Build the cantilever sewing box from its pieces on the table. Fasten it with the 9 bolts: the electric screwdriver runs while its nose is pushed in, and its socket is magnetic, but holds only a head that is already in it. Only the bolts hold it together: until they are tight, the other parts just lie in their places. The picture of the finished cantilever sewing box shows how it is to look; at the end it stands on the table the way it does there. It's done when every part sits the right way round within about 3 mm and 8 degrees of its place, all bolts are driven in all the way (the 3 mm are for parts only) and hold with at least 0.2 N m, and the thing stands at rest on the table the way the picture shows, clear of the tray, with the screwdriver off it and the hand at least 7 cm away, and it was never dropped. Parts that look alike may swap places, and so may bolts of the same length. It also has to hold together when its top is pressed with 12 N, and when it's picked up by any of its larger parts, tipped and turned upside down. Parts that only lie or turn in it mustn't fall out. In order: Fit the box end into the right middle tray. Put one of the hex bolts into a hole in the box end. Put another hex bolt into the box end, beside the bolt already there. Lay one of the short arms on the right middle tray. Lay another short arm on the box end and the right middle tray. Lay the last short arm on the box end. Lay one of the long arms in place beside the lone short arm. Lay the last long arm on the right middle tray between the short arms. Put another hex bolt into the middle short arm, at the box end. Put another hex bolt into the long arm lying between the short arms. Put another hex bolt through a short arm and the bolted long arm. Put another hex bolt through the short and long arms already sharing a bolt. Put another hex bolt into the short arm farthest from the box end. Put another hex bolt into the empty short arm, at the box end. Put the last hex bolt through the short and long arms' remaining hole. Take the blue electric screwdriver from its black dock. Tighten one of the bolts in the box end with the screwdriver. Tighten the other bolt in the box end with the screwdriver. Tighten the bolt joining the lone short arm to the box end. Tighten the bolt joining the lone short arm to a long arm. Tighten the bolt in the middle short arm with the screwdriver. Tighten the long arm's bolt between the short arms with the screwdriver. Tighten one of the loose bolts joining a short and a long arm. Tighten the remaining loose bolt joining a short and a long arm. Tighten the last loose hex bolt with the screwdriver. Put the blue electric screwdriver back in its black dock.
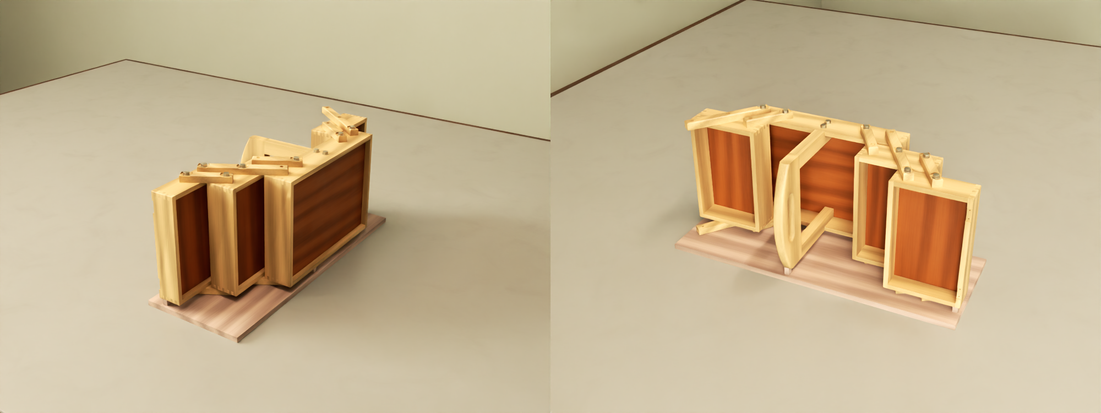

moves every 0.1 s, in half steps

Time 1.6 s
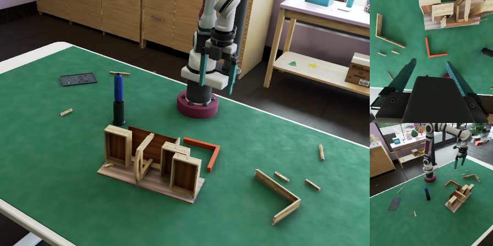C532 R534627508505600501413503550080

hold
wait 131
R504504498500498500500
R511510493500494500496
R520520486500486500500
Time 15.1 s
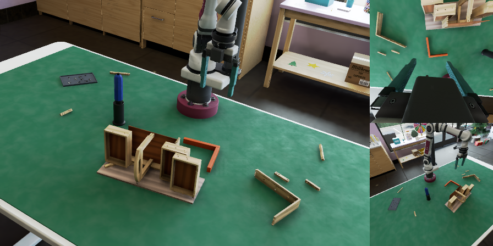C532 R535628507505600502412503547080

R532530478500478500492
R546544471500472500500
R557556464500464500495
R565564461498458499500
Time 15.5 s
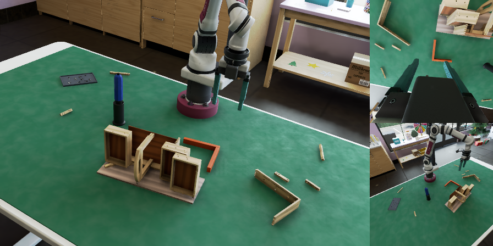C532 R546639500503600504403502526067

R569568459498456499495
R569568459498456499500
R570570457497456497495
R572570456497454497500
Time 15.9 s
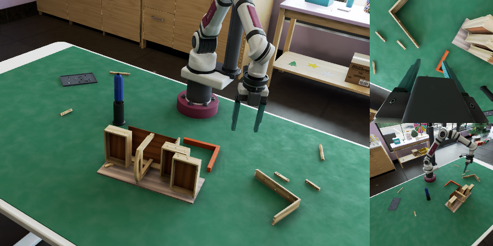C532 R560653491502600505400503494057

R572570456498454499495
R572570456498454499500
R573570457497456497496
R573568457498456496500
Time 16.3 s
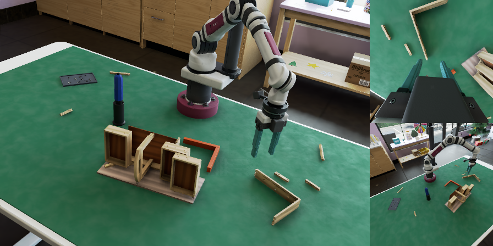C532 R575668482501600506408503462048

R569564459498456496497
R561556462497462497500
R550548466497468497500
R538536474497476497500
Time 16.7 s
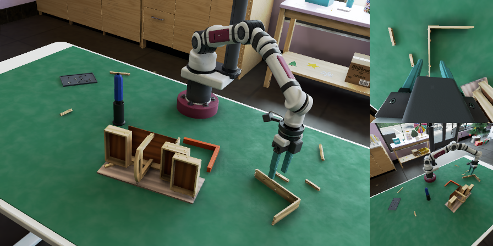C532 R587679474500600506421504439045

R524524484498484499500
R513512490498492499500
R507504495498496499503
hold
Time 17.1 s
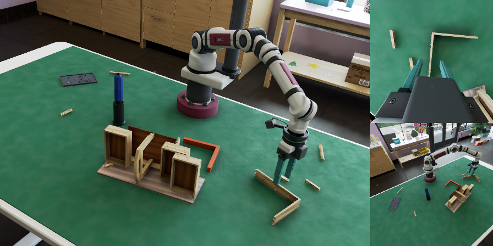C532 R589682472500600505424504435048

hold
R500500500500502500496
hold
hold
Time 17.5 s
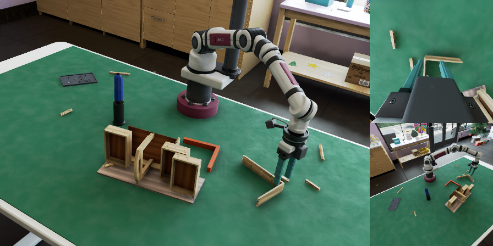C532 R590682472500600505424504435044

hold
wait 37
R497500503
R495500506
R490500515
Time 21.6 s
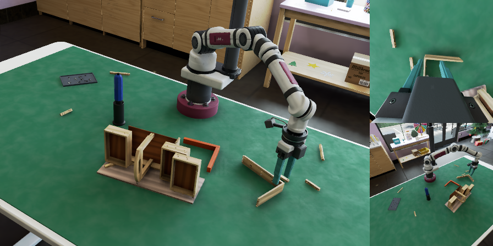C532 R589682473500600505424504435044

R484500528
R479500540
R475498547500498500500
R475498547
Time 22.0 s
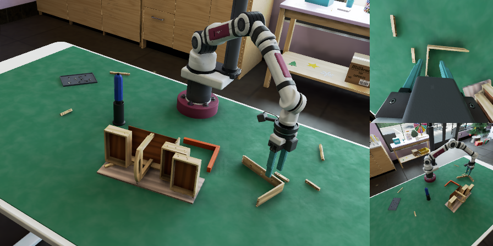C532 R584682482501600504424503435044

R478498544
R483500535
R488500524
R492500512
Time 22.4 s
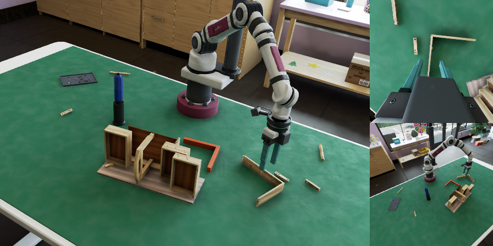C532 R581682489501600505425503435044

hold
hold
hold
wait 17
R502504501
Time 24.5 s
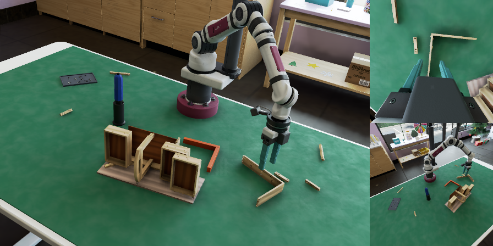C532 R581682489500600505424504435044

R502510501500500500497
R503518503500500500507
R505528504500500500490
R503530503500500500489
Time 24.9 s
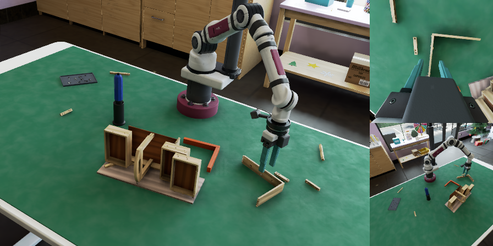C532 R582685489500600505424504435041

R502530501498500499478
R502526501
R500522500500500500495
R500518500
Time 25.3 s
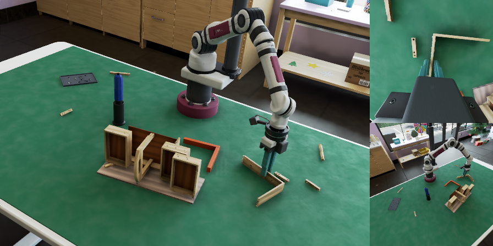C532 R582690490501600505424504435014

R500512500
R501506498
hold
hold
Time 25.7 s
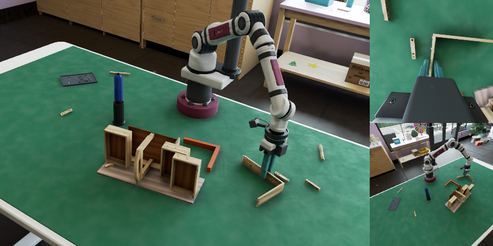C532 R582693489500600505424504435014

R500500500500500500486
hold
hold
hold
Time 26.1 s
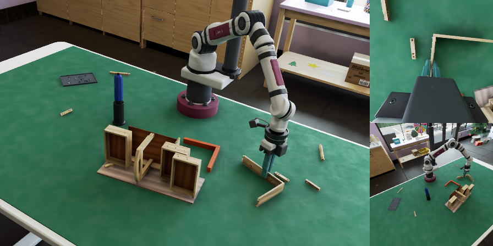C532 R582693489500600505424504435005

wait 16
R500498500
R500494500
R500488500
R500482500
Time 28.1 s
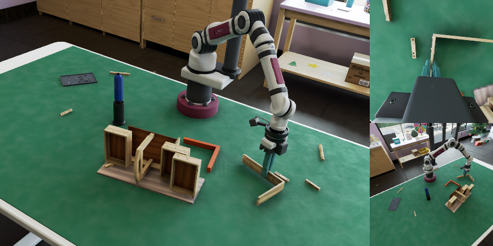C532 R582691489500600505424504435005

R500474500
R500470500502502501500
R502466504506506500500
R502462510511510496500
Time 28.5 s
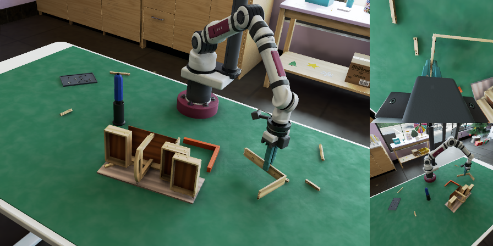C532 R582684490501600507423505437005

R501462517518514497500
R503464521527518496500
R504466527534524494500
R505466531538528493500
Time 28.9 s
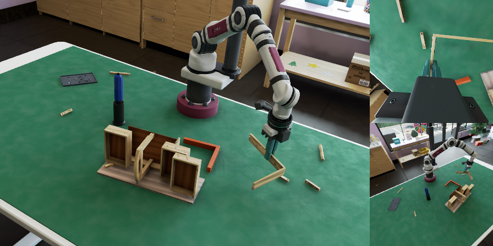C532 R583677494507596526415519452005

R507466532539530494500
R510468532541530492500
R511474530541530492500
R511476530541532492500
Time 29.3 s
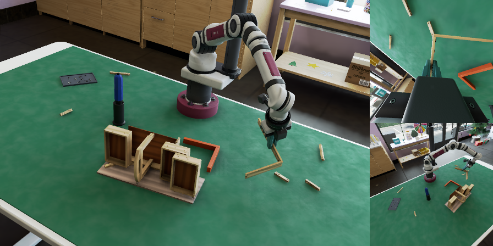C532 R584670500520585549408534479005

R508478531541532492500
R508480531541530492500
R509482529541530492500
R512486529542532494500
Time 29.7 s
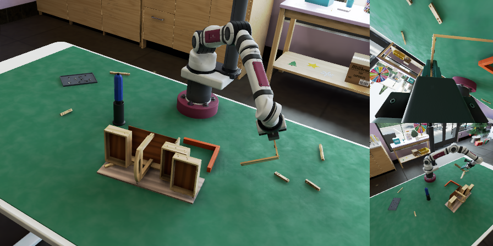C532 R586667506538567564409540512005

R511488527541532492500
R509492526541530492500
R508494525541530492500
R509496523541530492500
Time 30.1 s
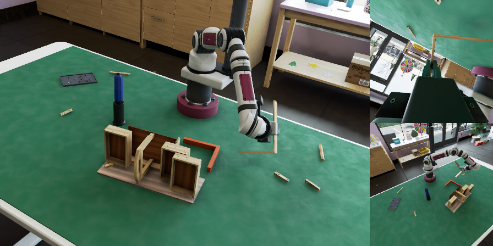C532 R587666511557544570418537543005

R507502522539530491500
R506506521539530491500
R507508519539532494500
R509512518539530494500
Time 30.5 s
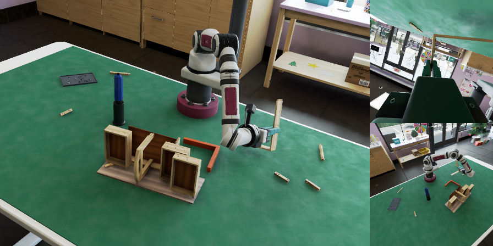C532 R589668515574520564433525570005

R507516516539528494500
R505518515536528494500
R505522512531526495500
R502524510527520496500
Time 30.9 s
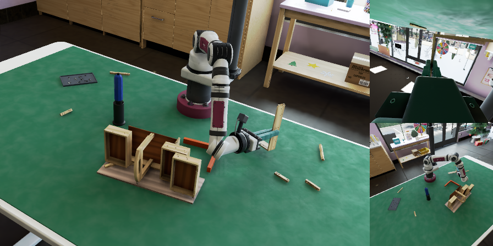C532 R590673519586501551449508586005

R502524507518514497500
R502522504511510499500
R502518501
R500512500503502500500
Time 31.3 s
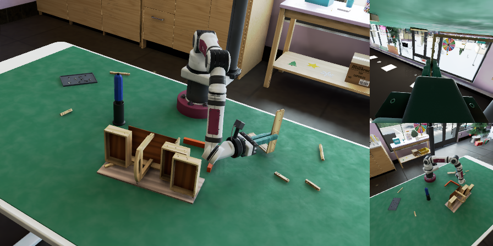C532 R590677520589497546454502589005

R500508500
R500504500500500500500
hold
hold
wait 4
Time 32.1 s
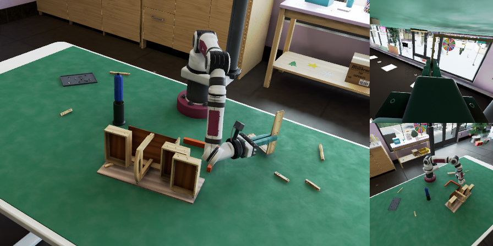C532 R590678520589496546454502589005

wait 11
R500502500
R500504500
R500508500
R500510500
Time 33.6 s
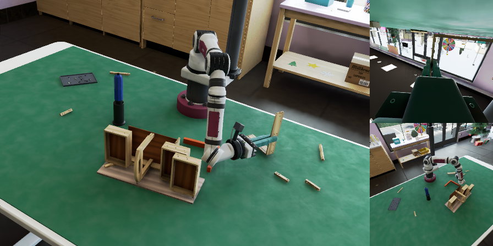C532 R590679520589496546454502589005

R500510500
R500508500
R500506500
R500504500
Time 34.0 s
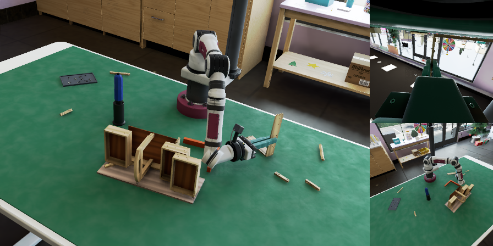C532 R590681520589496546454502589005

hold
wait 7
R500500500500500500518
hold
hold
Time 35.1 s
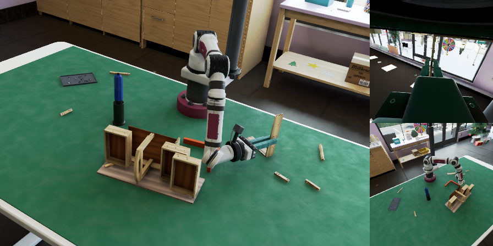C532 R590681520589496546454502589017

hold
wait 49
R498500499
R494500498
R488500495
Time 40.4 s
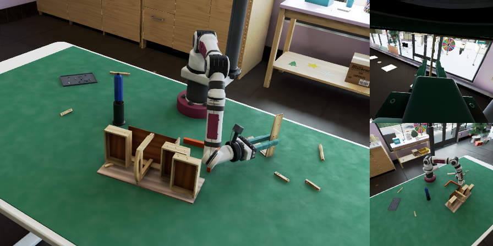C532 R589681519589496546454502589023

R481500489500498500500
R475498484499496502505
R473494480498490506500
R475490476495484509500
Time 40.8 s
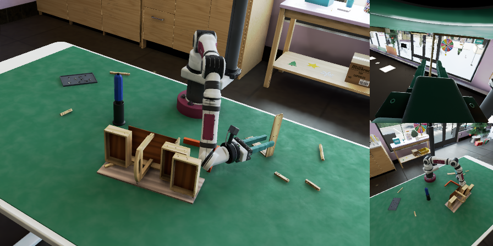C532 R584680516587498549451501587028

R484484476490476512500
R494480476484468518505
R504476477476462525500
R510472479471458528505
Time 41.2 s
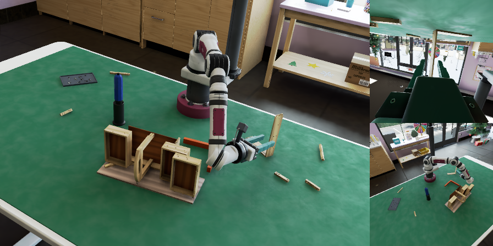C532 R583676510573516566433503574033

R516468485465460528500
R520466486460462526504
R524464487456462521500
R524462487455462519505
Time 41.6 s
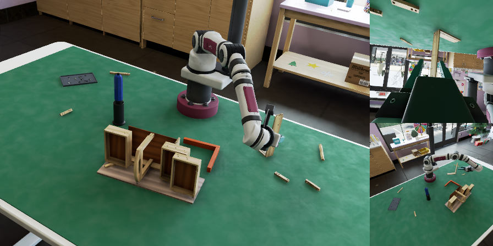C532 R587668507549544575415504553042

R524464487453462515500
R526464488454460511505
R526464491457456508500
R524468497459454505505
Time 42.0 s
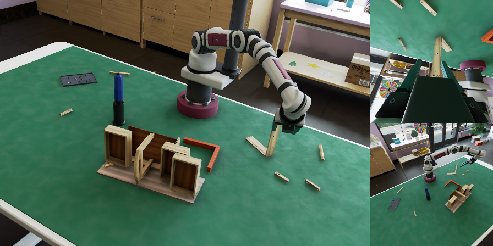C532 R594659505519575563402508519052

R519476506465450504500
R513486516473448504505
R502498525485446503500
R493508530495448503503
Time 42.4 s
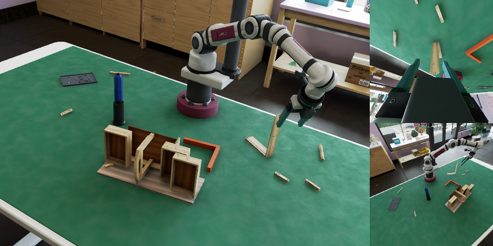C532 R597655508495587549402506480062

R487514531502456504500
R487516528505464504500
R486516522506476505500
R489514517506486505500
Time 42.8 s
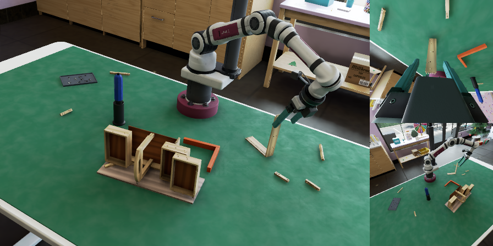C532 R595658514480586547411504454065

R492508509503494503500
R499502504500498500505
R502498501500500500500
hold
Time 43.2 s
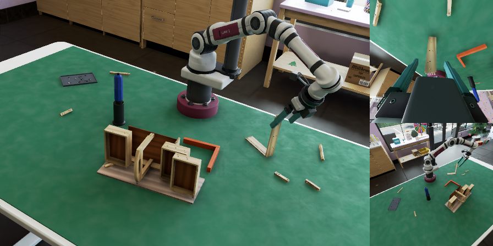C532 R594659515477585548412504452070

R500500500500500500497
hold
hold
R500500500500500500507
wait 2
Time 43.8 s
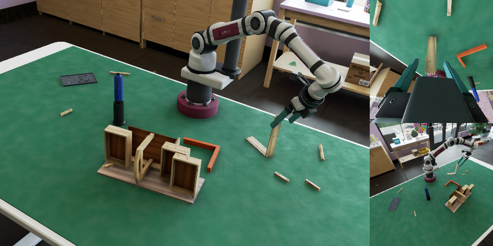C532 R594659515477585548412504452066

hold
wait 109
R501496498499502502500
R504488495497508503500
R508480494492516506500
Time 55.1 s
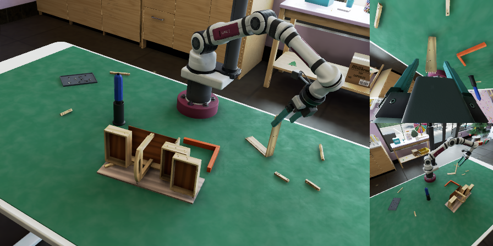C532 R595658514478585547411501455067

R509474492487524512500
R512470492483532517500
R513466490480542520500
R514468493479548522500
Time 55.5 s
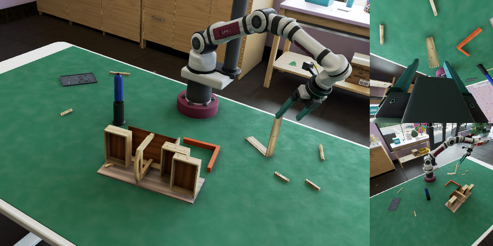C532 R597651513478588541403485481067

R512472495478554523500
R511480499479556524500
R510488501481556523500
R507492504483556523500
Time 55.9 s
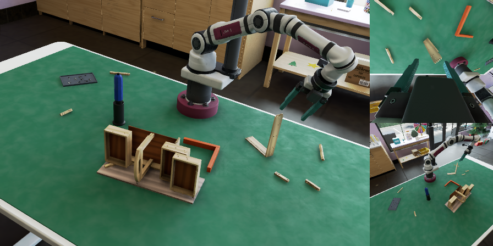C532 R600647513478590537408468524067

R506496505483556523500
R506500505483558523500
R505502507483558523500
R503504505483558523500
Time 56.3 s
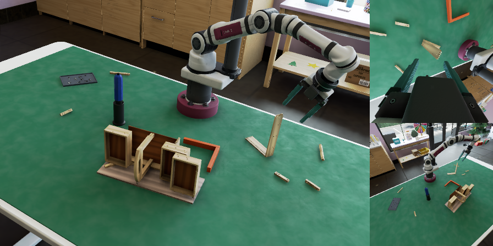C532 R601647514478591535433459563067

R503508505484556525500
R502512504484556525500
R502514504485556524500
R500516506485558524500
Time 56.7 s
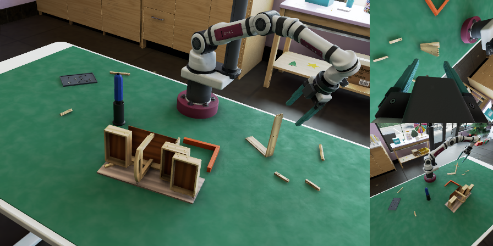C532 R601649515476590535474459587067

R500518506485558527500
R499522504485556527500
R499524504485556527500
R497526503487556528500
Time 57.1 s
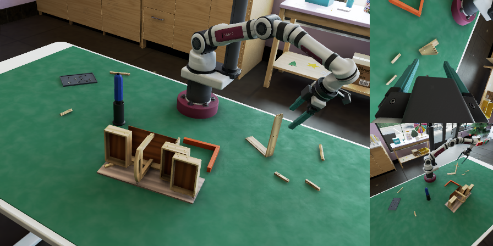C532 R601654516472589537520468593067

R496530502488556529500
R492534501488556529500
R490540499488554529500
R487548497491552529500
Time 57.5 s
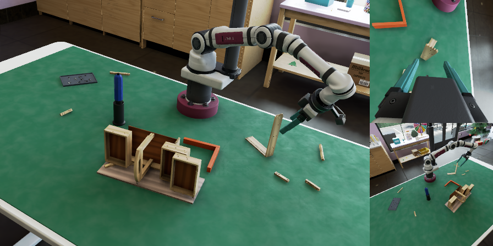C532 R600662516469585542561484578067

R485552493494550529500
R484550491495544527500
R485546493499536523500
R487538494500526516500
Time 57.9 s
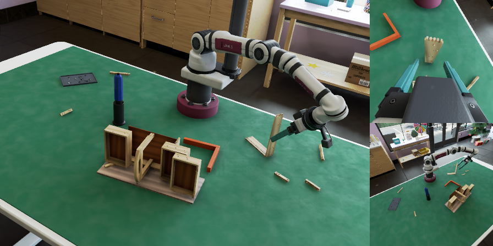C532 R596673514467580551583499556067

R491528495501516508500
R495516496499508504500
hold
hold
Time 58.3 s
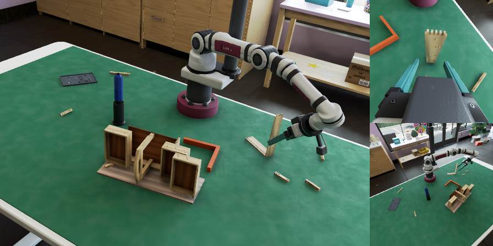C532 R595676514467579552586502551067

R500500500
hold
hold
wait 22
R500502500
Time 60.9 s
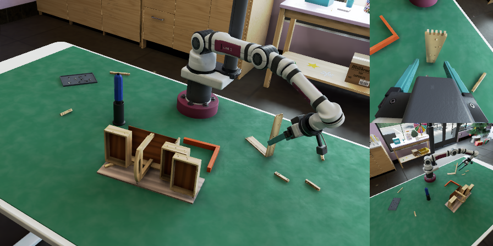C532 R595676514467579552586501552067

R499506502
R498510506500500500497
R492516512500500500507
R491522516500500500490
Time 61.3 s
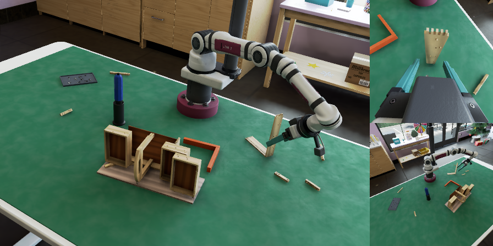C532 R594679516467579552586501552064

R490524518500500500492
R491522516500500500483
R491520513
R492516512500500500496
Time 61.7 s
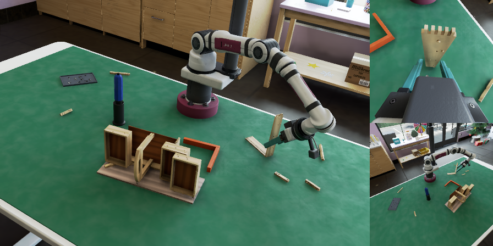C532 R592683519467579552586501552042

R495512509
R498508506
hold
hold
hold
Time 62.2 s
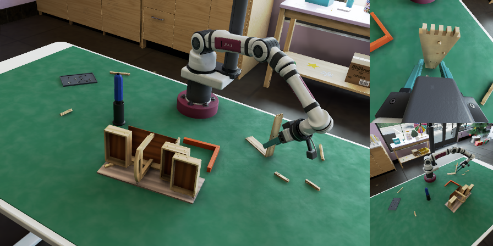C532 R592685520467579552586501552042

R500500500500500500460
R500500500500500500460
R500500500500500500463
hold
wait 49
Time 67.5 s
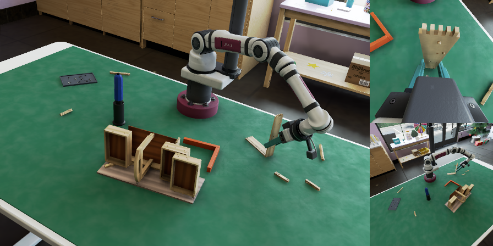C532 R592685520467579552586501552032

R500496500
R500492500
R500486500
R500480500
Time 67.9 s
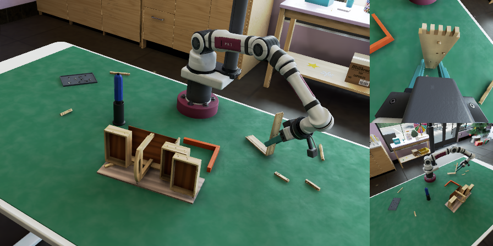C532 R592683520467579552586501552032

R500474503500498500500
R500468503501496498500
R500460503501490496500
R500454500501484493500
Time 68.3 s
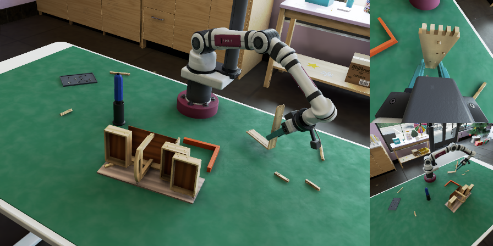C532 R592675521467580550583499556032

R497450500503476490500
R493448499503468487500
R487448500506460484500
R483450496507456482500
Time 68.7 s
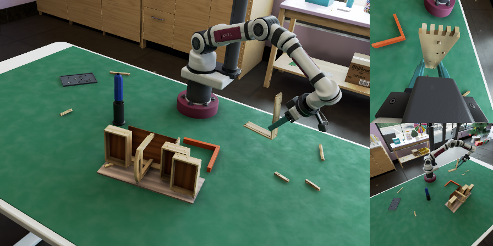C532 R590664521464582544566489575032

R478454495508454481500
R472458492510454482500
R467462490514454483500
R462468489516454485500
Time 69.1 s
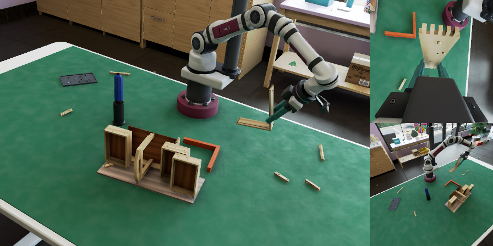C532 R584655519462585538535475590032

R458474488516454485500
R455478485516454485500
R450482481520456486500
R447484479522456487500
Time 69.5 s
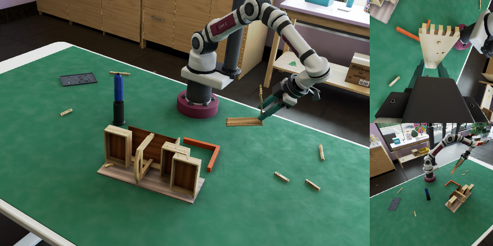C532 R574651516461585536500461592032

R444488479522456487500
R443490478522456487500
R437492478524458487500
R436494480524458487500
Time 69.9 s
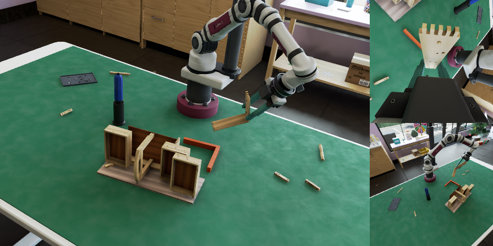C532 R561649511459583537467448579032

R433498480527458486500
R432500481527458486500
R431502483529460488500
R431502486530460486500
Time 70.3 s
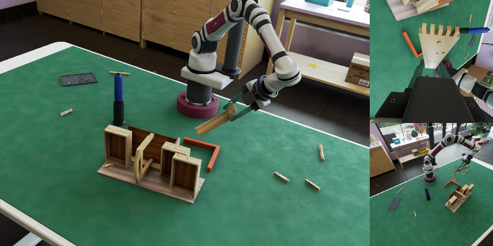C532 R547649507456580541441440554032

R428504489530462486500
R424504491530462486500
R423506492531462485500
R423506495531464485500
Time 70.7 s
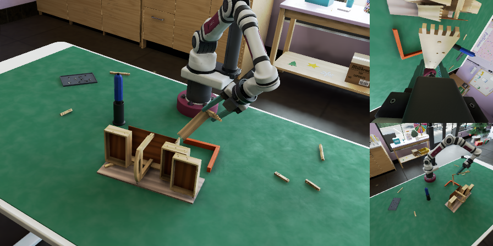C532 R531650506454576546423440521032

R423508498531464485500
R423508501533464483500
R424508503533464483500
R424508503533464483500
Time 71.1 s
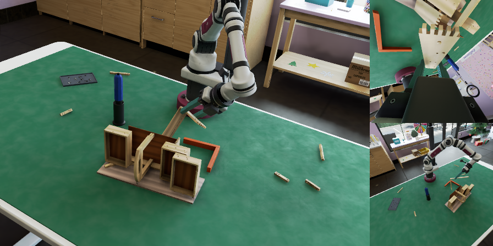C532 R515652506451571551414451486032

R424508503533464483500
R424510506533464483500
R424508509533464483500
R426506510533462483500
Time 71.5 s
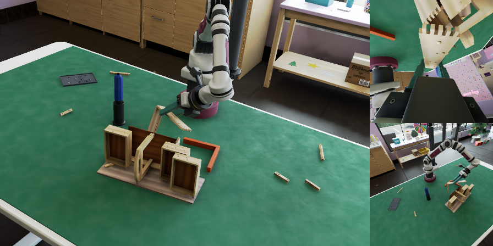C532 R499654508447565555416470454032

R430506511530462483500
R434504510529462485500
R440502506527460486500
R445502500523458488500
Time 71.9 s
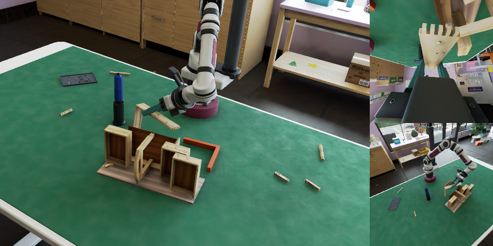C532 R487655510440561552429489431032

R454502495518456489500
R465500491513456490500
R478498489509462492500
R488498490507468495500
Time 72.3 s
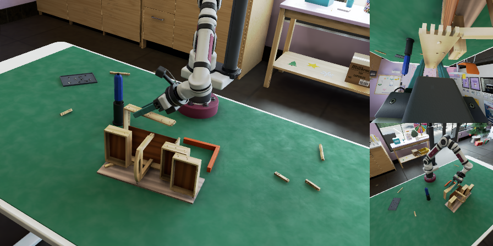C532 R479655509430561538455503411032

R494498492503478497500
R498498493498486499500
hold
hold
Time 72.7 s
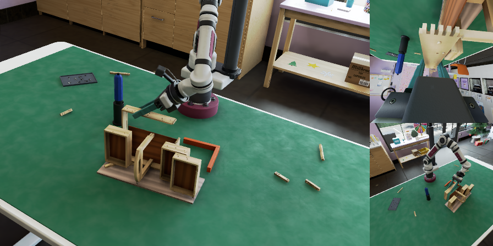C532 R479655508428561531463504407032

hold
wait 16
R500502494
R500506487
R503510479500498500500
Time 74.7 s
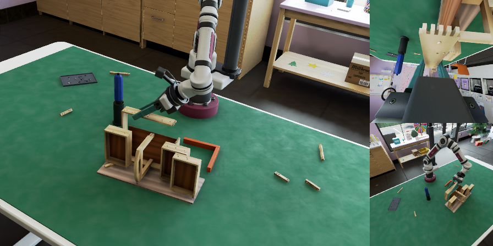C532 R479655506428561532463504407032

R503514471
R503516469
R505516470
R505518478
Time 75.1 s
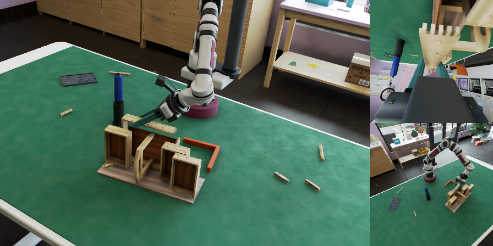C532 R479659500427561531463504407032

R504518485
R503514490
R502510494
hold
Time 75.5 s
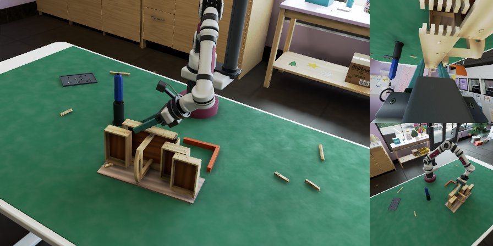C532 R480662498427561531464504407032

hold
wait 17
R501500498
R503502500
R504506498
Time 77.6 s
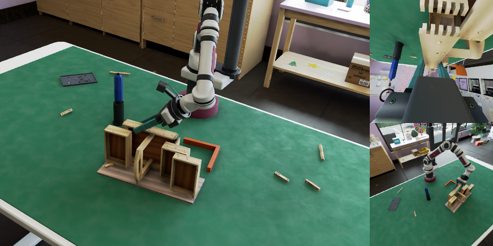C532 R480662498427561531464504407032

R506508500
R507508498
R504508498
R501508498
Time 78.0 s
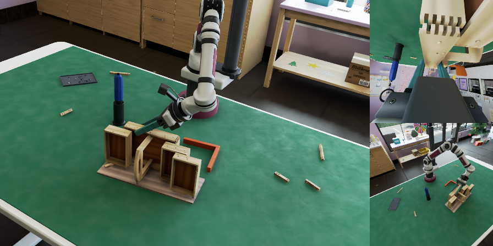C532 R481664498427561531464504407032

hold
R500502500
R500502500
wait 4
R501502498
R500502497
hold
R500502497497500500500
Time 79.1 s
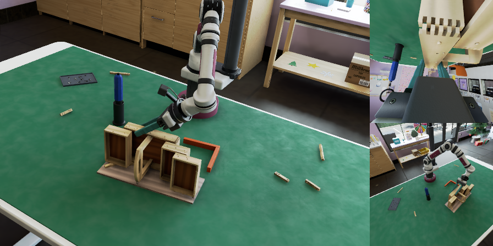C532 R481664498427561531464504407032

R500502497
hold
hold
R497500497499500502500
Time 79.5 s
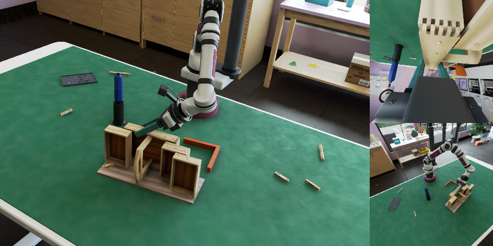C532 R481664497427562530464503407032

hold
hold
R501500498
hold
hold
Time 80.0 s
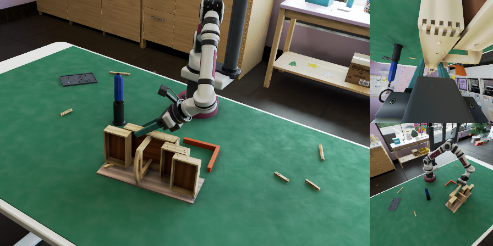C532 R481664497427561530464503407032

hold
R500502500
hold
R502500501
hold
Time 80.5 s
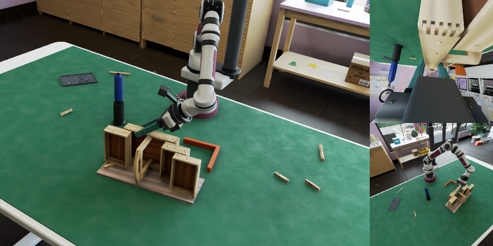C532 R481665497427561530464503407032

R500500503501500498500
R500500503
R502500504
hold
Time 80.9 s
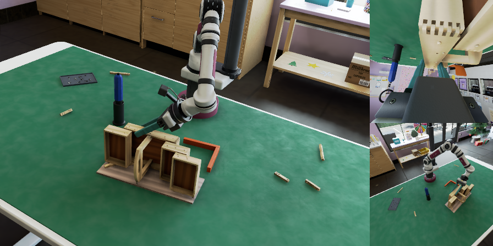C532 R481665498427562530464503407032

R500502503503500500500
R500502500
hold
R500500500500500500500
R498500499
hold
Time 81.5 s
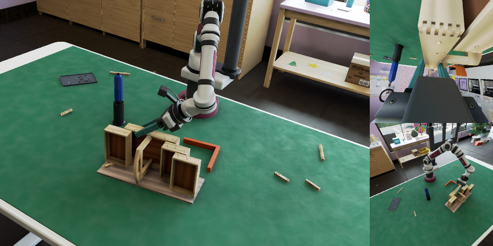C532 R481665498427561531464504407032

hold
hold
R501500498
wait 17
R500502500
R500502500500502500500
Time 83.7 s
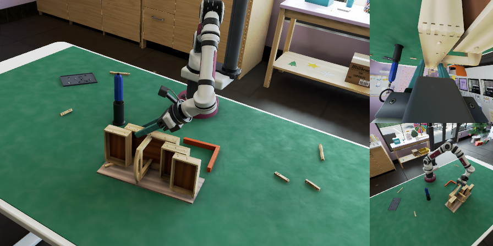C532 R482665498427561531464504407032

hold
R503500500
hold
R503500500
hold
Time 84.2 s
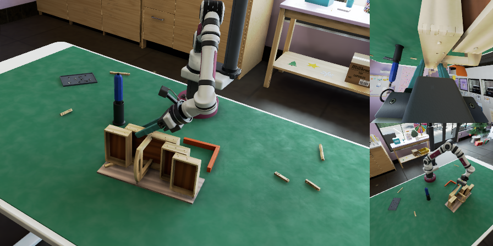C532 R482665497427561531463504407032

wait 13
R500498500
hold
hold
hold
hold
R500500500500500500514
R500500500500500500512
hold
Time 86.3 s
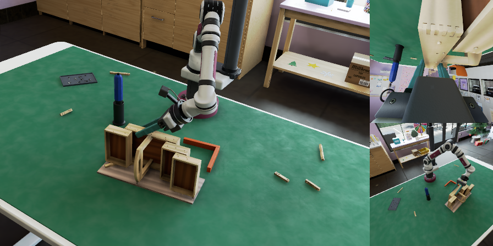C532 R482665497427561531463504407039

hold
hold
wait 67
R500496500
R500490500
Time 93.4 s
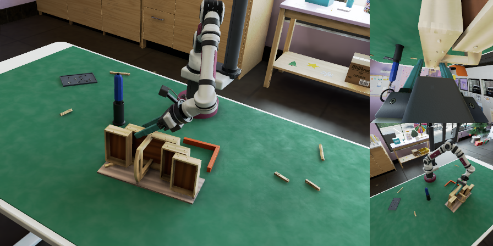C532 R482664497427561531463504407044

R500484497
R498480499
R499476502500502500500
R494474508497506500504
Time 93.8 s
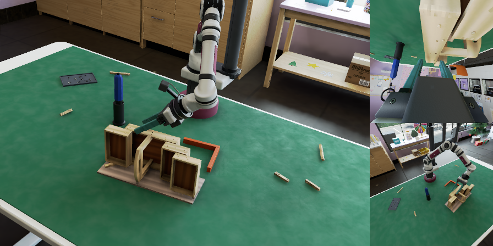C532 R482660498428562532462504407044

R483478514493514499500
R472484526490522499500
R461492540484534500500
R453500552480544499500
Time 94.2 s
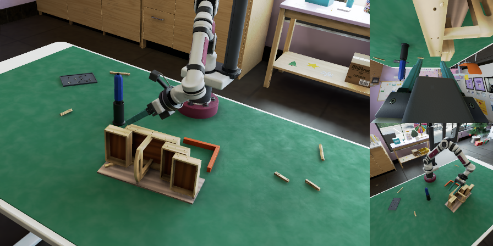C532 R476657503434565538448497414048

R445506561479552500500
R440508564475558502500
R437512568473560504505
R439512569476560503503
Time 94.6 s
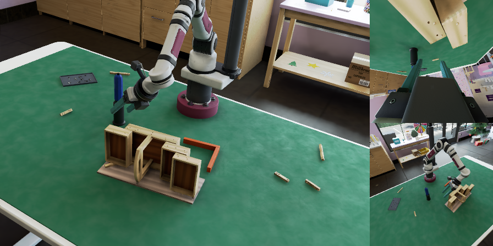C532 R462659518453573550416482448048

R440510570478560505500
R441510573478560507500
R442512574478560507500
R442512574478560507503
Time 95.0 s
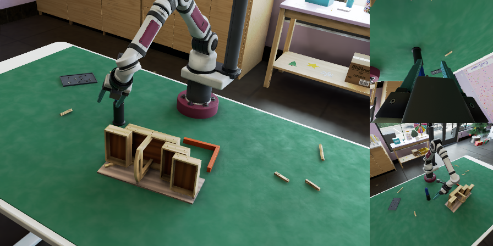C532 R450661531471580553404474487051

R444510573479560509500
R446508572481562510505
R448510577481562510500
R447510581482562511500
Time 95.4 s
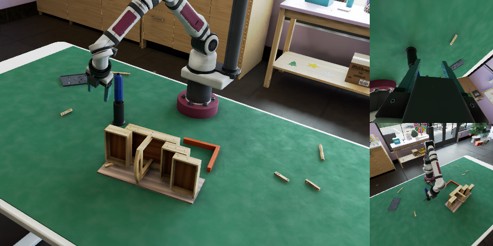C532 R437663550491587548414469540056

R447510578484560513500
R447510578484560513503
R448508579484562513500
R449506582485562511500
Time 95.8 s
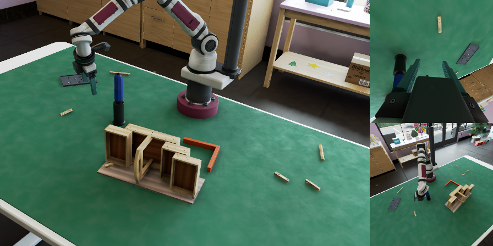C532 R426665567504592538444470577059

R452506585487562512500
R455506587487562512504
R456506589487560512500
R455506590488562514500
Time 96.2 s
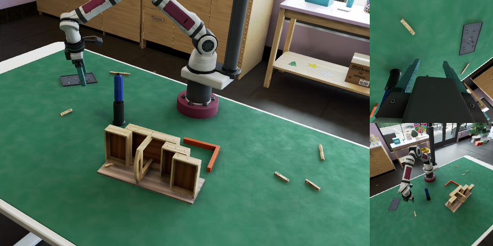C532 R418666584511596527480476595063

R455504593488562514500
R458504593488562514503
R458504593490562512500
R459506594490562512500
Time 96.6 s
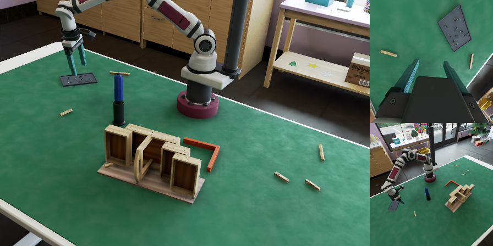C532 R408667606511599511533486593066

R464506595490562512500
R468506596491562513503
R471504596491560513500
R475502589492554512500
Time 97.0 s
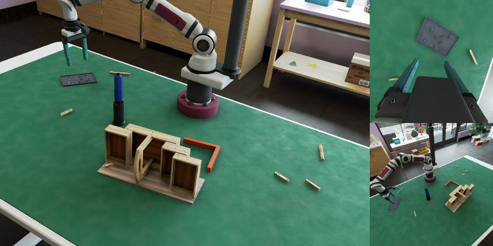C532 R402667627505600499571497570069

R478502576494546510500
R482502558495536509500
R488502539498524506500
R493502523499514504504
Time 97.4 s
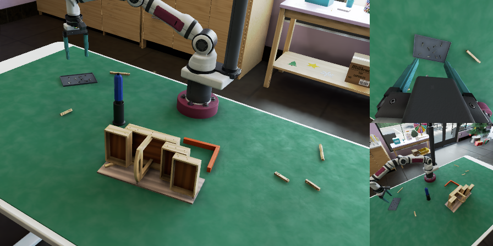C532 R400668638500600495586502552069

hold
hold
R500498500500500500497
hold
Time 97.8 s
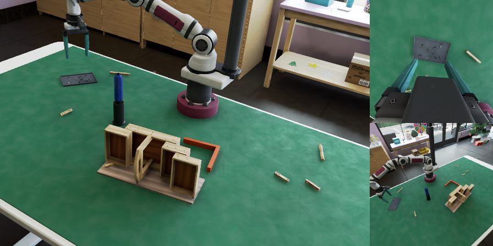C532 R399668639499600495586503550073

R500500500
hold
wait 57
R500500500500500500496
R500506503500502500500
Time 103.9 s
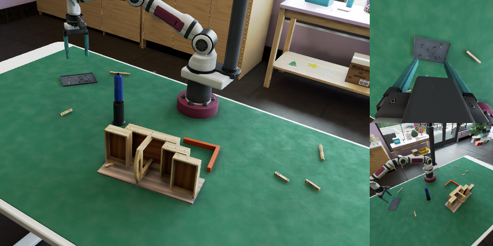C532 R399668639499600495586503550070

R503514505502502501484
R507524511502506501500
R508534515503508500482
R512548520504510501500
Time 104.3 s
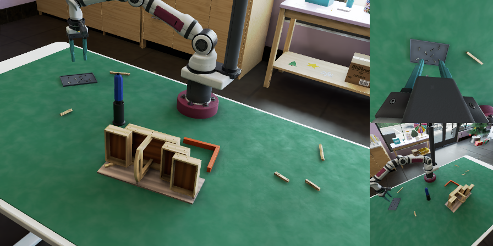C532 R401674641498600497589503546036

R515558523503512503483
R517562523503512503500
R516560521504510501494
R510550516504508501500
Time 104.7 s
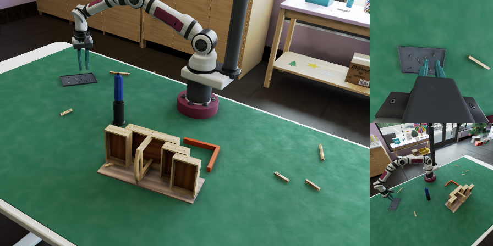C532 R404687646497600499592503539017

R507538511503506503500
R505524507502504501500
R503512503
hold
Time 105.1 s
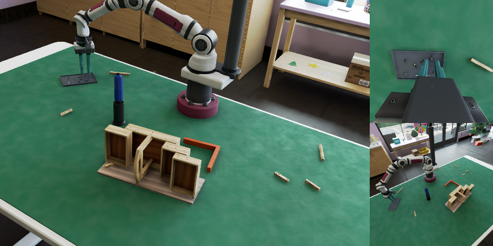C532 R405691647497600500593503537017

hold
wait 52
R499500502500500500503
R499502502
R500504500500500500495
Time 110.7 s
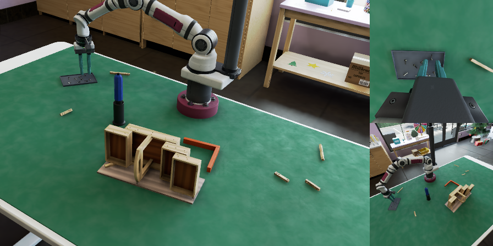C532 R405691647497600500593503537020

R500504500
R500506500500502500493
R500510500
R500512500
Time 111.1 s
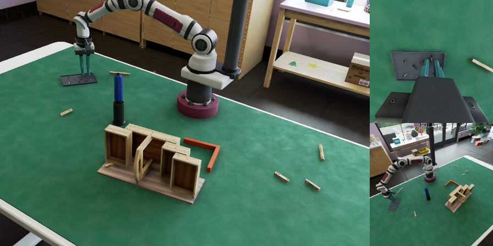C532 R405693647497600501593503536013

R499510502
R499506502
R499504502
R500502500
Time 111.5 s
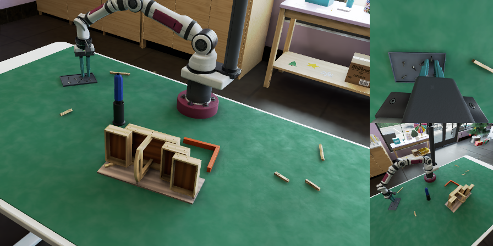C532 R405695647497600500593503536013

hold
R500500500500500500487
hold
hold
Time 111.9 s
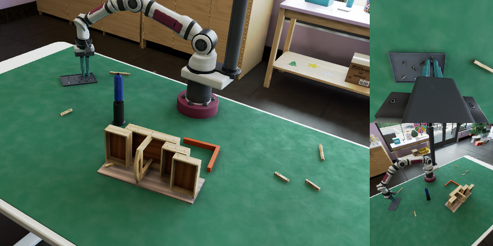C532 R405695647497600500593503536007

hold
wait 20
R500498500
hold
R500494500
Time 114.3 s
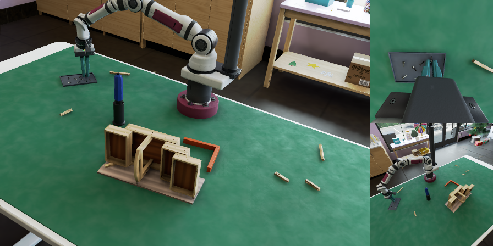C532 R405694647497600500593503536006

R500488500
R498484499
R500480497
R500476487497498497500
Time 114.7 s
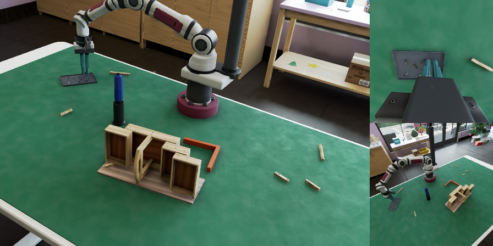C532 R405691647497600500593503536006

R502476473494496498500
R505474451491496495500
R507474433487494494500
R509472416485494493500
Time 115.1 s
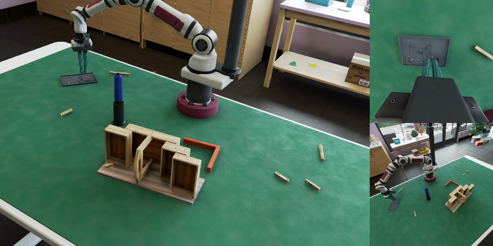C532 R406685636500600493592503540006

R513474404482492490500
R517476396479490490500
R521476392478490489500
R522476390478490489500
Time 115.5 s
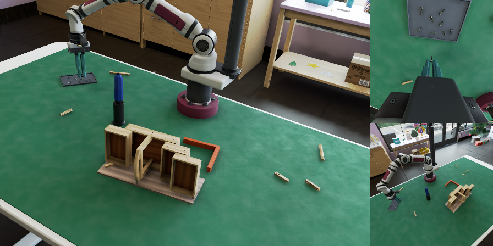C532 R409680614507598481589503545006

R525476393478490489500
R528476393479490488500
R531474392479492488500
R534474395479492488500
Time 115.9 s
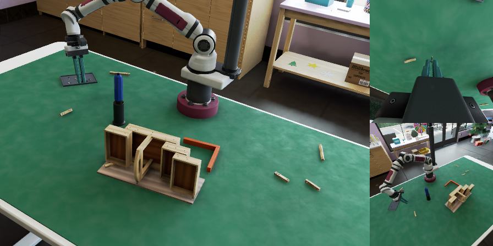C532 R414675592516593468586503551006

R537476398478490486500
R540476400478490486500
R544474401479492488500
R549474402480492486500
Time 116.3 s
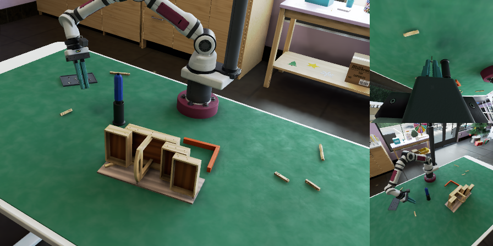C532 R422669572526586457583503556006

R553474403479490485500
R555476405479490485500
R556476406479492485500
R558474407479492485500
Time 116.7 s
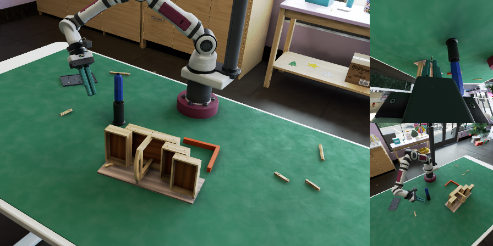C532 R433665552537576447579503561006

R561472407477492483500
R564472410479492482500
R564472412479492482500
R568472416480494483500
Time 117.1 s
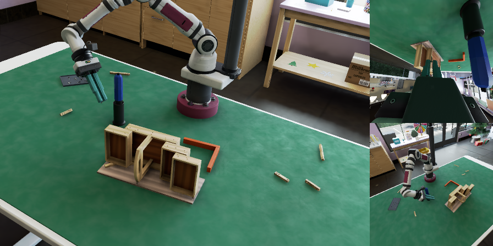C532 R445659533549563440576504565006

R571474419479494482500
R573478420479494482500
R574482422480494480500
R580482424480494480500
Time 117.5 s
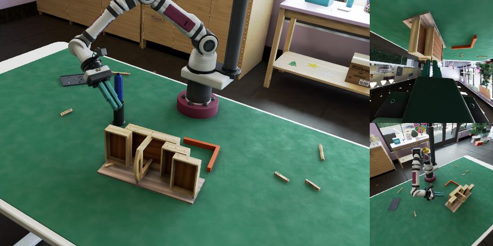C532 R461655516559548435573504568006

R583484427478494479500
R580488431480494480500
R578494435481496479500
R572500446483496480500
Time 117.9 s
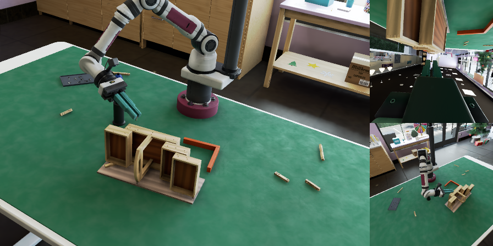C532 R477654502567530432571503571006

R563506454486498483500
R548512465488498487500
R535514477492500491500
R522514487495500493500
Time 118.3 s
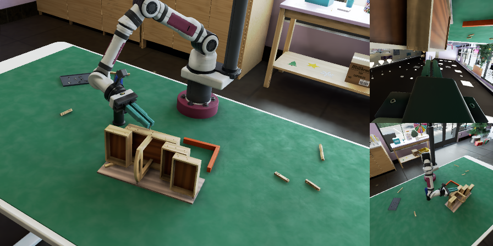C532 R486657495570519431570503571006

R510512495
R501508498
hold
hold
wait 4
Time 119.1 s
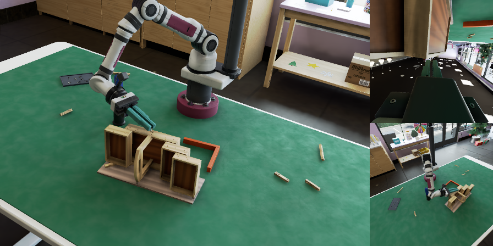C532 R487658495570518431570502571006

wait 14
R500502500
R500504500
R500506500
R500506500
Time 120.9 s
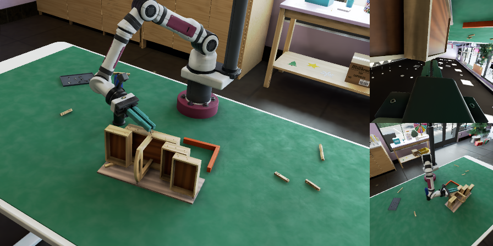C532 R487659495570518431570502571006

R500504500
R500504500
R500506500
R500506500
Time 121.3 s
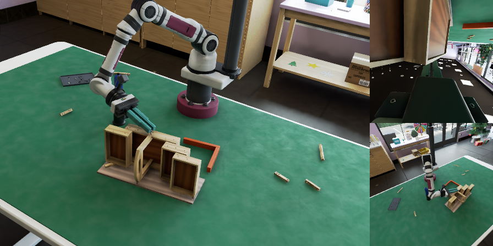C532 R487660495570518431570502571006

R500506500
R500506500
R500504500
R500502500
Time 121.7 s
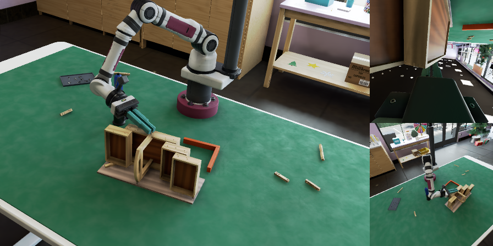C532 R487661495570518431570502571006

R500502500
R500502500
R500502500
hold
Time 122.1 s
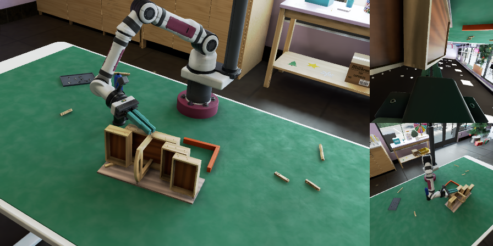C532 R487661495570518431570502571006

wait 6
R500500500500500500514
R500500500500500500507
hold
hold
hold
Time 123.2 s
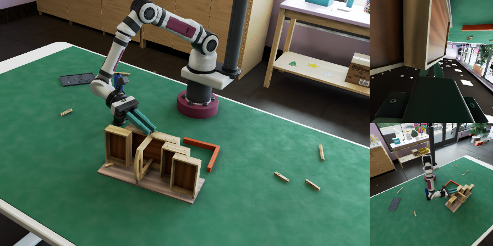C532 R487661495570518431570502571013

hold
hold
hold
hold
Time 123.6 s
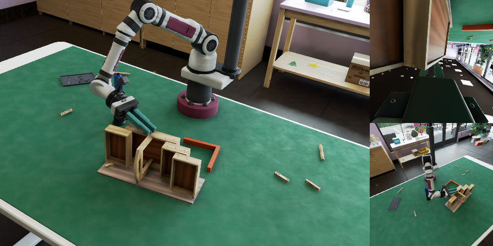C532 R487661495570518431570502571013

hold
hold
hold
hold
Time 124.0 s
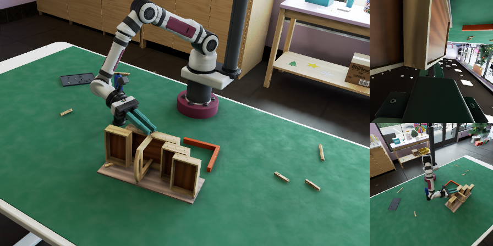C532 R487661495570518431570502571013

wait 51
R500498500
hold
R500494500
R500490500
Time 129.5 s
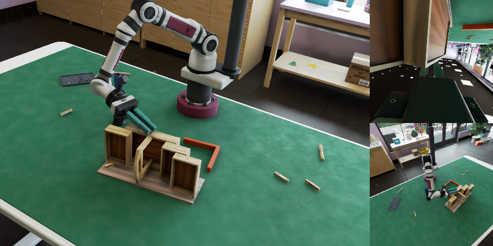C532 R487660495570518431570502571013

R497486503
R495484506499498502500
R487486512499494507500
R475490523498490512500
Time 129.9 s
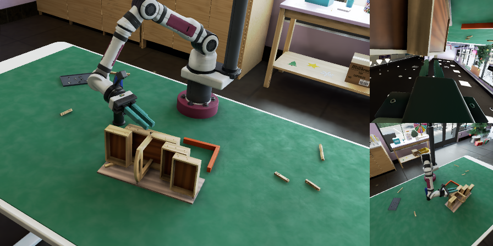C532 R485657497571520432568505573013

R458494538499486517500
R443500551497480521500
R433506564496476526500
R428512573497472529500
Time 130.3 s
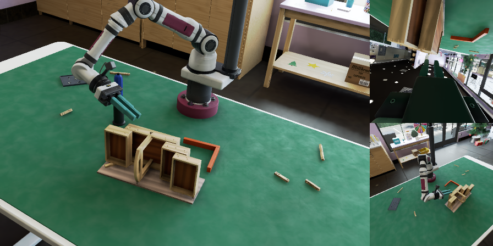C532 R472657508576531443555517582013

R426514578497472531500
R426516584498472533504
R428516585497472531500
R428518585497470531500
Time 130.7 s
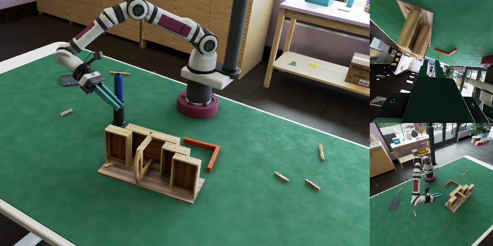C532 R457660526577547457532529590017

R429518587497470531497
R428518591497472531500
R431520591497472531500
R432520592498472530500
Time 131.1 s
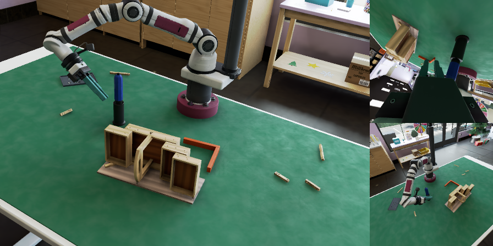C532 R442663544572563471507536593014

R435522592498472530500
R438524592498472530500
R441526594498474530500
R440526596497474531504
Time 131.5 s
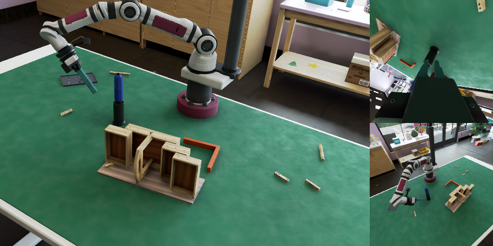C532 R430667564562577482482537591014

R441526597497472531500
R444526600500472531500
R446526601500474531500
R449526601498474530500
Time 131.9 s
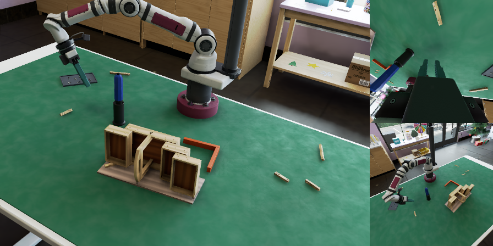C532 R419672585546588490458532585018

R451528600498474530500
R453530602498474530500
R456532602498474530503
R459534601498474530500
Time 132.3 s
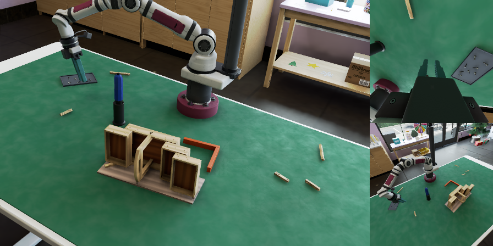C532 R411679606529596495437523574021

R463536600500474531500
R466536599500474531496
R470534588498478527500
R475532576498480524500
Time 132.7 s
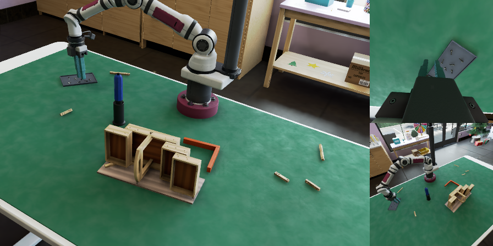C532 R405686625511599496422511562017

R479530556500484518500
R485528540501490514500
R489520522501494508500
R494512510
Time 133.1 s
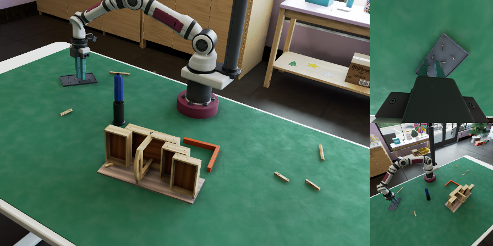C532 R402691633503600496418504556017

R497506503
R499502502500500503500
hold
R500500500
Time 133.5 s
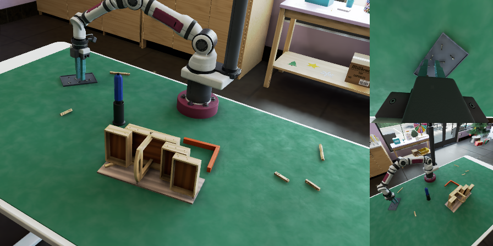C532 R402691633501600496417503556017

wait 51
R500500500500500500497
R500502500500502500507
R500504500500506500490
R501506498500510500496
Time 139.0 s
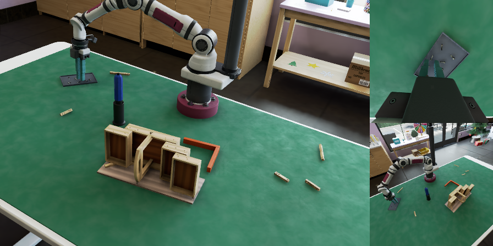C532 R402692633501600496419503559010

R500508497500510500495
R498510499500508500500
R500512500500506500500
R502510501
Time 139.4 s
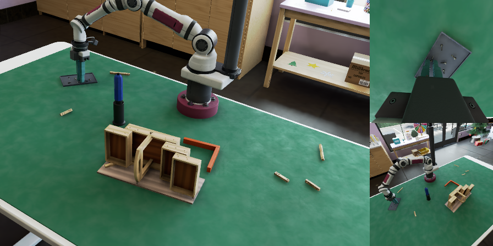C532 R402694633501600496423503563008

R500506500
R500504500
hold
R500500500500500500492
hold
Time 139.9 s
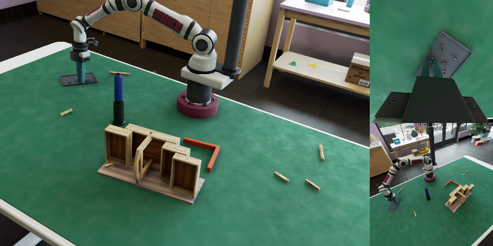C532 R402695633501600496423503563008

hold
hold
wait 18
R500498500
R500496500
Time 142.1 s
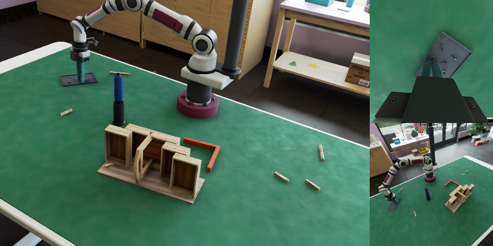C532 R402695633501600496423503563006

R500492500
R500488500
R500482497
R502478494500500497500
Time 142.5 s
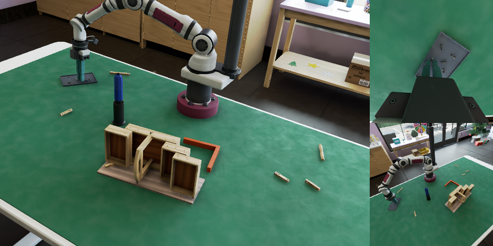C532 R402692633501600496423503563006

R507476482500504494500
R509474468501506490500
R516472448500510484500
R521472432500512482500
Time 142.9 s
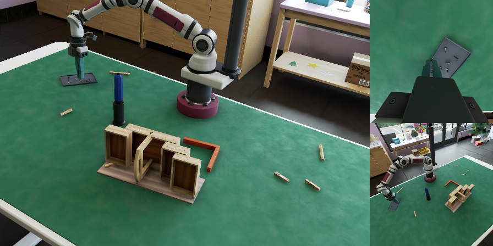C532 R404686626508600496426508567006

R530472415499516476500
R535472404499518473500
R537472398498518472500
R540472397498520472500
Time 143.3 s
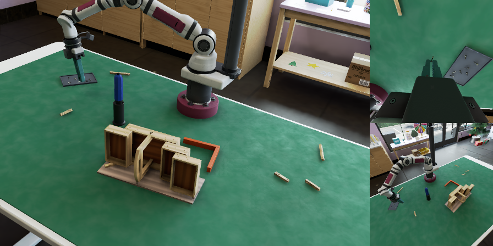C532 R410680607524597495437520575006

R546474397499520470500
R549476400499520470500
R551478399499520470500
R551478399499520470500
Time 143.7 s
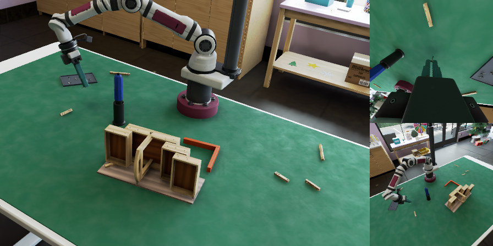C532 R419675586542590490454530583006

R554478399497520469500
R557478402496520471500
R559476403499520470500
R562474406499520470500
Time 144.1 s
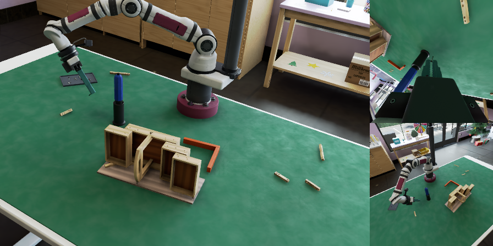C532 R430671565557580483473538588006

R565474405499520470500
R565474405497520469500
R566472407497522469500
R566472409499522470500
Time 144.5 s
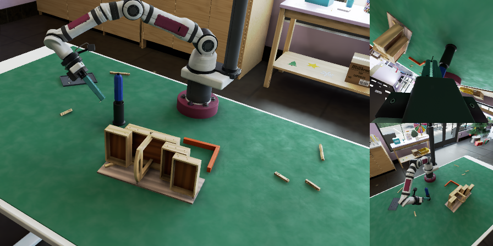C532 R443665546570567474494541591006

R568472414499522470500
R570476415499522470500
R573476417497522469500
R574474419497522469500
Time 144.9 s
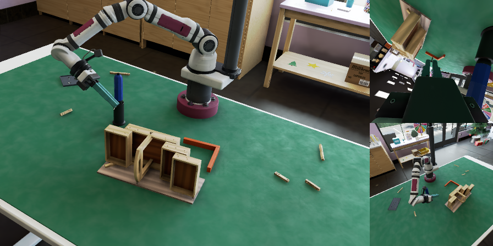C532 R457661528577551463517540590006

R576476420499522470500
R576478420500522469500
R577478419499522467500
R576482423499522467500
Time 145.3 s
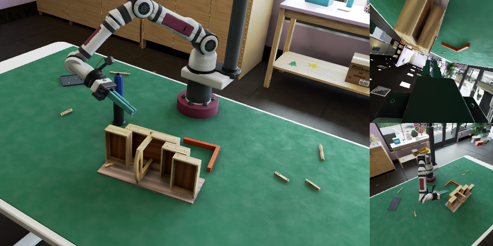C532 R473656511580534451538534586006

R568488432499522473500
R557496446501518477500
R544502461500514482500
R530508473499510486500
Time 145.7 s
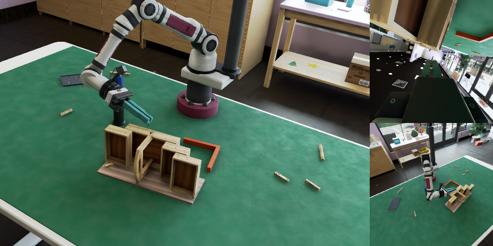C532 R485656499578520441554526580006

R517510486
R505510494
R501508498500502500500
hold
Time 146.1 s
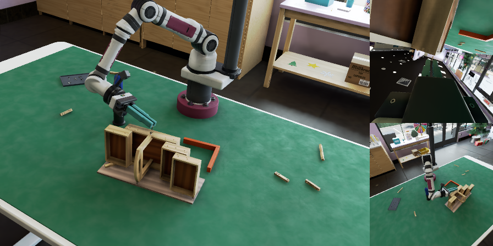C532 R488658497577517439557525579006

R500500500
hold
hold
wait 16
R500502500
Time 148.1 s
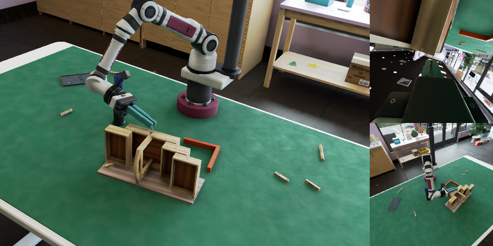C532 R488658497577517439557525578006

R502506501
R502506501
R502506501
R500506500
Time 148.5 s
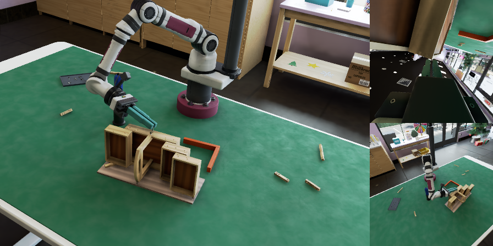C532 R488659498577517439557525578006

hold
R500504500
R500506500
R500506500
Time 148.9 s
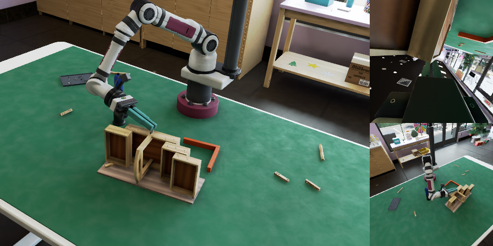C532 R488660498577517439557525578006

R500506500
R500506500
R500504500
R500504500
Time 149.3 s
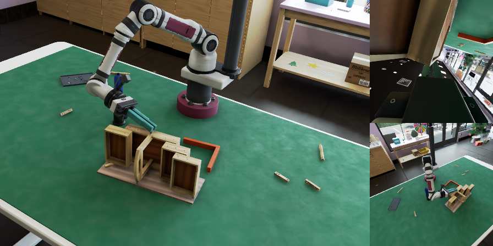C532 R488661498577517439557525578006

hold
R500502500
R500502500
hold
R500502500
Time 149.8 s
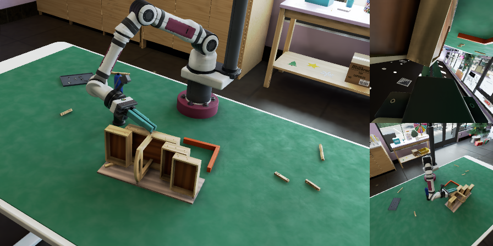C532 R488661498577517439557525578006

hold
hold
R500502500
hold
hold
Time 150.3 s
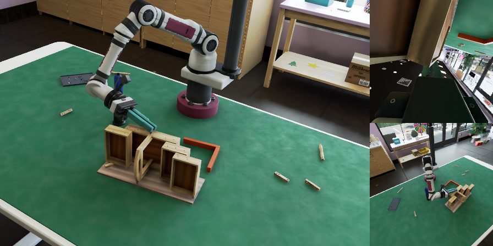C532 R488661498577517439557525578006

hold
hold
R500502500500500500514
R500502500500500500507
hold
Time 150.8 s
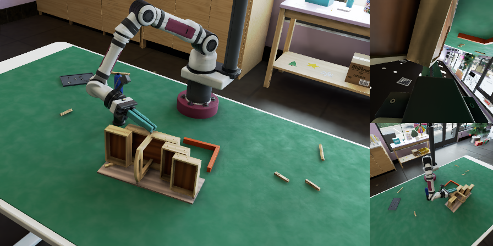C532 R488661498577517439557525578006

hold
hold
hold
hold
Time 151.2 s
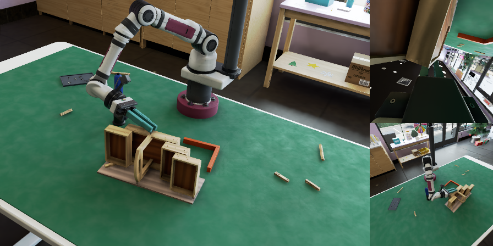C532 R488661498577517439557525578013

hold
hold
hold
hold
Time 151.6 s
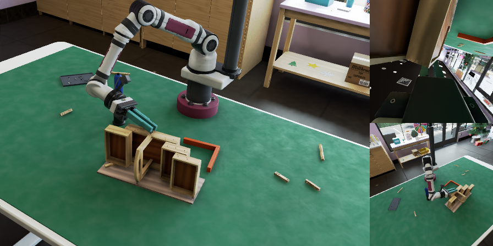C532 R488661498577517439557525578013

hold
hold
hold
hold
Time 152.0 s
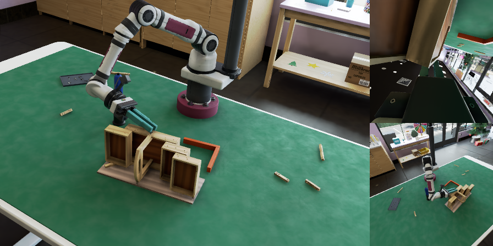C532 R488661498577517439557525578013

hold
hold
hold
hold
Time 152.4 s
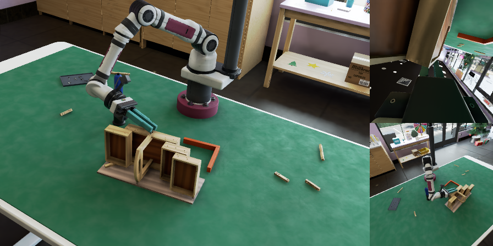C532 R488661498577517439557525578013

hold
hold
hold
hold
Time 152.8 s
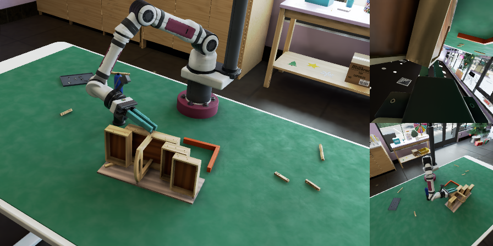C532 R488661498577517439557525578013

hold
hold
hold
hold
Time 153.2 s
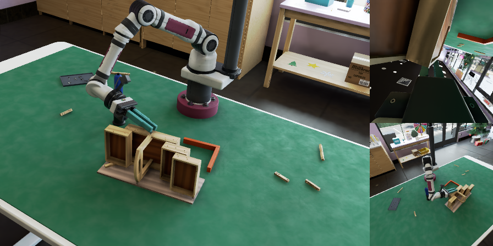C532 R488661498577517439557525578013

hold
hold
hold
hold
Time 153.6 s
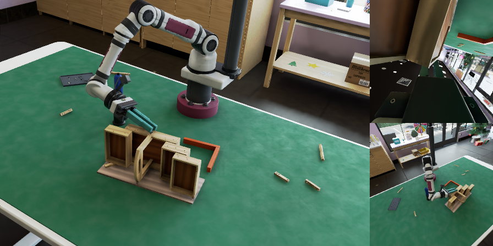C532 R488661498577517439557525578013

hold
hold
hold
hold
hold
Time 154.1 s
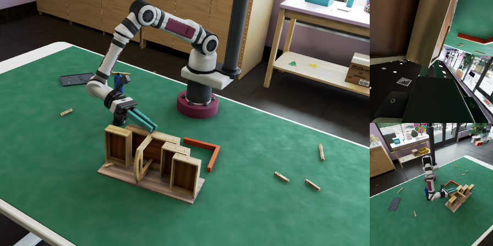C532 R488661498577517439557525578013

hold
hold
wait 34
R498498499
R498496499
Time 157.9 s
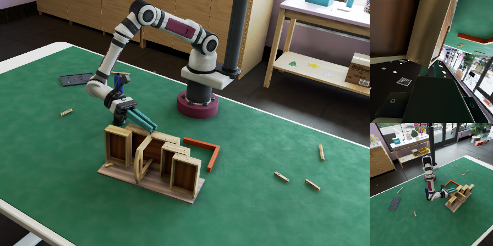C532 R488661498577517439557525578013

R500490497
R500486500
R499482502500500503500
R492482506500496506505
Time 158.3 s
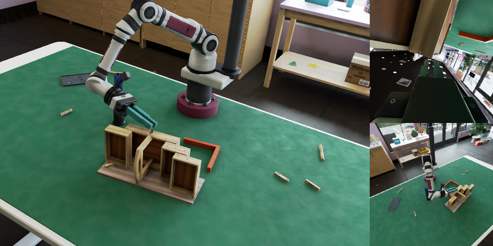C532 R487658498577518439556526579013

R481486516501490511500
R468492528500486518500
R454500542498478527500
R443510554497472534504
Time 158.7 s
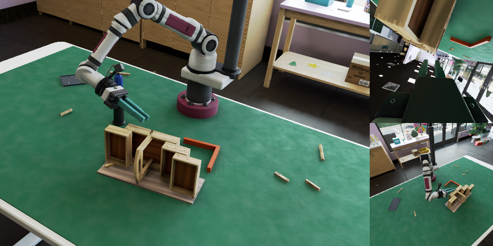C532 R479657505580530449541534585022

R432516565498468540500
R424522572499466544504
R419526570499464544500
R416530568499466544504
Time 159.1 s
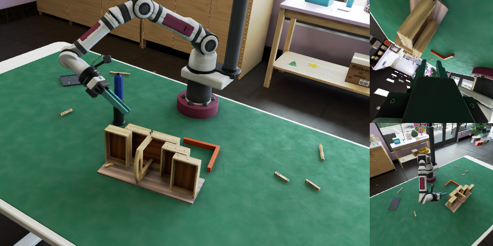C532 R463660519577555468508543590030

R415532567499466544500
R413536568499468541503
R412538570499468541500
R413540568499468541503
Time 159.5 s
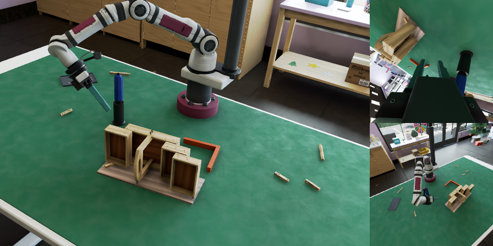C532 R446667533563575483475541588036

R415542567500468540500
R415542567500470540504
R413540565500470540500
R412540567499472538503
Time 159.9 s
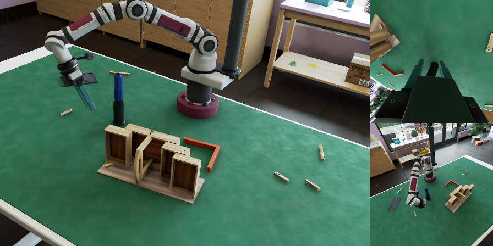C532 R429675547543590494447531579043

R413542565499472538500
R417544564499472538503
R420542560500472537500
R424538556500476534500
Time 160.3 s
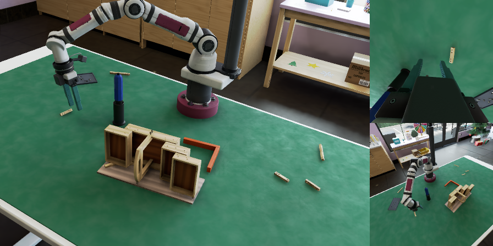C532 R412684560520598500427515566046

R434532547499480528500
R452528535499484523500
R466520524501488517500
R480512514501494511505
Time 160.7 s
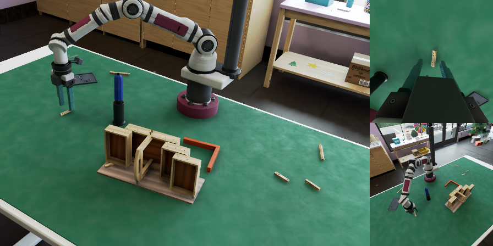C532 R404688567507600501419505558046

R491506508
hold
R500500500500500500497
hold
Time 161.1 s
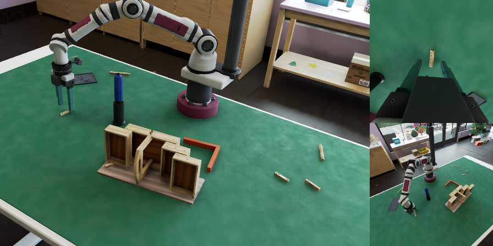C532 R403689568505600501419504558051

hold
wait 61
R500498500
hold
R500498500
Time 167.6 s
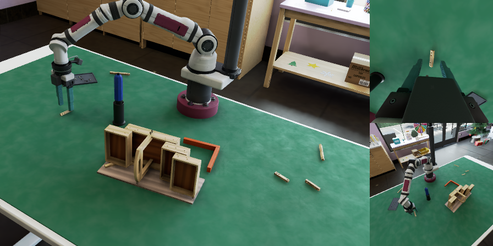C532 R403689568505600501419504558048

R500496500
R500494500499500502500
R500494500
R498496499493500505496
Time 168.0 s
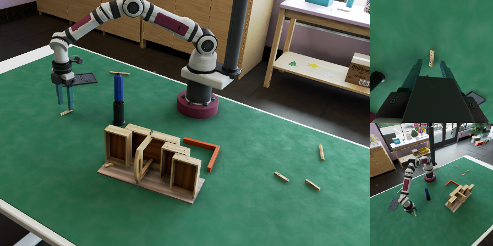C532 R403688568505600500419504558048

R498498499484500510500
R497498497474500515492
R498500496469502518500
R498502496468502520496
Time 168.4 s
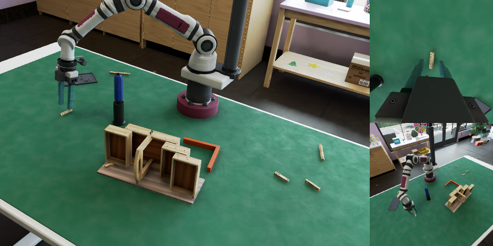C532 R403688567494599484418505558040

R498500499468500520500
R497500500472500518497
R498502499473502516500
R498500499474502515497
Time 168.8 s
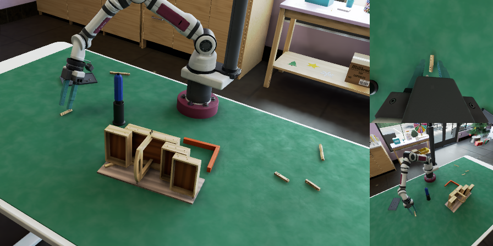C532 R403688568481591464418506557033

R498498499474502515500
R498498499474500515496
R497498497473500516500
R497498497473500516496
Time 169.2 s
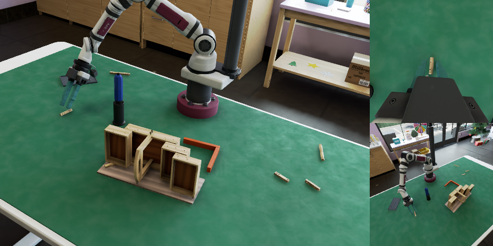C532 R403688568471580448418507557026

R498500499472502518500
R497502500473502516500
R497506500481500513500
R498510499488500508497
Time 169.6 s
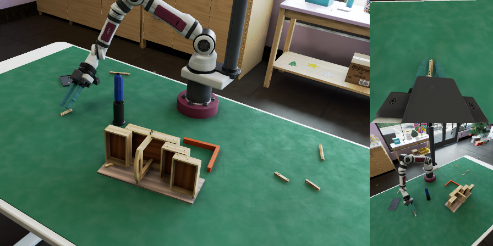C532 R403689568462566435418508556022

R500516500495500503507
R502518501
R502518501
R501516498
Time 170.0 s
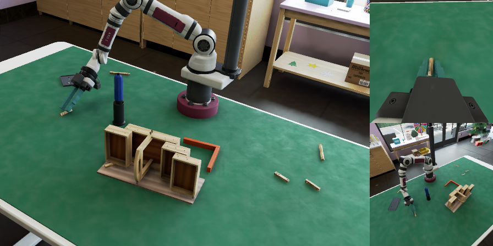C532 R403693569461564434417508556019

R501510498
R500506500500500500503
hold
R500500500500500500495
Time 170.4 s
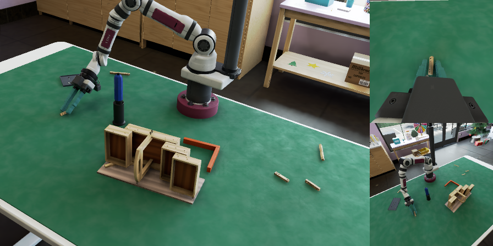C532 R403694568461564433417508556022

hold
hold
hold
hold
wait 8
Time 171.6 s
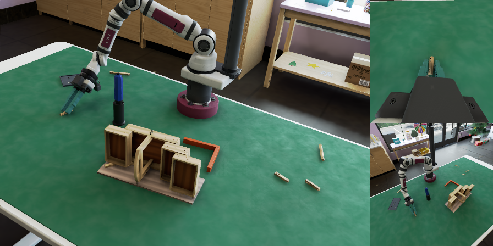C532 R403694568461564434417508556017

R500500500500500500495
hold
R500500500500500500495
R500500500500500500497
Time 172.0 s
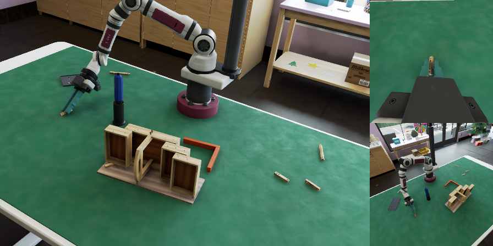C532 R403694568461564434417508556011

hold
R500500500500500500497
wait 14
R500496500
R500494500
R500488500
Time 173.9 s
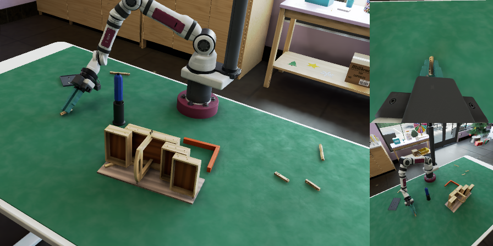C532 R403694568461564434417508556011

R500484500
R500480500
R503478500503500497500
R507480501508502494500
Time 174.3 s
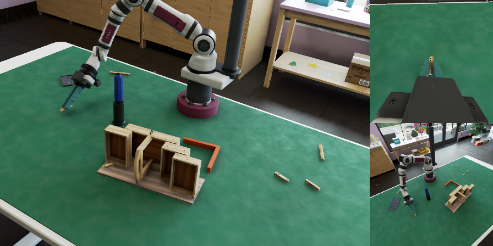C532 R403690568461565434418508556011

R515486504513504488500
R522492505518504479500
R525494505522504474500
R523496507524506475500
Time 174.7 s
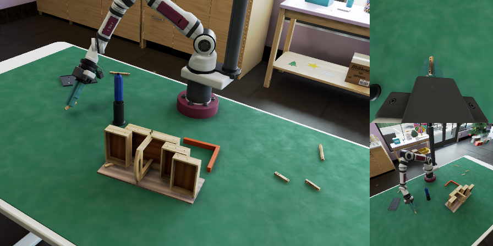C532 R407687569469577444421512560011

R522496508522506477500
R523496507521504478500
R522498505521504478500
R522498505521504478500
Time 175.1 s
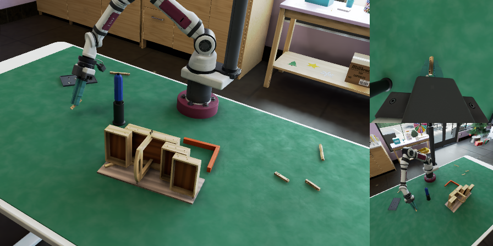C532 R412686570482590459426515565011

R523498507521506478500
R525498508522506477500
R529500509526506472500
R533502510530508468500
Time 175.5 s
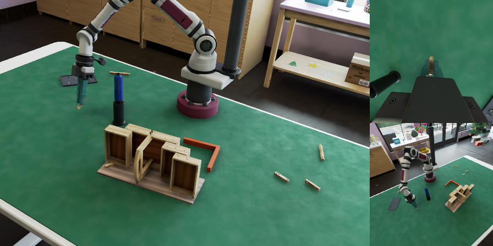C532 R417685571498597476432516571011

R537502513534508466500
R541502514538510461500
R542502515539510460500
R541504514541510458500
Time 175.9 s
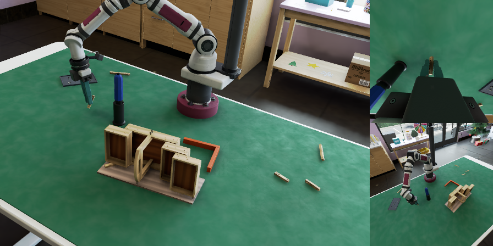C532 R425685573524597502441513580011

R541504511541510458500
R541506511536510460500
R538508508534510463500
R532512506529508469500
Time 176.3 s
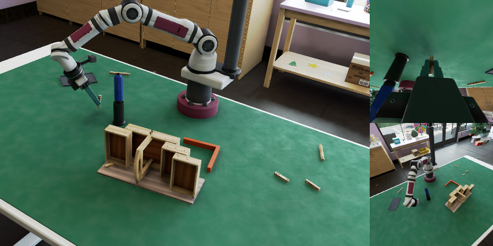C532 R431687575550584523450506586011

R526516504521506476500
R516518503512502486500
R509516502505500494500
R503512500
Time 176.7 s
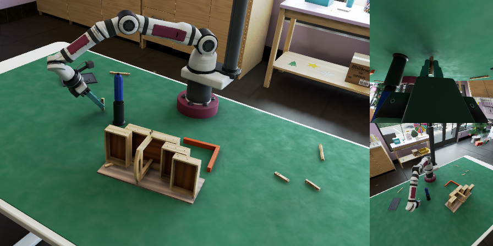C532 R434690575557577529452504587011

R501510498
R500506500
R500504500
hold
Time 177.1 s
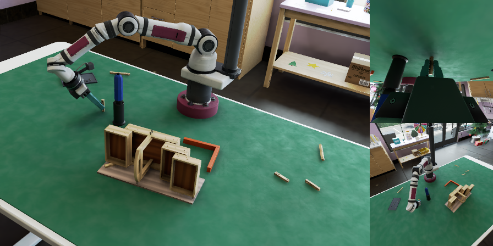C532 R434691575557577529452504587011

hold
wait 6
R500500500500502500521
hold
hold
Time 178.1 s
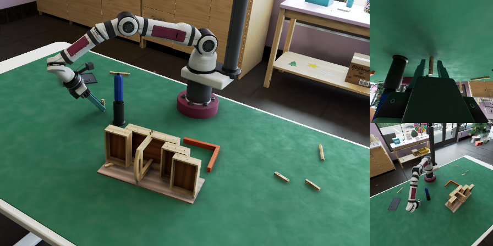C532 R434691575558577528452504588032

hold
R500500500500502497500
R500500500501508496500
R502498501502516494500
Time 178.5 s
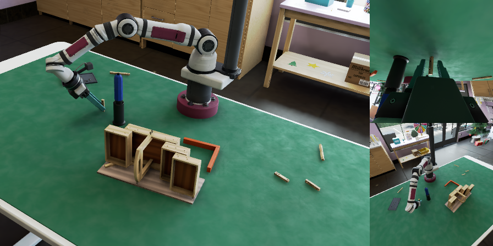C532 R434691575560575526456504590032

R502498504504528493500
R502498501503538490500
R502498501503546487500
R502498501503552484500
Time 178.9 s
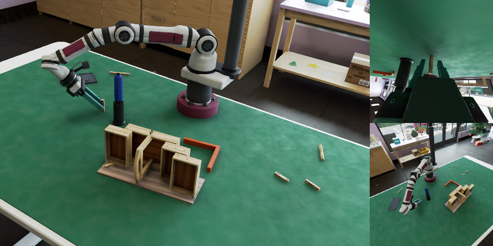C532 R434691576571570509484504599032

R503498500501554483500
R503498500500554482500
R503496500499554483500
R503498500496552483500
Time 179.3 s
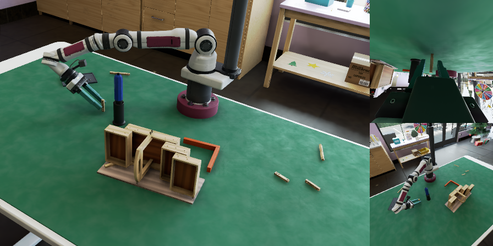C532 R434690577577560479524504597032

R503498500496552483500
R503498500495554485500
R501496498492554485500
R498496499490554487500
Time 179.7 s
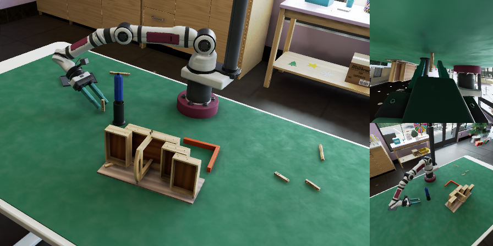C532 R435690578569549447560504580032

R498496499489554488500
R500496500489552488500
R498496499488552490500
R497496500487554491500
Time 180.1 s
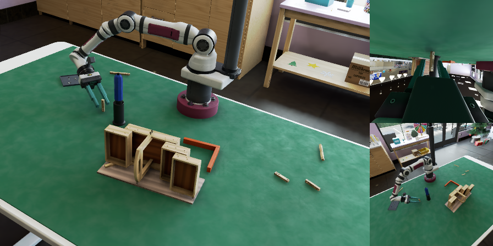C532 R435690578546539420586503551032

R497496500485554493500
R497496500484552494500
R499496502485552496500
R499496502484552497500
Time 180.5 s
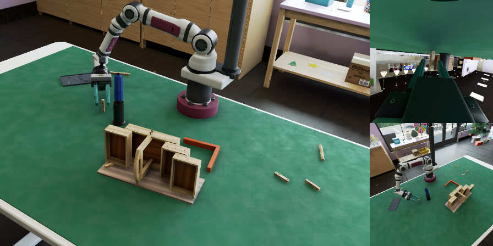C532 R436690579517529406598503518032

R499494502483552499500
R500496503484550500500
R500496503487544500500
R499498502489534501500
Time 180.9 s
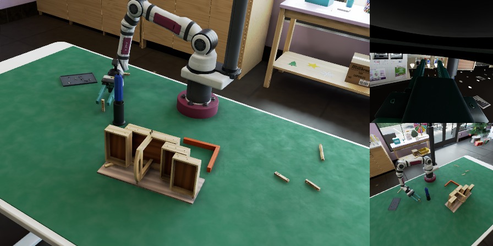C532 R437689579478517404598503478032

R499498502492524501500
R500498500494514500500
hold
hold
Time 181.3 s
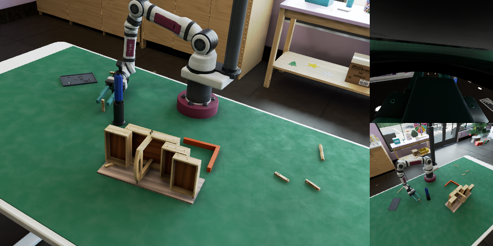C532 R437689579469514406595502469032

hold
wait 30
R502500501
hold
hold
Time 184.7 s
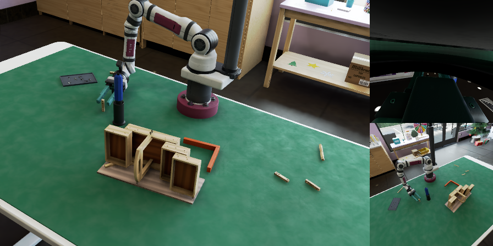C532 R438689580470514406595502470032

R501500498500500500495
hold
R500500500
R499500502500500500495
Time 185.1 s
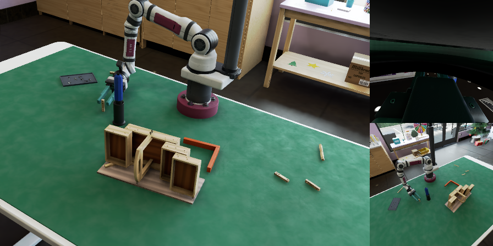C532 R438689579470514406595502470023

hold
R500500500500500500495
hold
R500500500500500500495
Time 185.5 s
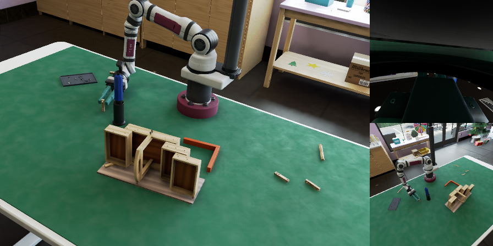C532 R438689579470514406595502470013

hold
R500500500500500500496
hold
R500500500500500500497
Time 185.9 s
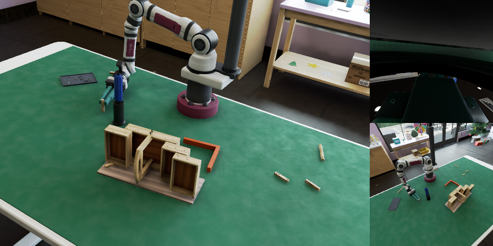C532 R438689579470514406595502470010

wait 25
R500498500
R501496498
R501492498
R500488500
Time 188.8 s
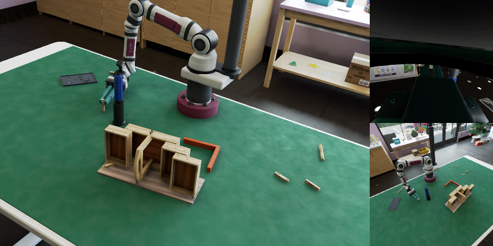C532 R438688579470514406595502470009

R500482500
R500478497
R499470492503500500500
R496460486506498500500
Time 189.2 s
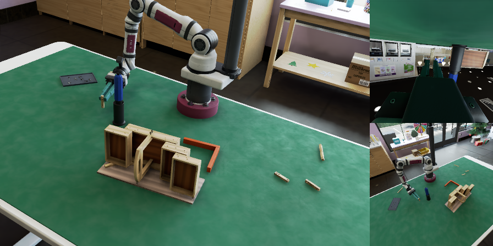C532 R438684579469515406595503469009

R495446478507498501500
R494436466510496501500
R495430456511496499500
R492424448514496499500
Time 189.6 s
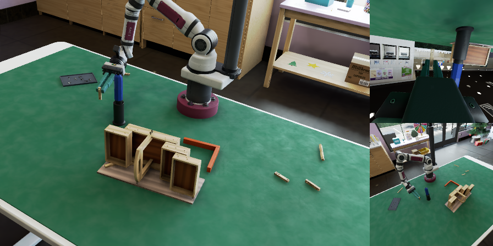C532 R436670572471523407596505472009

R492424441518494500500
R495428435521494500500
R497436429523494498500
R499442423524494499500
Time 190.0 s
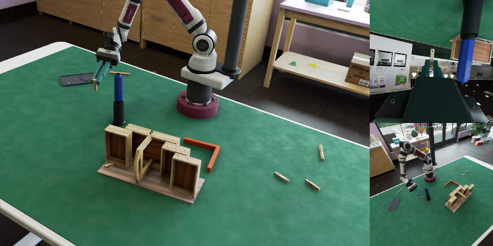C532 R435655558475538411597508476009

R502448418526494501500
R507454411527492499500
R514460409527492499500
R520468409527494499500
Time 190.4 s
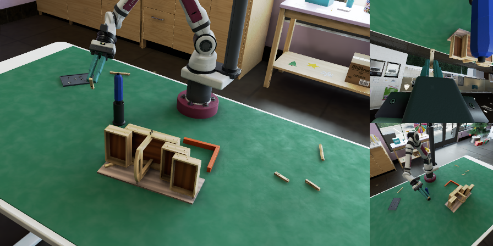C532 R436645540480555419598511483009

R524474413527494499500
R530478418526494501500
R533482421524494499500
R536484420524494499500
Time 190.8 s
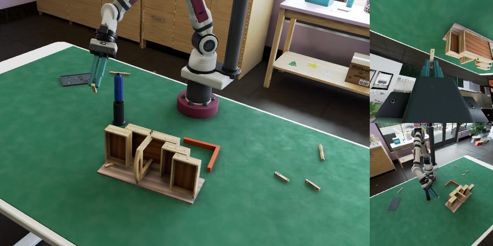C532 R442640521484571431599513490009

R539484423524494499500
R545482425524494499500
R549482426525494498500
R555484429525492498500
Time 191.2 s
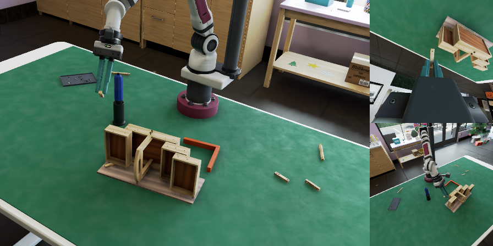C532 R451636505487583445599513496009

R561488431525492498500
R570490433527494499500
R576494436527494499500
R579496438527492499500
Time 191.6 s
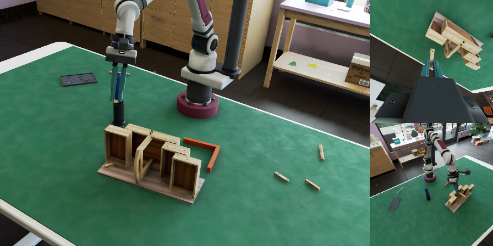C532 R465633490490592463599513504009

R582500444527492496500
R585504446527494496500
R588512452525494498500
R590522459525494498500
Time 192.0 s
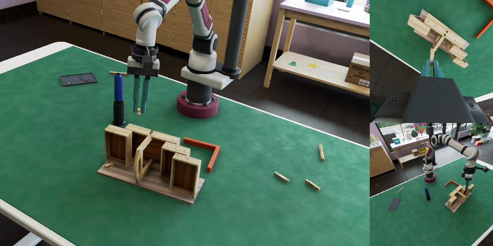C532 R483634478492598482599510511009

R589532466525492498500
R587540472524494497500
R582550478523494498500
R576560481520494498500
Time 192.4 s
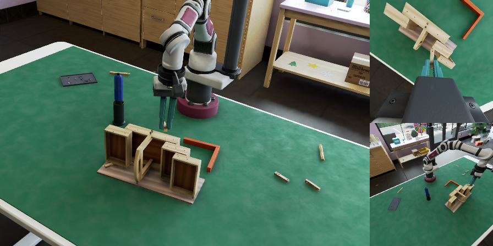C532 R501642471493600501598507517009

R568562484518496497500
R559560490515496497500
R545552493510496498500
R528540498506498500500
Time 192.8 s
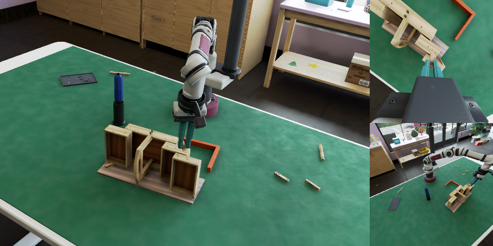C532 R514654468494599512598504520009

R515526497
R505516497
hold
hold
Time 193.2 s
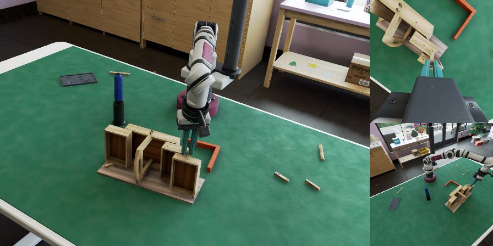C532 R516658468494599513598503520009

hold
hold
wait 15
R500502500
R500506500
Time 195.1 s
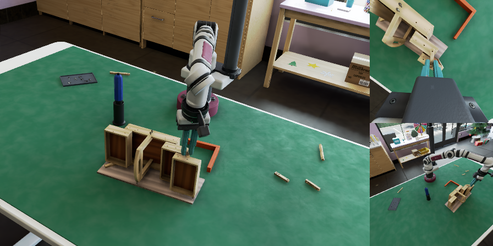C532 R516658468494599513598503520009

R500508500
R500508500
R501508498
R501506498
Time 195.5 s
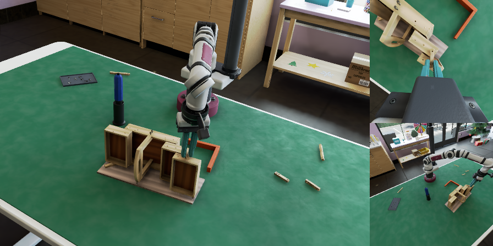C532 R516660467494599513598503520009

R500504500
R500506500
hold
R500506500
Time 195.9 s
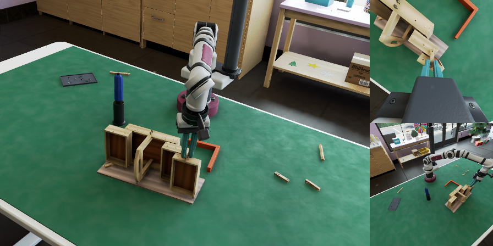C532 R516661467494599513598503520009

R500506500501500498500
hold
hold
hold
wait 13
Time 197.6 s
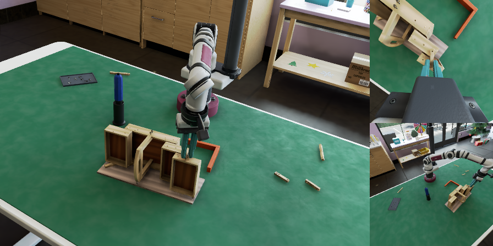C532 R516661467494599513598503520009

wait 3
R499506502500500500510
hold
hold
R500502500
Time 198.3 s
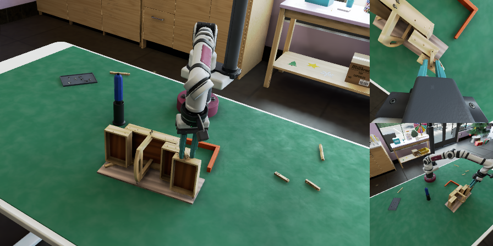C532 R516661468494599513598503520019

hold
hold
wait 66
R500498500
R500494500
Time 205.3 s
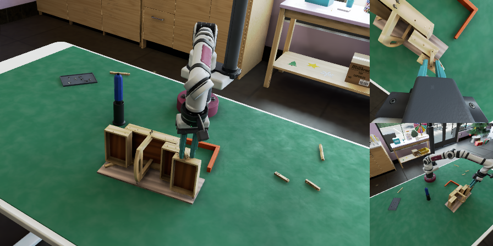C532 R516661468494599513598503520019

R500490500
R500486500
R503482503
R510480503500498500505
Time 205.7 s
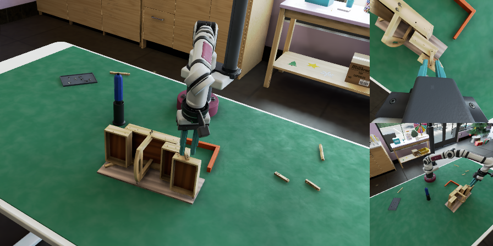C532 R516658468494599513598503520019

R525482508500494500500
R542486512500490500500
R563494519500488500500
R579502525500484500504
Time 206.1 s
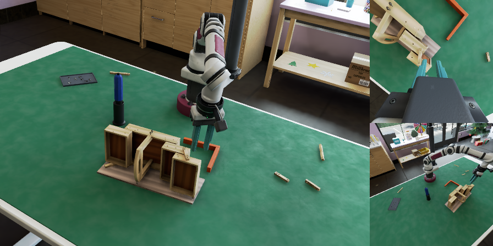C532 R527656471493599512596503528028

R590514530501482498500
R596524529501480498503
R599532529501480498500
R599538529501480498504
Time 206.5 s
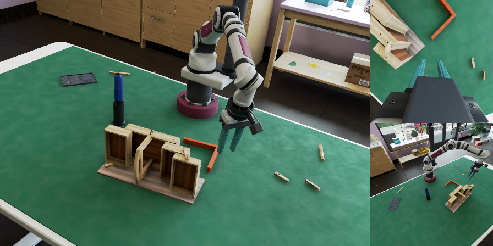C532 R547661477491599512591503542035

R593544529501482498500
R590550530501482498503
R589552528500482500500
R590554527498482499504
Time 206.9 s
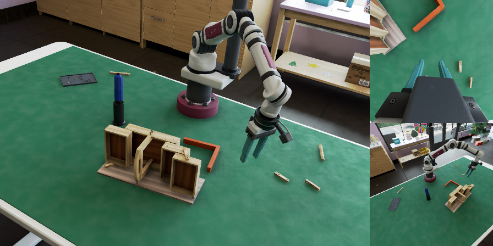C532 R566672482489599511584504554042

R592554528500480497500
R593552526500480497503
R590550524500482497500
R581548522500484497500
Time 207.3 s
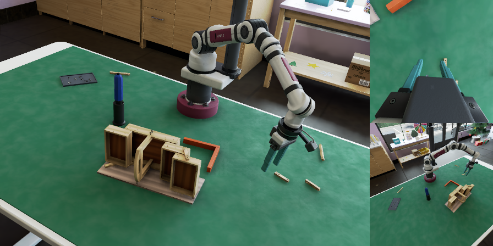C532 R583681487488599509577503564045

R570540520500486497500
R556530514498488499503
R539520510498492499500
R523512507
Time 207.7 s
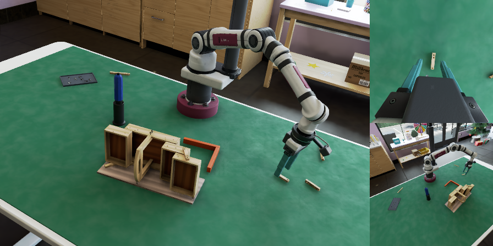C532 R596689491487599508571503571048

R512504502501498498500
hold
R500500500
hold
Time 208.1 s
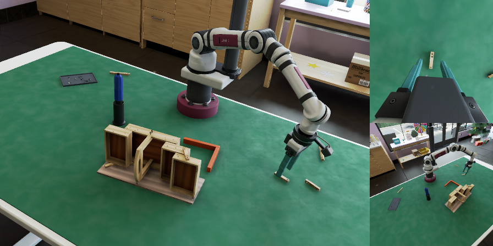C532 R597689491488599509570503571048

hold
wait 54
R500498500
R502496501
R502494501
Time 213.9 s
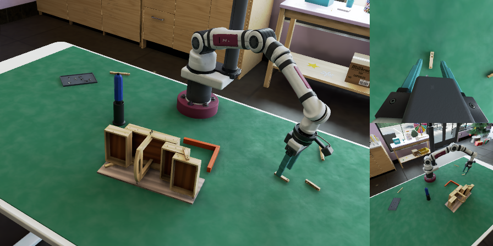C532 R597688491488599509570503571048

R500494500
R500494500500496500500
R500494500499486502503
R500496500499470502500
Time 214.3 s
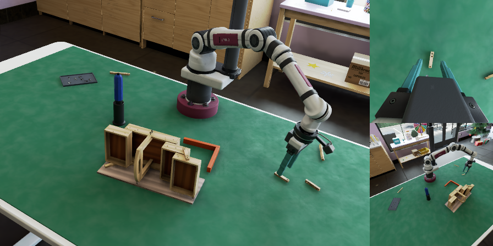C532 R597687491487599507565503576049

R498498499496454502497
R497500497496442502500
R497500497497436503494
R498500499497434503500
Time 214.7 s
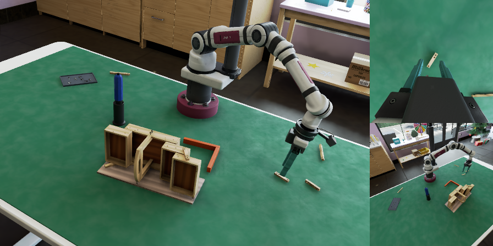C532 R597687491484599498527506596043

R498502499496434505500
R498502496496434505500
R498500496497436503496
R497500497497434503500
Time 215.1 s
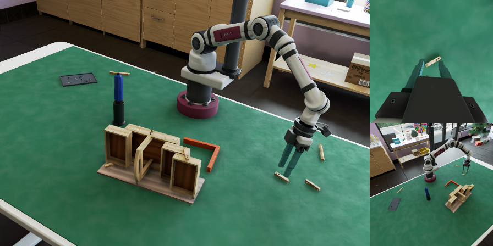C532 R596687491485598488479509597039

R498502499497434503500
R501500498496434505500
R501500498496436505497
R503500497497434503507
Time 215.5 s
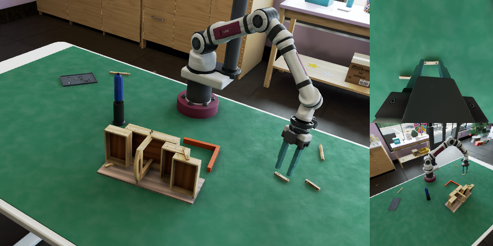C532 R596688491490597479435510575036

R503500497497434503500
R503502500497436503500
R503502500497436503496
R503500500497434503500
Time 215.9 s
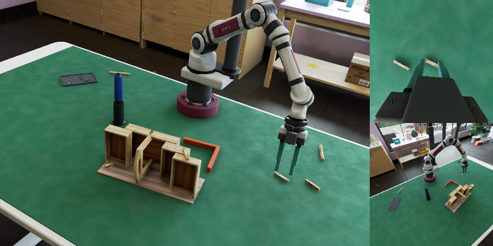C532 R596688491498597475409509542034

R503500500497434503497
R502502501496436505500
R502502501496438505500
R502500501497442503500
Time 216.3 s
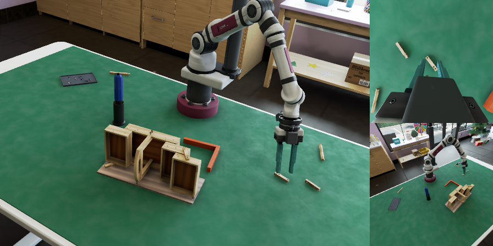C532 R597688491509596474401506489031

R502500501499446502497
R502502501497450503500
R502502501497452503500
R502502501499456502500
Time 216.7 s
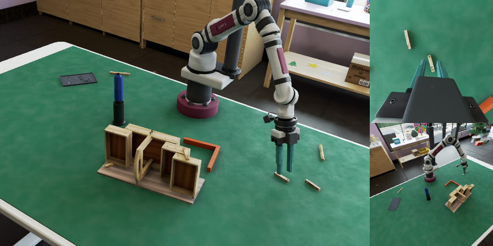C532 R597689491516596478411505455028

R503502503499458502500
R503502503497460503500
R500504503499466502496
R500508503499476502500
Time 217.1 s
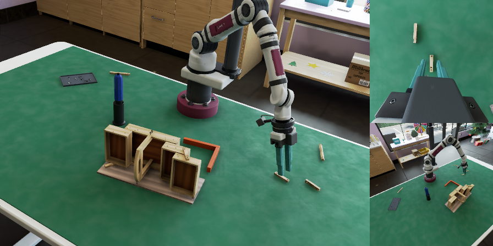C532 R597689491521596482426503433027

R500512500499486502495
R500516500500494500500
R498518499
R498518499
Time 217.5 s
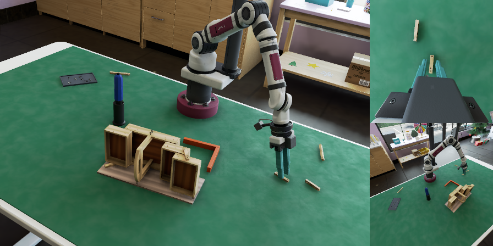C532 R597693491521596482429503430023

R500514500
R500510500500500500503
hold
R500502500500500500496
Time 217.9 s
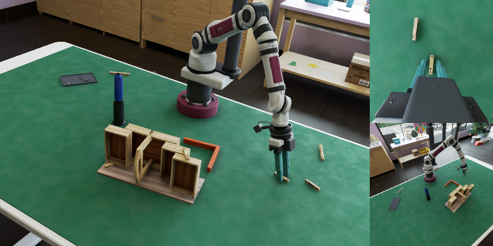C532 R597695491521596482429503430026

hold
hold
R500500500500500500505
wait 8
R500500500500500500495
hold
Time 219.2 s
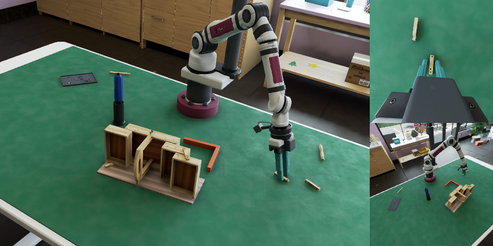C532 R597695491521596482429503430021

hold
R500500500500500500495
R500500500500500500495
R500500500500500500496
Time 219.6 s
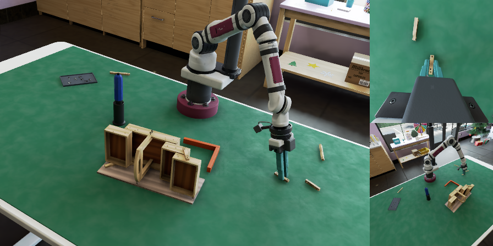C532 R597695491521596482429503430011

R500500500500500500497
hold
hold
R500500500500500500497
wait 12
R500498500
R500496500
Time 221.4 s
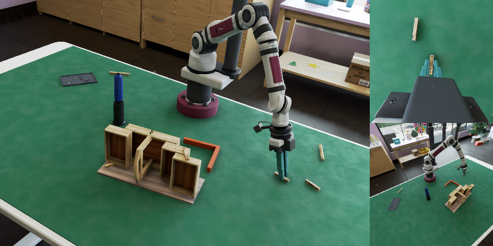C532 R597694491521596482429503430009

R502492501
R502488501
R500484500
R500480500502502501500
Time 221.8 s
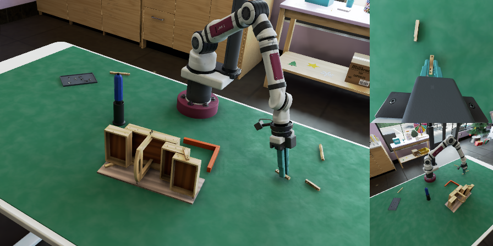C532 R597692491521596482429503430009

R500480503506504500500
R501482508515512497500
R498484514527520496500
R499488520538530495500
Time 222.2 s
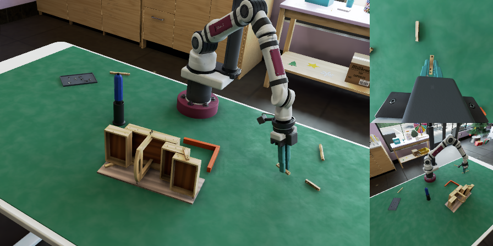C532 R597688493522597494422513439009

R499490526545536493500
R499492528549540492500
R502492528552540492500
R502494528552540492500
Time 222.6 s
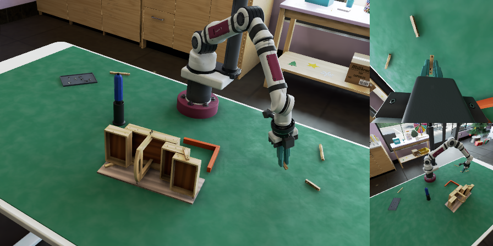C532 R597686498529593521410534473009

R502494528552540492500
R502496528552540492500
R504498527552540492500
R504498527552540492500
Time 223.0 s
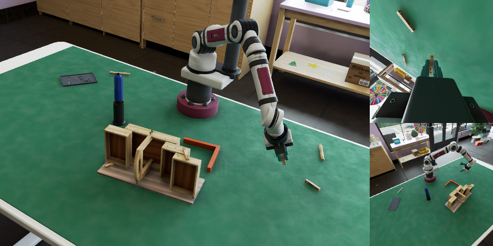C532 R597686503545579543411542515009

R504498527551540493500
R505500525551540493500
R505500522552540492500
R505502522552540492500
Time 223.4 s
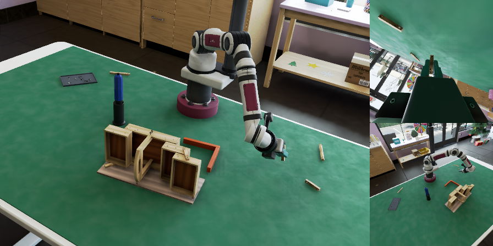C532 R597686508563557552424534555009

R506504521552540492500
R506506518551540493500
R505508515548538493500
R504512514539532494500
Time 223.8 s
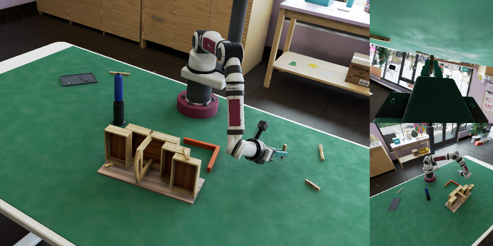C532 R598688512580535548445512583009

R502514510531526495500
R500518506518516497500
R500516503508506499500
R500512500503502500500
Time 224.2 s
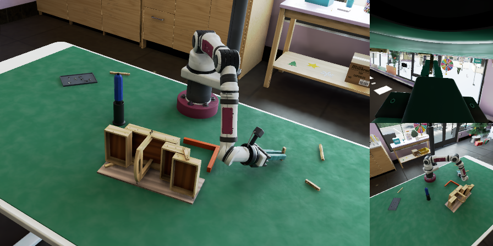C532 R598692513585528544454503589009

R500510500
hold
R500504500
hold
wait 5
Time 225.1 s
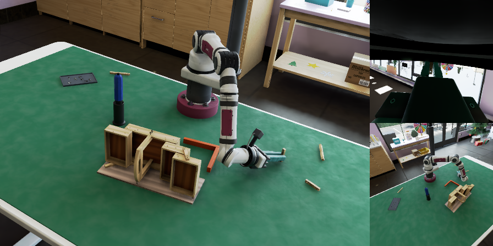C532 R598693513586527544454503589009

hold
R500502500500500500523
hold
hold
R500500500
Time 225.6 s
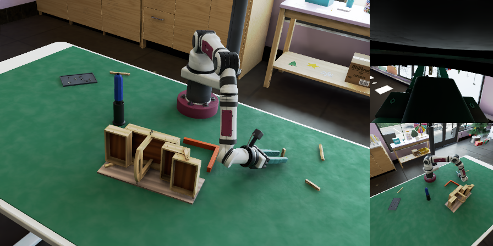C532 R598693513586527544454502589032

hold
hold
hold
R500500500496500505500
R500498500494500510500
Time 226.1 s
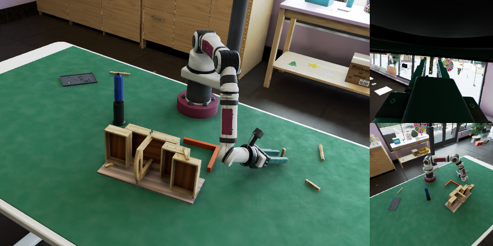C532 R598693513585530543454503589032

R499498502488500521500
R500496500483500530500
R500496500478500539500
R500498500474498546500
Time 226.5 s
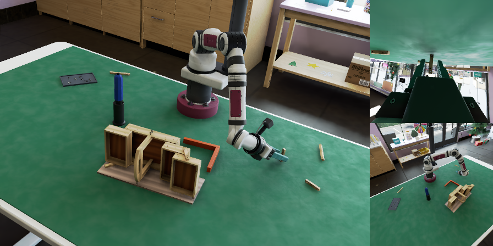C532 R599692514575554537453504588032

R502498501473498550500
R502498501473500550500
R500498500473500548500
R500496500474498546500
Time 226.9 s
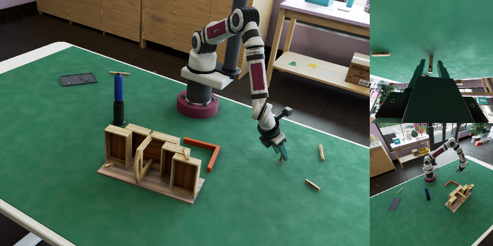C532 R599690514550583524452504587032

R500496500475500545500
R501498498476500540500
R503500500479500537500
R503500503479500537500
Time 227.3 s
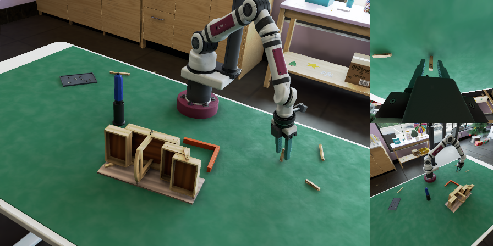C532 R601690515523597509450503587032

R502500501478500539500
R502500501478500539500
R502502501477502543500
R500502500474502546500
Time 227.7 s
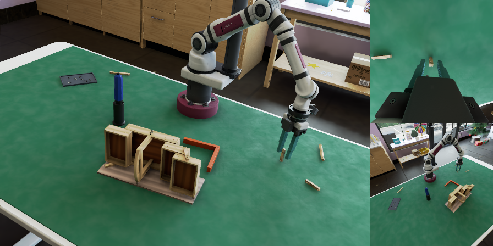C532 R602690516492599493449502586032

R498502499473500548500
R500502500473500548500
R500504500471500549500
R501504498470500548500
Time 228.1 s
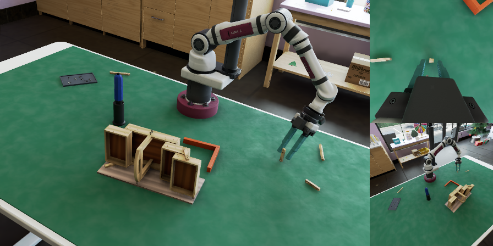C532 R603690516459587475449501586032

R501504498472500545500
R500504500476498540500
R500504500483498530500
R500502500489500519500
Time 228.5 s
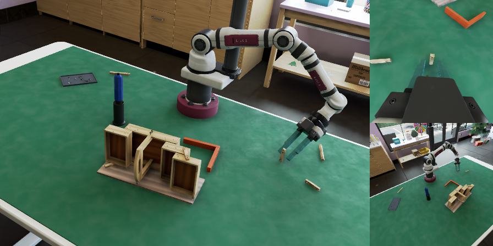C532 R604692516438569462449501586032

R497500500494500510500
hold
hold
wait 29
R500500497
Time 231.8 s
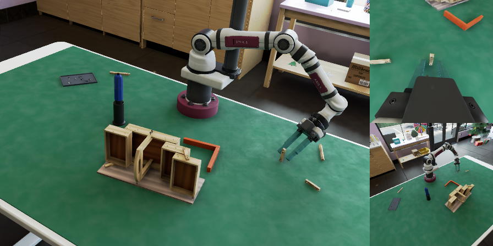C532 R604692517436567461448501586032

hold
R500500500500500500495
hold
R500500500500500500495
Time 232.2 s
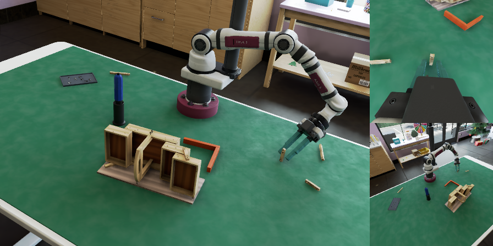C532 R604692516436567461448501586027

hold
R500500500500500500495
hold
R500500500500500500495
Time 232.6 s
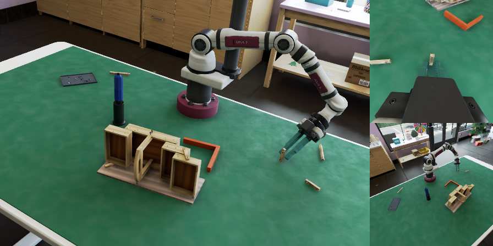C532 R604692516436567461448501586018

hold
R500500500500500500496
hold
R500500500500500500497
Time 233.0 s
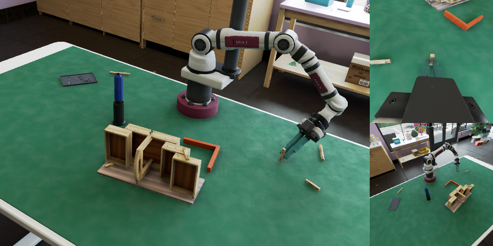C532 R604692516436567461448501586010

hold
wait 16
R500498500
R498494499
R498490499
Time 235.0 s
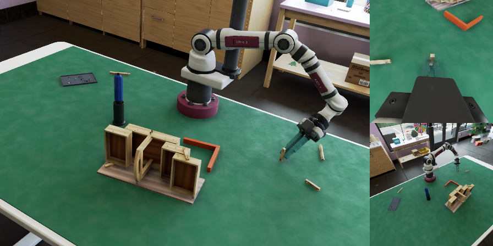C532 R604691516436567461448501586009

R498486499
R496482499
R490476497498504496500
R480470493495510490500
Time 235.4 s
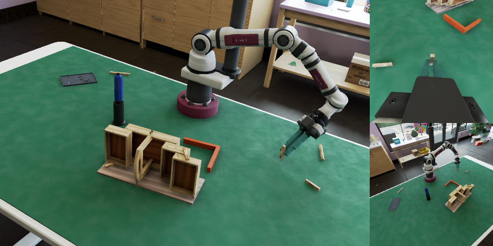C532 R603687516437567461449502586009

R465468491493516484500
R448466487489522475500
R433462483486528470500
R422460481484534466500
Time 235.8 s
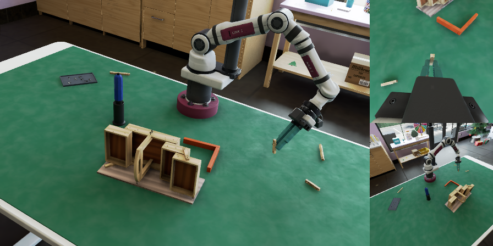C532 R592680513444575465464516592009

R414458477483536462500
R413460473480538459500
R411460472480540459500
R411462472481540460500
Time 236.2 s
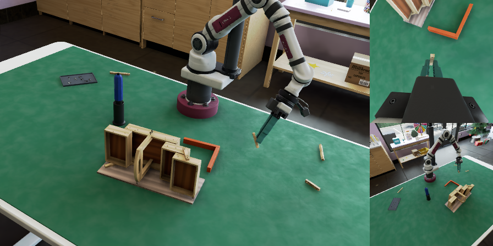C532 R573671508459585467497535593009

R410464470481540458500
R407466471481540458500
R402466470480540459500
R405468469480540459500
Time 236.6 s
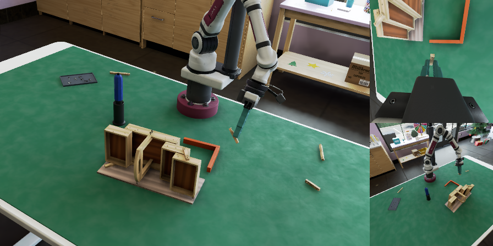C532 R553664502477590464536543583009

R411470469481538460500
R415474470481536463500
R422478471483532467500
R431482476485528471500
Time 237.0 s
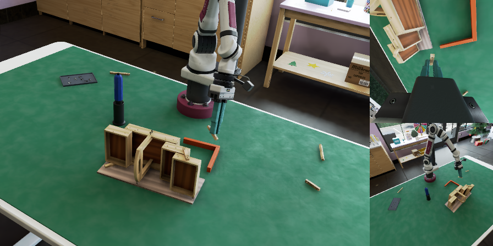C532 R535659497493589456567537564009

R442486479488524477500
R450488481490520481500
R457490482490518484500
R459492483492516485500
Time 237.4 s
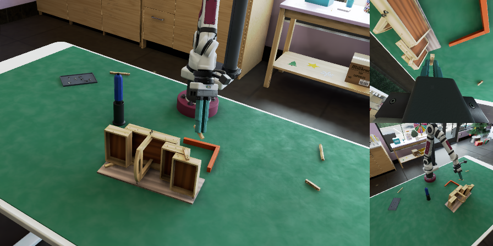C532 R525656493500586449581530550009

R459496486492516485500
R459496486490516484500
R458494485490518484500
R450494481490520478500
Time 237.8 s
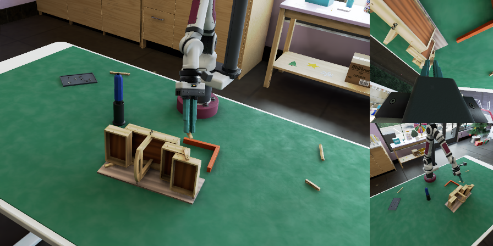C532 R516655490504583444590522538009

R445498482489522475500
R446502483488522477500
R451506487488520480500
R459506489492516485500
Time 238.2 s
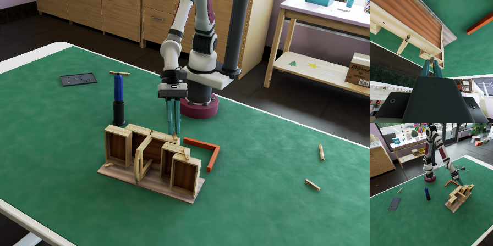C532 R504656487509577436597508523009

R472508490495512490500
R487510494495506496500
R497508497
hold
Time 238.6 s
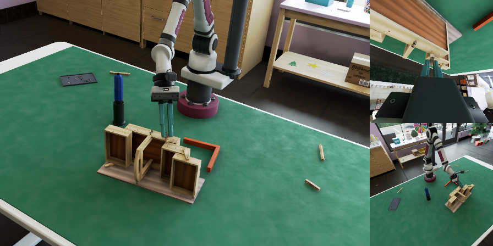C532 R501658486509574433598504517009

hold
R500500500
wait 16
R500502500
R498506499
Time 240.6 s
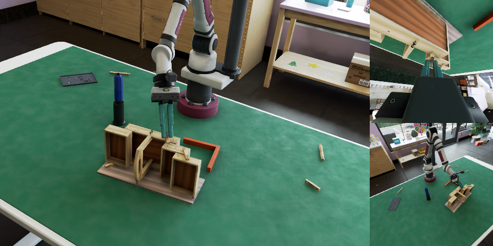C532 R501658486509574433598504518009

R498508499
R498506499
R500506500
hold
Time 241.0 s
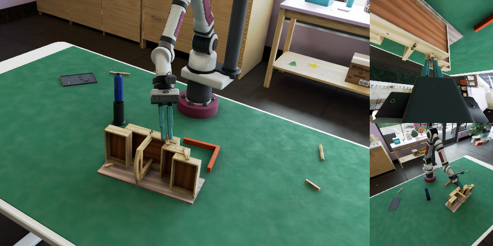C532 R501660486509574433598504517009

R500504500
R500504500
R500504500
R500504500
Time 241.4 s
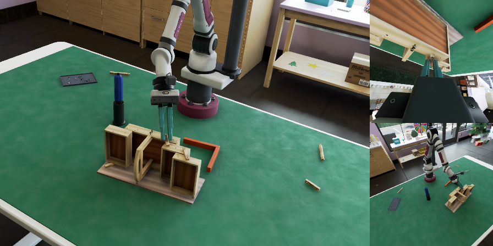C532 R500660486509574433598504518009

hold
hold
hold
hold
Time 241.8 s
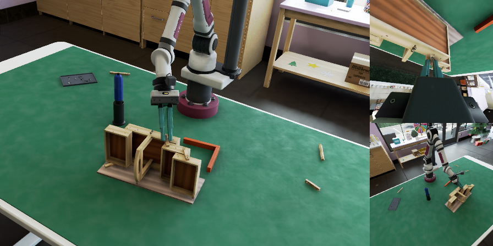C532 R500661486509574433598504517009

hold
hold
hold
hold
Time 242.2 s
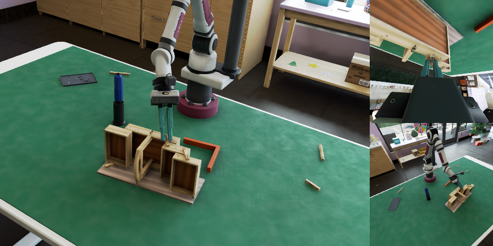C532 R500661486509574433598504517009

hold
hold
hold
hold
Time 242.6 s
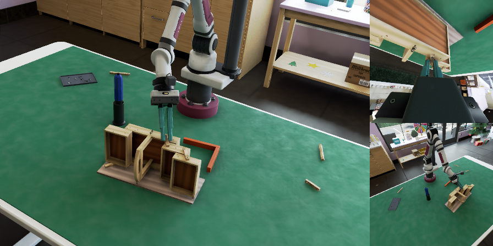C532 R500661486509574433598504517009

hold
hold
hold
hold
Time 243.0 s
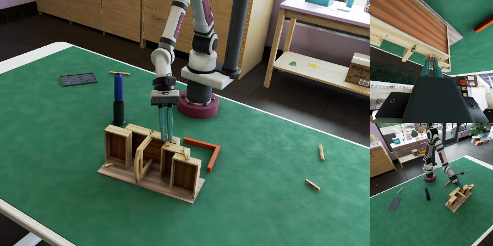C532 R500661486509574433598504517009

hold
hold
hold
hold
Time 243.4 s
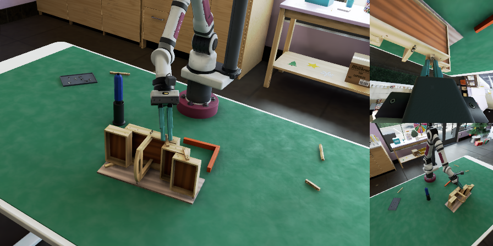C532 R500661486509574433598504517009

R500500500500500500510
hold
hold
hold
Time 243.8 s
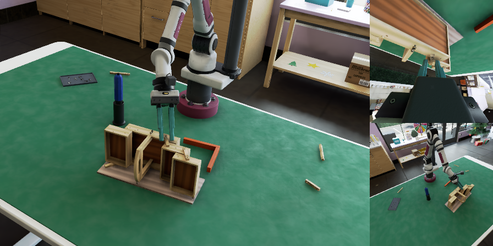C532 R500661486509574433598504517019

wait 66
R500498500
R500496500
R500492500
R500490500
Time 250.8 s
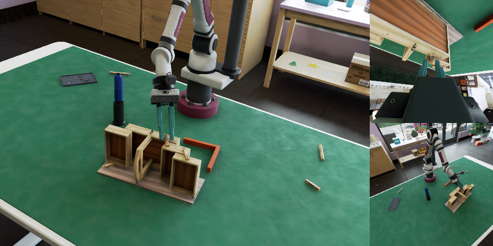C532 R500660486509574433598504517019

R500486500
R501482498500498500500
R511482499500490503500
R524486499501482508505
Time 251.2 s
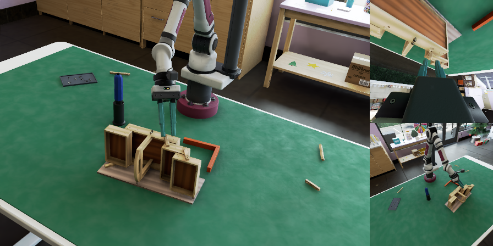C532 R502656486511574434597506522019

R537492500500472513500
R548498502499462517504
R563504503499452523500
R574508502498446524500
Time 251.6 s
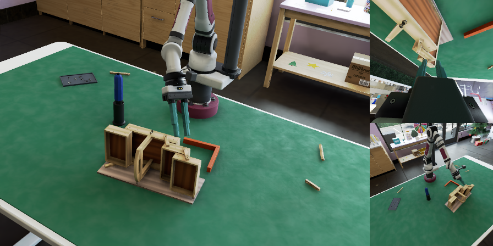C532 R511656486517576437588518545023

R578512504496442526500
R581516503496440526504
R581518503496440526500
R578518504495440525506
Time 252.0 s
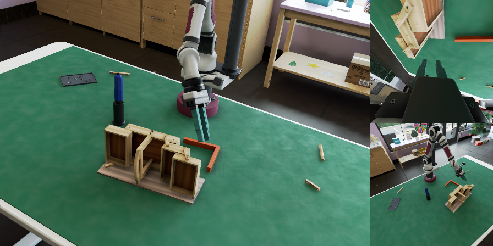C532 R530659486528580446551535578029

R577518502494440526500
R575520501494440526500
R575522501492440525500
R575522501491440523504
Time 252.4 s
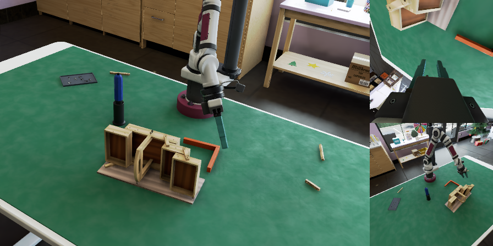C532 R546664486533583456506545589033

R578522501491440523500
R578522501491440523500
R578524501491438523500
R575526501489438522504
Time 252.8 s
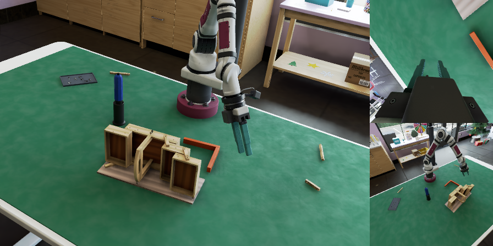C532 R562669485535587465459548578037

R577526502489440522500
R578526501488440521500
R578528501488440521500
R577528502488440521504
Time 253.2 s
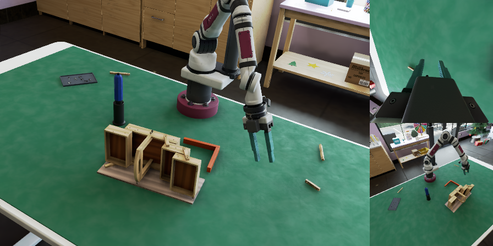C532 R578675485534590473423543548041

R575524501488440521500
R574522500486440520500
R577524499483440520500
R579526499483440520504
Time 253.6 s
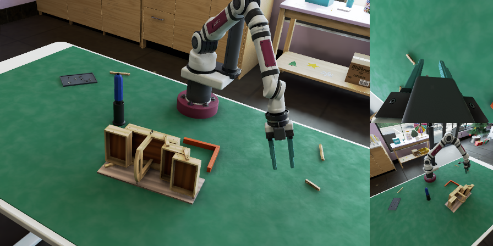C532 R594680485530593478405531505045

R578526498484440518500
R577524499484440518500
R574524500483442520500
R571524500484444518500
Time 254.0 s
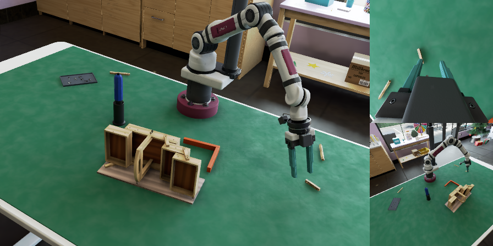C532 R610685484524595480409515461045

R564522499484450515500
R552516497487458512503
R539510497491470508500
R525506498493480505500
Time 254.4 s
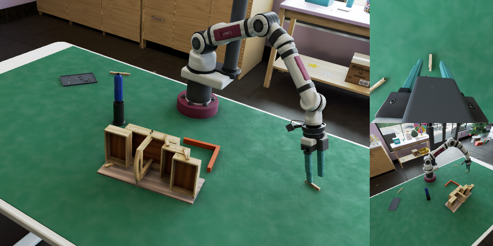C532 R620688484522595479422504437045

R511504499496490502500
hold
hold
R501500498500500500500
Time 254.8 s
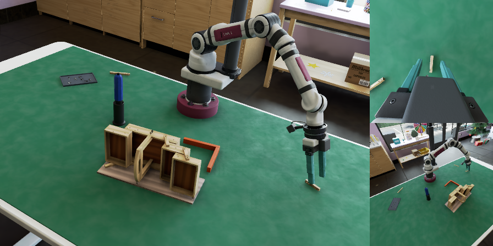C532 R621688484522595478424502435048

hold
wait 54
R500500500500500500495
R499502502
R499508502502500501500
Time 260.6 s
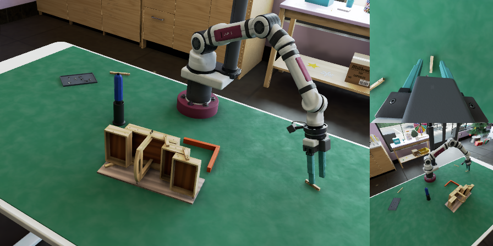C532 R621688483522595478424502435043

R497516500503500503495
R497522500505498504500
R497522500503498503495
R498516499502500501500
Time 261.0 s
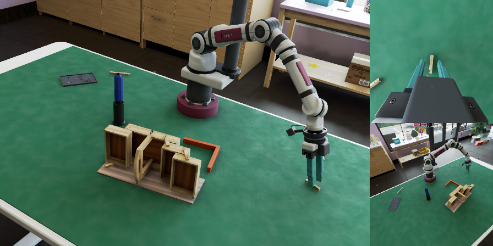C532 R620692483520596481425502434033

R498512499500500500495
R500510500
R500506500500500500495
hold
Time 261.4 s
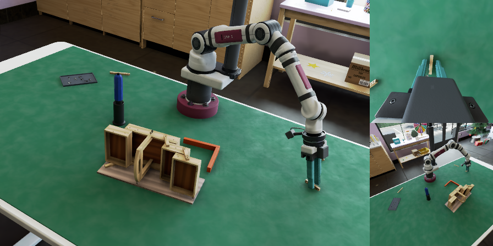C532 R620694483520596481424502435023

hold
R502500501500500500495
hold
R500500500500500500495
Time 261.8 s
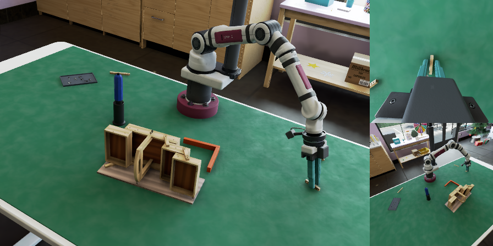C532 R620694483520596481424502435018

hold
R500498500500500500496
hold
R500500500500500500497
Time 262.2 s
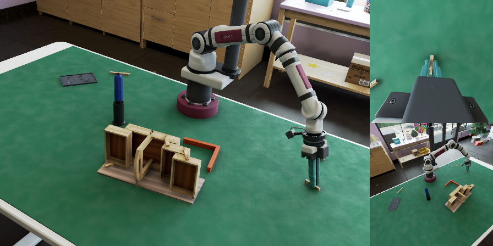C532 R620694483520596481424502435008

hold
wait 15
R500500500
R500498500
R500494500
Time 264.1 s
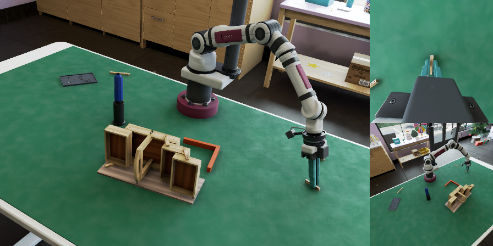C532 R620694483520596481424502435007

R500486500
R500482500
R499478502501502498500
R499478504504506495500
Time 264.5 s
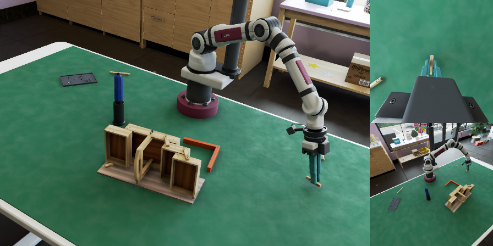C532 R620690484520596481424503435007

R498480506509514489500
R497486510517524483500
R494488516524534475500
R495490522527540471500
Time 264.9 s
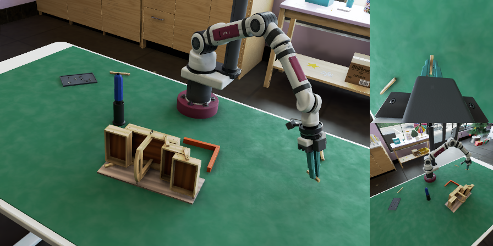C532 R619687486531594488414523453007

R495492522530542468500
R496492520531544466500
R496494520531544466500
R496494520530544468500
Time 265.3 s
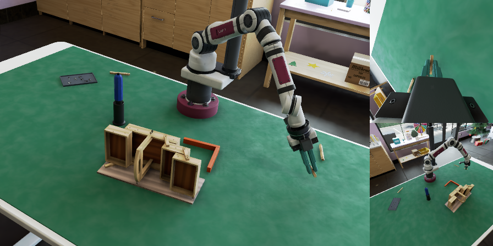C532 R618685491551586495414550490007

R494494519530542468500
R496494517531544466500
R494494516531544466500
R494494516531544466500
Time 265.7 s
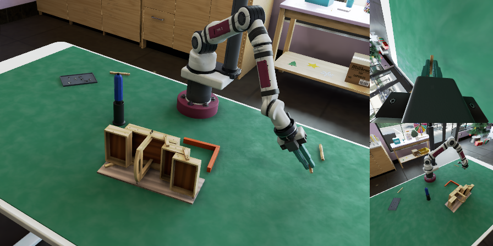C532 R616685494569572492432567528007

R494496516531544466500
R494498516531546466500
R493498515531546466500
R493498515528544466500
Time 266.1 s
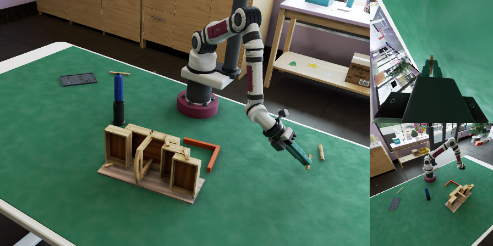C532 R614685498579559483460571559007

R492498512528544466500
R492500512531546466500
R491502513531546466500
R488504514531544466500
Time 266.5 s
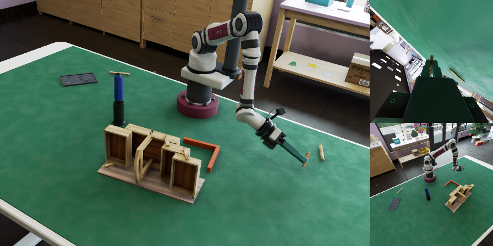C532 R612685502583542464506558581007

R487506512530544465500
R488504514530544465500
R488504514530546468500
R488508511530546468500
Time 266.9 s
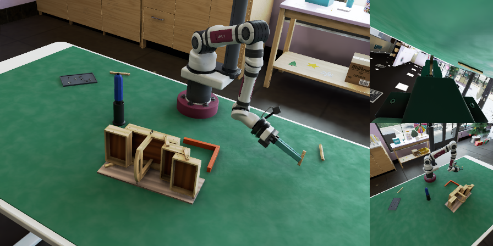C532 R609686505577532445545533583007

R485510511528544466500
R485512511526540470500
R489514509521532476500
R494518508516524482500
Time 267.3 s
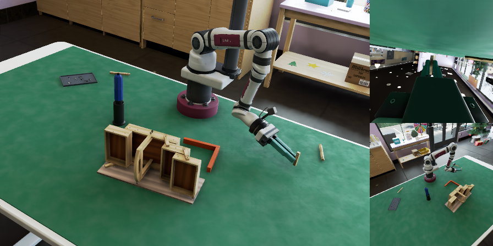C532 R607689508567528431570507571007

R497518503509514489500
R500516500504506495500
R500512500
R500508500
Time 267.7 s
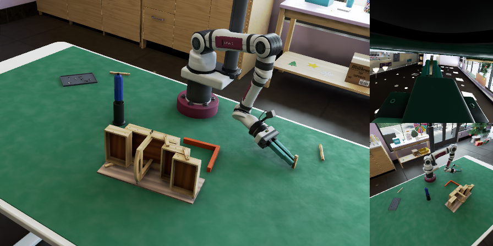C532 R607692508565527429574503568007

hold
R500502500
R500502500
hold
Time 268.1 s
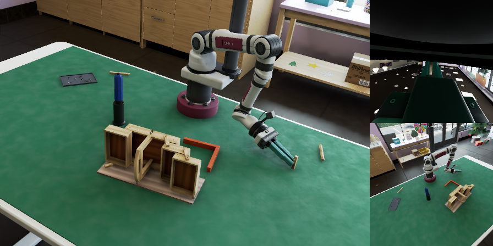C532 R607693508565528429574503568007

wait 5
R500500500500500500525
hold
hold
hold
hold
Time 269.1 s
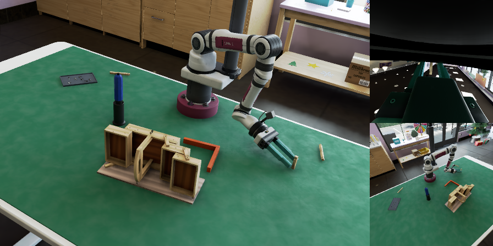C532 R607693508565527429574503568032

hold
hold
R500500500500494500500
R500500500502486501500
R500498500503474503500
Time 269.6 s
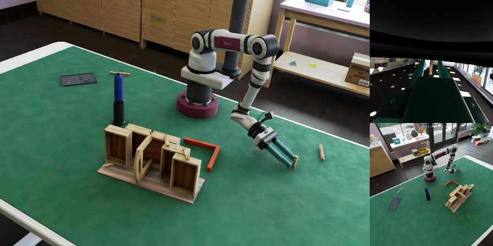C532 R607693508569528433569503573032

R500498500503464503500
R500498500502454504500
R500498500503446505500
R497498500503442505500
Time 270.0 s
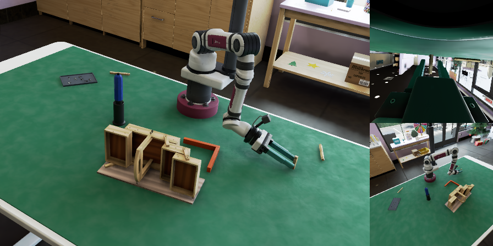C532 R607692507586531461540503591032

R496500502502442507500
R497500500501444508500
R497500497499444507500
R498500499500444506500
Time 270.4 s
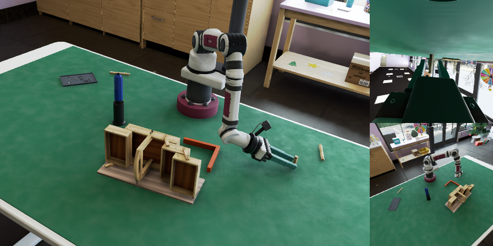C532 R606692505593535499500503600032

R500500500499446507500
R500502500499446507500
R499502502498444506500
R499502502498446506500
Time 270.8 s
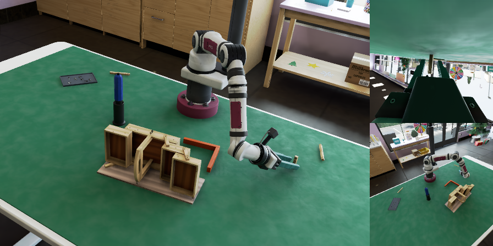C532 R606692504585540535460503592032

R500500500498450506500
R501500498496456505500
R501500498495466503500
R500502500496478502500
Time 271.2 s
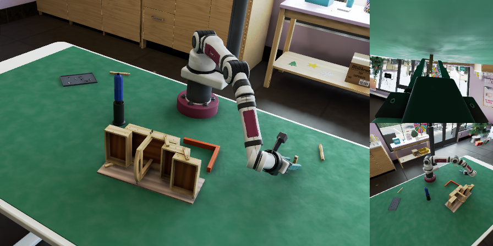C532 R607692503569544557435503576032

R500502500499486502500
hold
hold
hold
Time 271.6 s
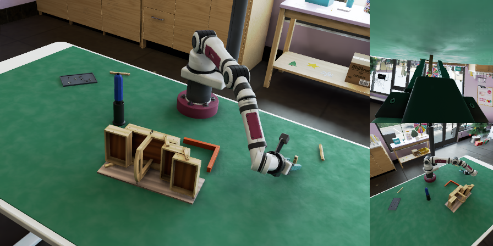C532 R607692503567544560432503573032

hold
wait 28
R500498497
R498498496
hold
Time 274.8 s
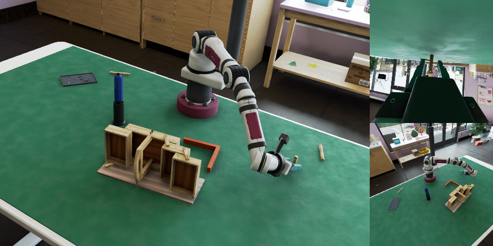C532 R606692503567544560432503573032

hold
R500500500500500500495
hold
hold
R500500500500500500505
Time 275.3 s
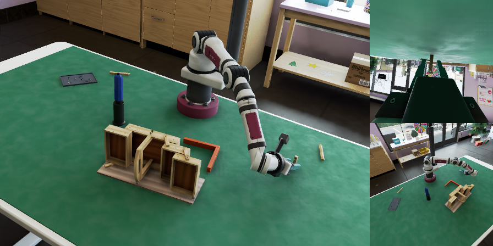C532 R606692503567544560432503573027

R500500500500500500505
R500500500500500500505
R500500500500500500505
R500500500500500500505
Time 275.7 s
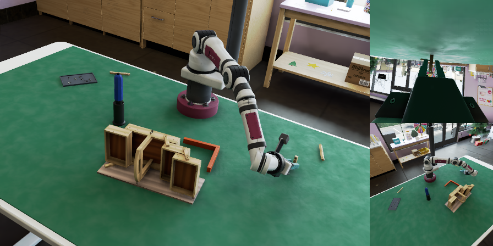C532 R606692503567544560432503573017

R500500500500500500505
R500500500500500500505
R500500500500500500505
R500500500500500500505
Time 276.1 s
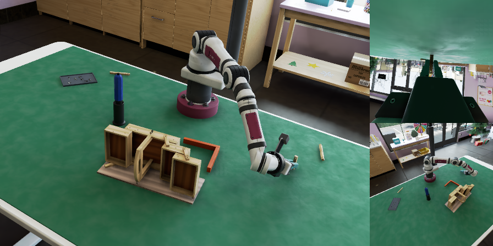C532 R606692503567544560432503573009

R500500500500500500505
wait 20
R500498500
R500496500
R500492500
R500488500
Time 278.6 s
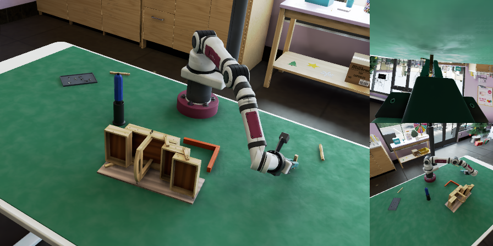C532 R606691503567544560432503573009

R497482500
R494478500
R484474500498500506500
R472470499495500512500
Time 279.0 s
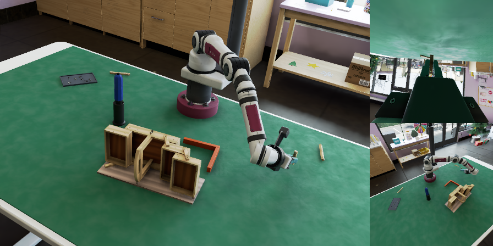C532 R604686503566547559433502574009

R452464498490502518500
R434458497488502524500
R420456495485502530500
R410456495484502534500
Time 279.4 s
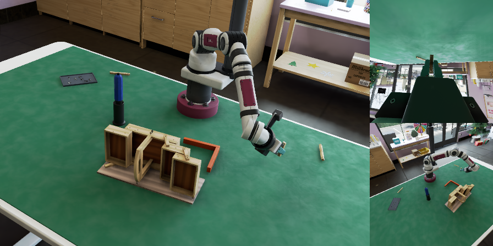C532 R590677502558563551435498576009

R403456494482504537500
R400456494482504537500
R397460491482504537500
R396462490482504537500
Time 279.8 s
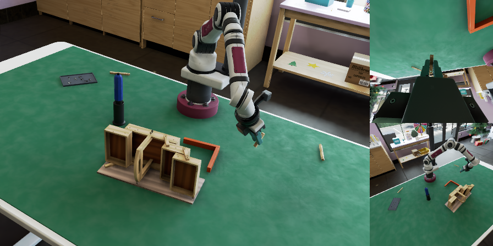C532 R569667501542582539440493580009

R393464490480504536500
R391466489480504536500
R390470491480504536500
R387472491480504536500
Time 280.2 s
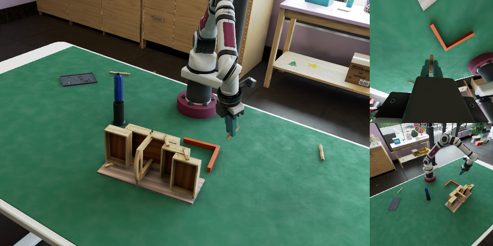C532 R547660500521595524445491583009

R387476491480502533500
R386478489480502533500
R387480488477502533500
R387480488477500533500
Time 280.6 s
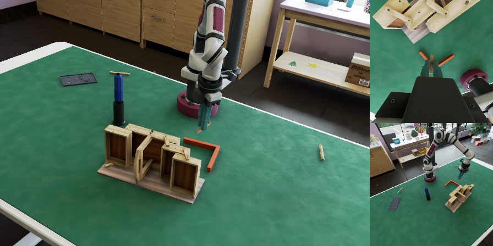C532 R524656499500600509448493585009

R384484488477500530500
R383488490478500529500
R387492491478498529500
R390496491477498527500
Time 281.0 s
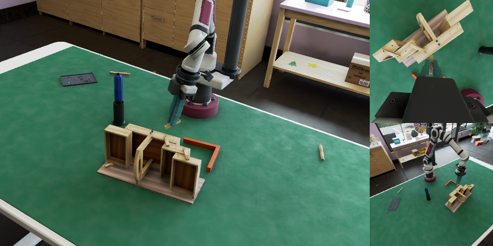C532 R501653497481598493449496586009

R391500489478496526500
R394500489481496523500
R407504489482496519500
R423510492484496515500
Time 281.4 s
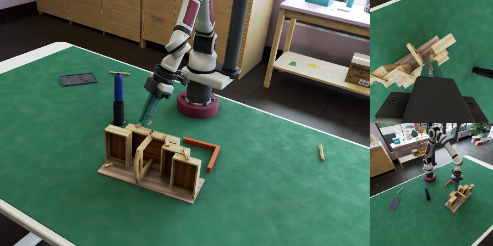C532 R481655496468593479447501585009

R443512493490496512500
R461512496492498509500
R479510497
R492508501
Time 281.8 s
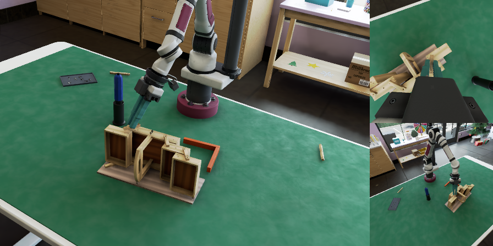C532 R474657496464590475445502584009

R497504500
hold
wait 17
R500502500
R500504500
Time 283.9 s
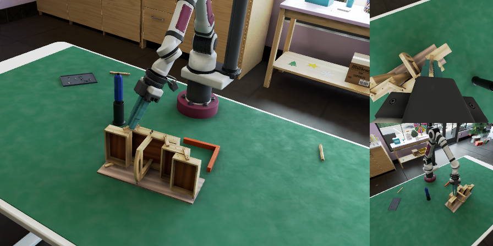C532 R473658496464590475445502584009

R502508501500502497500
R502512501
R500512500
hold
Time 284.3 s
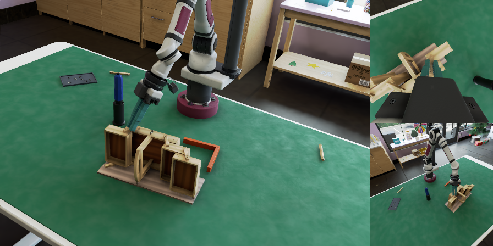C532 R474660496465590475446502584009

R500504500
R500504500
R500506500
hold
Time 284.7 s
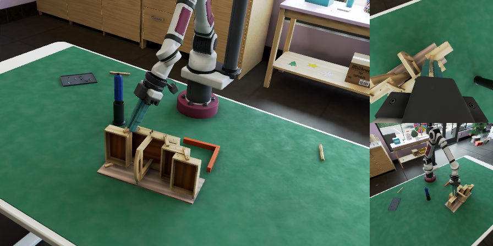C532 R474660496465590475446503584009

hold
hold
hold
hold
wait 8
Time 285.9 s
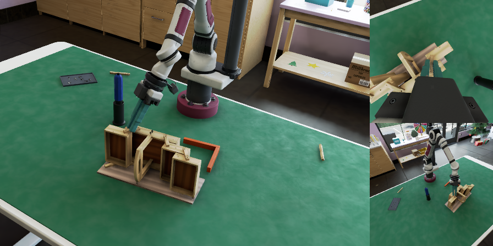C532 R474660496465590475446502584009

hold
hold
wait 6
R498504499501500498500
R497504497502500494500
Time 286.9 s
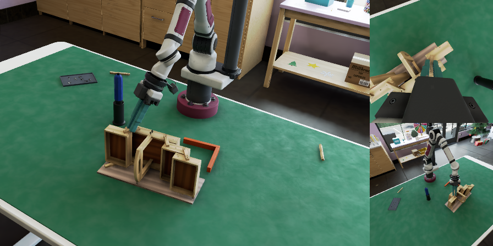C532 R474660496466591475446502584009

R497504497504500493500
R497502497
R500502497
hold
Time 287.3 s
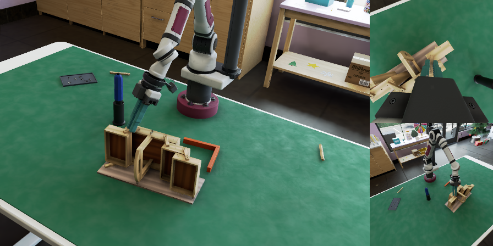C532 R474660496468592477446503584009

hold
R500504500
hold
R499502502
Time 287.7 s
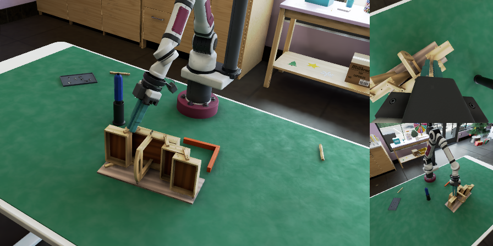C532 R474660496468592476446503584009

hold
hold
R499504502
R497504500
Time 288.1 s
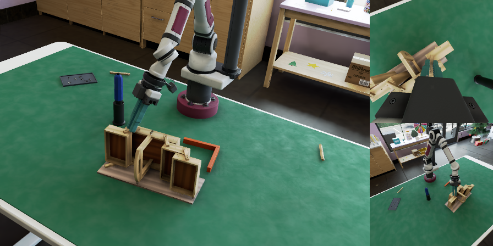C532 R474660496468592476446503584009

hold
R496502499
hold
R498502499
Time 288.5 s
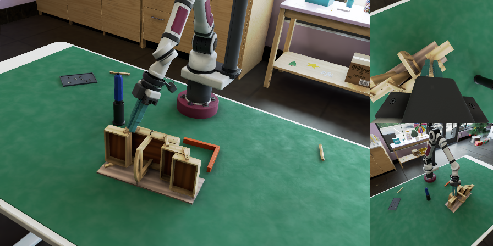C532 R473660496468592477446503584009

hold
R500504500
hold
hold
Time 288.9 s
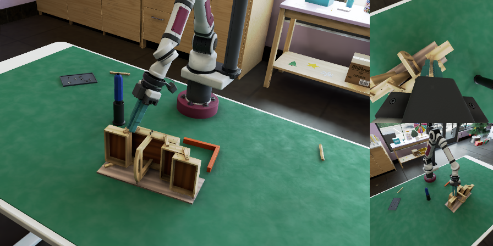C532 R473660496468592476446503584009

hold
hold
hold
hold
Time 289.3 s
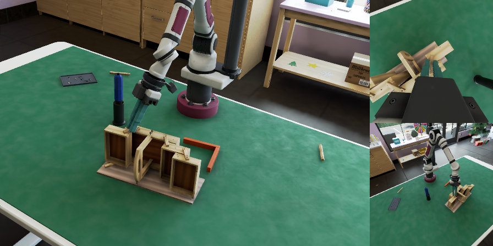C532 R473660496468592476446503584009

hold
hold
hold
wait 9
R500504500501500498514
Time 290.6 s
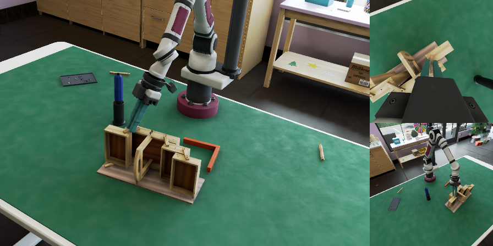C532 R473660496468592476446503584009

R500504500501500498510
R500502500500500500500
R500502500
hold
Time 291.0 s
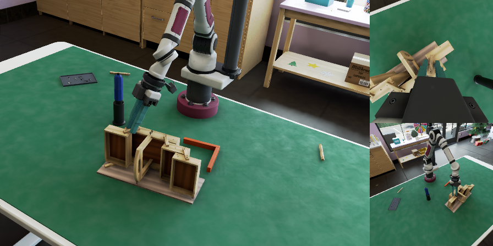C532 R473661496468592477446503584019

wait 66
R500498500
R502496501
R502492501
R500488500
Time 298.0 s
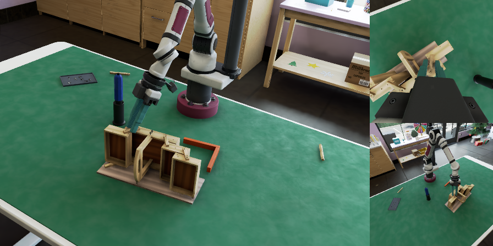C532 R474660496468592477446503584019

R498484499
R496480502500502500500
R491474511498510499500
R483470520498518496505
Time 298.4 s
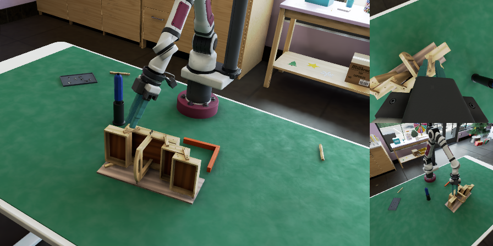C532 R473655497468592477449503586019

R475466536497528495500
R464464551495538493504
R456462567495546490500
R453462580495554490500
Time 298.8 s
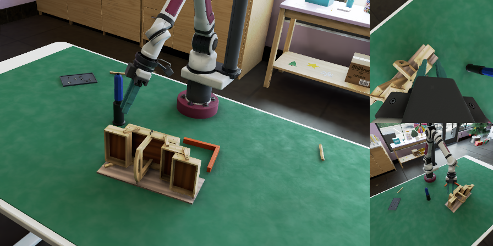C532 R466648507468593482472509596023

R451464589495560490500
R449468594493562489504
R451472598492562491500
R453476602494564492505
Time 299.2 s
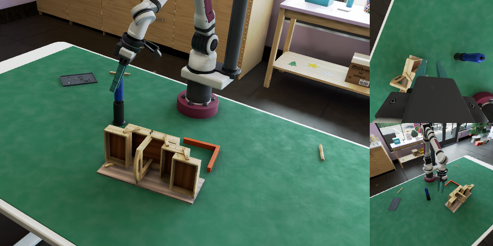C532 R456641526469595489516516597027

R456482602495564493500
R457486600495564493500
R461492601492564494500
R464496601492564494504
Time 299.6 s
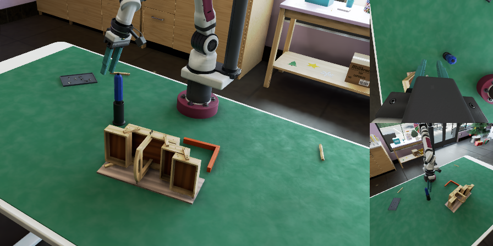C532 R447638547472596497558520579028

R466502602494566495500
R469506602494564495500
R473510606495564496500
R475514607495564496504
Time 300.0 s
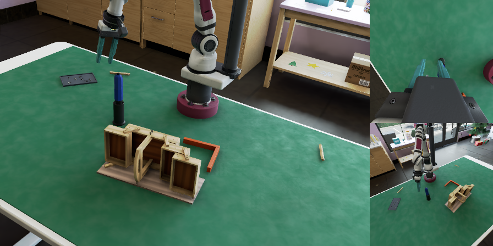C532 R442638565476597502585520548032

R479518605494564498500
R480522604494562498500
R483530604495562496500
R489536603494562498503
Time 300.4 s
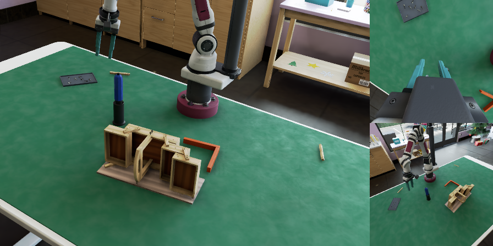C532 R437643590482598506598518498036

R493540601494560498500
R495542598494560498500
R497546597496558499500
R499548597496558499503
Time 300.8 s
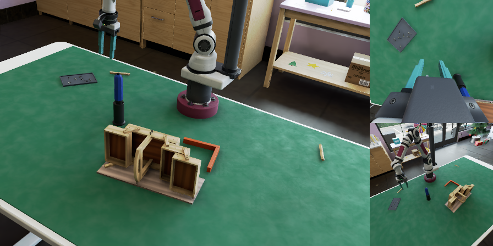C532 R436652610487599507589515456039

R499550594497558497500
R502552591497558497500
R506556589496556499500
R509558589496554499503
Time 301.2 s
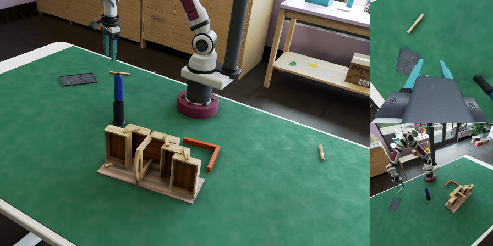C532 R437663629492599506563510423042

R511562588497554500500
R513568587497554500500
R511568583497552500500
R511566577496550499503
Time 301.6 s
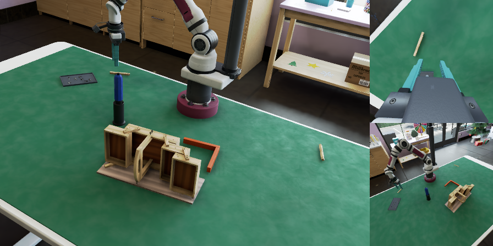C532 R439676647495600504529506405045

R510560566498542499500
R510552553500534500500
R509538536500526500500
R506526524500518500500
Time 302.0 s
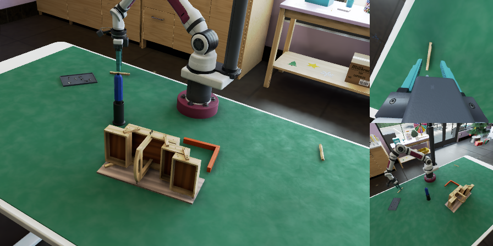C532 R441687658497600503504503400048

R504514514
R502506507502502501500
hold
hold
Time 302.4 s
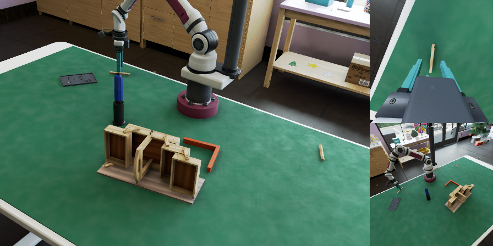C532 R442689660497600503500503400048

hold
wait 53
R501498498
hold
R500496500
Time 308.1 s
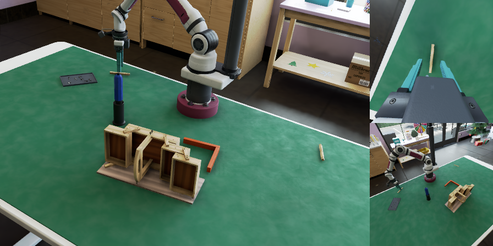C532 R442689660497600503500503400048

R500494500
R500492500500498500500
R501494498500494500503
R500496500500482500500
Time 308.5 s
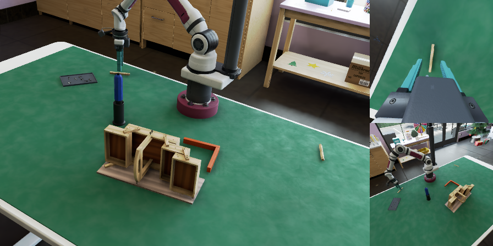C532 R442687660496600503503503400051

R500498500500466500496
R502498501500450500500
R503500500500440500492
R501500498500436500500
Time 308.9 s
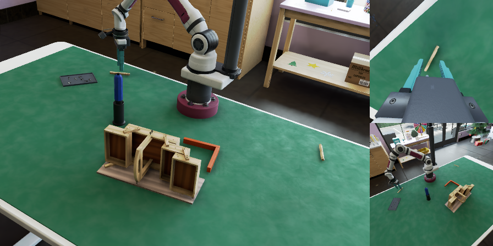C532 R442687660495600502540503408043

R501502498500434500500
R502502501500434500500
R502502501500436500497
R501502498500436500500
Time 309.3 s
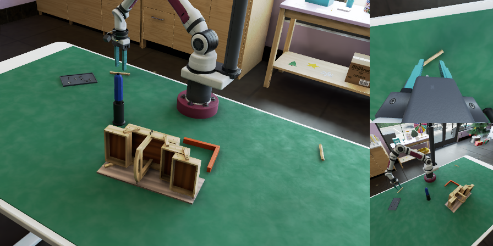C532 R443687660495600499578504437040

R501502498500434500500
R501502498501434498500
R503502500501434498496
R503500500498434499500
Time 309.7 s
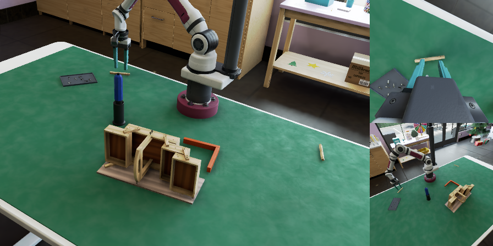C532 R443688660496600498598503482036

R503500500498436499500
R501502498500436500500
R500502500500434500496
R502502501500434500500
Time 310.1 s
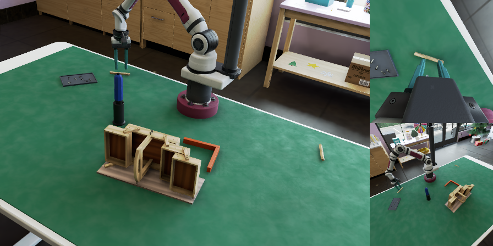C532 R443688660498600496596503529032

R503502500500434500500
R503500500500436500500
R503500500500434500497
R503502500500434500500
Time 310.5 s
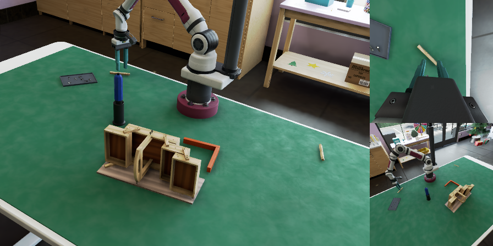C532 R444688660500600495575504566029

R501502498500434500500
R500502500500436500500
R500502500500436500496
R502502501500438500500
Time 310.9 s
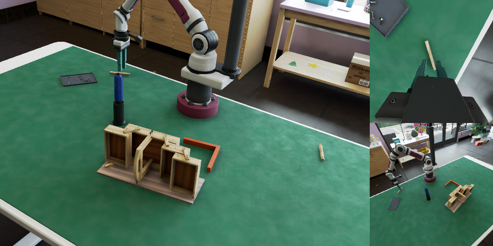C532 R444689660502600495531504595025

R502504501500440500500
R500506500500454500500
R500510500500470500500
R500514500500486500500
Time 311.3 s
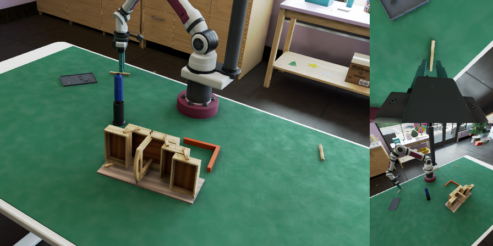C532 R444691660504600496501504600025

R500518500500496500496
R500518500
R500516500
R500512500
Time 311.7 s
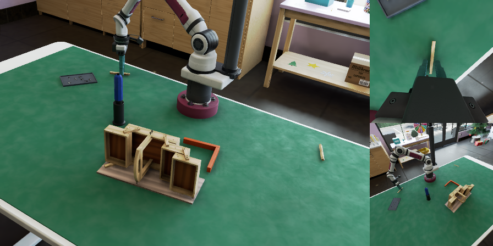C532 R444694660504600496501504600021

R500508500
R500504500
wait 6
R500500500500500500495
hold
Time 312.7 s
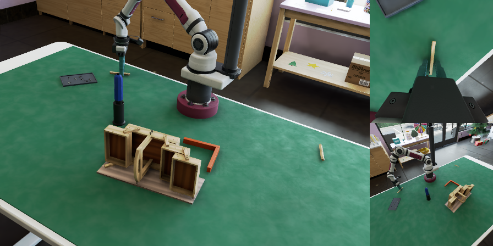C532 R444695660504600496501504600021

hold
R500500500500500500505
R500500500500500500505
R500500500500500500505
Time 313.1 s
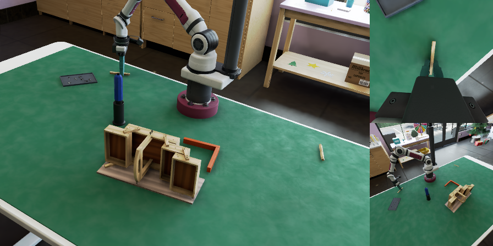C532 R444695660504600496501504600011

R500500500500500500505
R500500500500500500505
R500500500500500500505
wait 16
R500496500
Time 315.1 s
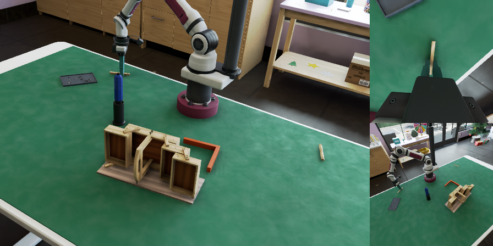C532 R444695660503600496501504600008

R500492500
R501486498
R501482498
R503480497498502499500
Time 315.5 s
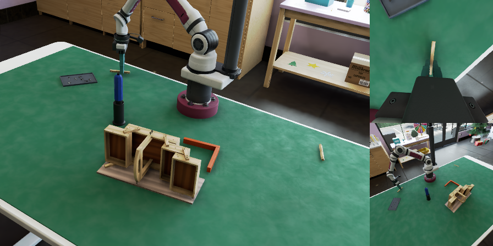C532 R444692660503600496501504600008

R502478491494506498500
R501478480485514496500
R504480467474524494500
R508484454464536490500
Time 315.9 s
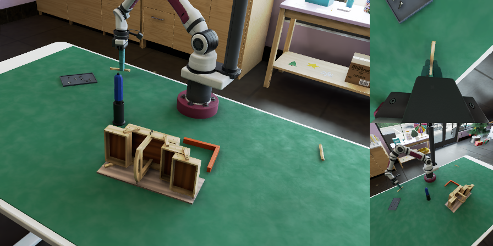C532 R445687655505598482514517598008

R508486444457542489500
R508486438452546488500
R508484438452546488500
R506486437452546488500
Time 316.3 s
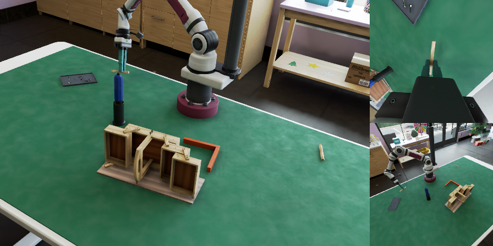C532 R446684643502587451546543577008

R506486437451546487500
R505486439451548487500
R504486443452548488500
R503486444451546490500
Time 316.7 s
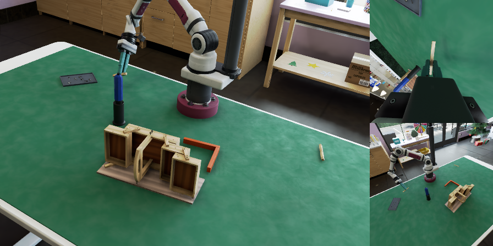C532 R447682632486566426571559539008

R503488444451546490500
R501490446452546488500
R500490448451546487500
R499490449451546487500
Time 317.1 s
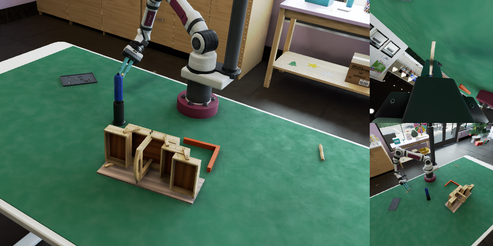C532 R448681620463539416581558492008

R500492450454548487500
R502494452454546487500
R500494453452546488500
R502494454452546488500
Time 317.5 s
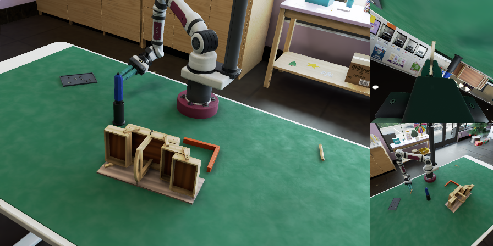C532 R448680610437515423575540447008

R503496456455546488500
R503500456455544488500
R502504460457542489500
R503510466464536490500
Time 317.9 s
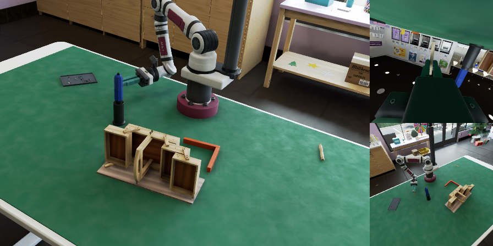C532 R450681600416500446554512417008

R502514476472526492500
R502516486484516497500
R501516493493506499500
R500512497498502499500
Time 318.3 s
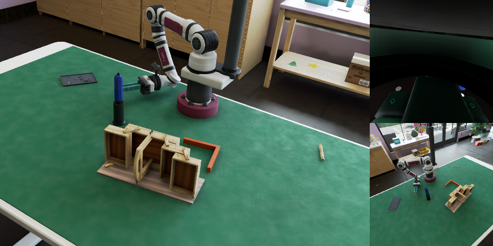C532 R450684597411496454546502411008

R501508498
R501506498
hold
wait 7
R500502500500500500524
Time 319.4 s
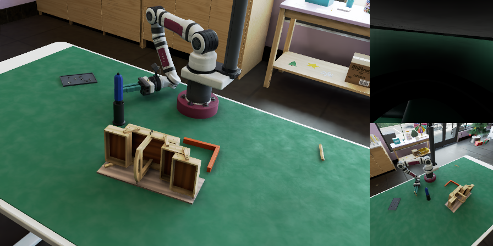C532 R450685597411497455545502411008

hold
hold
hold
hold
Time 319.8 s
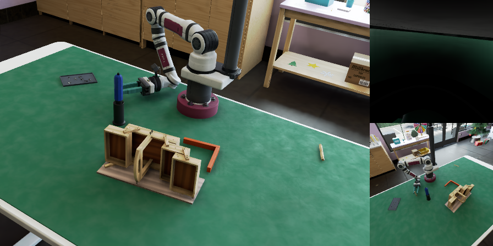C532 R450685597411497455545502411032

R500498500500496500500
R498500499501490498500
R498500499504480495500
R501502498506470492500
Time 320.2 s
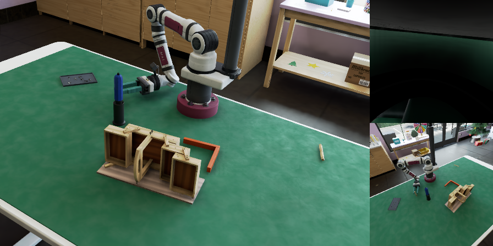C532 R450685597415498448552502415032

R501502498509460489500
R501504498510452488500
R500504500512448489500
R500504500513446490500
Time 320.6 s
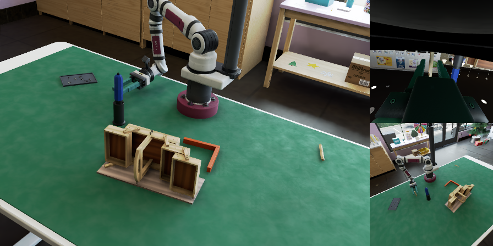C532 R449685598437509423577503437032

R502504501516446490500
R502506501516446493500
R502504501517448496500
R502504501517448496500
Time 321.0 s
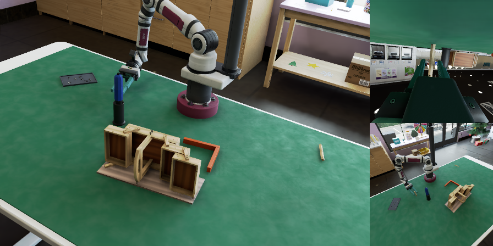C532 R449686599473521406596503473032

R500504500517448499500
R500504500516446500500
R500502500517446501500
R500502503516448503500
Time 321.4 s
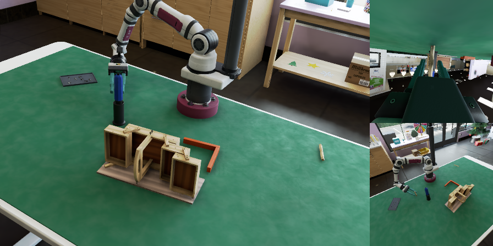C532 R447686599511534407599503513032

R499502502515454504500
R500502500512458505500
R500502500509468502500
R499502502506480502500
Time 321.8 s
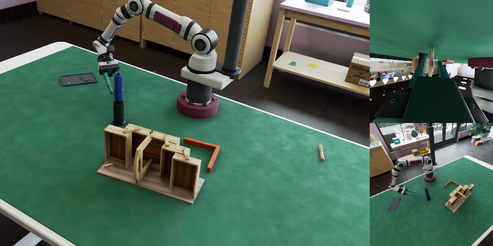C532 R446686599538542418590503543032

R500502500503490503500
R500500500
hold
R500500500
hold
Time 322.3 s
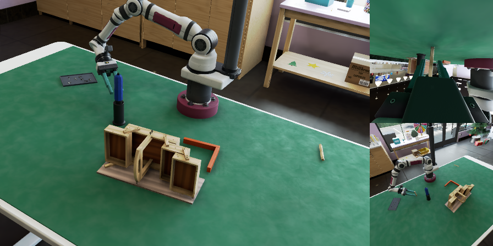C532 R446687599541544420588503547032

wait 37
R500500500500500500495
hold
hold
R500500500500500500505
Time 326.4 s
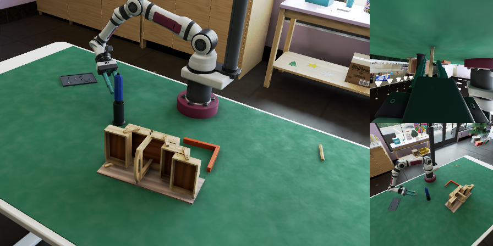C532 R446687599541544420588503547026

R500500500500500500505
R500500500500500500505
R500500500500500500505
R500500500500500500505
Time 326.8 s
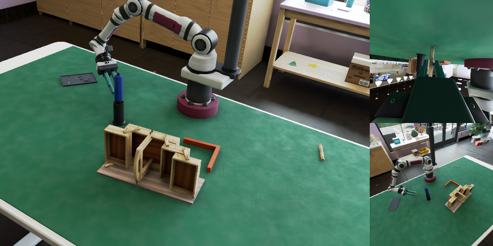C532 R446687599541544420588503547016

R500500500500500500505
R500500500500500500505
R500500500500500500505
R500500500500500500505
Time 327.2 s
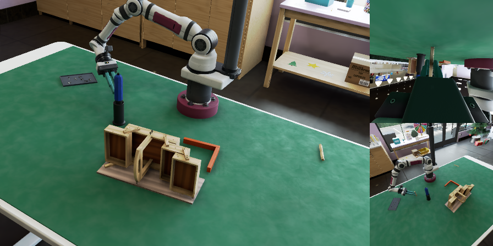C532 R446687599541544420588503547009

R500500500500500500505
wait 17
R500498500
R500496500
R500492500
R500488500
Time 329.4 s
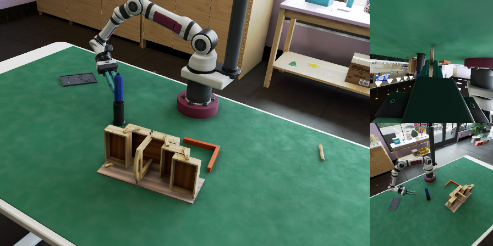C532 R446685599541544420588503547009

R498482499
R498478496499498502500
R493478486500494506500
R488476474502490513500
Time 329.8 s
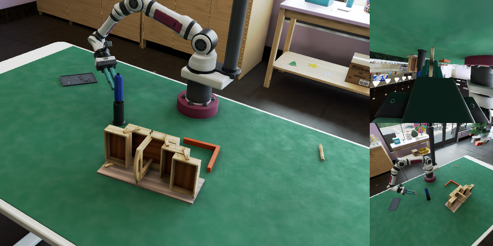C532 R445682598541545421587505548009

R480474459506484521500
R471472444507480529500
R467472430507474535500
R465472418509472539500
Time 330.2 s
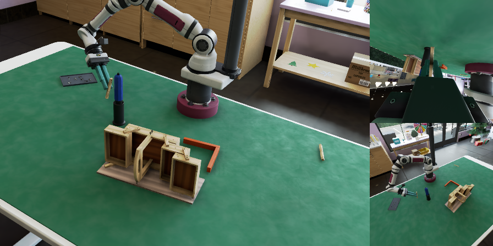C532 R439675584542560432574520564009

R469472410509470542500
R474472407509470545500
R481474405509470545500
R489476404509470542500
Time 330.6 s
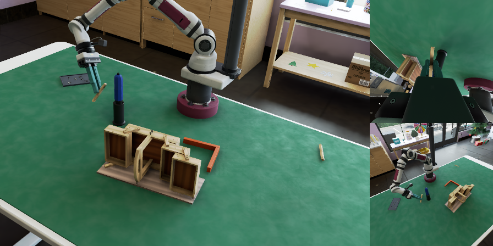C532 R434669564535577447549534581009

R496478402509470542500
R499478402509468542500
R505478402509470542500
R512480403509470542500
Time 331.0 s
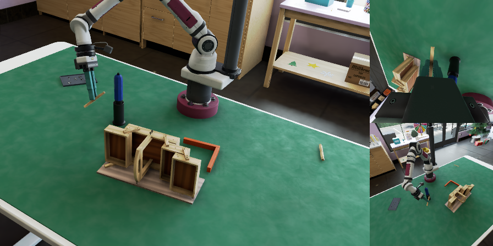C532 R435664543520589460518537591009

R521480405508470541500
R526480404508468541500
R535480406508468541500
R544480408508470541500
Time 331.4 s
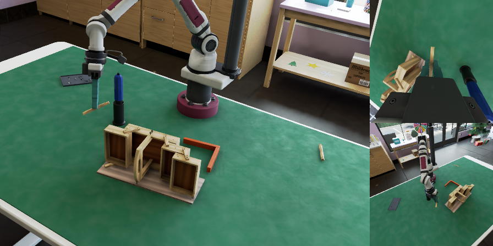C532 R442660522500595469486530594009

R550482414508470541500
R553484419508470541500
R556486424509470539500
R558488431509472536500
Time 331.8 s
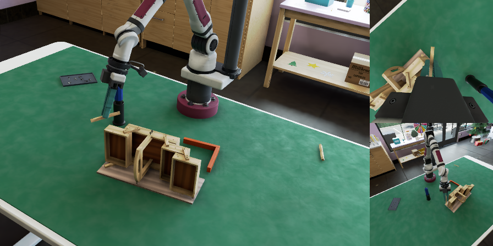C532 R453657505478594474459515590009

R554492443507476529500
R545498457506480524500
R534504469503486518500
R522508480501490511500
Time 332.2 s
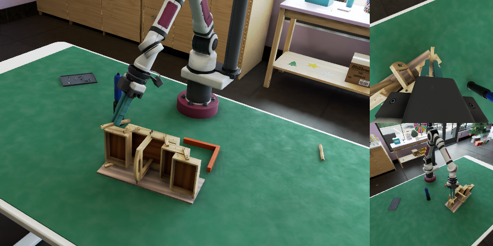C532 R462656497466590474447504584009

R512510489500496506500
R505510497
hold
hold
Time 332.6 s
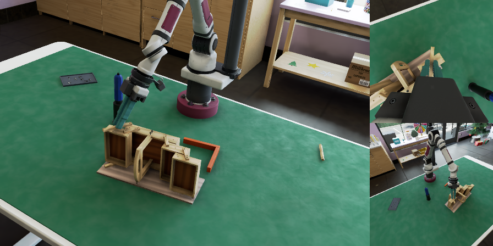C532 R463658496465590474446503584009

hold
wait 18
R500502500
R500506500
R500508500500498500500
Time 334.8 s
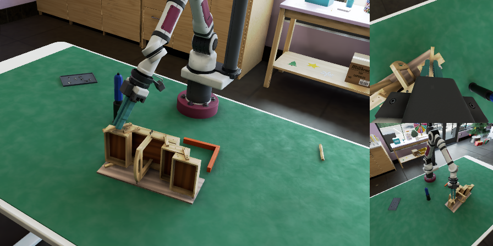C532 R463659496465590474446503584009

R500508500
R500508500
R500506500
R500506500
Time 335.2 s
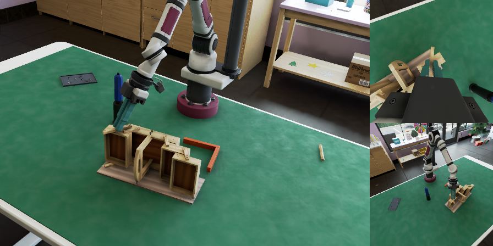C532 R463660496465590474445503583009

R500508500
hold
hold
hold
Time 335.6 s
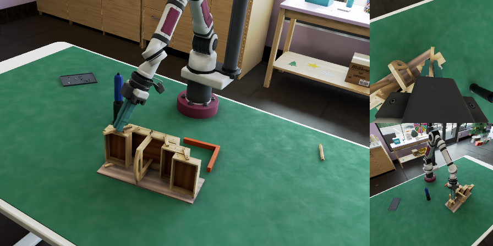C532 R463661496465590474445503583009

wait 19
R500504500500500500514
R500504500500500500510
hold
hold
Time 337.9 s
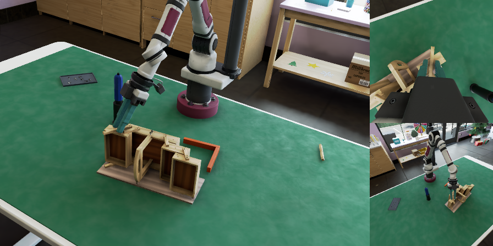C532 R464661496465590474445503583019

hold
hold
hold
hold
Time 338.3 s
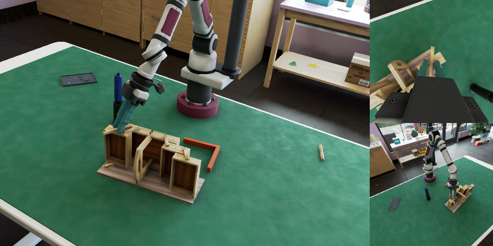C532 R464661496465590474445503583019

hold
hold
hold
hold
hold
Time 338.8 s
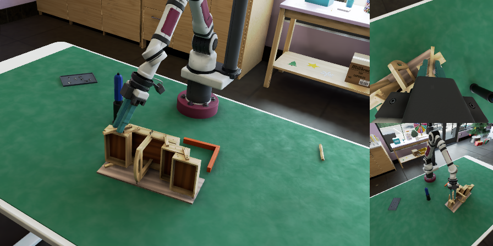C532 R464661496465590474445503583019

hold
hold
hold
hold
hold
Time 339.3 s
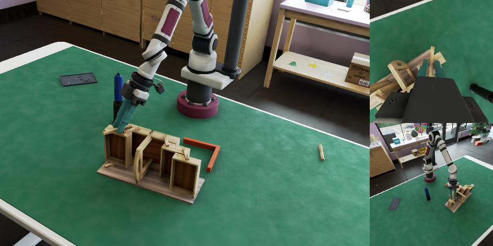C532 R464661496465590474445503583019

hold
hold
hold
hold
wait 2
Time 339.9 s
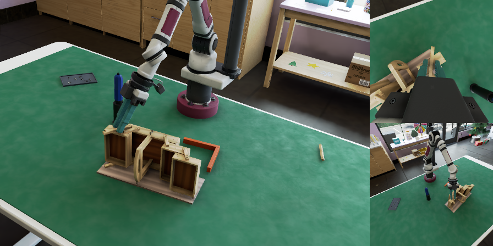C532 R464661496465590474445503583019

hold
hold
hold
hold
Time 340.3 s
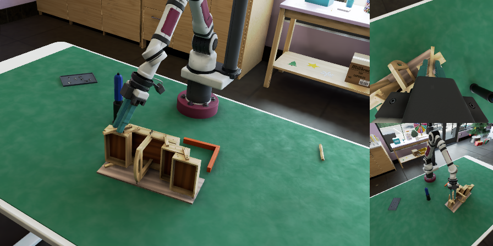C532 R464661496465590474445503583019

hold
hold
hold
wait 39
R498500499
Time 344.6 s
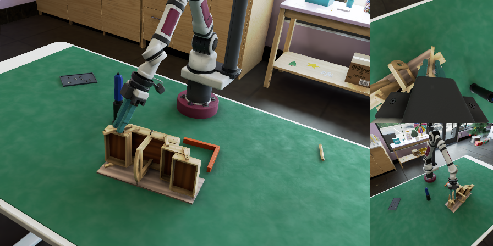C532 R463661496465590474445503583019

R498496499
R498490499
R500486500
R502482501
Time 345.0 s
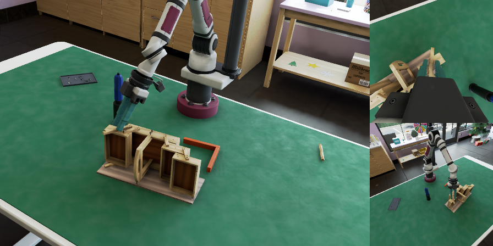C532 R463659496465590474445503583019

R509480502
R523480504503498500500
R538484508504496498505
R559486511505492497500
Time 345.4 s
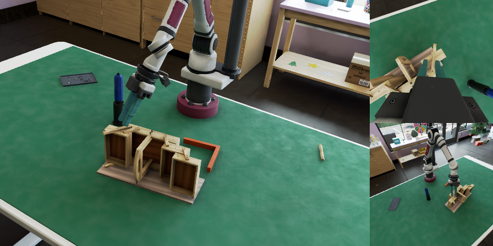C532 R469655497466590475443501582024

R576492515505490497504
R592496518507488495500
R602502521508486494500
R608510521508486494500
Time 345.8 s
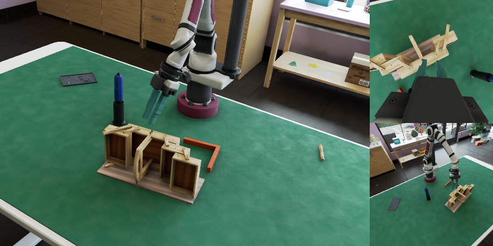C532 R489654501470592476436499577023

R610514522508486494504
R611514524508486491500
R611514524508486491505
R607518522509484492500
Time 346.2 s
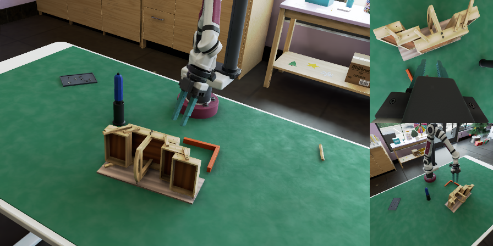C532 R512657505476594478429498570028

R602522521509484492500
R604524523509486492500
R607524522508486491504
R610524522508486491500
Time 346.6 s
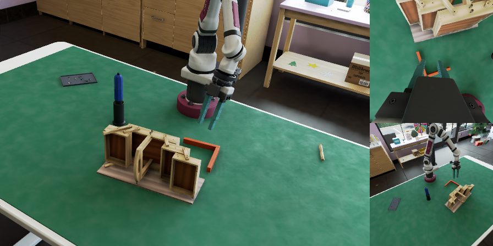C532 R534661509481596481422497562032

R611524521508486491500
R611524521508486494500
R607528522509486492504
R604530523508486491500
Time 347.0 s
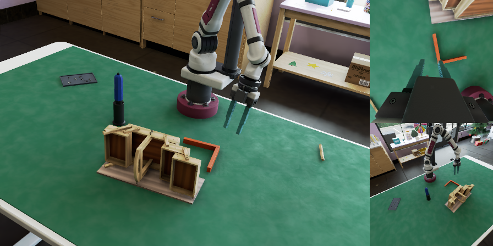C532 R556666513486598485416496554036

R604530523508486491500
R606530524508484491500
R608530524508484491503
R608530524508486491500
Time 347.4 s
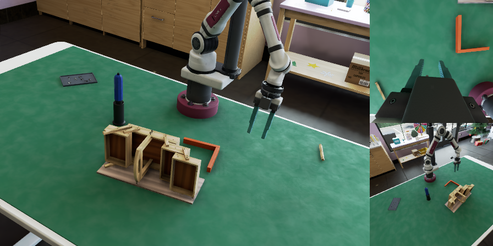C532 R578672518491599488411497545039

R607530525508486494500
R606530524508486494500
R606530524508486491504
R607530522508486491500
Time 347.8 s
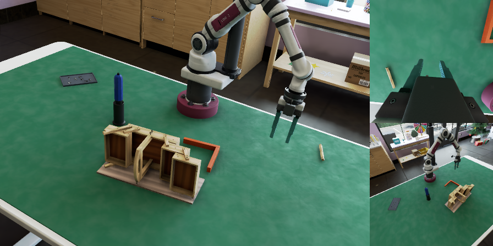C532 R600679522495600493407498536043

R607528522508486491500
R607528522508486491500
R607528522508486491503
R602528521506486492500
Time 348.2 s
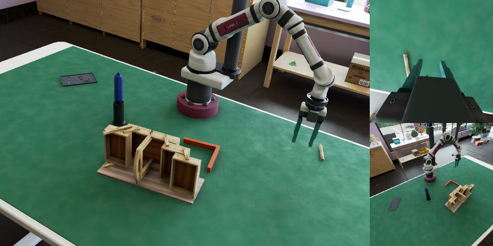C532 R622684527499600498404500526046

R595524521506486492500
R582520517506488492500
R569516514505490494500
R549512510502494494500
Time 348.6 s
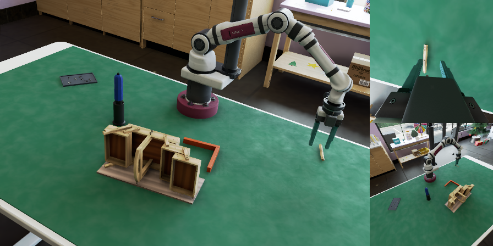C532 R638688530502600502402501519046

R532508506501496496505
R516504503
R507500501501500498497
hold
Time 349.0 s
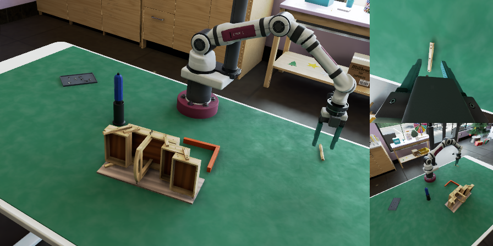C532 R641689530503600503402503518050

hold
hold
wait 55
R500502500500500500495
R502506504
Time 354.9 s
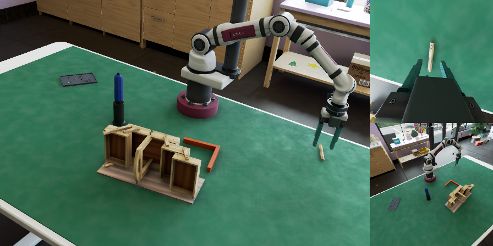C532 R641689530503600503402503518044

R503514505500500500495
R505520507
R503520505498502499495
R502518504
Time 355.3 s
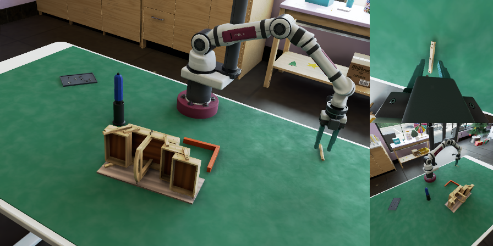C532 R642692531504600503402503518034

R502516501500500500495
R500510500
R500506500500500500495
hold
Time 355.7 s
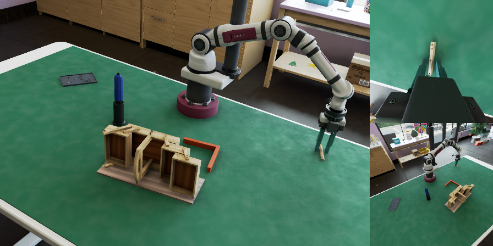C532 R642695532503600503402503519024

R500500500500500500497
R500500500500500500495
R500500500500500500495
R500500500500500500495
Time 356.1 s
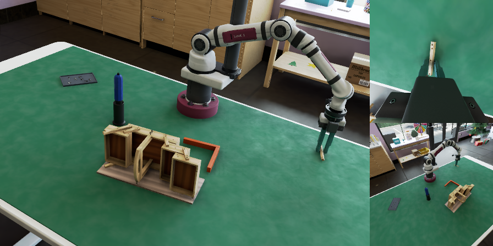C532 R642695532503600503402503519016

R500500500500500500495
R500500500500500500496
R500500500500500500497
hold
R500500500500500500497
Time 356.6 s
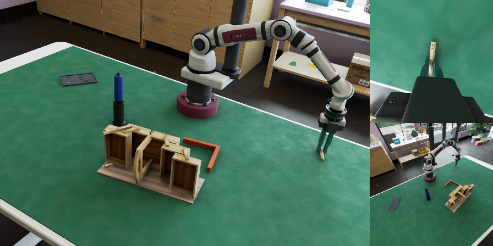C532 R642695532503600503402503519011

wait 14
R500498500
R500496500
R500492500
R500488500
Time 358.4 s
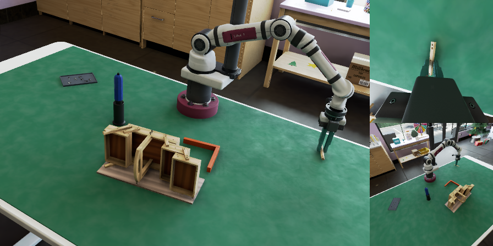C532 R642694532504600503402503519011

R499482502501500498500
R499478502
R497474500505504497500
R496474499516508490500
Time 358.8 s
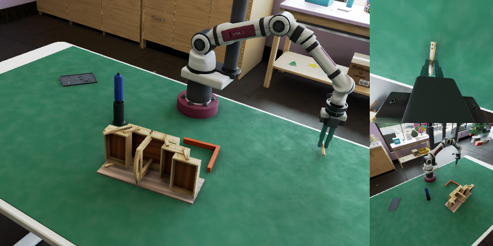C532 R641689532506600506402505521011

R491474498526512482500
R487474497538518474500
R483478496546522468500
R484482494548526465500
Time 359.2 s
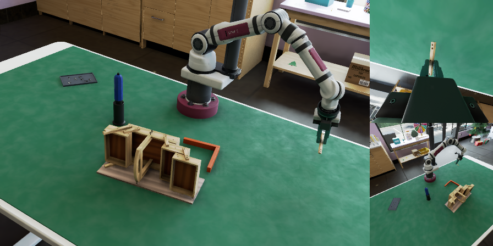C532 R638684530528591530408517537011

R482484493550526466500
R482486493551524465500
R484486491550524463500
R482486490548526465500
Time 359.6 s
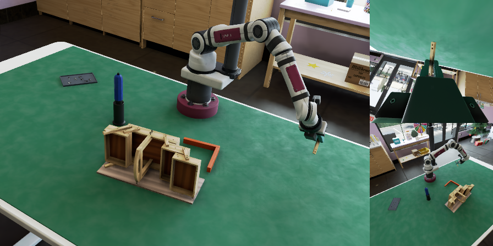C532 R633682528557565550423522560011

R481484489551526465500
R481484489551524465500
R480486486551524465500
R480492486548524465500
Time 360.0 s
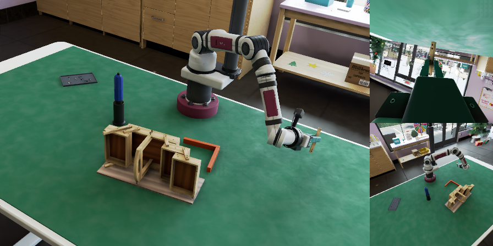C532 R628680525579527554441515579011

R480500486546524468500
R482508487539520473500
R487514491531514479500
R491518498519508487497
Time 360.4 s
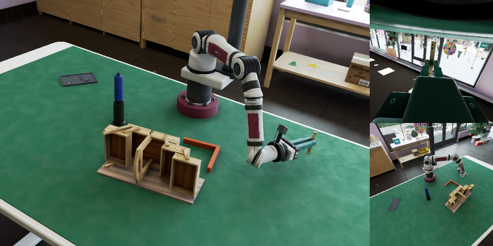C532 R625683523589499546454503589011

R496518499
R497514500
R498508499500500500500
R500506500
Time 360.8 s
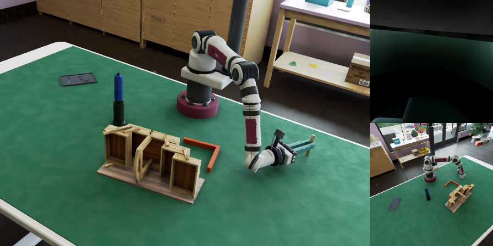C532 R624685522589497546455502589011

hold
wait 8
R500500500500500500521
hold
hold
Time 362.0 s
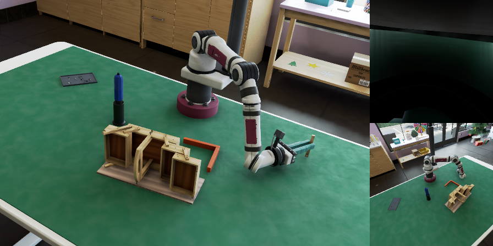C532 R624685522589497545455502589011

hold
hold
hold
hold
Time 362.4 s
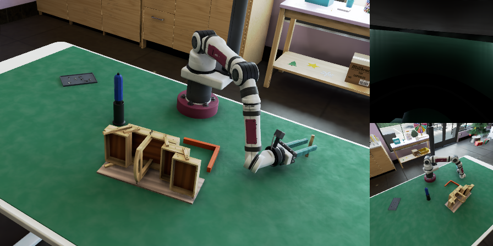C532 R624685522589497545455502589032

R500500500498498506500
R502500501494496510500
R502502501488492521500
R502502501481490529500
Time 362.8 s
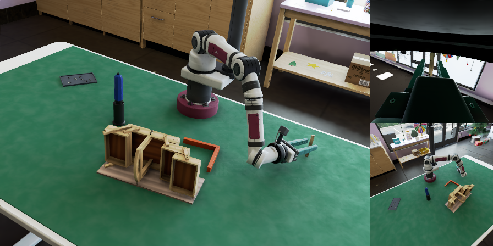C532 R624685522587509549451502587032

R500502503476488535500
R502502501472486539500
R502502501469484542500
R502504501469484542500
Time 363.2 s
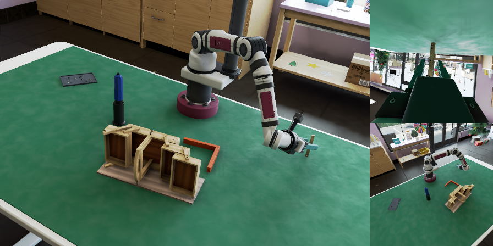C532 R625685523574543552441504581032

R500504500468486541500
R498502499466486540500
R499502502465484538500
R499502502463484537500
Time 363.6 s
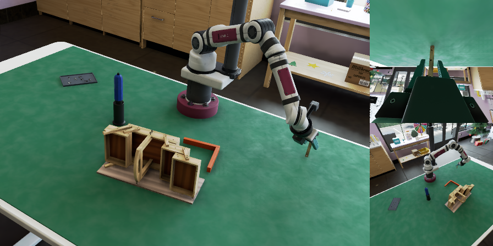C532 R626684523551573544431504573032

R500504500463484537500
R500504500462484536500
R500502500460486534500
R498500499459486533500
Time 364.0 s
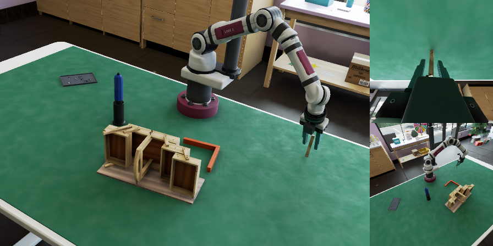C532 R626684524525593525423504563032

R498502499459484533500
R497502500457484532500
R499502502457486529500
R497502500457486529500
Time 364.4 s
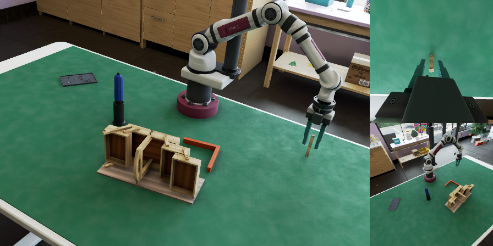C532 R627684525502600496415504553032

R497502500455486528500
R498502499454486526500
R498502499455484525500
R497500497454484524500
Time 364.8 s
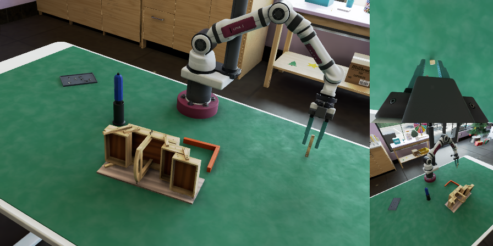C532 R627685525486592464409502542032

R497500497452486522500
R497500497451486521500
R498502499452486520500
R500500500453486518500
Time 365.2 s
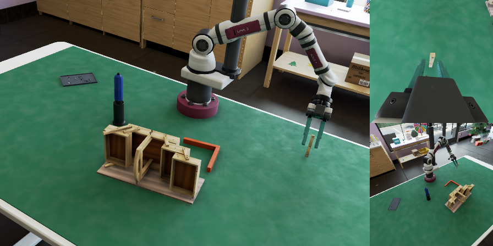C532 R627686526478571433405501532032

R500500500457486516500
R498500499463488513500
R498500499472492508500
R500500500483494504500
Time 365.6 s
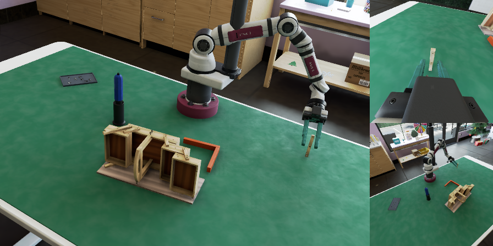C532 R627686526479553418403500525032

hold
hold
hold
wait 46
R501500498500500500495
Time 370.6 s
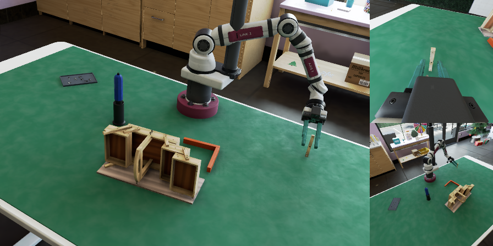C532 R627686527480550416403500523032

hold
R500500500500500500495
R500500500500500500495
hold
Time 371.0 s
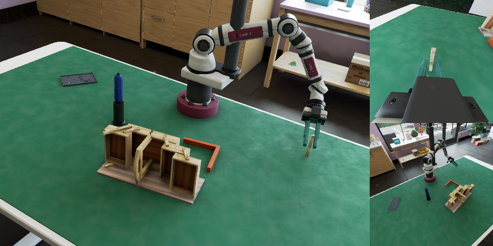C532 R627686526480550416403500523022

R500500500500500500495
hold
R500498500500500500495
hold
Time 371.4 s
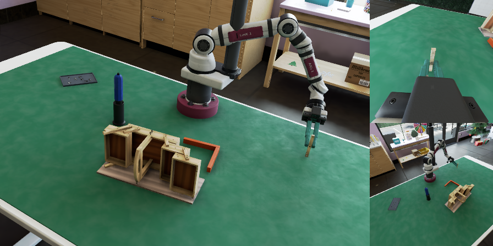C532 R627686526480550416403500523012

R500500500500500500497
hold
R500500500500500500497
hold
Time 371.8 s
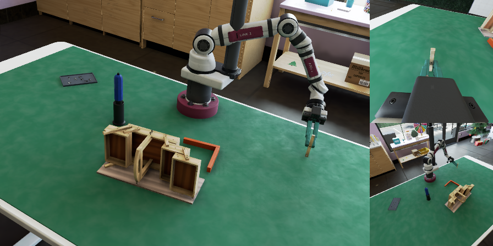C532 R627686526479550416403500524010

hold
R500500500500500500505
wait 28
R500498500
R500494500
R500490500
R497484500500502500500
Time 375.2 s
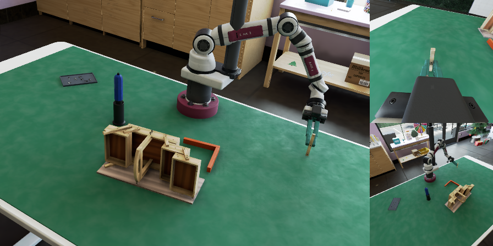C532 R627685527480550416403500524010

R496482499
R487480494503506500500
R474478491507514498500
R458480488512524495500
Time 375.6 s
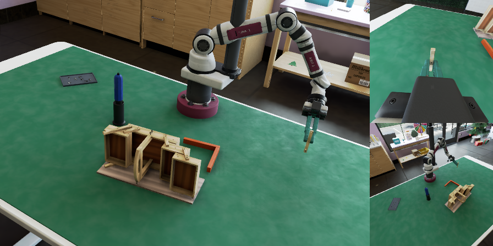C532 R623680525475554419405500530010

R442480482518534491500
R427480478522542487500
R414478474526550482500
R408476472527554481500
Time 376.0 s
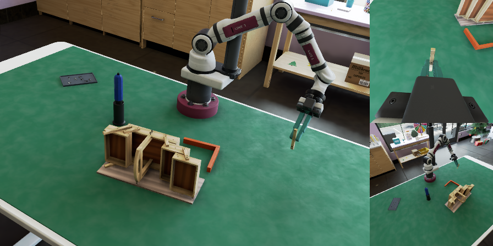C532 R607675520459569440419503559010

R406476472527554478500
R407476474522554474500
R411476472519556471500
R412474470517556470500
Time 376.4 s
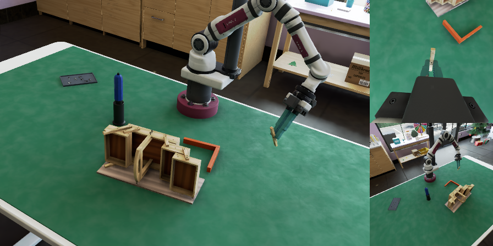C532 R588670513458585470449505586010

R411470472513554469500
R411472475509554468500
R413476473506554468500
R414476469504554467500
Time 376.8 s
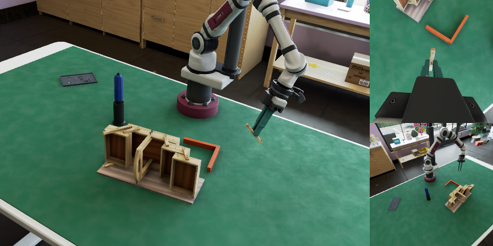C532 R569664507473596490487507599010

R418474467500554466500
R419474465496554468500
R419474463492556469500
R417476461491556471500
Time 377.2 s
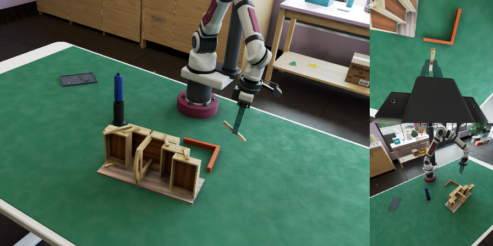C532 R551658500494600493529509595010

R419476460488556471500
R421480457484554473500
R421486454481556476500
R417490453480556478500
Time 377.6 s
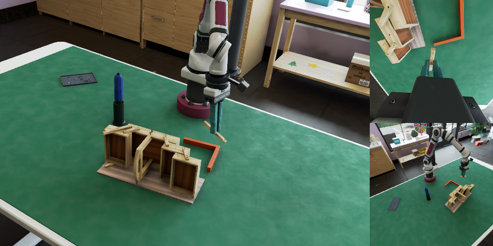C532 R534655491509598481566508575010

R414490453478556479500
R415494454477556481500
R420498455475556484500
R429504460478552486500
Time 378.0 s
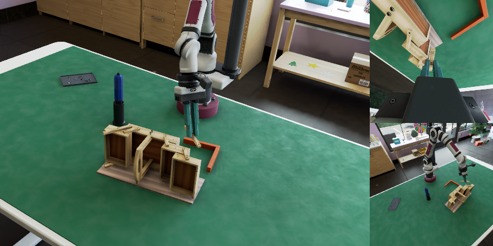C532 R517654483512591461591506541010

R438510468482544490500
R453514475485534493500
R466518484490524497500
R478516492493514499500
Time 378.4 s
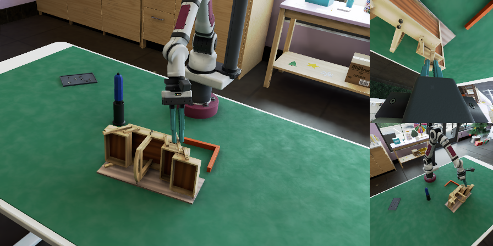C532 R508657479506587451598504520010

R491510498
R500506500500502500500
hold
hold
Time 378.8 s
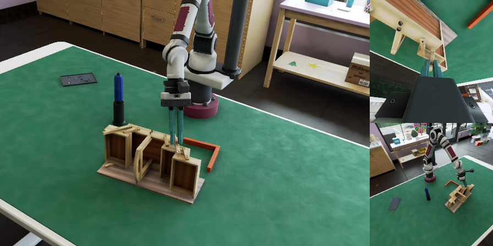C532 R508658479506587450598504518010

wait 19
R499502502
R499506502
R499510502
R499510502500502500500
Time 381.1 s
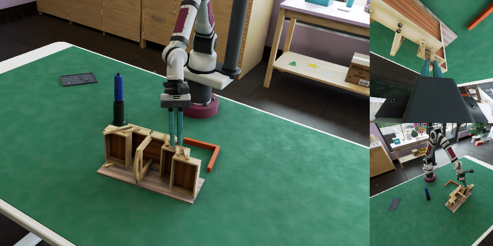C532 R507660479506587450598504518010

hold
R500502500
R500504500
hold
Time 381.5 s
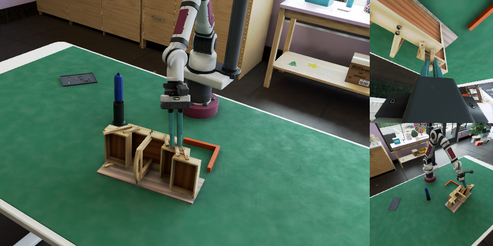C532 R507661479505587450598504518010

R500504500
R500504500
hold
hold
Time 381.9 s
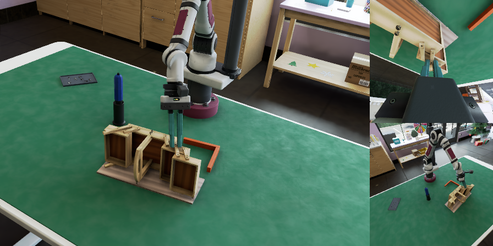C532 R507661479505586450598504518010

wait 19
R500502500500500500514
R500502500500500500503
hold
hold
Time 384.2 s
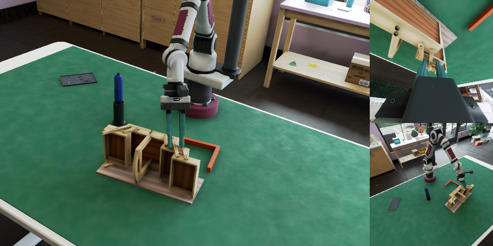C532 R507661479505586450598504518018

hold
hold
hold
hold
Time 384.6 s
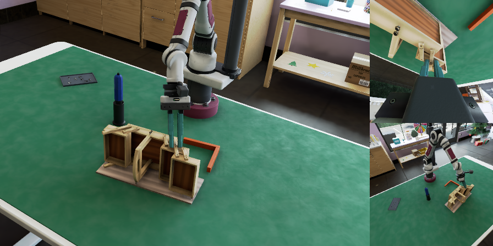C532 R507661479505586450598504518013

hold
hold
hold
hold
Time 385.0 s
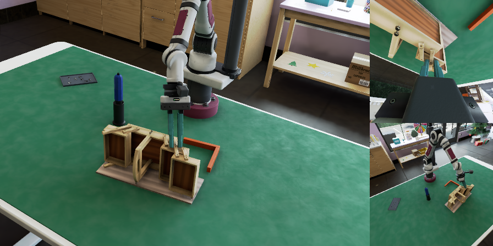C532 R507661479505586450598504518013

hold
hold
hold
hold
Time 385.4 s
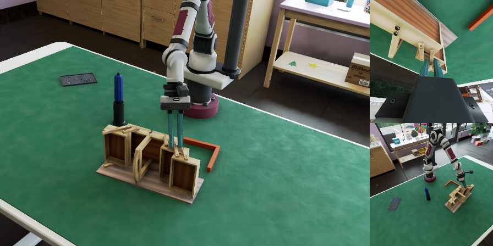C532 R507661479505586450598504518013

hold
hold
hold
hold
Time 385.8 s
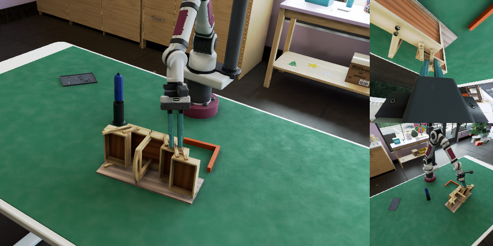C532 R507661479505586450598504518013

hold
hold
hold
hold
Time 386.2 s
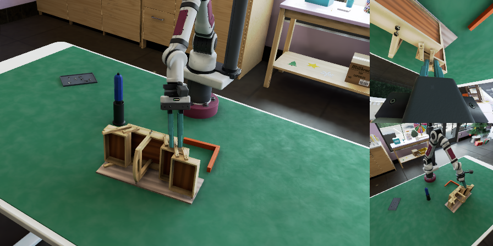C532 R507661479505586450598504518013

hold
hold
hold
hold
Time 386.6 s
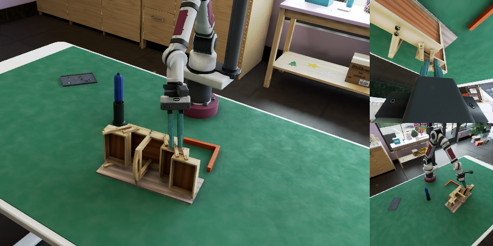C532 R507661479505586450598504518013

hold
hold
hold
hold
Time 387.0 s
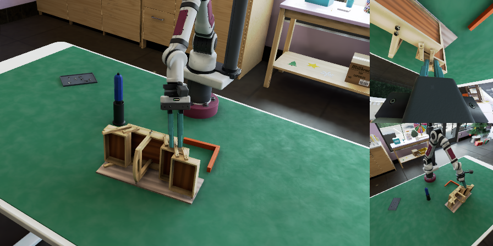C532 R507661479505586450598504518013

hold
hold
hold
hold
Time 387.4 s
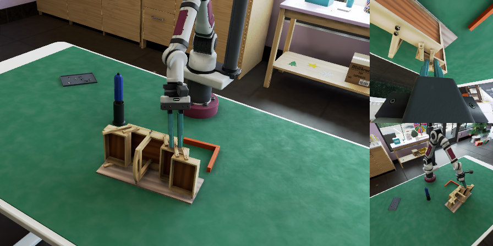C532 R507661479505586450598504518013

hold
hold
hold
hold
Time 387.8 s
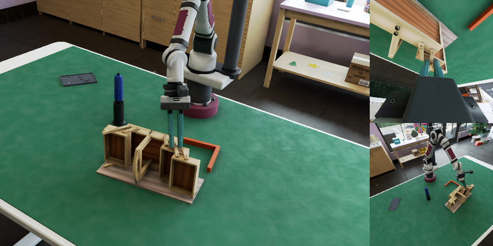C532 R507661479505586450598504518013

hold
hold
hold
hold
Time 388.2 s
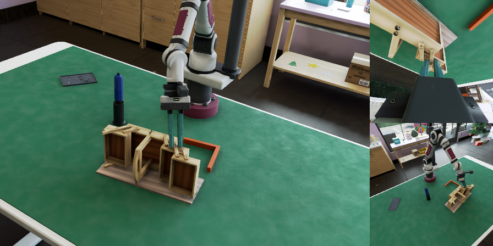C532 R507661479505586450598504518013

hold
hold
hold
hold
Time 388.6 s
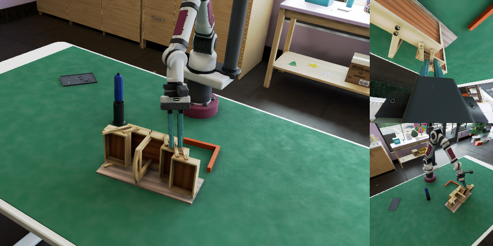C532 R507661479505586450598504518013

hold
hold
hold
hold
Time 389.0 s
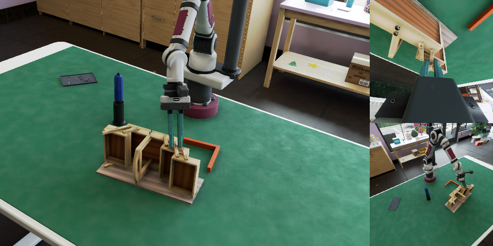C532 R507661479505586450598504518013

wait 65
R500500500
R500498500
R497496500
R497496500
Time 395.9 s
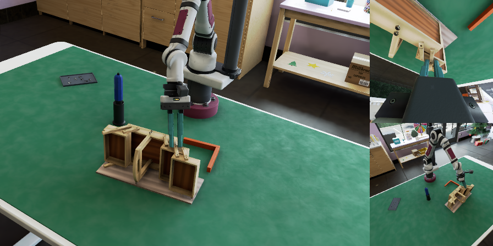C532 R507661479505586450598504518013

R498494499
R500492500
R500488500
R500484500
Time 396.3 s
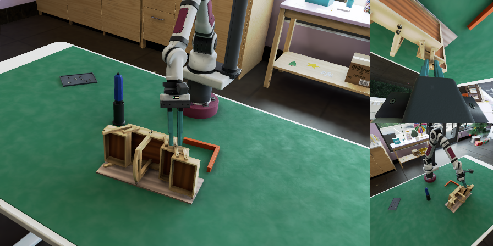C532 R507659479505586450598504518013

R500482500
R502484501
R500490500
hold
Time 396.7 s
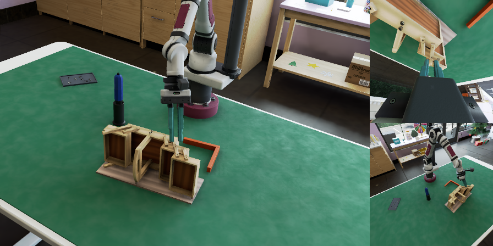C532 R507656479505586450598504518013

hold
hold
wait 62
R497498503
R491496508503500500500
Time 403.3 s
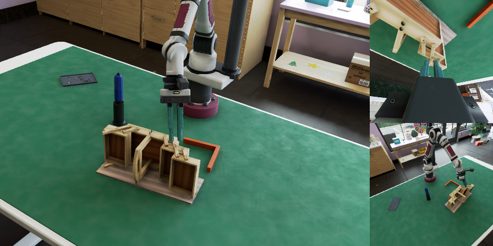C532 R507656480505586450598504518013

R477494515503502500500
R461492524503504500500
R445490534506506500500
R429490547508508499500
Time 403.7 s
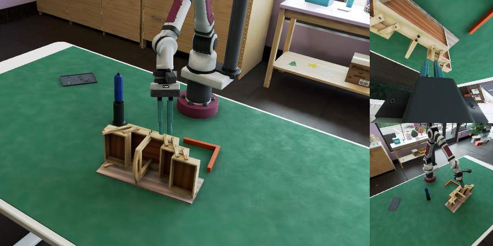C532 R497654486504588453599503515013

R418490556508508499500
R413494562510508501500
R412498567510510501504
R412502570510510501500
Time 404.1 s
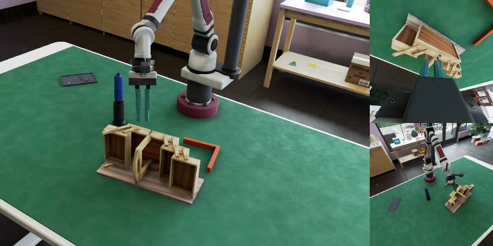C532 R480652499503590457600501508013

R415504569512510502500
R416506571512510502500
R418508572512508502505
R419512573510508501505
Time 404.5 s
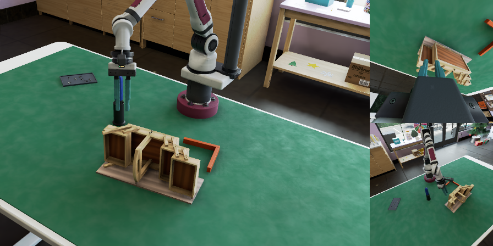C532 R463654514501593463600500502018

R420516576510510501497
R423518579510510501500
R427522583512508502500
R429524584512508502500
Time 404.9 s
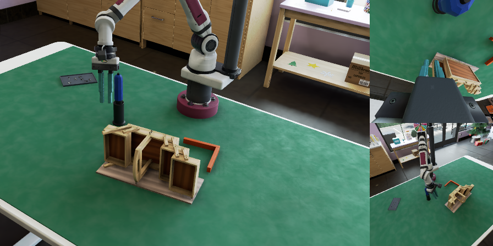C532 R449657529500595468600499497015

R430524585510510501500
R433524588510510501500
R436526590510508501500
R436530590512508502500
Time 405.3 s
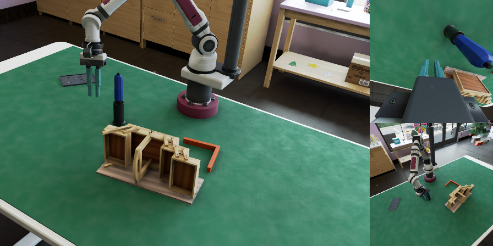C532 R434663549498597475599499490015

R438532592512508502500
R442532593510508501500
R447532594510508501504
R451530592510508501500
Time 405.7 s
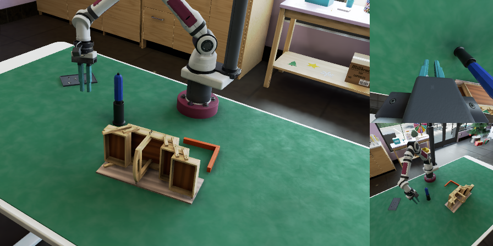C532 R424669566498598480599499485015

R451530592512508502500
R451530595512508502500
R454532597510508501500
R458530598510508501500
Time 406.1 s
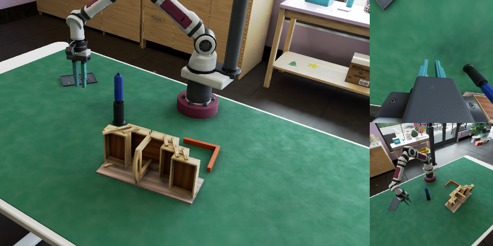C532 R413676589498599487598499479019

R460530600510508501500
R460528600512508502500
R461528601512508502503
R464528604510508501500
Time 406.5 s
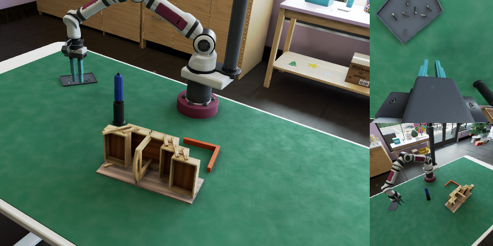C532 R406681609498600493596500473019

R468526606510508501500
R470524606510508501500
R473524603509508502495
R478524591509508502500
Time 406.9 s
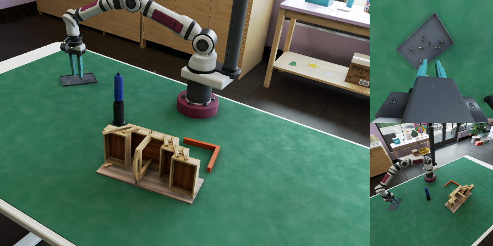C532 R401686629498600498595501468022

R483524575509506502500
R487522555507504501505
R491520535504502501500
R494514519
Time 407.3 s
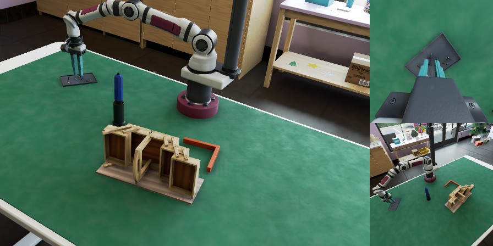C532 R398691641498600502594502465017

R496508507
R499504502502500501500
hold
hold
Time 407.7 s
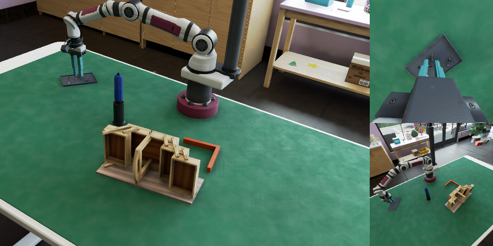C532 R398692641498600503594503465017

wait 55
R500500500500500500503
hold
R501502498500500500493
R501504498
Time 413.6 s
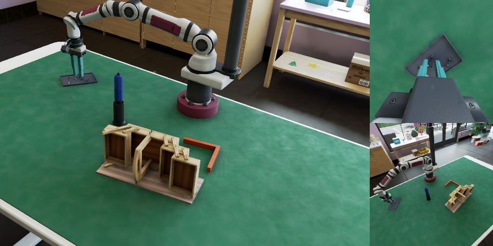C532 R398692641498600503594503465013

R502506501500498500500
R500510503
R502512501
R500508500
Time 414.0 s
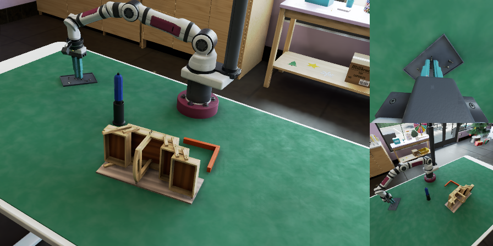C532 R399694641498600502594503465009

R498504499
R497502500
hold
R502500501
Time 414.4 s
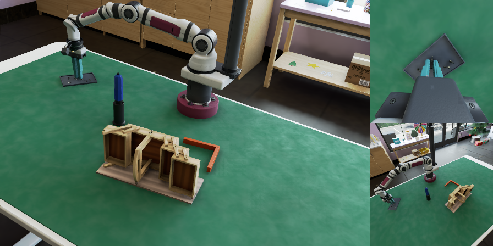C532 R398694642498600503594503466009

R500500500500500500491
R500500500
hold
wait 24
R500498500
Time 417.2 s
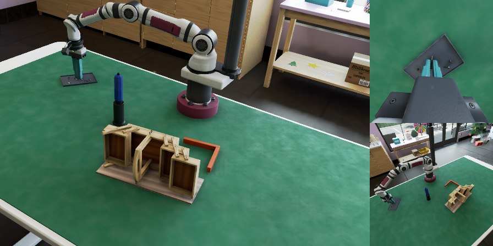C532 R398694642498600503594503466006

R500492500
R500484500
R500480500
R501476496
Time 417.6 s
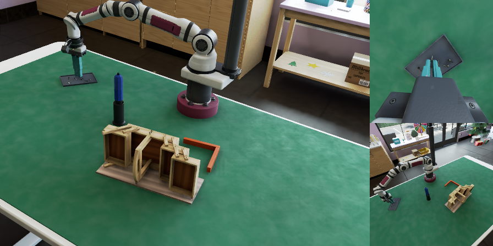C532 R398692642498600503594503466006

R502474491
R505468475496496499500
R513462448487492497500
R519456422481490497500
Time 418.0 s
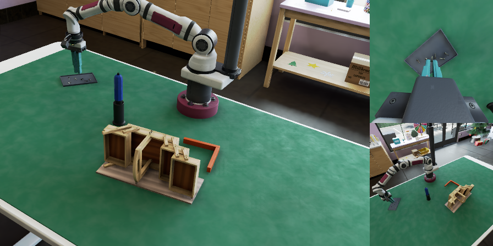C532 R399685636498600499595502468006

R524452407480490496500
R528452403478488495500
R529452401475488495500
R532456401475488495500
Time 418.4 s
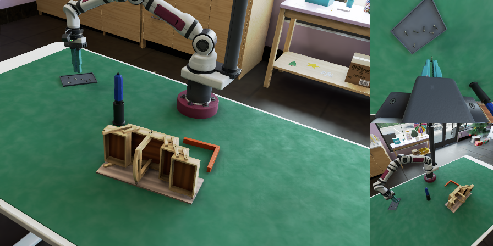C532 R404676619500599487597497475006

R534458401477488496500
R536460402477488496500
R538460403475488495500
R542462402475486495500
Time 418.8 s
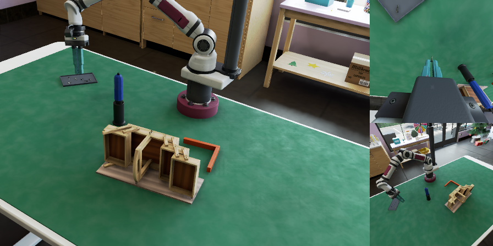C532 R411666597504595469599491485006

R544464401475486495500
R547466401475486495500
R549466402475486495500
R550466404474488496500
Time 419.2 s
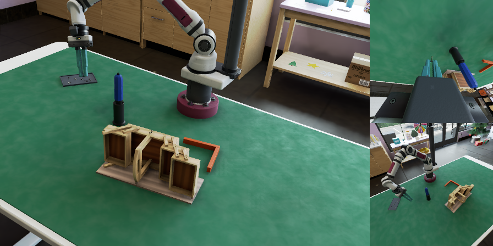C532 R421659576510589455599488497006

R553466403474488496500
R556468403475486495500
R559472406474486494500
R562478408473486495500
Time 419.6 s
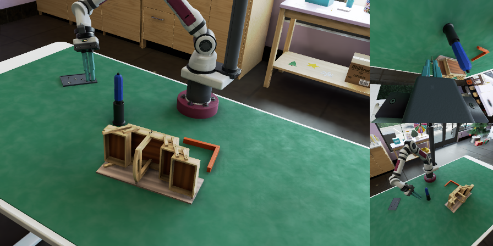C532 R432653557516580442599486508006

R566480409474486496500
R569480412474486496500
R571480416473486495500
R573482417473484495500
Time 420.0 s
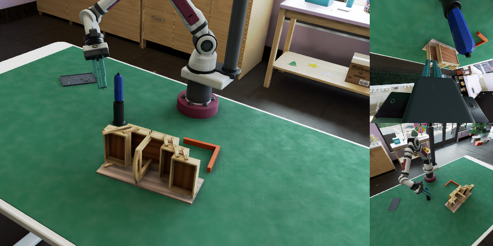C532 R446649538524568430597487521006

R573486420474484496500
R576490420473486495500
R576492423473486495500
R578496424473486495500
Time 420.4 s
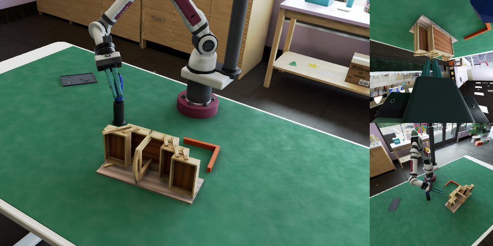C532 R461648522533553422594490533006

R579498425473484495500
R581502427473484495500
R582506431473486495500
R585508433473486495500
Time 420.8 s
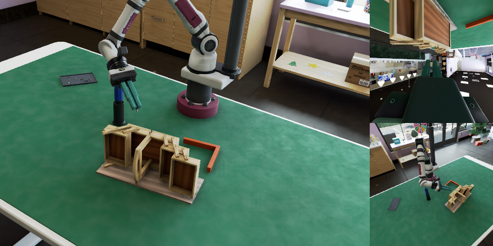C532 R477649506543537418589495544006

R587510438471486497500
R583516445474486496500
R573522454479488497500
R554524467483490499500
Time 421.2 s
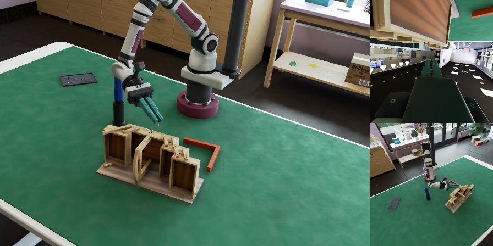C532 R494652494552521417585502553006

R529524485
R510520495
hold
R500502500500500500500
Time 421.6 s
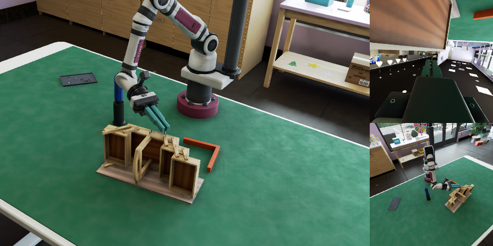C532 R498656492554518418583504555006

hold
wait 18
R500502500
R499504502
R499506502
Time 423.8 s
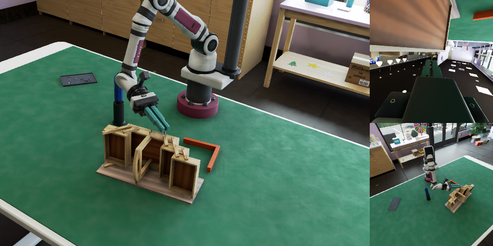C532 R497657492554518418583504555006

R499506502
R500506500
R500506500
hold
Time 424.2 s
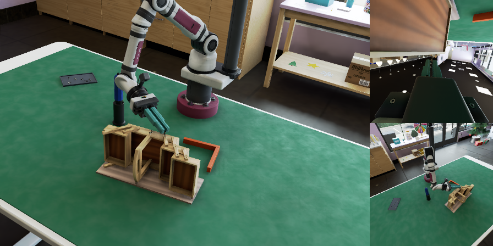C532 R497658492554518418583504555006

R500504500
R500506500
R500506500
R500504500
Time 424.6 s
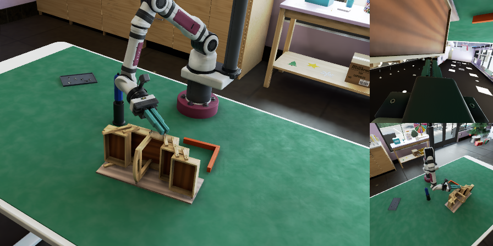C532 R497659492554518418583504555006

R500504500
R500504500
R500504500
hold
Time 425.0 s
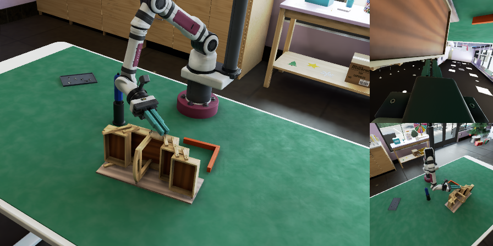C532 R497660492554518418583504555006

hold
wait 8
R500502500500500500515
R500502500500500500507
R500500500
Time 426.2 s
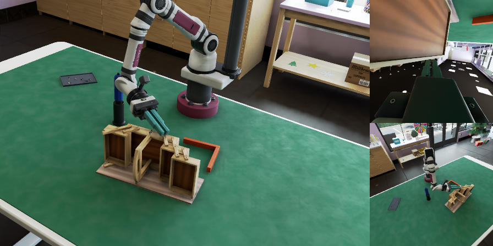C532 R497660492554518418583504555006

hold
hold
hold
hold
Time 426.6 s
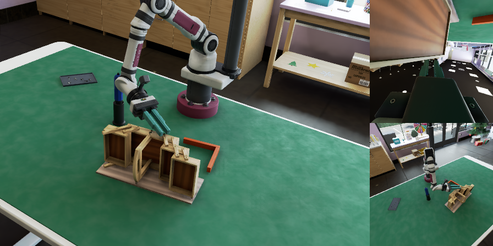C532 R497660492554518418583504555013

hold
hold
hold
hold
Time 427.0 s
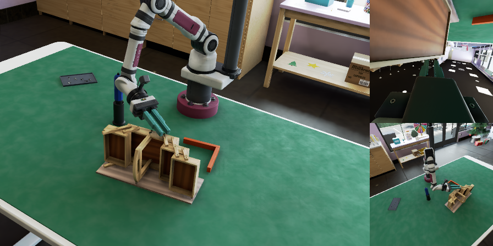C532 R497660492554518418583504555013

hold
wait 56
R500496500
R500492500
R500488500
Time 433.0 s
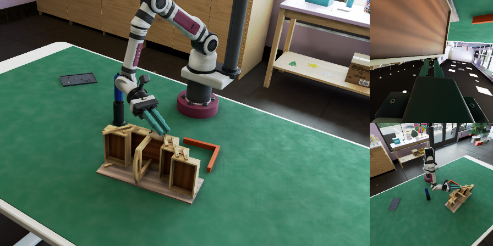C532 R497659492554518418583504555013

R502482501
R500476503499500502500
R495472506498498506500
R475462521492492519500
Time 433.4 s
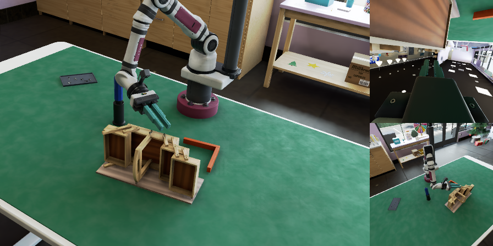C532 R497654493554519418583506555013

R455452538483484535500
R439452553478478547500
R433458561477476554500
R429472565478474557500
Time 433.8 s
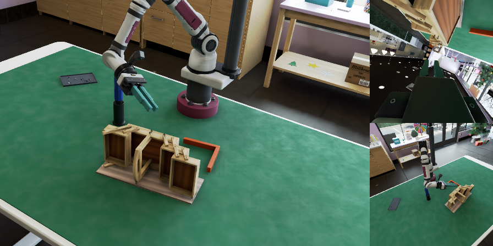C532 R485645503557526422568538563013

R423484569481472557504
R422496570482470555500
R422504573483470557500
R424516574485470555497
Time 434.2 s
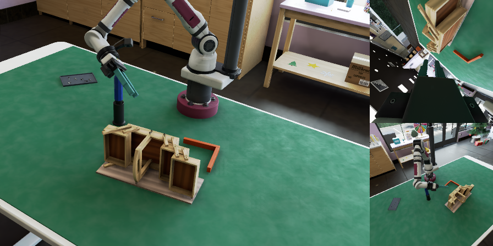C532 R469642518559540430532568566017

R421524575486470554500
R422532576490470552500
R427536577493470549500
R428542578494470547500
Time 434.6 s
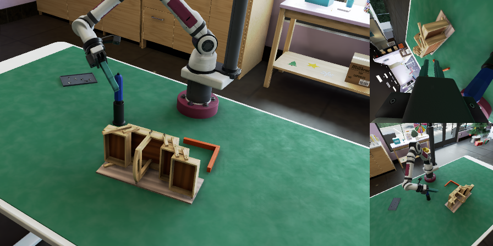C532 R454648534555556438490578562014

R428546578495470546500
R430548580499470544504
R431548578502470541500
R430548580503470539500
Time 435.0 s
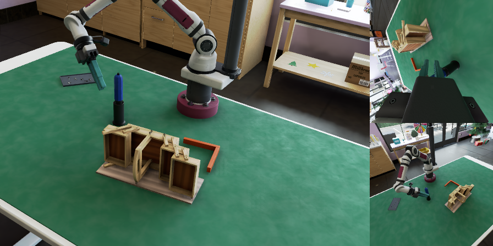C532 R439656550548571448454571554015

R430550580505470538500
R432550584506470536500
R435550586507470535500
R437548586510470535500
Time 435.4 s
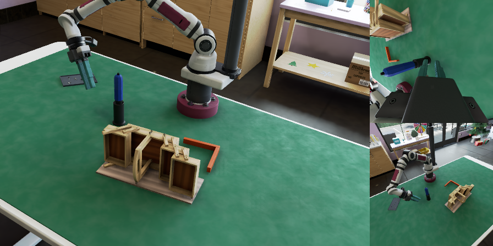C532 R426666568539583460428554543018

R437546586511470533500
R439546590513470532503
R442546593514470530500
R442544593516468527500
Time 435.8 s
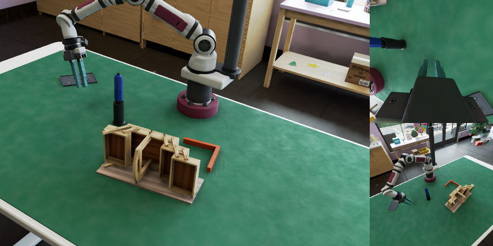C532 R414675586527593474410534528021

R441540594518468526495
R441536594519468524500
R444532597520470522500
R446528598524470521500
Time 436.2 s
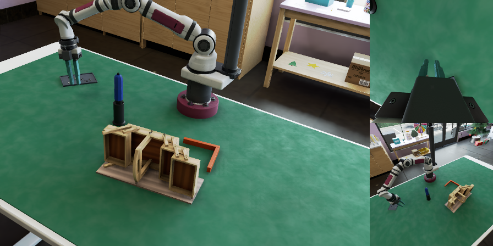C532 R403682605515598491402516509016

R447526602526468519500
R449522606525468516500
R451518608527468515500
R453514602529470512500
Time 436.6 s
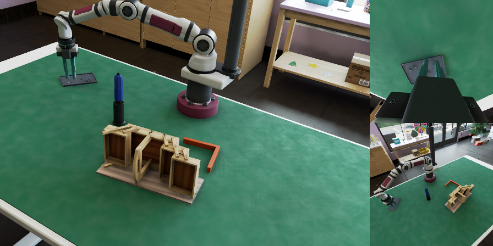C532 R393687627504599510401506488016

R458512593526474509500
R471516565519482506500
R486520532510492503500
R494518510
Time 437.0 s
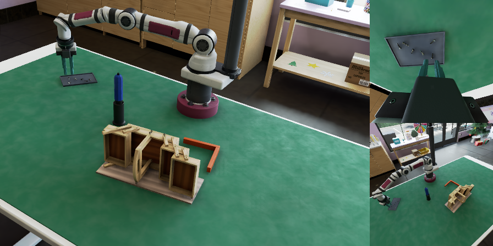C532 R388690640499597523403504476016

hold
hold
hold
hold
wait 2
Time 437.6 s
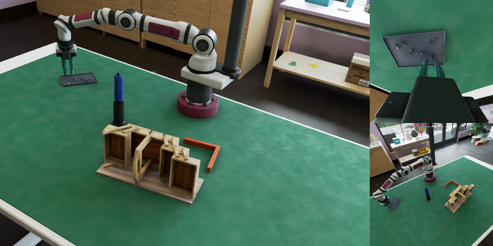C532 R388691640498597524403504476016

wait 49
R501502498
R500504497500500500503
R498506499
R500510500500502500497
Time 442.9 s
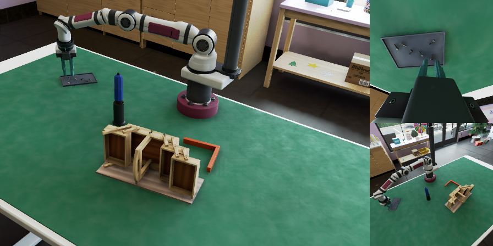C532 R388692640498597524403504476019

R503512500
R501512498
R500508500
R500504500
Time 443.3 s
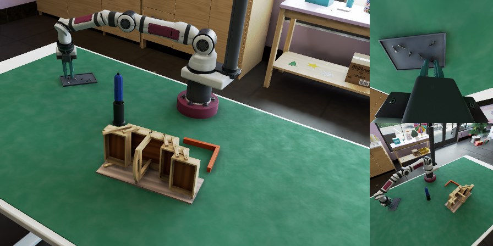C532 R388694640498597524403504477013

hold
hold
R500500500500500500487
hold
hold
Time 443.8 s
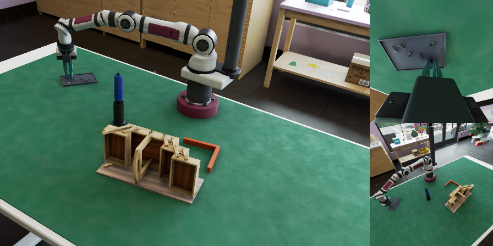C532 R388694640498597524403504477006

hold
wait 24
R500498500
R500494500
R500490500
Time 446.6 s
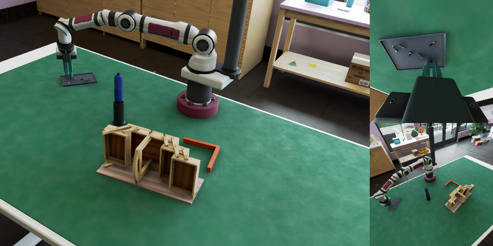C532 R388694640498597524403504477006

R500486500
R500480497
R502476491501498498500
R507472482504496495500
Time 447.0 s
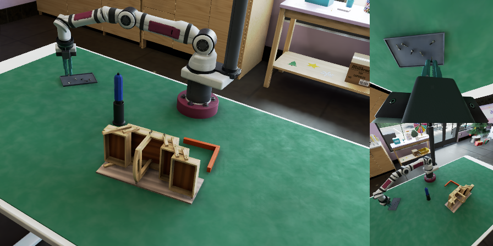C532 R388689639499597525403505476006

R512464471505494494500
R522458453508490491500
R529454438510488488500
R534454426513486488500
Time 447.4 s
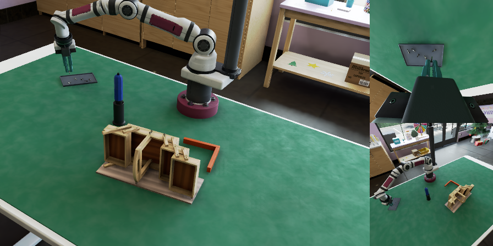C532 R392680628502595531406512469006

R537456419514484486500
R543458413517482486500
R544462411517482486500
R545464410519482487500
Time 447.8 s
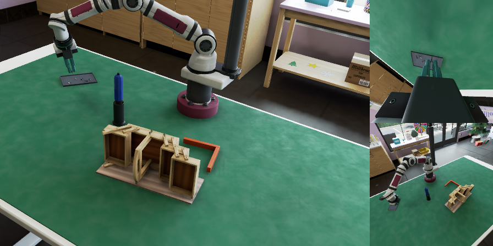C532 R400672609505590544412525459006

R547468411521482491500
R549472411522482493500
R548474412522482493500
R547474414522482495500
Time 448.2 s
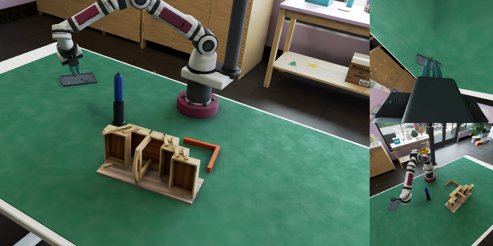C532 R410666590502581558420535452006

R547476414523482498500
R550476414523480501500
R551478415523480504500
R554480415523480507500
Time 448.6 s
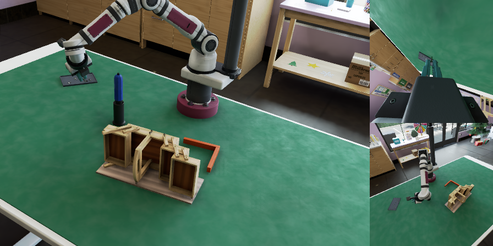C532 R421661571490570571426542448006

R554482415522480508500
R554482415521480510500
R557480414519480511500
R560478414518480513500
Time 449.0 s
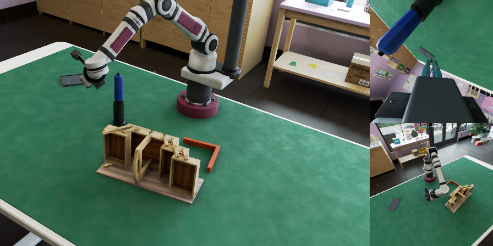C532 R433657553473557577431545443006

R560476414517480514500
R560478417517478517500
R561480418514478520500
R561480418512478520500
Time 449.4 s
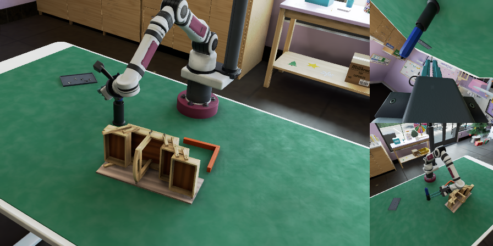C532 R446653535453544577435542437006

R561478418510476519500
R564478421509476521500
R567478421506476524500
R567482421505476525500
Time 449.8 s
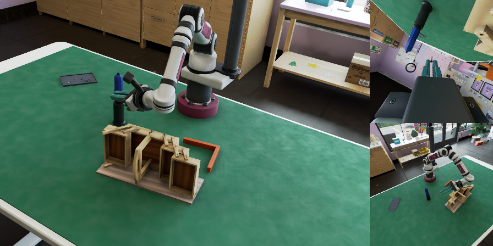C532 R460648518434530569441536428006

R569486422503474524500
R569488422502472525500
R572492425499472526500
R579494425498472524500
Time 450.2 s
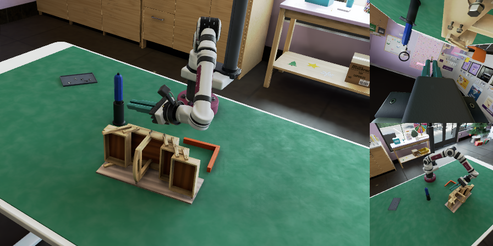C532 R475646502418516555450527417006

R581498427496470523500
R581506430493470523500
R583512434491470523500
R583520436489470522500
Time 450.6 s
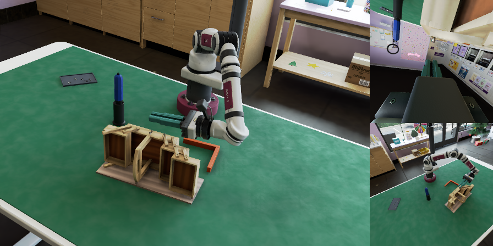C532 R493648488407503535466515407006

R579526441489470519500
R570532452491474516500
R561534462491478513500
R542530472494484510500
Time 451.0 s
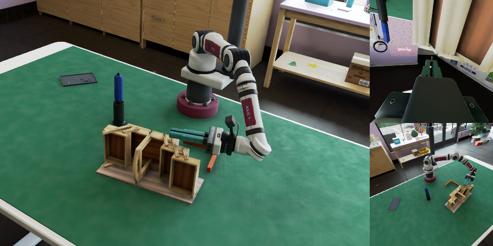C532 R507654479402494519481506402006

R526524482496488505500
R513516490499494502500
R507510495
R501506498
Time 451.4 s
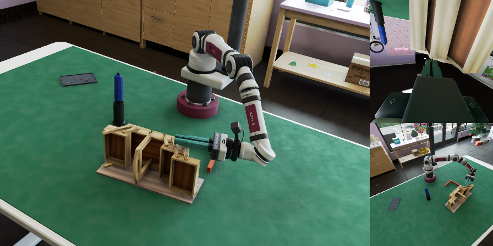C532 R509658478402493516484505401006

hold
hold
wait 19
R501502498
R503504497
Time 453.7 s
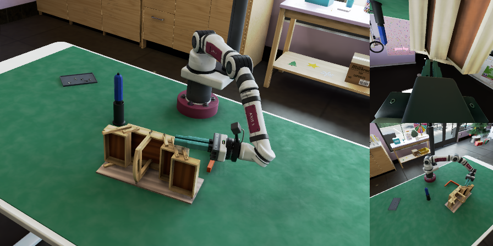C532 R510658477402493516484505401006

R501506498
R501508498
R500510500
R500510500
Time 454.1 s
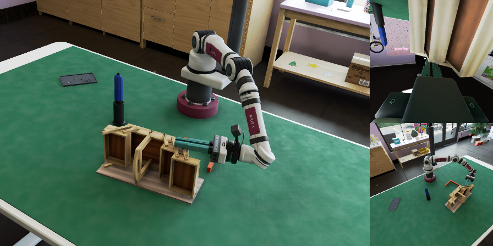C532 R510660477402492516484505401006

R500510500
R500508500
R498508499
R500508500
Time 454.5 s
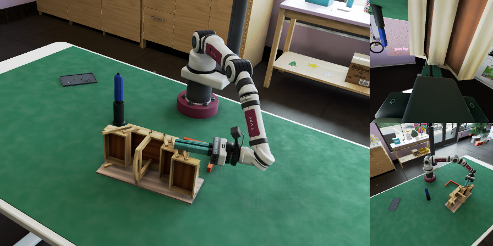C532 R510661477402492516484504401006

R500510500
hold
R500508500
R500506500
hold
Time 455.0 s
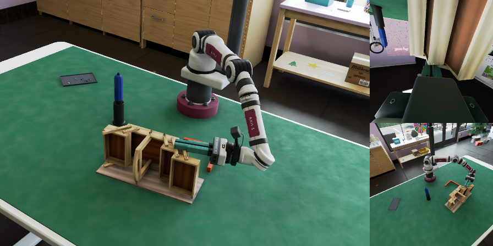C532 R510661477402492516484504401006

hold
hold
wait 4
R500506500501500498514
R500506500501500498507
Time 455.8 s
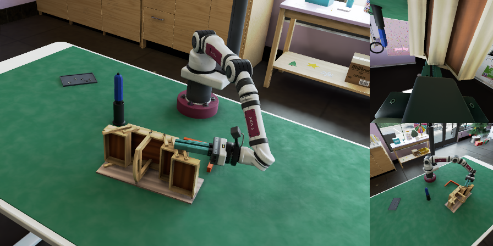C532 R510661477401493515484504401006

hold
hold
hold
hold
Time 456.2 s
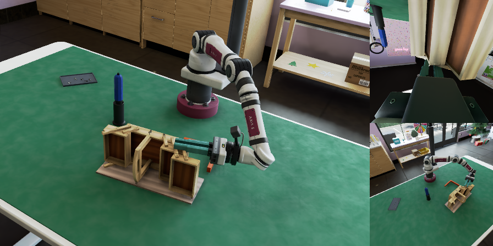C532 R510661477401493516484504401012

hold
hold
hold
hold
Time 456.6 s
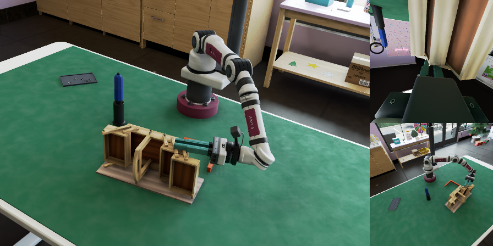C532 R510661477401493516484504401012

hold
hold
hold
hold
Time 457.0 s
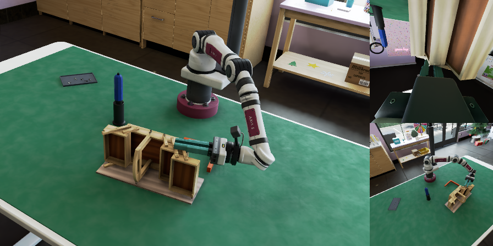C532 R510661477401493516484504401012

hold
hold
hold
hold
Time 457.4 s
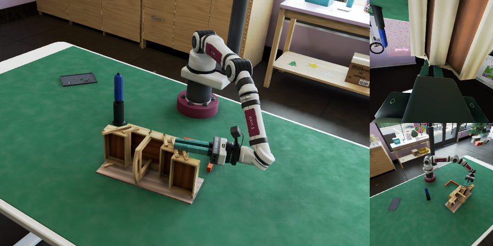C532 R510661477401493516484504401012

hold
hold
hold
hold
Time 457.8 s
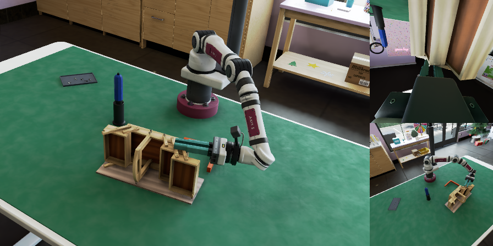C532 R510661477401493516484504401012

hold
hold
hold
hold
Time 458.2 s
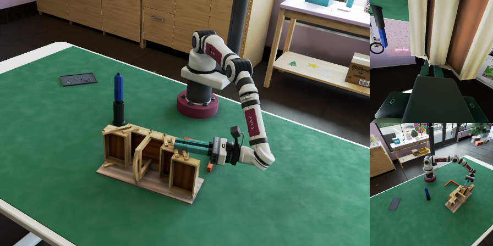C532 R510661477401493516484504401012

hold
hold
hold
hold
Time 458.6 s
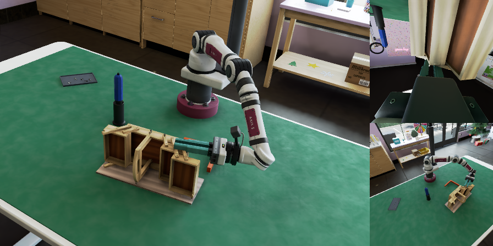C532 R510661477401493516484504401012

hold
hold
hold
hold
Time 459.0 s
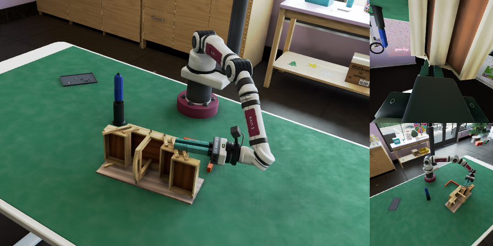C532 R510661477401493516484504401012

hold
hold
hold
hold
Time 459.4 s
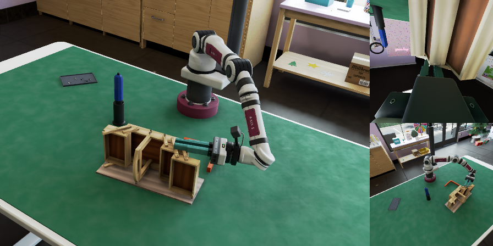C532 R510661477401493516484504401012

hold
hold
hold
hold
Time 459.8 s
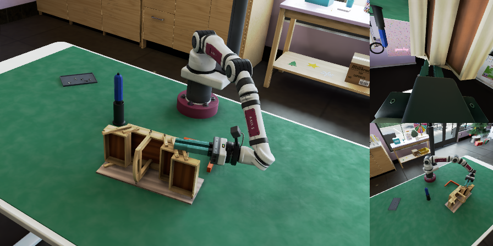C532 R510661477401493516484504401012

hold
hold
hold
hold
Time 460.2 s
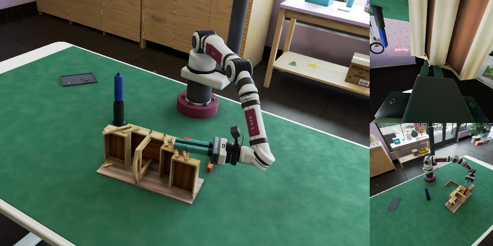C532 R510661477401493516484504401012

hold
hold
hold
hold
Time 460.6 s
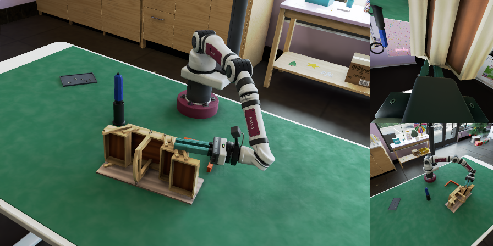C532 R510661477401493516484504401012

hold
hold
hold
hold
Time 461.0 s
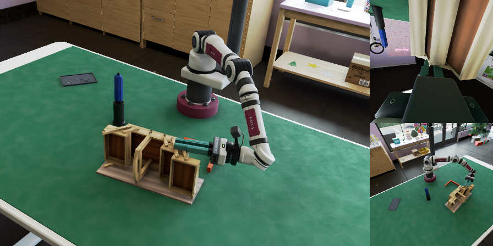C532 R510661477401493516484504401012

hold
hold
hold
hold
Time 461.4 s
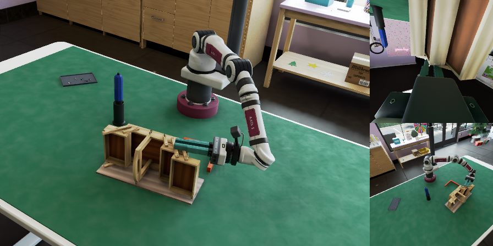C532 R510661477401493516484504401012

hold
hold
hold
hold
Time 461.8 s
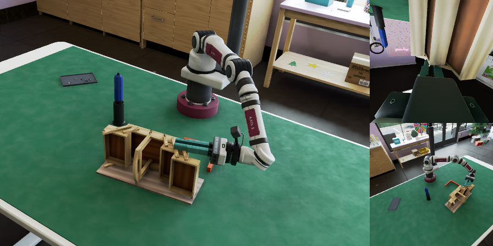C532 R510661477401493516484504401012

hold
hold
hold
hold
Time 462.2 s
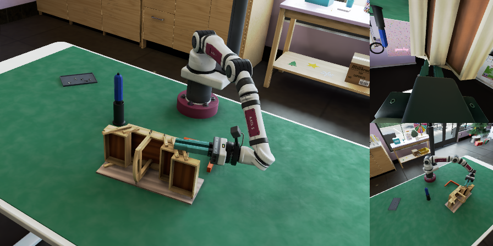C532 R510661477401493516484504401012

hold
hold
hold
R498504499
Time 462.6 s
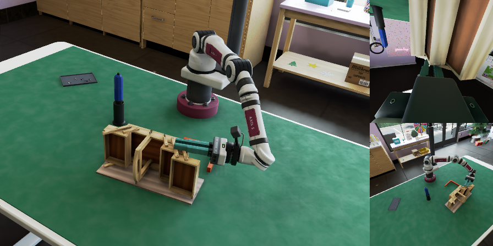C532 R510661477401493516484504401012

R500502500
R500498500
R500492500
R497484500
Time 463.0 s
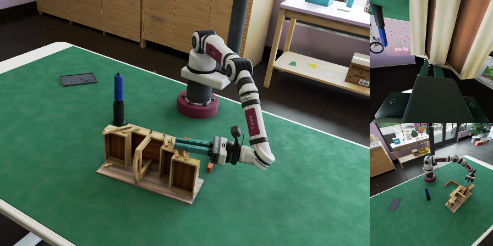C532 R510660477401493515484505401013

R495480503503502500500
R485472508505506497500
R474464515508508494500
R458458525513514490500
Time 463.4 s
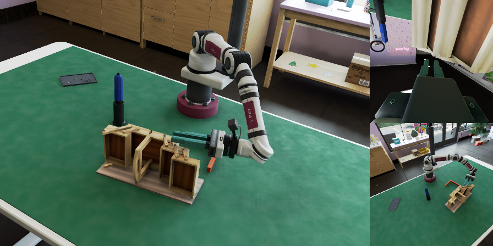C532 R507654479402495518481509402013

R445456534519518487500
R433454545520522483500
R428452554522524480500
R424454559524526475500
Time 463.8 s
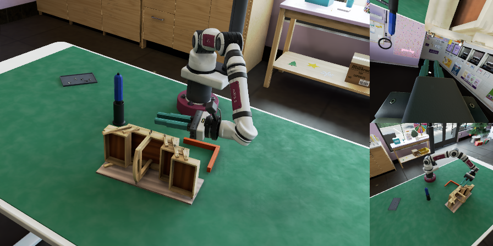C532 R493644488405503532470525408013

R423462563522526474500
R425472567519526471500
R425478570517524470504
R425486576516524469500
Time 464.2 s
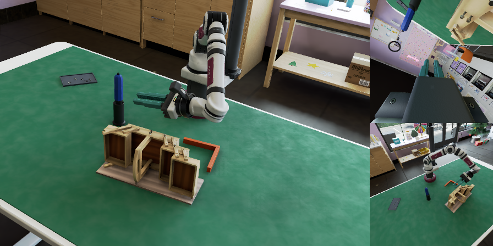C532 R477637501415516550462545419013

R427494580514524468500
R429504581510522467500
R429510581507522467497
R433516582506522465500
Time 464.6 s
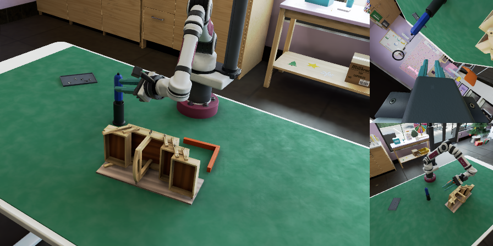C532 R461637518430531564462560430017

R437522580503520466500
R439528582497518466500
R439534582495518469500
R443538583492518469500
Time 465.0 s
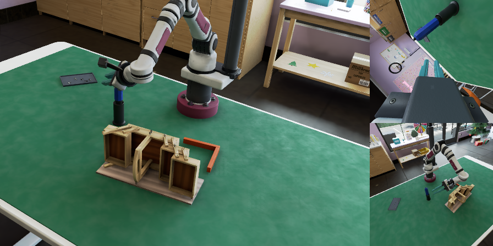C532 R448643535449547572468568434014

R446540582491516471500
R449542582486516473500
R449544582484516476504
R450546581483514477500
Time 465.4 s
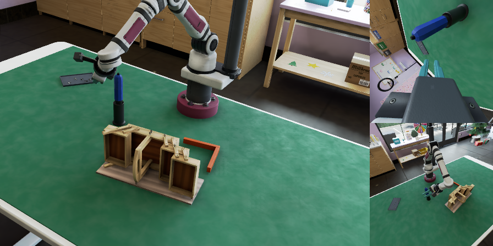C532 R436651553469562572474568431014

R453550580481512479500
R454552579479512482497
R454552576478514486500
R455550575478514489500
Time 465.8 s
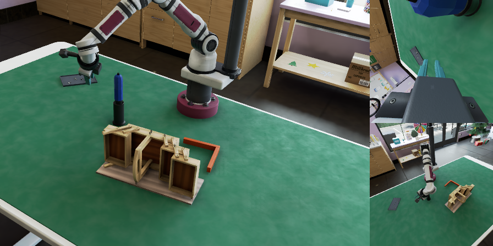C532 R426661570486575564475560424016

R458552577477512491500
R454552582474512494500
R453552583474512496500
R453550583474512499500
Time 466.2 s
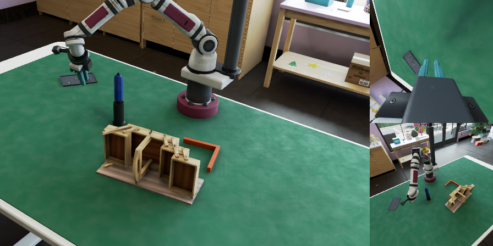C532 R417672587497586551471548417015

R454548582476514503504
R454544582476514506500
R452540585477514509500
R452536588478514513497
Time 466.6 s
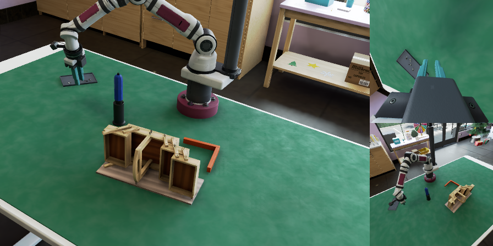C532 R408681605499594535460532414019

R454530592480514514500
R455526596483514517500
R460524597484516518500
R463522590486514520500
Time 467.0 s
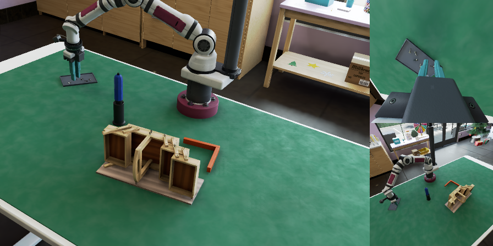C532 R399687625492597522448515416016

R469518576490512518500
R476516559494510513500
R483514541497508510500
R491512523
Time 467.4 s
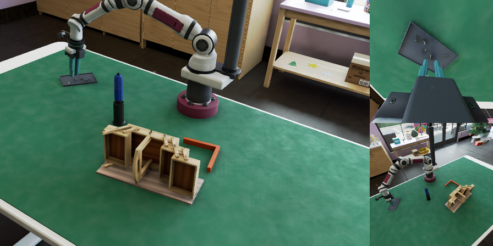C532 R395690638484597517441505419016

R497510510
R499506504500500503500
hold
R500500500
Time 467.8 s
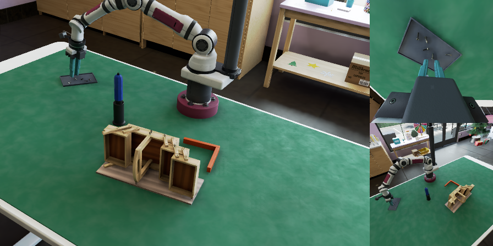C532 R394691640483597517441504420016

hold
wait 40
R498502499
R500504497500500500503
R500506497
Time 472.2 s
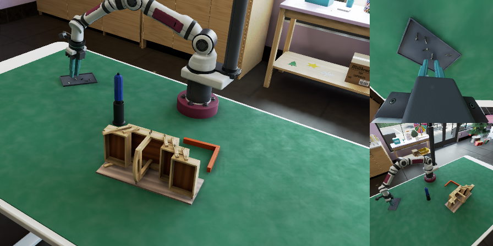C532 R394692639483597517441504420016

R500506497500500500497
R500508497
R500510497
R498510499
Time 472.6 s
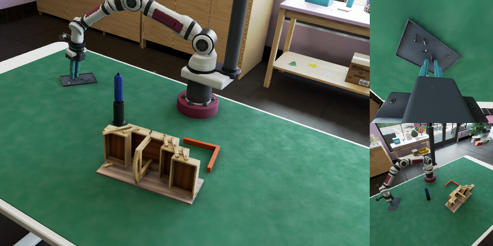C532 R394694639483597517441504420013

R500506500
R500504500
hold
hold
R500500500500500500487
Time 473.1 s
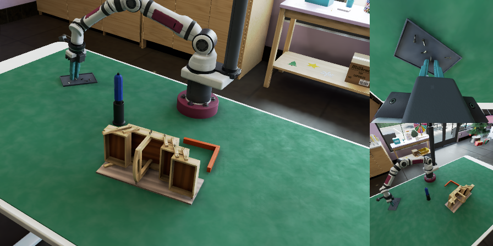C532 R394695639483597517441504420013

hold
hold
hold
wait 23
R500498500
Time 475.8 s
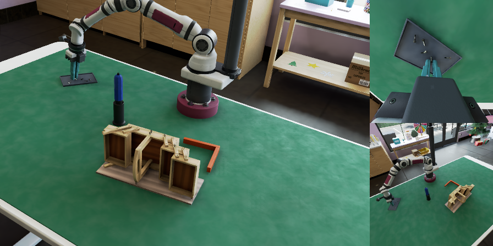C532 R394694639483597517441504420006

R500494500
R500488500
R500484500
R500480497
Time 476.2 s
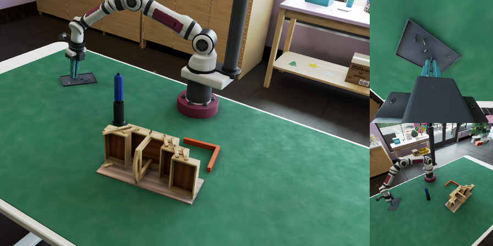C532 R394692639482597517441504420006

R503476490500498497500
R509470477502496494500
R515464463505494491500
R523462446508492488500
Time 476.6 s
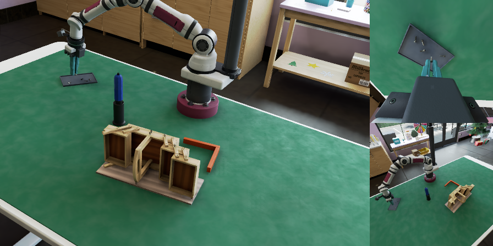C532 R396686634485597519443507418006

R527460431509488487500
R532458419510488485500
R535458412514486483500
R539462410516486485500
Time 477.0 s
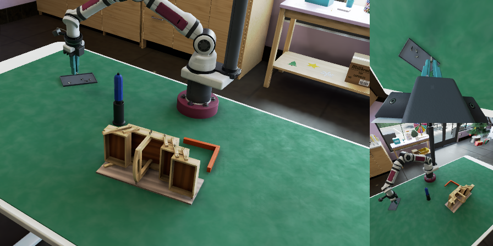C532 R402677617492596526452519414006

R544466411517486486500
R548468412519488487500
R550470414522488490500
R551472415524486494500
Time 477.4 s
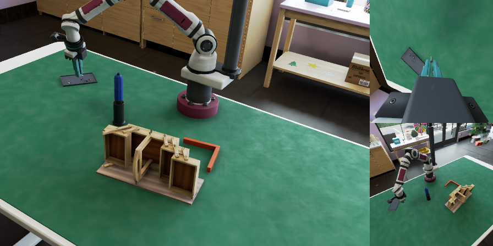C532 R411670598496592539462535414006

R551474415524486497500
R553478413524488499500
R551480412526488504500
R551480412526486506500
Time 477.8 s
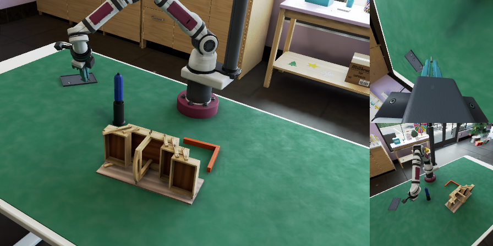C532 R421665580491583555471551419006

R551480412525486511500
R553478413524486512500
R553476413523486517500
R554476412520486520500
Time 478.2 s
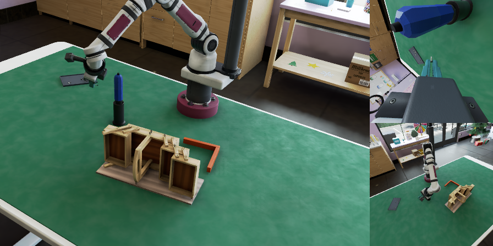C532 R432661561477570567473562426006

R554476412517484523500
R555478413516484524500
R557478414514484527500
R557478417511484527500
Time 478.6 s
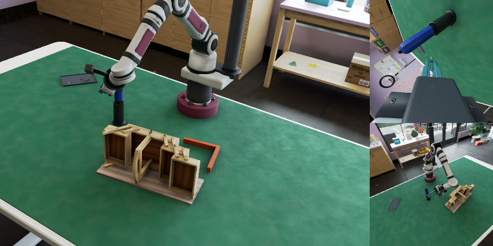C532 R445656542457556571470566431006

R557476417508484531500
R559476419505482531500
R561476418501482533500
R563478417498480533500
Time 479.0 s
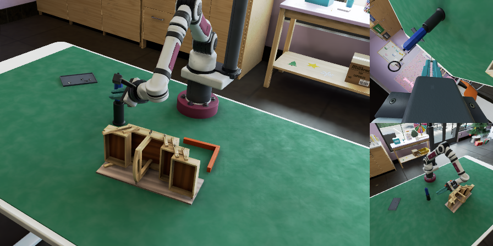C532 R457651525437541566465561429006

R566480417497480534500
R567480415494478535500
R573480417490478533500
R574484422487476531500
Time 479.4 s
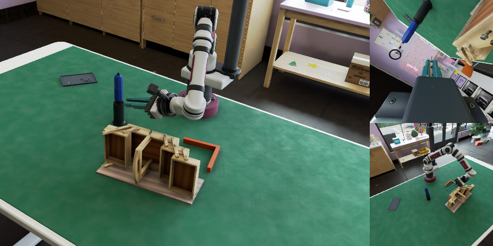C532 R472647508419525554463549421006

R576490426484476531500
R578494427481474531500
R579498428480474530500
R582504431478474529500
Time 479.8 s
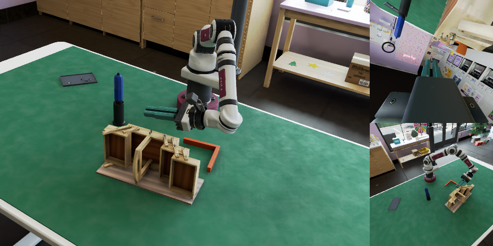C532 R489646493407511536469531410006

R584512435475472526500
R586520439474470525500
R581526445473472522500
R570530455476476516500
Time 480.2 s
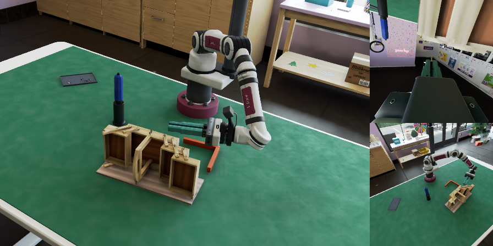C532 R506650480401498516484509402006

R555530466481480513500
R542530475487486510500
R526524485490490505500
R511518493
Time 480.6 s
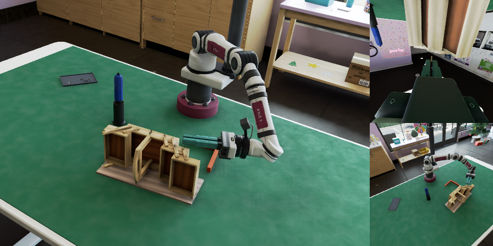C532 R515656475401492506494497400006

R504510498
hold
hold
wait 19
R500504497
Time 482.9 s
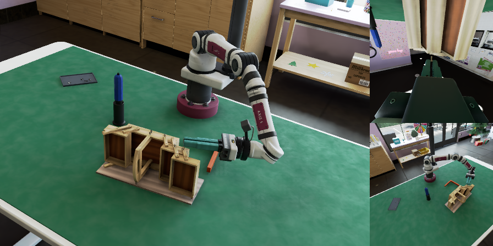C532 R516657475400492505495497400006

R498506496
R498508499
R498508499
R500510500
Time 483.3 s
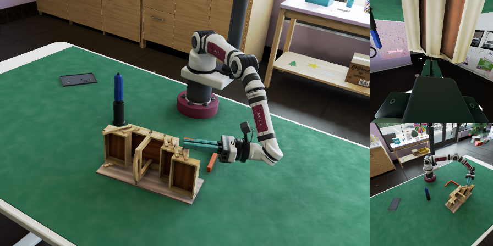C532 R516659475400492505495497400006

R500510500
R500512500
R500514500
hold
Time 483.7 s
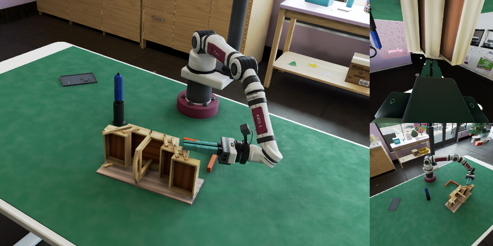C532 R516660474401491505495496400006

hold
R500506500
hold
R500504500
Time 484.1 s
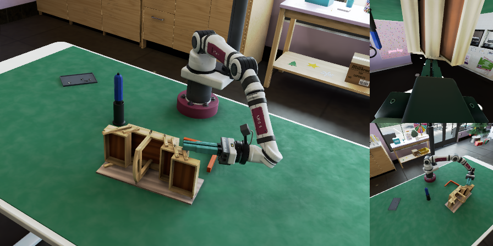C532 R516660474401491505495496400006

hold
hold
hold
hold
hold
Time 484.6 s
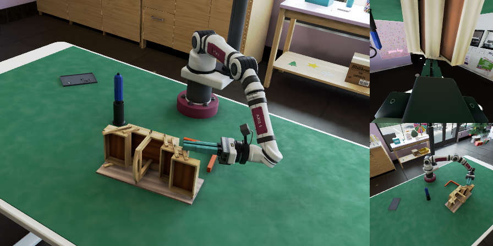C532 R516660474401491505495496400006

hold
hold
hold
R500504500501500498514
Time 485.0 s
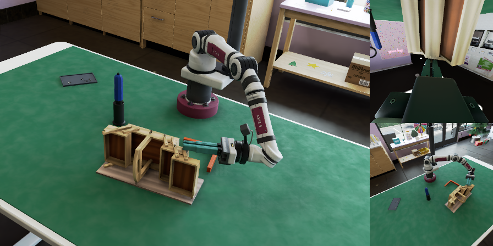C532 R516660474401491505495496400006

R500504500501500498507
hold
hold
hold
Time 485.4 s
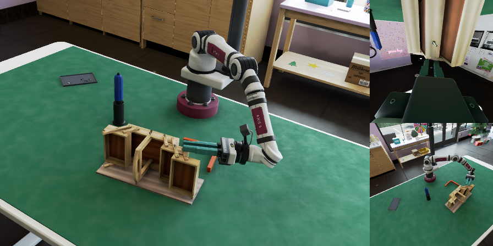C532 R516660474400492505495497400013

hold
hold
hold
hold
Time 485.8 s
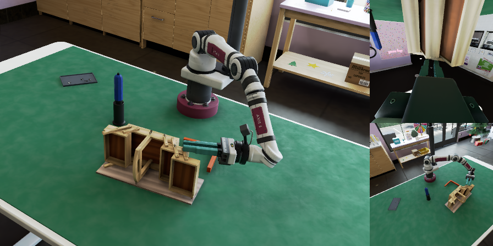C532 R516660474400492505495497400013

hold
hold
hold
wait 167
R502498501
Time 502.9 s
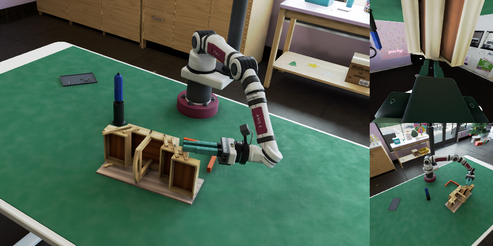C532 R516660474400492505495497400013

R502496501
R500492500
R500488500500500500505
R503484500
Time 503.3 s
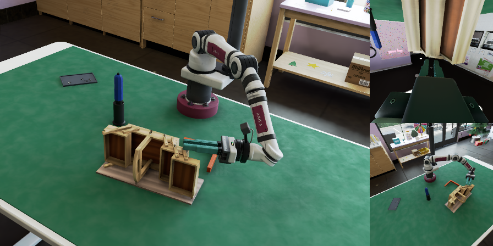C532 R516659474400492505495497400013

R510484501501498496512
R520488504502496488500
R536498507503494484516
R549516507504490480500
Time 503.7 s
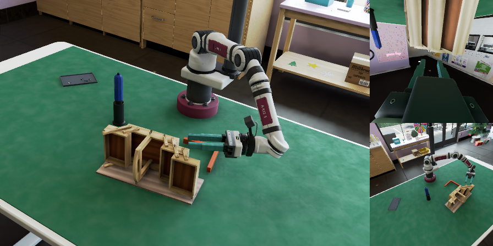C532 R520656475400499502498498400039

R559536508505488475518
R564558508505488473500
R564576508505488473513
R557588507505490475500
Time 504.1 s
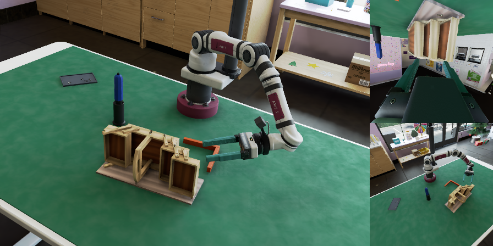C532 R533667477402517493507501400068

R546590505505492478506
R536580501504494483500
R525564498503494487500
R517544499502496491500
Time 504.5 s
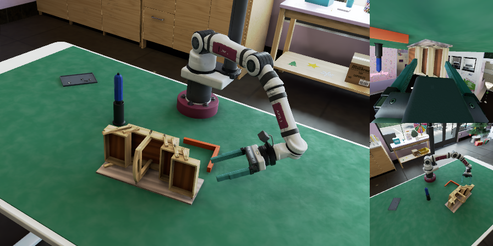C532 R541683478405528489512503401074

R510526501
R503512500
R501504498500498497505
hold
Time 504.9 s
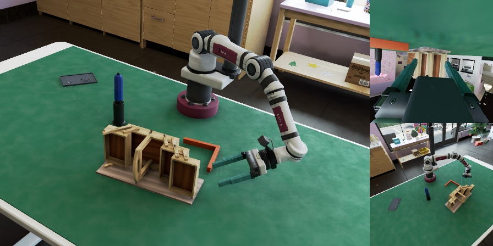C532 R543687478405531488513503401074

R500500500500500500500
R500500500500500500497
hold
hold
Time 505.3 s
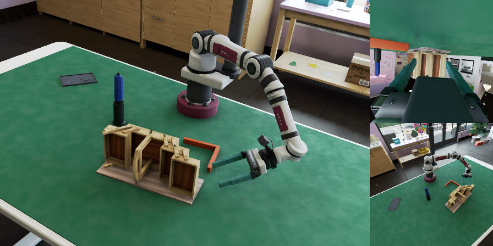C532 R543687478406531488514503401077

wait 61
R500500500500500500494
R496500499
R488502498500498500477
R478506495501494498500
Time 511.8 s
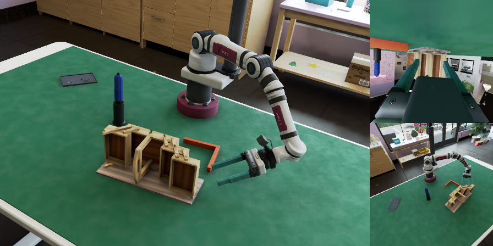C532 R541687477406531488514503401057

R465510491501490498477
R457512489500488497500
R452512485501486496486
R458514488501488496500
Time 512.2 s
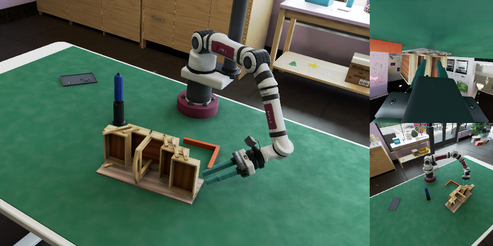C532 R533689475408533480523503403025

R462514492500492497500
R472512492500494500500
R481508494
R490506497
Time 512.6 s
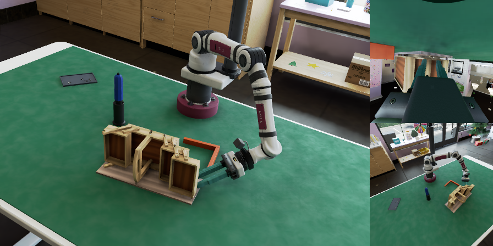C532 R526692474409534476527503404025

R493504499500500500503
hold
R499502502500500500496
R500500500
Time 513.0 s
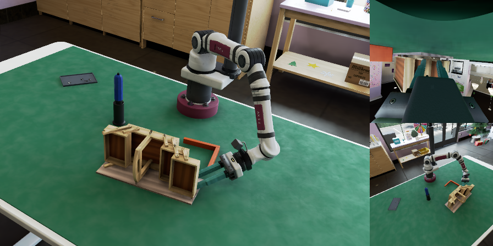C532 R526692474409534476527503404028

hold
hold
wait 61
R498502499
R496502499500500500503
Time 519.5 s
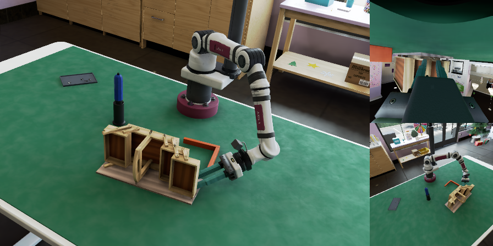C532 R525693474409534476527503404024

R493502499
R491504498501500498494
R490504497
R493504496
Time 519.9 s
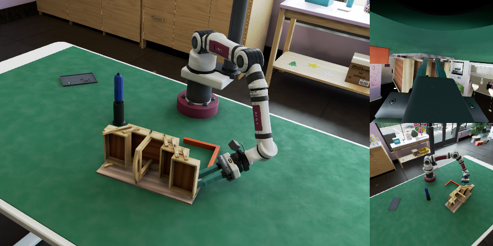C532 R523693473409534476527504404021

R496504499
R497506500
hold
R500504500
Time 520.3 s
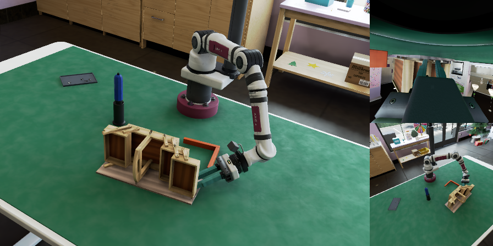C532 R523694473409534476527504404021

R500504500
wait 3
R500502500500500500500
hold
hold
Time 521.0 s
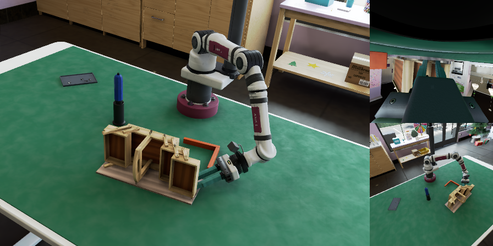C532 R523694473409534476527503404021

hold
hold
hold
hold
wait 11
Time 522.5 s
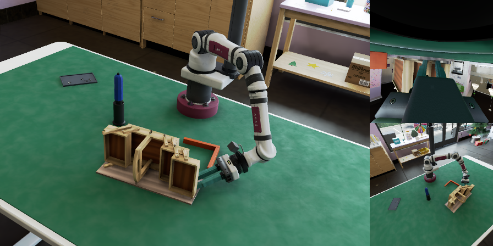C532 R523694473409534476527503404021

hold
hold
hold
hold
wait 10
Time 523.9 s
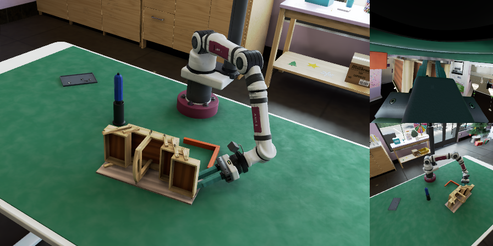C532 R523694473409534476527503404021

hold
hold
hold
hold
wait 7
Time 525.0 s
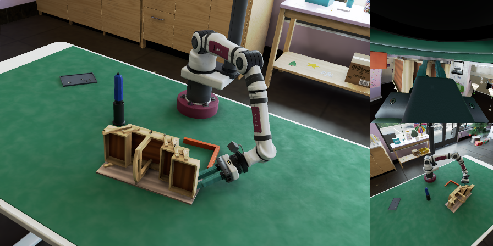C532 R523694473409534476527503404021

hold
hold
hold
hold
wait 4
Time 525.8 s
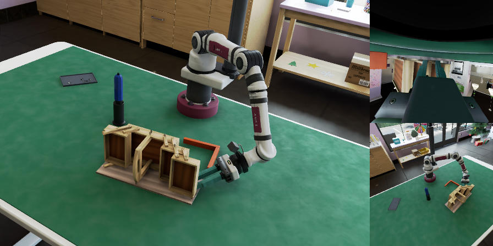C532 R523694473409534476527503404021

hold
hold
hold
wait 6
R500502500500500500496
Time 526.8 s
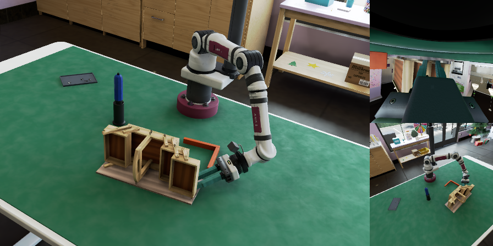C532 R523694473409534476527503404021

hold
hold
R500502500501500498496
hold
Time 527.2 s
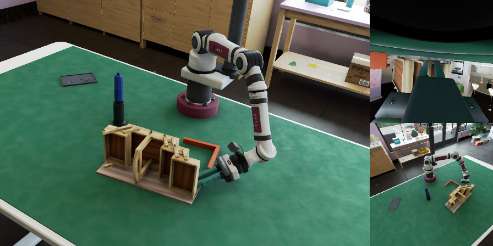C532 R523694473409534476527503404016

hold
hold
R500502500500500500496
hold
hold
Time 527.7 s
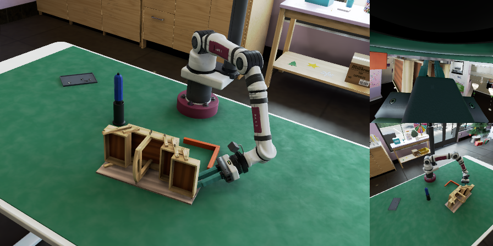C532 R523694473409533476527503404016

hold
hold
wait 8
R502500501
R503496503
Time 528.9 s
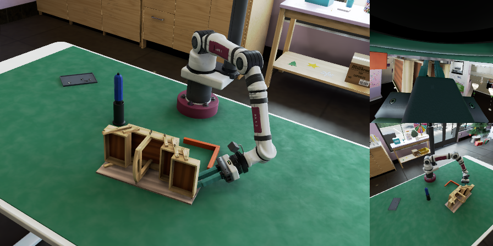C532 R523694473409533476527503404016

R509492502
R516490503
R522490505
R526490506
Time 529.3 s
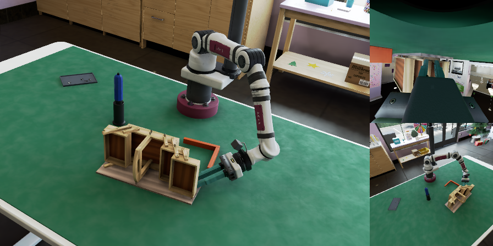C532 R526693474409534476527503404016

R523492507
R516494506
R509498502
hold
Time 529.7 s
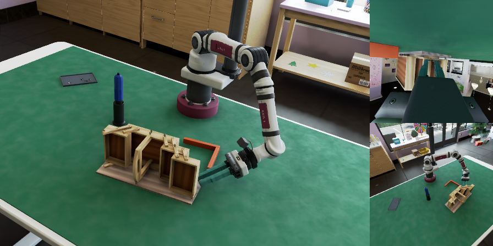C532 R530691475409534476527503404016

R500500500
hold
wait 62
R502498501500502497500
R506496505500508494500
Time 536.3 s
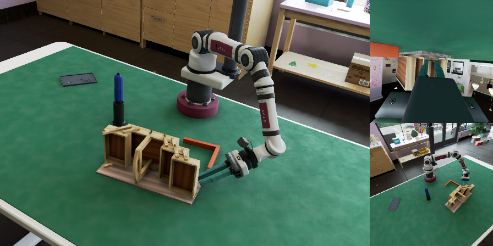C532 R530691475409535477526503403016

R512494513498516490500
R522490521497530485500
R532486530495544478500
R540488536495552472500
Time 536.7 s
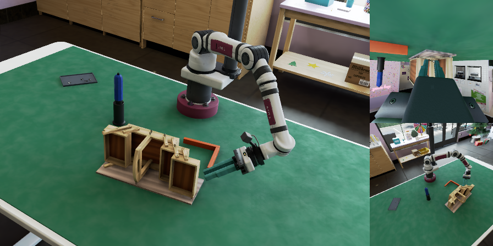C532 R536688479411546498501498400016

R544494540495556469500
R547500540496558468500
R549506539496560468500
R548514536495558469500
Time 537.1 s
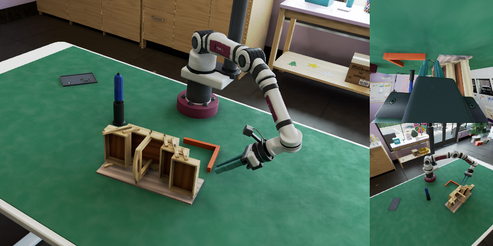C532 R545688486430565529460498408016

R547518532493554471500
R540522526495546475500
R530522520498534480500
R518522513499520489500
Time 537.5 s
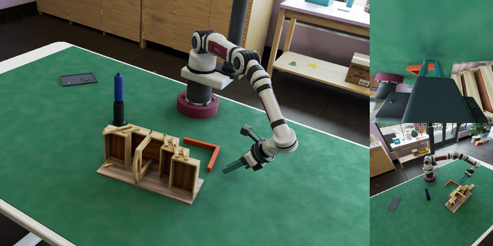C532 R552692491452576544436504424016

R509518505
R502512501
R500508500
R500506500
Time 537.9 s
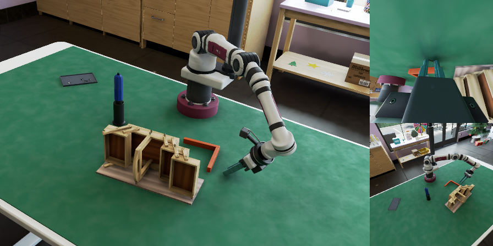C532 R553694491453576545434504425016

R500504500
hold
hold
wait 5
R500500500500502500514
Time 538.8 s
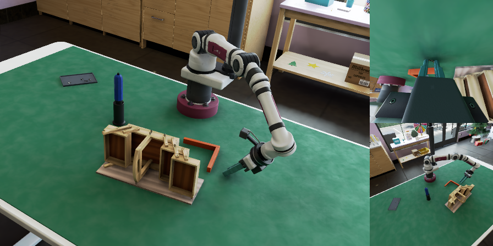C532 R553695491453576545434504425016

R500500500500502500509
hold
hold
hold
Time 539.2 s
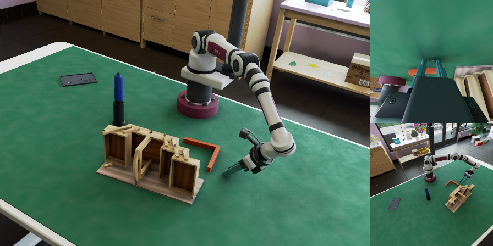C532 R553695491454576545434504425025

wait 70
R500498500
R500494500
R500492500
R500490500501498498500
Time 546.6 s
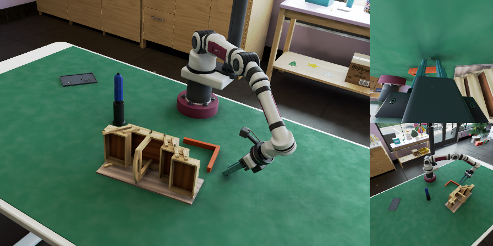C532 R553694491454576545434504425025

R498490499501492496500
R495488496501486493500
R495488496500476487500
R497488495501468483503
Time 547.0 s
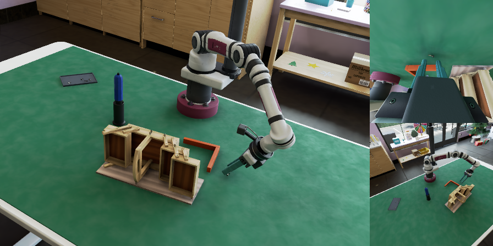C532 R552691491454580539445509417025

R495490493503458479500
R494492492502450476497
R496492492504446474500
R500494494505446473493
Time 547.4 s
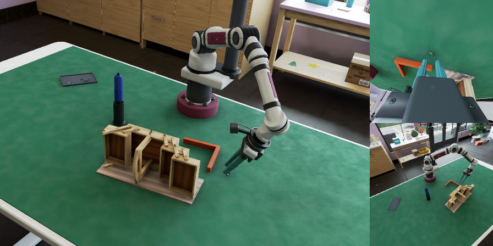C532 R551689490457587524481518403021

R501496496503444471500
R502496494503444471500
R504498495503446471500
R504498498503446471500
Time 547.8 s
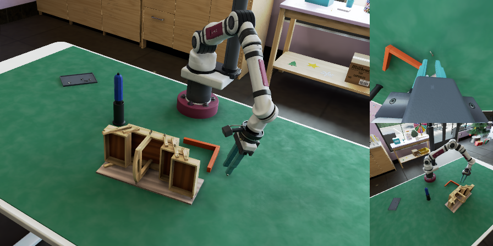C532 R551689489470595511525519405021

R504500498502446473503
R504500498502448473497
R504500498504450474500
R503502500502452476500
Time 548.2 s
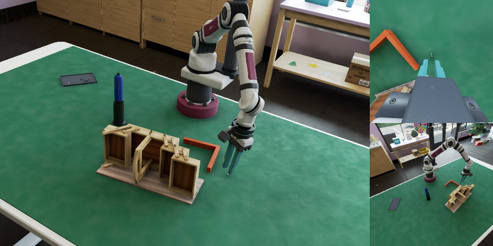C532 R551689489486599504562512422018

R503506500503458479500
R502508501503466481500
R500510500503474487500
R500512500502482491500
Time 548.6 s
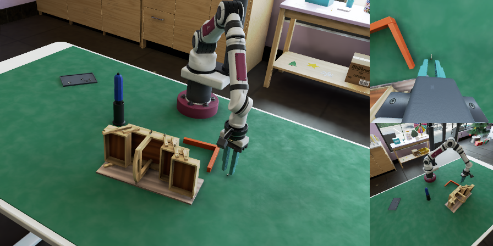C532 R551690489497600504579505439018

R499512502500490494500
R499510502
hold
hold
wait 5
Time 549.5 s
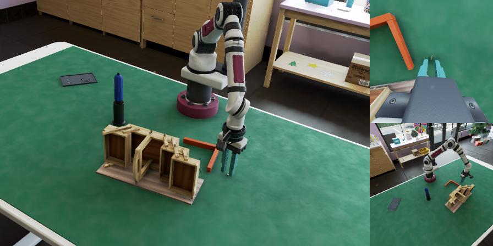C532 R551692490498600503581503441018

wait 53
R500500500500500500503
R500502500
R501504498500500500496
R500506497
R498508499
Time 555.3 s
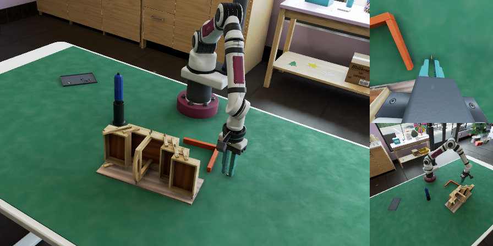C532 R551693489498600503581503441014

R498510499
R500510500
R501508498
R500506500
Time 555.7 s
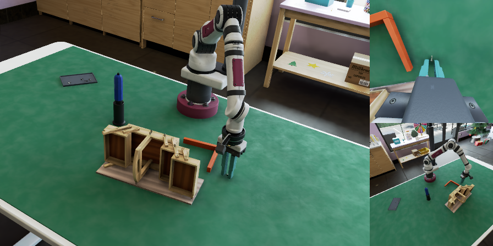C532 R551695489498600503581503441014

R498504499
hold
hold
R500500500500500500486
hold
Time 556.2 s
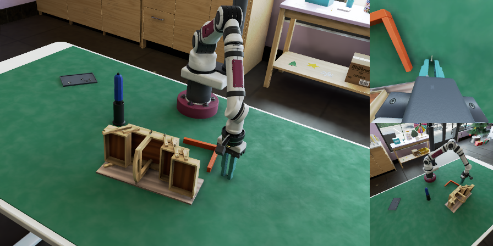C532 R551695489498600503581503441014

hold
hold
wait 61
R500500500500500500514
R500500500500500500504
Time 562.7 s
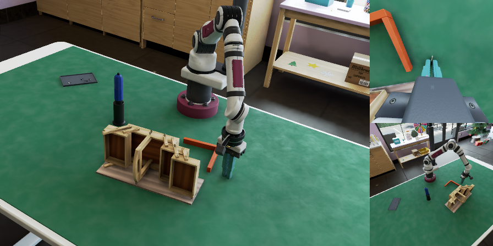C532 R551695489498600503581503441006

hold
hold
R500502500
hold
R502502501
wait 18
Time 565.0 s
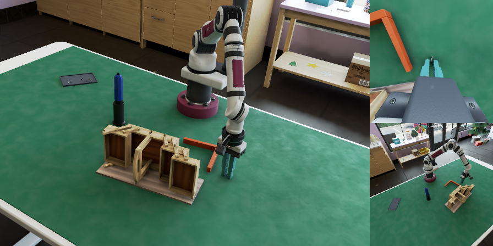C532 R551695489498600503581503441010

R500502500501500498490
hold
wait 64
R500504500500500500514
R500504500500500500508
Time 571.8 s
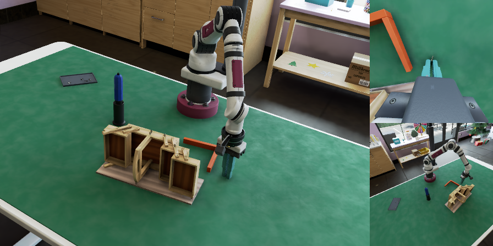C532 R551695489499600504581503441006

hold
hold
hold
hold
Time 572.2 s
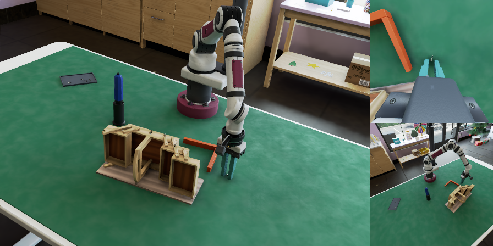C532 R551695489499600504581503441014

R500502500
R500500500
R502496501
R502492501
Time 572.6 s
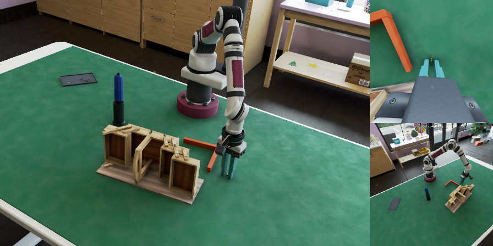C532 R551695489499600504581503441014

R500492500
R500494500
hold
hold
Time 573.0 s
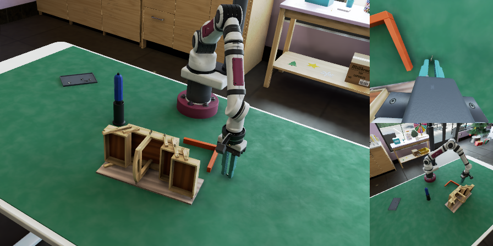C532 R551694489499600504581503441014

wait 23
R500500500500504500500
R500502500500506500500
R499502502500508500500
R499504502500512500500
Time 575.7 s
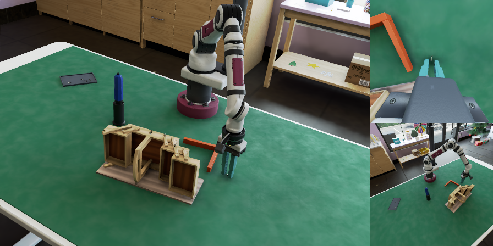C532 R551694489499600504578503438014

R499504502500514500500
R500504500500512500500
R500504500500512500500
R500504500500512500500
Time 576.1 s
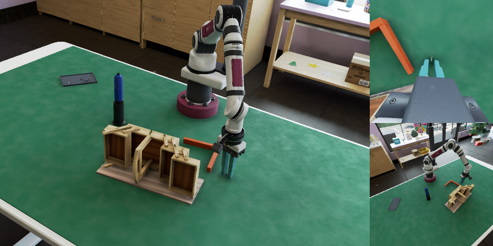C532 R551695489499600504572503431014

R499502502500510500500
R499502502500508500500
hold
hold
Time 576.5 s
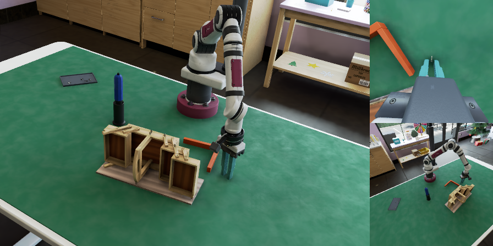C532 R551695490499600504568503427014

R498500499500500500486
hold
R500500500
hold
hold
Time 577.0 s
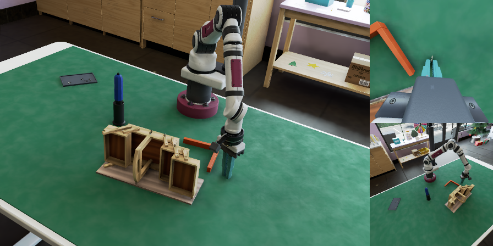C532 R551695490499600504568503427006

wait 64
R500498500
R500496500
R500492500
R500488500
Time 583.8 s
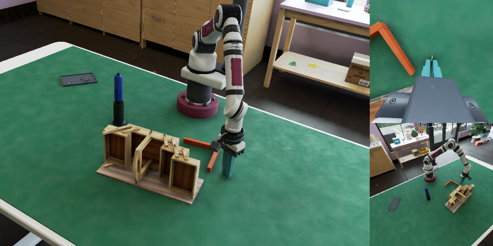C532 R551695489499600504568503427006

R500482500
R498478499503504500500
R497474500504512498500
R494472500507520495500
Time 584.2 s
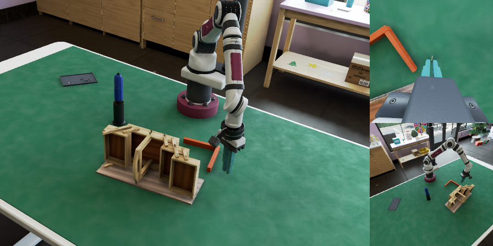C532 R550689489501600506564504423006

R492470501511530493500
R492470501513540490500
R492468501518550489500
R490466499520556488500
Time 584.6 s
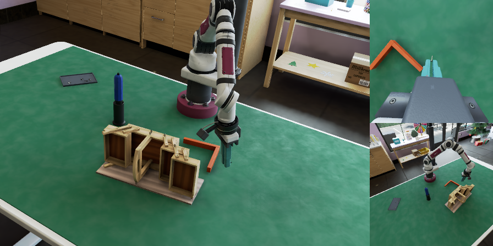C532 R548682489511598514537509407006

R488466498522560487500
R488468498522560487500
R488468498522558487500
R487468497524558487500
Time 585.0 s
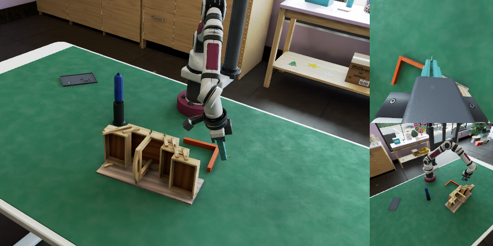C532 R545675489529594521495523403006

R487468497524558487500
R487470497524558487500
R488472495526558485500
R490472494527556486500
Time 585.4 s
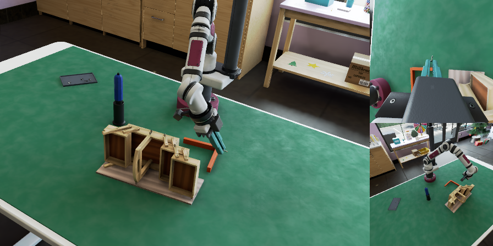C532 R542669488547586521459542419006

R490474494529556485500
R488474492529556485500
R488474492527556484500
R488474492527554484500
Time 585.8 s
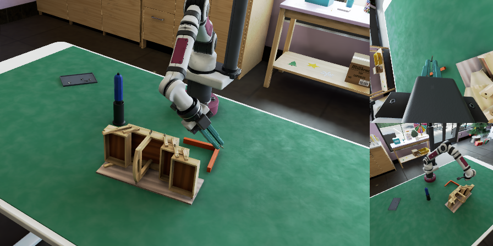C532 R539664486564576514438562451006

R488476492528554482500
R487478491531554482500
R487478491531554482500
R484480491530554481500
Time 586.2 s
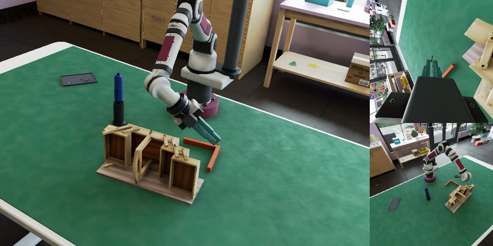C532 R535659485577564501436577493006

R484480491529552478500
R484482491529550478500
R485484490531550476500
R483484489529552475500
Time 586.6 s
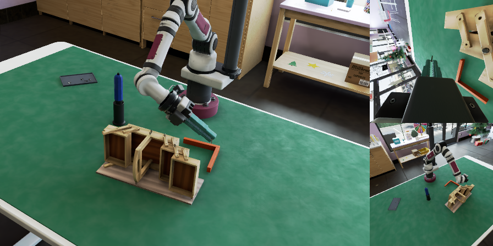C532 R532656483584552483455583532006

R483484489529552475500
R483486489528550474500
R481488489529550472500
R481490489529548469500
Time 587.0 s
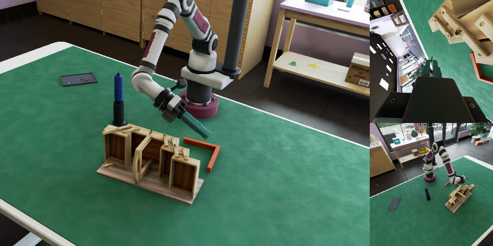C532 R528654482583542463485580558006

R481490489527548468500
R481492489524548468500
R478494489526550467500
R477494491524548465500
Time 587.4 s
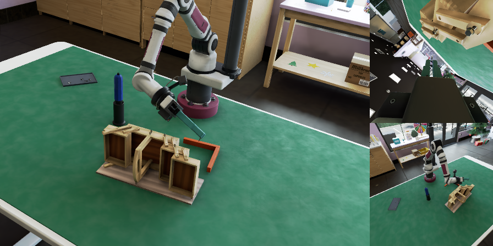C532 R523652480573531439532563570006

R475496489523548464500
R476498488520548464500
R476498488518548463500
R475498489518548460500
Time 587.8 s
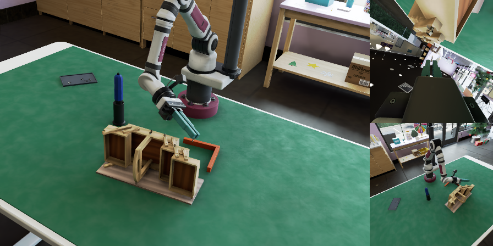C532 R519652478555523420570539560006

R475500489515546460500
R477504491514546462500
R478510492512540468500
R481512494508534472500
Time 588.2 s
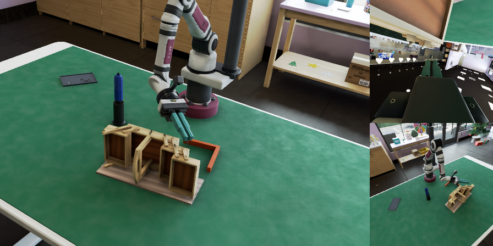C532 R514653477534519408592513536006

R488514495504524480500
R493514496503516487500
R494512498502508494500
R497510500
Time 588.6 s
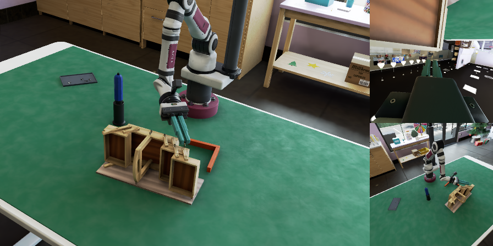C532 R513656477526518405596504527006

hold
R500502500501500498500
hold
R500500500500500500500
hold
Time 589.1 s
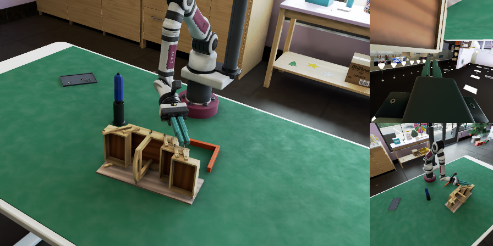C532 R513657477526518405596504527006

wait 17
R499502502
R499504502
R499504502
R500506500
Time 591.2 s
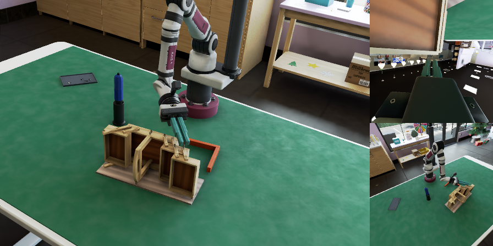C532 R513657477526518405596504527006

R500506500
R500504500
R500504500
R500506500
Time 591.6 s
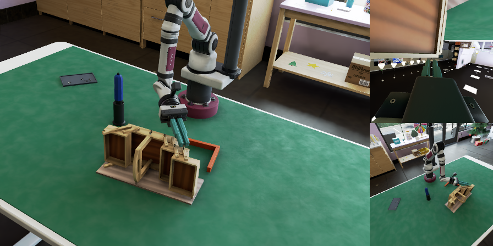C532 R513658477526518405596504527006

R500506500
R500504500
R500502500
R500502500
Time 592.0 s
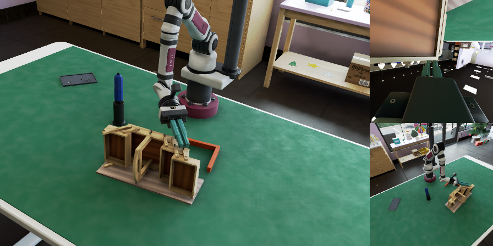C532 R513659477526518405596504527006

hold
hold
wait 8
R500500500500500500514
R500500500500500500507
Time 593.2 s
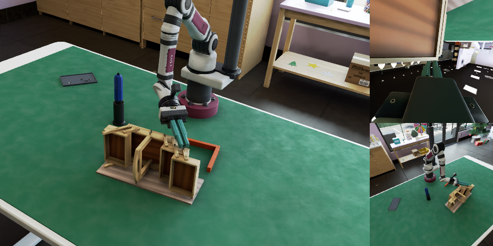C532 R513659477526518405596504527012

hold
hold
hold
hold
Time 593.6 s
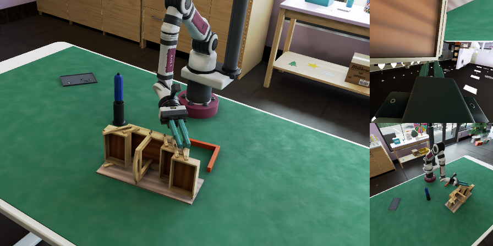C532 R513659477526518405596504527013

hold
hold
hold
hold
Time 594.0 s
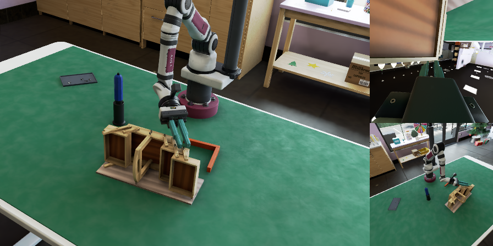C532 R513659477526518405596504527013

hold
hold
hold
hold
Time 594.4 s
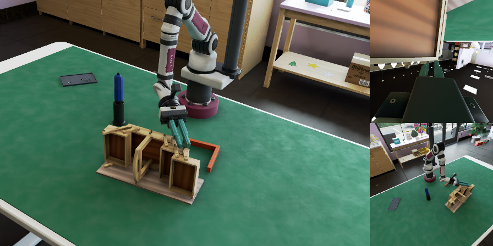C532 R513659477526518405596504527013

hold
hold
hold
hold
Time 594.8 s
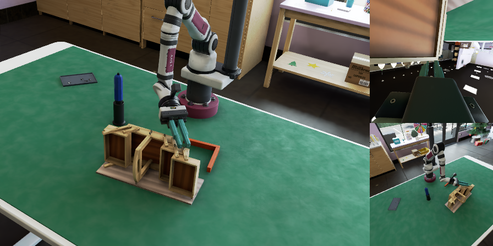C532 R513659477526518405596504527013

hold
hold
hold
hold
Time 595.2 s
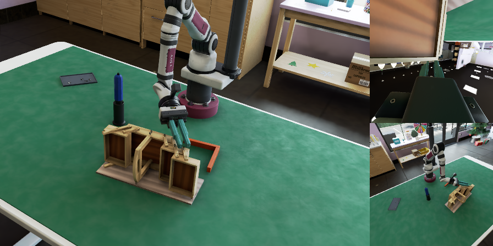C532 R513659477526518405596504527013

hold
hold
hold
hold
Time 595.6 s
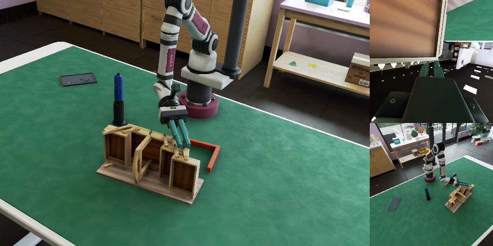C532 R513659477526518405596504527013

hold
hold
hold
hold
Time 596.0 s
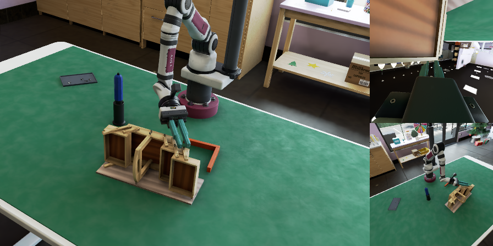C532 R513659477526518405596504527013

hold
hold
hold
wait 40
R500498500
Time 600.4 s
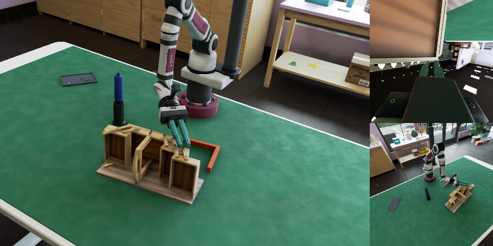C532 R513659477526518405596504527013

R500494500
R500490500
R499486502
R497482503499500502500
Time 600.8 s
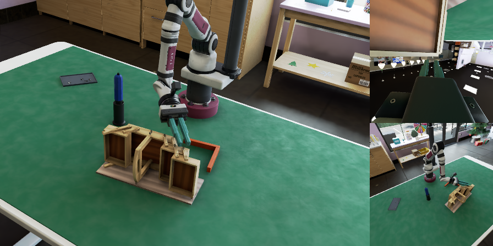C532 R513657477526518405596504527013

R489474507496498507500
R478466513496494515500
R465460523493490523500
R453456531490486531500
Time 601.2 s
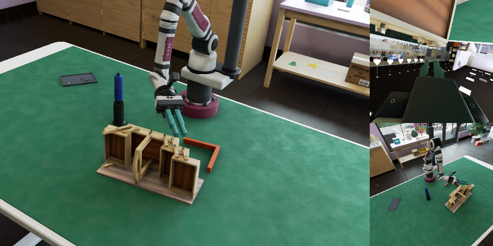C532 R508651480527518406594514530013

R439454540486484541500
R428456551484482547500
R421464559483480551500
R419474562483478554504
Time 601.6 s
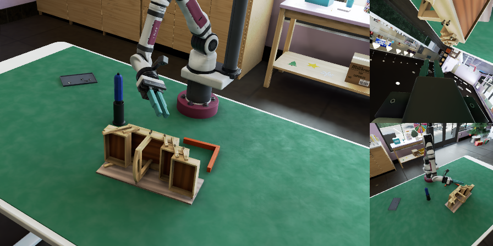C532 R494642491534518408580547538013

R417484566485478555500
R417490566486478556500
R420496569486478556497
R424504574488478558500
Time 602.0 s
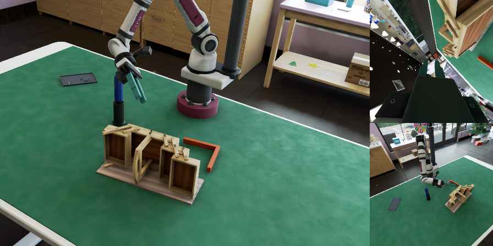C532 R477639505540524411547578542017

R426510578488476558500
R424514577491476558500
R424518580492476556500
R427518583493476554500
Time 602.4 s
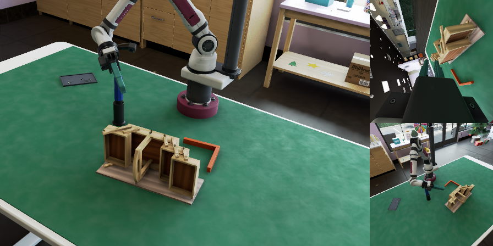C532 R461641522542535416504591540014

R429520587496474554500
R429524587496474554500
R432524589497474553500
R434524593500474552504
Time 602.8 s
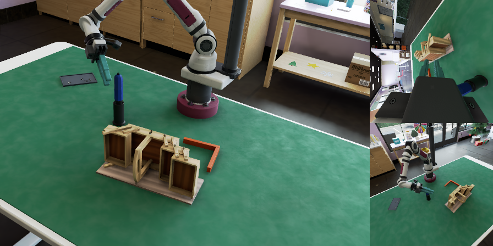C532 R446645541541549423462586534014

R438522594504472551500
R441524594505470549500
R444522594505470549500
R444524597507470548500
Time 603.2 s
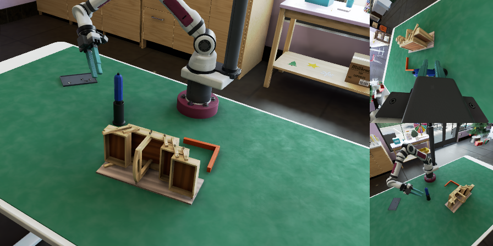C532 R434649561536565432428565524018

R449524601509468545500
R453526602512468544500
R454528603515468541500
R454532603516466540503
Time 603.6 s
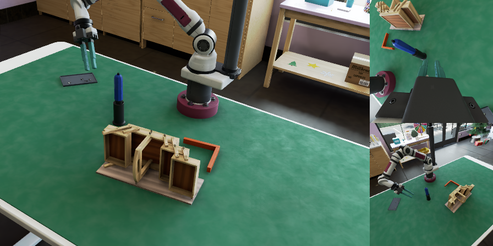C532 R425653582527579445408538509018

R457536603519464537500
R460538600520464535500
R464542598521466531495
R470550598522466529500
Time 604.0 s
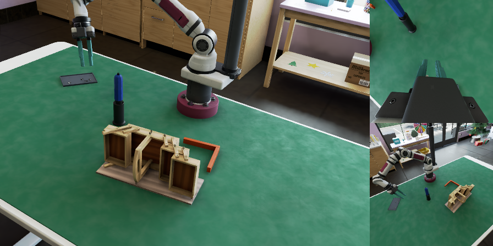C532 R417661603518591462402514487021

R472556597523466525500
R474560596524466521500
R478564591526466519500
R480568588525468516500
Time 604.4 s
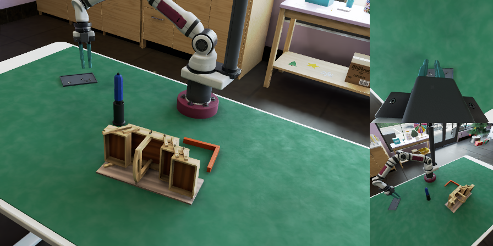C532 R412673623511598481407503465016

R484568581522472514500
R487566571519476511500
R492558553516482509500
R495548537513488506500
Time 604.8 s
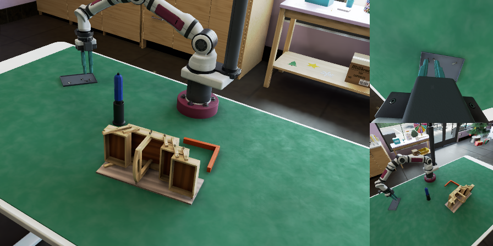C532 R410686637505600496414503449016

R496534523509492502500
R498522512504496501500
R499512504
hold
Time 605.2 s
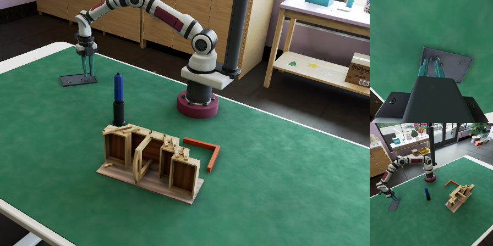C532 R410691640504600500416504446016

hold
hold
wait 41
R500502500
R499504502500500500503
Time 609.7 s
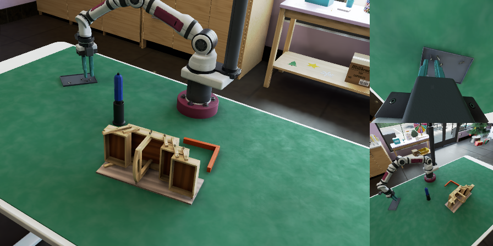C532 R410691640504600500416504446016

R499506502
R500508500500502500497
R501510498
R501510498
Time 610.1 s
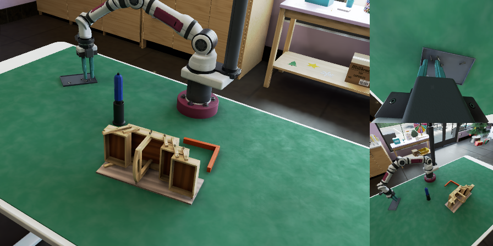C532 R410693640504600500415504447013

R500510500
hold
R500502500
R500500500500500500487
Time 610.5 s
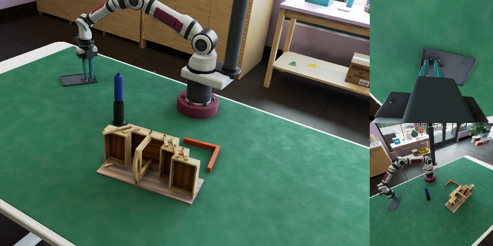C532 R410694640504600500415504447007

hold
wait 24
R500498500
R500492500
R500488500
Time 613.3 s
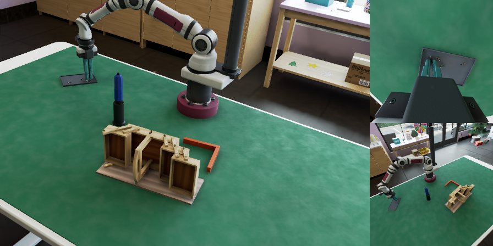C532 R410694640504600500415504447006

R500484497
R501480496500502500500
R500472487496506499500
R502464473491510498500
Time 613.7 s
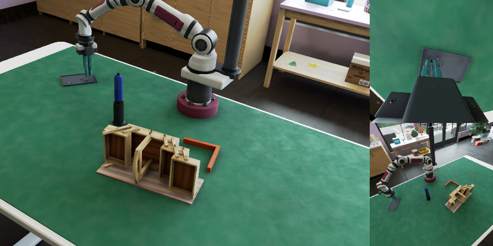C532 R410689639504600499414503448006

R505456457485514496500
R507450443480520493500
R510442427472528490500
R513436414469532487500
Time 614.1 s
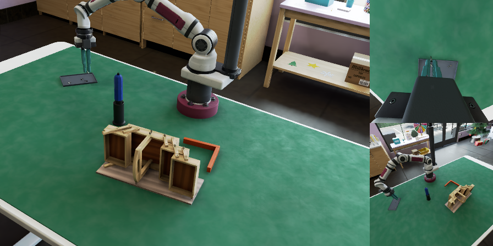C532 R411679628507599485408500461006

R518434405467534483500
R522436403468534478500
R525438403468536476500
R526440399469536471500
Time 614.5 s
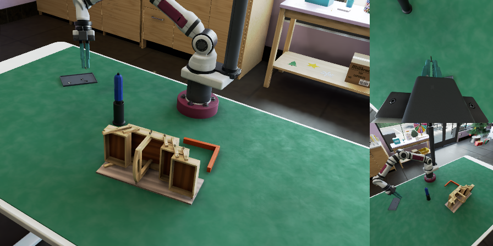C532 R414665609512592462401507486006

R529442398472534468500
R529446401473534467500
R530448402474534462500
R532450401474534460500
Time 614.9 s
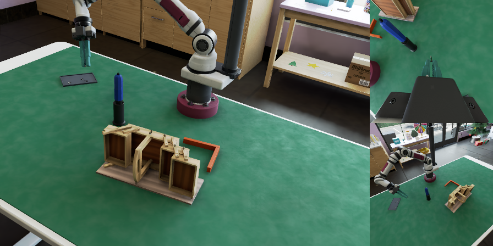C532 R420654588520579442405529508006

R536454402477534457500
R539456402479532453500
R544458401482532450500
R546458403483530449500
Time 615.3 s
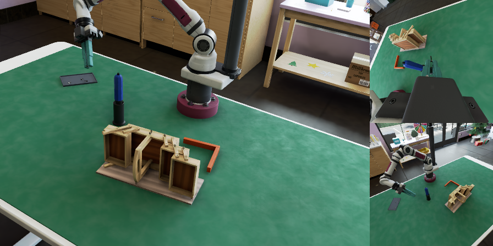C532 R427645568526562426423560523006

R547460404483530446500
R551466406486530446500
R552470408488528443500
R554472409490528441500
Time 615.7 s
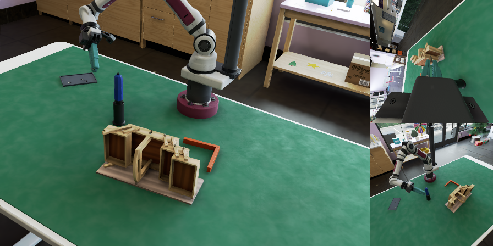C532 R437639548529543414457586529006

R555476410491526440500
R555482408494526440500
R556486409495524438500
R560488414498524438500
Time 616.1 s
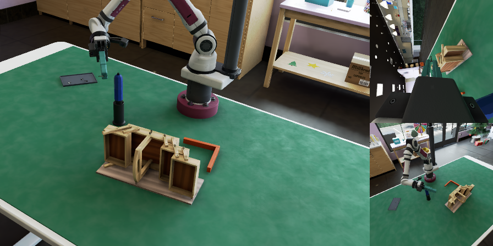C532 R449635529526526407504596528006

R561492418499524439500
R566496419501522438500
R569500422501522438500
R573504423501522438500
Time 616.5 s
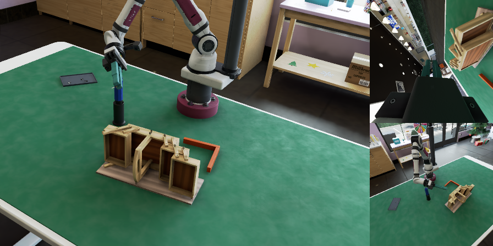C532 R462634512519515403549584523006

R573510423502522436500
R573516423503522437500
R573522426505522439500
R575526430505524439500
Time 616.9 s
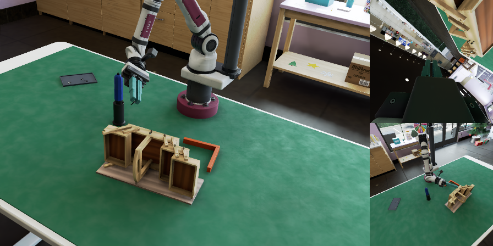C532 R478637495508510401584553513006

R574530434505524441500
R574534437505524441500
R575538440505524444500
R576542444506524447500
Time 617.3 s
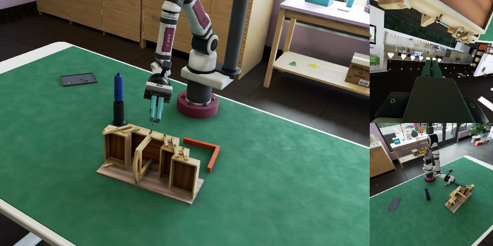C532 R493644481495512401599513497006

R570544452506522453500
R559542458505518460500
R546540468503514469500
R532536480503510479500
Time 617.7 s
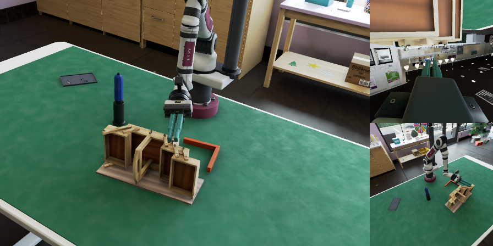C532 R506652472486518403597484483006

R519526490502506488500
R508516496
R503508500
R500504500
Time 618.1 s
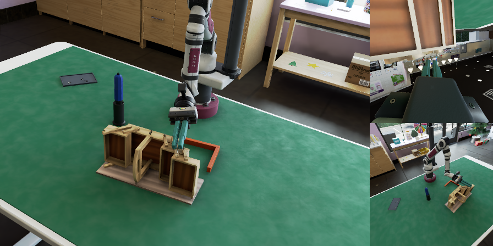C532 R509656470484519403596479480006

hold
hold
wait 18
R501504498
R503506497
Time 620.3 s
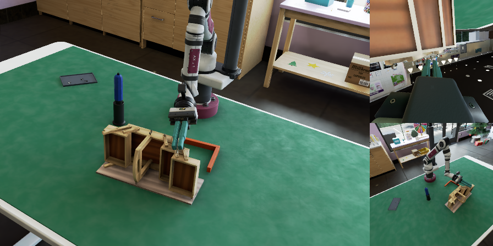C532 R509657470484519403596480480006

R501506498
R500504500
R500504500
R500506500
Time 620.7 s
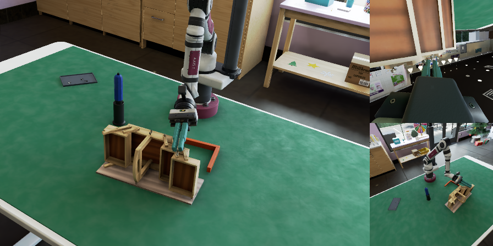C532 R509658470484519403596480480006

R500506500
R500506500
hold
R500506500
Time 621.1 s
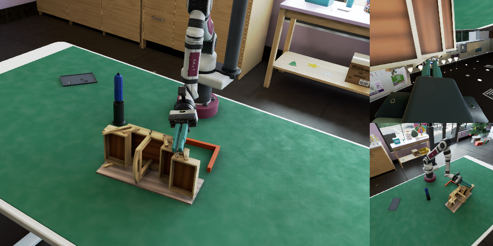C532 R509658470484518403596479480006

hold
hold
hold
hold
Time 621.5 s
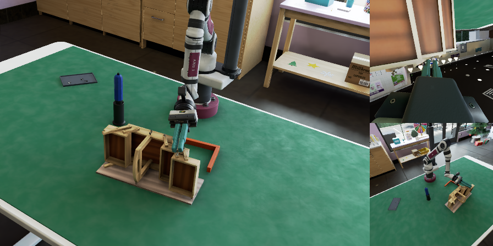C532 R509658470484518403596479480006

hold
hold
hold
hold
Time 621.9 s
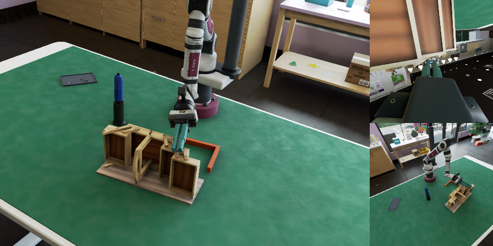C532 R509658470484518403596479480006

hold
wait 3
R500504500
hold
hold
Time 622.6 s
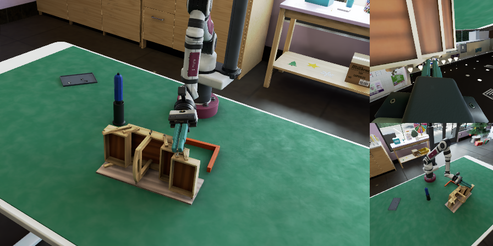C532 R509658470484518403596479480006

hold
hold
hold
hold
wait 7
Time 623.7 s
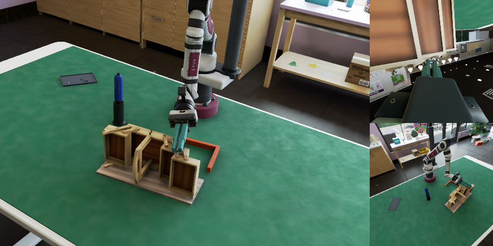C532 R509658470484518403596479480006

hold
hold
hold
hold
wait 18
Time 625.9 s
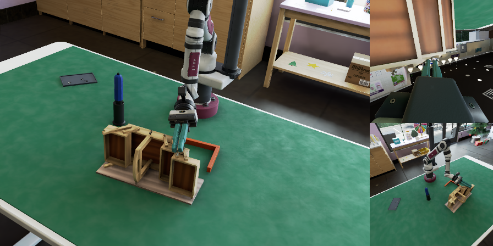C532 R509658470484518403596479480006

hold
hold
hold
hold
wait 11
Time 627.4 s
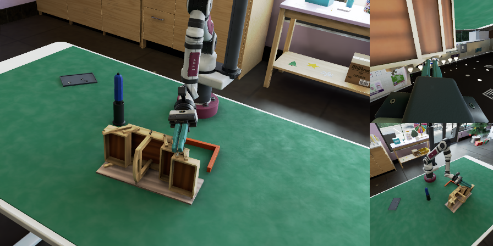C532 R509658470484518403596479480006

hold
hold
hold
hold
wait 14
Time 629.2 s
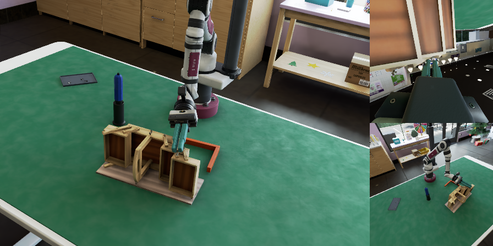C532 R509658470484518403596479480006

hold
hold
hold
hold
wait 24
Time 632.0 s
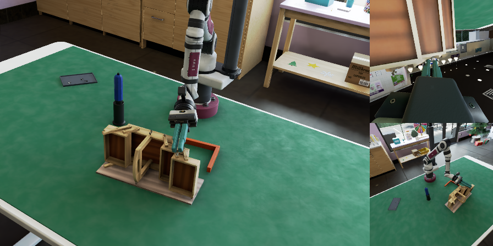C532 R509658470484518403596479480006

hold
hold
hold
hold
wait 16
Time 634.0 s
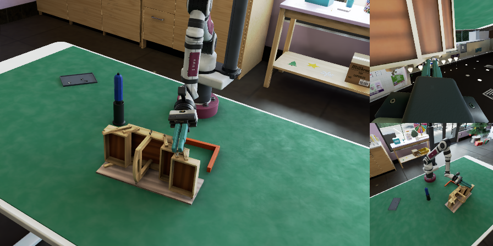C532 R509658470484518403596479480006

hold
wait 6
R502502501
R502500501
R502496501
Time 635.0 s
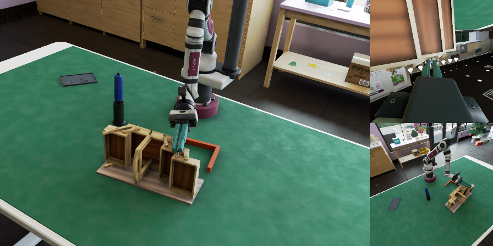C532 R509658470484519403596480480006

R500494500
R500496500
hold
hold
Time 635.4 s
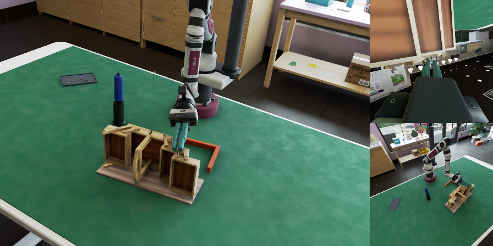C532 R509658470484519403596480480006

hold
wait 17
R500502500
R500504500
R498506499
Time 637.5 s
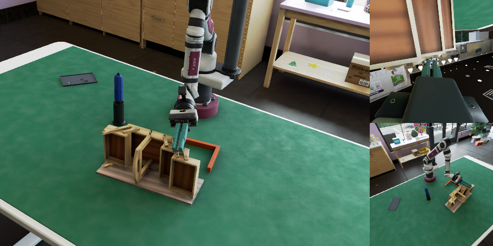C532 R509658470484519403596480480006

hold
R499504502
R500504503
R500506500
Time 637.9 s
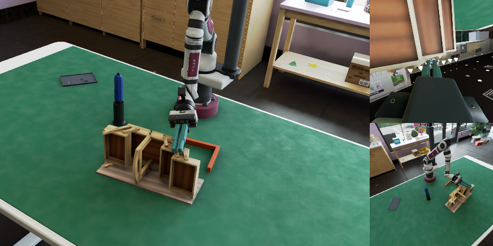C532 R509659470484519403596479480006

hold
R500504500
hold
R500502500
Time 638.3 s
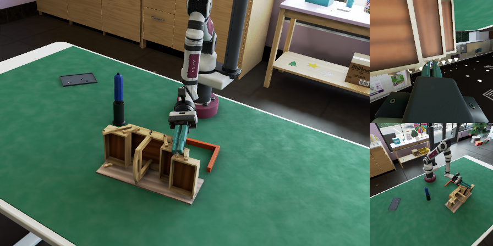C532 R509660470484519403596480480006

R500502500
hold
hold
R500502500
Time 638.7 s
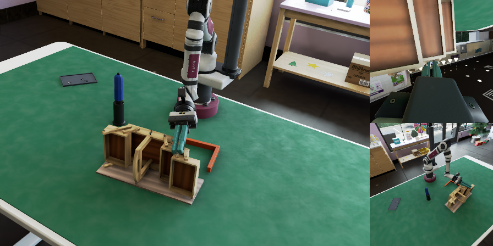C532 R509660470484519403596480480006

hold
hold
hold
hold
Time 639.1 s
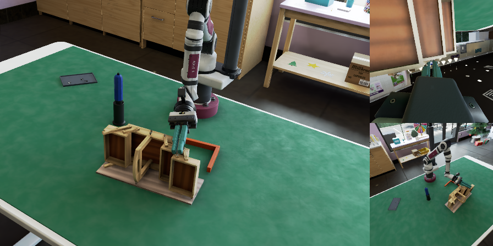C532 R509660470484519403596480480006

hold
hold
R500502500500500500515
R500502500500500500507
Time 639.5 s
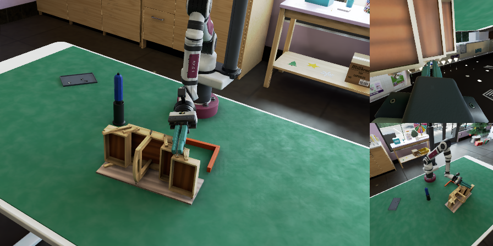C532 R509660470484519403596480481006

hold
hold
hold
hold
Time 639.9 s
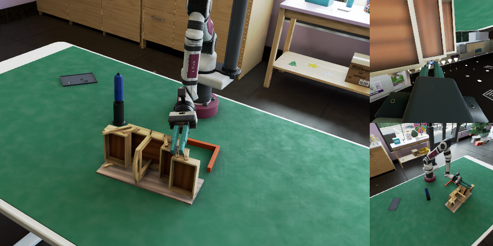C532 R509660470484519403596480480013

R502502501
hold
hold
hold
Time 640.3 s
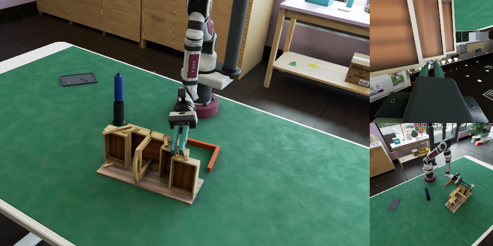C532 R509660470484519403596480480013

hold
hold
hold
hold
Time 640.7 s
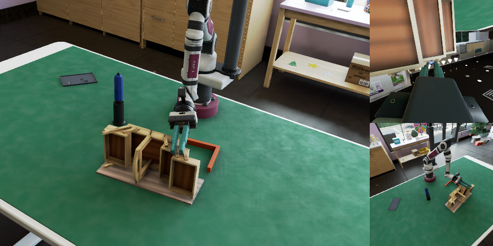C532 R509660470484519403596480480013

hold
hold
hold
hold
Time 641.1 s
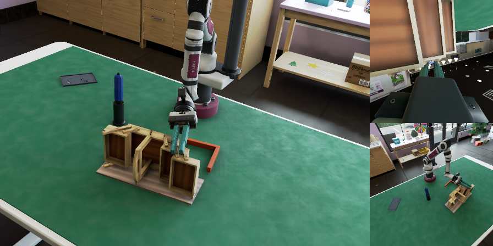C532 R509660470484519403596480480013

hold
hold
hold
hold
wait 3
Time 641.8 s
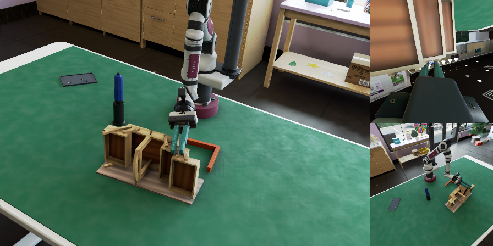C532 R509660470484519403596480480013

hold
hold
hold
hold
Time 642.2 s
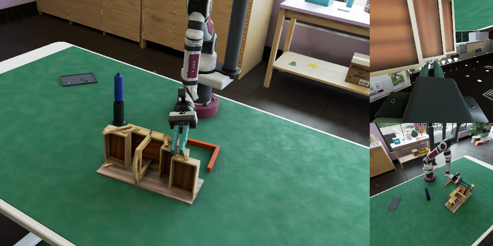C532 R509660470484519403596480480013

hold
hold
hold
hold
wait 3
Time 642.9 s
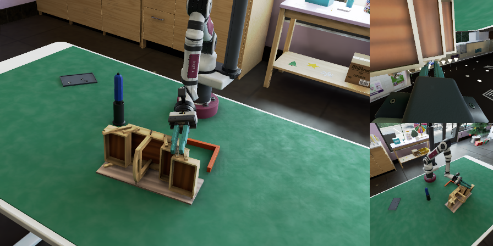C532 R509660470484519403596480480013

hold
hold
hold
hold
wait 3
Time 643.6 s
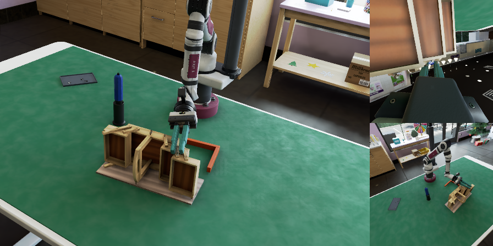C532 R509660470484519403596480480013

hold
hold
hold
hold
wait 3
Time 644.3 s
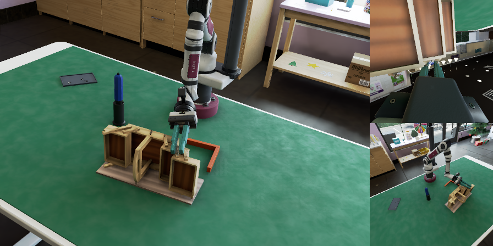C532 R509660470484519403596480480013

hold
hold
hold
hold
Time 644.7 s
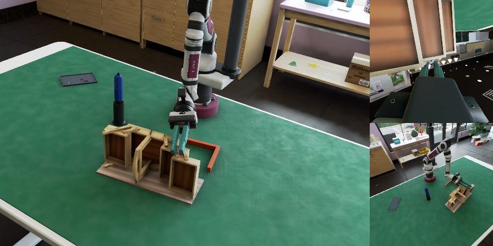C532 R509660470484519403596480480013

hold
hold
hold
hold
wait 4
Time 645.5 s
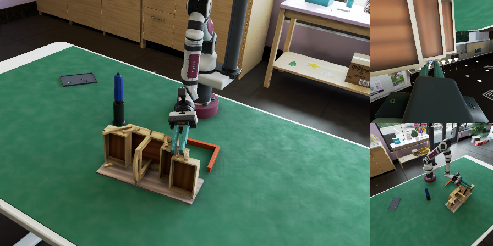C532 R509660470484519403596480480013

hold
hold
hold
hold
hold
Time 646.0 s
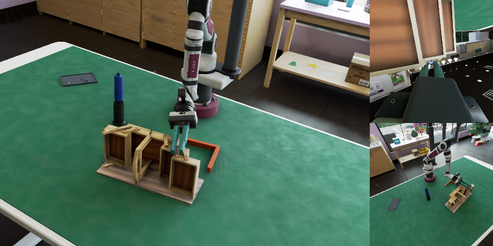C532 R509660470484519403596480480013

hold
hold
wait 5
R500500500
R500498500
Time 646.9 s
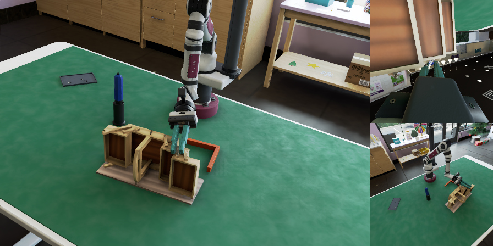C532 R509660470484519403596480480013

R500494500
R500488500
R499484502
R492482504
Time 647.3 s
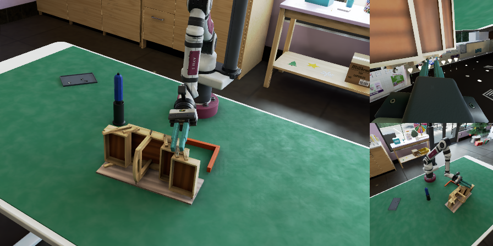C532 R508657471484519403596480480013

R480482512503500500500
R466482518507500501500
R451480527510500501500
R439482535511500499504
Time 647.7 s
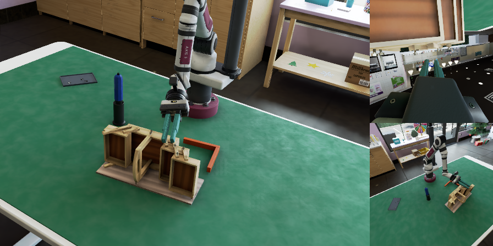C532 R500653475485524404596481480013

R426484544514500499500
R416486552517500499500
R414488555518502500500
R412492557518502500500
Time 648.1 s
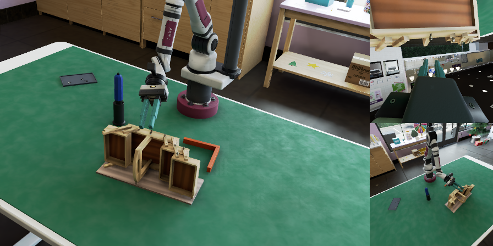C532 R483650486485536408596482478017

R413494562518500500500
R415498567517500501500
R416500568517502501503
R419502568518502500500
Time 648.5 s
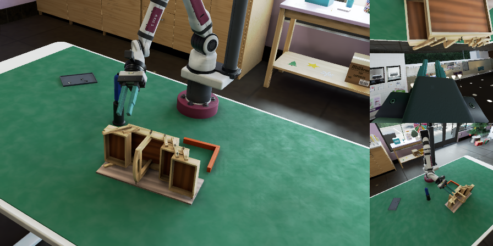C532 R466649501486547413596485476020

R419504570518500500496
R419506570518500500497
R422508573518502500500
R424508574517502501500
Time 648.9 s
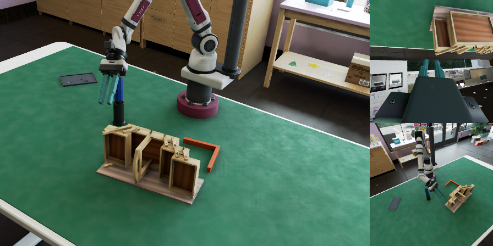C532 R449650516486557419596488475017

R425512576517500501500
R430516577517500499500
R431520578517500499500
R433522579517500501504
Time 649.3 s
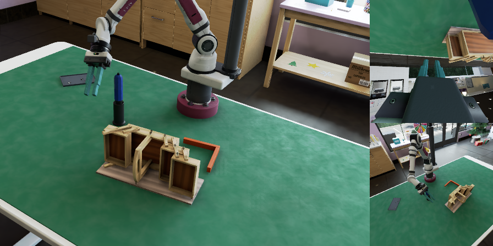C532 R435653533487566426596490474021

R434524583517500501500
R437524583518500500500
R442524584517502499500
R445526587516502500500
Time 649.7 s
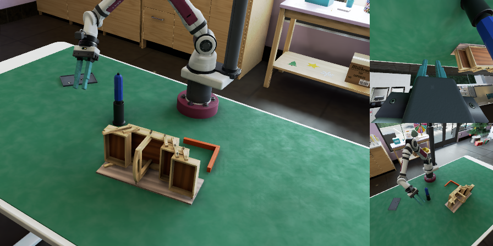C532 R422658551487574434596493473021

R447526587517500501500
R447528587517500501503
R449532588516500500500
R451534589516500500500
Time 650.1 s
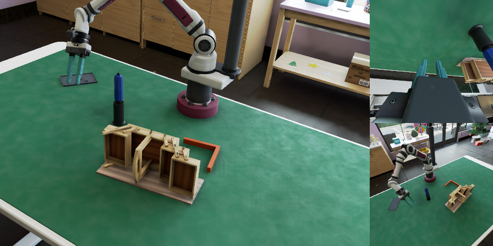C532 R411663570487581443596496473024

R452534590518500500496
R454536592518500500500
R455540593516500500500
R456542592516500500507
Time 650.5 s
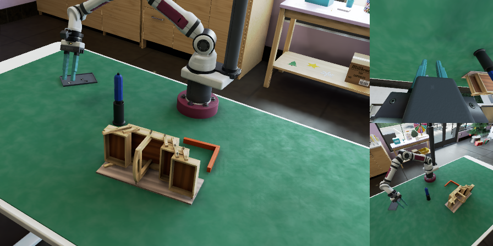C532 R402671590488587453596498473024

R461542590517500501500
R463544590517500501500
R466546589516500500500
R470548585514500502500
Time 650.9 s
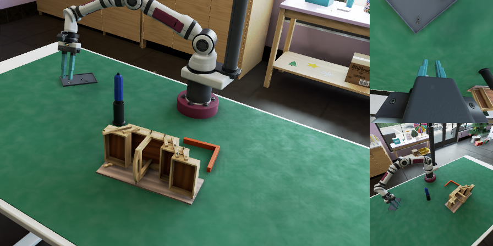C532 R395680609489592463596501473021

R474548577514500502500
R477544567513500500500
R483536551510500501500
R487528537507500501500
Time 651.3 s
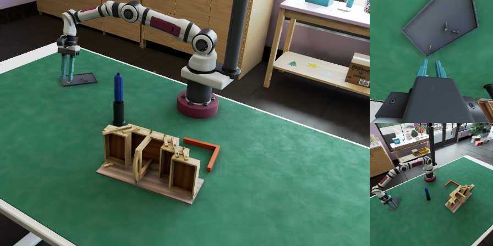C532 R391688623489595470596503473021

R493520520
R495512509502500501504
hold
R498502499
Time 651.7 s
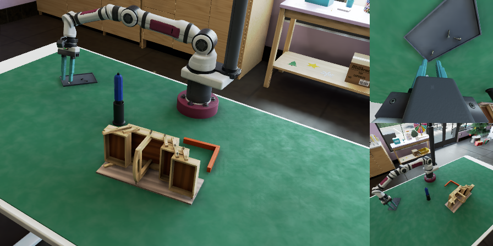C532 R390690625489595471596503473025

hold
R498500499502500501497
hold
R500500500
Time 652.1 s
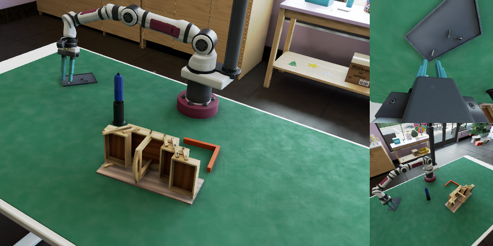C532 R390690624488595471596504473022

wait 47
R500502500500500500495
hold
R500504500500500500487
R502506501
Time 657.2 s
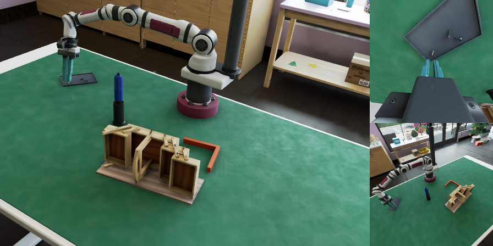C532 R390690624488595471596504473008

R500508500500500500492
R500508500
R500508500
R499510502
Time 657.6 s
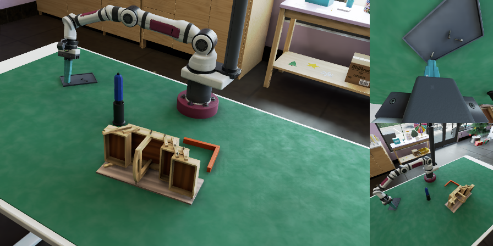C532 R390692624488595471596504473000

R499510502
R500506503
R502500507
R504500511
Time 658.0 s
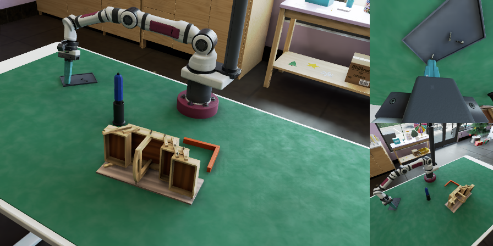C532 R390693625488595471596504473000

R502500513
R504500511
R502500507
hold
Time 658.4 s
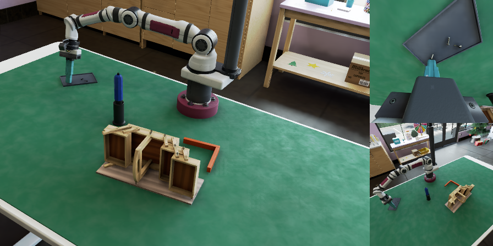C532 R391693627488595471596504473000

hold
R499500502
hold
hold
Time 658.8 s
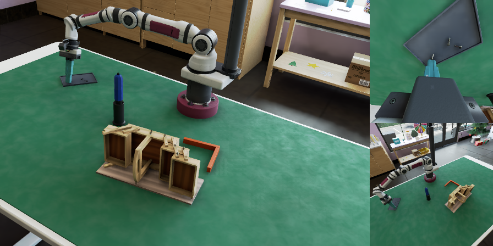C532 R391693628488595471596504473000

hold
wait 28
R501498498
R501496498500500500514
R500492500503502497506
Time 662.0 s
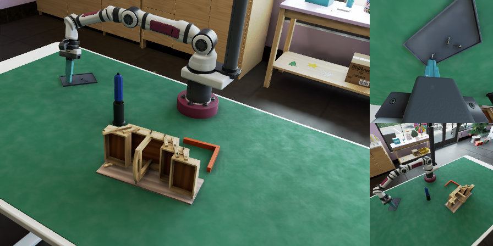C532 R391693627488595472596504473002

R500488500508504496509
R500486503515512495500
R499484504522518493500
R500488506527520489506
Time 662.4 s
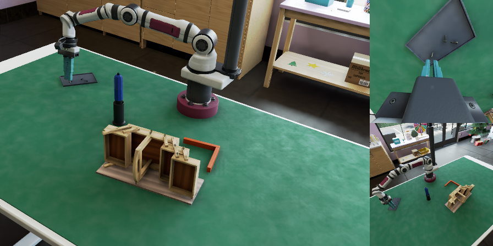C532 R391690628491598485593503464014

R502496507529522488509
R502502507525520489500
R502506504521514491500
R500508503512508495500
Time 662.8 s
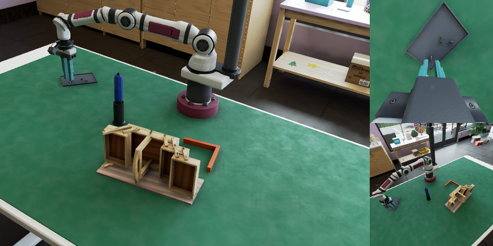C532 R391690628498600502588503453017

R500508500
hold
R500502500
hold
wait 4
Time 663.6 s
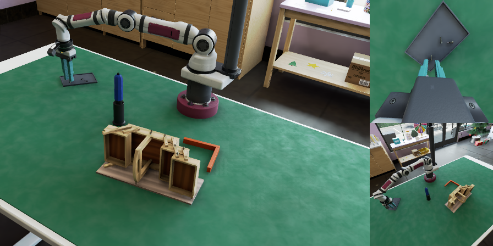C532 R391691628498600503588503453017

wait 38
R500500500500500500503
R500502500500498500500
R500504500500496500495
R498508499501494498500
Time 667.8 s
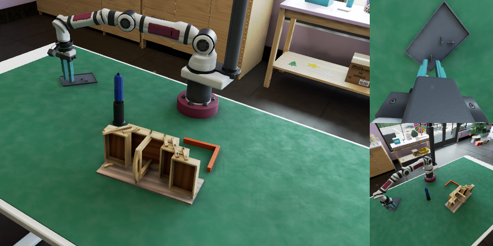C532 R391692628498600503589503454019

R498510499501492498491
R500512497500494500500
R500510500
R500506500
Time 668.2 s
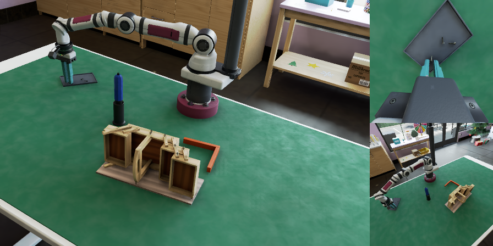C532 R391694628498600503590503457011

R500504500
hold
hold
R499500502500500500489
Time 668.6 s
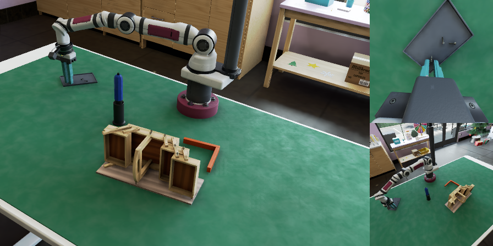C532 R391694628498600503590503457011

hold
R500500500
hold
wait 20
R500498500
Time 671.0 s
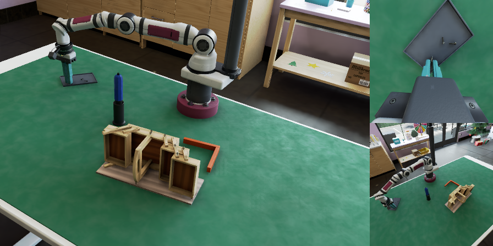C532 R391694628498600503590503457006

R500494500
R500490500
R498484499
R500478497
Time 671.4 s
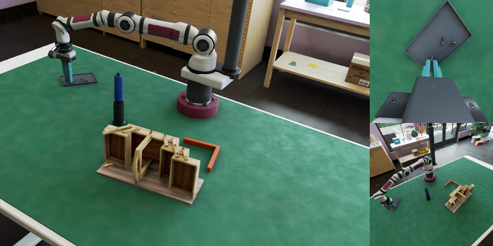C532 R391692628498600503590503457006

R503474487498498499500
R509474474494494498500
R516470456491490495500
R520466436488488492500
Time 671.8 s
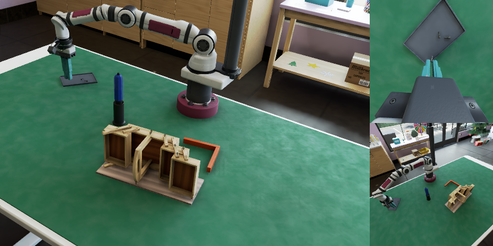C532 R392687623499600500592501461006

R527464418484484491500
R533464405481482489500
R539462399478480489500
R543462397478480489500
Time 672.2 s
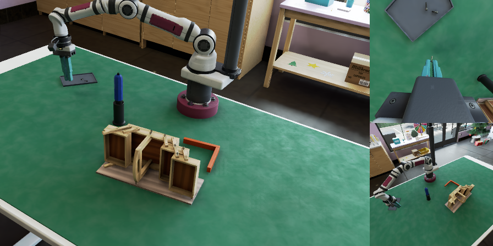C532 R398679604506599488596491474006

R547462401479480488500
R547464401479480488500
R549466402478480489500
R552470405478478489500
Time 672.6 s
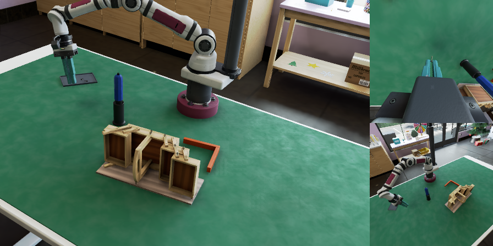C532 R407671584515596475598482490006

R553472406479478488500
R557472404479480488500
R560472404478480489500
R559472406476478488500
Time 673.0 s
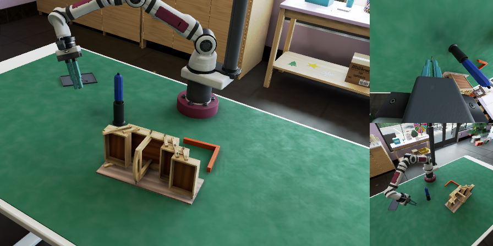C532 R417666567525591466597475505006

R560474404478478486500
R562474406479480488500
R566476407478480489500
R569476409476478488500
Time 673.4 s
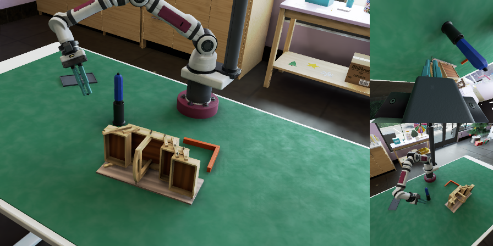C532 R431661545539581457592470526006

R571476411476478488500
R571478411478478489500
R572480412478478489500
R572480415478478486500
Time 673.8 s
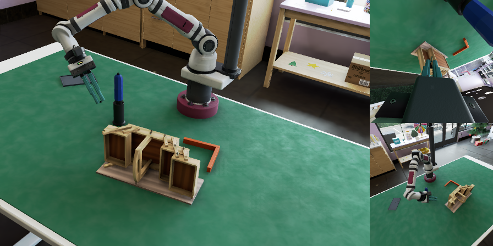C532 R445656526552571453584469546006

R574480419478480486500
R576482423476480488500
R578484427476478488500
R579486425476478488500
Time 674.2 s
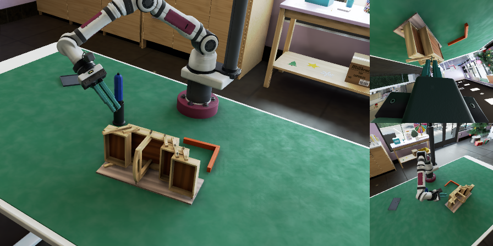C532 R460653509565559452572471563006

R582488425476478488500
R583490427476478488500
R582492428476478488500
R581494430476476488500
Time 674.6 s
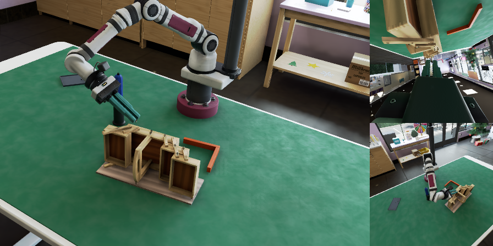C532 R477651494577545455558478578006

R584494429476476488500
R585496431475478486500
R585498433475478486500
R586500436475478486500
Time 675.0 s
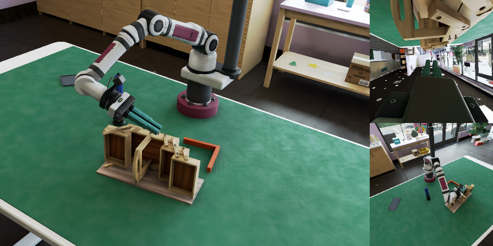C532 R494651479588531464542488590006

R582504444478480489500
R571510453479482490500
R556516461484486491500
R539518473488490492500
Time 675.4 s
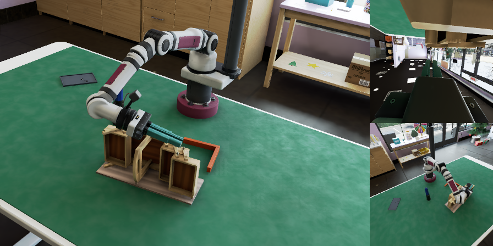C532 R509653468594520473528499596006

R526516482493494496500
R512514492496498499500
R504510498
hold
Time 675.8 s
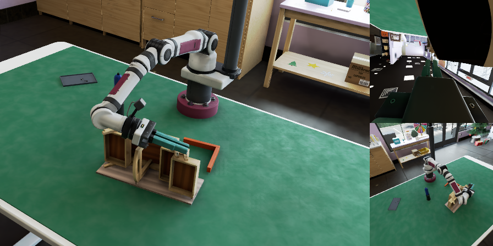C532 R512656466595518475525502597006

hold
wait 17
R501502498
R501504498
R501506498
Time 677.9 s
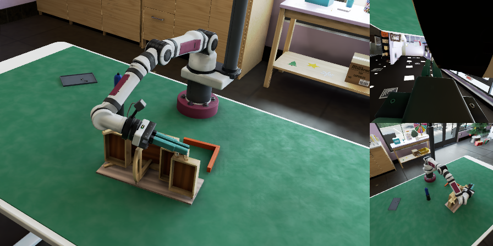C532 R513656466595518475525502597006

R500506497
R501506498
R500506500
R500506500
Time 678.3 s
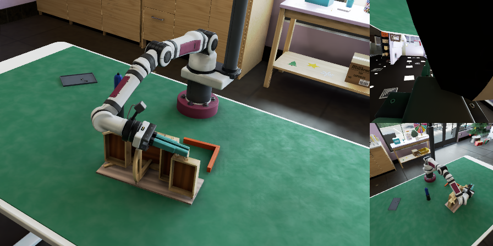C532 R513658465595518475525502597006

R500506500
R500506500
R500506500
R500510500
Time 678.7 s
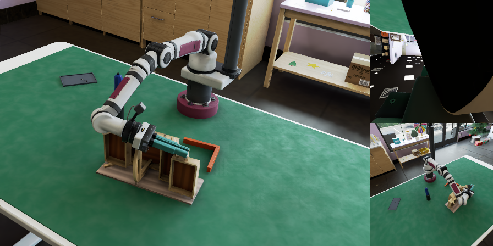C532 R513658465595517475525502597006

hold
R500512500
hold
hold
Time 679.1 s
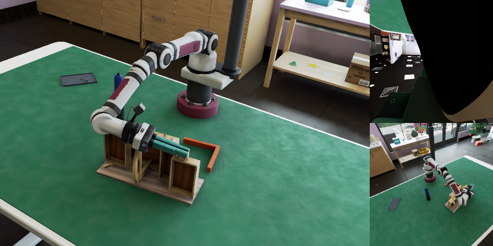C532 R513658465595516475525502597006

R499508502
hold
hold
hold
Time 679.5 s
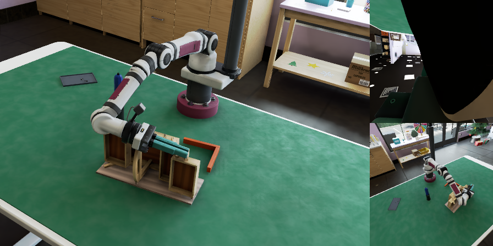C532 R513659465595517475525502597006

R499506502
hold
hold
hold
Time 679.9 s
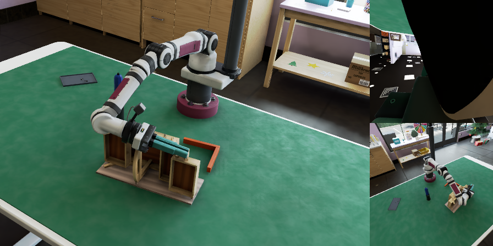C532 R513659465595517475525502597006

hold
hold
hold
hold
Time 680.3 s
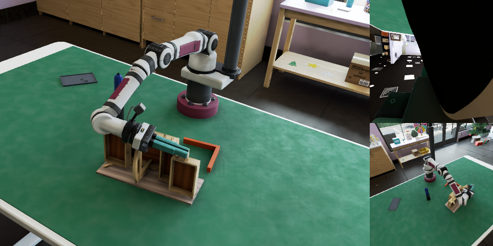C532 R513659465595517475525502597006

hold
hold
hold
hold
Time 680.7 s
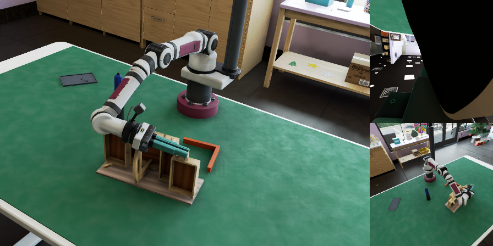C532 R513659465595517475525502597006

hold
hold
hold
hold
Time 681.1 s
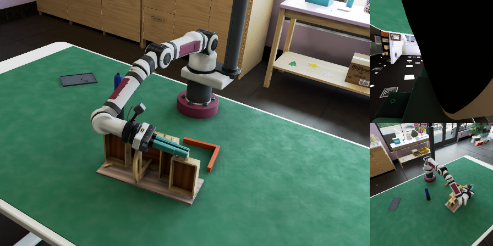C532 R513659465595517475525502597006

hold
hold
hold
hold
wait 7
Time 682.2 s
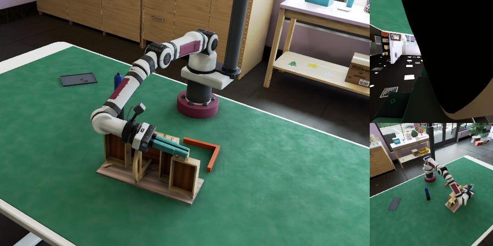C532 R513659465595517475525502597006

hold
hold
hold
hold
hold
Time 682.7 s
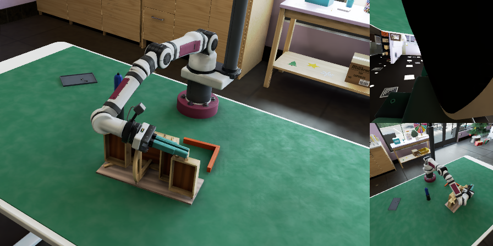C532 R513659465595517475525502597006

hold
hold
hold
hold
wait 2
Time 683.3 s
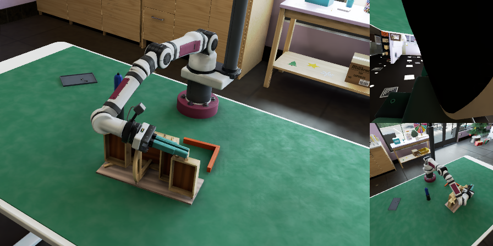C532 R513659465595517475525502597006

hold
hold
hold
hold
hold
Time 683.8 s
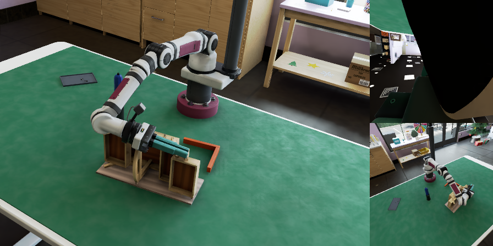C532 R513659465595517475525502597006

hold
hold
hold
hold
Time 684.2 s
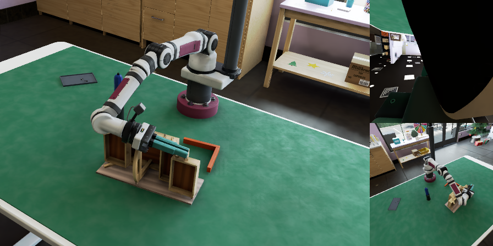C532 R513659465595517475525502597006

hold
hold
hold
hold
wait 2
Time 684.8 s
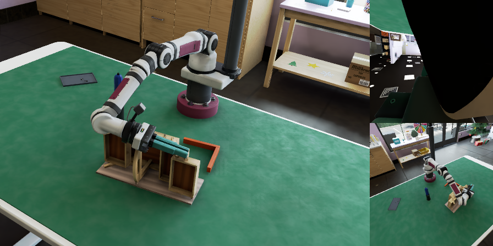C532 R513659465595517475525502597006

hold
hold
hold
hold
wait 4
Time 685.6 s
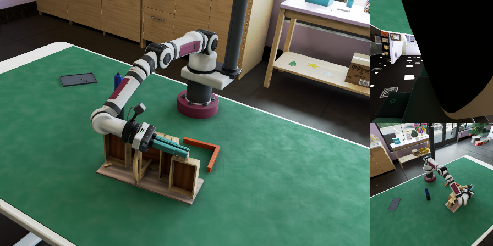C532 R513659465595517475525502597006

hold
R499502502
R499500502
R497498503
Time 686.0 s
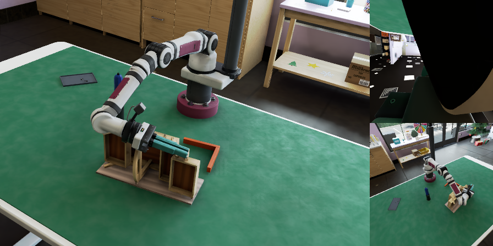C532 R512659465595518475525502597006

hold
hold
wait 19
R500504500
R500506500
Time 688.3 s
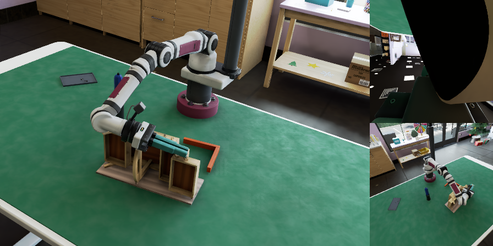C532 R512659466595518475525502597006

R501506498
R501508498
R500506500
R500504500
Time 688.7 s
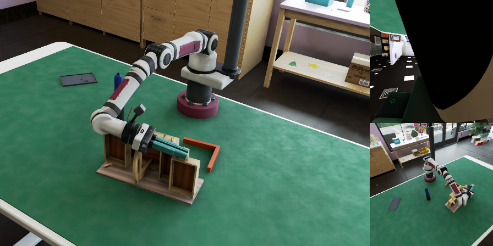C532 R512660465595518475525502597006

R500504500
R500506500
hold
hold
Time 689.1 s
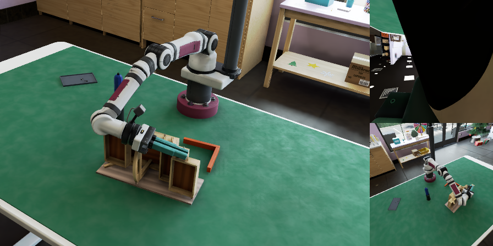C532 R512660465595518475525502597006

R500506500
hold
hold
hold
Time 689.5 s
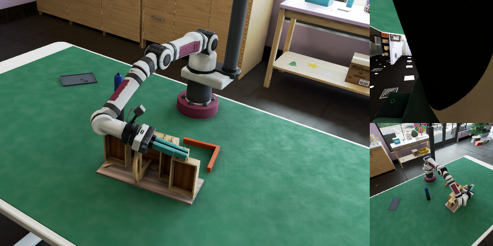C532 R512660465595518475525502597006

hold
hold
hold
hold
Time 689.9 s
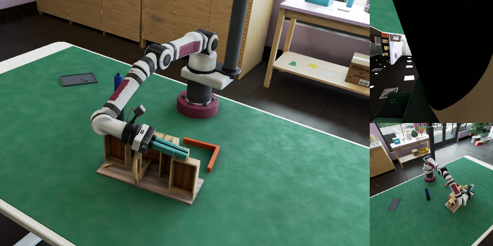C532 R512660465595518475525502597006

hold
R502506501500500500515
R502506501500500500507
hold
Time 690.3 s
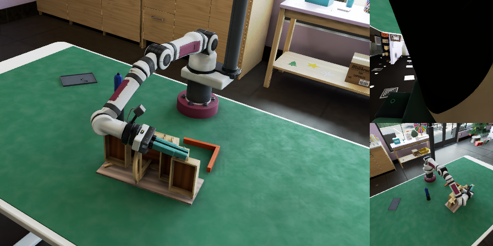C532 R513660465595517475525502597011

R499508502
hold
hold
hold
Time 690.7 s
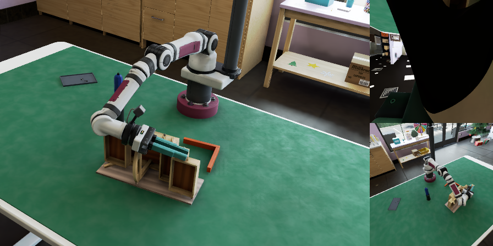C532 R512660466595517475525502597013

hold
hold
hold
hold
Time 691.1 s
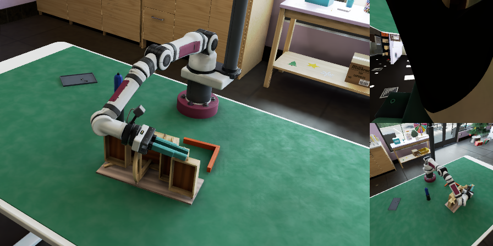C532 R512660466595517475525502597013

hold
hold
hold
hold
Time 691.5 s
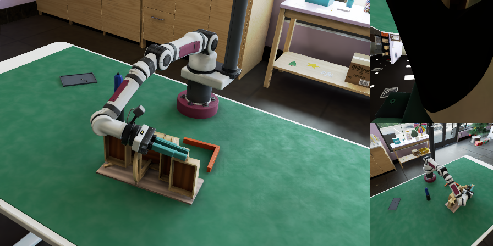C532 R512660466595517475525502597013

hold
hold
hold
hold
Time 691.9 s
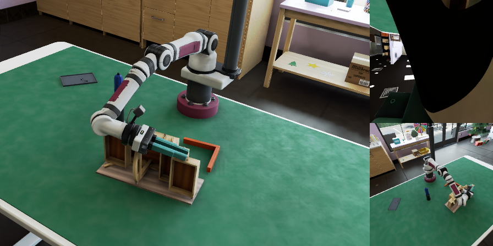C532 R512660466595517475525502597013

hold
hold
hold
hold
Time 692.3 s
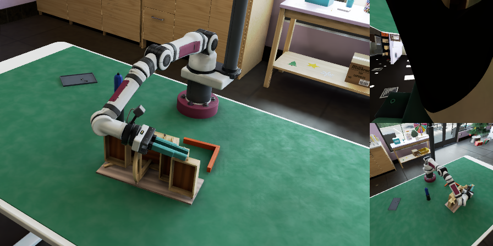C532 R512660466595517475525502597013

hold
hold
hold
hold
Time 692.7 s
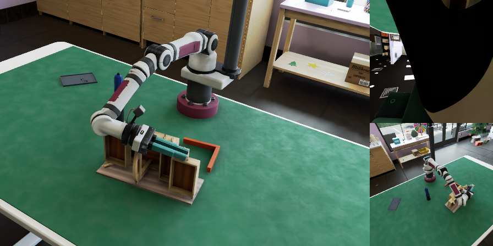C532 R512660466595517475525502597013

hold
hold
hold
hold
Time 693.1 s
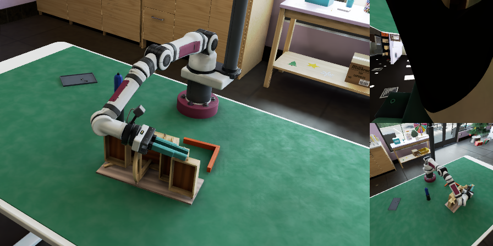C532 R512660466595517475525502597013

hold
hold
hold
hold
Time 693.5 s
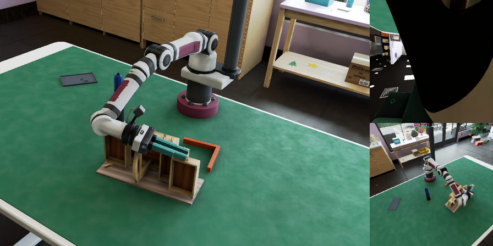C532 R512660466595517475525502597013

hold
hold
hold
hold
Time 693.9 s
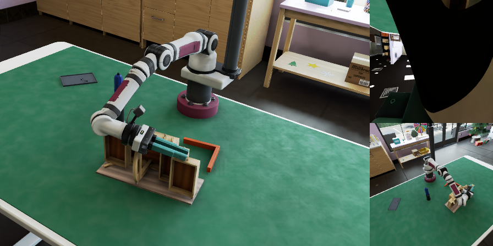C532 R512660466595517475525502597013

hold
hold
hold
hold
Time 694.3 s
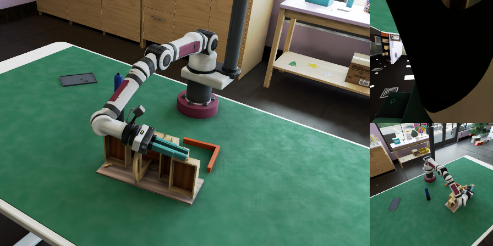C532 R512660466595517475525502597013

hold
hold
hold
hold
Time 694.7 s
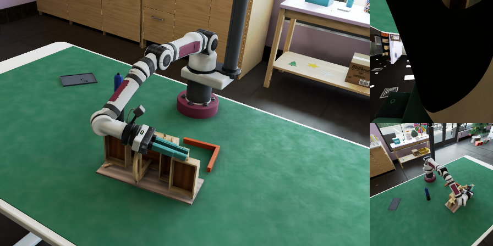C532 R512660466595517475525502597013

hold
hold
hold
hold
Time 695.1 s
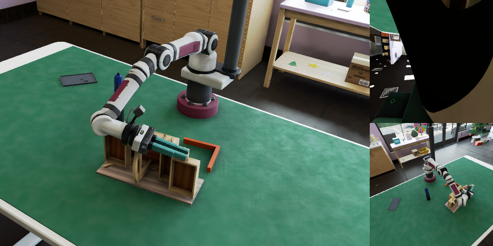C532 R512660466595517475525502597013

hold
hold
hold
hold
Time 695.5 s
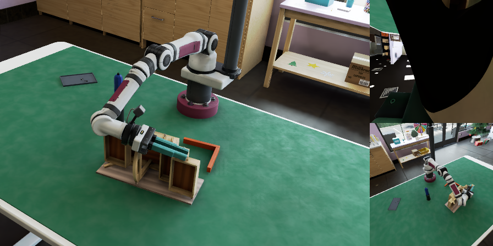C532 R512660466595517475525502597013

hold
hold
hold
hold
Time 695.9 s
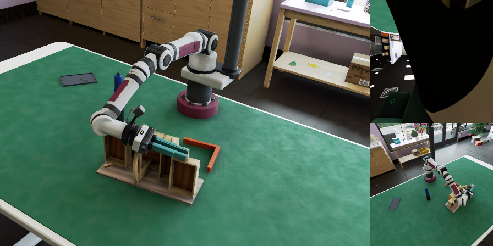C532 R512660466595517475525502597013

hold
hold
hold
hold
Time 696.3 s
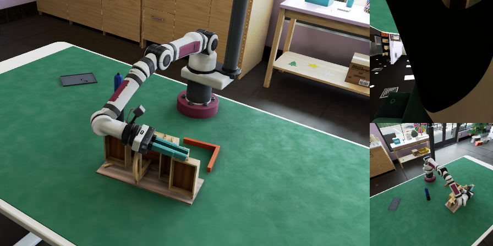C532 R512660466595517475525502597013

hold
hold
hold
hold
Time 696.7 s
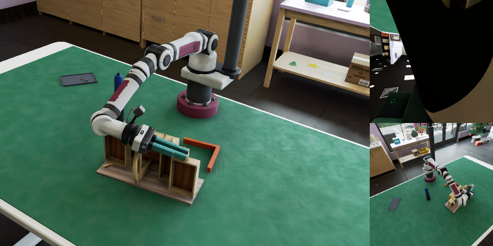C532 R512660466595517475525502597013

hold
hold
hold
hold
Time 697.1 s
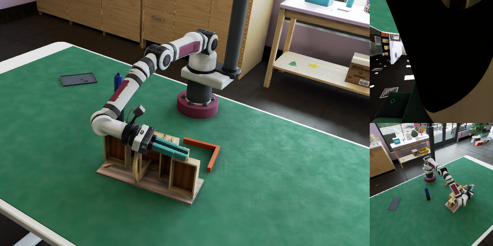C532 R512660466595517475525502597013

hold
hold
R500504500
R500502500
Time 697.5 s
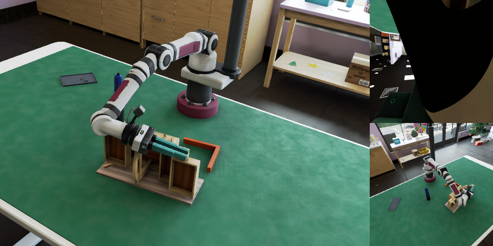C532 R512660465595517475525502597013

R500500500
R500494500
R499490502
R497484503
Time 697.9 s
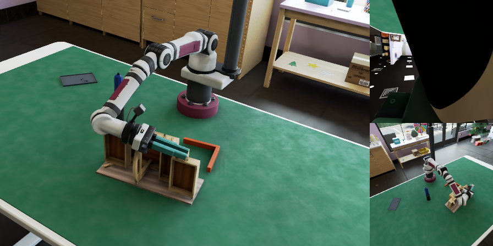C532 R512660466595517475525502597013

R492482506500502503500
R480480514502504504500
R466482524505504507500
R450484537508506509500
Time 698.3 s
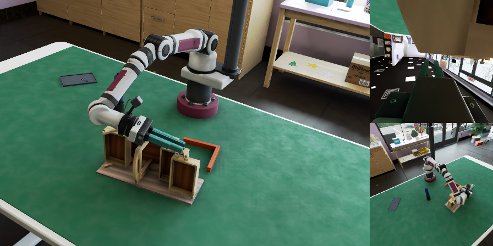C532 R509656468594520473527501596013

R439486550508508512504
R426490563510510513500
R418496569511512515500
R416500571511510515500
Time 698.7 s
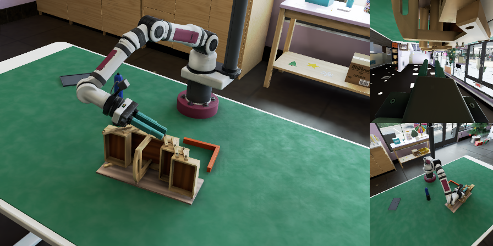C532 R494653481589531466536498593017

R418502575511510515500
R418508578513510516500
R420514579513510516500
R421518580511510515503
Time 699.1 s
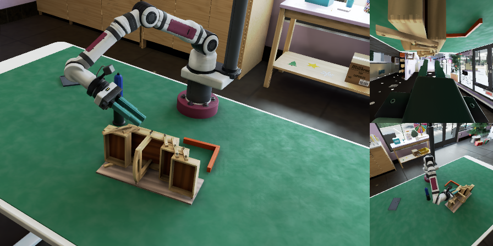C532 R477654498582543462545494589017

R424520580511510515500
R424522580511510515500
R426524581511510515497
R429528584512510513500
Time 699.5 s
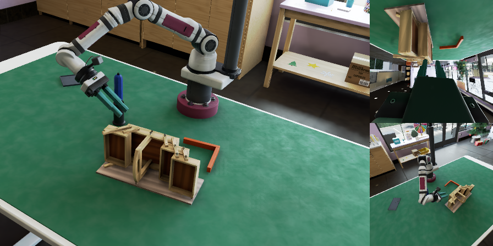C532 R461658515574554459553493585020

R432530586512510513500
R433532588511510515500
R433532588511510515500
R438532589511510515500
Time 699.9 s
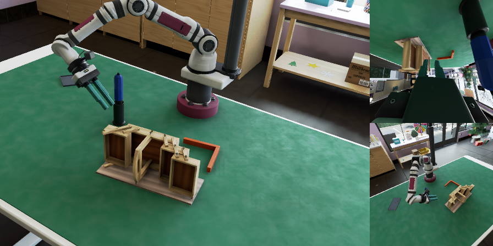C532 R448664533565563457560492579017

R441532591511510515500
R442532593511510515504
R442530593513510516500
R447530594511510515500
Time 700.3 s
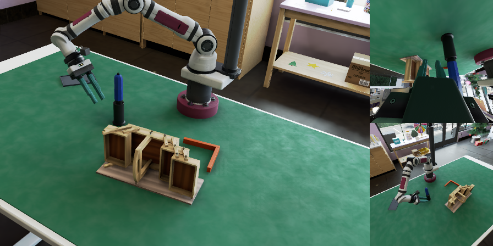C532 R436670553555572458567493574021

R450530596512510513500
R453530599512510513500
R454530600511510515500
R456532599511510515500
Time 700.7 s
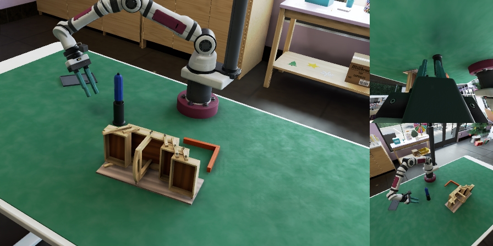C532 R427676574544580459573494568021

R457532600511512515500
R459530601511512515500
R460528603513510516500
R463526605513510516500
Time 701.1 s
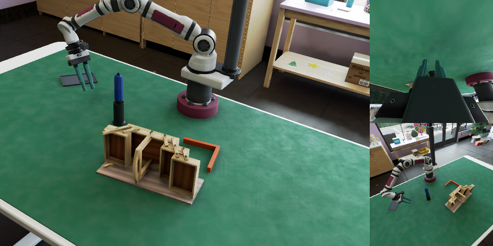C532 R419682595533586462579497561021

R465524606511512515500
R469524605511512515500
R474522601512510513500
R477518596512510513500
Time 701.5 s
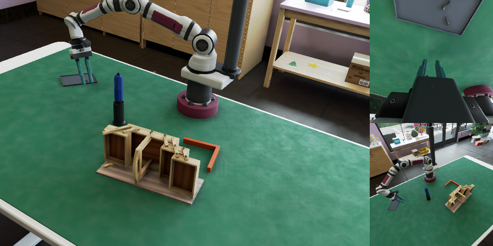C532 R414686616522592466584500554021

R480516585511510512500
R484514568508508509500
R487514549506504508500
R492512528503502505500
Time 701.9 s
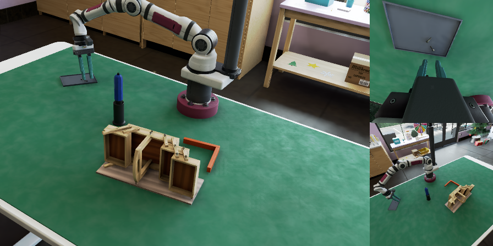C532 R411689631514594470587503550021

R497506513503502503500
hold
R499502502
hold
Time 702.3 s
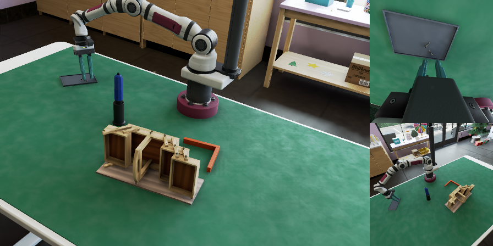C532 R410690633512595471587504549021

R500500500
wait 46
R500500500500500500496
R500502500500502500500
R499504502500506500488
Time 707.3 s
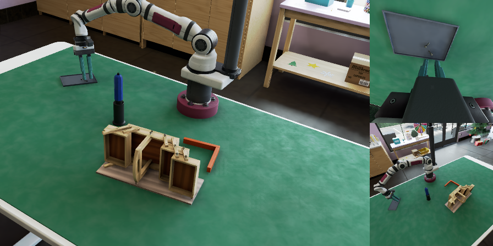C532 R410690633512595471588503548011

R499506502500510500500
R497506500500512500500
R497508500500512500500
R497508500500510500492
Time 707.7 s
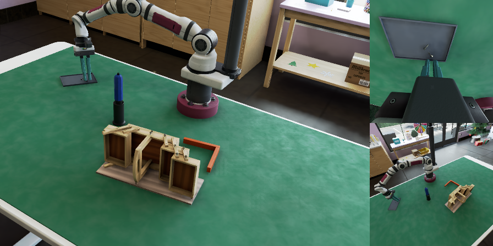C532 R410692633510595470591503541002

R497508500500508500500
R499510502
R499508502
R499506502
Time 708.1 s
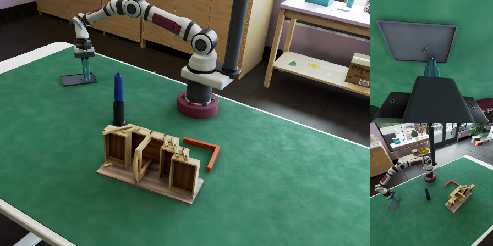C532 R410693633509595470592503538000

R498502506
R497502510
R497500510
R498500509
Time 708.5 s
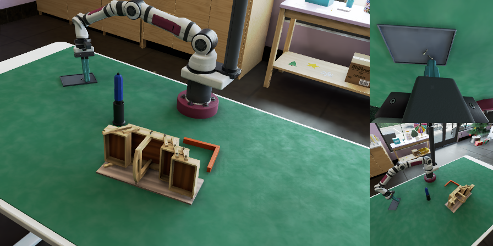C532 R409694635509595470592503538000

R498500506
hold
hold
hold
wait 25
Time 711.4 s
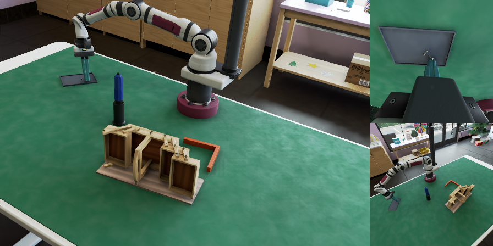C532 R409694635509595470592503538000

R501496498
R501492498500498503500
R501490498500494503514
R500488500503486503507
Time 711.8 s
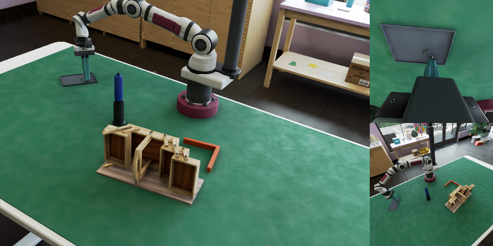C532 R409692635509595471591505541000

R500486500506476505508
R500488503509466511500
R502490504511456512506
R502492504512448513500
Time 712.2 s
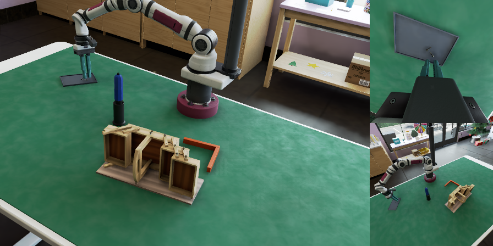C532 R409690635508598480576507565010

R500494506514444514504
R499496507513446516500
R499498507513446516500
R499502504512452513500
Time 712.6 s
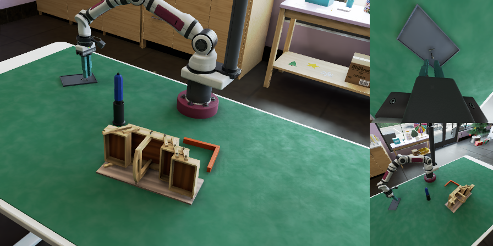C532 R409689636502600491543507590014

R500504503511460512503
R500506503506470508500
R499508502506480505500
R499508502503488503500
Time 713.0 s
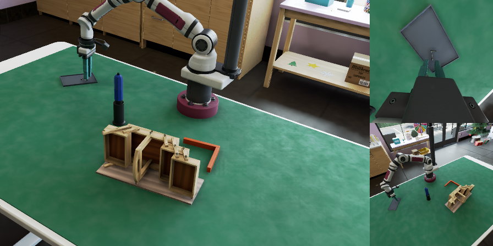C532 R409691636498600497524504597017

R500506500
R500504500
hold
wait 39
R500500500500500500503
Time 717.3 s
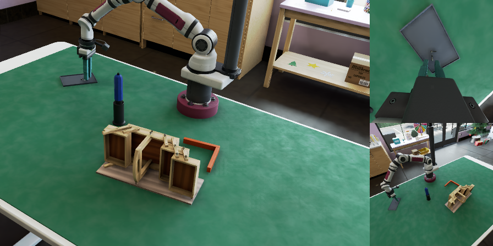C532 R409691636498600497523504597017

R500502500500498500500
R500504500500494500497
R500504503500492500500
R502506504502490501495
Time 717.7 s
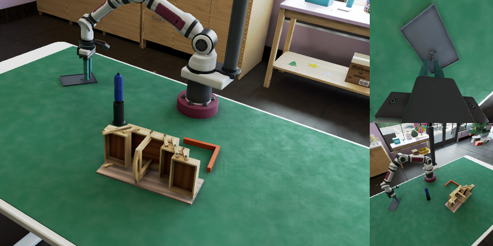C532 R409692637498600497519504598013

R500510503502490501500
R502510501500492500500
R500510500
R500508500
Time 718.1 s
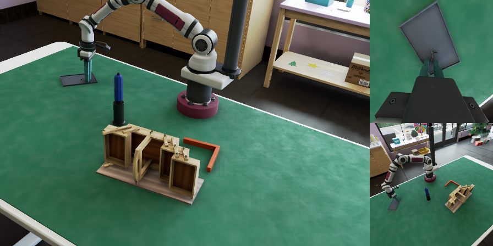C532 R409694637498600497514504599013

hold
hold
R500500500500500500487
hold
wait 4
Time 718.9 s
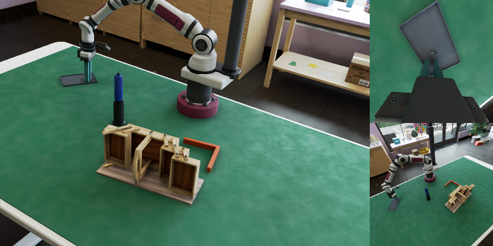C532 R409695637498600497514504599012

hold
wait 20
R500498500
R500496500
R500494500
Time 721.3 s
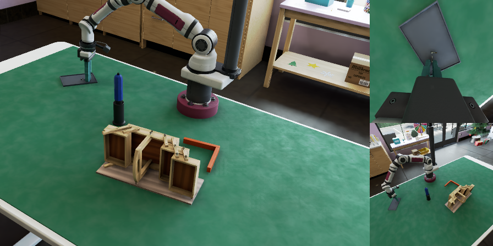C532 R409694637498600497514504599006

R502490501
R500484500
R500482497
R502480486498502496500
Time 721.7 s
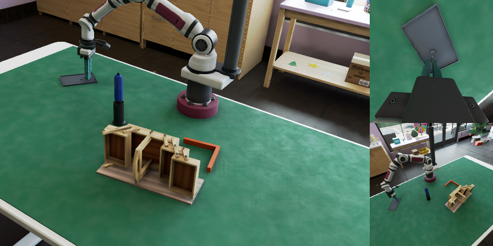C532 R410691637498600497514503599006

R505478473496502492500
R508476454496504489500
R512476437493506486500
R519478419491506482500
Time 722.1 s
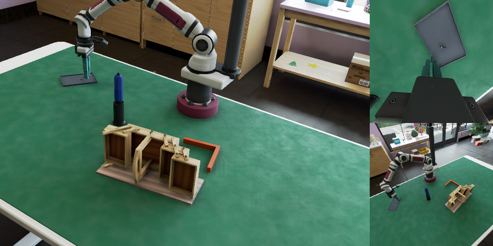C532 R411686628505600494517505598006

R523482404488506480500
R527482397488508477500
R530482397487510476500
R531480398487510476500
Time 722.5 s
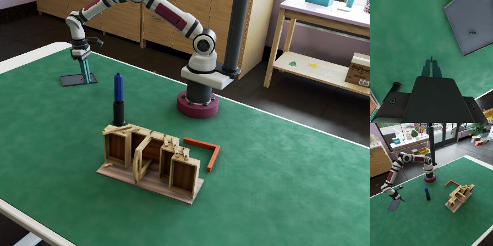C532 R415682607519597486524509597006

R531480398487508476500
R533476399487508476500
R537474398485508477500
R538474396485510477500
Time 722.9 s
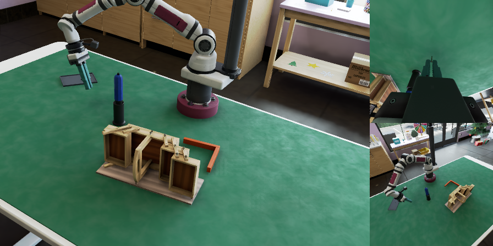C532 R422677586533591477531513594006

R540474397487510476500
R544472398487510476500
R549472400487508476500
R552472402487508476500
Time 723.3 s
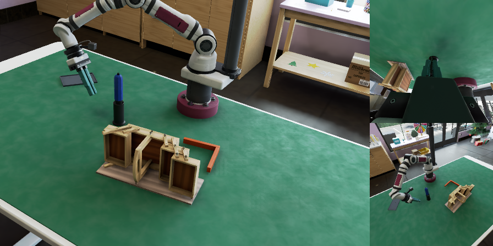C532 R430672565546582467540514591006

R553472403485510474500
R555472408485510474500
R556472409486510473500
R559470409486510473500
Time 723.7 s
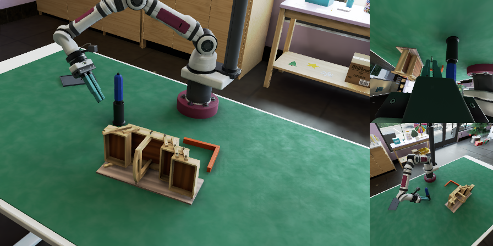C532 R441667546557570457548514587006

R561470410486510473500
R561470410485510474500
R559470411485512471500
R560468414485512471500
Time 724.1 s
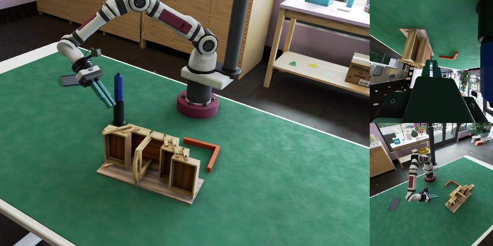C532 R453661527565554447557512582006

R563470417485512471500
R566472419483512470500
R565474427485512469500
R558480434486510473500
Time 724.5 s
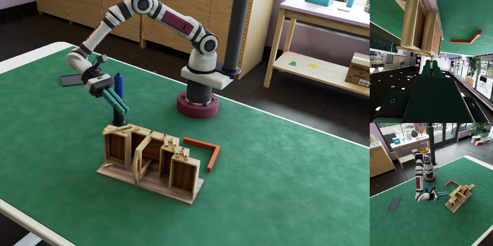C532 R466655510570533437565508576006

R549488442488510477500
R538498456491508482500
R526506470493506486500
R516508482
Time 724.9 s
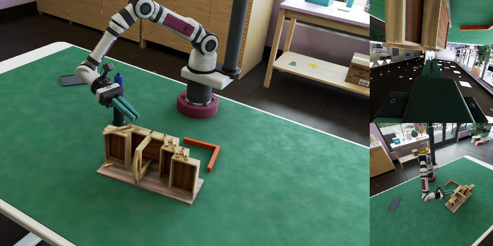C532 R475655501570519431569504572006

R506508492
R501506498
R500504500
hold
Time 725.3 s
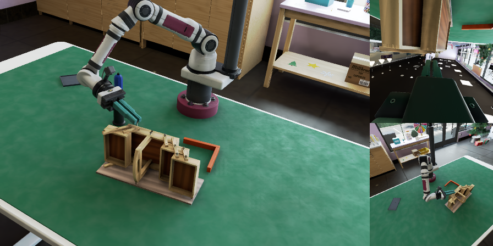C532 R476656500570518431570504571006

hold
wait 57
R500502500
R500504500
R500506500
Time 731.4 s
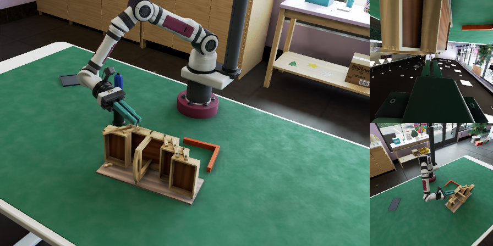C532 R476657500570518431570504571006

R500506500
R500506500
R500504500
R500504500
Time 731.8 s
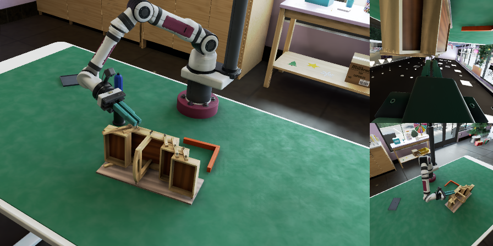C532 R476658500570518431570504571006

R500506500
R500506500
R500506500
hold
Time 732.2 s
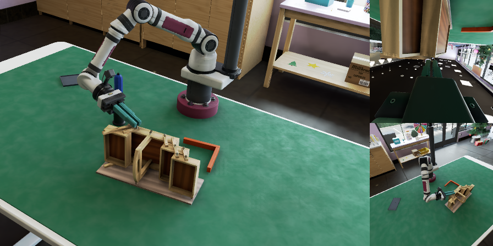C532 R476659500570518431570504571006

R500502500
R500502500
hold
R500502500
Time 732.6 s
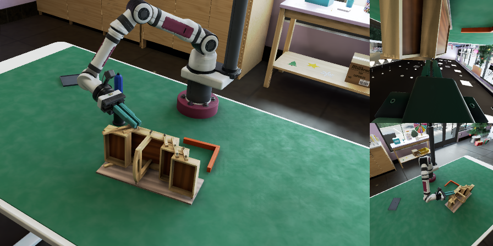C532 R476660500570518431570504571006

hold
hold
hold
hold
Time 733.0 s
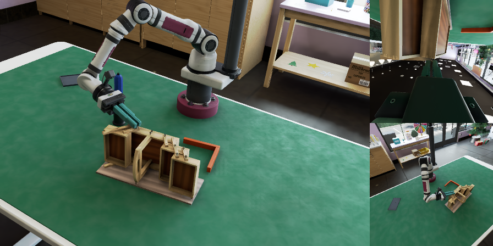C532 R476660500570518431570504571006

hold
hold
hold
hold
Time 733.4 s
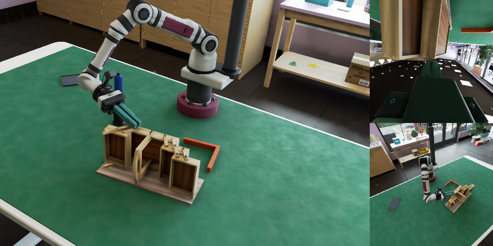C532 R476660500570518431570504571006

hold
R500500500500500500514
R500500500500500500507
hold
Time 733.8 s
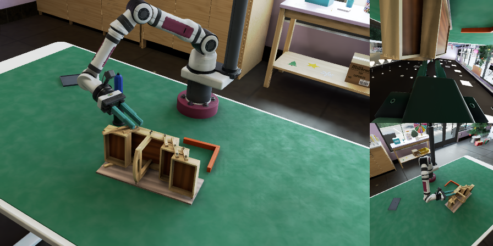C532 R476660500570518431570504571020

hold
hold
hold
hold
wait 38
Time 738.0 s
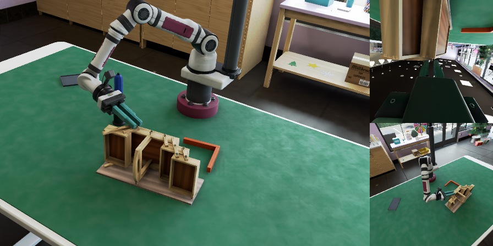C532 R476660500570518431570504571013

R500496500
R500494500
R500492500
R499488502
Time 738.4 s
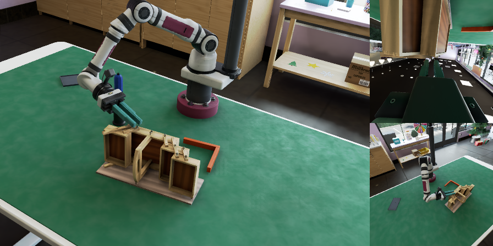C532 R476658500570518431570504571013

R497486503
R492486506502500501500
R483490514506502502500
R471496525510502503500
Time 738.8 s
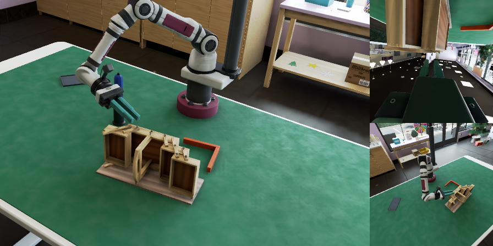C532 R473656502569521431571502571013

R458504540516504506500
R446510554522504508500
R436514566525506508500
R429516574526508509500
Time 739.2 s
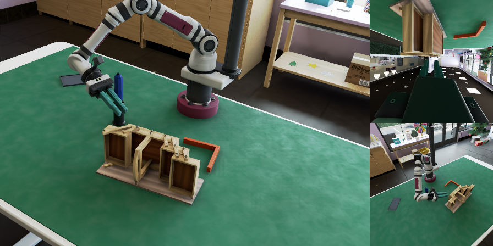C532 R461657515565535432574495568013

R430520577529508512500
R431520578529510512504
R433520582529510512500
R434520583529512512500
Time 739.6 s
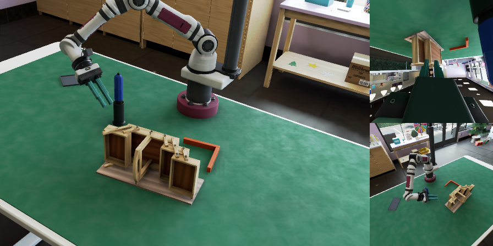C532 R447661532556554437579488560017

R435520586529512512500
R435522586528514510500
R436526590528514510500
R440526596529516512500
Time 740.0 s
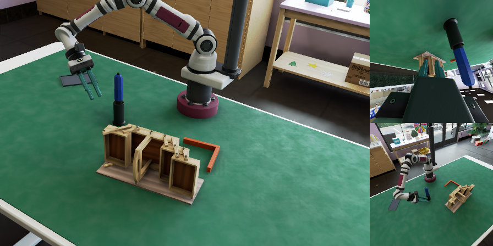C532 R434665550546569444586483548017

R443526596529516512500
R444526594529516512503
R447528594529518512500
R448530595528518510500
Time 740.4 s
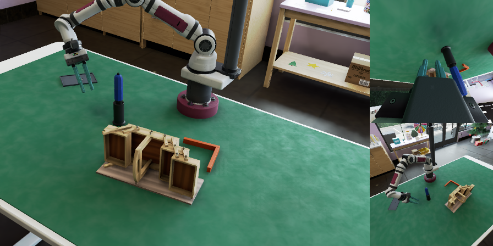C532 R423670570534582454592481533020

R453530596527518512495
R454528597528518513496
R456528599528520513500
R457530600527520512500
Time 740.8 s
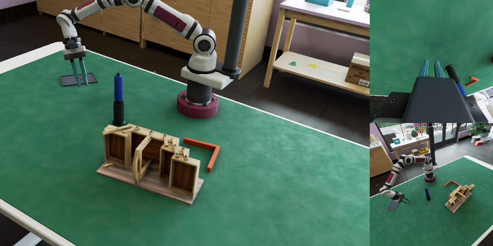C532 R415676591521592467597483516016

R460528600527520512500
R461528601528520513500
R462528604527520515500
R466530605525520514500
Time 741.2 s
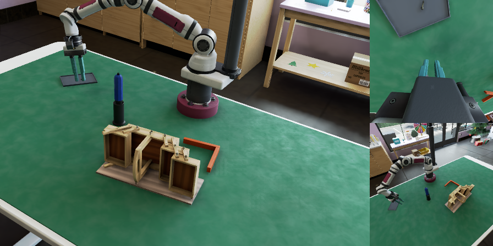C532 R407681612510598482600490499016

R470530603525520514500
R475530597525520514500
R480530585521518512500
R484528568518514510500
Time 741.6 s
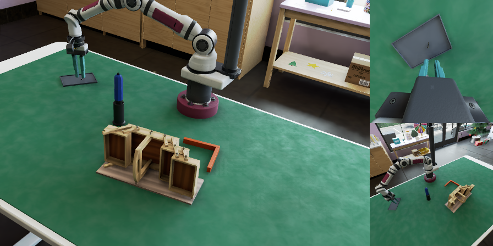C532 R403688631500600496599499485016

R489526551515510507500
R491520535509506505500
R496514517505504504500
R498508506
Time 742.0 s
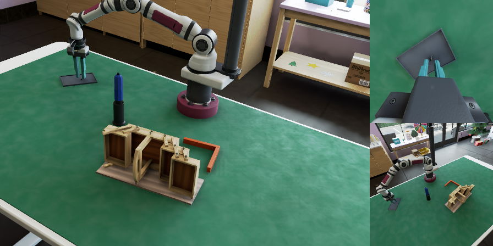C532 R402691637497600502598503480016

R498504499
R498502499
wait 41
R500502500500498500503
R500504500500496500500
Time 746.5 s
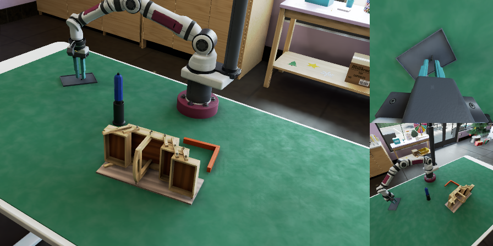C532 R402692636497600502598503481016

R501506498500496500497
R501508498
R500510500500498500500
R499510502
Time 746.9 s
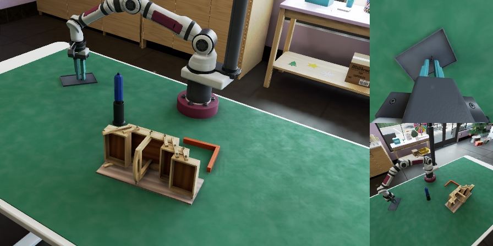C532 R402693636497600502599503483013

R499508502
hold
hold
R500500500500500500487
hold
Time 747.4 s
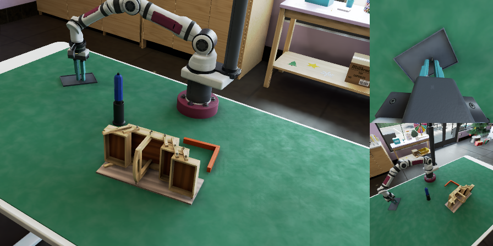C532 R402694637497600502599503483013

hold
hold
hold
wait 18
R501496498
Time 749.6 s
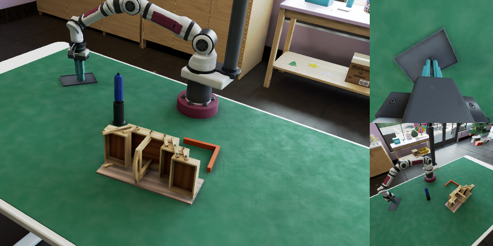C532 R402694637497600502599503483006

R503492500
R502488501
R501484498
R501480496
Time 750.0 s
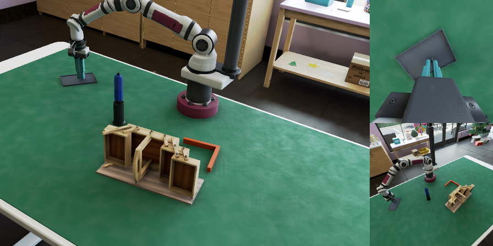C532 R402691636497600502599503483006

R503478487497498497500
R509476471494494495500
R516474453491490492500
R523474436485486490500
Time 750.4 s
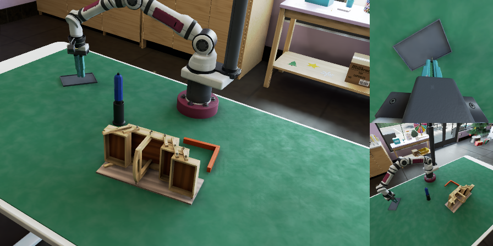C532 R404686629500600497599499489006

R529476417481482489500
R535476404478480486500
R538474396476478485500
R541474396475478484500
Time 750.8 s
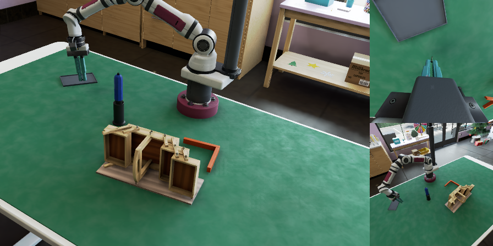C532 R411681609511598483599490505006

R544476398475478484500
R544474401473478485500
R549472400472478484500
R551470399472478484500
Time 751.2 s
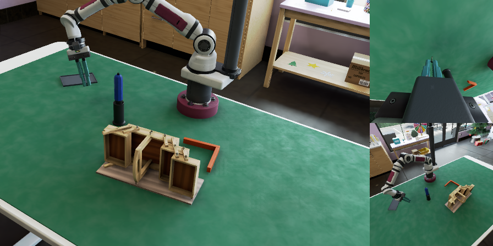C532 R420675589524592468596483523006

R551472399470478485500
R551472399470478485500
R553472401470478485500
R554472399470480485500
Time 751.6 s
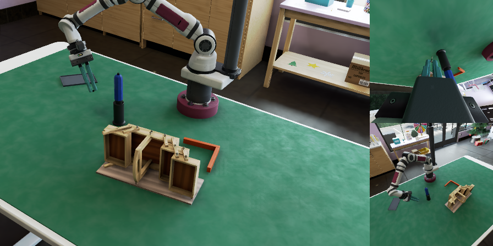C532 R430670568538581456589481541006

R553472398470480485500
R553472401470480485500
R554472402469480487500
R557472404468482486500
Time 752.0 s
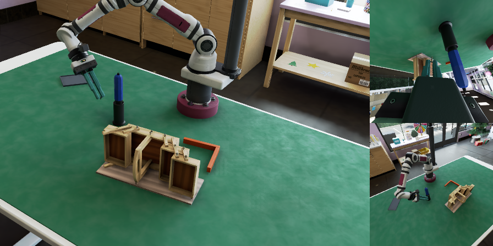C532 R439665550550569448581483556006

R558472407468484486500
R559470406468484486500
R560470404466484484500
R559474409466484484500
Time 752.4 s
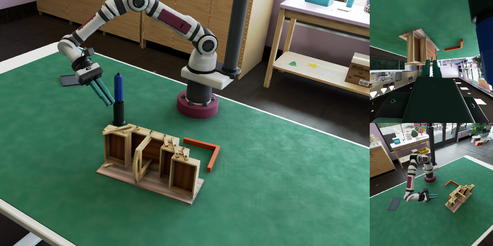C532 R453659527565548441571491570006

R558476410465486486500
R557474412465488486500
R554478418468490486500
R548486428472492487500
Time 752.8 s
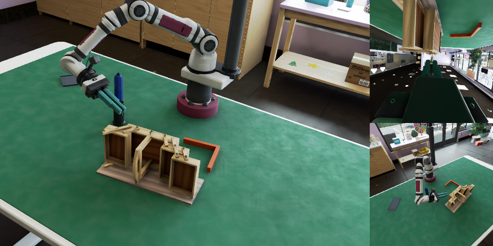C532 R464655509574528439563501577006

R538496446478494489500
R528502461484496491500
R518506476488498495500
R509508489
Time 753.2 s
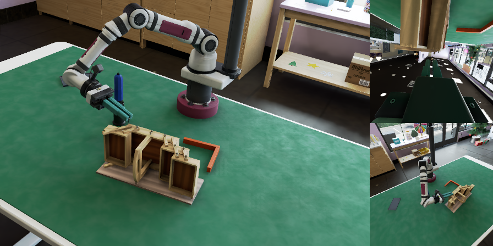C532 R469656502577517438561507579006

R503506497
R500504500
hold
hold
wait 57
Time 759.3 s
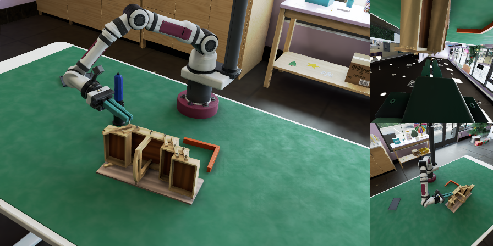C532 R469656502577517438561507579006

R500504500
R500506500
R500506500
R500504500
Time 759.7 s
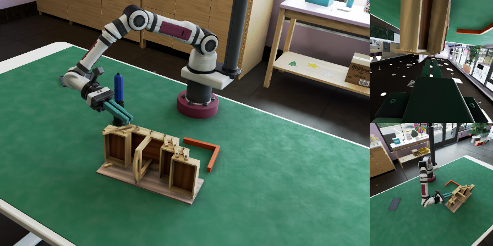C532 R469658502577517438561507579006

R500506500
R500506500
R500506500
R500504500
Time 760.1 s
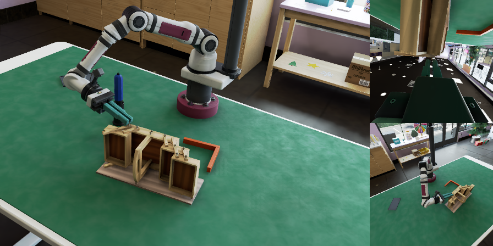C532 R469659502577517438561507579006

R500504500
R500506500
R500506500
R500504500
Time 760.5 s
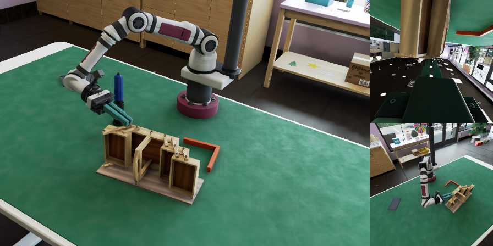C532 R469660502577517438561507579006

hold
R500504500
hold
hold
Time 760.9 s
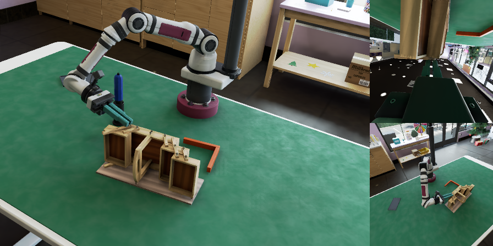C532 R469660502577517438561507579006

hold
hold
hold
hold
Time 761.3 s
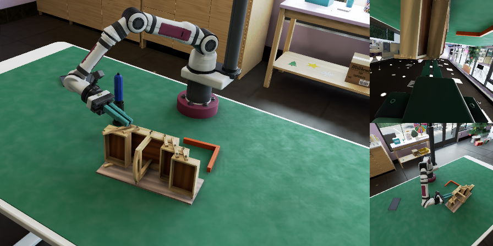C532 R469660502577517438562507579006

hold
hold
hold
hold
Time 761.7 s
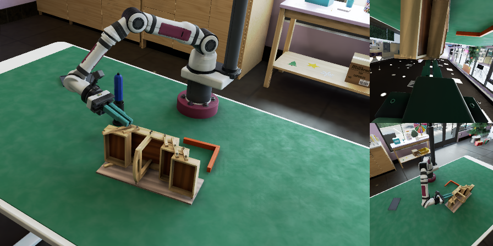C532 R469660502577517438561507579006

hold
R500500500500500500514
R500500500500500500507
hold
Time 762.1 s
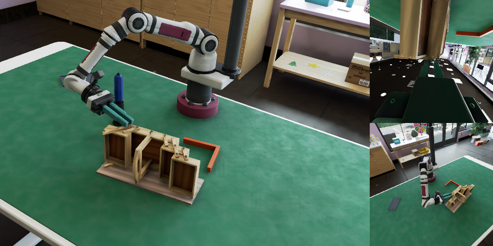C532 R469660502577517438561507579013

hold
hold
hold
hold
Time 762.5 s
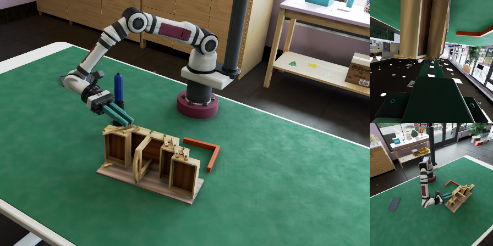C532 R469660502577517438561507579013

hold
hold
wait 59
R500498500
R499496502
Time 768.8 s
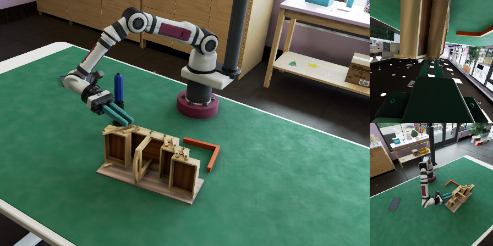C532 R469660502577517438562507579013

R499492502
R502488501
R500482503499500502500
R496478505499500504503
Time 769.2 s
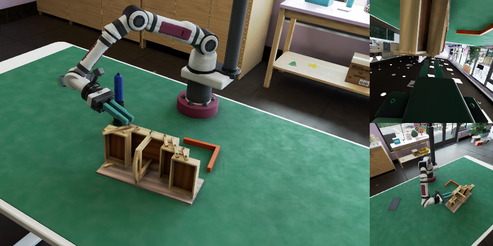C532 R469658502577517438562507578013

R494474513497498510500
R492470525496494517508
R493470539494492529500
R497474553492488538506
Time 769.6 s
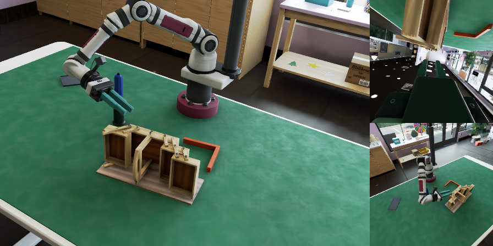C532 R468651508575526440558518580021

R504476564491482548500
R507480572492476553506
R515490575492472556500
R519500576493468557505
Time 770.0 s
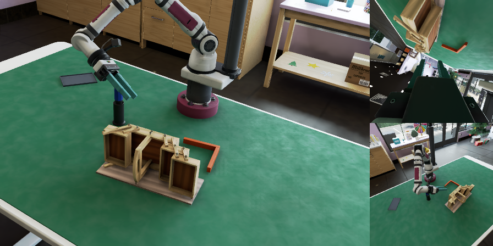C532 R469647520570547446539538584033

R523508575495466556500
R522514573497466556505
R516520574497466556500
R512526573499464554504
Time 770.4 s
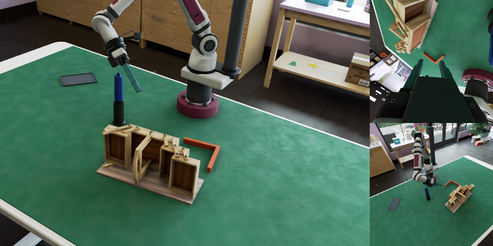C532 R475649537554574459496550586043

R503532571500464555500
R494534571502464557505
R483534569503466555500
R474532565506468555504
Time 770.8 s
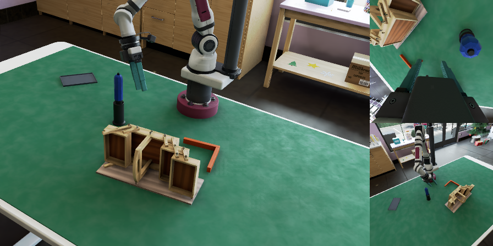C532 R475655551529591470456541580052

R464530561509470555500
R456528557509472555503
R459522549508478546500
R464514540509484536500
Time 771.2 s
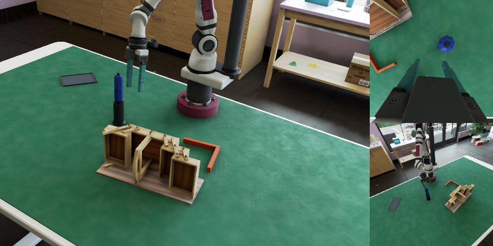C532 R468661563499597477431516570059

R471508528508490528500
R479506519506494518500
hold
R496502505502500504504
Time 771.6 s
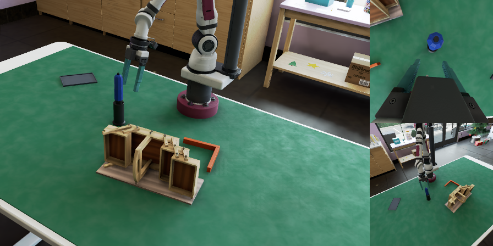C532 R464662567487597480426504567059

hold
R500500500500500500500
R500500500500500500497
hold
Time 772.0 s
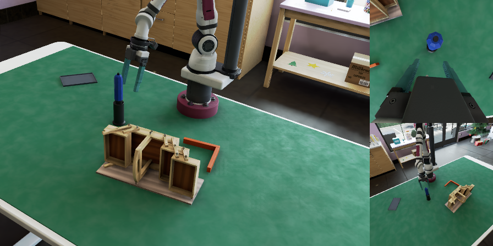C532 R464662567486597480426503567063

hold
hold
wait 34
R498502499500496500500
R495504496500490500500
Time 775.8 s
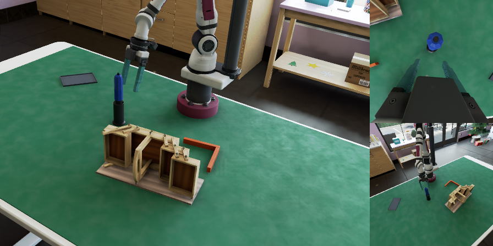C532 R463663567486597480424503565060

R490506494500482500500
R484508491500470500500
R478510489500460500503
R475512486500456500500
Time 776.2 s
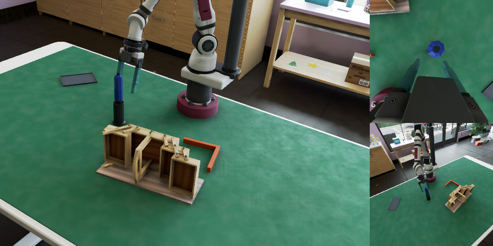C532 R459664565492597477411503546060

R476512482500462500494
R481510476500474500500
R485508474499486502485
R489506473
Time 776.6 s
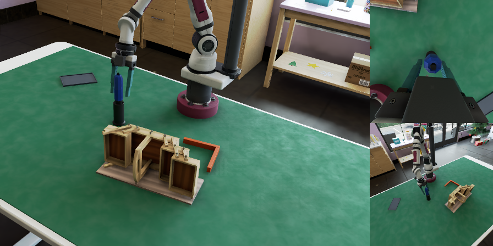C532 R455667560496597476405503530048

R491504477
R493502484
R496502492
R498500496500500500500
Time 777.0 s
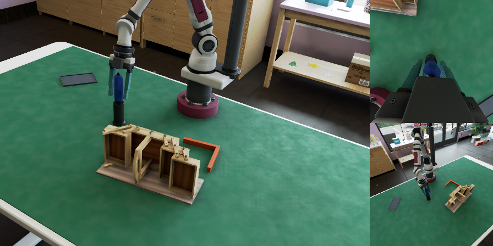C532 R454667557496597476405503530048

R498500499500500500460
R500500500500500500460
R500500500500500500460
hold
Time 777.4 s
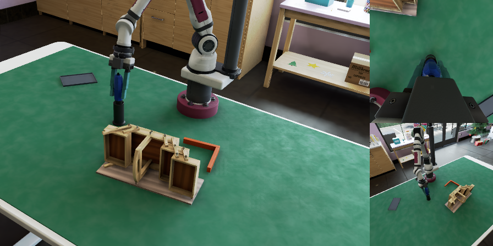C532 R454667557496597476405503530034

R500500500500500500466
hold
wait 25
R500498500
R500492500
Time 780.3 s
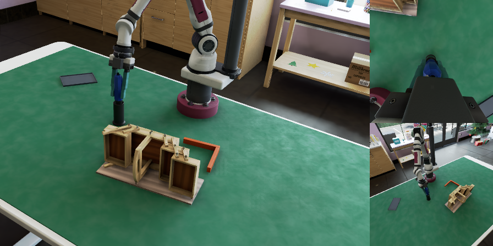C532 R454667557496597476405503530028

R500482500
R500470500
R500460500
R502450501
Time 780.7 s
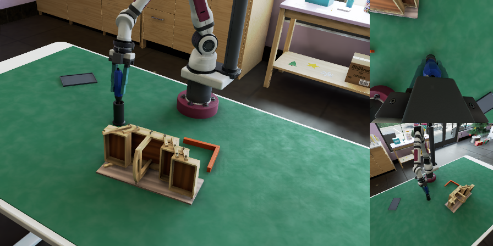C532 R454662557496597476405503530028

R502444501
R500440500
R501442496
R506448487500496500500
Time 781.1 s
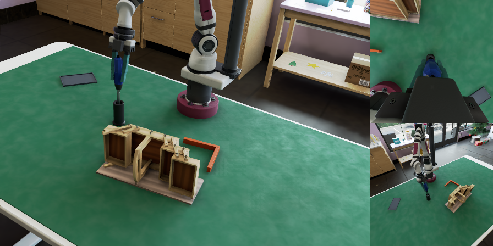C532 R454649557495597476405503530028

R512452473500492500500
R522458456498488499500
R532464438498484499500
R541472424498478499500
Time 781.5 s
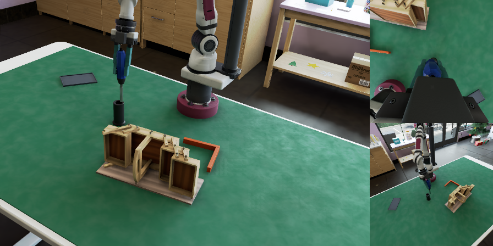C532 R459641548497597477403503522028

R544476414498476499500
R546478408497476500500
R548478410497474500500
R551476409497474497500
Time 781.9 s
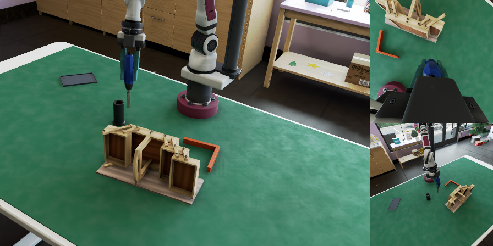C532 R468636530501597477400502505028

R551476409497474497500
R549478408498474499500
R548480407497476500500
R549480408496476499500
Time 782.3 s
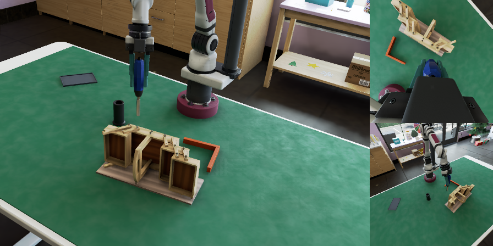C532 R478631511505597478401502487028

R549480411497476497500
R543482421497478497500
R536486436497482500500
R526490457497488500500
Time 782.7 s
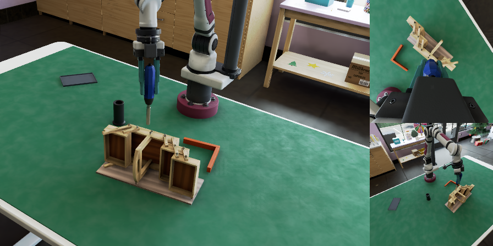C532 R486628494509597479404503472028

R518492473498492499500
hold
R501498496
hold
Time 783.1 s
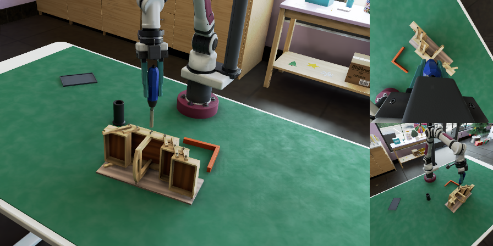C532 R489627491510597478405503468028

hold
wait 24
R500500500
R499510504
R498522509
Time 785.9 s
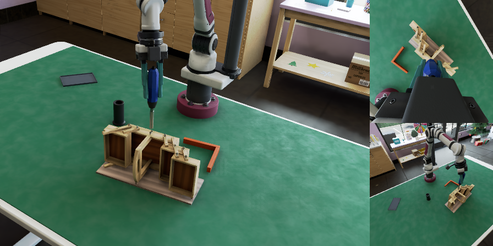C532 R488629491511597478405503468028

R498524509
R499520507
R500514503
R499510502
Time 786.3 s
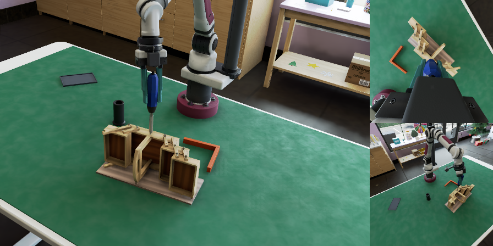C532 R488633492510597478405503468028

R500510500
R498510499
hold
R498506499
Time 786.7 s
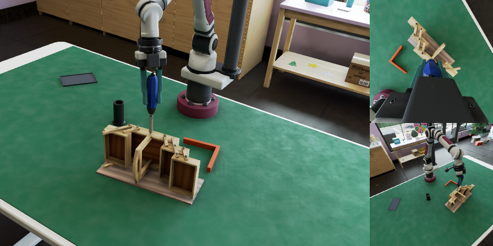C532 R488634492511597478405504468028

hold
hold
hold
hold
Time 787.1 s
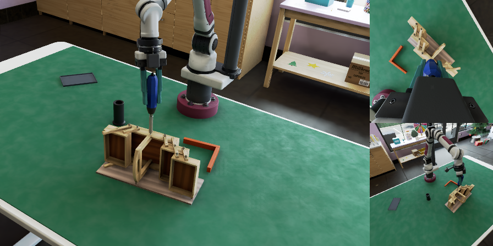C532 R488634492511597479405504468028

hold
hold
hold
hold
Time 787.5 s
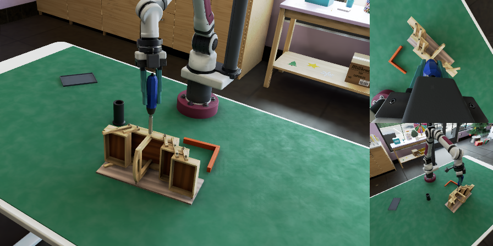C532 R488634492510597478405503468028

R500506500
R500508500
R500508500
R500508500
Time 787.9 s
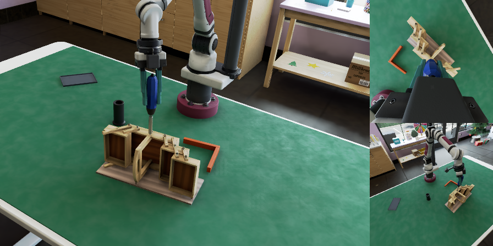C532 R488634492510597478405503468028

R500510500
hold
R500510500
hold
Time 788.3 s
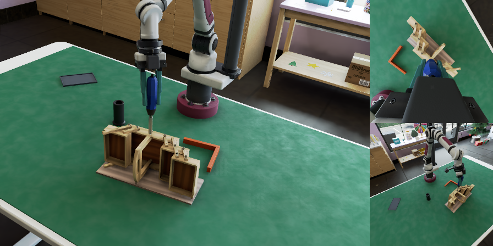C532 R488635492511597478405503468028

hold
R500510500
hold
hold
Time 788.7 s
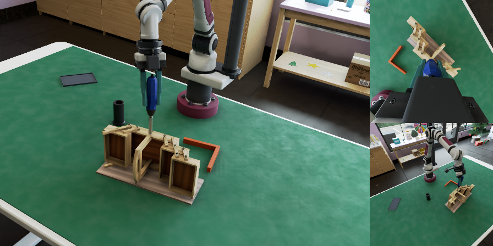C532 R488635492511597478405503468028

R500510500
hold
hold
R500510500
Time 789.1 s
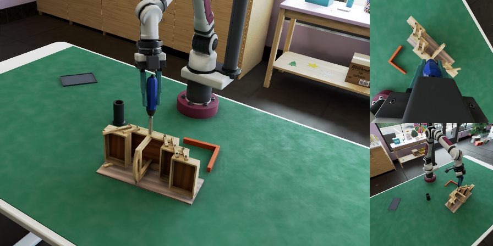C532 R488635492511597478405503468028

hold
R500510500
hold
hold
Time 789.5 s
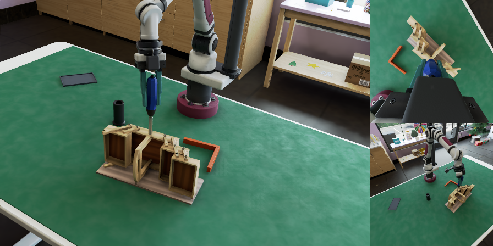C532 R488635492511597478405503468028

R500510500
hold
hold
hold
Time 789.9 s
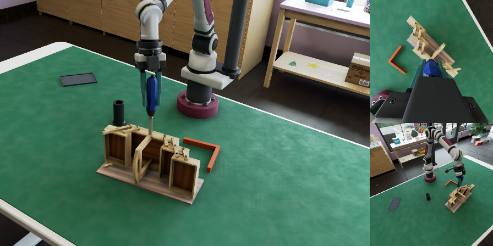C532 R488635492511597478405503468028

R500510500
hold
hold
R500510500
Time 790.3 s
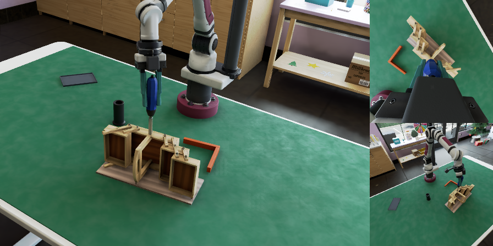C532 R488635492511597478405503468028

hold
hold
R500510500
hold
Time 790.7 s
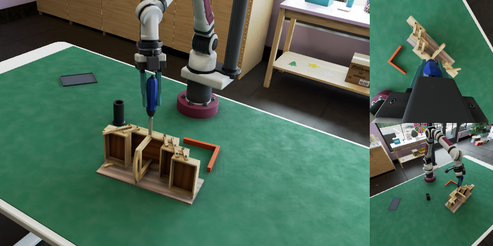C532 R488635492510597478405503468028

R500510500
hold
R500510500
hold
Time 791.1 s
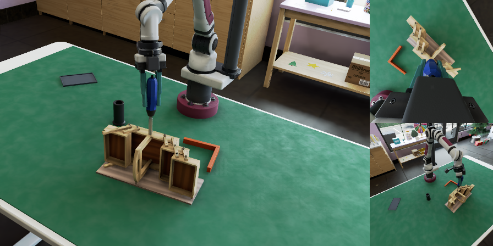C532 R488636492510597478405503468028

R500510500
hold
R500512500
hold
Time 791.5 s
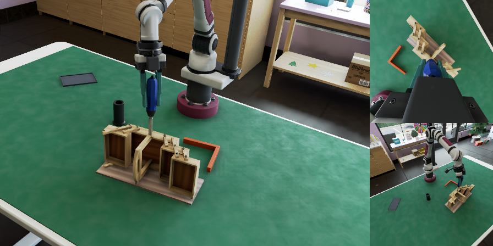C532 R488636492510597478405503468028

R500510500
hold
hold
hold
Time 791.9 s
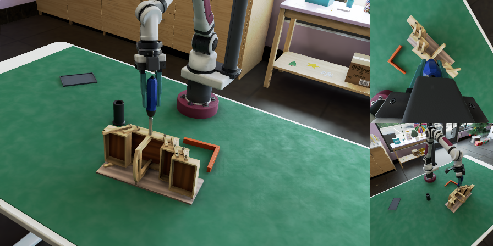C532 R488636492511597478405503468029

hold
hold
hold
hold
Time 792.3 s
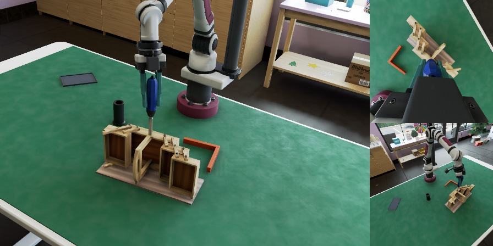C532 R488636492510597478405503468029

hold
hold
hold
hold
hold
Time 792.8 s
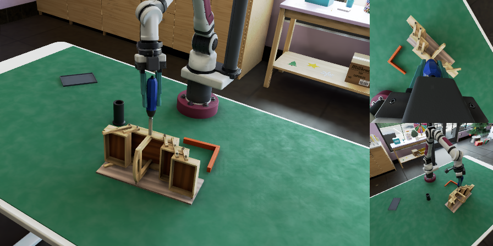C532 R488636492510597478405503468029

hold
hold
hold
hold
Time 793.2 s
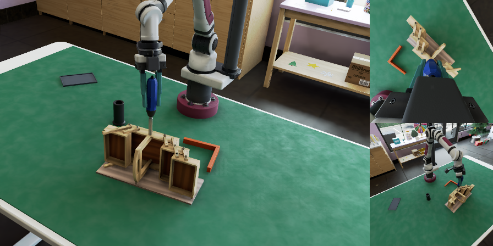C532 R488636492510597478405503468029

hold
hold
hold
hold
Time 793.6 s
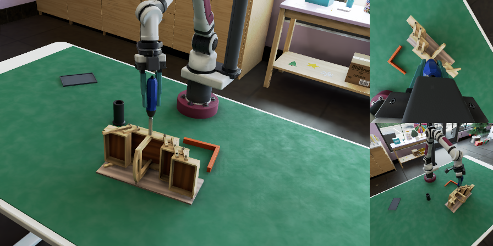C532 R488636492510597478405503468029

hold
hold
R500508500
R502506501499500502500
R504504501499500504500
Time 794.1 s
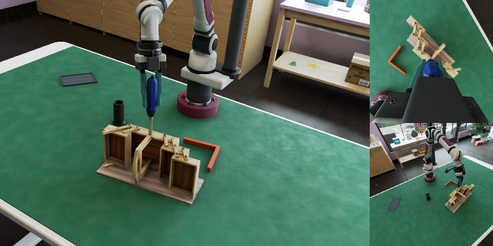C532 R488636492510597478405503468029

R509504502498500509500
R512506505497500513500
R515506504496500515500
R515506504494500516500
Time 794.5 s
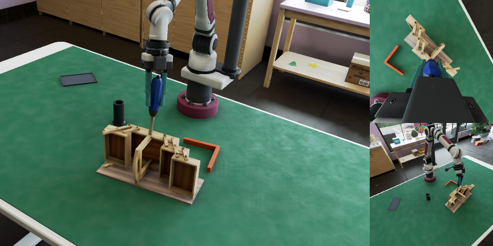C532 R491636493501597475405493469029

R517508504496500517500
R517508504496498517500
R517510504496498517500
R517510504496500517500
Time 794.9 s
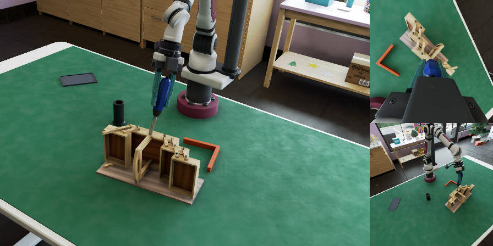C532 R495636494488595471407479469029

R518510507496500517500
R518512507494498516500
R513514506496498515500
R512512505499500510500
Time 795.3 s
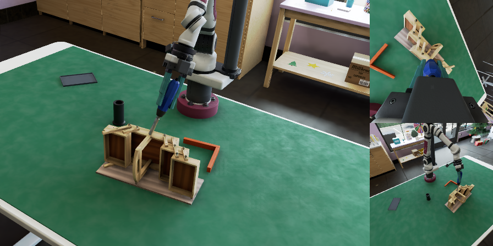C532 R498637495475591467411465471029

R507508504500500506500
R503506503
R500500500
R497494500502500494500
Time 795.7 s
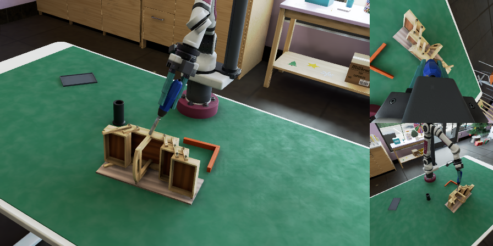C532 R499637495472590467413462470029

R490486499505500488500
R484478497507502482500
R477472496509502477500
R474472494509500471500
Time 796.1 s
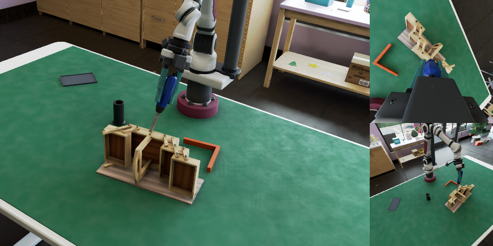C532 R496633495484594471408475469028

R473474495509498465500
R474476496509498465500
R479480497506500474500
R486488498506500484500
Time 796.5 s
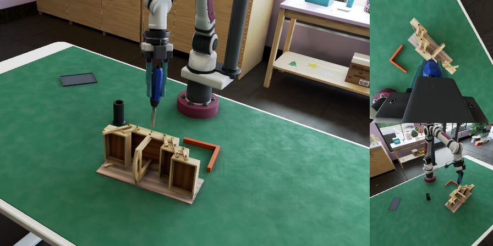C532 R490628494507597477405500468028

R493494499504500493500
hold
hold
hold
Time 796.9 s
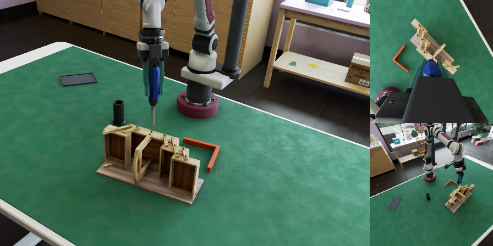C532 R489628494511597478405503468028

hold
hold
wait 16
R499506502
R497516503
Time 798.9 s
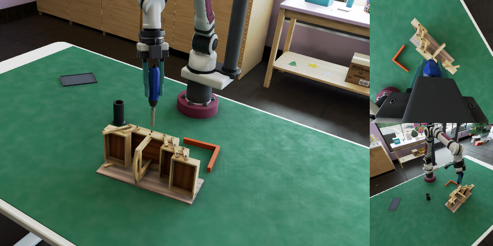C532 R489629494511597478405503468028

R497520503
R497520503
R497518503
R499514502
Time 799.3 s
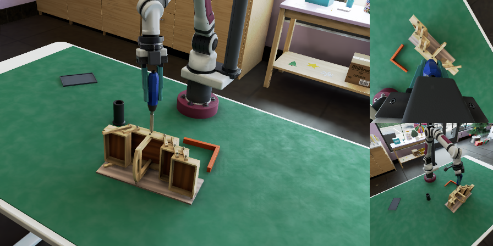C532 R489633494511597478405503468028

R502510501
R500510500
hold
hold
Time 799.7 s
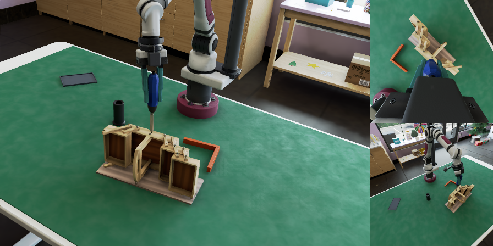C532 R489634495511597479405504468028

hold
hold
hold
R500504500
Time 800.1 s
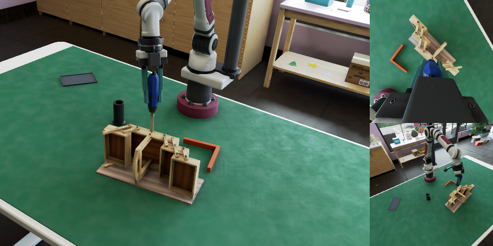C532 R489634494511597478405504468028

hold
hold
hold
R500506500
hold
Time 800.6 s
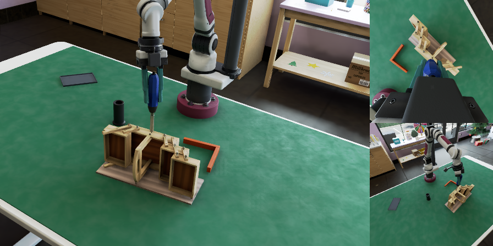C532 R489634494511597478405503468028

R500506500
R500508500
hold
hold
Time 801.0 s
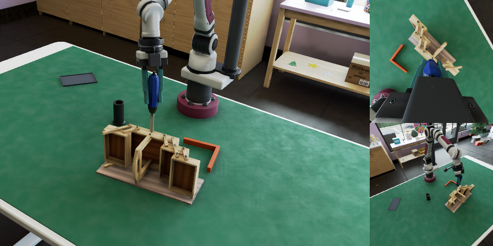C532 R489634494511597478405503468028

hold
R499508502
hold
R500508500
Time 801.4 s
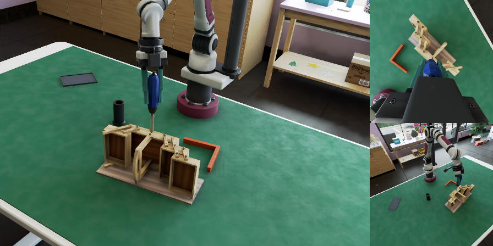C532 R489634495511597478405504468028

R500508500
hold
R500508500
hold
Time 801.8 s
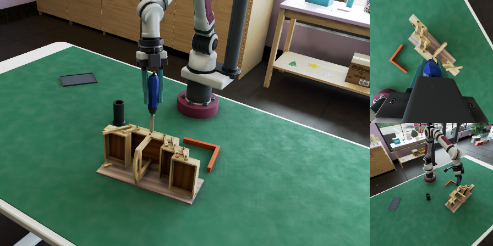C532 R489635494511597478405503468028

R500510500
hold
hold
hold
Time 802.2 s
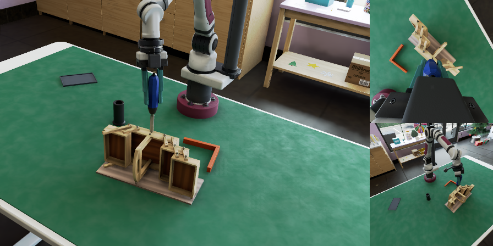C532 R489635494511597478405503468028

hold
hold
R499510502
hold
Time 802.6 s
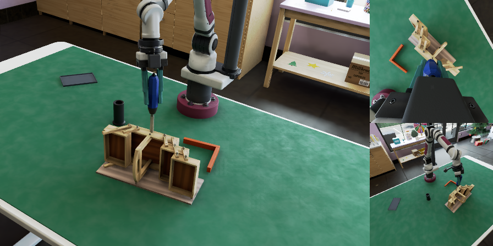C532 R489635495511597478405504468028

hold
hold
hold
R500510500
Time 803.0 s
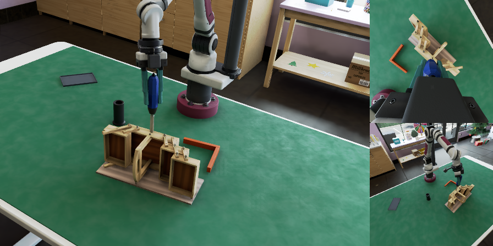C532 R489635495511597478405504468028

hold
hold
hold
hold
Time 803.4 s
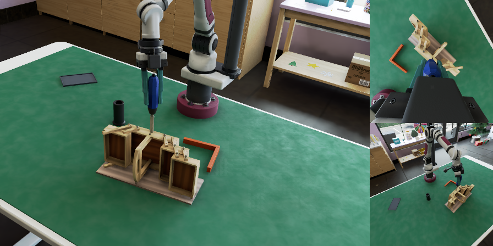C532 R489635495511597478405504468028

hold
R500510500
hold
hold
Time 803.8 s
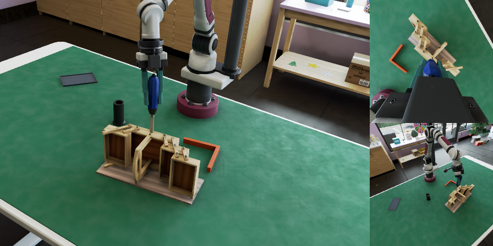C532 R489635494511597478405503468028

hold
hold
hold
hold
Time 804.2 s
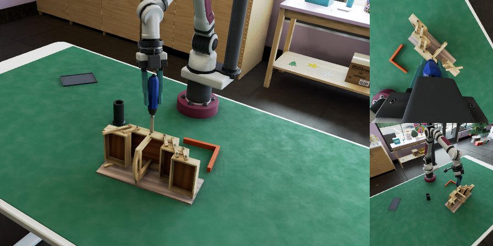C532 R489636494511597478405503468028

R500510500
hold
hold
hold
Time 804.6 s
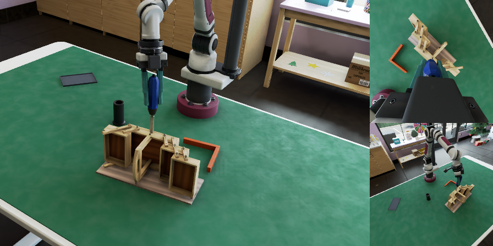C532 R489636494511597478405503468028

hold
hold
hold
hold
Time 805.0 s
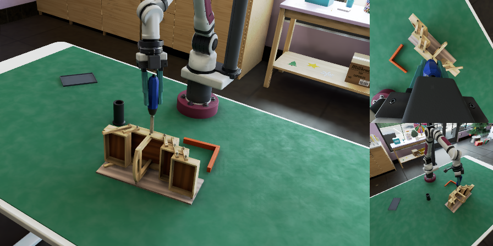C532 R489636494511597478405503468028

hold
hold
hold
hold
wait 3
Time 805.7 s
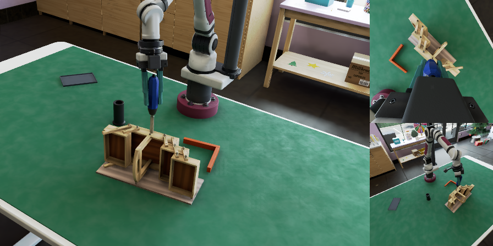C532 R489636494511597478405503468028

hold
hold
hold
hold
hold
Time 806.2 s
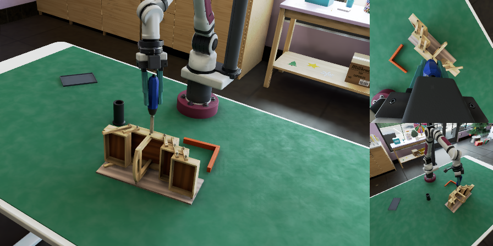C532 R489636494511597478405503468028

hold
hold
hold
hold
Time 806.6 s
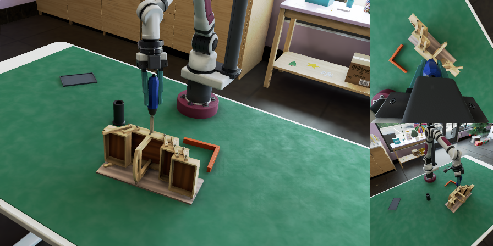C532 R489636494511597478405503468028

hold
hold
hold
hold
hold
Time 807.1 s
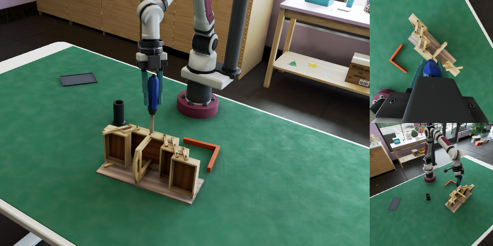C532 R489636494511597478405503468028

hold
hold
hold
hold
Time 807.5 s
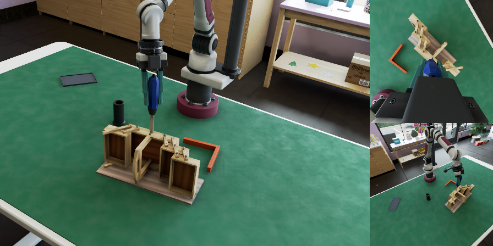C532 R489636494511597478405503468028

hold
hold
hold
hold
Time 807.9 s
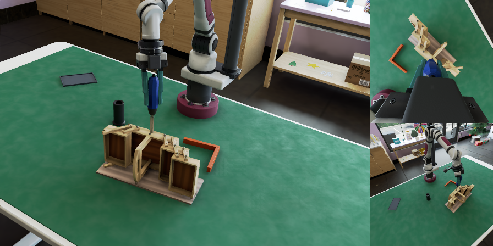C532 R489636494511597478405503468028

hold
hold
hold
hold
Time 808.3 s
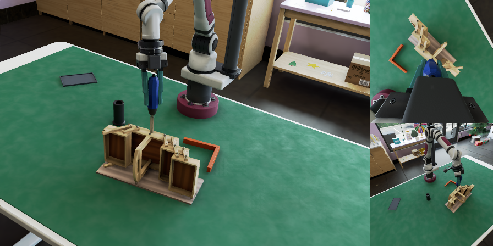C532 R489636494511597478405503468028

hold
hold
hold
hold
hold
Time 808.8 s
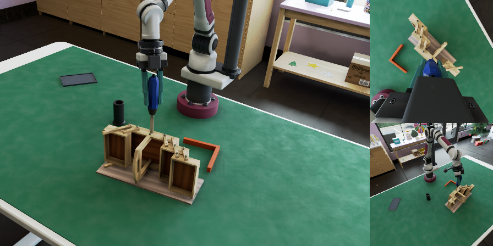C532 R489636494511597478405503468028

hold
hold
hold
hold
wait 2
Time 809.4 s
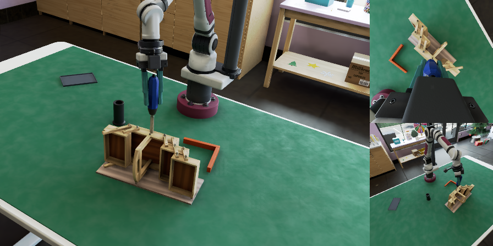C532 R489636494511597478405503468028

hold
hold
hold
hold
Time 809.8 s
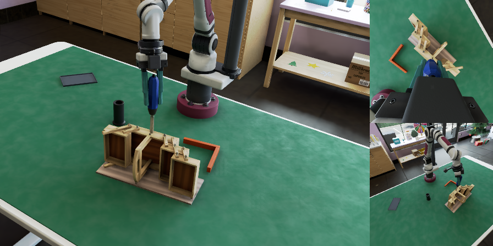C532 R489636494511597478405503468028

hold
hold
hold
hold
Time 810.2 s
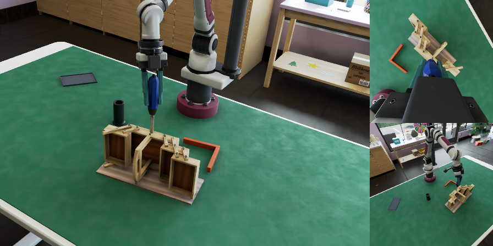C532 R489636494511597478405503468028

hold
hold
hold
hold
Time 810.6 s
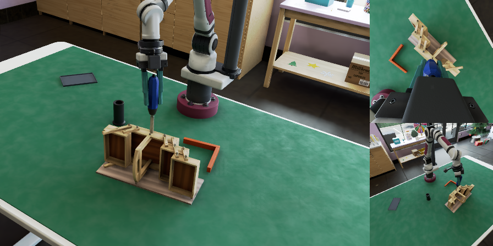C532 R489636494511597478405503468028

hold
hold
hold
hold
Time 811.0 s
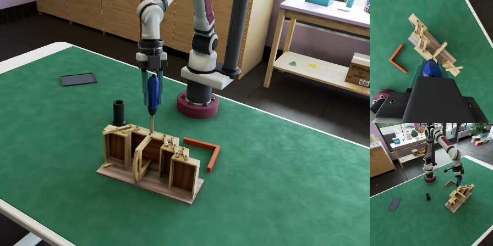C532 R489636494511597478405503468028

hold
hold
hold
hold
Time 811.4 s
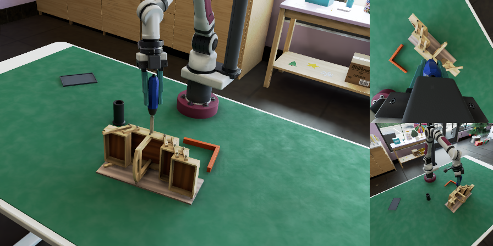C532 R489636494511597478405503468028

hold
hold
hold
R502508501
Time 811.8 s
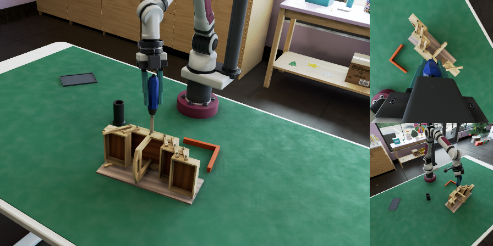C532 R489636494511597478405503468028

R499506502
R497504500501500498500
R493504499502500494500
R491506498503500490500
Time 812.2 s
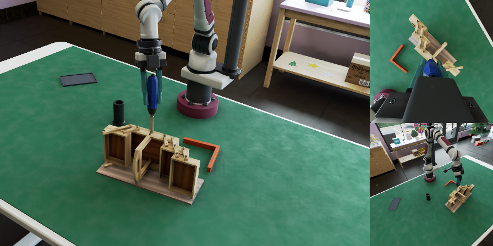C532 R488635494513597478405506468028

R487506497506500487500
R485508496506500484500
R484510494506500484500
R484510494507500482500
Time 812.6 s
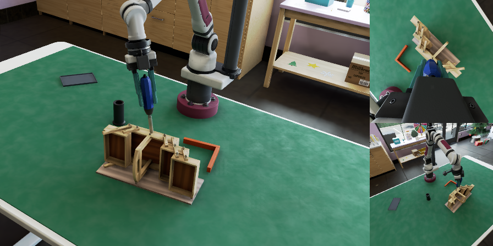C532 R485636493525595482407518468028

R483510496507500482500
R483510496507502482500
R482512493507502482500
R484512494507500482500
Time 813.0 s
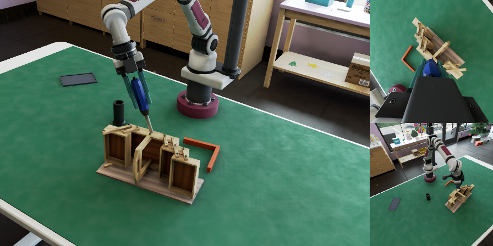C532 R480636492538591486411533470028

R485512496504500485500
R487512497505500488500
R490510497504500493500
R494508498503500497500
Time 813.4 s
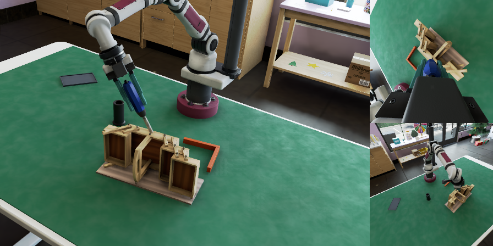C532 R477638491548587489415544471028

R498502499
R503492500500500506500
R506484502498502512500
R510476503494502519500
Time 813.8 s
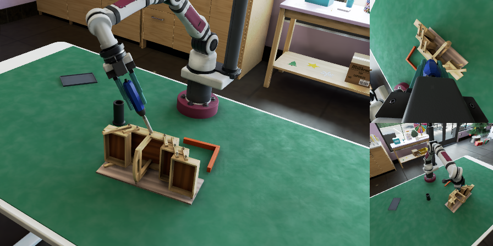C532 R478636491545588489413541471028

R506468508492508525500
R498466514493514530500
R493468518493518533500
R489468517494520535500
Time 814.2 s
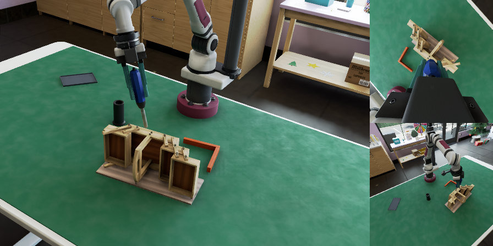C532 R478630494524595480404519478028

R488474514495518527500
R491480511496514520500
R498490506498508512500
R497494503
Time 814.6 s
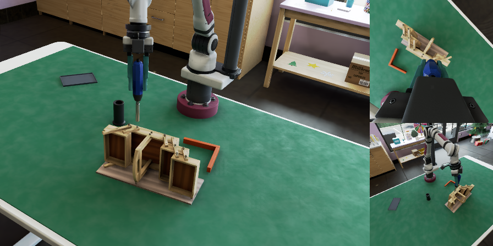C532 R477626496506597476401503488028

hold
R500498500
hold
hold
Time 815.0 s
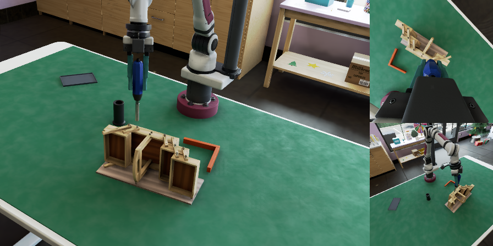C532 R477626496506597476401503488028

hold
hold
hold
hold
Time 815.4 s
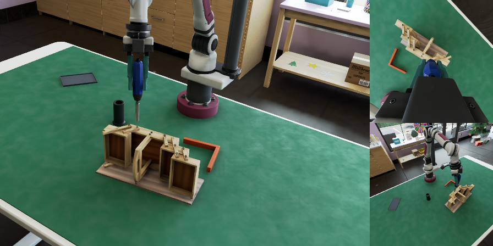C532 R477626496506597476401503488028

hold
hold
hold
hold
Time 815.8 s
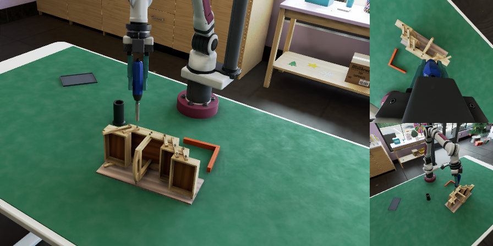C532 R477626496506597476401503488028

hold
hold
hold
hold
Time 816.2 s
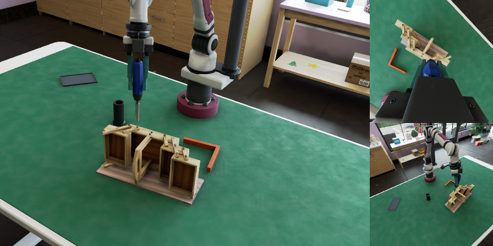C532 R477626496506597476401503488028

hold
hold
hold
hold
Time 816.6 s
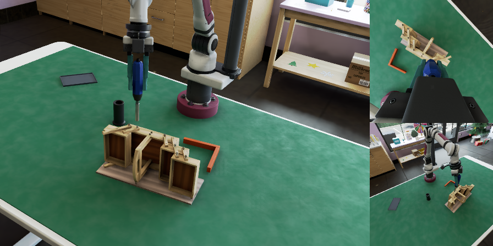C532 R477626496506597476401503488028

hold
R502508501
R503520503
R503524503
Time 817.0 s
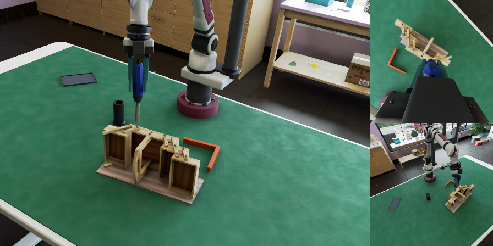C532 R477628497506597476401503488028

R502520501
R500516500
R500512500
R500508503
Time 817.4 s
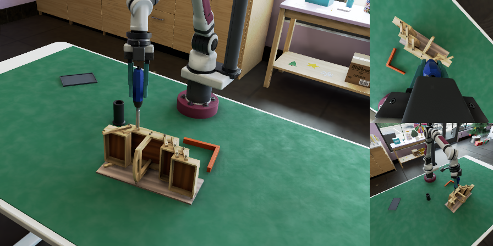C532 R478632497506597476401503488028

R500508503
R499508502
hold
hold
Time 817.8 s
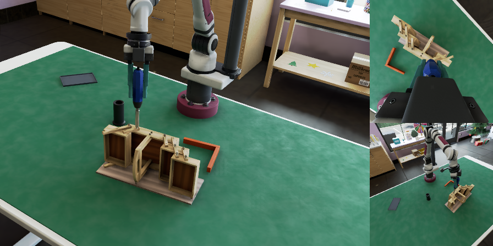C532 R477632497505597476401503488028

hold
hold
hold
hold
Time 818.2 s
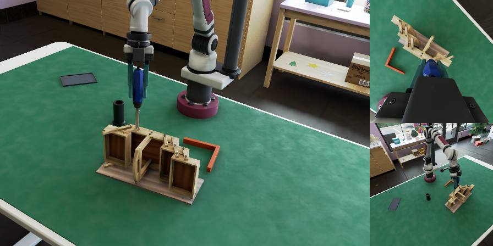C532 R477632497505597476401503488028

hold
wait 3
R500506500
R500508500
hold
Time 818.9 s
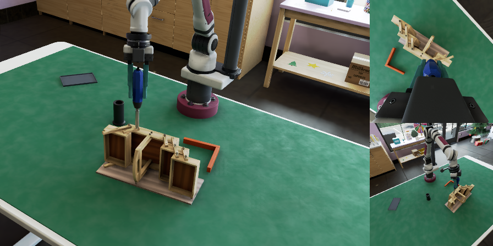C532 R477633497506597476401503488028

R500508500
hold
hold
R502508501
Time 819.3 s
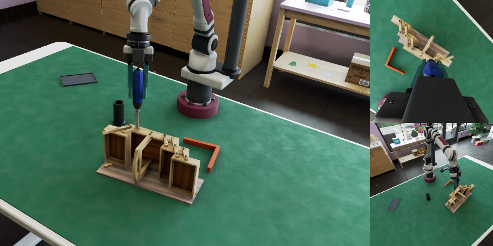C532 R477633497506597476401503488028

hold
R500508500
R500510500
hold
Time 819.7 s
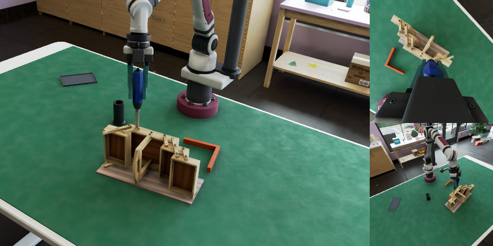C532 R477633497506597476401503488028

hold
hold
hold
hold
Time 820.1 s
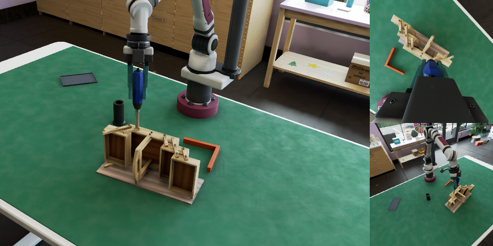C532 R477633497506597476401503488028

R500510500
hold
hold
hold
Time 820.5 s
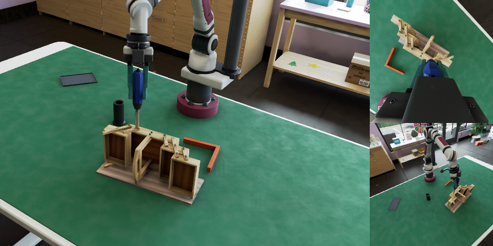C532 R477633497506597476401503488028

hold
hold
hold
hold
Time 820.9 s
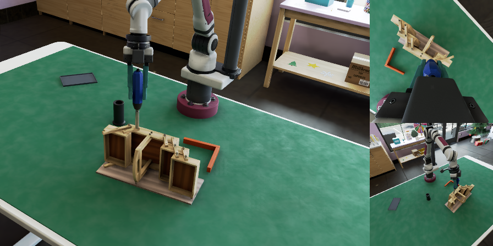C532 R477634497506597476401503488028

hold
hold
R502508501
hold
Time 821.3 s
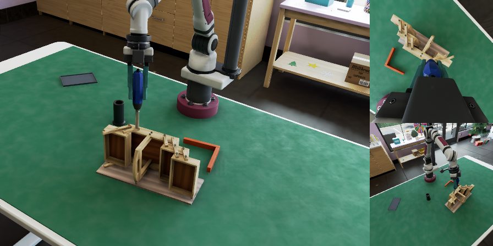C532 R477634497506597476401503488028

hold
R500510500
hold
R500508500
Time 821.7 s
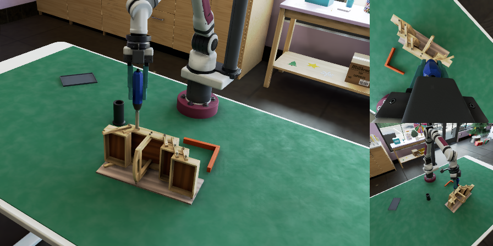C532 R477634497506597476401503488028

hold
hold
hold
R502508501
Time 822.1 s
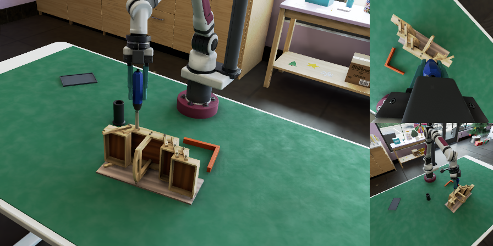C532 R477634497506597476401503488028

hold
R500508500
R500510500
hold
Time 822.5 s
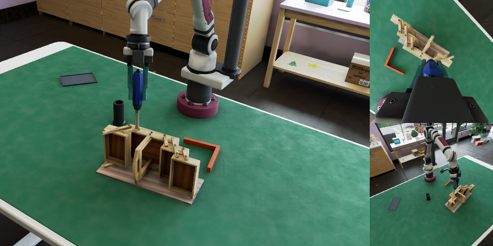C532 R477634497506597476401503488028

hold
hold
hold
hold
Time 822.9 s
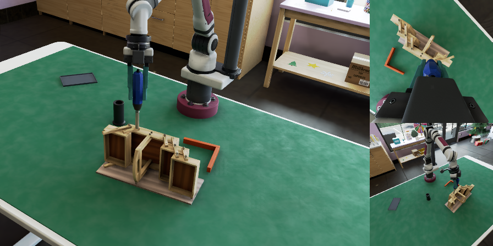C532 R477634497506597476401503488029

hold
hold
hold
hold
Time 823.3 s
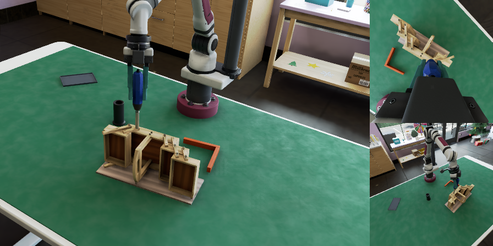C532 R477634497506597476401503488029

hold
hold
hold
hold
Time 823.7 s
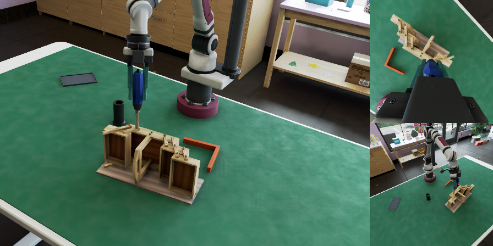C532 R477634497506597476401503488029

hold
hold
hold
hold
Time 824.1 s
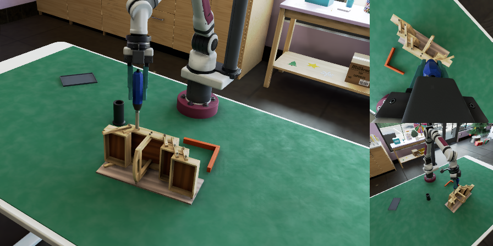C532 R477634497506597476401503488029

hold
hold
hold
R501508498
hold
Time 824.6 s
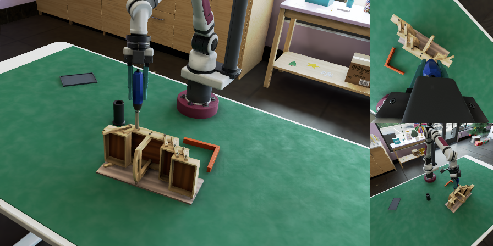C532 R477634497506597476401503488029

R500506500
R498502499498500496500
R493502499501500490500
R487504500502500486500
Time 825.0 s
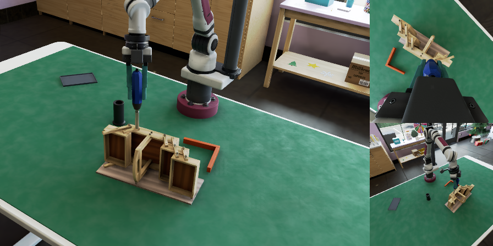C532 R476633497509597476401506488029

R484506500501500483500
R483508499501502480500
R481510497503502479500
R481510497501500480500
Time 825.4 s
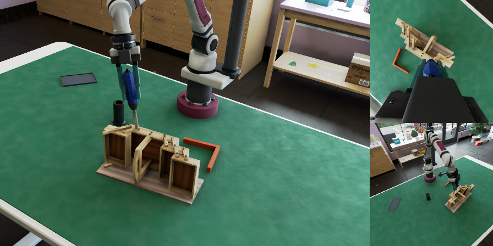C532 R472634497523595478403520488029

R481510497501500480500
R481512497503502481500
R481512497503502481500
R483512496503500481500
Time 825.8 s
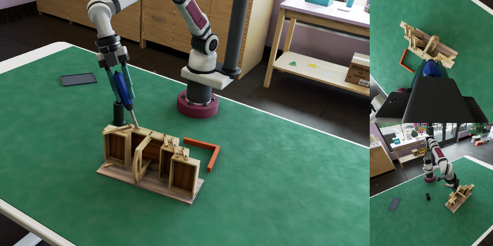C532 R468635496537590479407535489029

R487512497502500486500
R491510498501500490500
R494506498
R498500499
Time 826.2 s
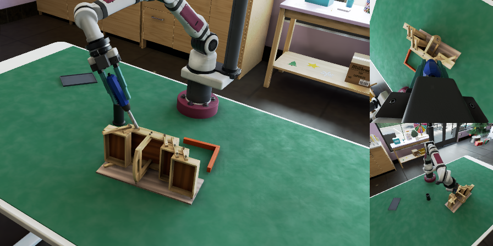C532 R465636496545587480411543489029

R504492498499502504500
R510484501498500512500
R514474502496500520500
R516466506495500530500
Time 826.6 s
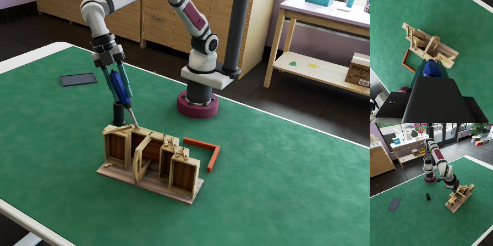C532 R467633496537590479407536489029

R515466510496500539500
R511468512498500540500
R507476511497500531500
R506482508497498521500
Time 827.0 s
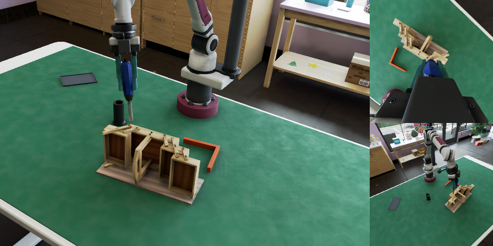C532 R470627498511596476401509488028

R505488504500498513500
R502494501500500506500
hold
hold
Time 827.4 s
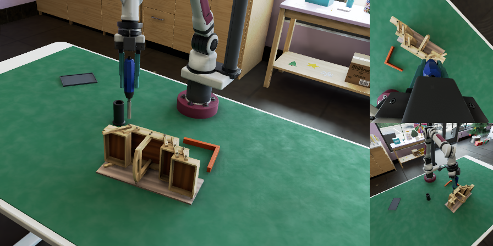C532 R471626499506597476401503488028

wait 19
R500500500
R500512503
R500522503
R500524503
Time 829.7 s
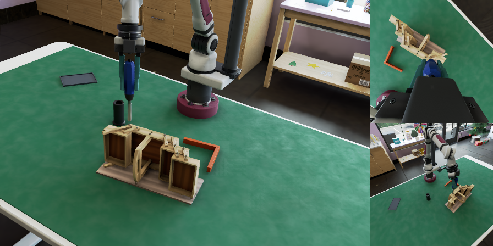C532 R471628499506597476401503488028

R500520503
R500514503
R499510502
R499508502
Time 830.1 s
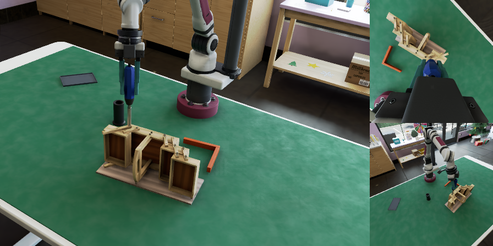C532 R471631499506597476401503488028

R500510503
hold
R499504502
R500502500
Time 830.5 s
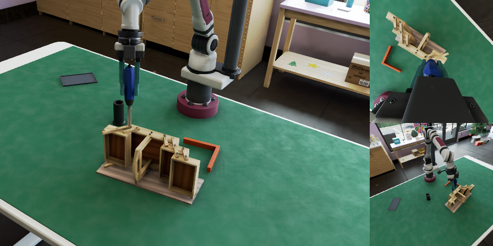C532 R471632500506597476401503488028

hold
hold
hold
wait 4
R500506500
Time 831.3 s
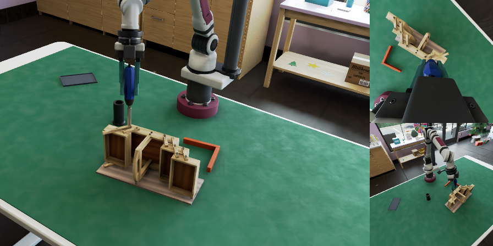C532 R471632500506597476401503488028

R500508500
hold
R500508500
hold
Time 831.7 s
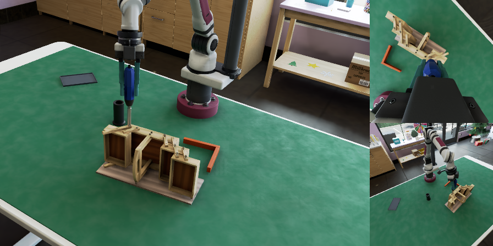C532 R471633500506597476401503488028

R500508500
R500508500
R500508500
R500508500
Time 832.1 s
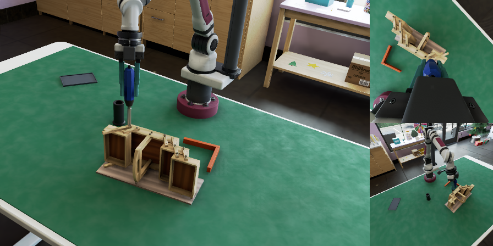C532 R471633500506597476401503488028

R500508500
R500510500
hold
hold
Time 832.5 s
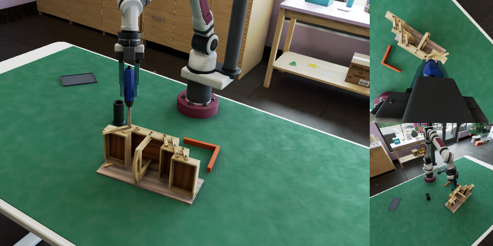C532 R471633500506597476401503488028

hold
hold
R500510500
hold
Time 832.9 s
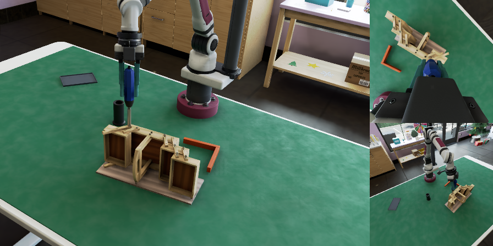C532 R471633500506597476401503488028

hold
hold
hold
R501510498
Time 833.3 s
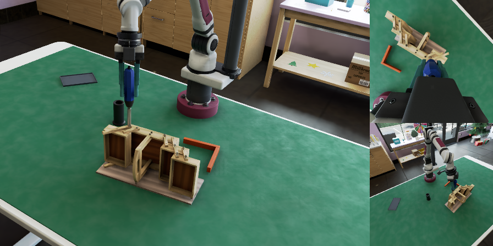C532 R471633500506597476401503488028

hold
hold
R500510500
hold
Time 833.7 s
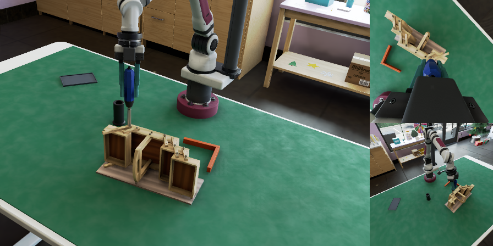C532 R471634500506597476401503488028

hold
hold
hold
R500510500
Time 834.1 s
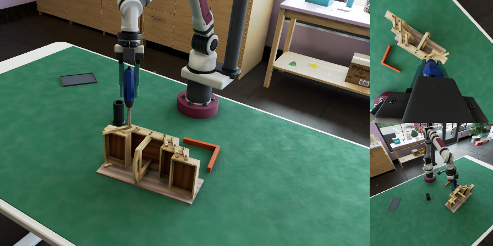C532 R471634500506597476401503488028

hold
hold
R500510500
hold
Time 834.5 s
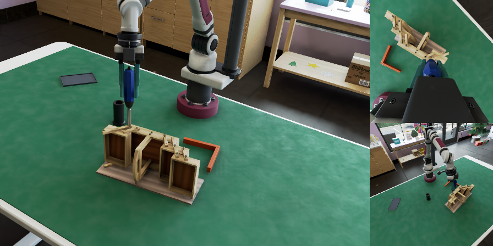C532 R471634500506597476401503488028

hold
R501510498
hold
R500510500
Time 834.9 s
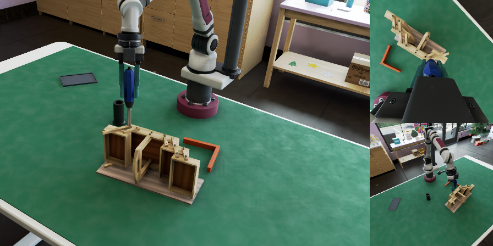C532 R471634500506597476401503488028

R500510500
hold
hold
hold
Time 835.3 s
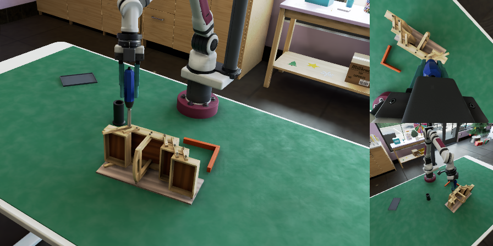C532 R471634500506597476401503488028

hold
hold
hold
hold
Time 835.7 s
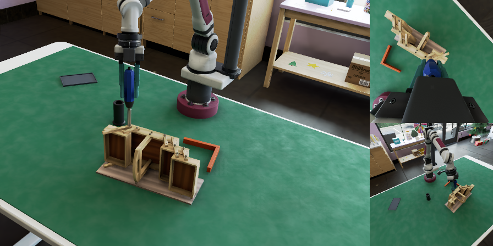C532 R471634500506597476401503488028

hold
hold
hold
hold
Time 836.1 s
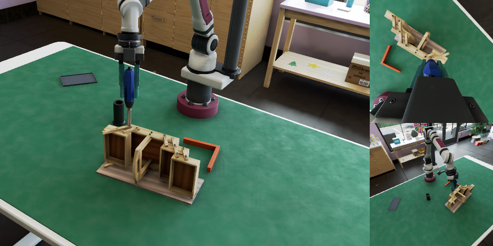C532 R471634500506597476401503488028

hold
hold
hold
hold
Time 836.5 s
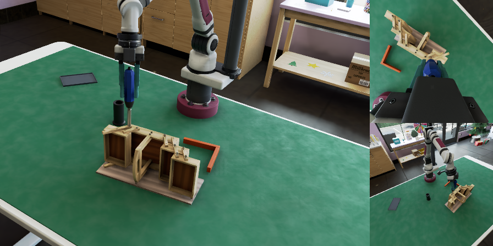C532 R471634500506597476401503488028

hold
hold
hold
hold
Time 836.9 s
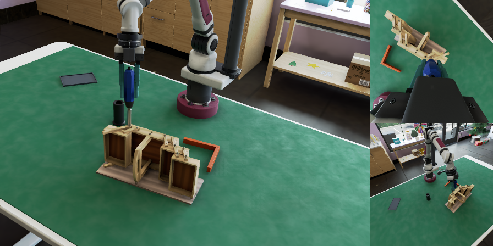C532 R471634500506597476401503488028

hold
hold
hold
hold
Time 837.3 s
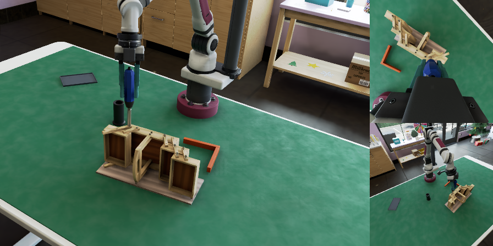C532 R471634500506597476401503488028

hold
R500508500
R503506500500500503500
R506504500499500507500
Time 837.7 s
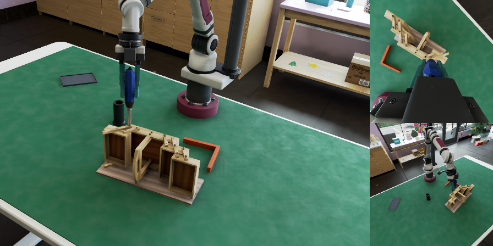C532 R471634500504597476401502488028

R510504501498500512500
R514506502498500514500
R517506501497500519500
R518508500499500520500
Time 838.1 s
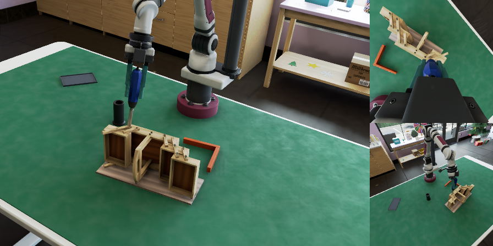C532 R475634500492596474401489489028

R520508501499498520500
R520510501497498519500
R519512503497498519500
R519512503499498517500
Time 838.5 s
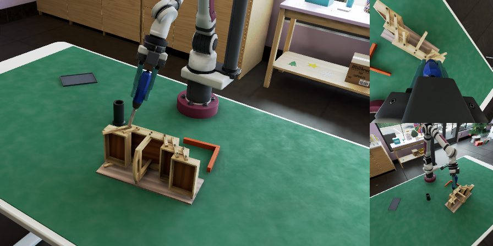C532 R479635501478594473404474488028

R519512503499500517500
R519512503500500516500
R514510502501498511500
R509508502500498506500
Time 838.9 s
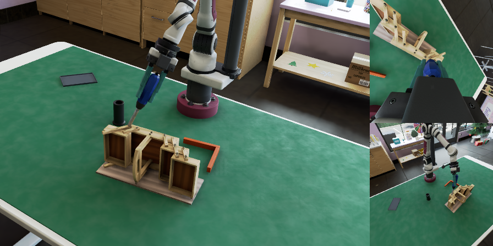C532 R483636501467590472408462489028

R504504501
R502498501
R494490500502500491500
R493482499502500486500
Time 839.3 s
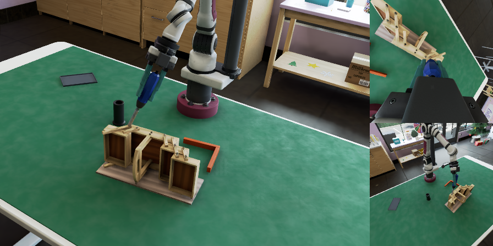C532 R482634501470591472407465488028

R503474490504496480500
R518472479505492475500
R540476468505486473500
R556480461506482471500
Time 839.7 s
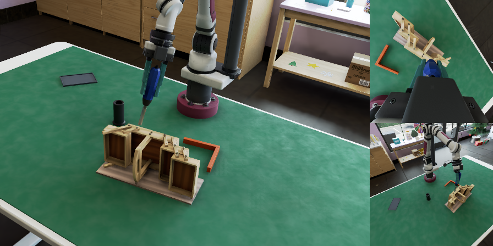C532 R487629496489596475403483480028

R563482459506480471500
R562482464505482473500
R549486473503486479500
R531494482502490486500
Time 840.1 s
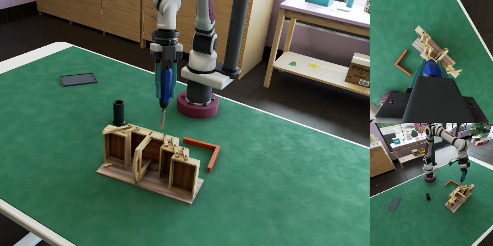C532 R498626489508597478405501469028

R499500502500500500500
hold
hold
hold
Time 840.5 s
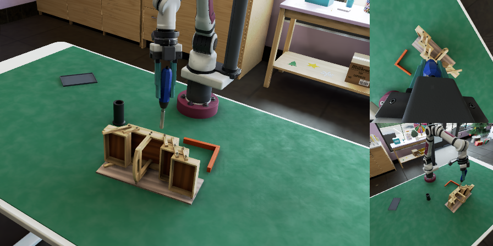C532 R497626490507597478405500470028

hold
R500498500
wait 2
R500498500
R505496497
R512492489501496496500
R512492489501496493500
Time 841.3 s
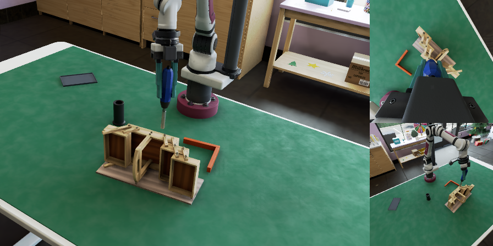C532 R498626489508597478405501469028

hold
hold
hold
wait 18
R500500500
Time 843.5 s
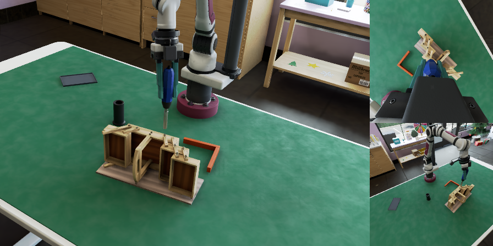C532 R499625488510597478405503468028

R502508501
R502520504
R502524504
R500522503
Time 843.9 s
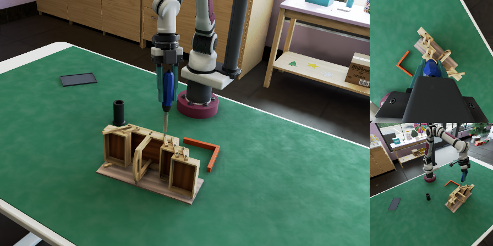C532 R499629488510597478405503468028

R500518503
R500516503
R500512500
R500510500500500500500
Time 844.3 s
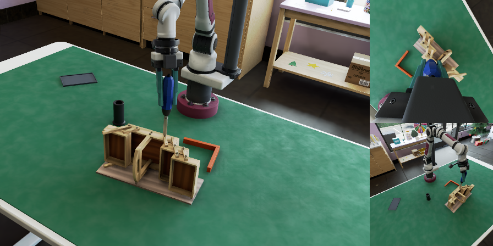C532 R499632489510597478405503468028

hold
hold
hold
hold
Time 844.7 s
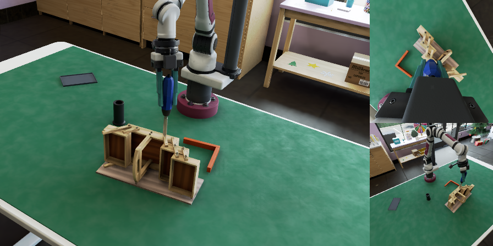C532 R499632489510597478405502468028

R500508500
R500506500
R500504500
hold
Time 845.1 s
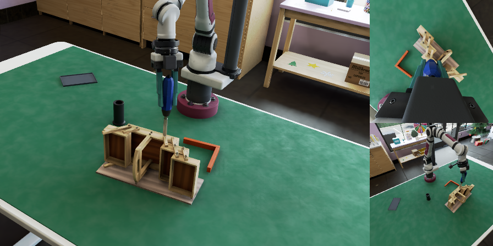C532 R499632489510597478405503468028

R500506500
R500508500
R500508500
R500508500
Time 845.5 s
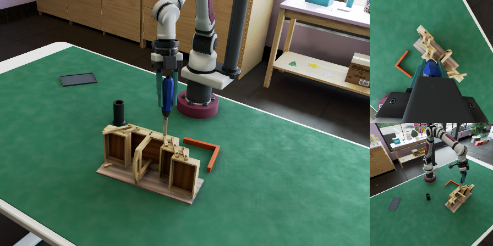C532 R499633489510597478405503468028

R500508500
R500508500
R500508500
R500510500
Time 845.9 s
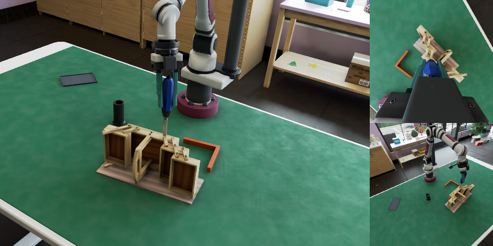C532 R499633489510597478405503468028

hold
hold
R500508500
hold
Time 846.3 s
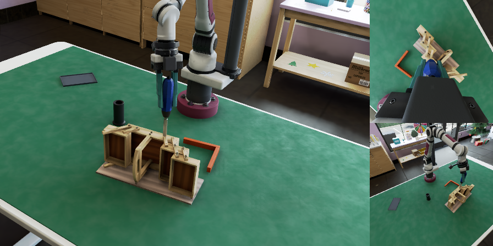C532 R499633489510597478405503468028

R500510500
hold
hold
hold
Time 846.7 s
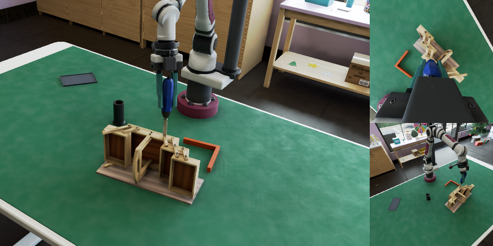C532 R499633489510597478405503468028

hold
hold
hold
R500510500
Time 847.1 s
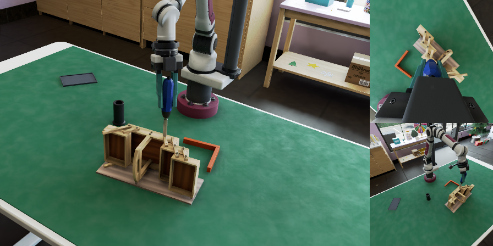C532 R499634489510597478405503468028

hold
hold
hold
hold
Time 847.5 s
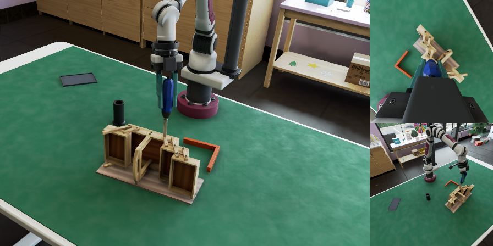C532 R499634489510597478405503468028

hold
hold
hold
R500510500
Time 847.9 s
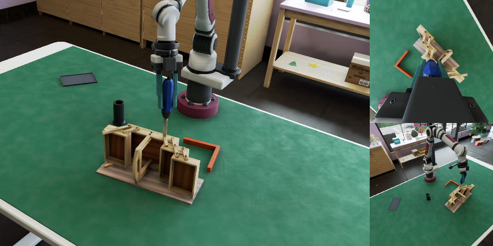C532 R499634489510597478405503468028

hold
hold
hold
hold
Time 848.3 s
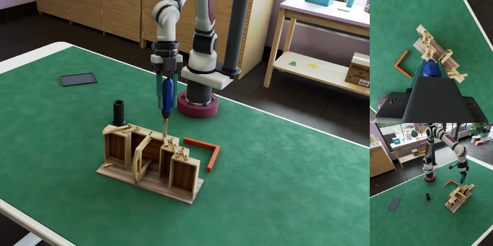C532 R499634489510597478405503468028

hold
hold
hold
hold
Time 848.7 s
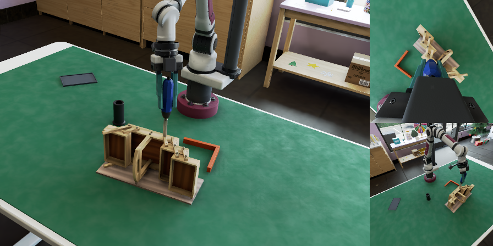C532 R499634489510597478405503468028

hold
hold
R500510500
hold
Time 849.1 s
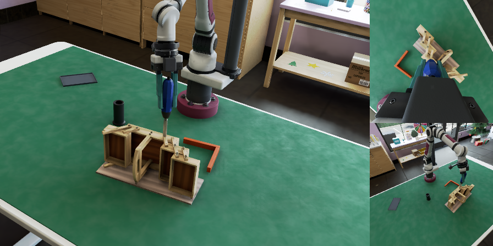C532 R499634489510597478405503468028

hold
hold
hold
hold
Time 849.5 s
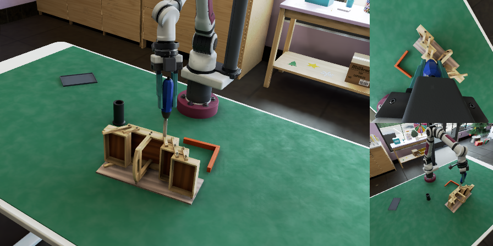C532 R499634489510597478405503468028

hold
hold
hold
hold
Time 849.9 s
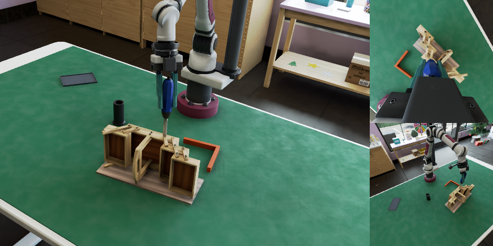C532 R499634489510597478405503468028

hold
hold
hold
hold
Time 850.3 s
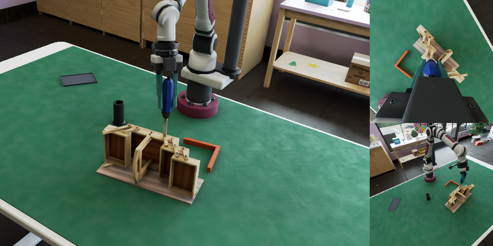C532 R499634489510597478405503468028

hold
hold
hold
hold
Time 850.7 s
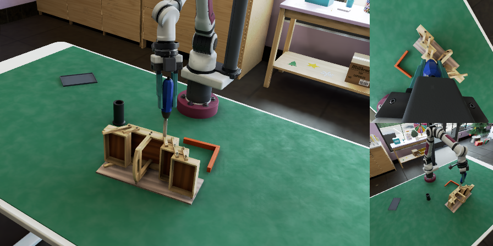C532 R499634489510597478405503468028

hold
hold
hold
hold
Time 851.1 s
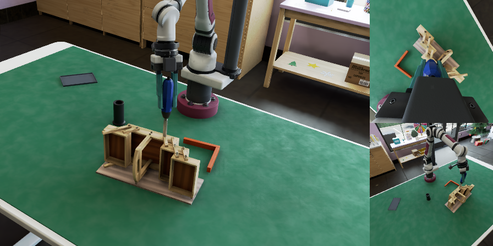C532 R499634489510597478405503468028

hold
hold
hold
hold
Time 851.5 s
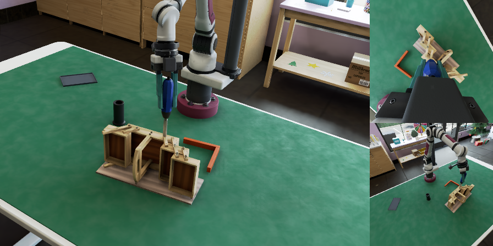C532 R499634489510597478405503468028

hold
hold
hold
hold
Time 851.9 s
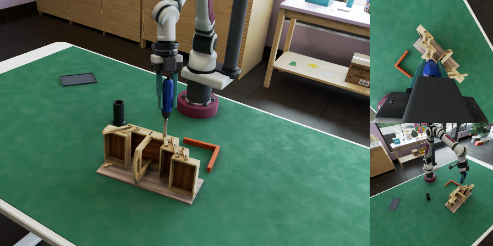C532 R499634489510597478405503468028

hold
hold
hold
hold
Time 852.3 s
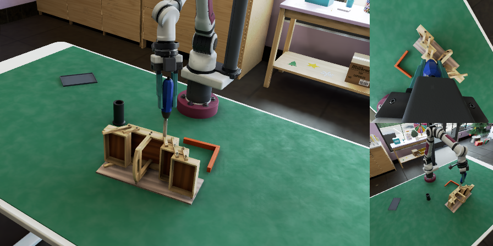C532 R499634489510597478405503468028

hold
hold
hold
hold
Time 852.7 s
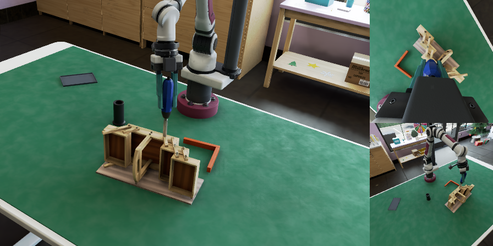C532 R499634489510597478405503468028

hold
hold
hold
hold
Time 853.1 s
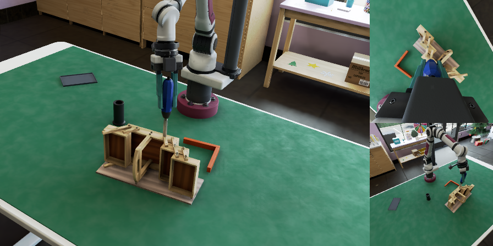C532 R499634489510597478405503468028

hold
hold
hold
hold
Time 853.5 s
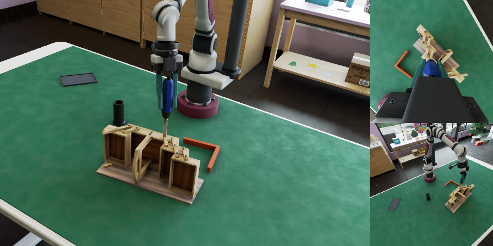C532 R499634489510597478405503468028

hold
hold
hold
hold
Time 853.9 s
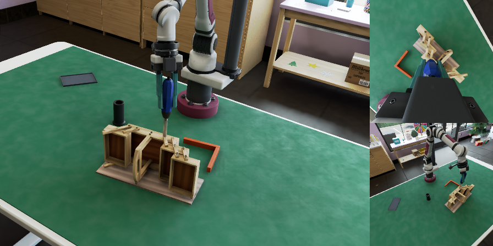C532 R499634489510597478405503468028

hold
hold
hold
hold
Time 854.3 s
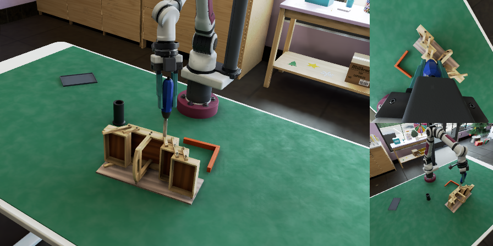C532 R499634489510597478405503468028

hold
hold
hold
hold
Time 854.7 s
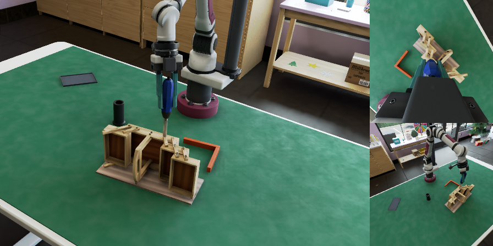C532 R499634489510597478405503468028

hold
R500508500
R503506500500500503500
R504504501499500504500
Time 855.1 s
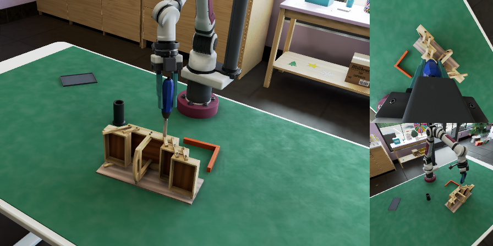C532 R499634489510597478405502468028

R509504502498500509500
R513504503497500513500
R516506506496500517500
R516508506493500518500
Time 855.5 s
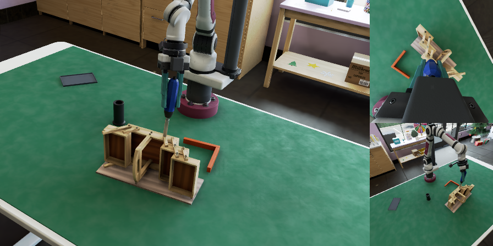C532 R502634489500597475405492469028

R519508506494498519500
R519508506496498517500
R517510504496500517500
R517510504496500517500
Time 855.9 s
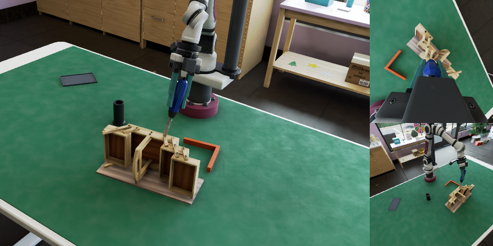C532 R506635491486595471408477469028

R516512506496498517500
R516512506494498516500
R513512506497500513500
R510510503498500509500
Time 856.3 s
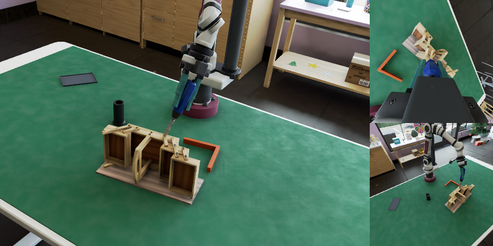C532 R510636492474591467412463470028

R506508502499500504500
R502502501
R499494502501500496500
R494488500504500493500
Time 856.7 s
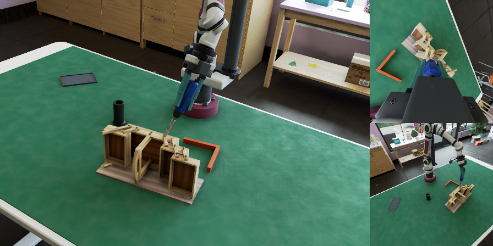C532 R511635492473590466412462470028

R488482492507500485500
R486474480508500478500
R490472460508500472500
R496472446509500468500
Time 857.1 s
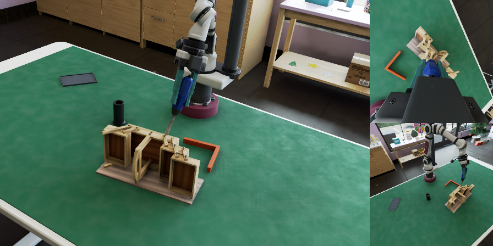C532 R508631488487595472408478469028

R500474442509500468500
R501478446506500471500
R501486459504500477500
R501490474502500486500
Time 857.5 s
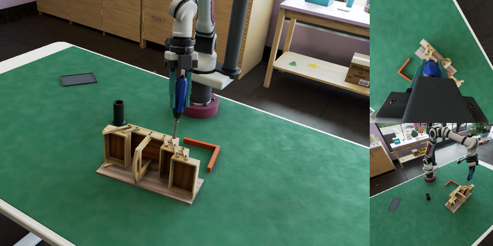C532 R507626477508597478405500468028

R499494489
hold
hold
hold
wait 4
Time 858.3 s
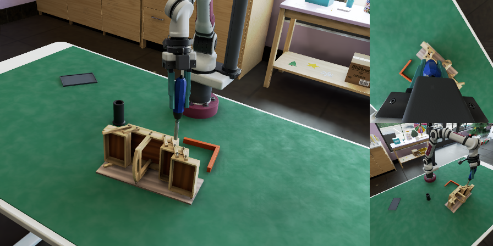C532 R507626475510597478405502468028

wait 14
R500500500
R500510503
R499522507
R499522507
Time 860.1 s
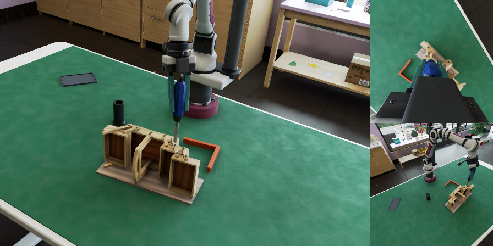C532 R507629476510597477405502468028

R500518506
R500514503
R499510502
R499510502
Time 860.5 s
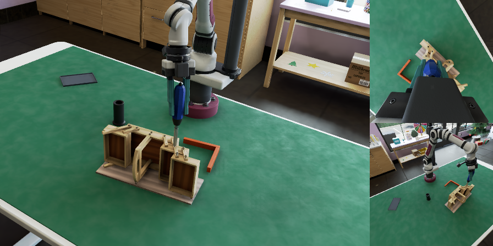C532 R507632476510597477405502468028

R500510500
R500510500
R501506498
hold
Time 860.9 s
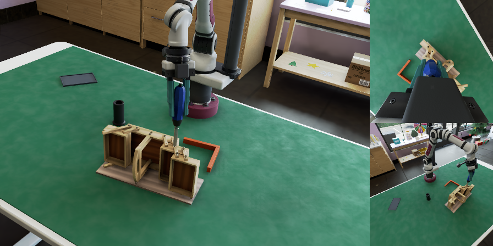C532 R507632476510597477405502468028

hold
hold
hold
hold
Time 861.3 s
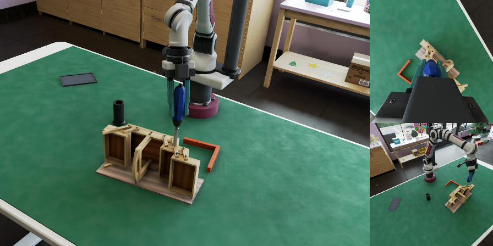C532 R507632476510597477405502468028

hold
hold
hold
R500506500
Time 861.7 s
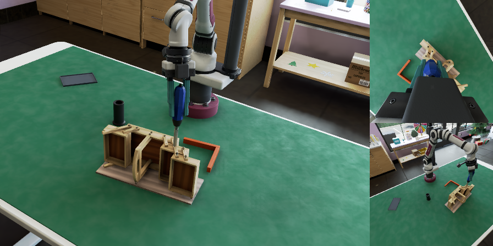C532 R507632476510597477405502468028

R500508500
R500508500
R500508500
R500508500
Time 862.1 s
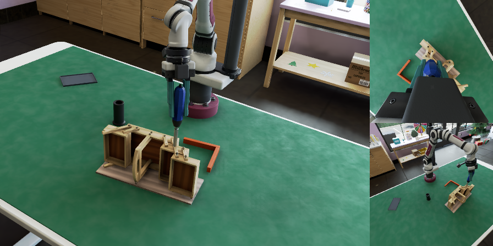C532 R507633476510597477405502468028

R500510500
hold
hold
R500508500
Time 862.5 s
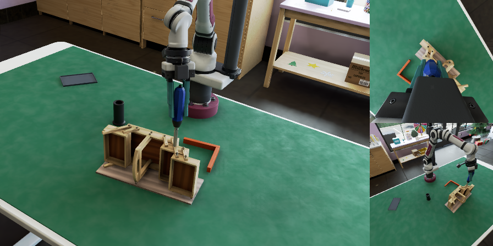C532 R507633476510597477405502468028

R500510500
hold
hold
hold
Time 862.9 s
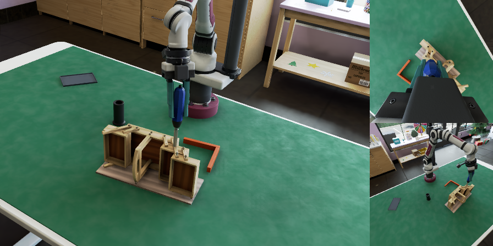C532 R507633476510597477405502468028

R500510500
hold
hold
hold
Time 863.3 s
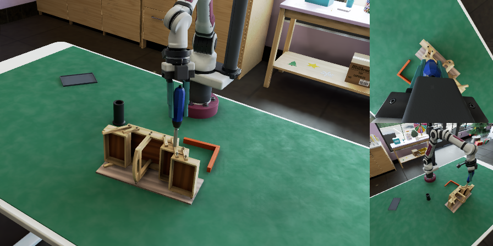C532 R507633476510597477405502468028

hold
hold
hold
hold
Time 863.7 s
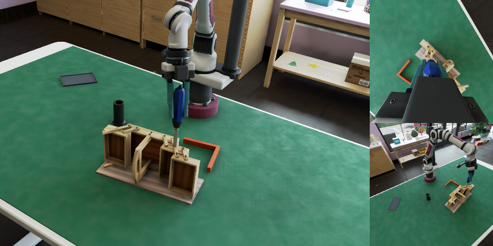C532 R507634476510597477405502468028

hold
R500510500
hold
R500508500
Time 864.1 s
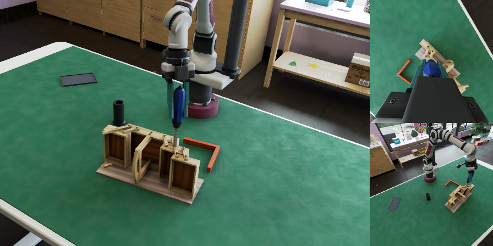C532 R507634476510597477405502468028

hold
hold
hold
hold
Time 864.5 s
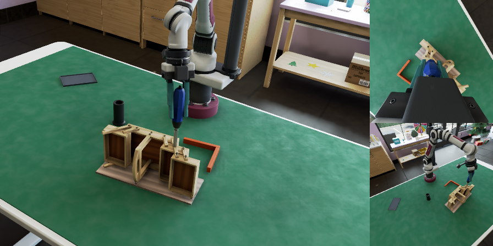C532 R507634476510597477405502468028

R500508500
R500510500
hold
R500508500
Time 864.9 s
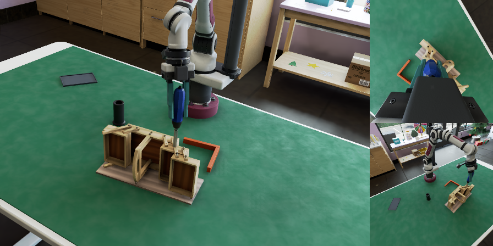C532 R507634476510597477405502468028

hold
hold
R500510500
hold
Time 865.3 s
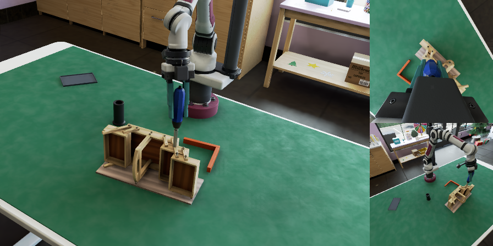C532 R507634476510597477405502468028

hold
hold
hold
hold
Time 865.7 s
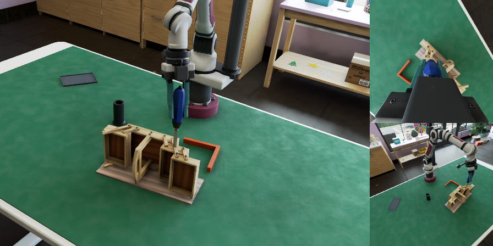C532 R507634476510597477405502468028

hold
hold
hold
hold
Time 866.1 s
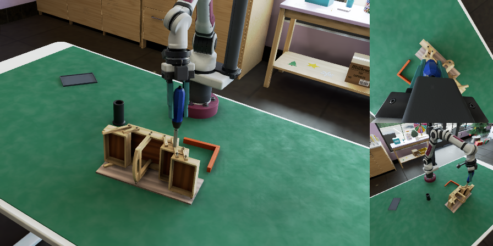C532 R507634476510597477405502468028

hold
hold
hold
hold
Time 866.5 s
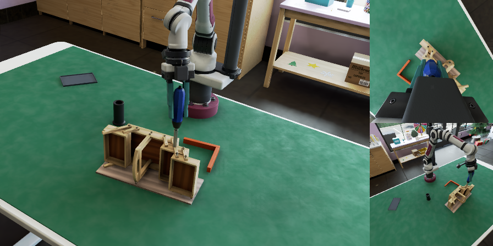C532 R507634476510597477405502468028

hold
hold
hold
hold
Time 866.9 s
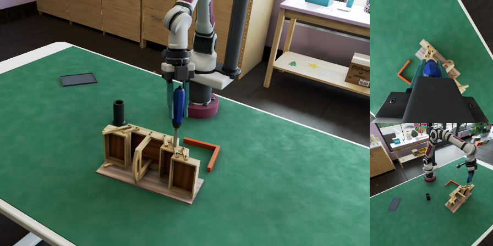C532 R507634476510597477405502468028

hold
hold
hold
hold
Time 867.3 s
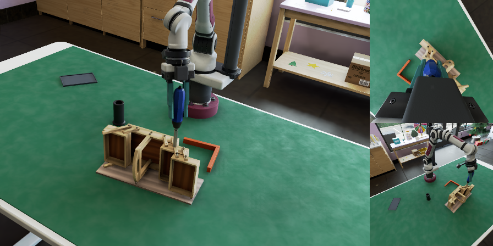C532 R507634476510597477405502468028

hold
hold
hold
R500508500
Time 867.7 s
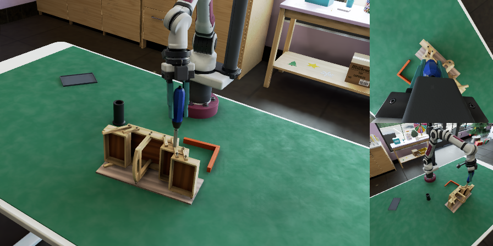C532 R507634476510597477405502468028

hold
R500506500501500498500
R496504499503500497500
R491504498504500493500
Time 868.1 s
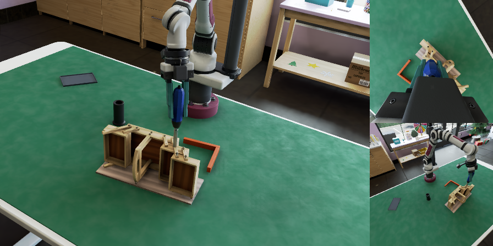C532 R506633476512597478405505468028

R487506497504500485500
R483506496507502482500
R483508496507502482500
R483510496506500481500
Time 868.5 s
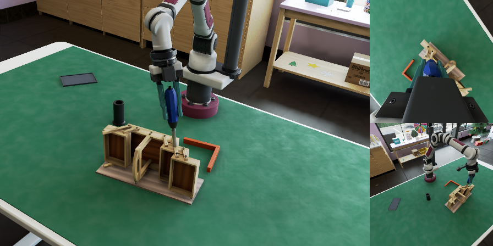C532 R503634475525595482407518468028

R481510494507500480500
R481510494508504481500
R481512494507502482500
R481512494507500482500
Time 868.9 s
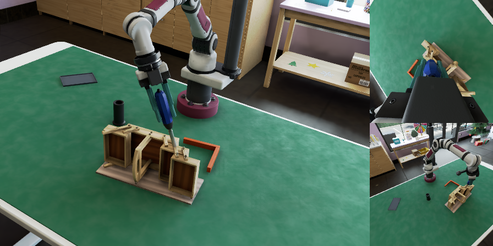C532 R498635474539591486411534470028

R483512496507500482500
R487512497505502488500
R491510498504500493500
R496504499503500497500
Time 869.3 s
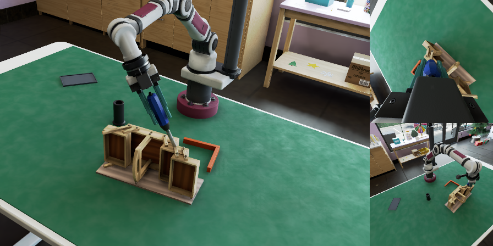C532 R495636473548587489415543471028

R498498499502500501500
R507488501498500509500
R516480500496500515500
R524470494493500523500
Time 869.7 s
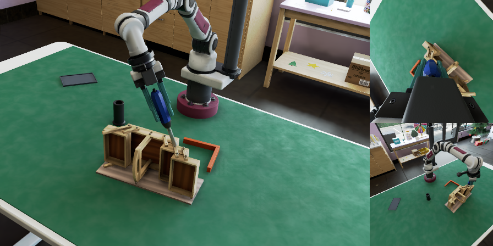C532 R498633473541590487411536470028

R534466484493502530500
R540466474489502535500
R543472468487502537500
R535480472491502529500
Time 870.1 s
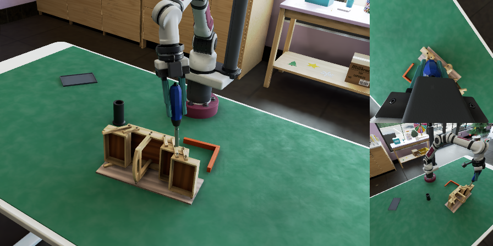C532 R507627467516597480405510470028

R524484481494502519500
R512492489497500510500
R503496497497500503500
R500498500
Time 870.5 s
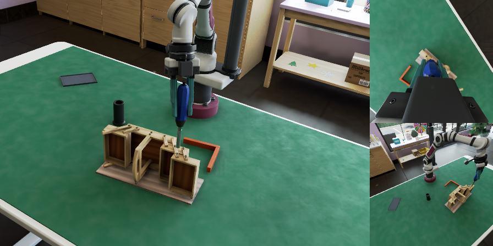C532 R509625465510597477404503471028

hold
hold
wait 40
R500506503
R500516503
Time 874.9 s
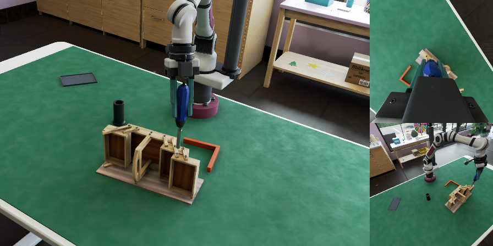C532 R509626466510597477404503471028

R499524504
R499524504
R500520503
R500516503
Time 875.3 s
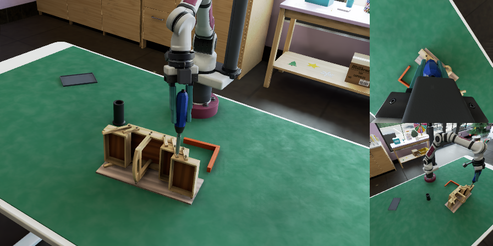C532 R509631466510597477404503471028

R500510500
R500510500
hold
hold
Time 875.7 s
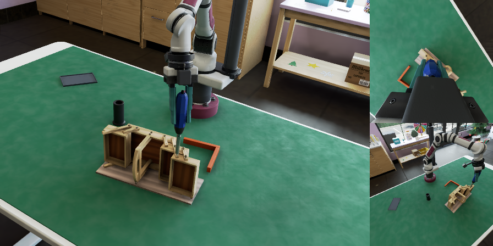C532 R509632466510597477404503471028

hold
hold
hold
hold
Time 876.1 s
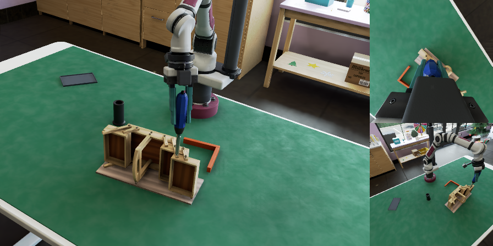C532 R509632466510597477404503471028

hold
hold
hold
R500506500
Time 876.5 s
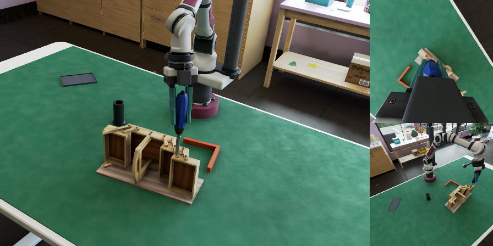C532 R509632466510597477404503471028

R500508500
hold
R501508498
hold
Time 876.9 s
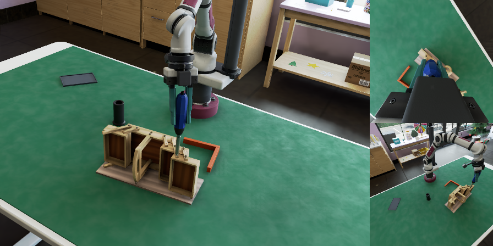C532 R509632466510597478404503471028

R500508500
R500508500
hold
hold
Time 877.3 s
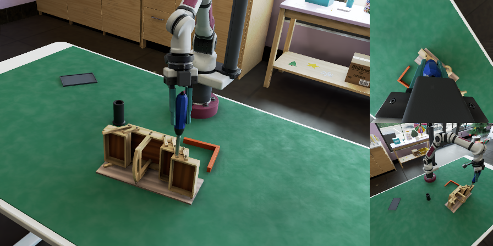C532 R509633466510597477404503471028

R500508500
hold
R500508500
R501510498
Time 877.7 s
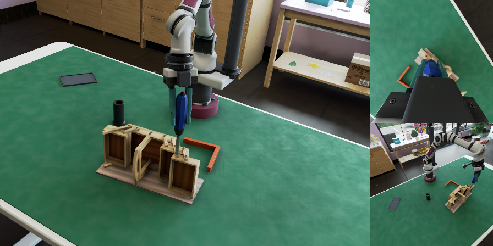C532 R509633466510597477404503471028

hold
hold
hold
hold
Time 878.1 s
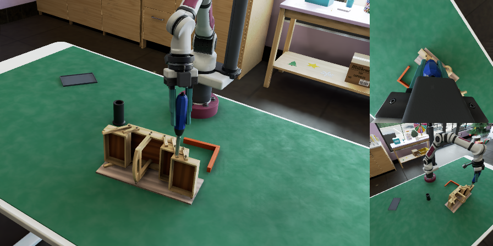C532 R509633466510597478404503471028

R500508500
hold
hold
hold
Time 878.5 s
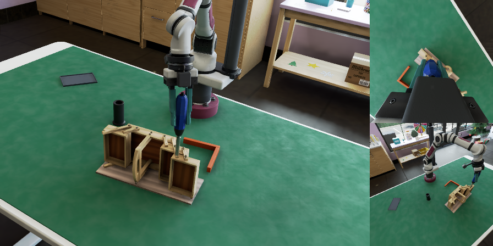C532 R509633466510597477404503471028

hold
R500510500
hold
R500508500
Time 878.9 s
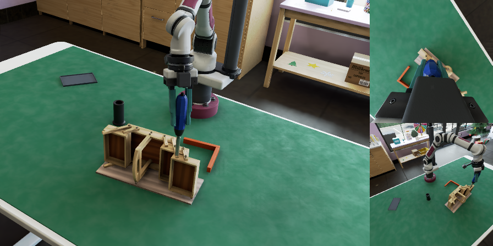C532 R509633466510597477404503471028

hold
hold
hold
hold
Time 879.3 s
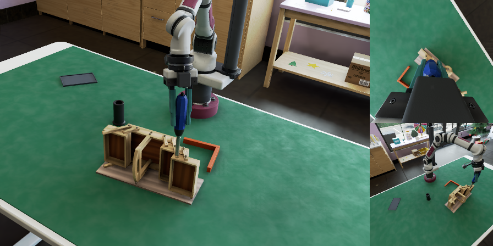C532 R509633466510597477404503471028

hold
R501510498
hold
hold
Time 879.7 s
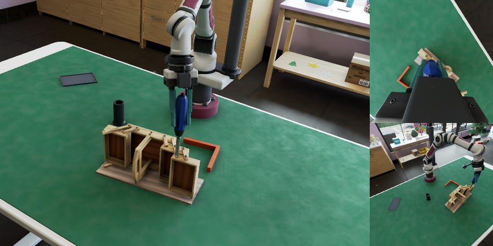C532 R509634466510597478404503471028

R500508500
hold
hold
hold
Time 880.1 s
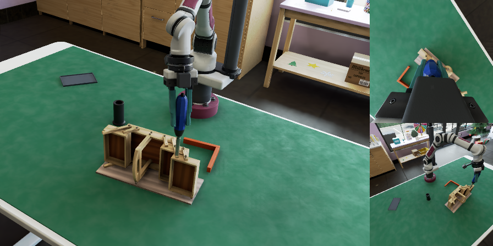C532 R509634466510597478404503471028

hold
R500510500
hold
hold
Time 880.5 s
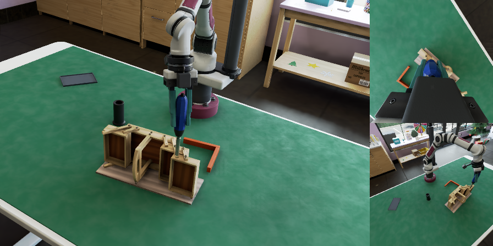C532 R509634466510597477405503470028

hold
hold
hold
hold
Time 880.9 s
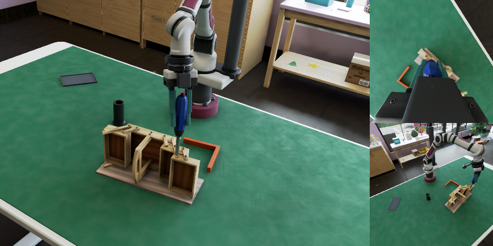C532 R509634466510597477404503471028

hold
hold
hold
hold
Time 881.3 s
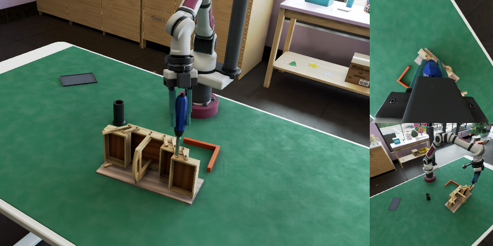C532 R509634466510597477404503471028

hold
hold
hold
hold
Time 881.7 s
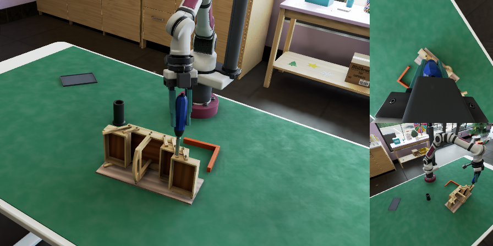C532 R509634466510597477404503471028

hold
hold
hold
hold
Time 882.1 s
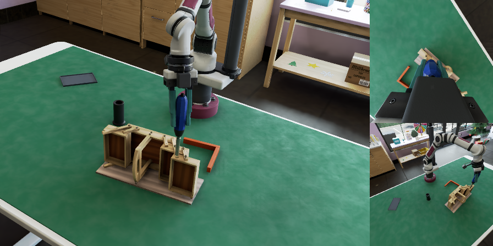C532 R509634466510597477404503471028

hold
hold
hold
hold
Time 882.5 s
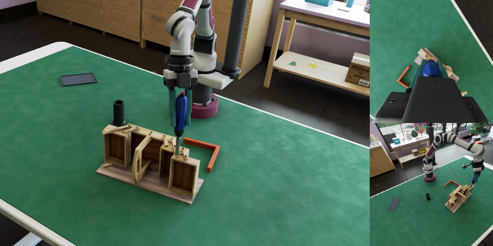C532 R509634466510597477404503471028

R503506500
hold
R503504500499500502500
R504504501499500504500
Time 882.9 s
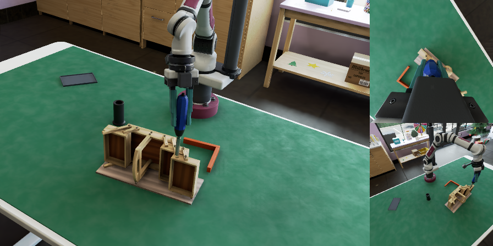C532 R509634466509597477404501471028

R509504502498500509500
R513506503496500515500
R517506504496500517500
R519506506494500519500
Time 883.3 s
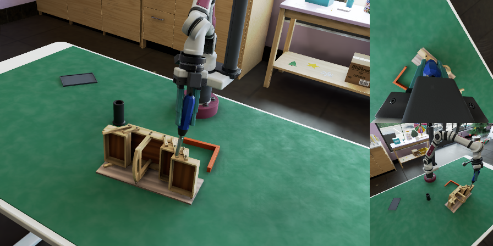C532 R512634467499597475405491471028

R519508506494500519500
R519508506494498519500
R519510506496498517500
R519510506496500517500
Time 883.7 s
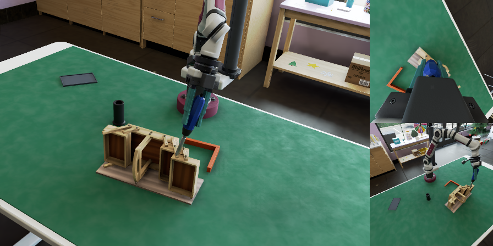C532 R517634468483594470408474472028

R519512506496500517500
R516512506496498515500
R513510503497498510500
R509508502498500506500
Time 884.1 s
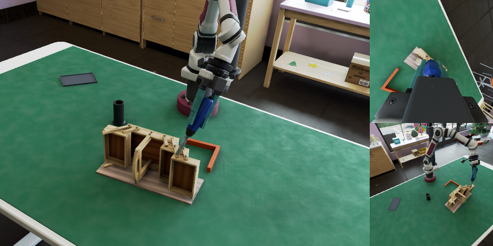C532 R520635469472590467411463472028

R504504501
R500496500
R496488499502500491500
R490480499506500484500
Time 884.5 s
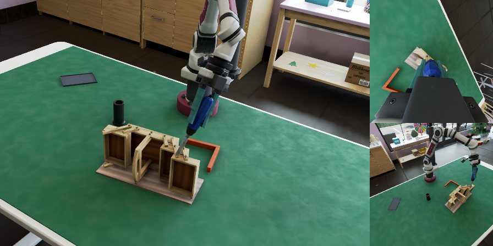C532 R520634469475591468410465472028

R483470501508500475500
R479468506510500467500
R480470514511500462500
R483476517510500464500
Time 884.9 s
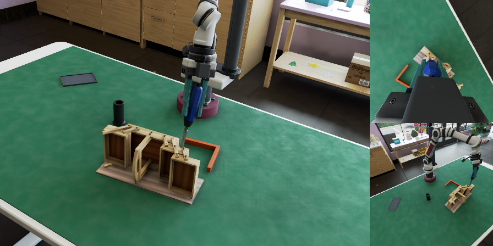C532 R515628471498597474405491471028

R488480514508500472500
R492486509506500481500
hold
R499498502501500498500
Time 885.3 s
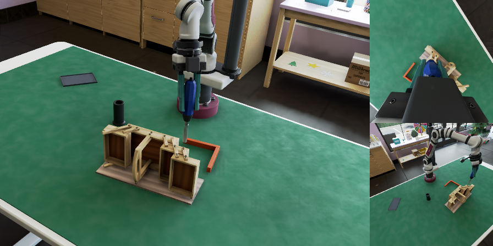C532 R514626473510597477404503470028

hold
hold
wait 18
R499504502
R497516503
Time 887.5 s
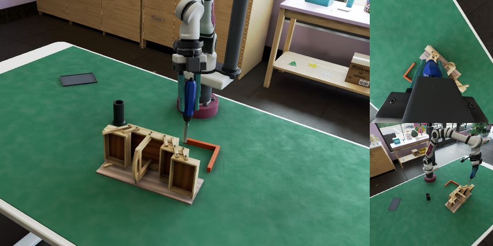C532 R514626473510597478405503470028

R498524506
R499522504
R499518502
R499514502
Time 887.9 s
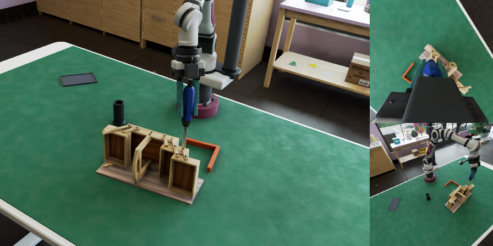C532 R513631474510597478405503470028

R500510500
R502508501
R502510501
hold
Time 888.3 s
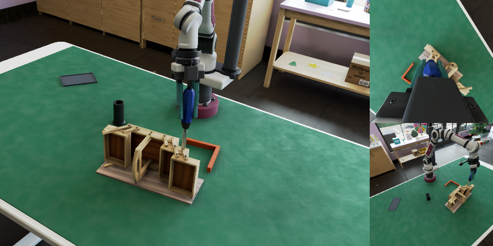C532 R513632474510597477405503470028

R500504500
hold
hold
hold
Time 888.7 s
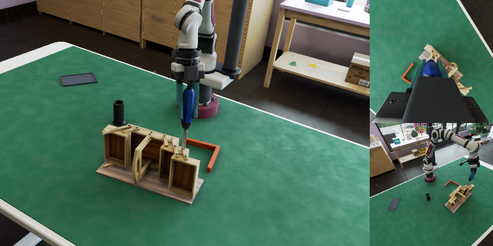C532 R513632474510597477405503470028

hold
hold
hold
hold
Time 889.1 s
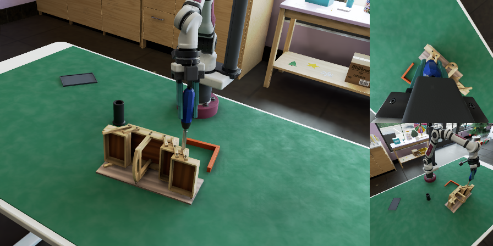C532 R513632474510597477405503470028

hold
R500506500
R500508500
R500510500
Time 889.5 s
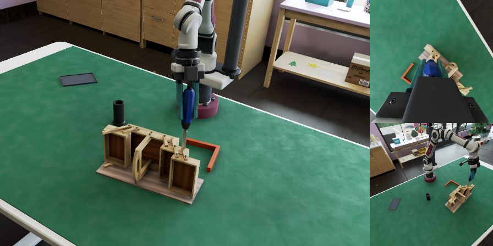C532 R513632474510597477405503470028

hold
R500508500
R500508500
R500510500
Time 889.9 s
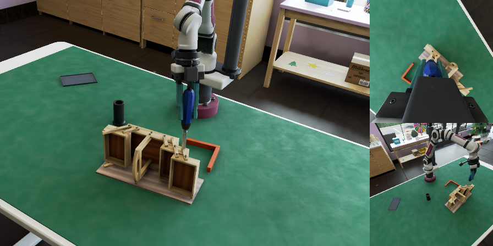C532 R513633474510597477405503470028

hold
hold
hold
hold
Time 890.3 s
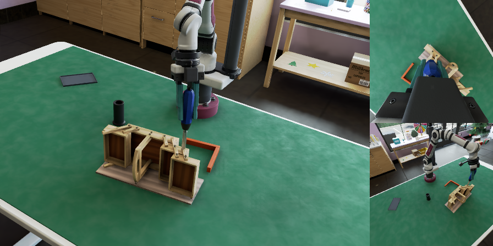C532 R513633474510597477405503470028

R500510500
hold
hold
hold
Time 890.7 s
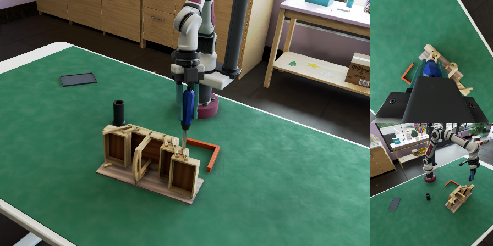C532 R513633474510597477405503470028

hold
hold
hold
hold
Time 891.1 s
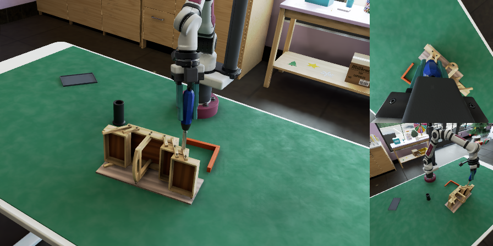C532 R513633474510597477405503470028

R500510500
hold
hold
hold
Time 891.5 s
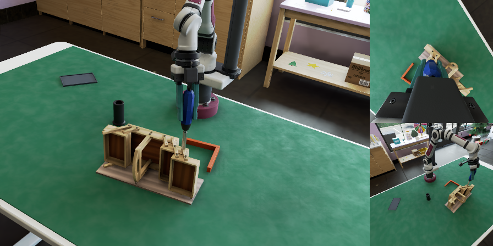C532 R513633474510597477405503470028

hold
hold
hold
hold
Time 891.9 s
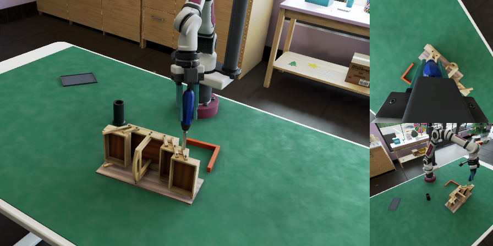C532 R513634474510597477405503470028

hold
hold
R502510501
hold
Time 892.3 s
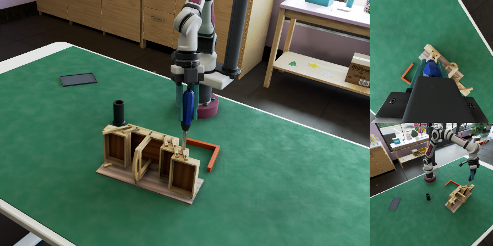C532 R513634474510597477405503470028

R500508500
R500508500
hold
R500510500
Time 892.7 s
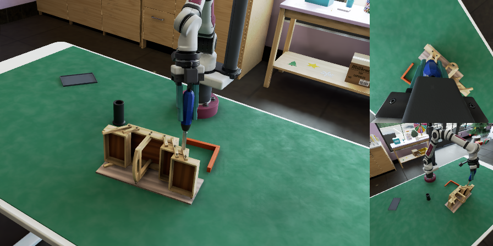C532 R513634474510597477405503470028

hold
hold
hold
hold
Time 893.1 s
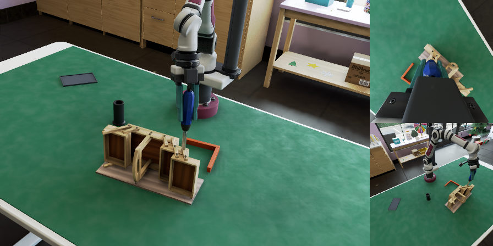C532 R513634474510597477405503470029

hold
hold
hold
hold
hold
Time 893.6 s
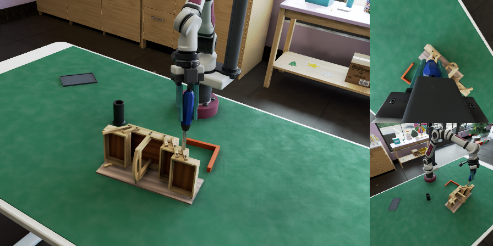C532 R513634474510597477405503470029

hold
hold
hold
hold
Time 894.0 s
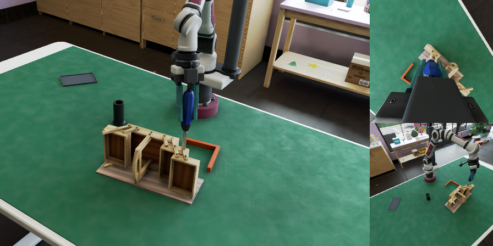C532 R513634474510597477405503470029

hold
hold
hold
hold
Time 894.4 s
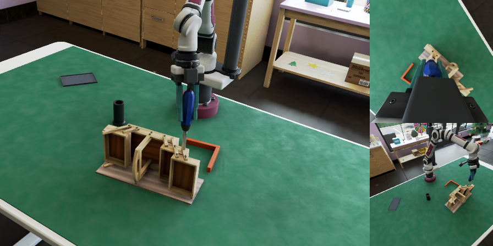C532 R513634474510597477405503470029

hold
hold
hold
hold
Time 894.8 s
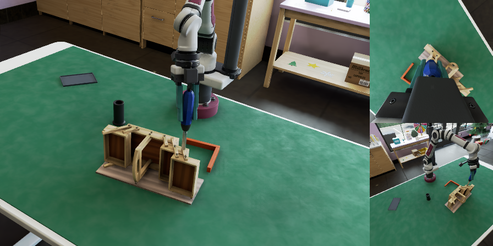C532 R513634474510597477405503470029

hold
hold
hold
hold
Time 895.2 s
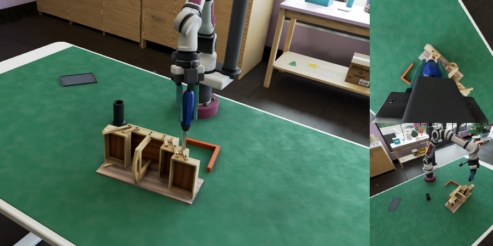C532 R513634474510597477405503470029

R502508501
hold
R500506500501500498500
R496504499502500494500
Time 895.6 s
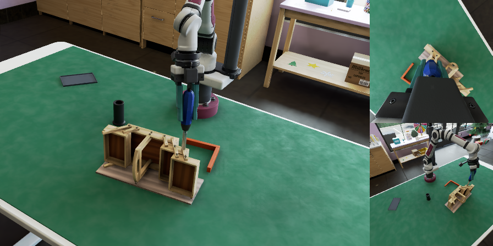C532 R513634474511597478405504470029

R490506497505500488500
R487506494506500484500
R485508496504502483500
R483508496504502483500
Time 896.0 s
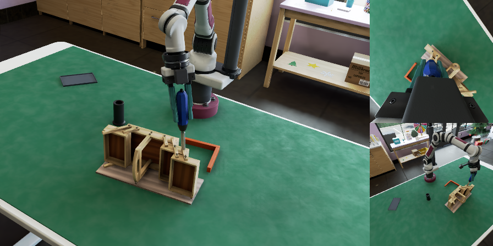C532 R510634473522596481406516471029

R484508494506500481500
R482510493506500481500
R484510494506502481500
R483512496506502481500
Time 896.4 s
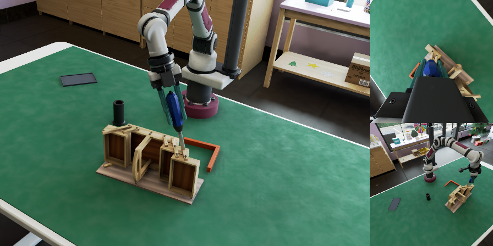C532 R505634471536592485409530472029

R483512496504500483500
R485512496506500484500
R488512495506502487500
R491512498502502491500
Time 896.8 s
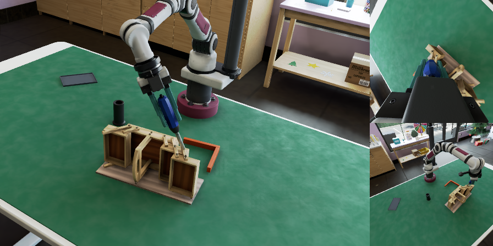C532 R502636470546588488413542473029

R496508499501500496500
R498500499
R503494500499500504500
R508486499498502509500
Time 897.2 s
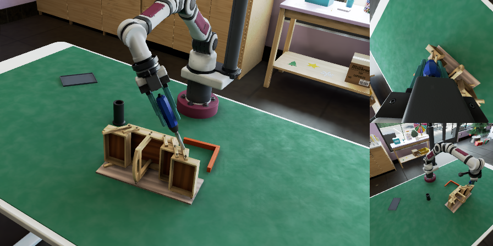C532 R502635470546588487413542473029

R516480500497506516500
R517476499496514517500
R518478494499524517500
R516482490501532517500
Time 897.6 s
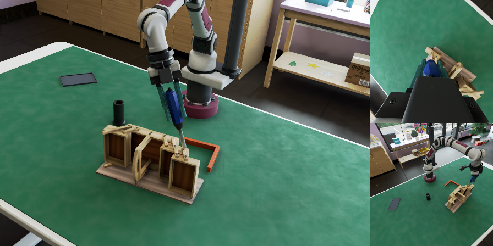C532 R506631470532593481406529485029

R514484486501538517500
R514486483503542515500
R514490483503542515500
R514490486501542517500
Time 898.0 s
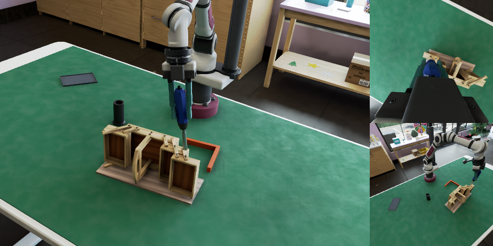C532 R509628466513596476403517515028

R514490486503542515500
R513488488501542514500
R513488488501540514500
R512490492501534514500
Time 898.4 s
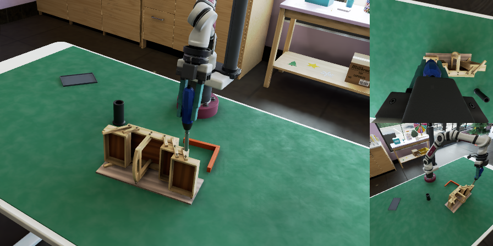C532 R513626464495597477410506543029

R508492494501524508500
R505494497499516504500
R504498498
hold
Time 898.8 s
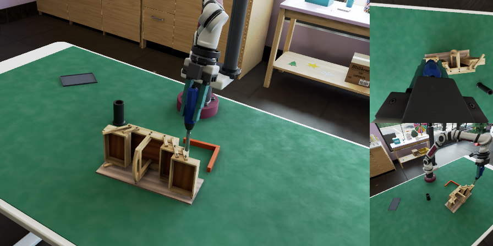C532 R514626463490597477414503552029

hold
hold
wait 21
R499504502
R499516504
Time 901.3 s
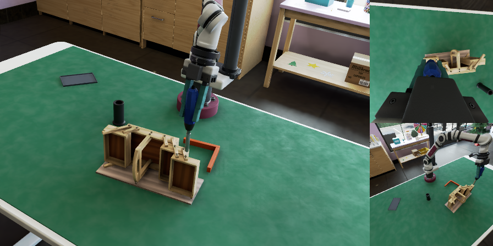C532 R514627463490597477414503551029

R498524506
R499522504
R500516503
R499510502
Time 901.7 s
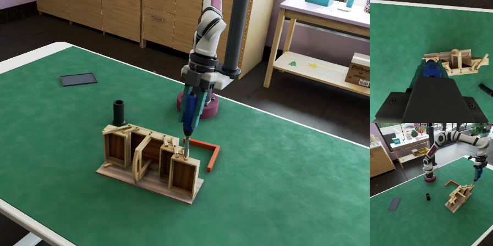C532 R514631464490597477414503551029

R500504500
R502506501
hold
R502504501
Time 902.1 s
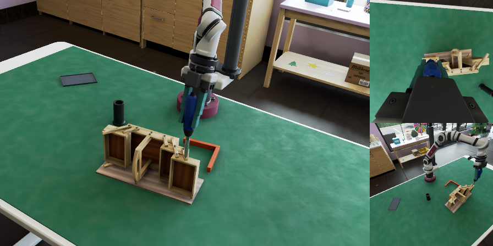C532 R514632464490597477414503551029

hold
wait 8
R500504500
R500506500
R500508500
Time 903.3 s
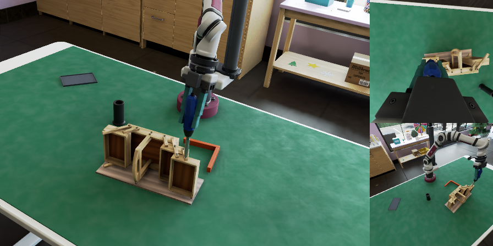C532 R514632464490597477414503551029

R500508500
R500508500
R500508500
R500508500
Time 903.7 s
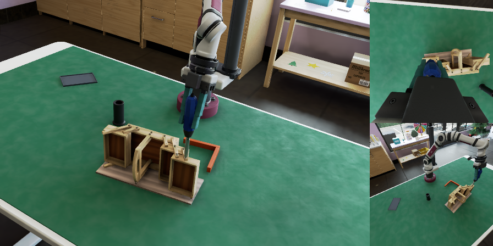C532 R514632464490597477414503551029

R500508500
R500510500
hold
hold
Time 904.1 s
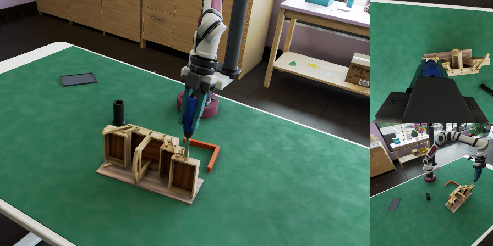C532 R514633464490597477414503551029

hold
R500510500
hold
R500510500
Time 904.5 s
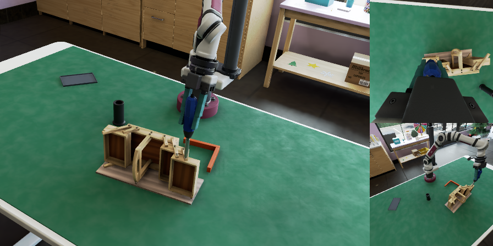C532 R514633464490597477414503551029

hold
R500512500
hold
hold
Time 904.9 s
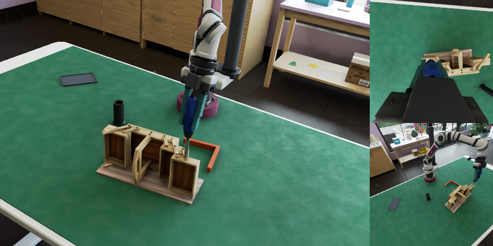C532 R514633464490597477414503551029

hold
hold
hold
R500512500
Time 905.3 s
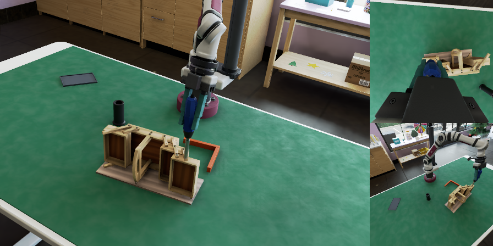C532 R514633464490597477414503551029

hold
hold
hold
hold
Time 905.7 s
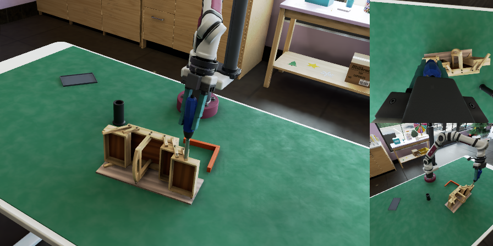C532 R514633464490597477414503551029

hold
hold
R500512500
hold
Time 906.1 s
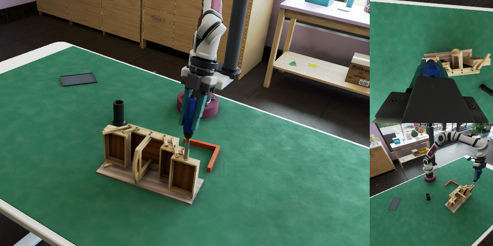C532 R514633464490597477414503551029

hold
R500510500
hold
hold
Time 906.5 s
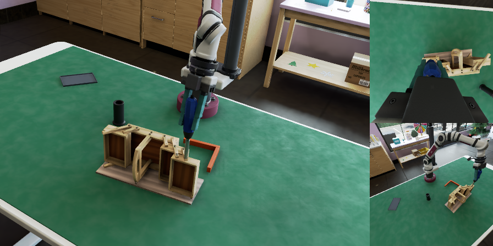C532 R514633464490597477414503551029

hold
R500510500
hold
hold
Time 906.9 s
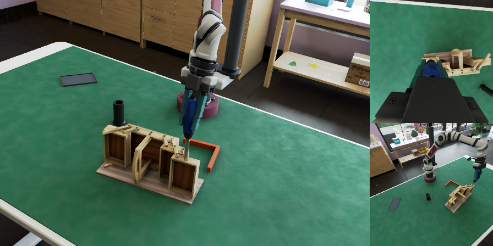C532 R514634464490597477414503551029

hold
hold
hold
hold
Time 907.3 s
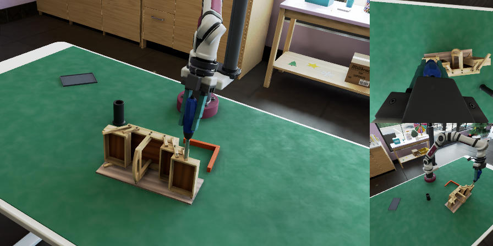C532 R514634464490597477414503551029

hold
hold
hold
hold
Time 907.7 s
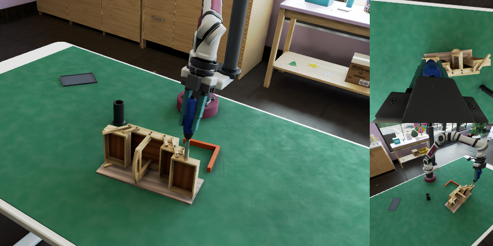C532 R514634464490597477414503551029

hold
hold
R500510500
hold
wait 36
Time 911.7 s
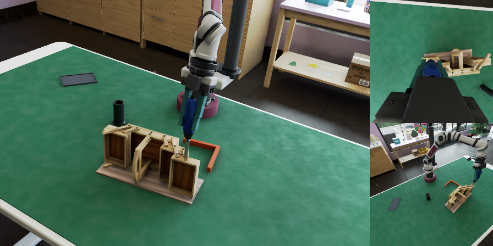C532 R514634464490597477414503551029

hold
hold
hold
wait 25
R499508502500500497500
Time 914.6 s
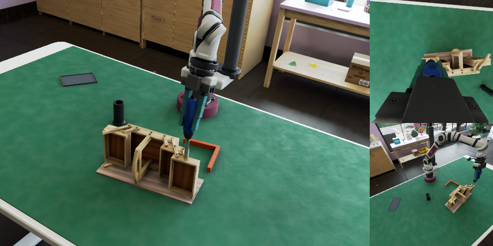C532 R514634464490597477414503551029

R497506503498500496500
R495506503496500492500
R490506505495502490500
R488506508493502486500
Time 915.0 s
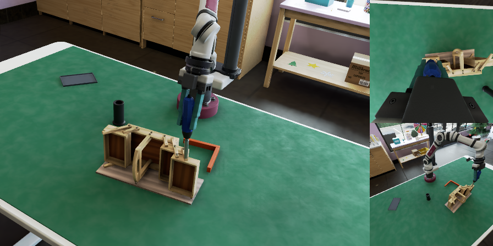C532 R513634465494597475414508551029

R485506508490500484500
R485508508490500484500
R487510510490500484500
R487512510490500484500
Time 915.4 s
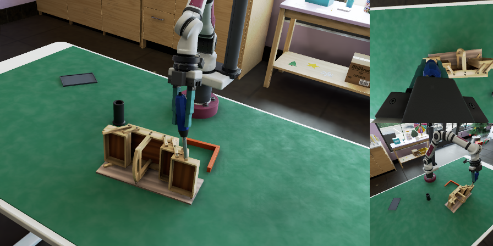C532 R509634467507594466416524550029

R484512510490502484500
R484512510490502484500
R487512510492500485500
R488512508493500486500
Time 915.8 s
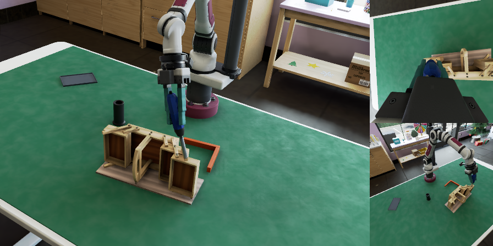C532 R505635470518589459420538547028

R492512506495500490500
R496506505498500496500
R499502502
R502496501503500503500
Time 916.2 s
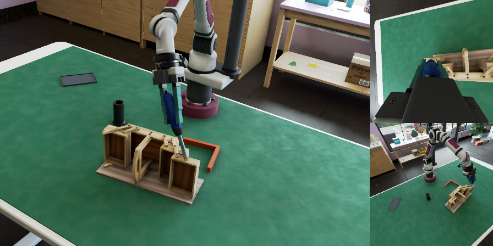C532 R504636471523587456423544546028

R502488501506502505500
R497482510509504511500
R488476527511508512500
R474478546509514511500
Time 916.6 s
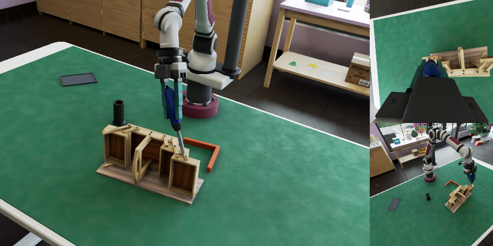C532 R503632473516590460422536551028

R460482566511520509500
R449488582512524508500
R444490591510526506500
R441494591509526505500
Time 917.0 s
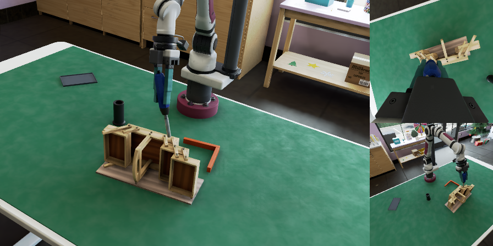C532 R494629489504593465429528565028

R441498591509526505500
R439500593510528506500
R441502594513528506500
R444508591512528505500
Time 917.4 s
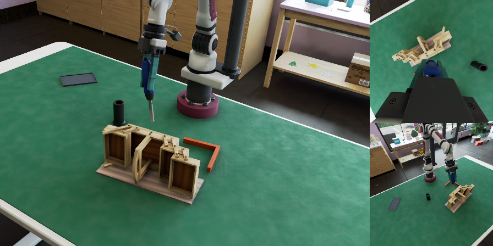C532 R482629509495595471443521579028

R445512590510528506500
R444514591510528506500
R444518594510528506500
R445522595510526506500
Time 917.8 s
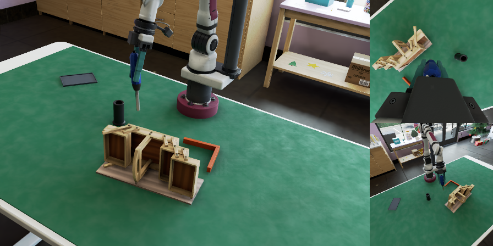C532 R471633528486597478459515590028

R444524597510526506500
R443526596512528505500
R446528591510526506500
R455530580509522505500
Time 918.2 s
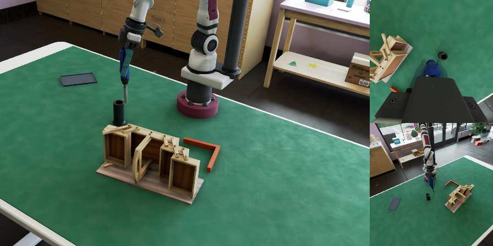C532 R459639547480597487476508597028

R464528567509518505500
R474520546507514504500
R483512530503510503500
hold
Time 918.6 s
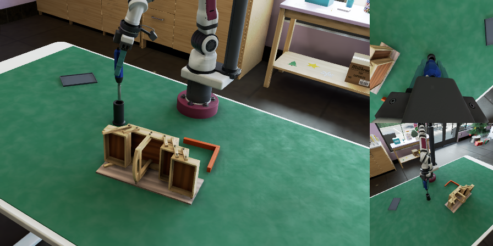C532 R454643557477597494486503599028

hold
R500498500
hold
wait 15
R500500500
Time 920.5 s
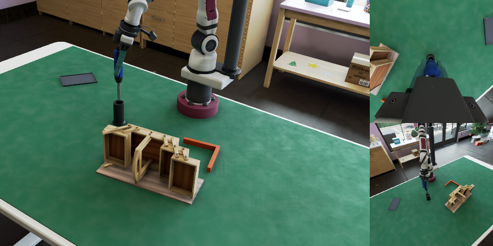C532 R454644558477597494487503599028

R498506499
R498514499
R498524499
R497534500
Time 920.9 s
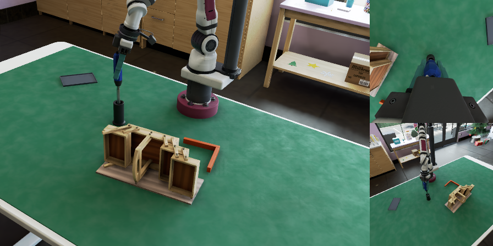C532 R453648558477597494487503599028

R498546499
R500554500
R502556501
R502552501
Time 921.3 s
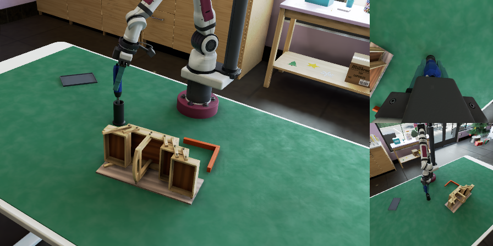C532 R453660558477597494487503599028

R502544501
R501532498
R501520498
R502514501
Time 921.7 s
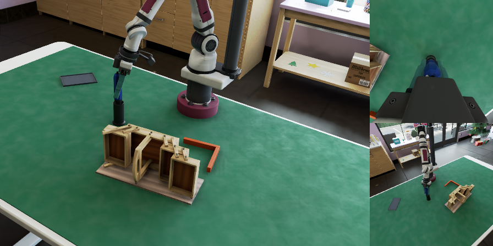C532 R453666558477597494487503599028

hold
R499504502
hold
R497500500
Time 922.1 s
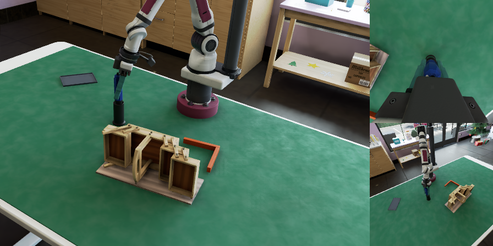C532 R453667558477597494487503599028

R497500500502500501500
hold
hold
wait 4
R497502500500500503528
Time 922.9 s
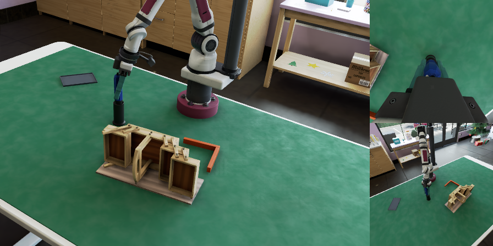C532 R453667558477597494487503599028

hold
hold
hold
hold
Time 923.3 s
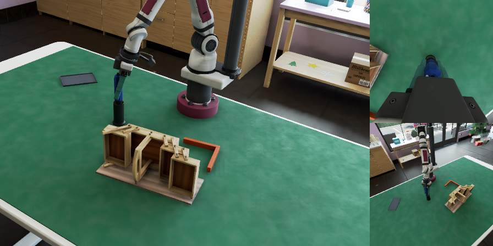C532 R453667558476597494487503599034

R497500500500500500500
R499500502
hold
R503498500
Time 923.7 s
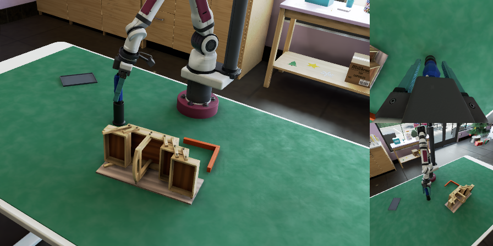C532 R453667558476597494487503599056

R507494501
R513492503
R520486504
R530480505
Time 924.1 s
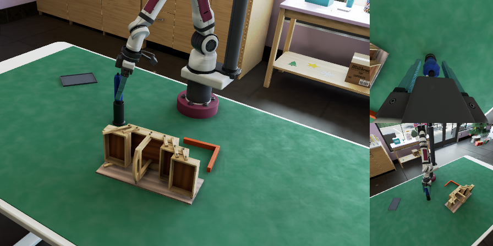C532 R456665558476597494487503599056

R537476505
R540474505
R537476505
R530482502
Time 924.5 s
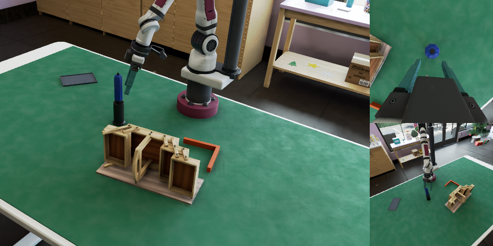C532 R463660559476597494487503599056

R520490501
R510494501
R504498501
hold
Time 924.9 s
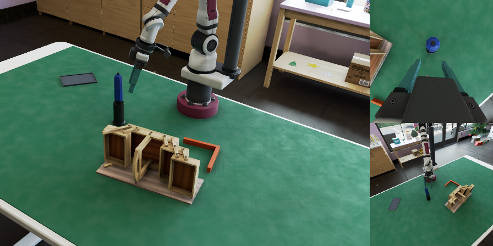C532 R466658560476597494487503599056

hold
hold
hold
hold
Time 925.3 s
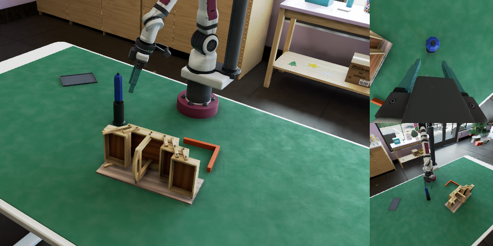C532 R466658560476597494487503599056

hold
hold
hold
hold
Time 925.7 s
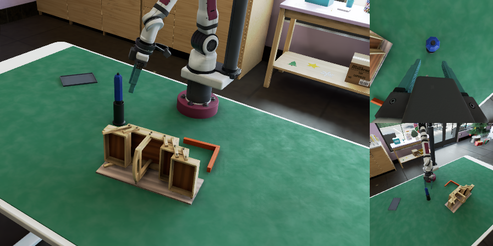C532 R466658560476597494487503599056

done
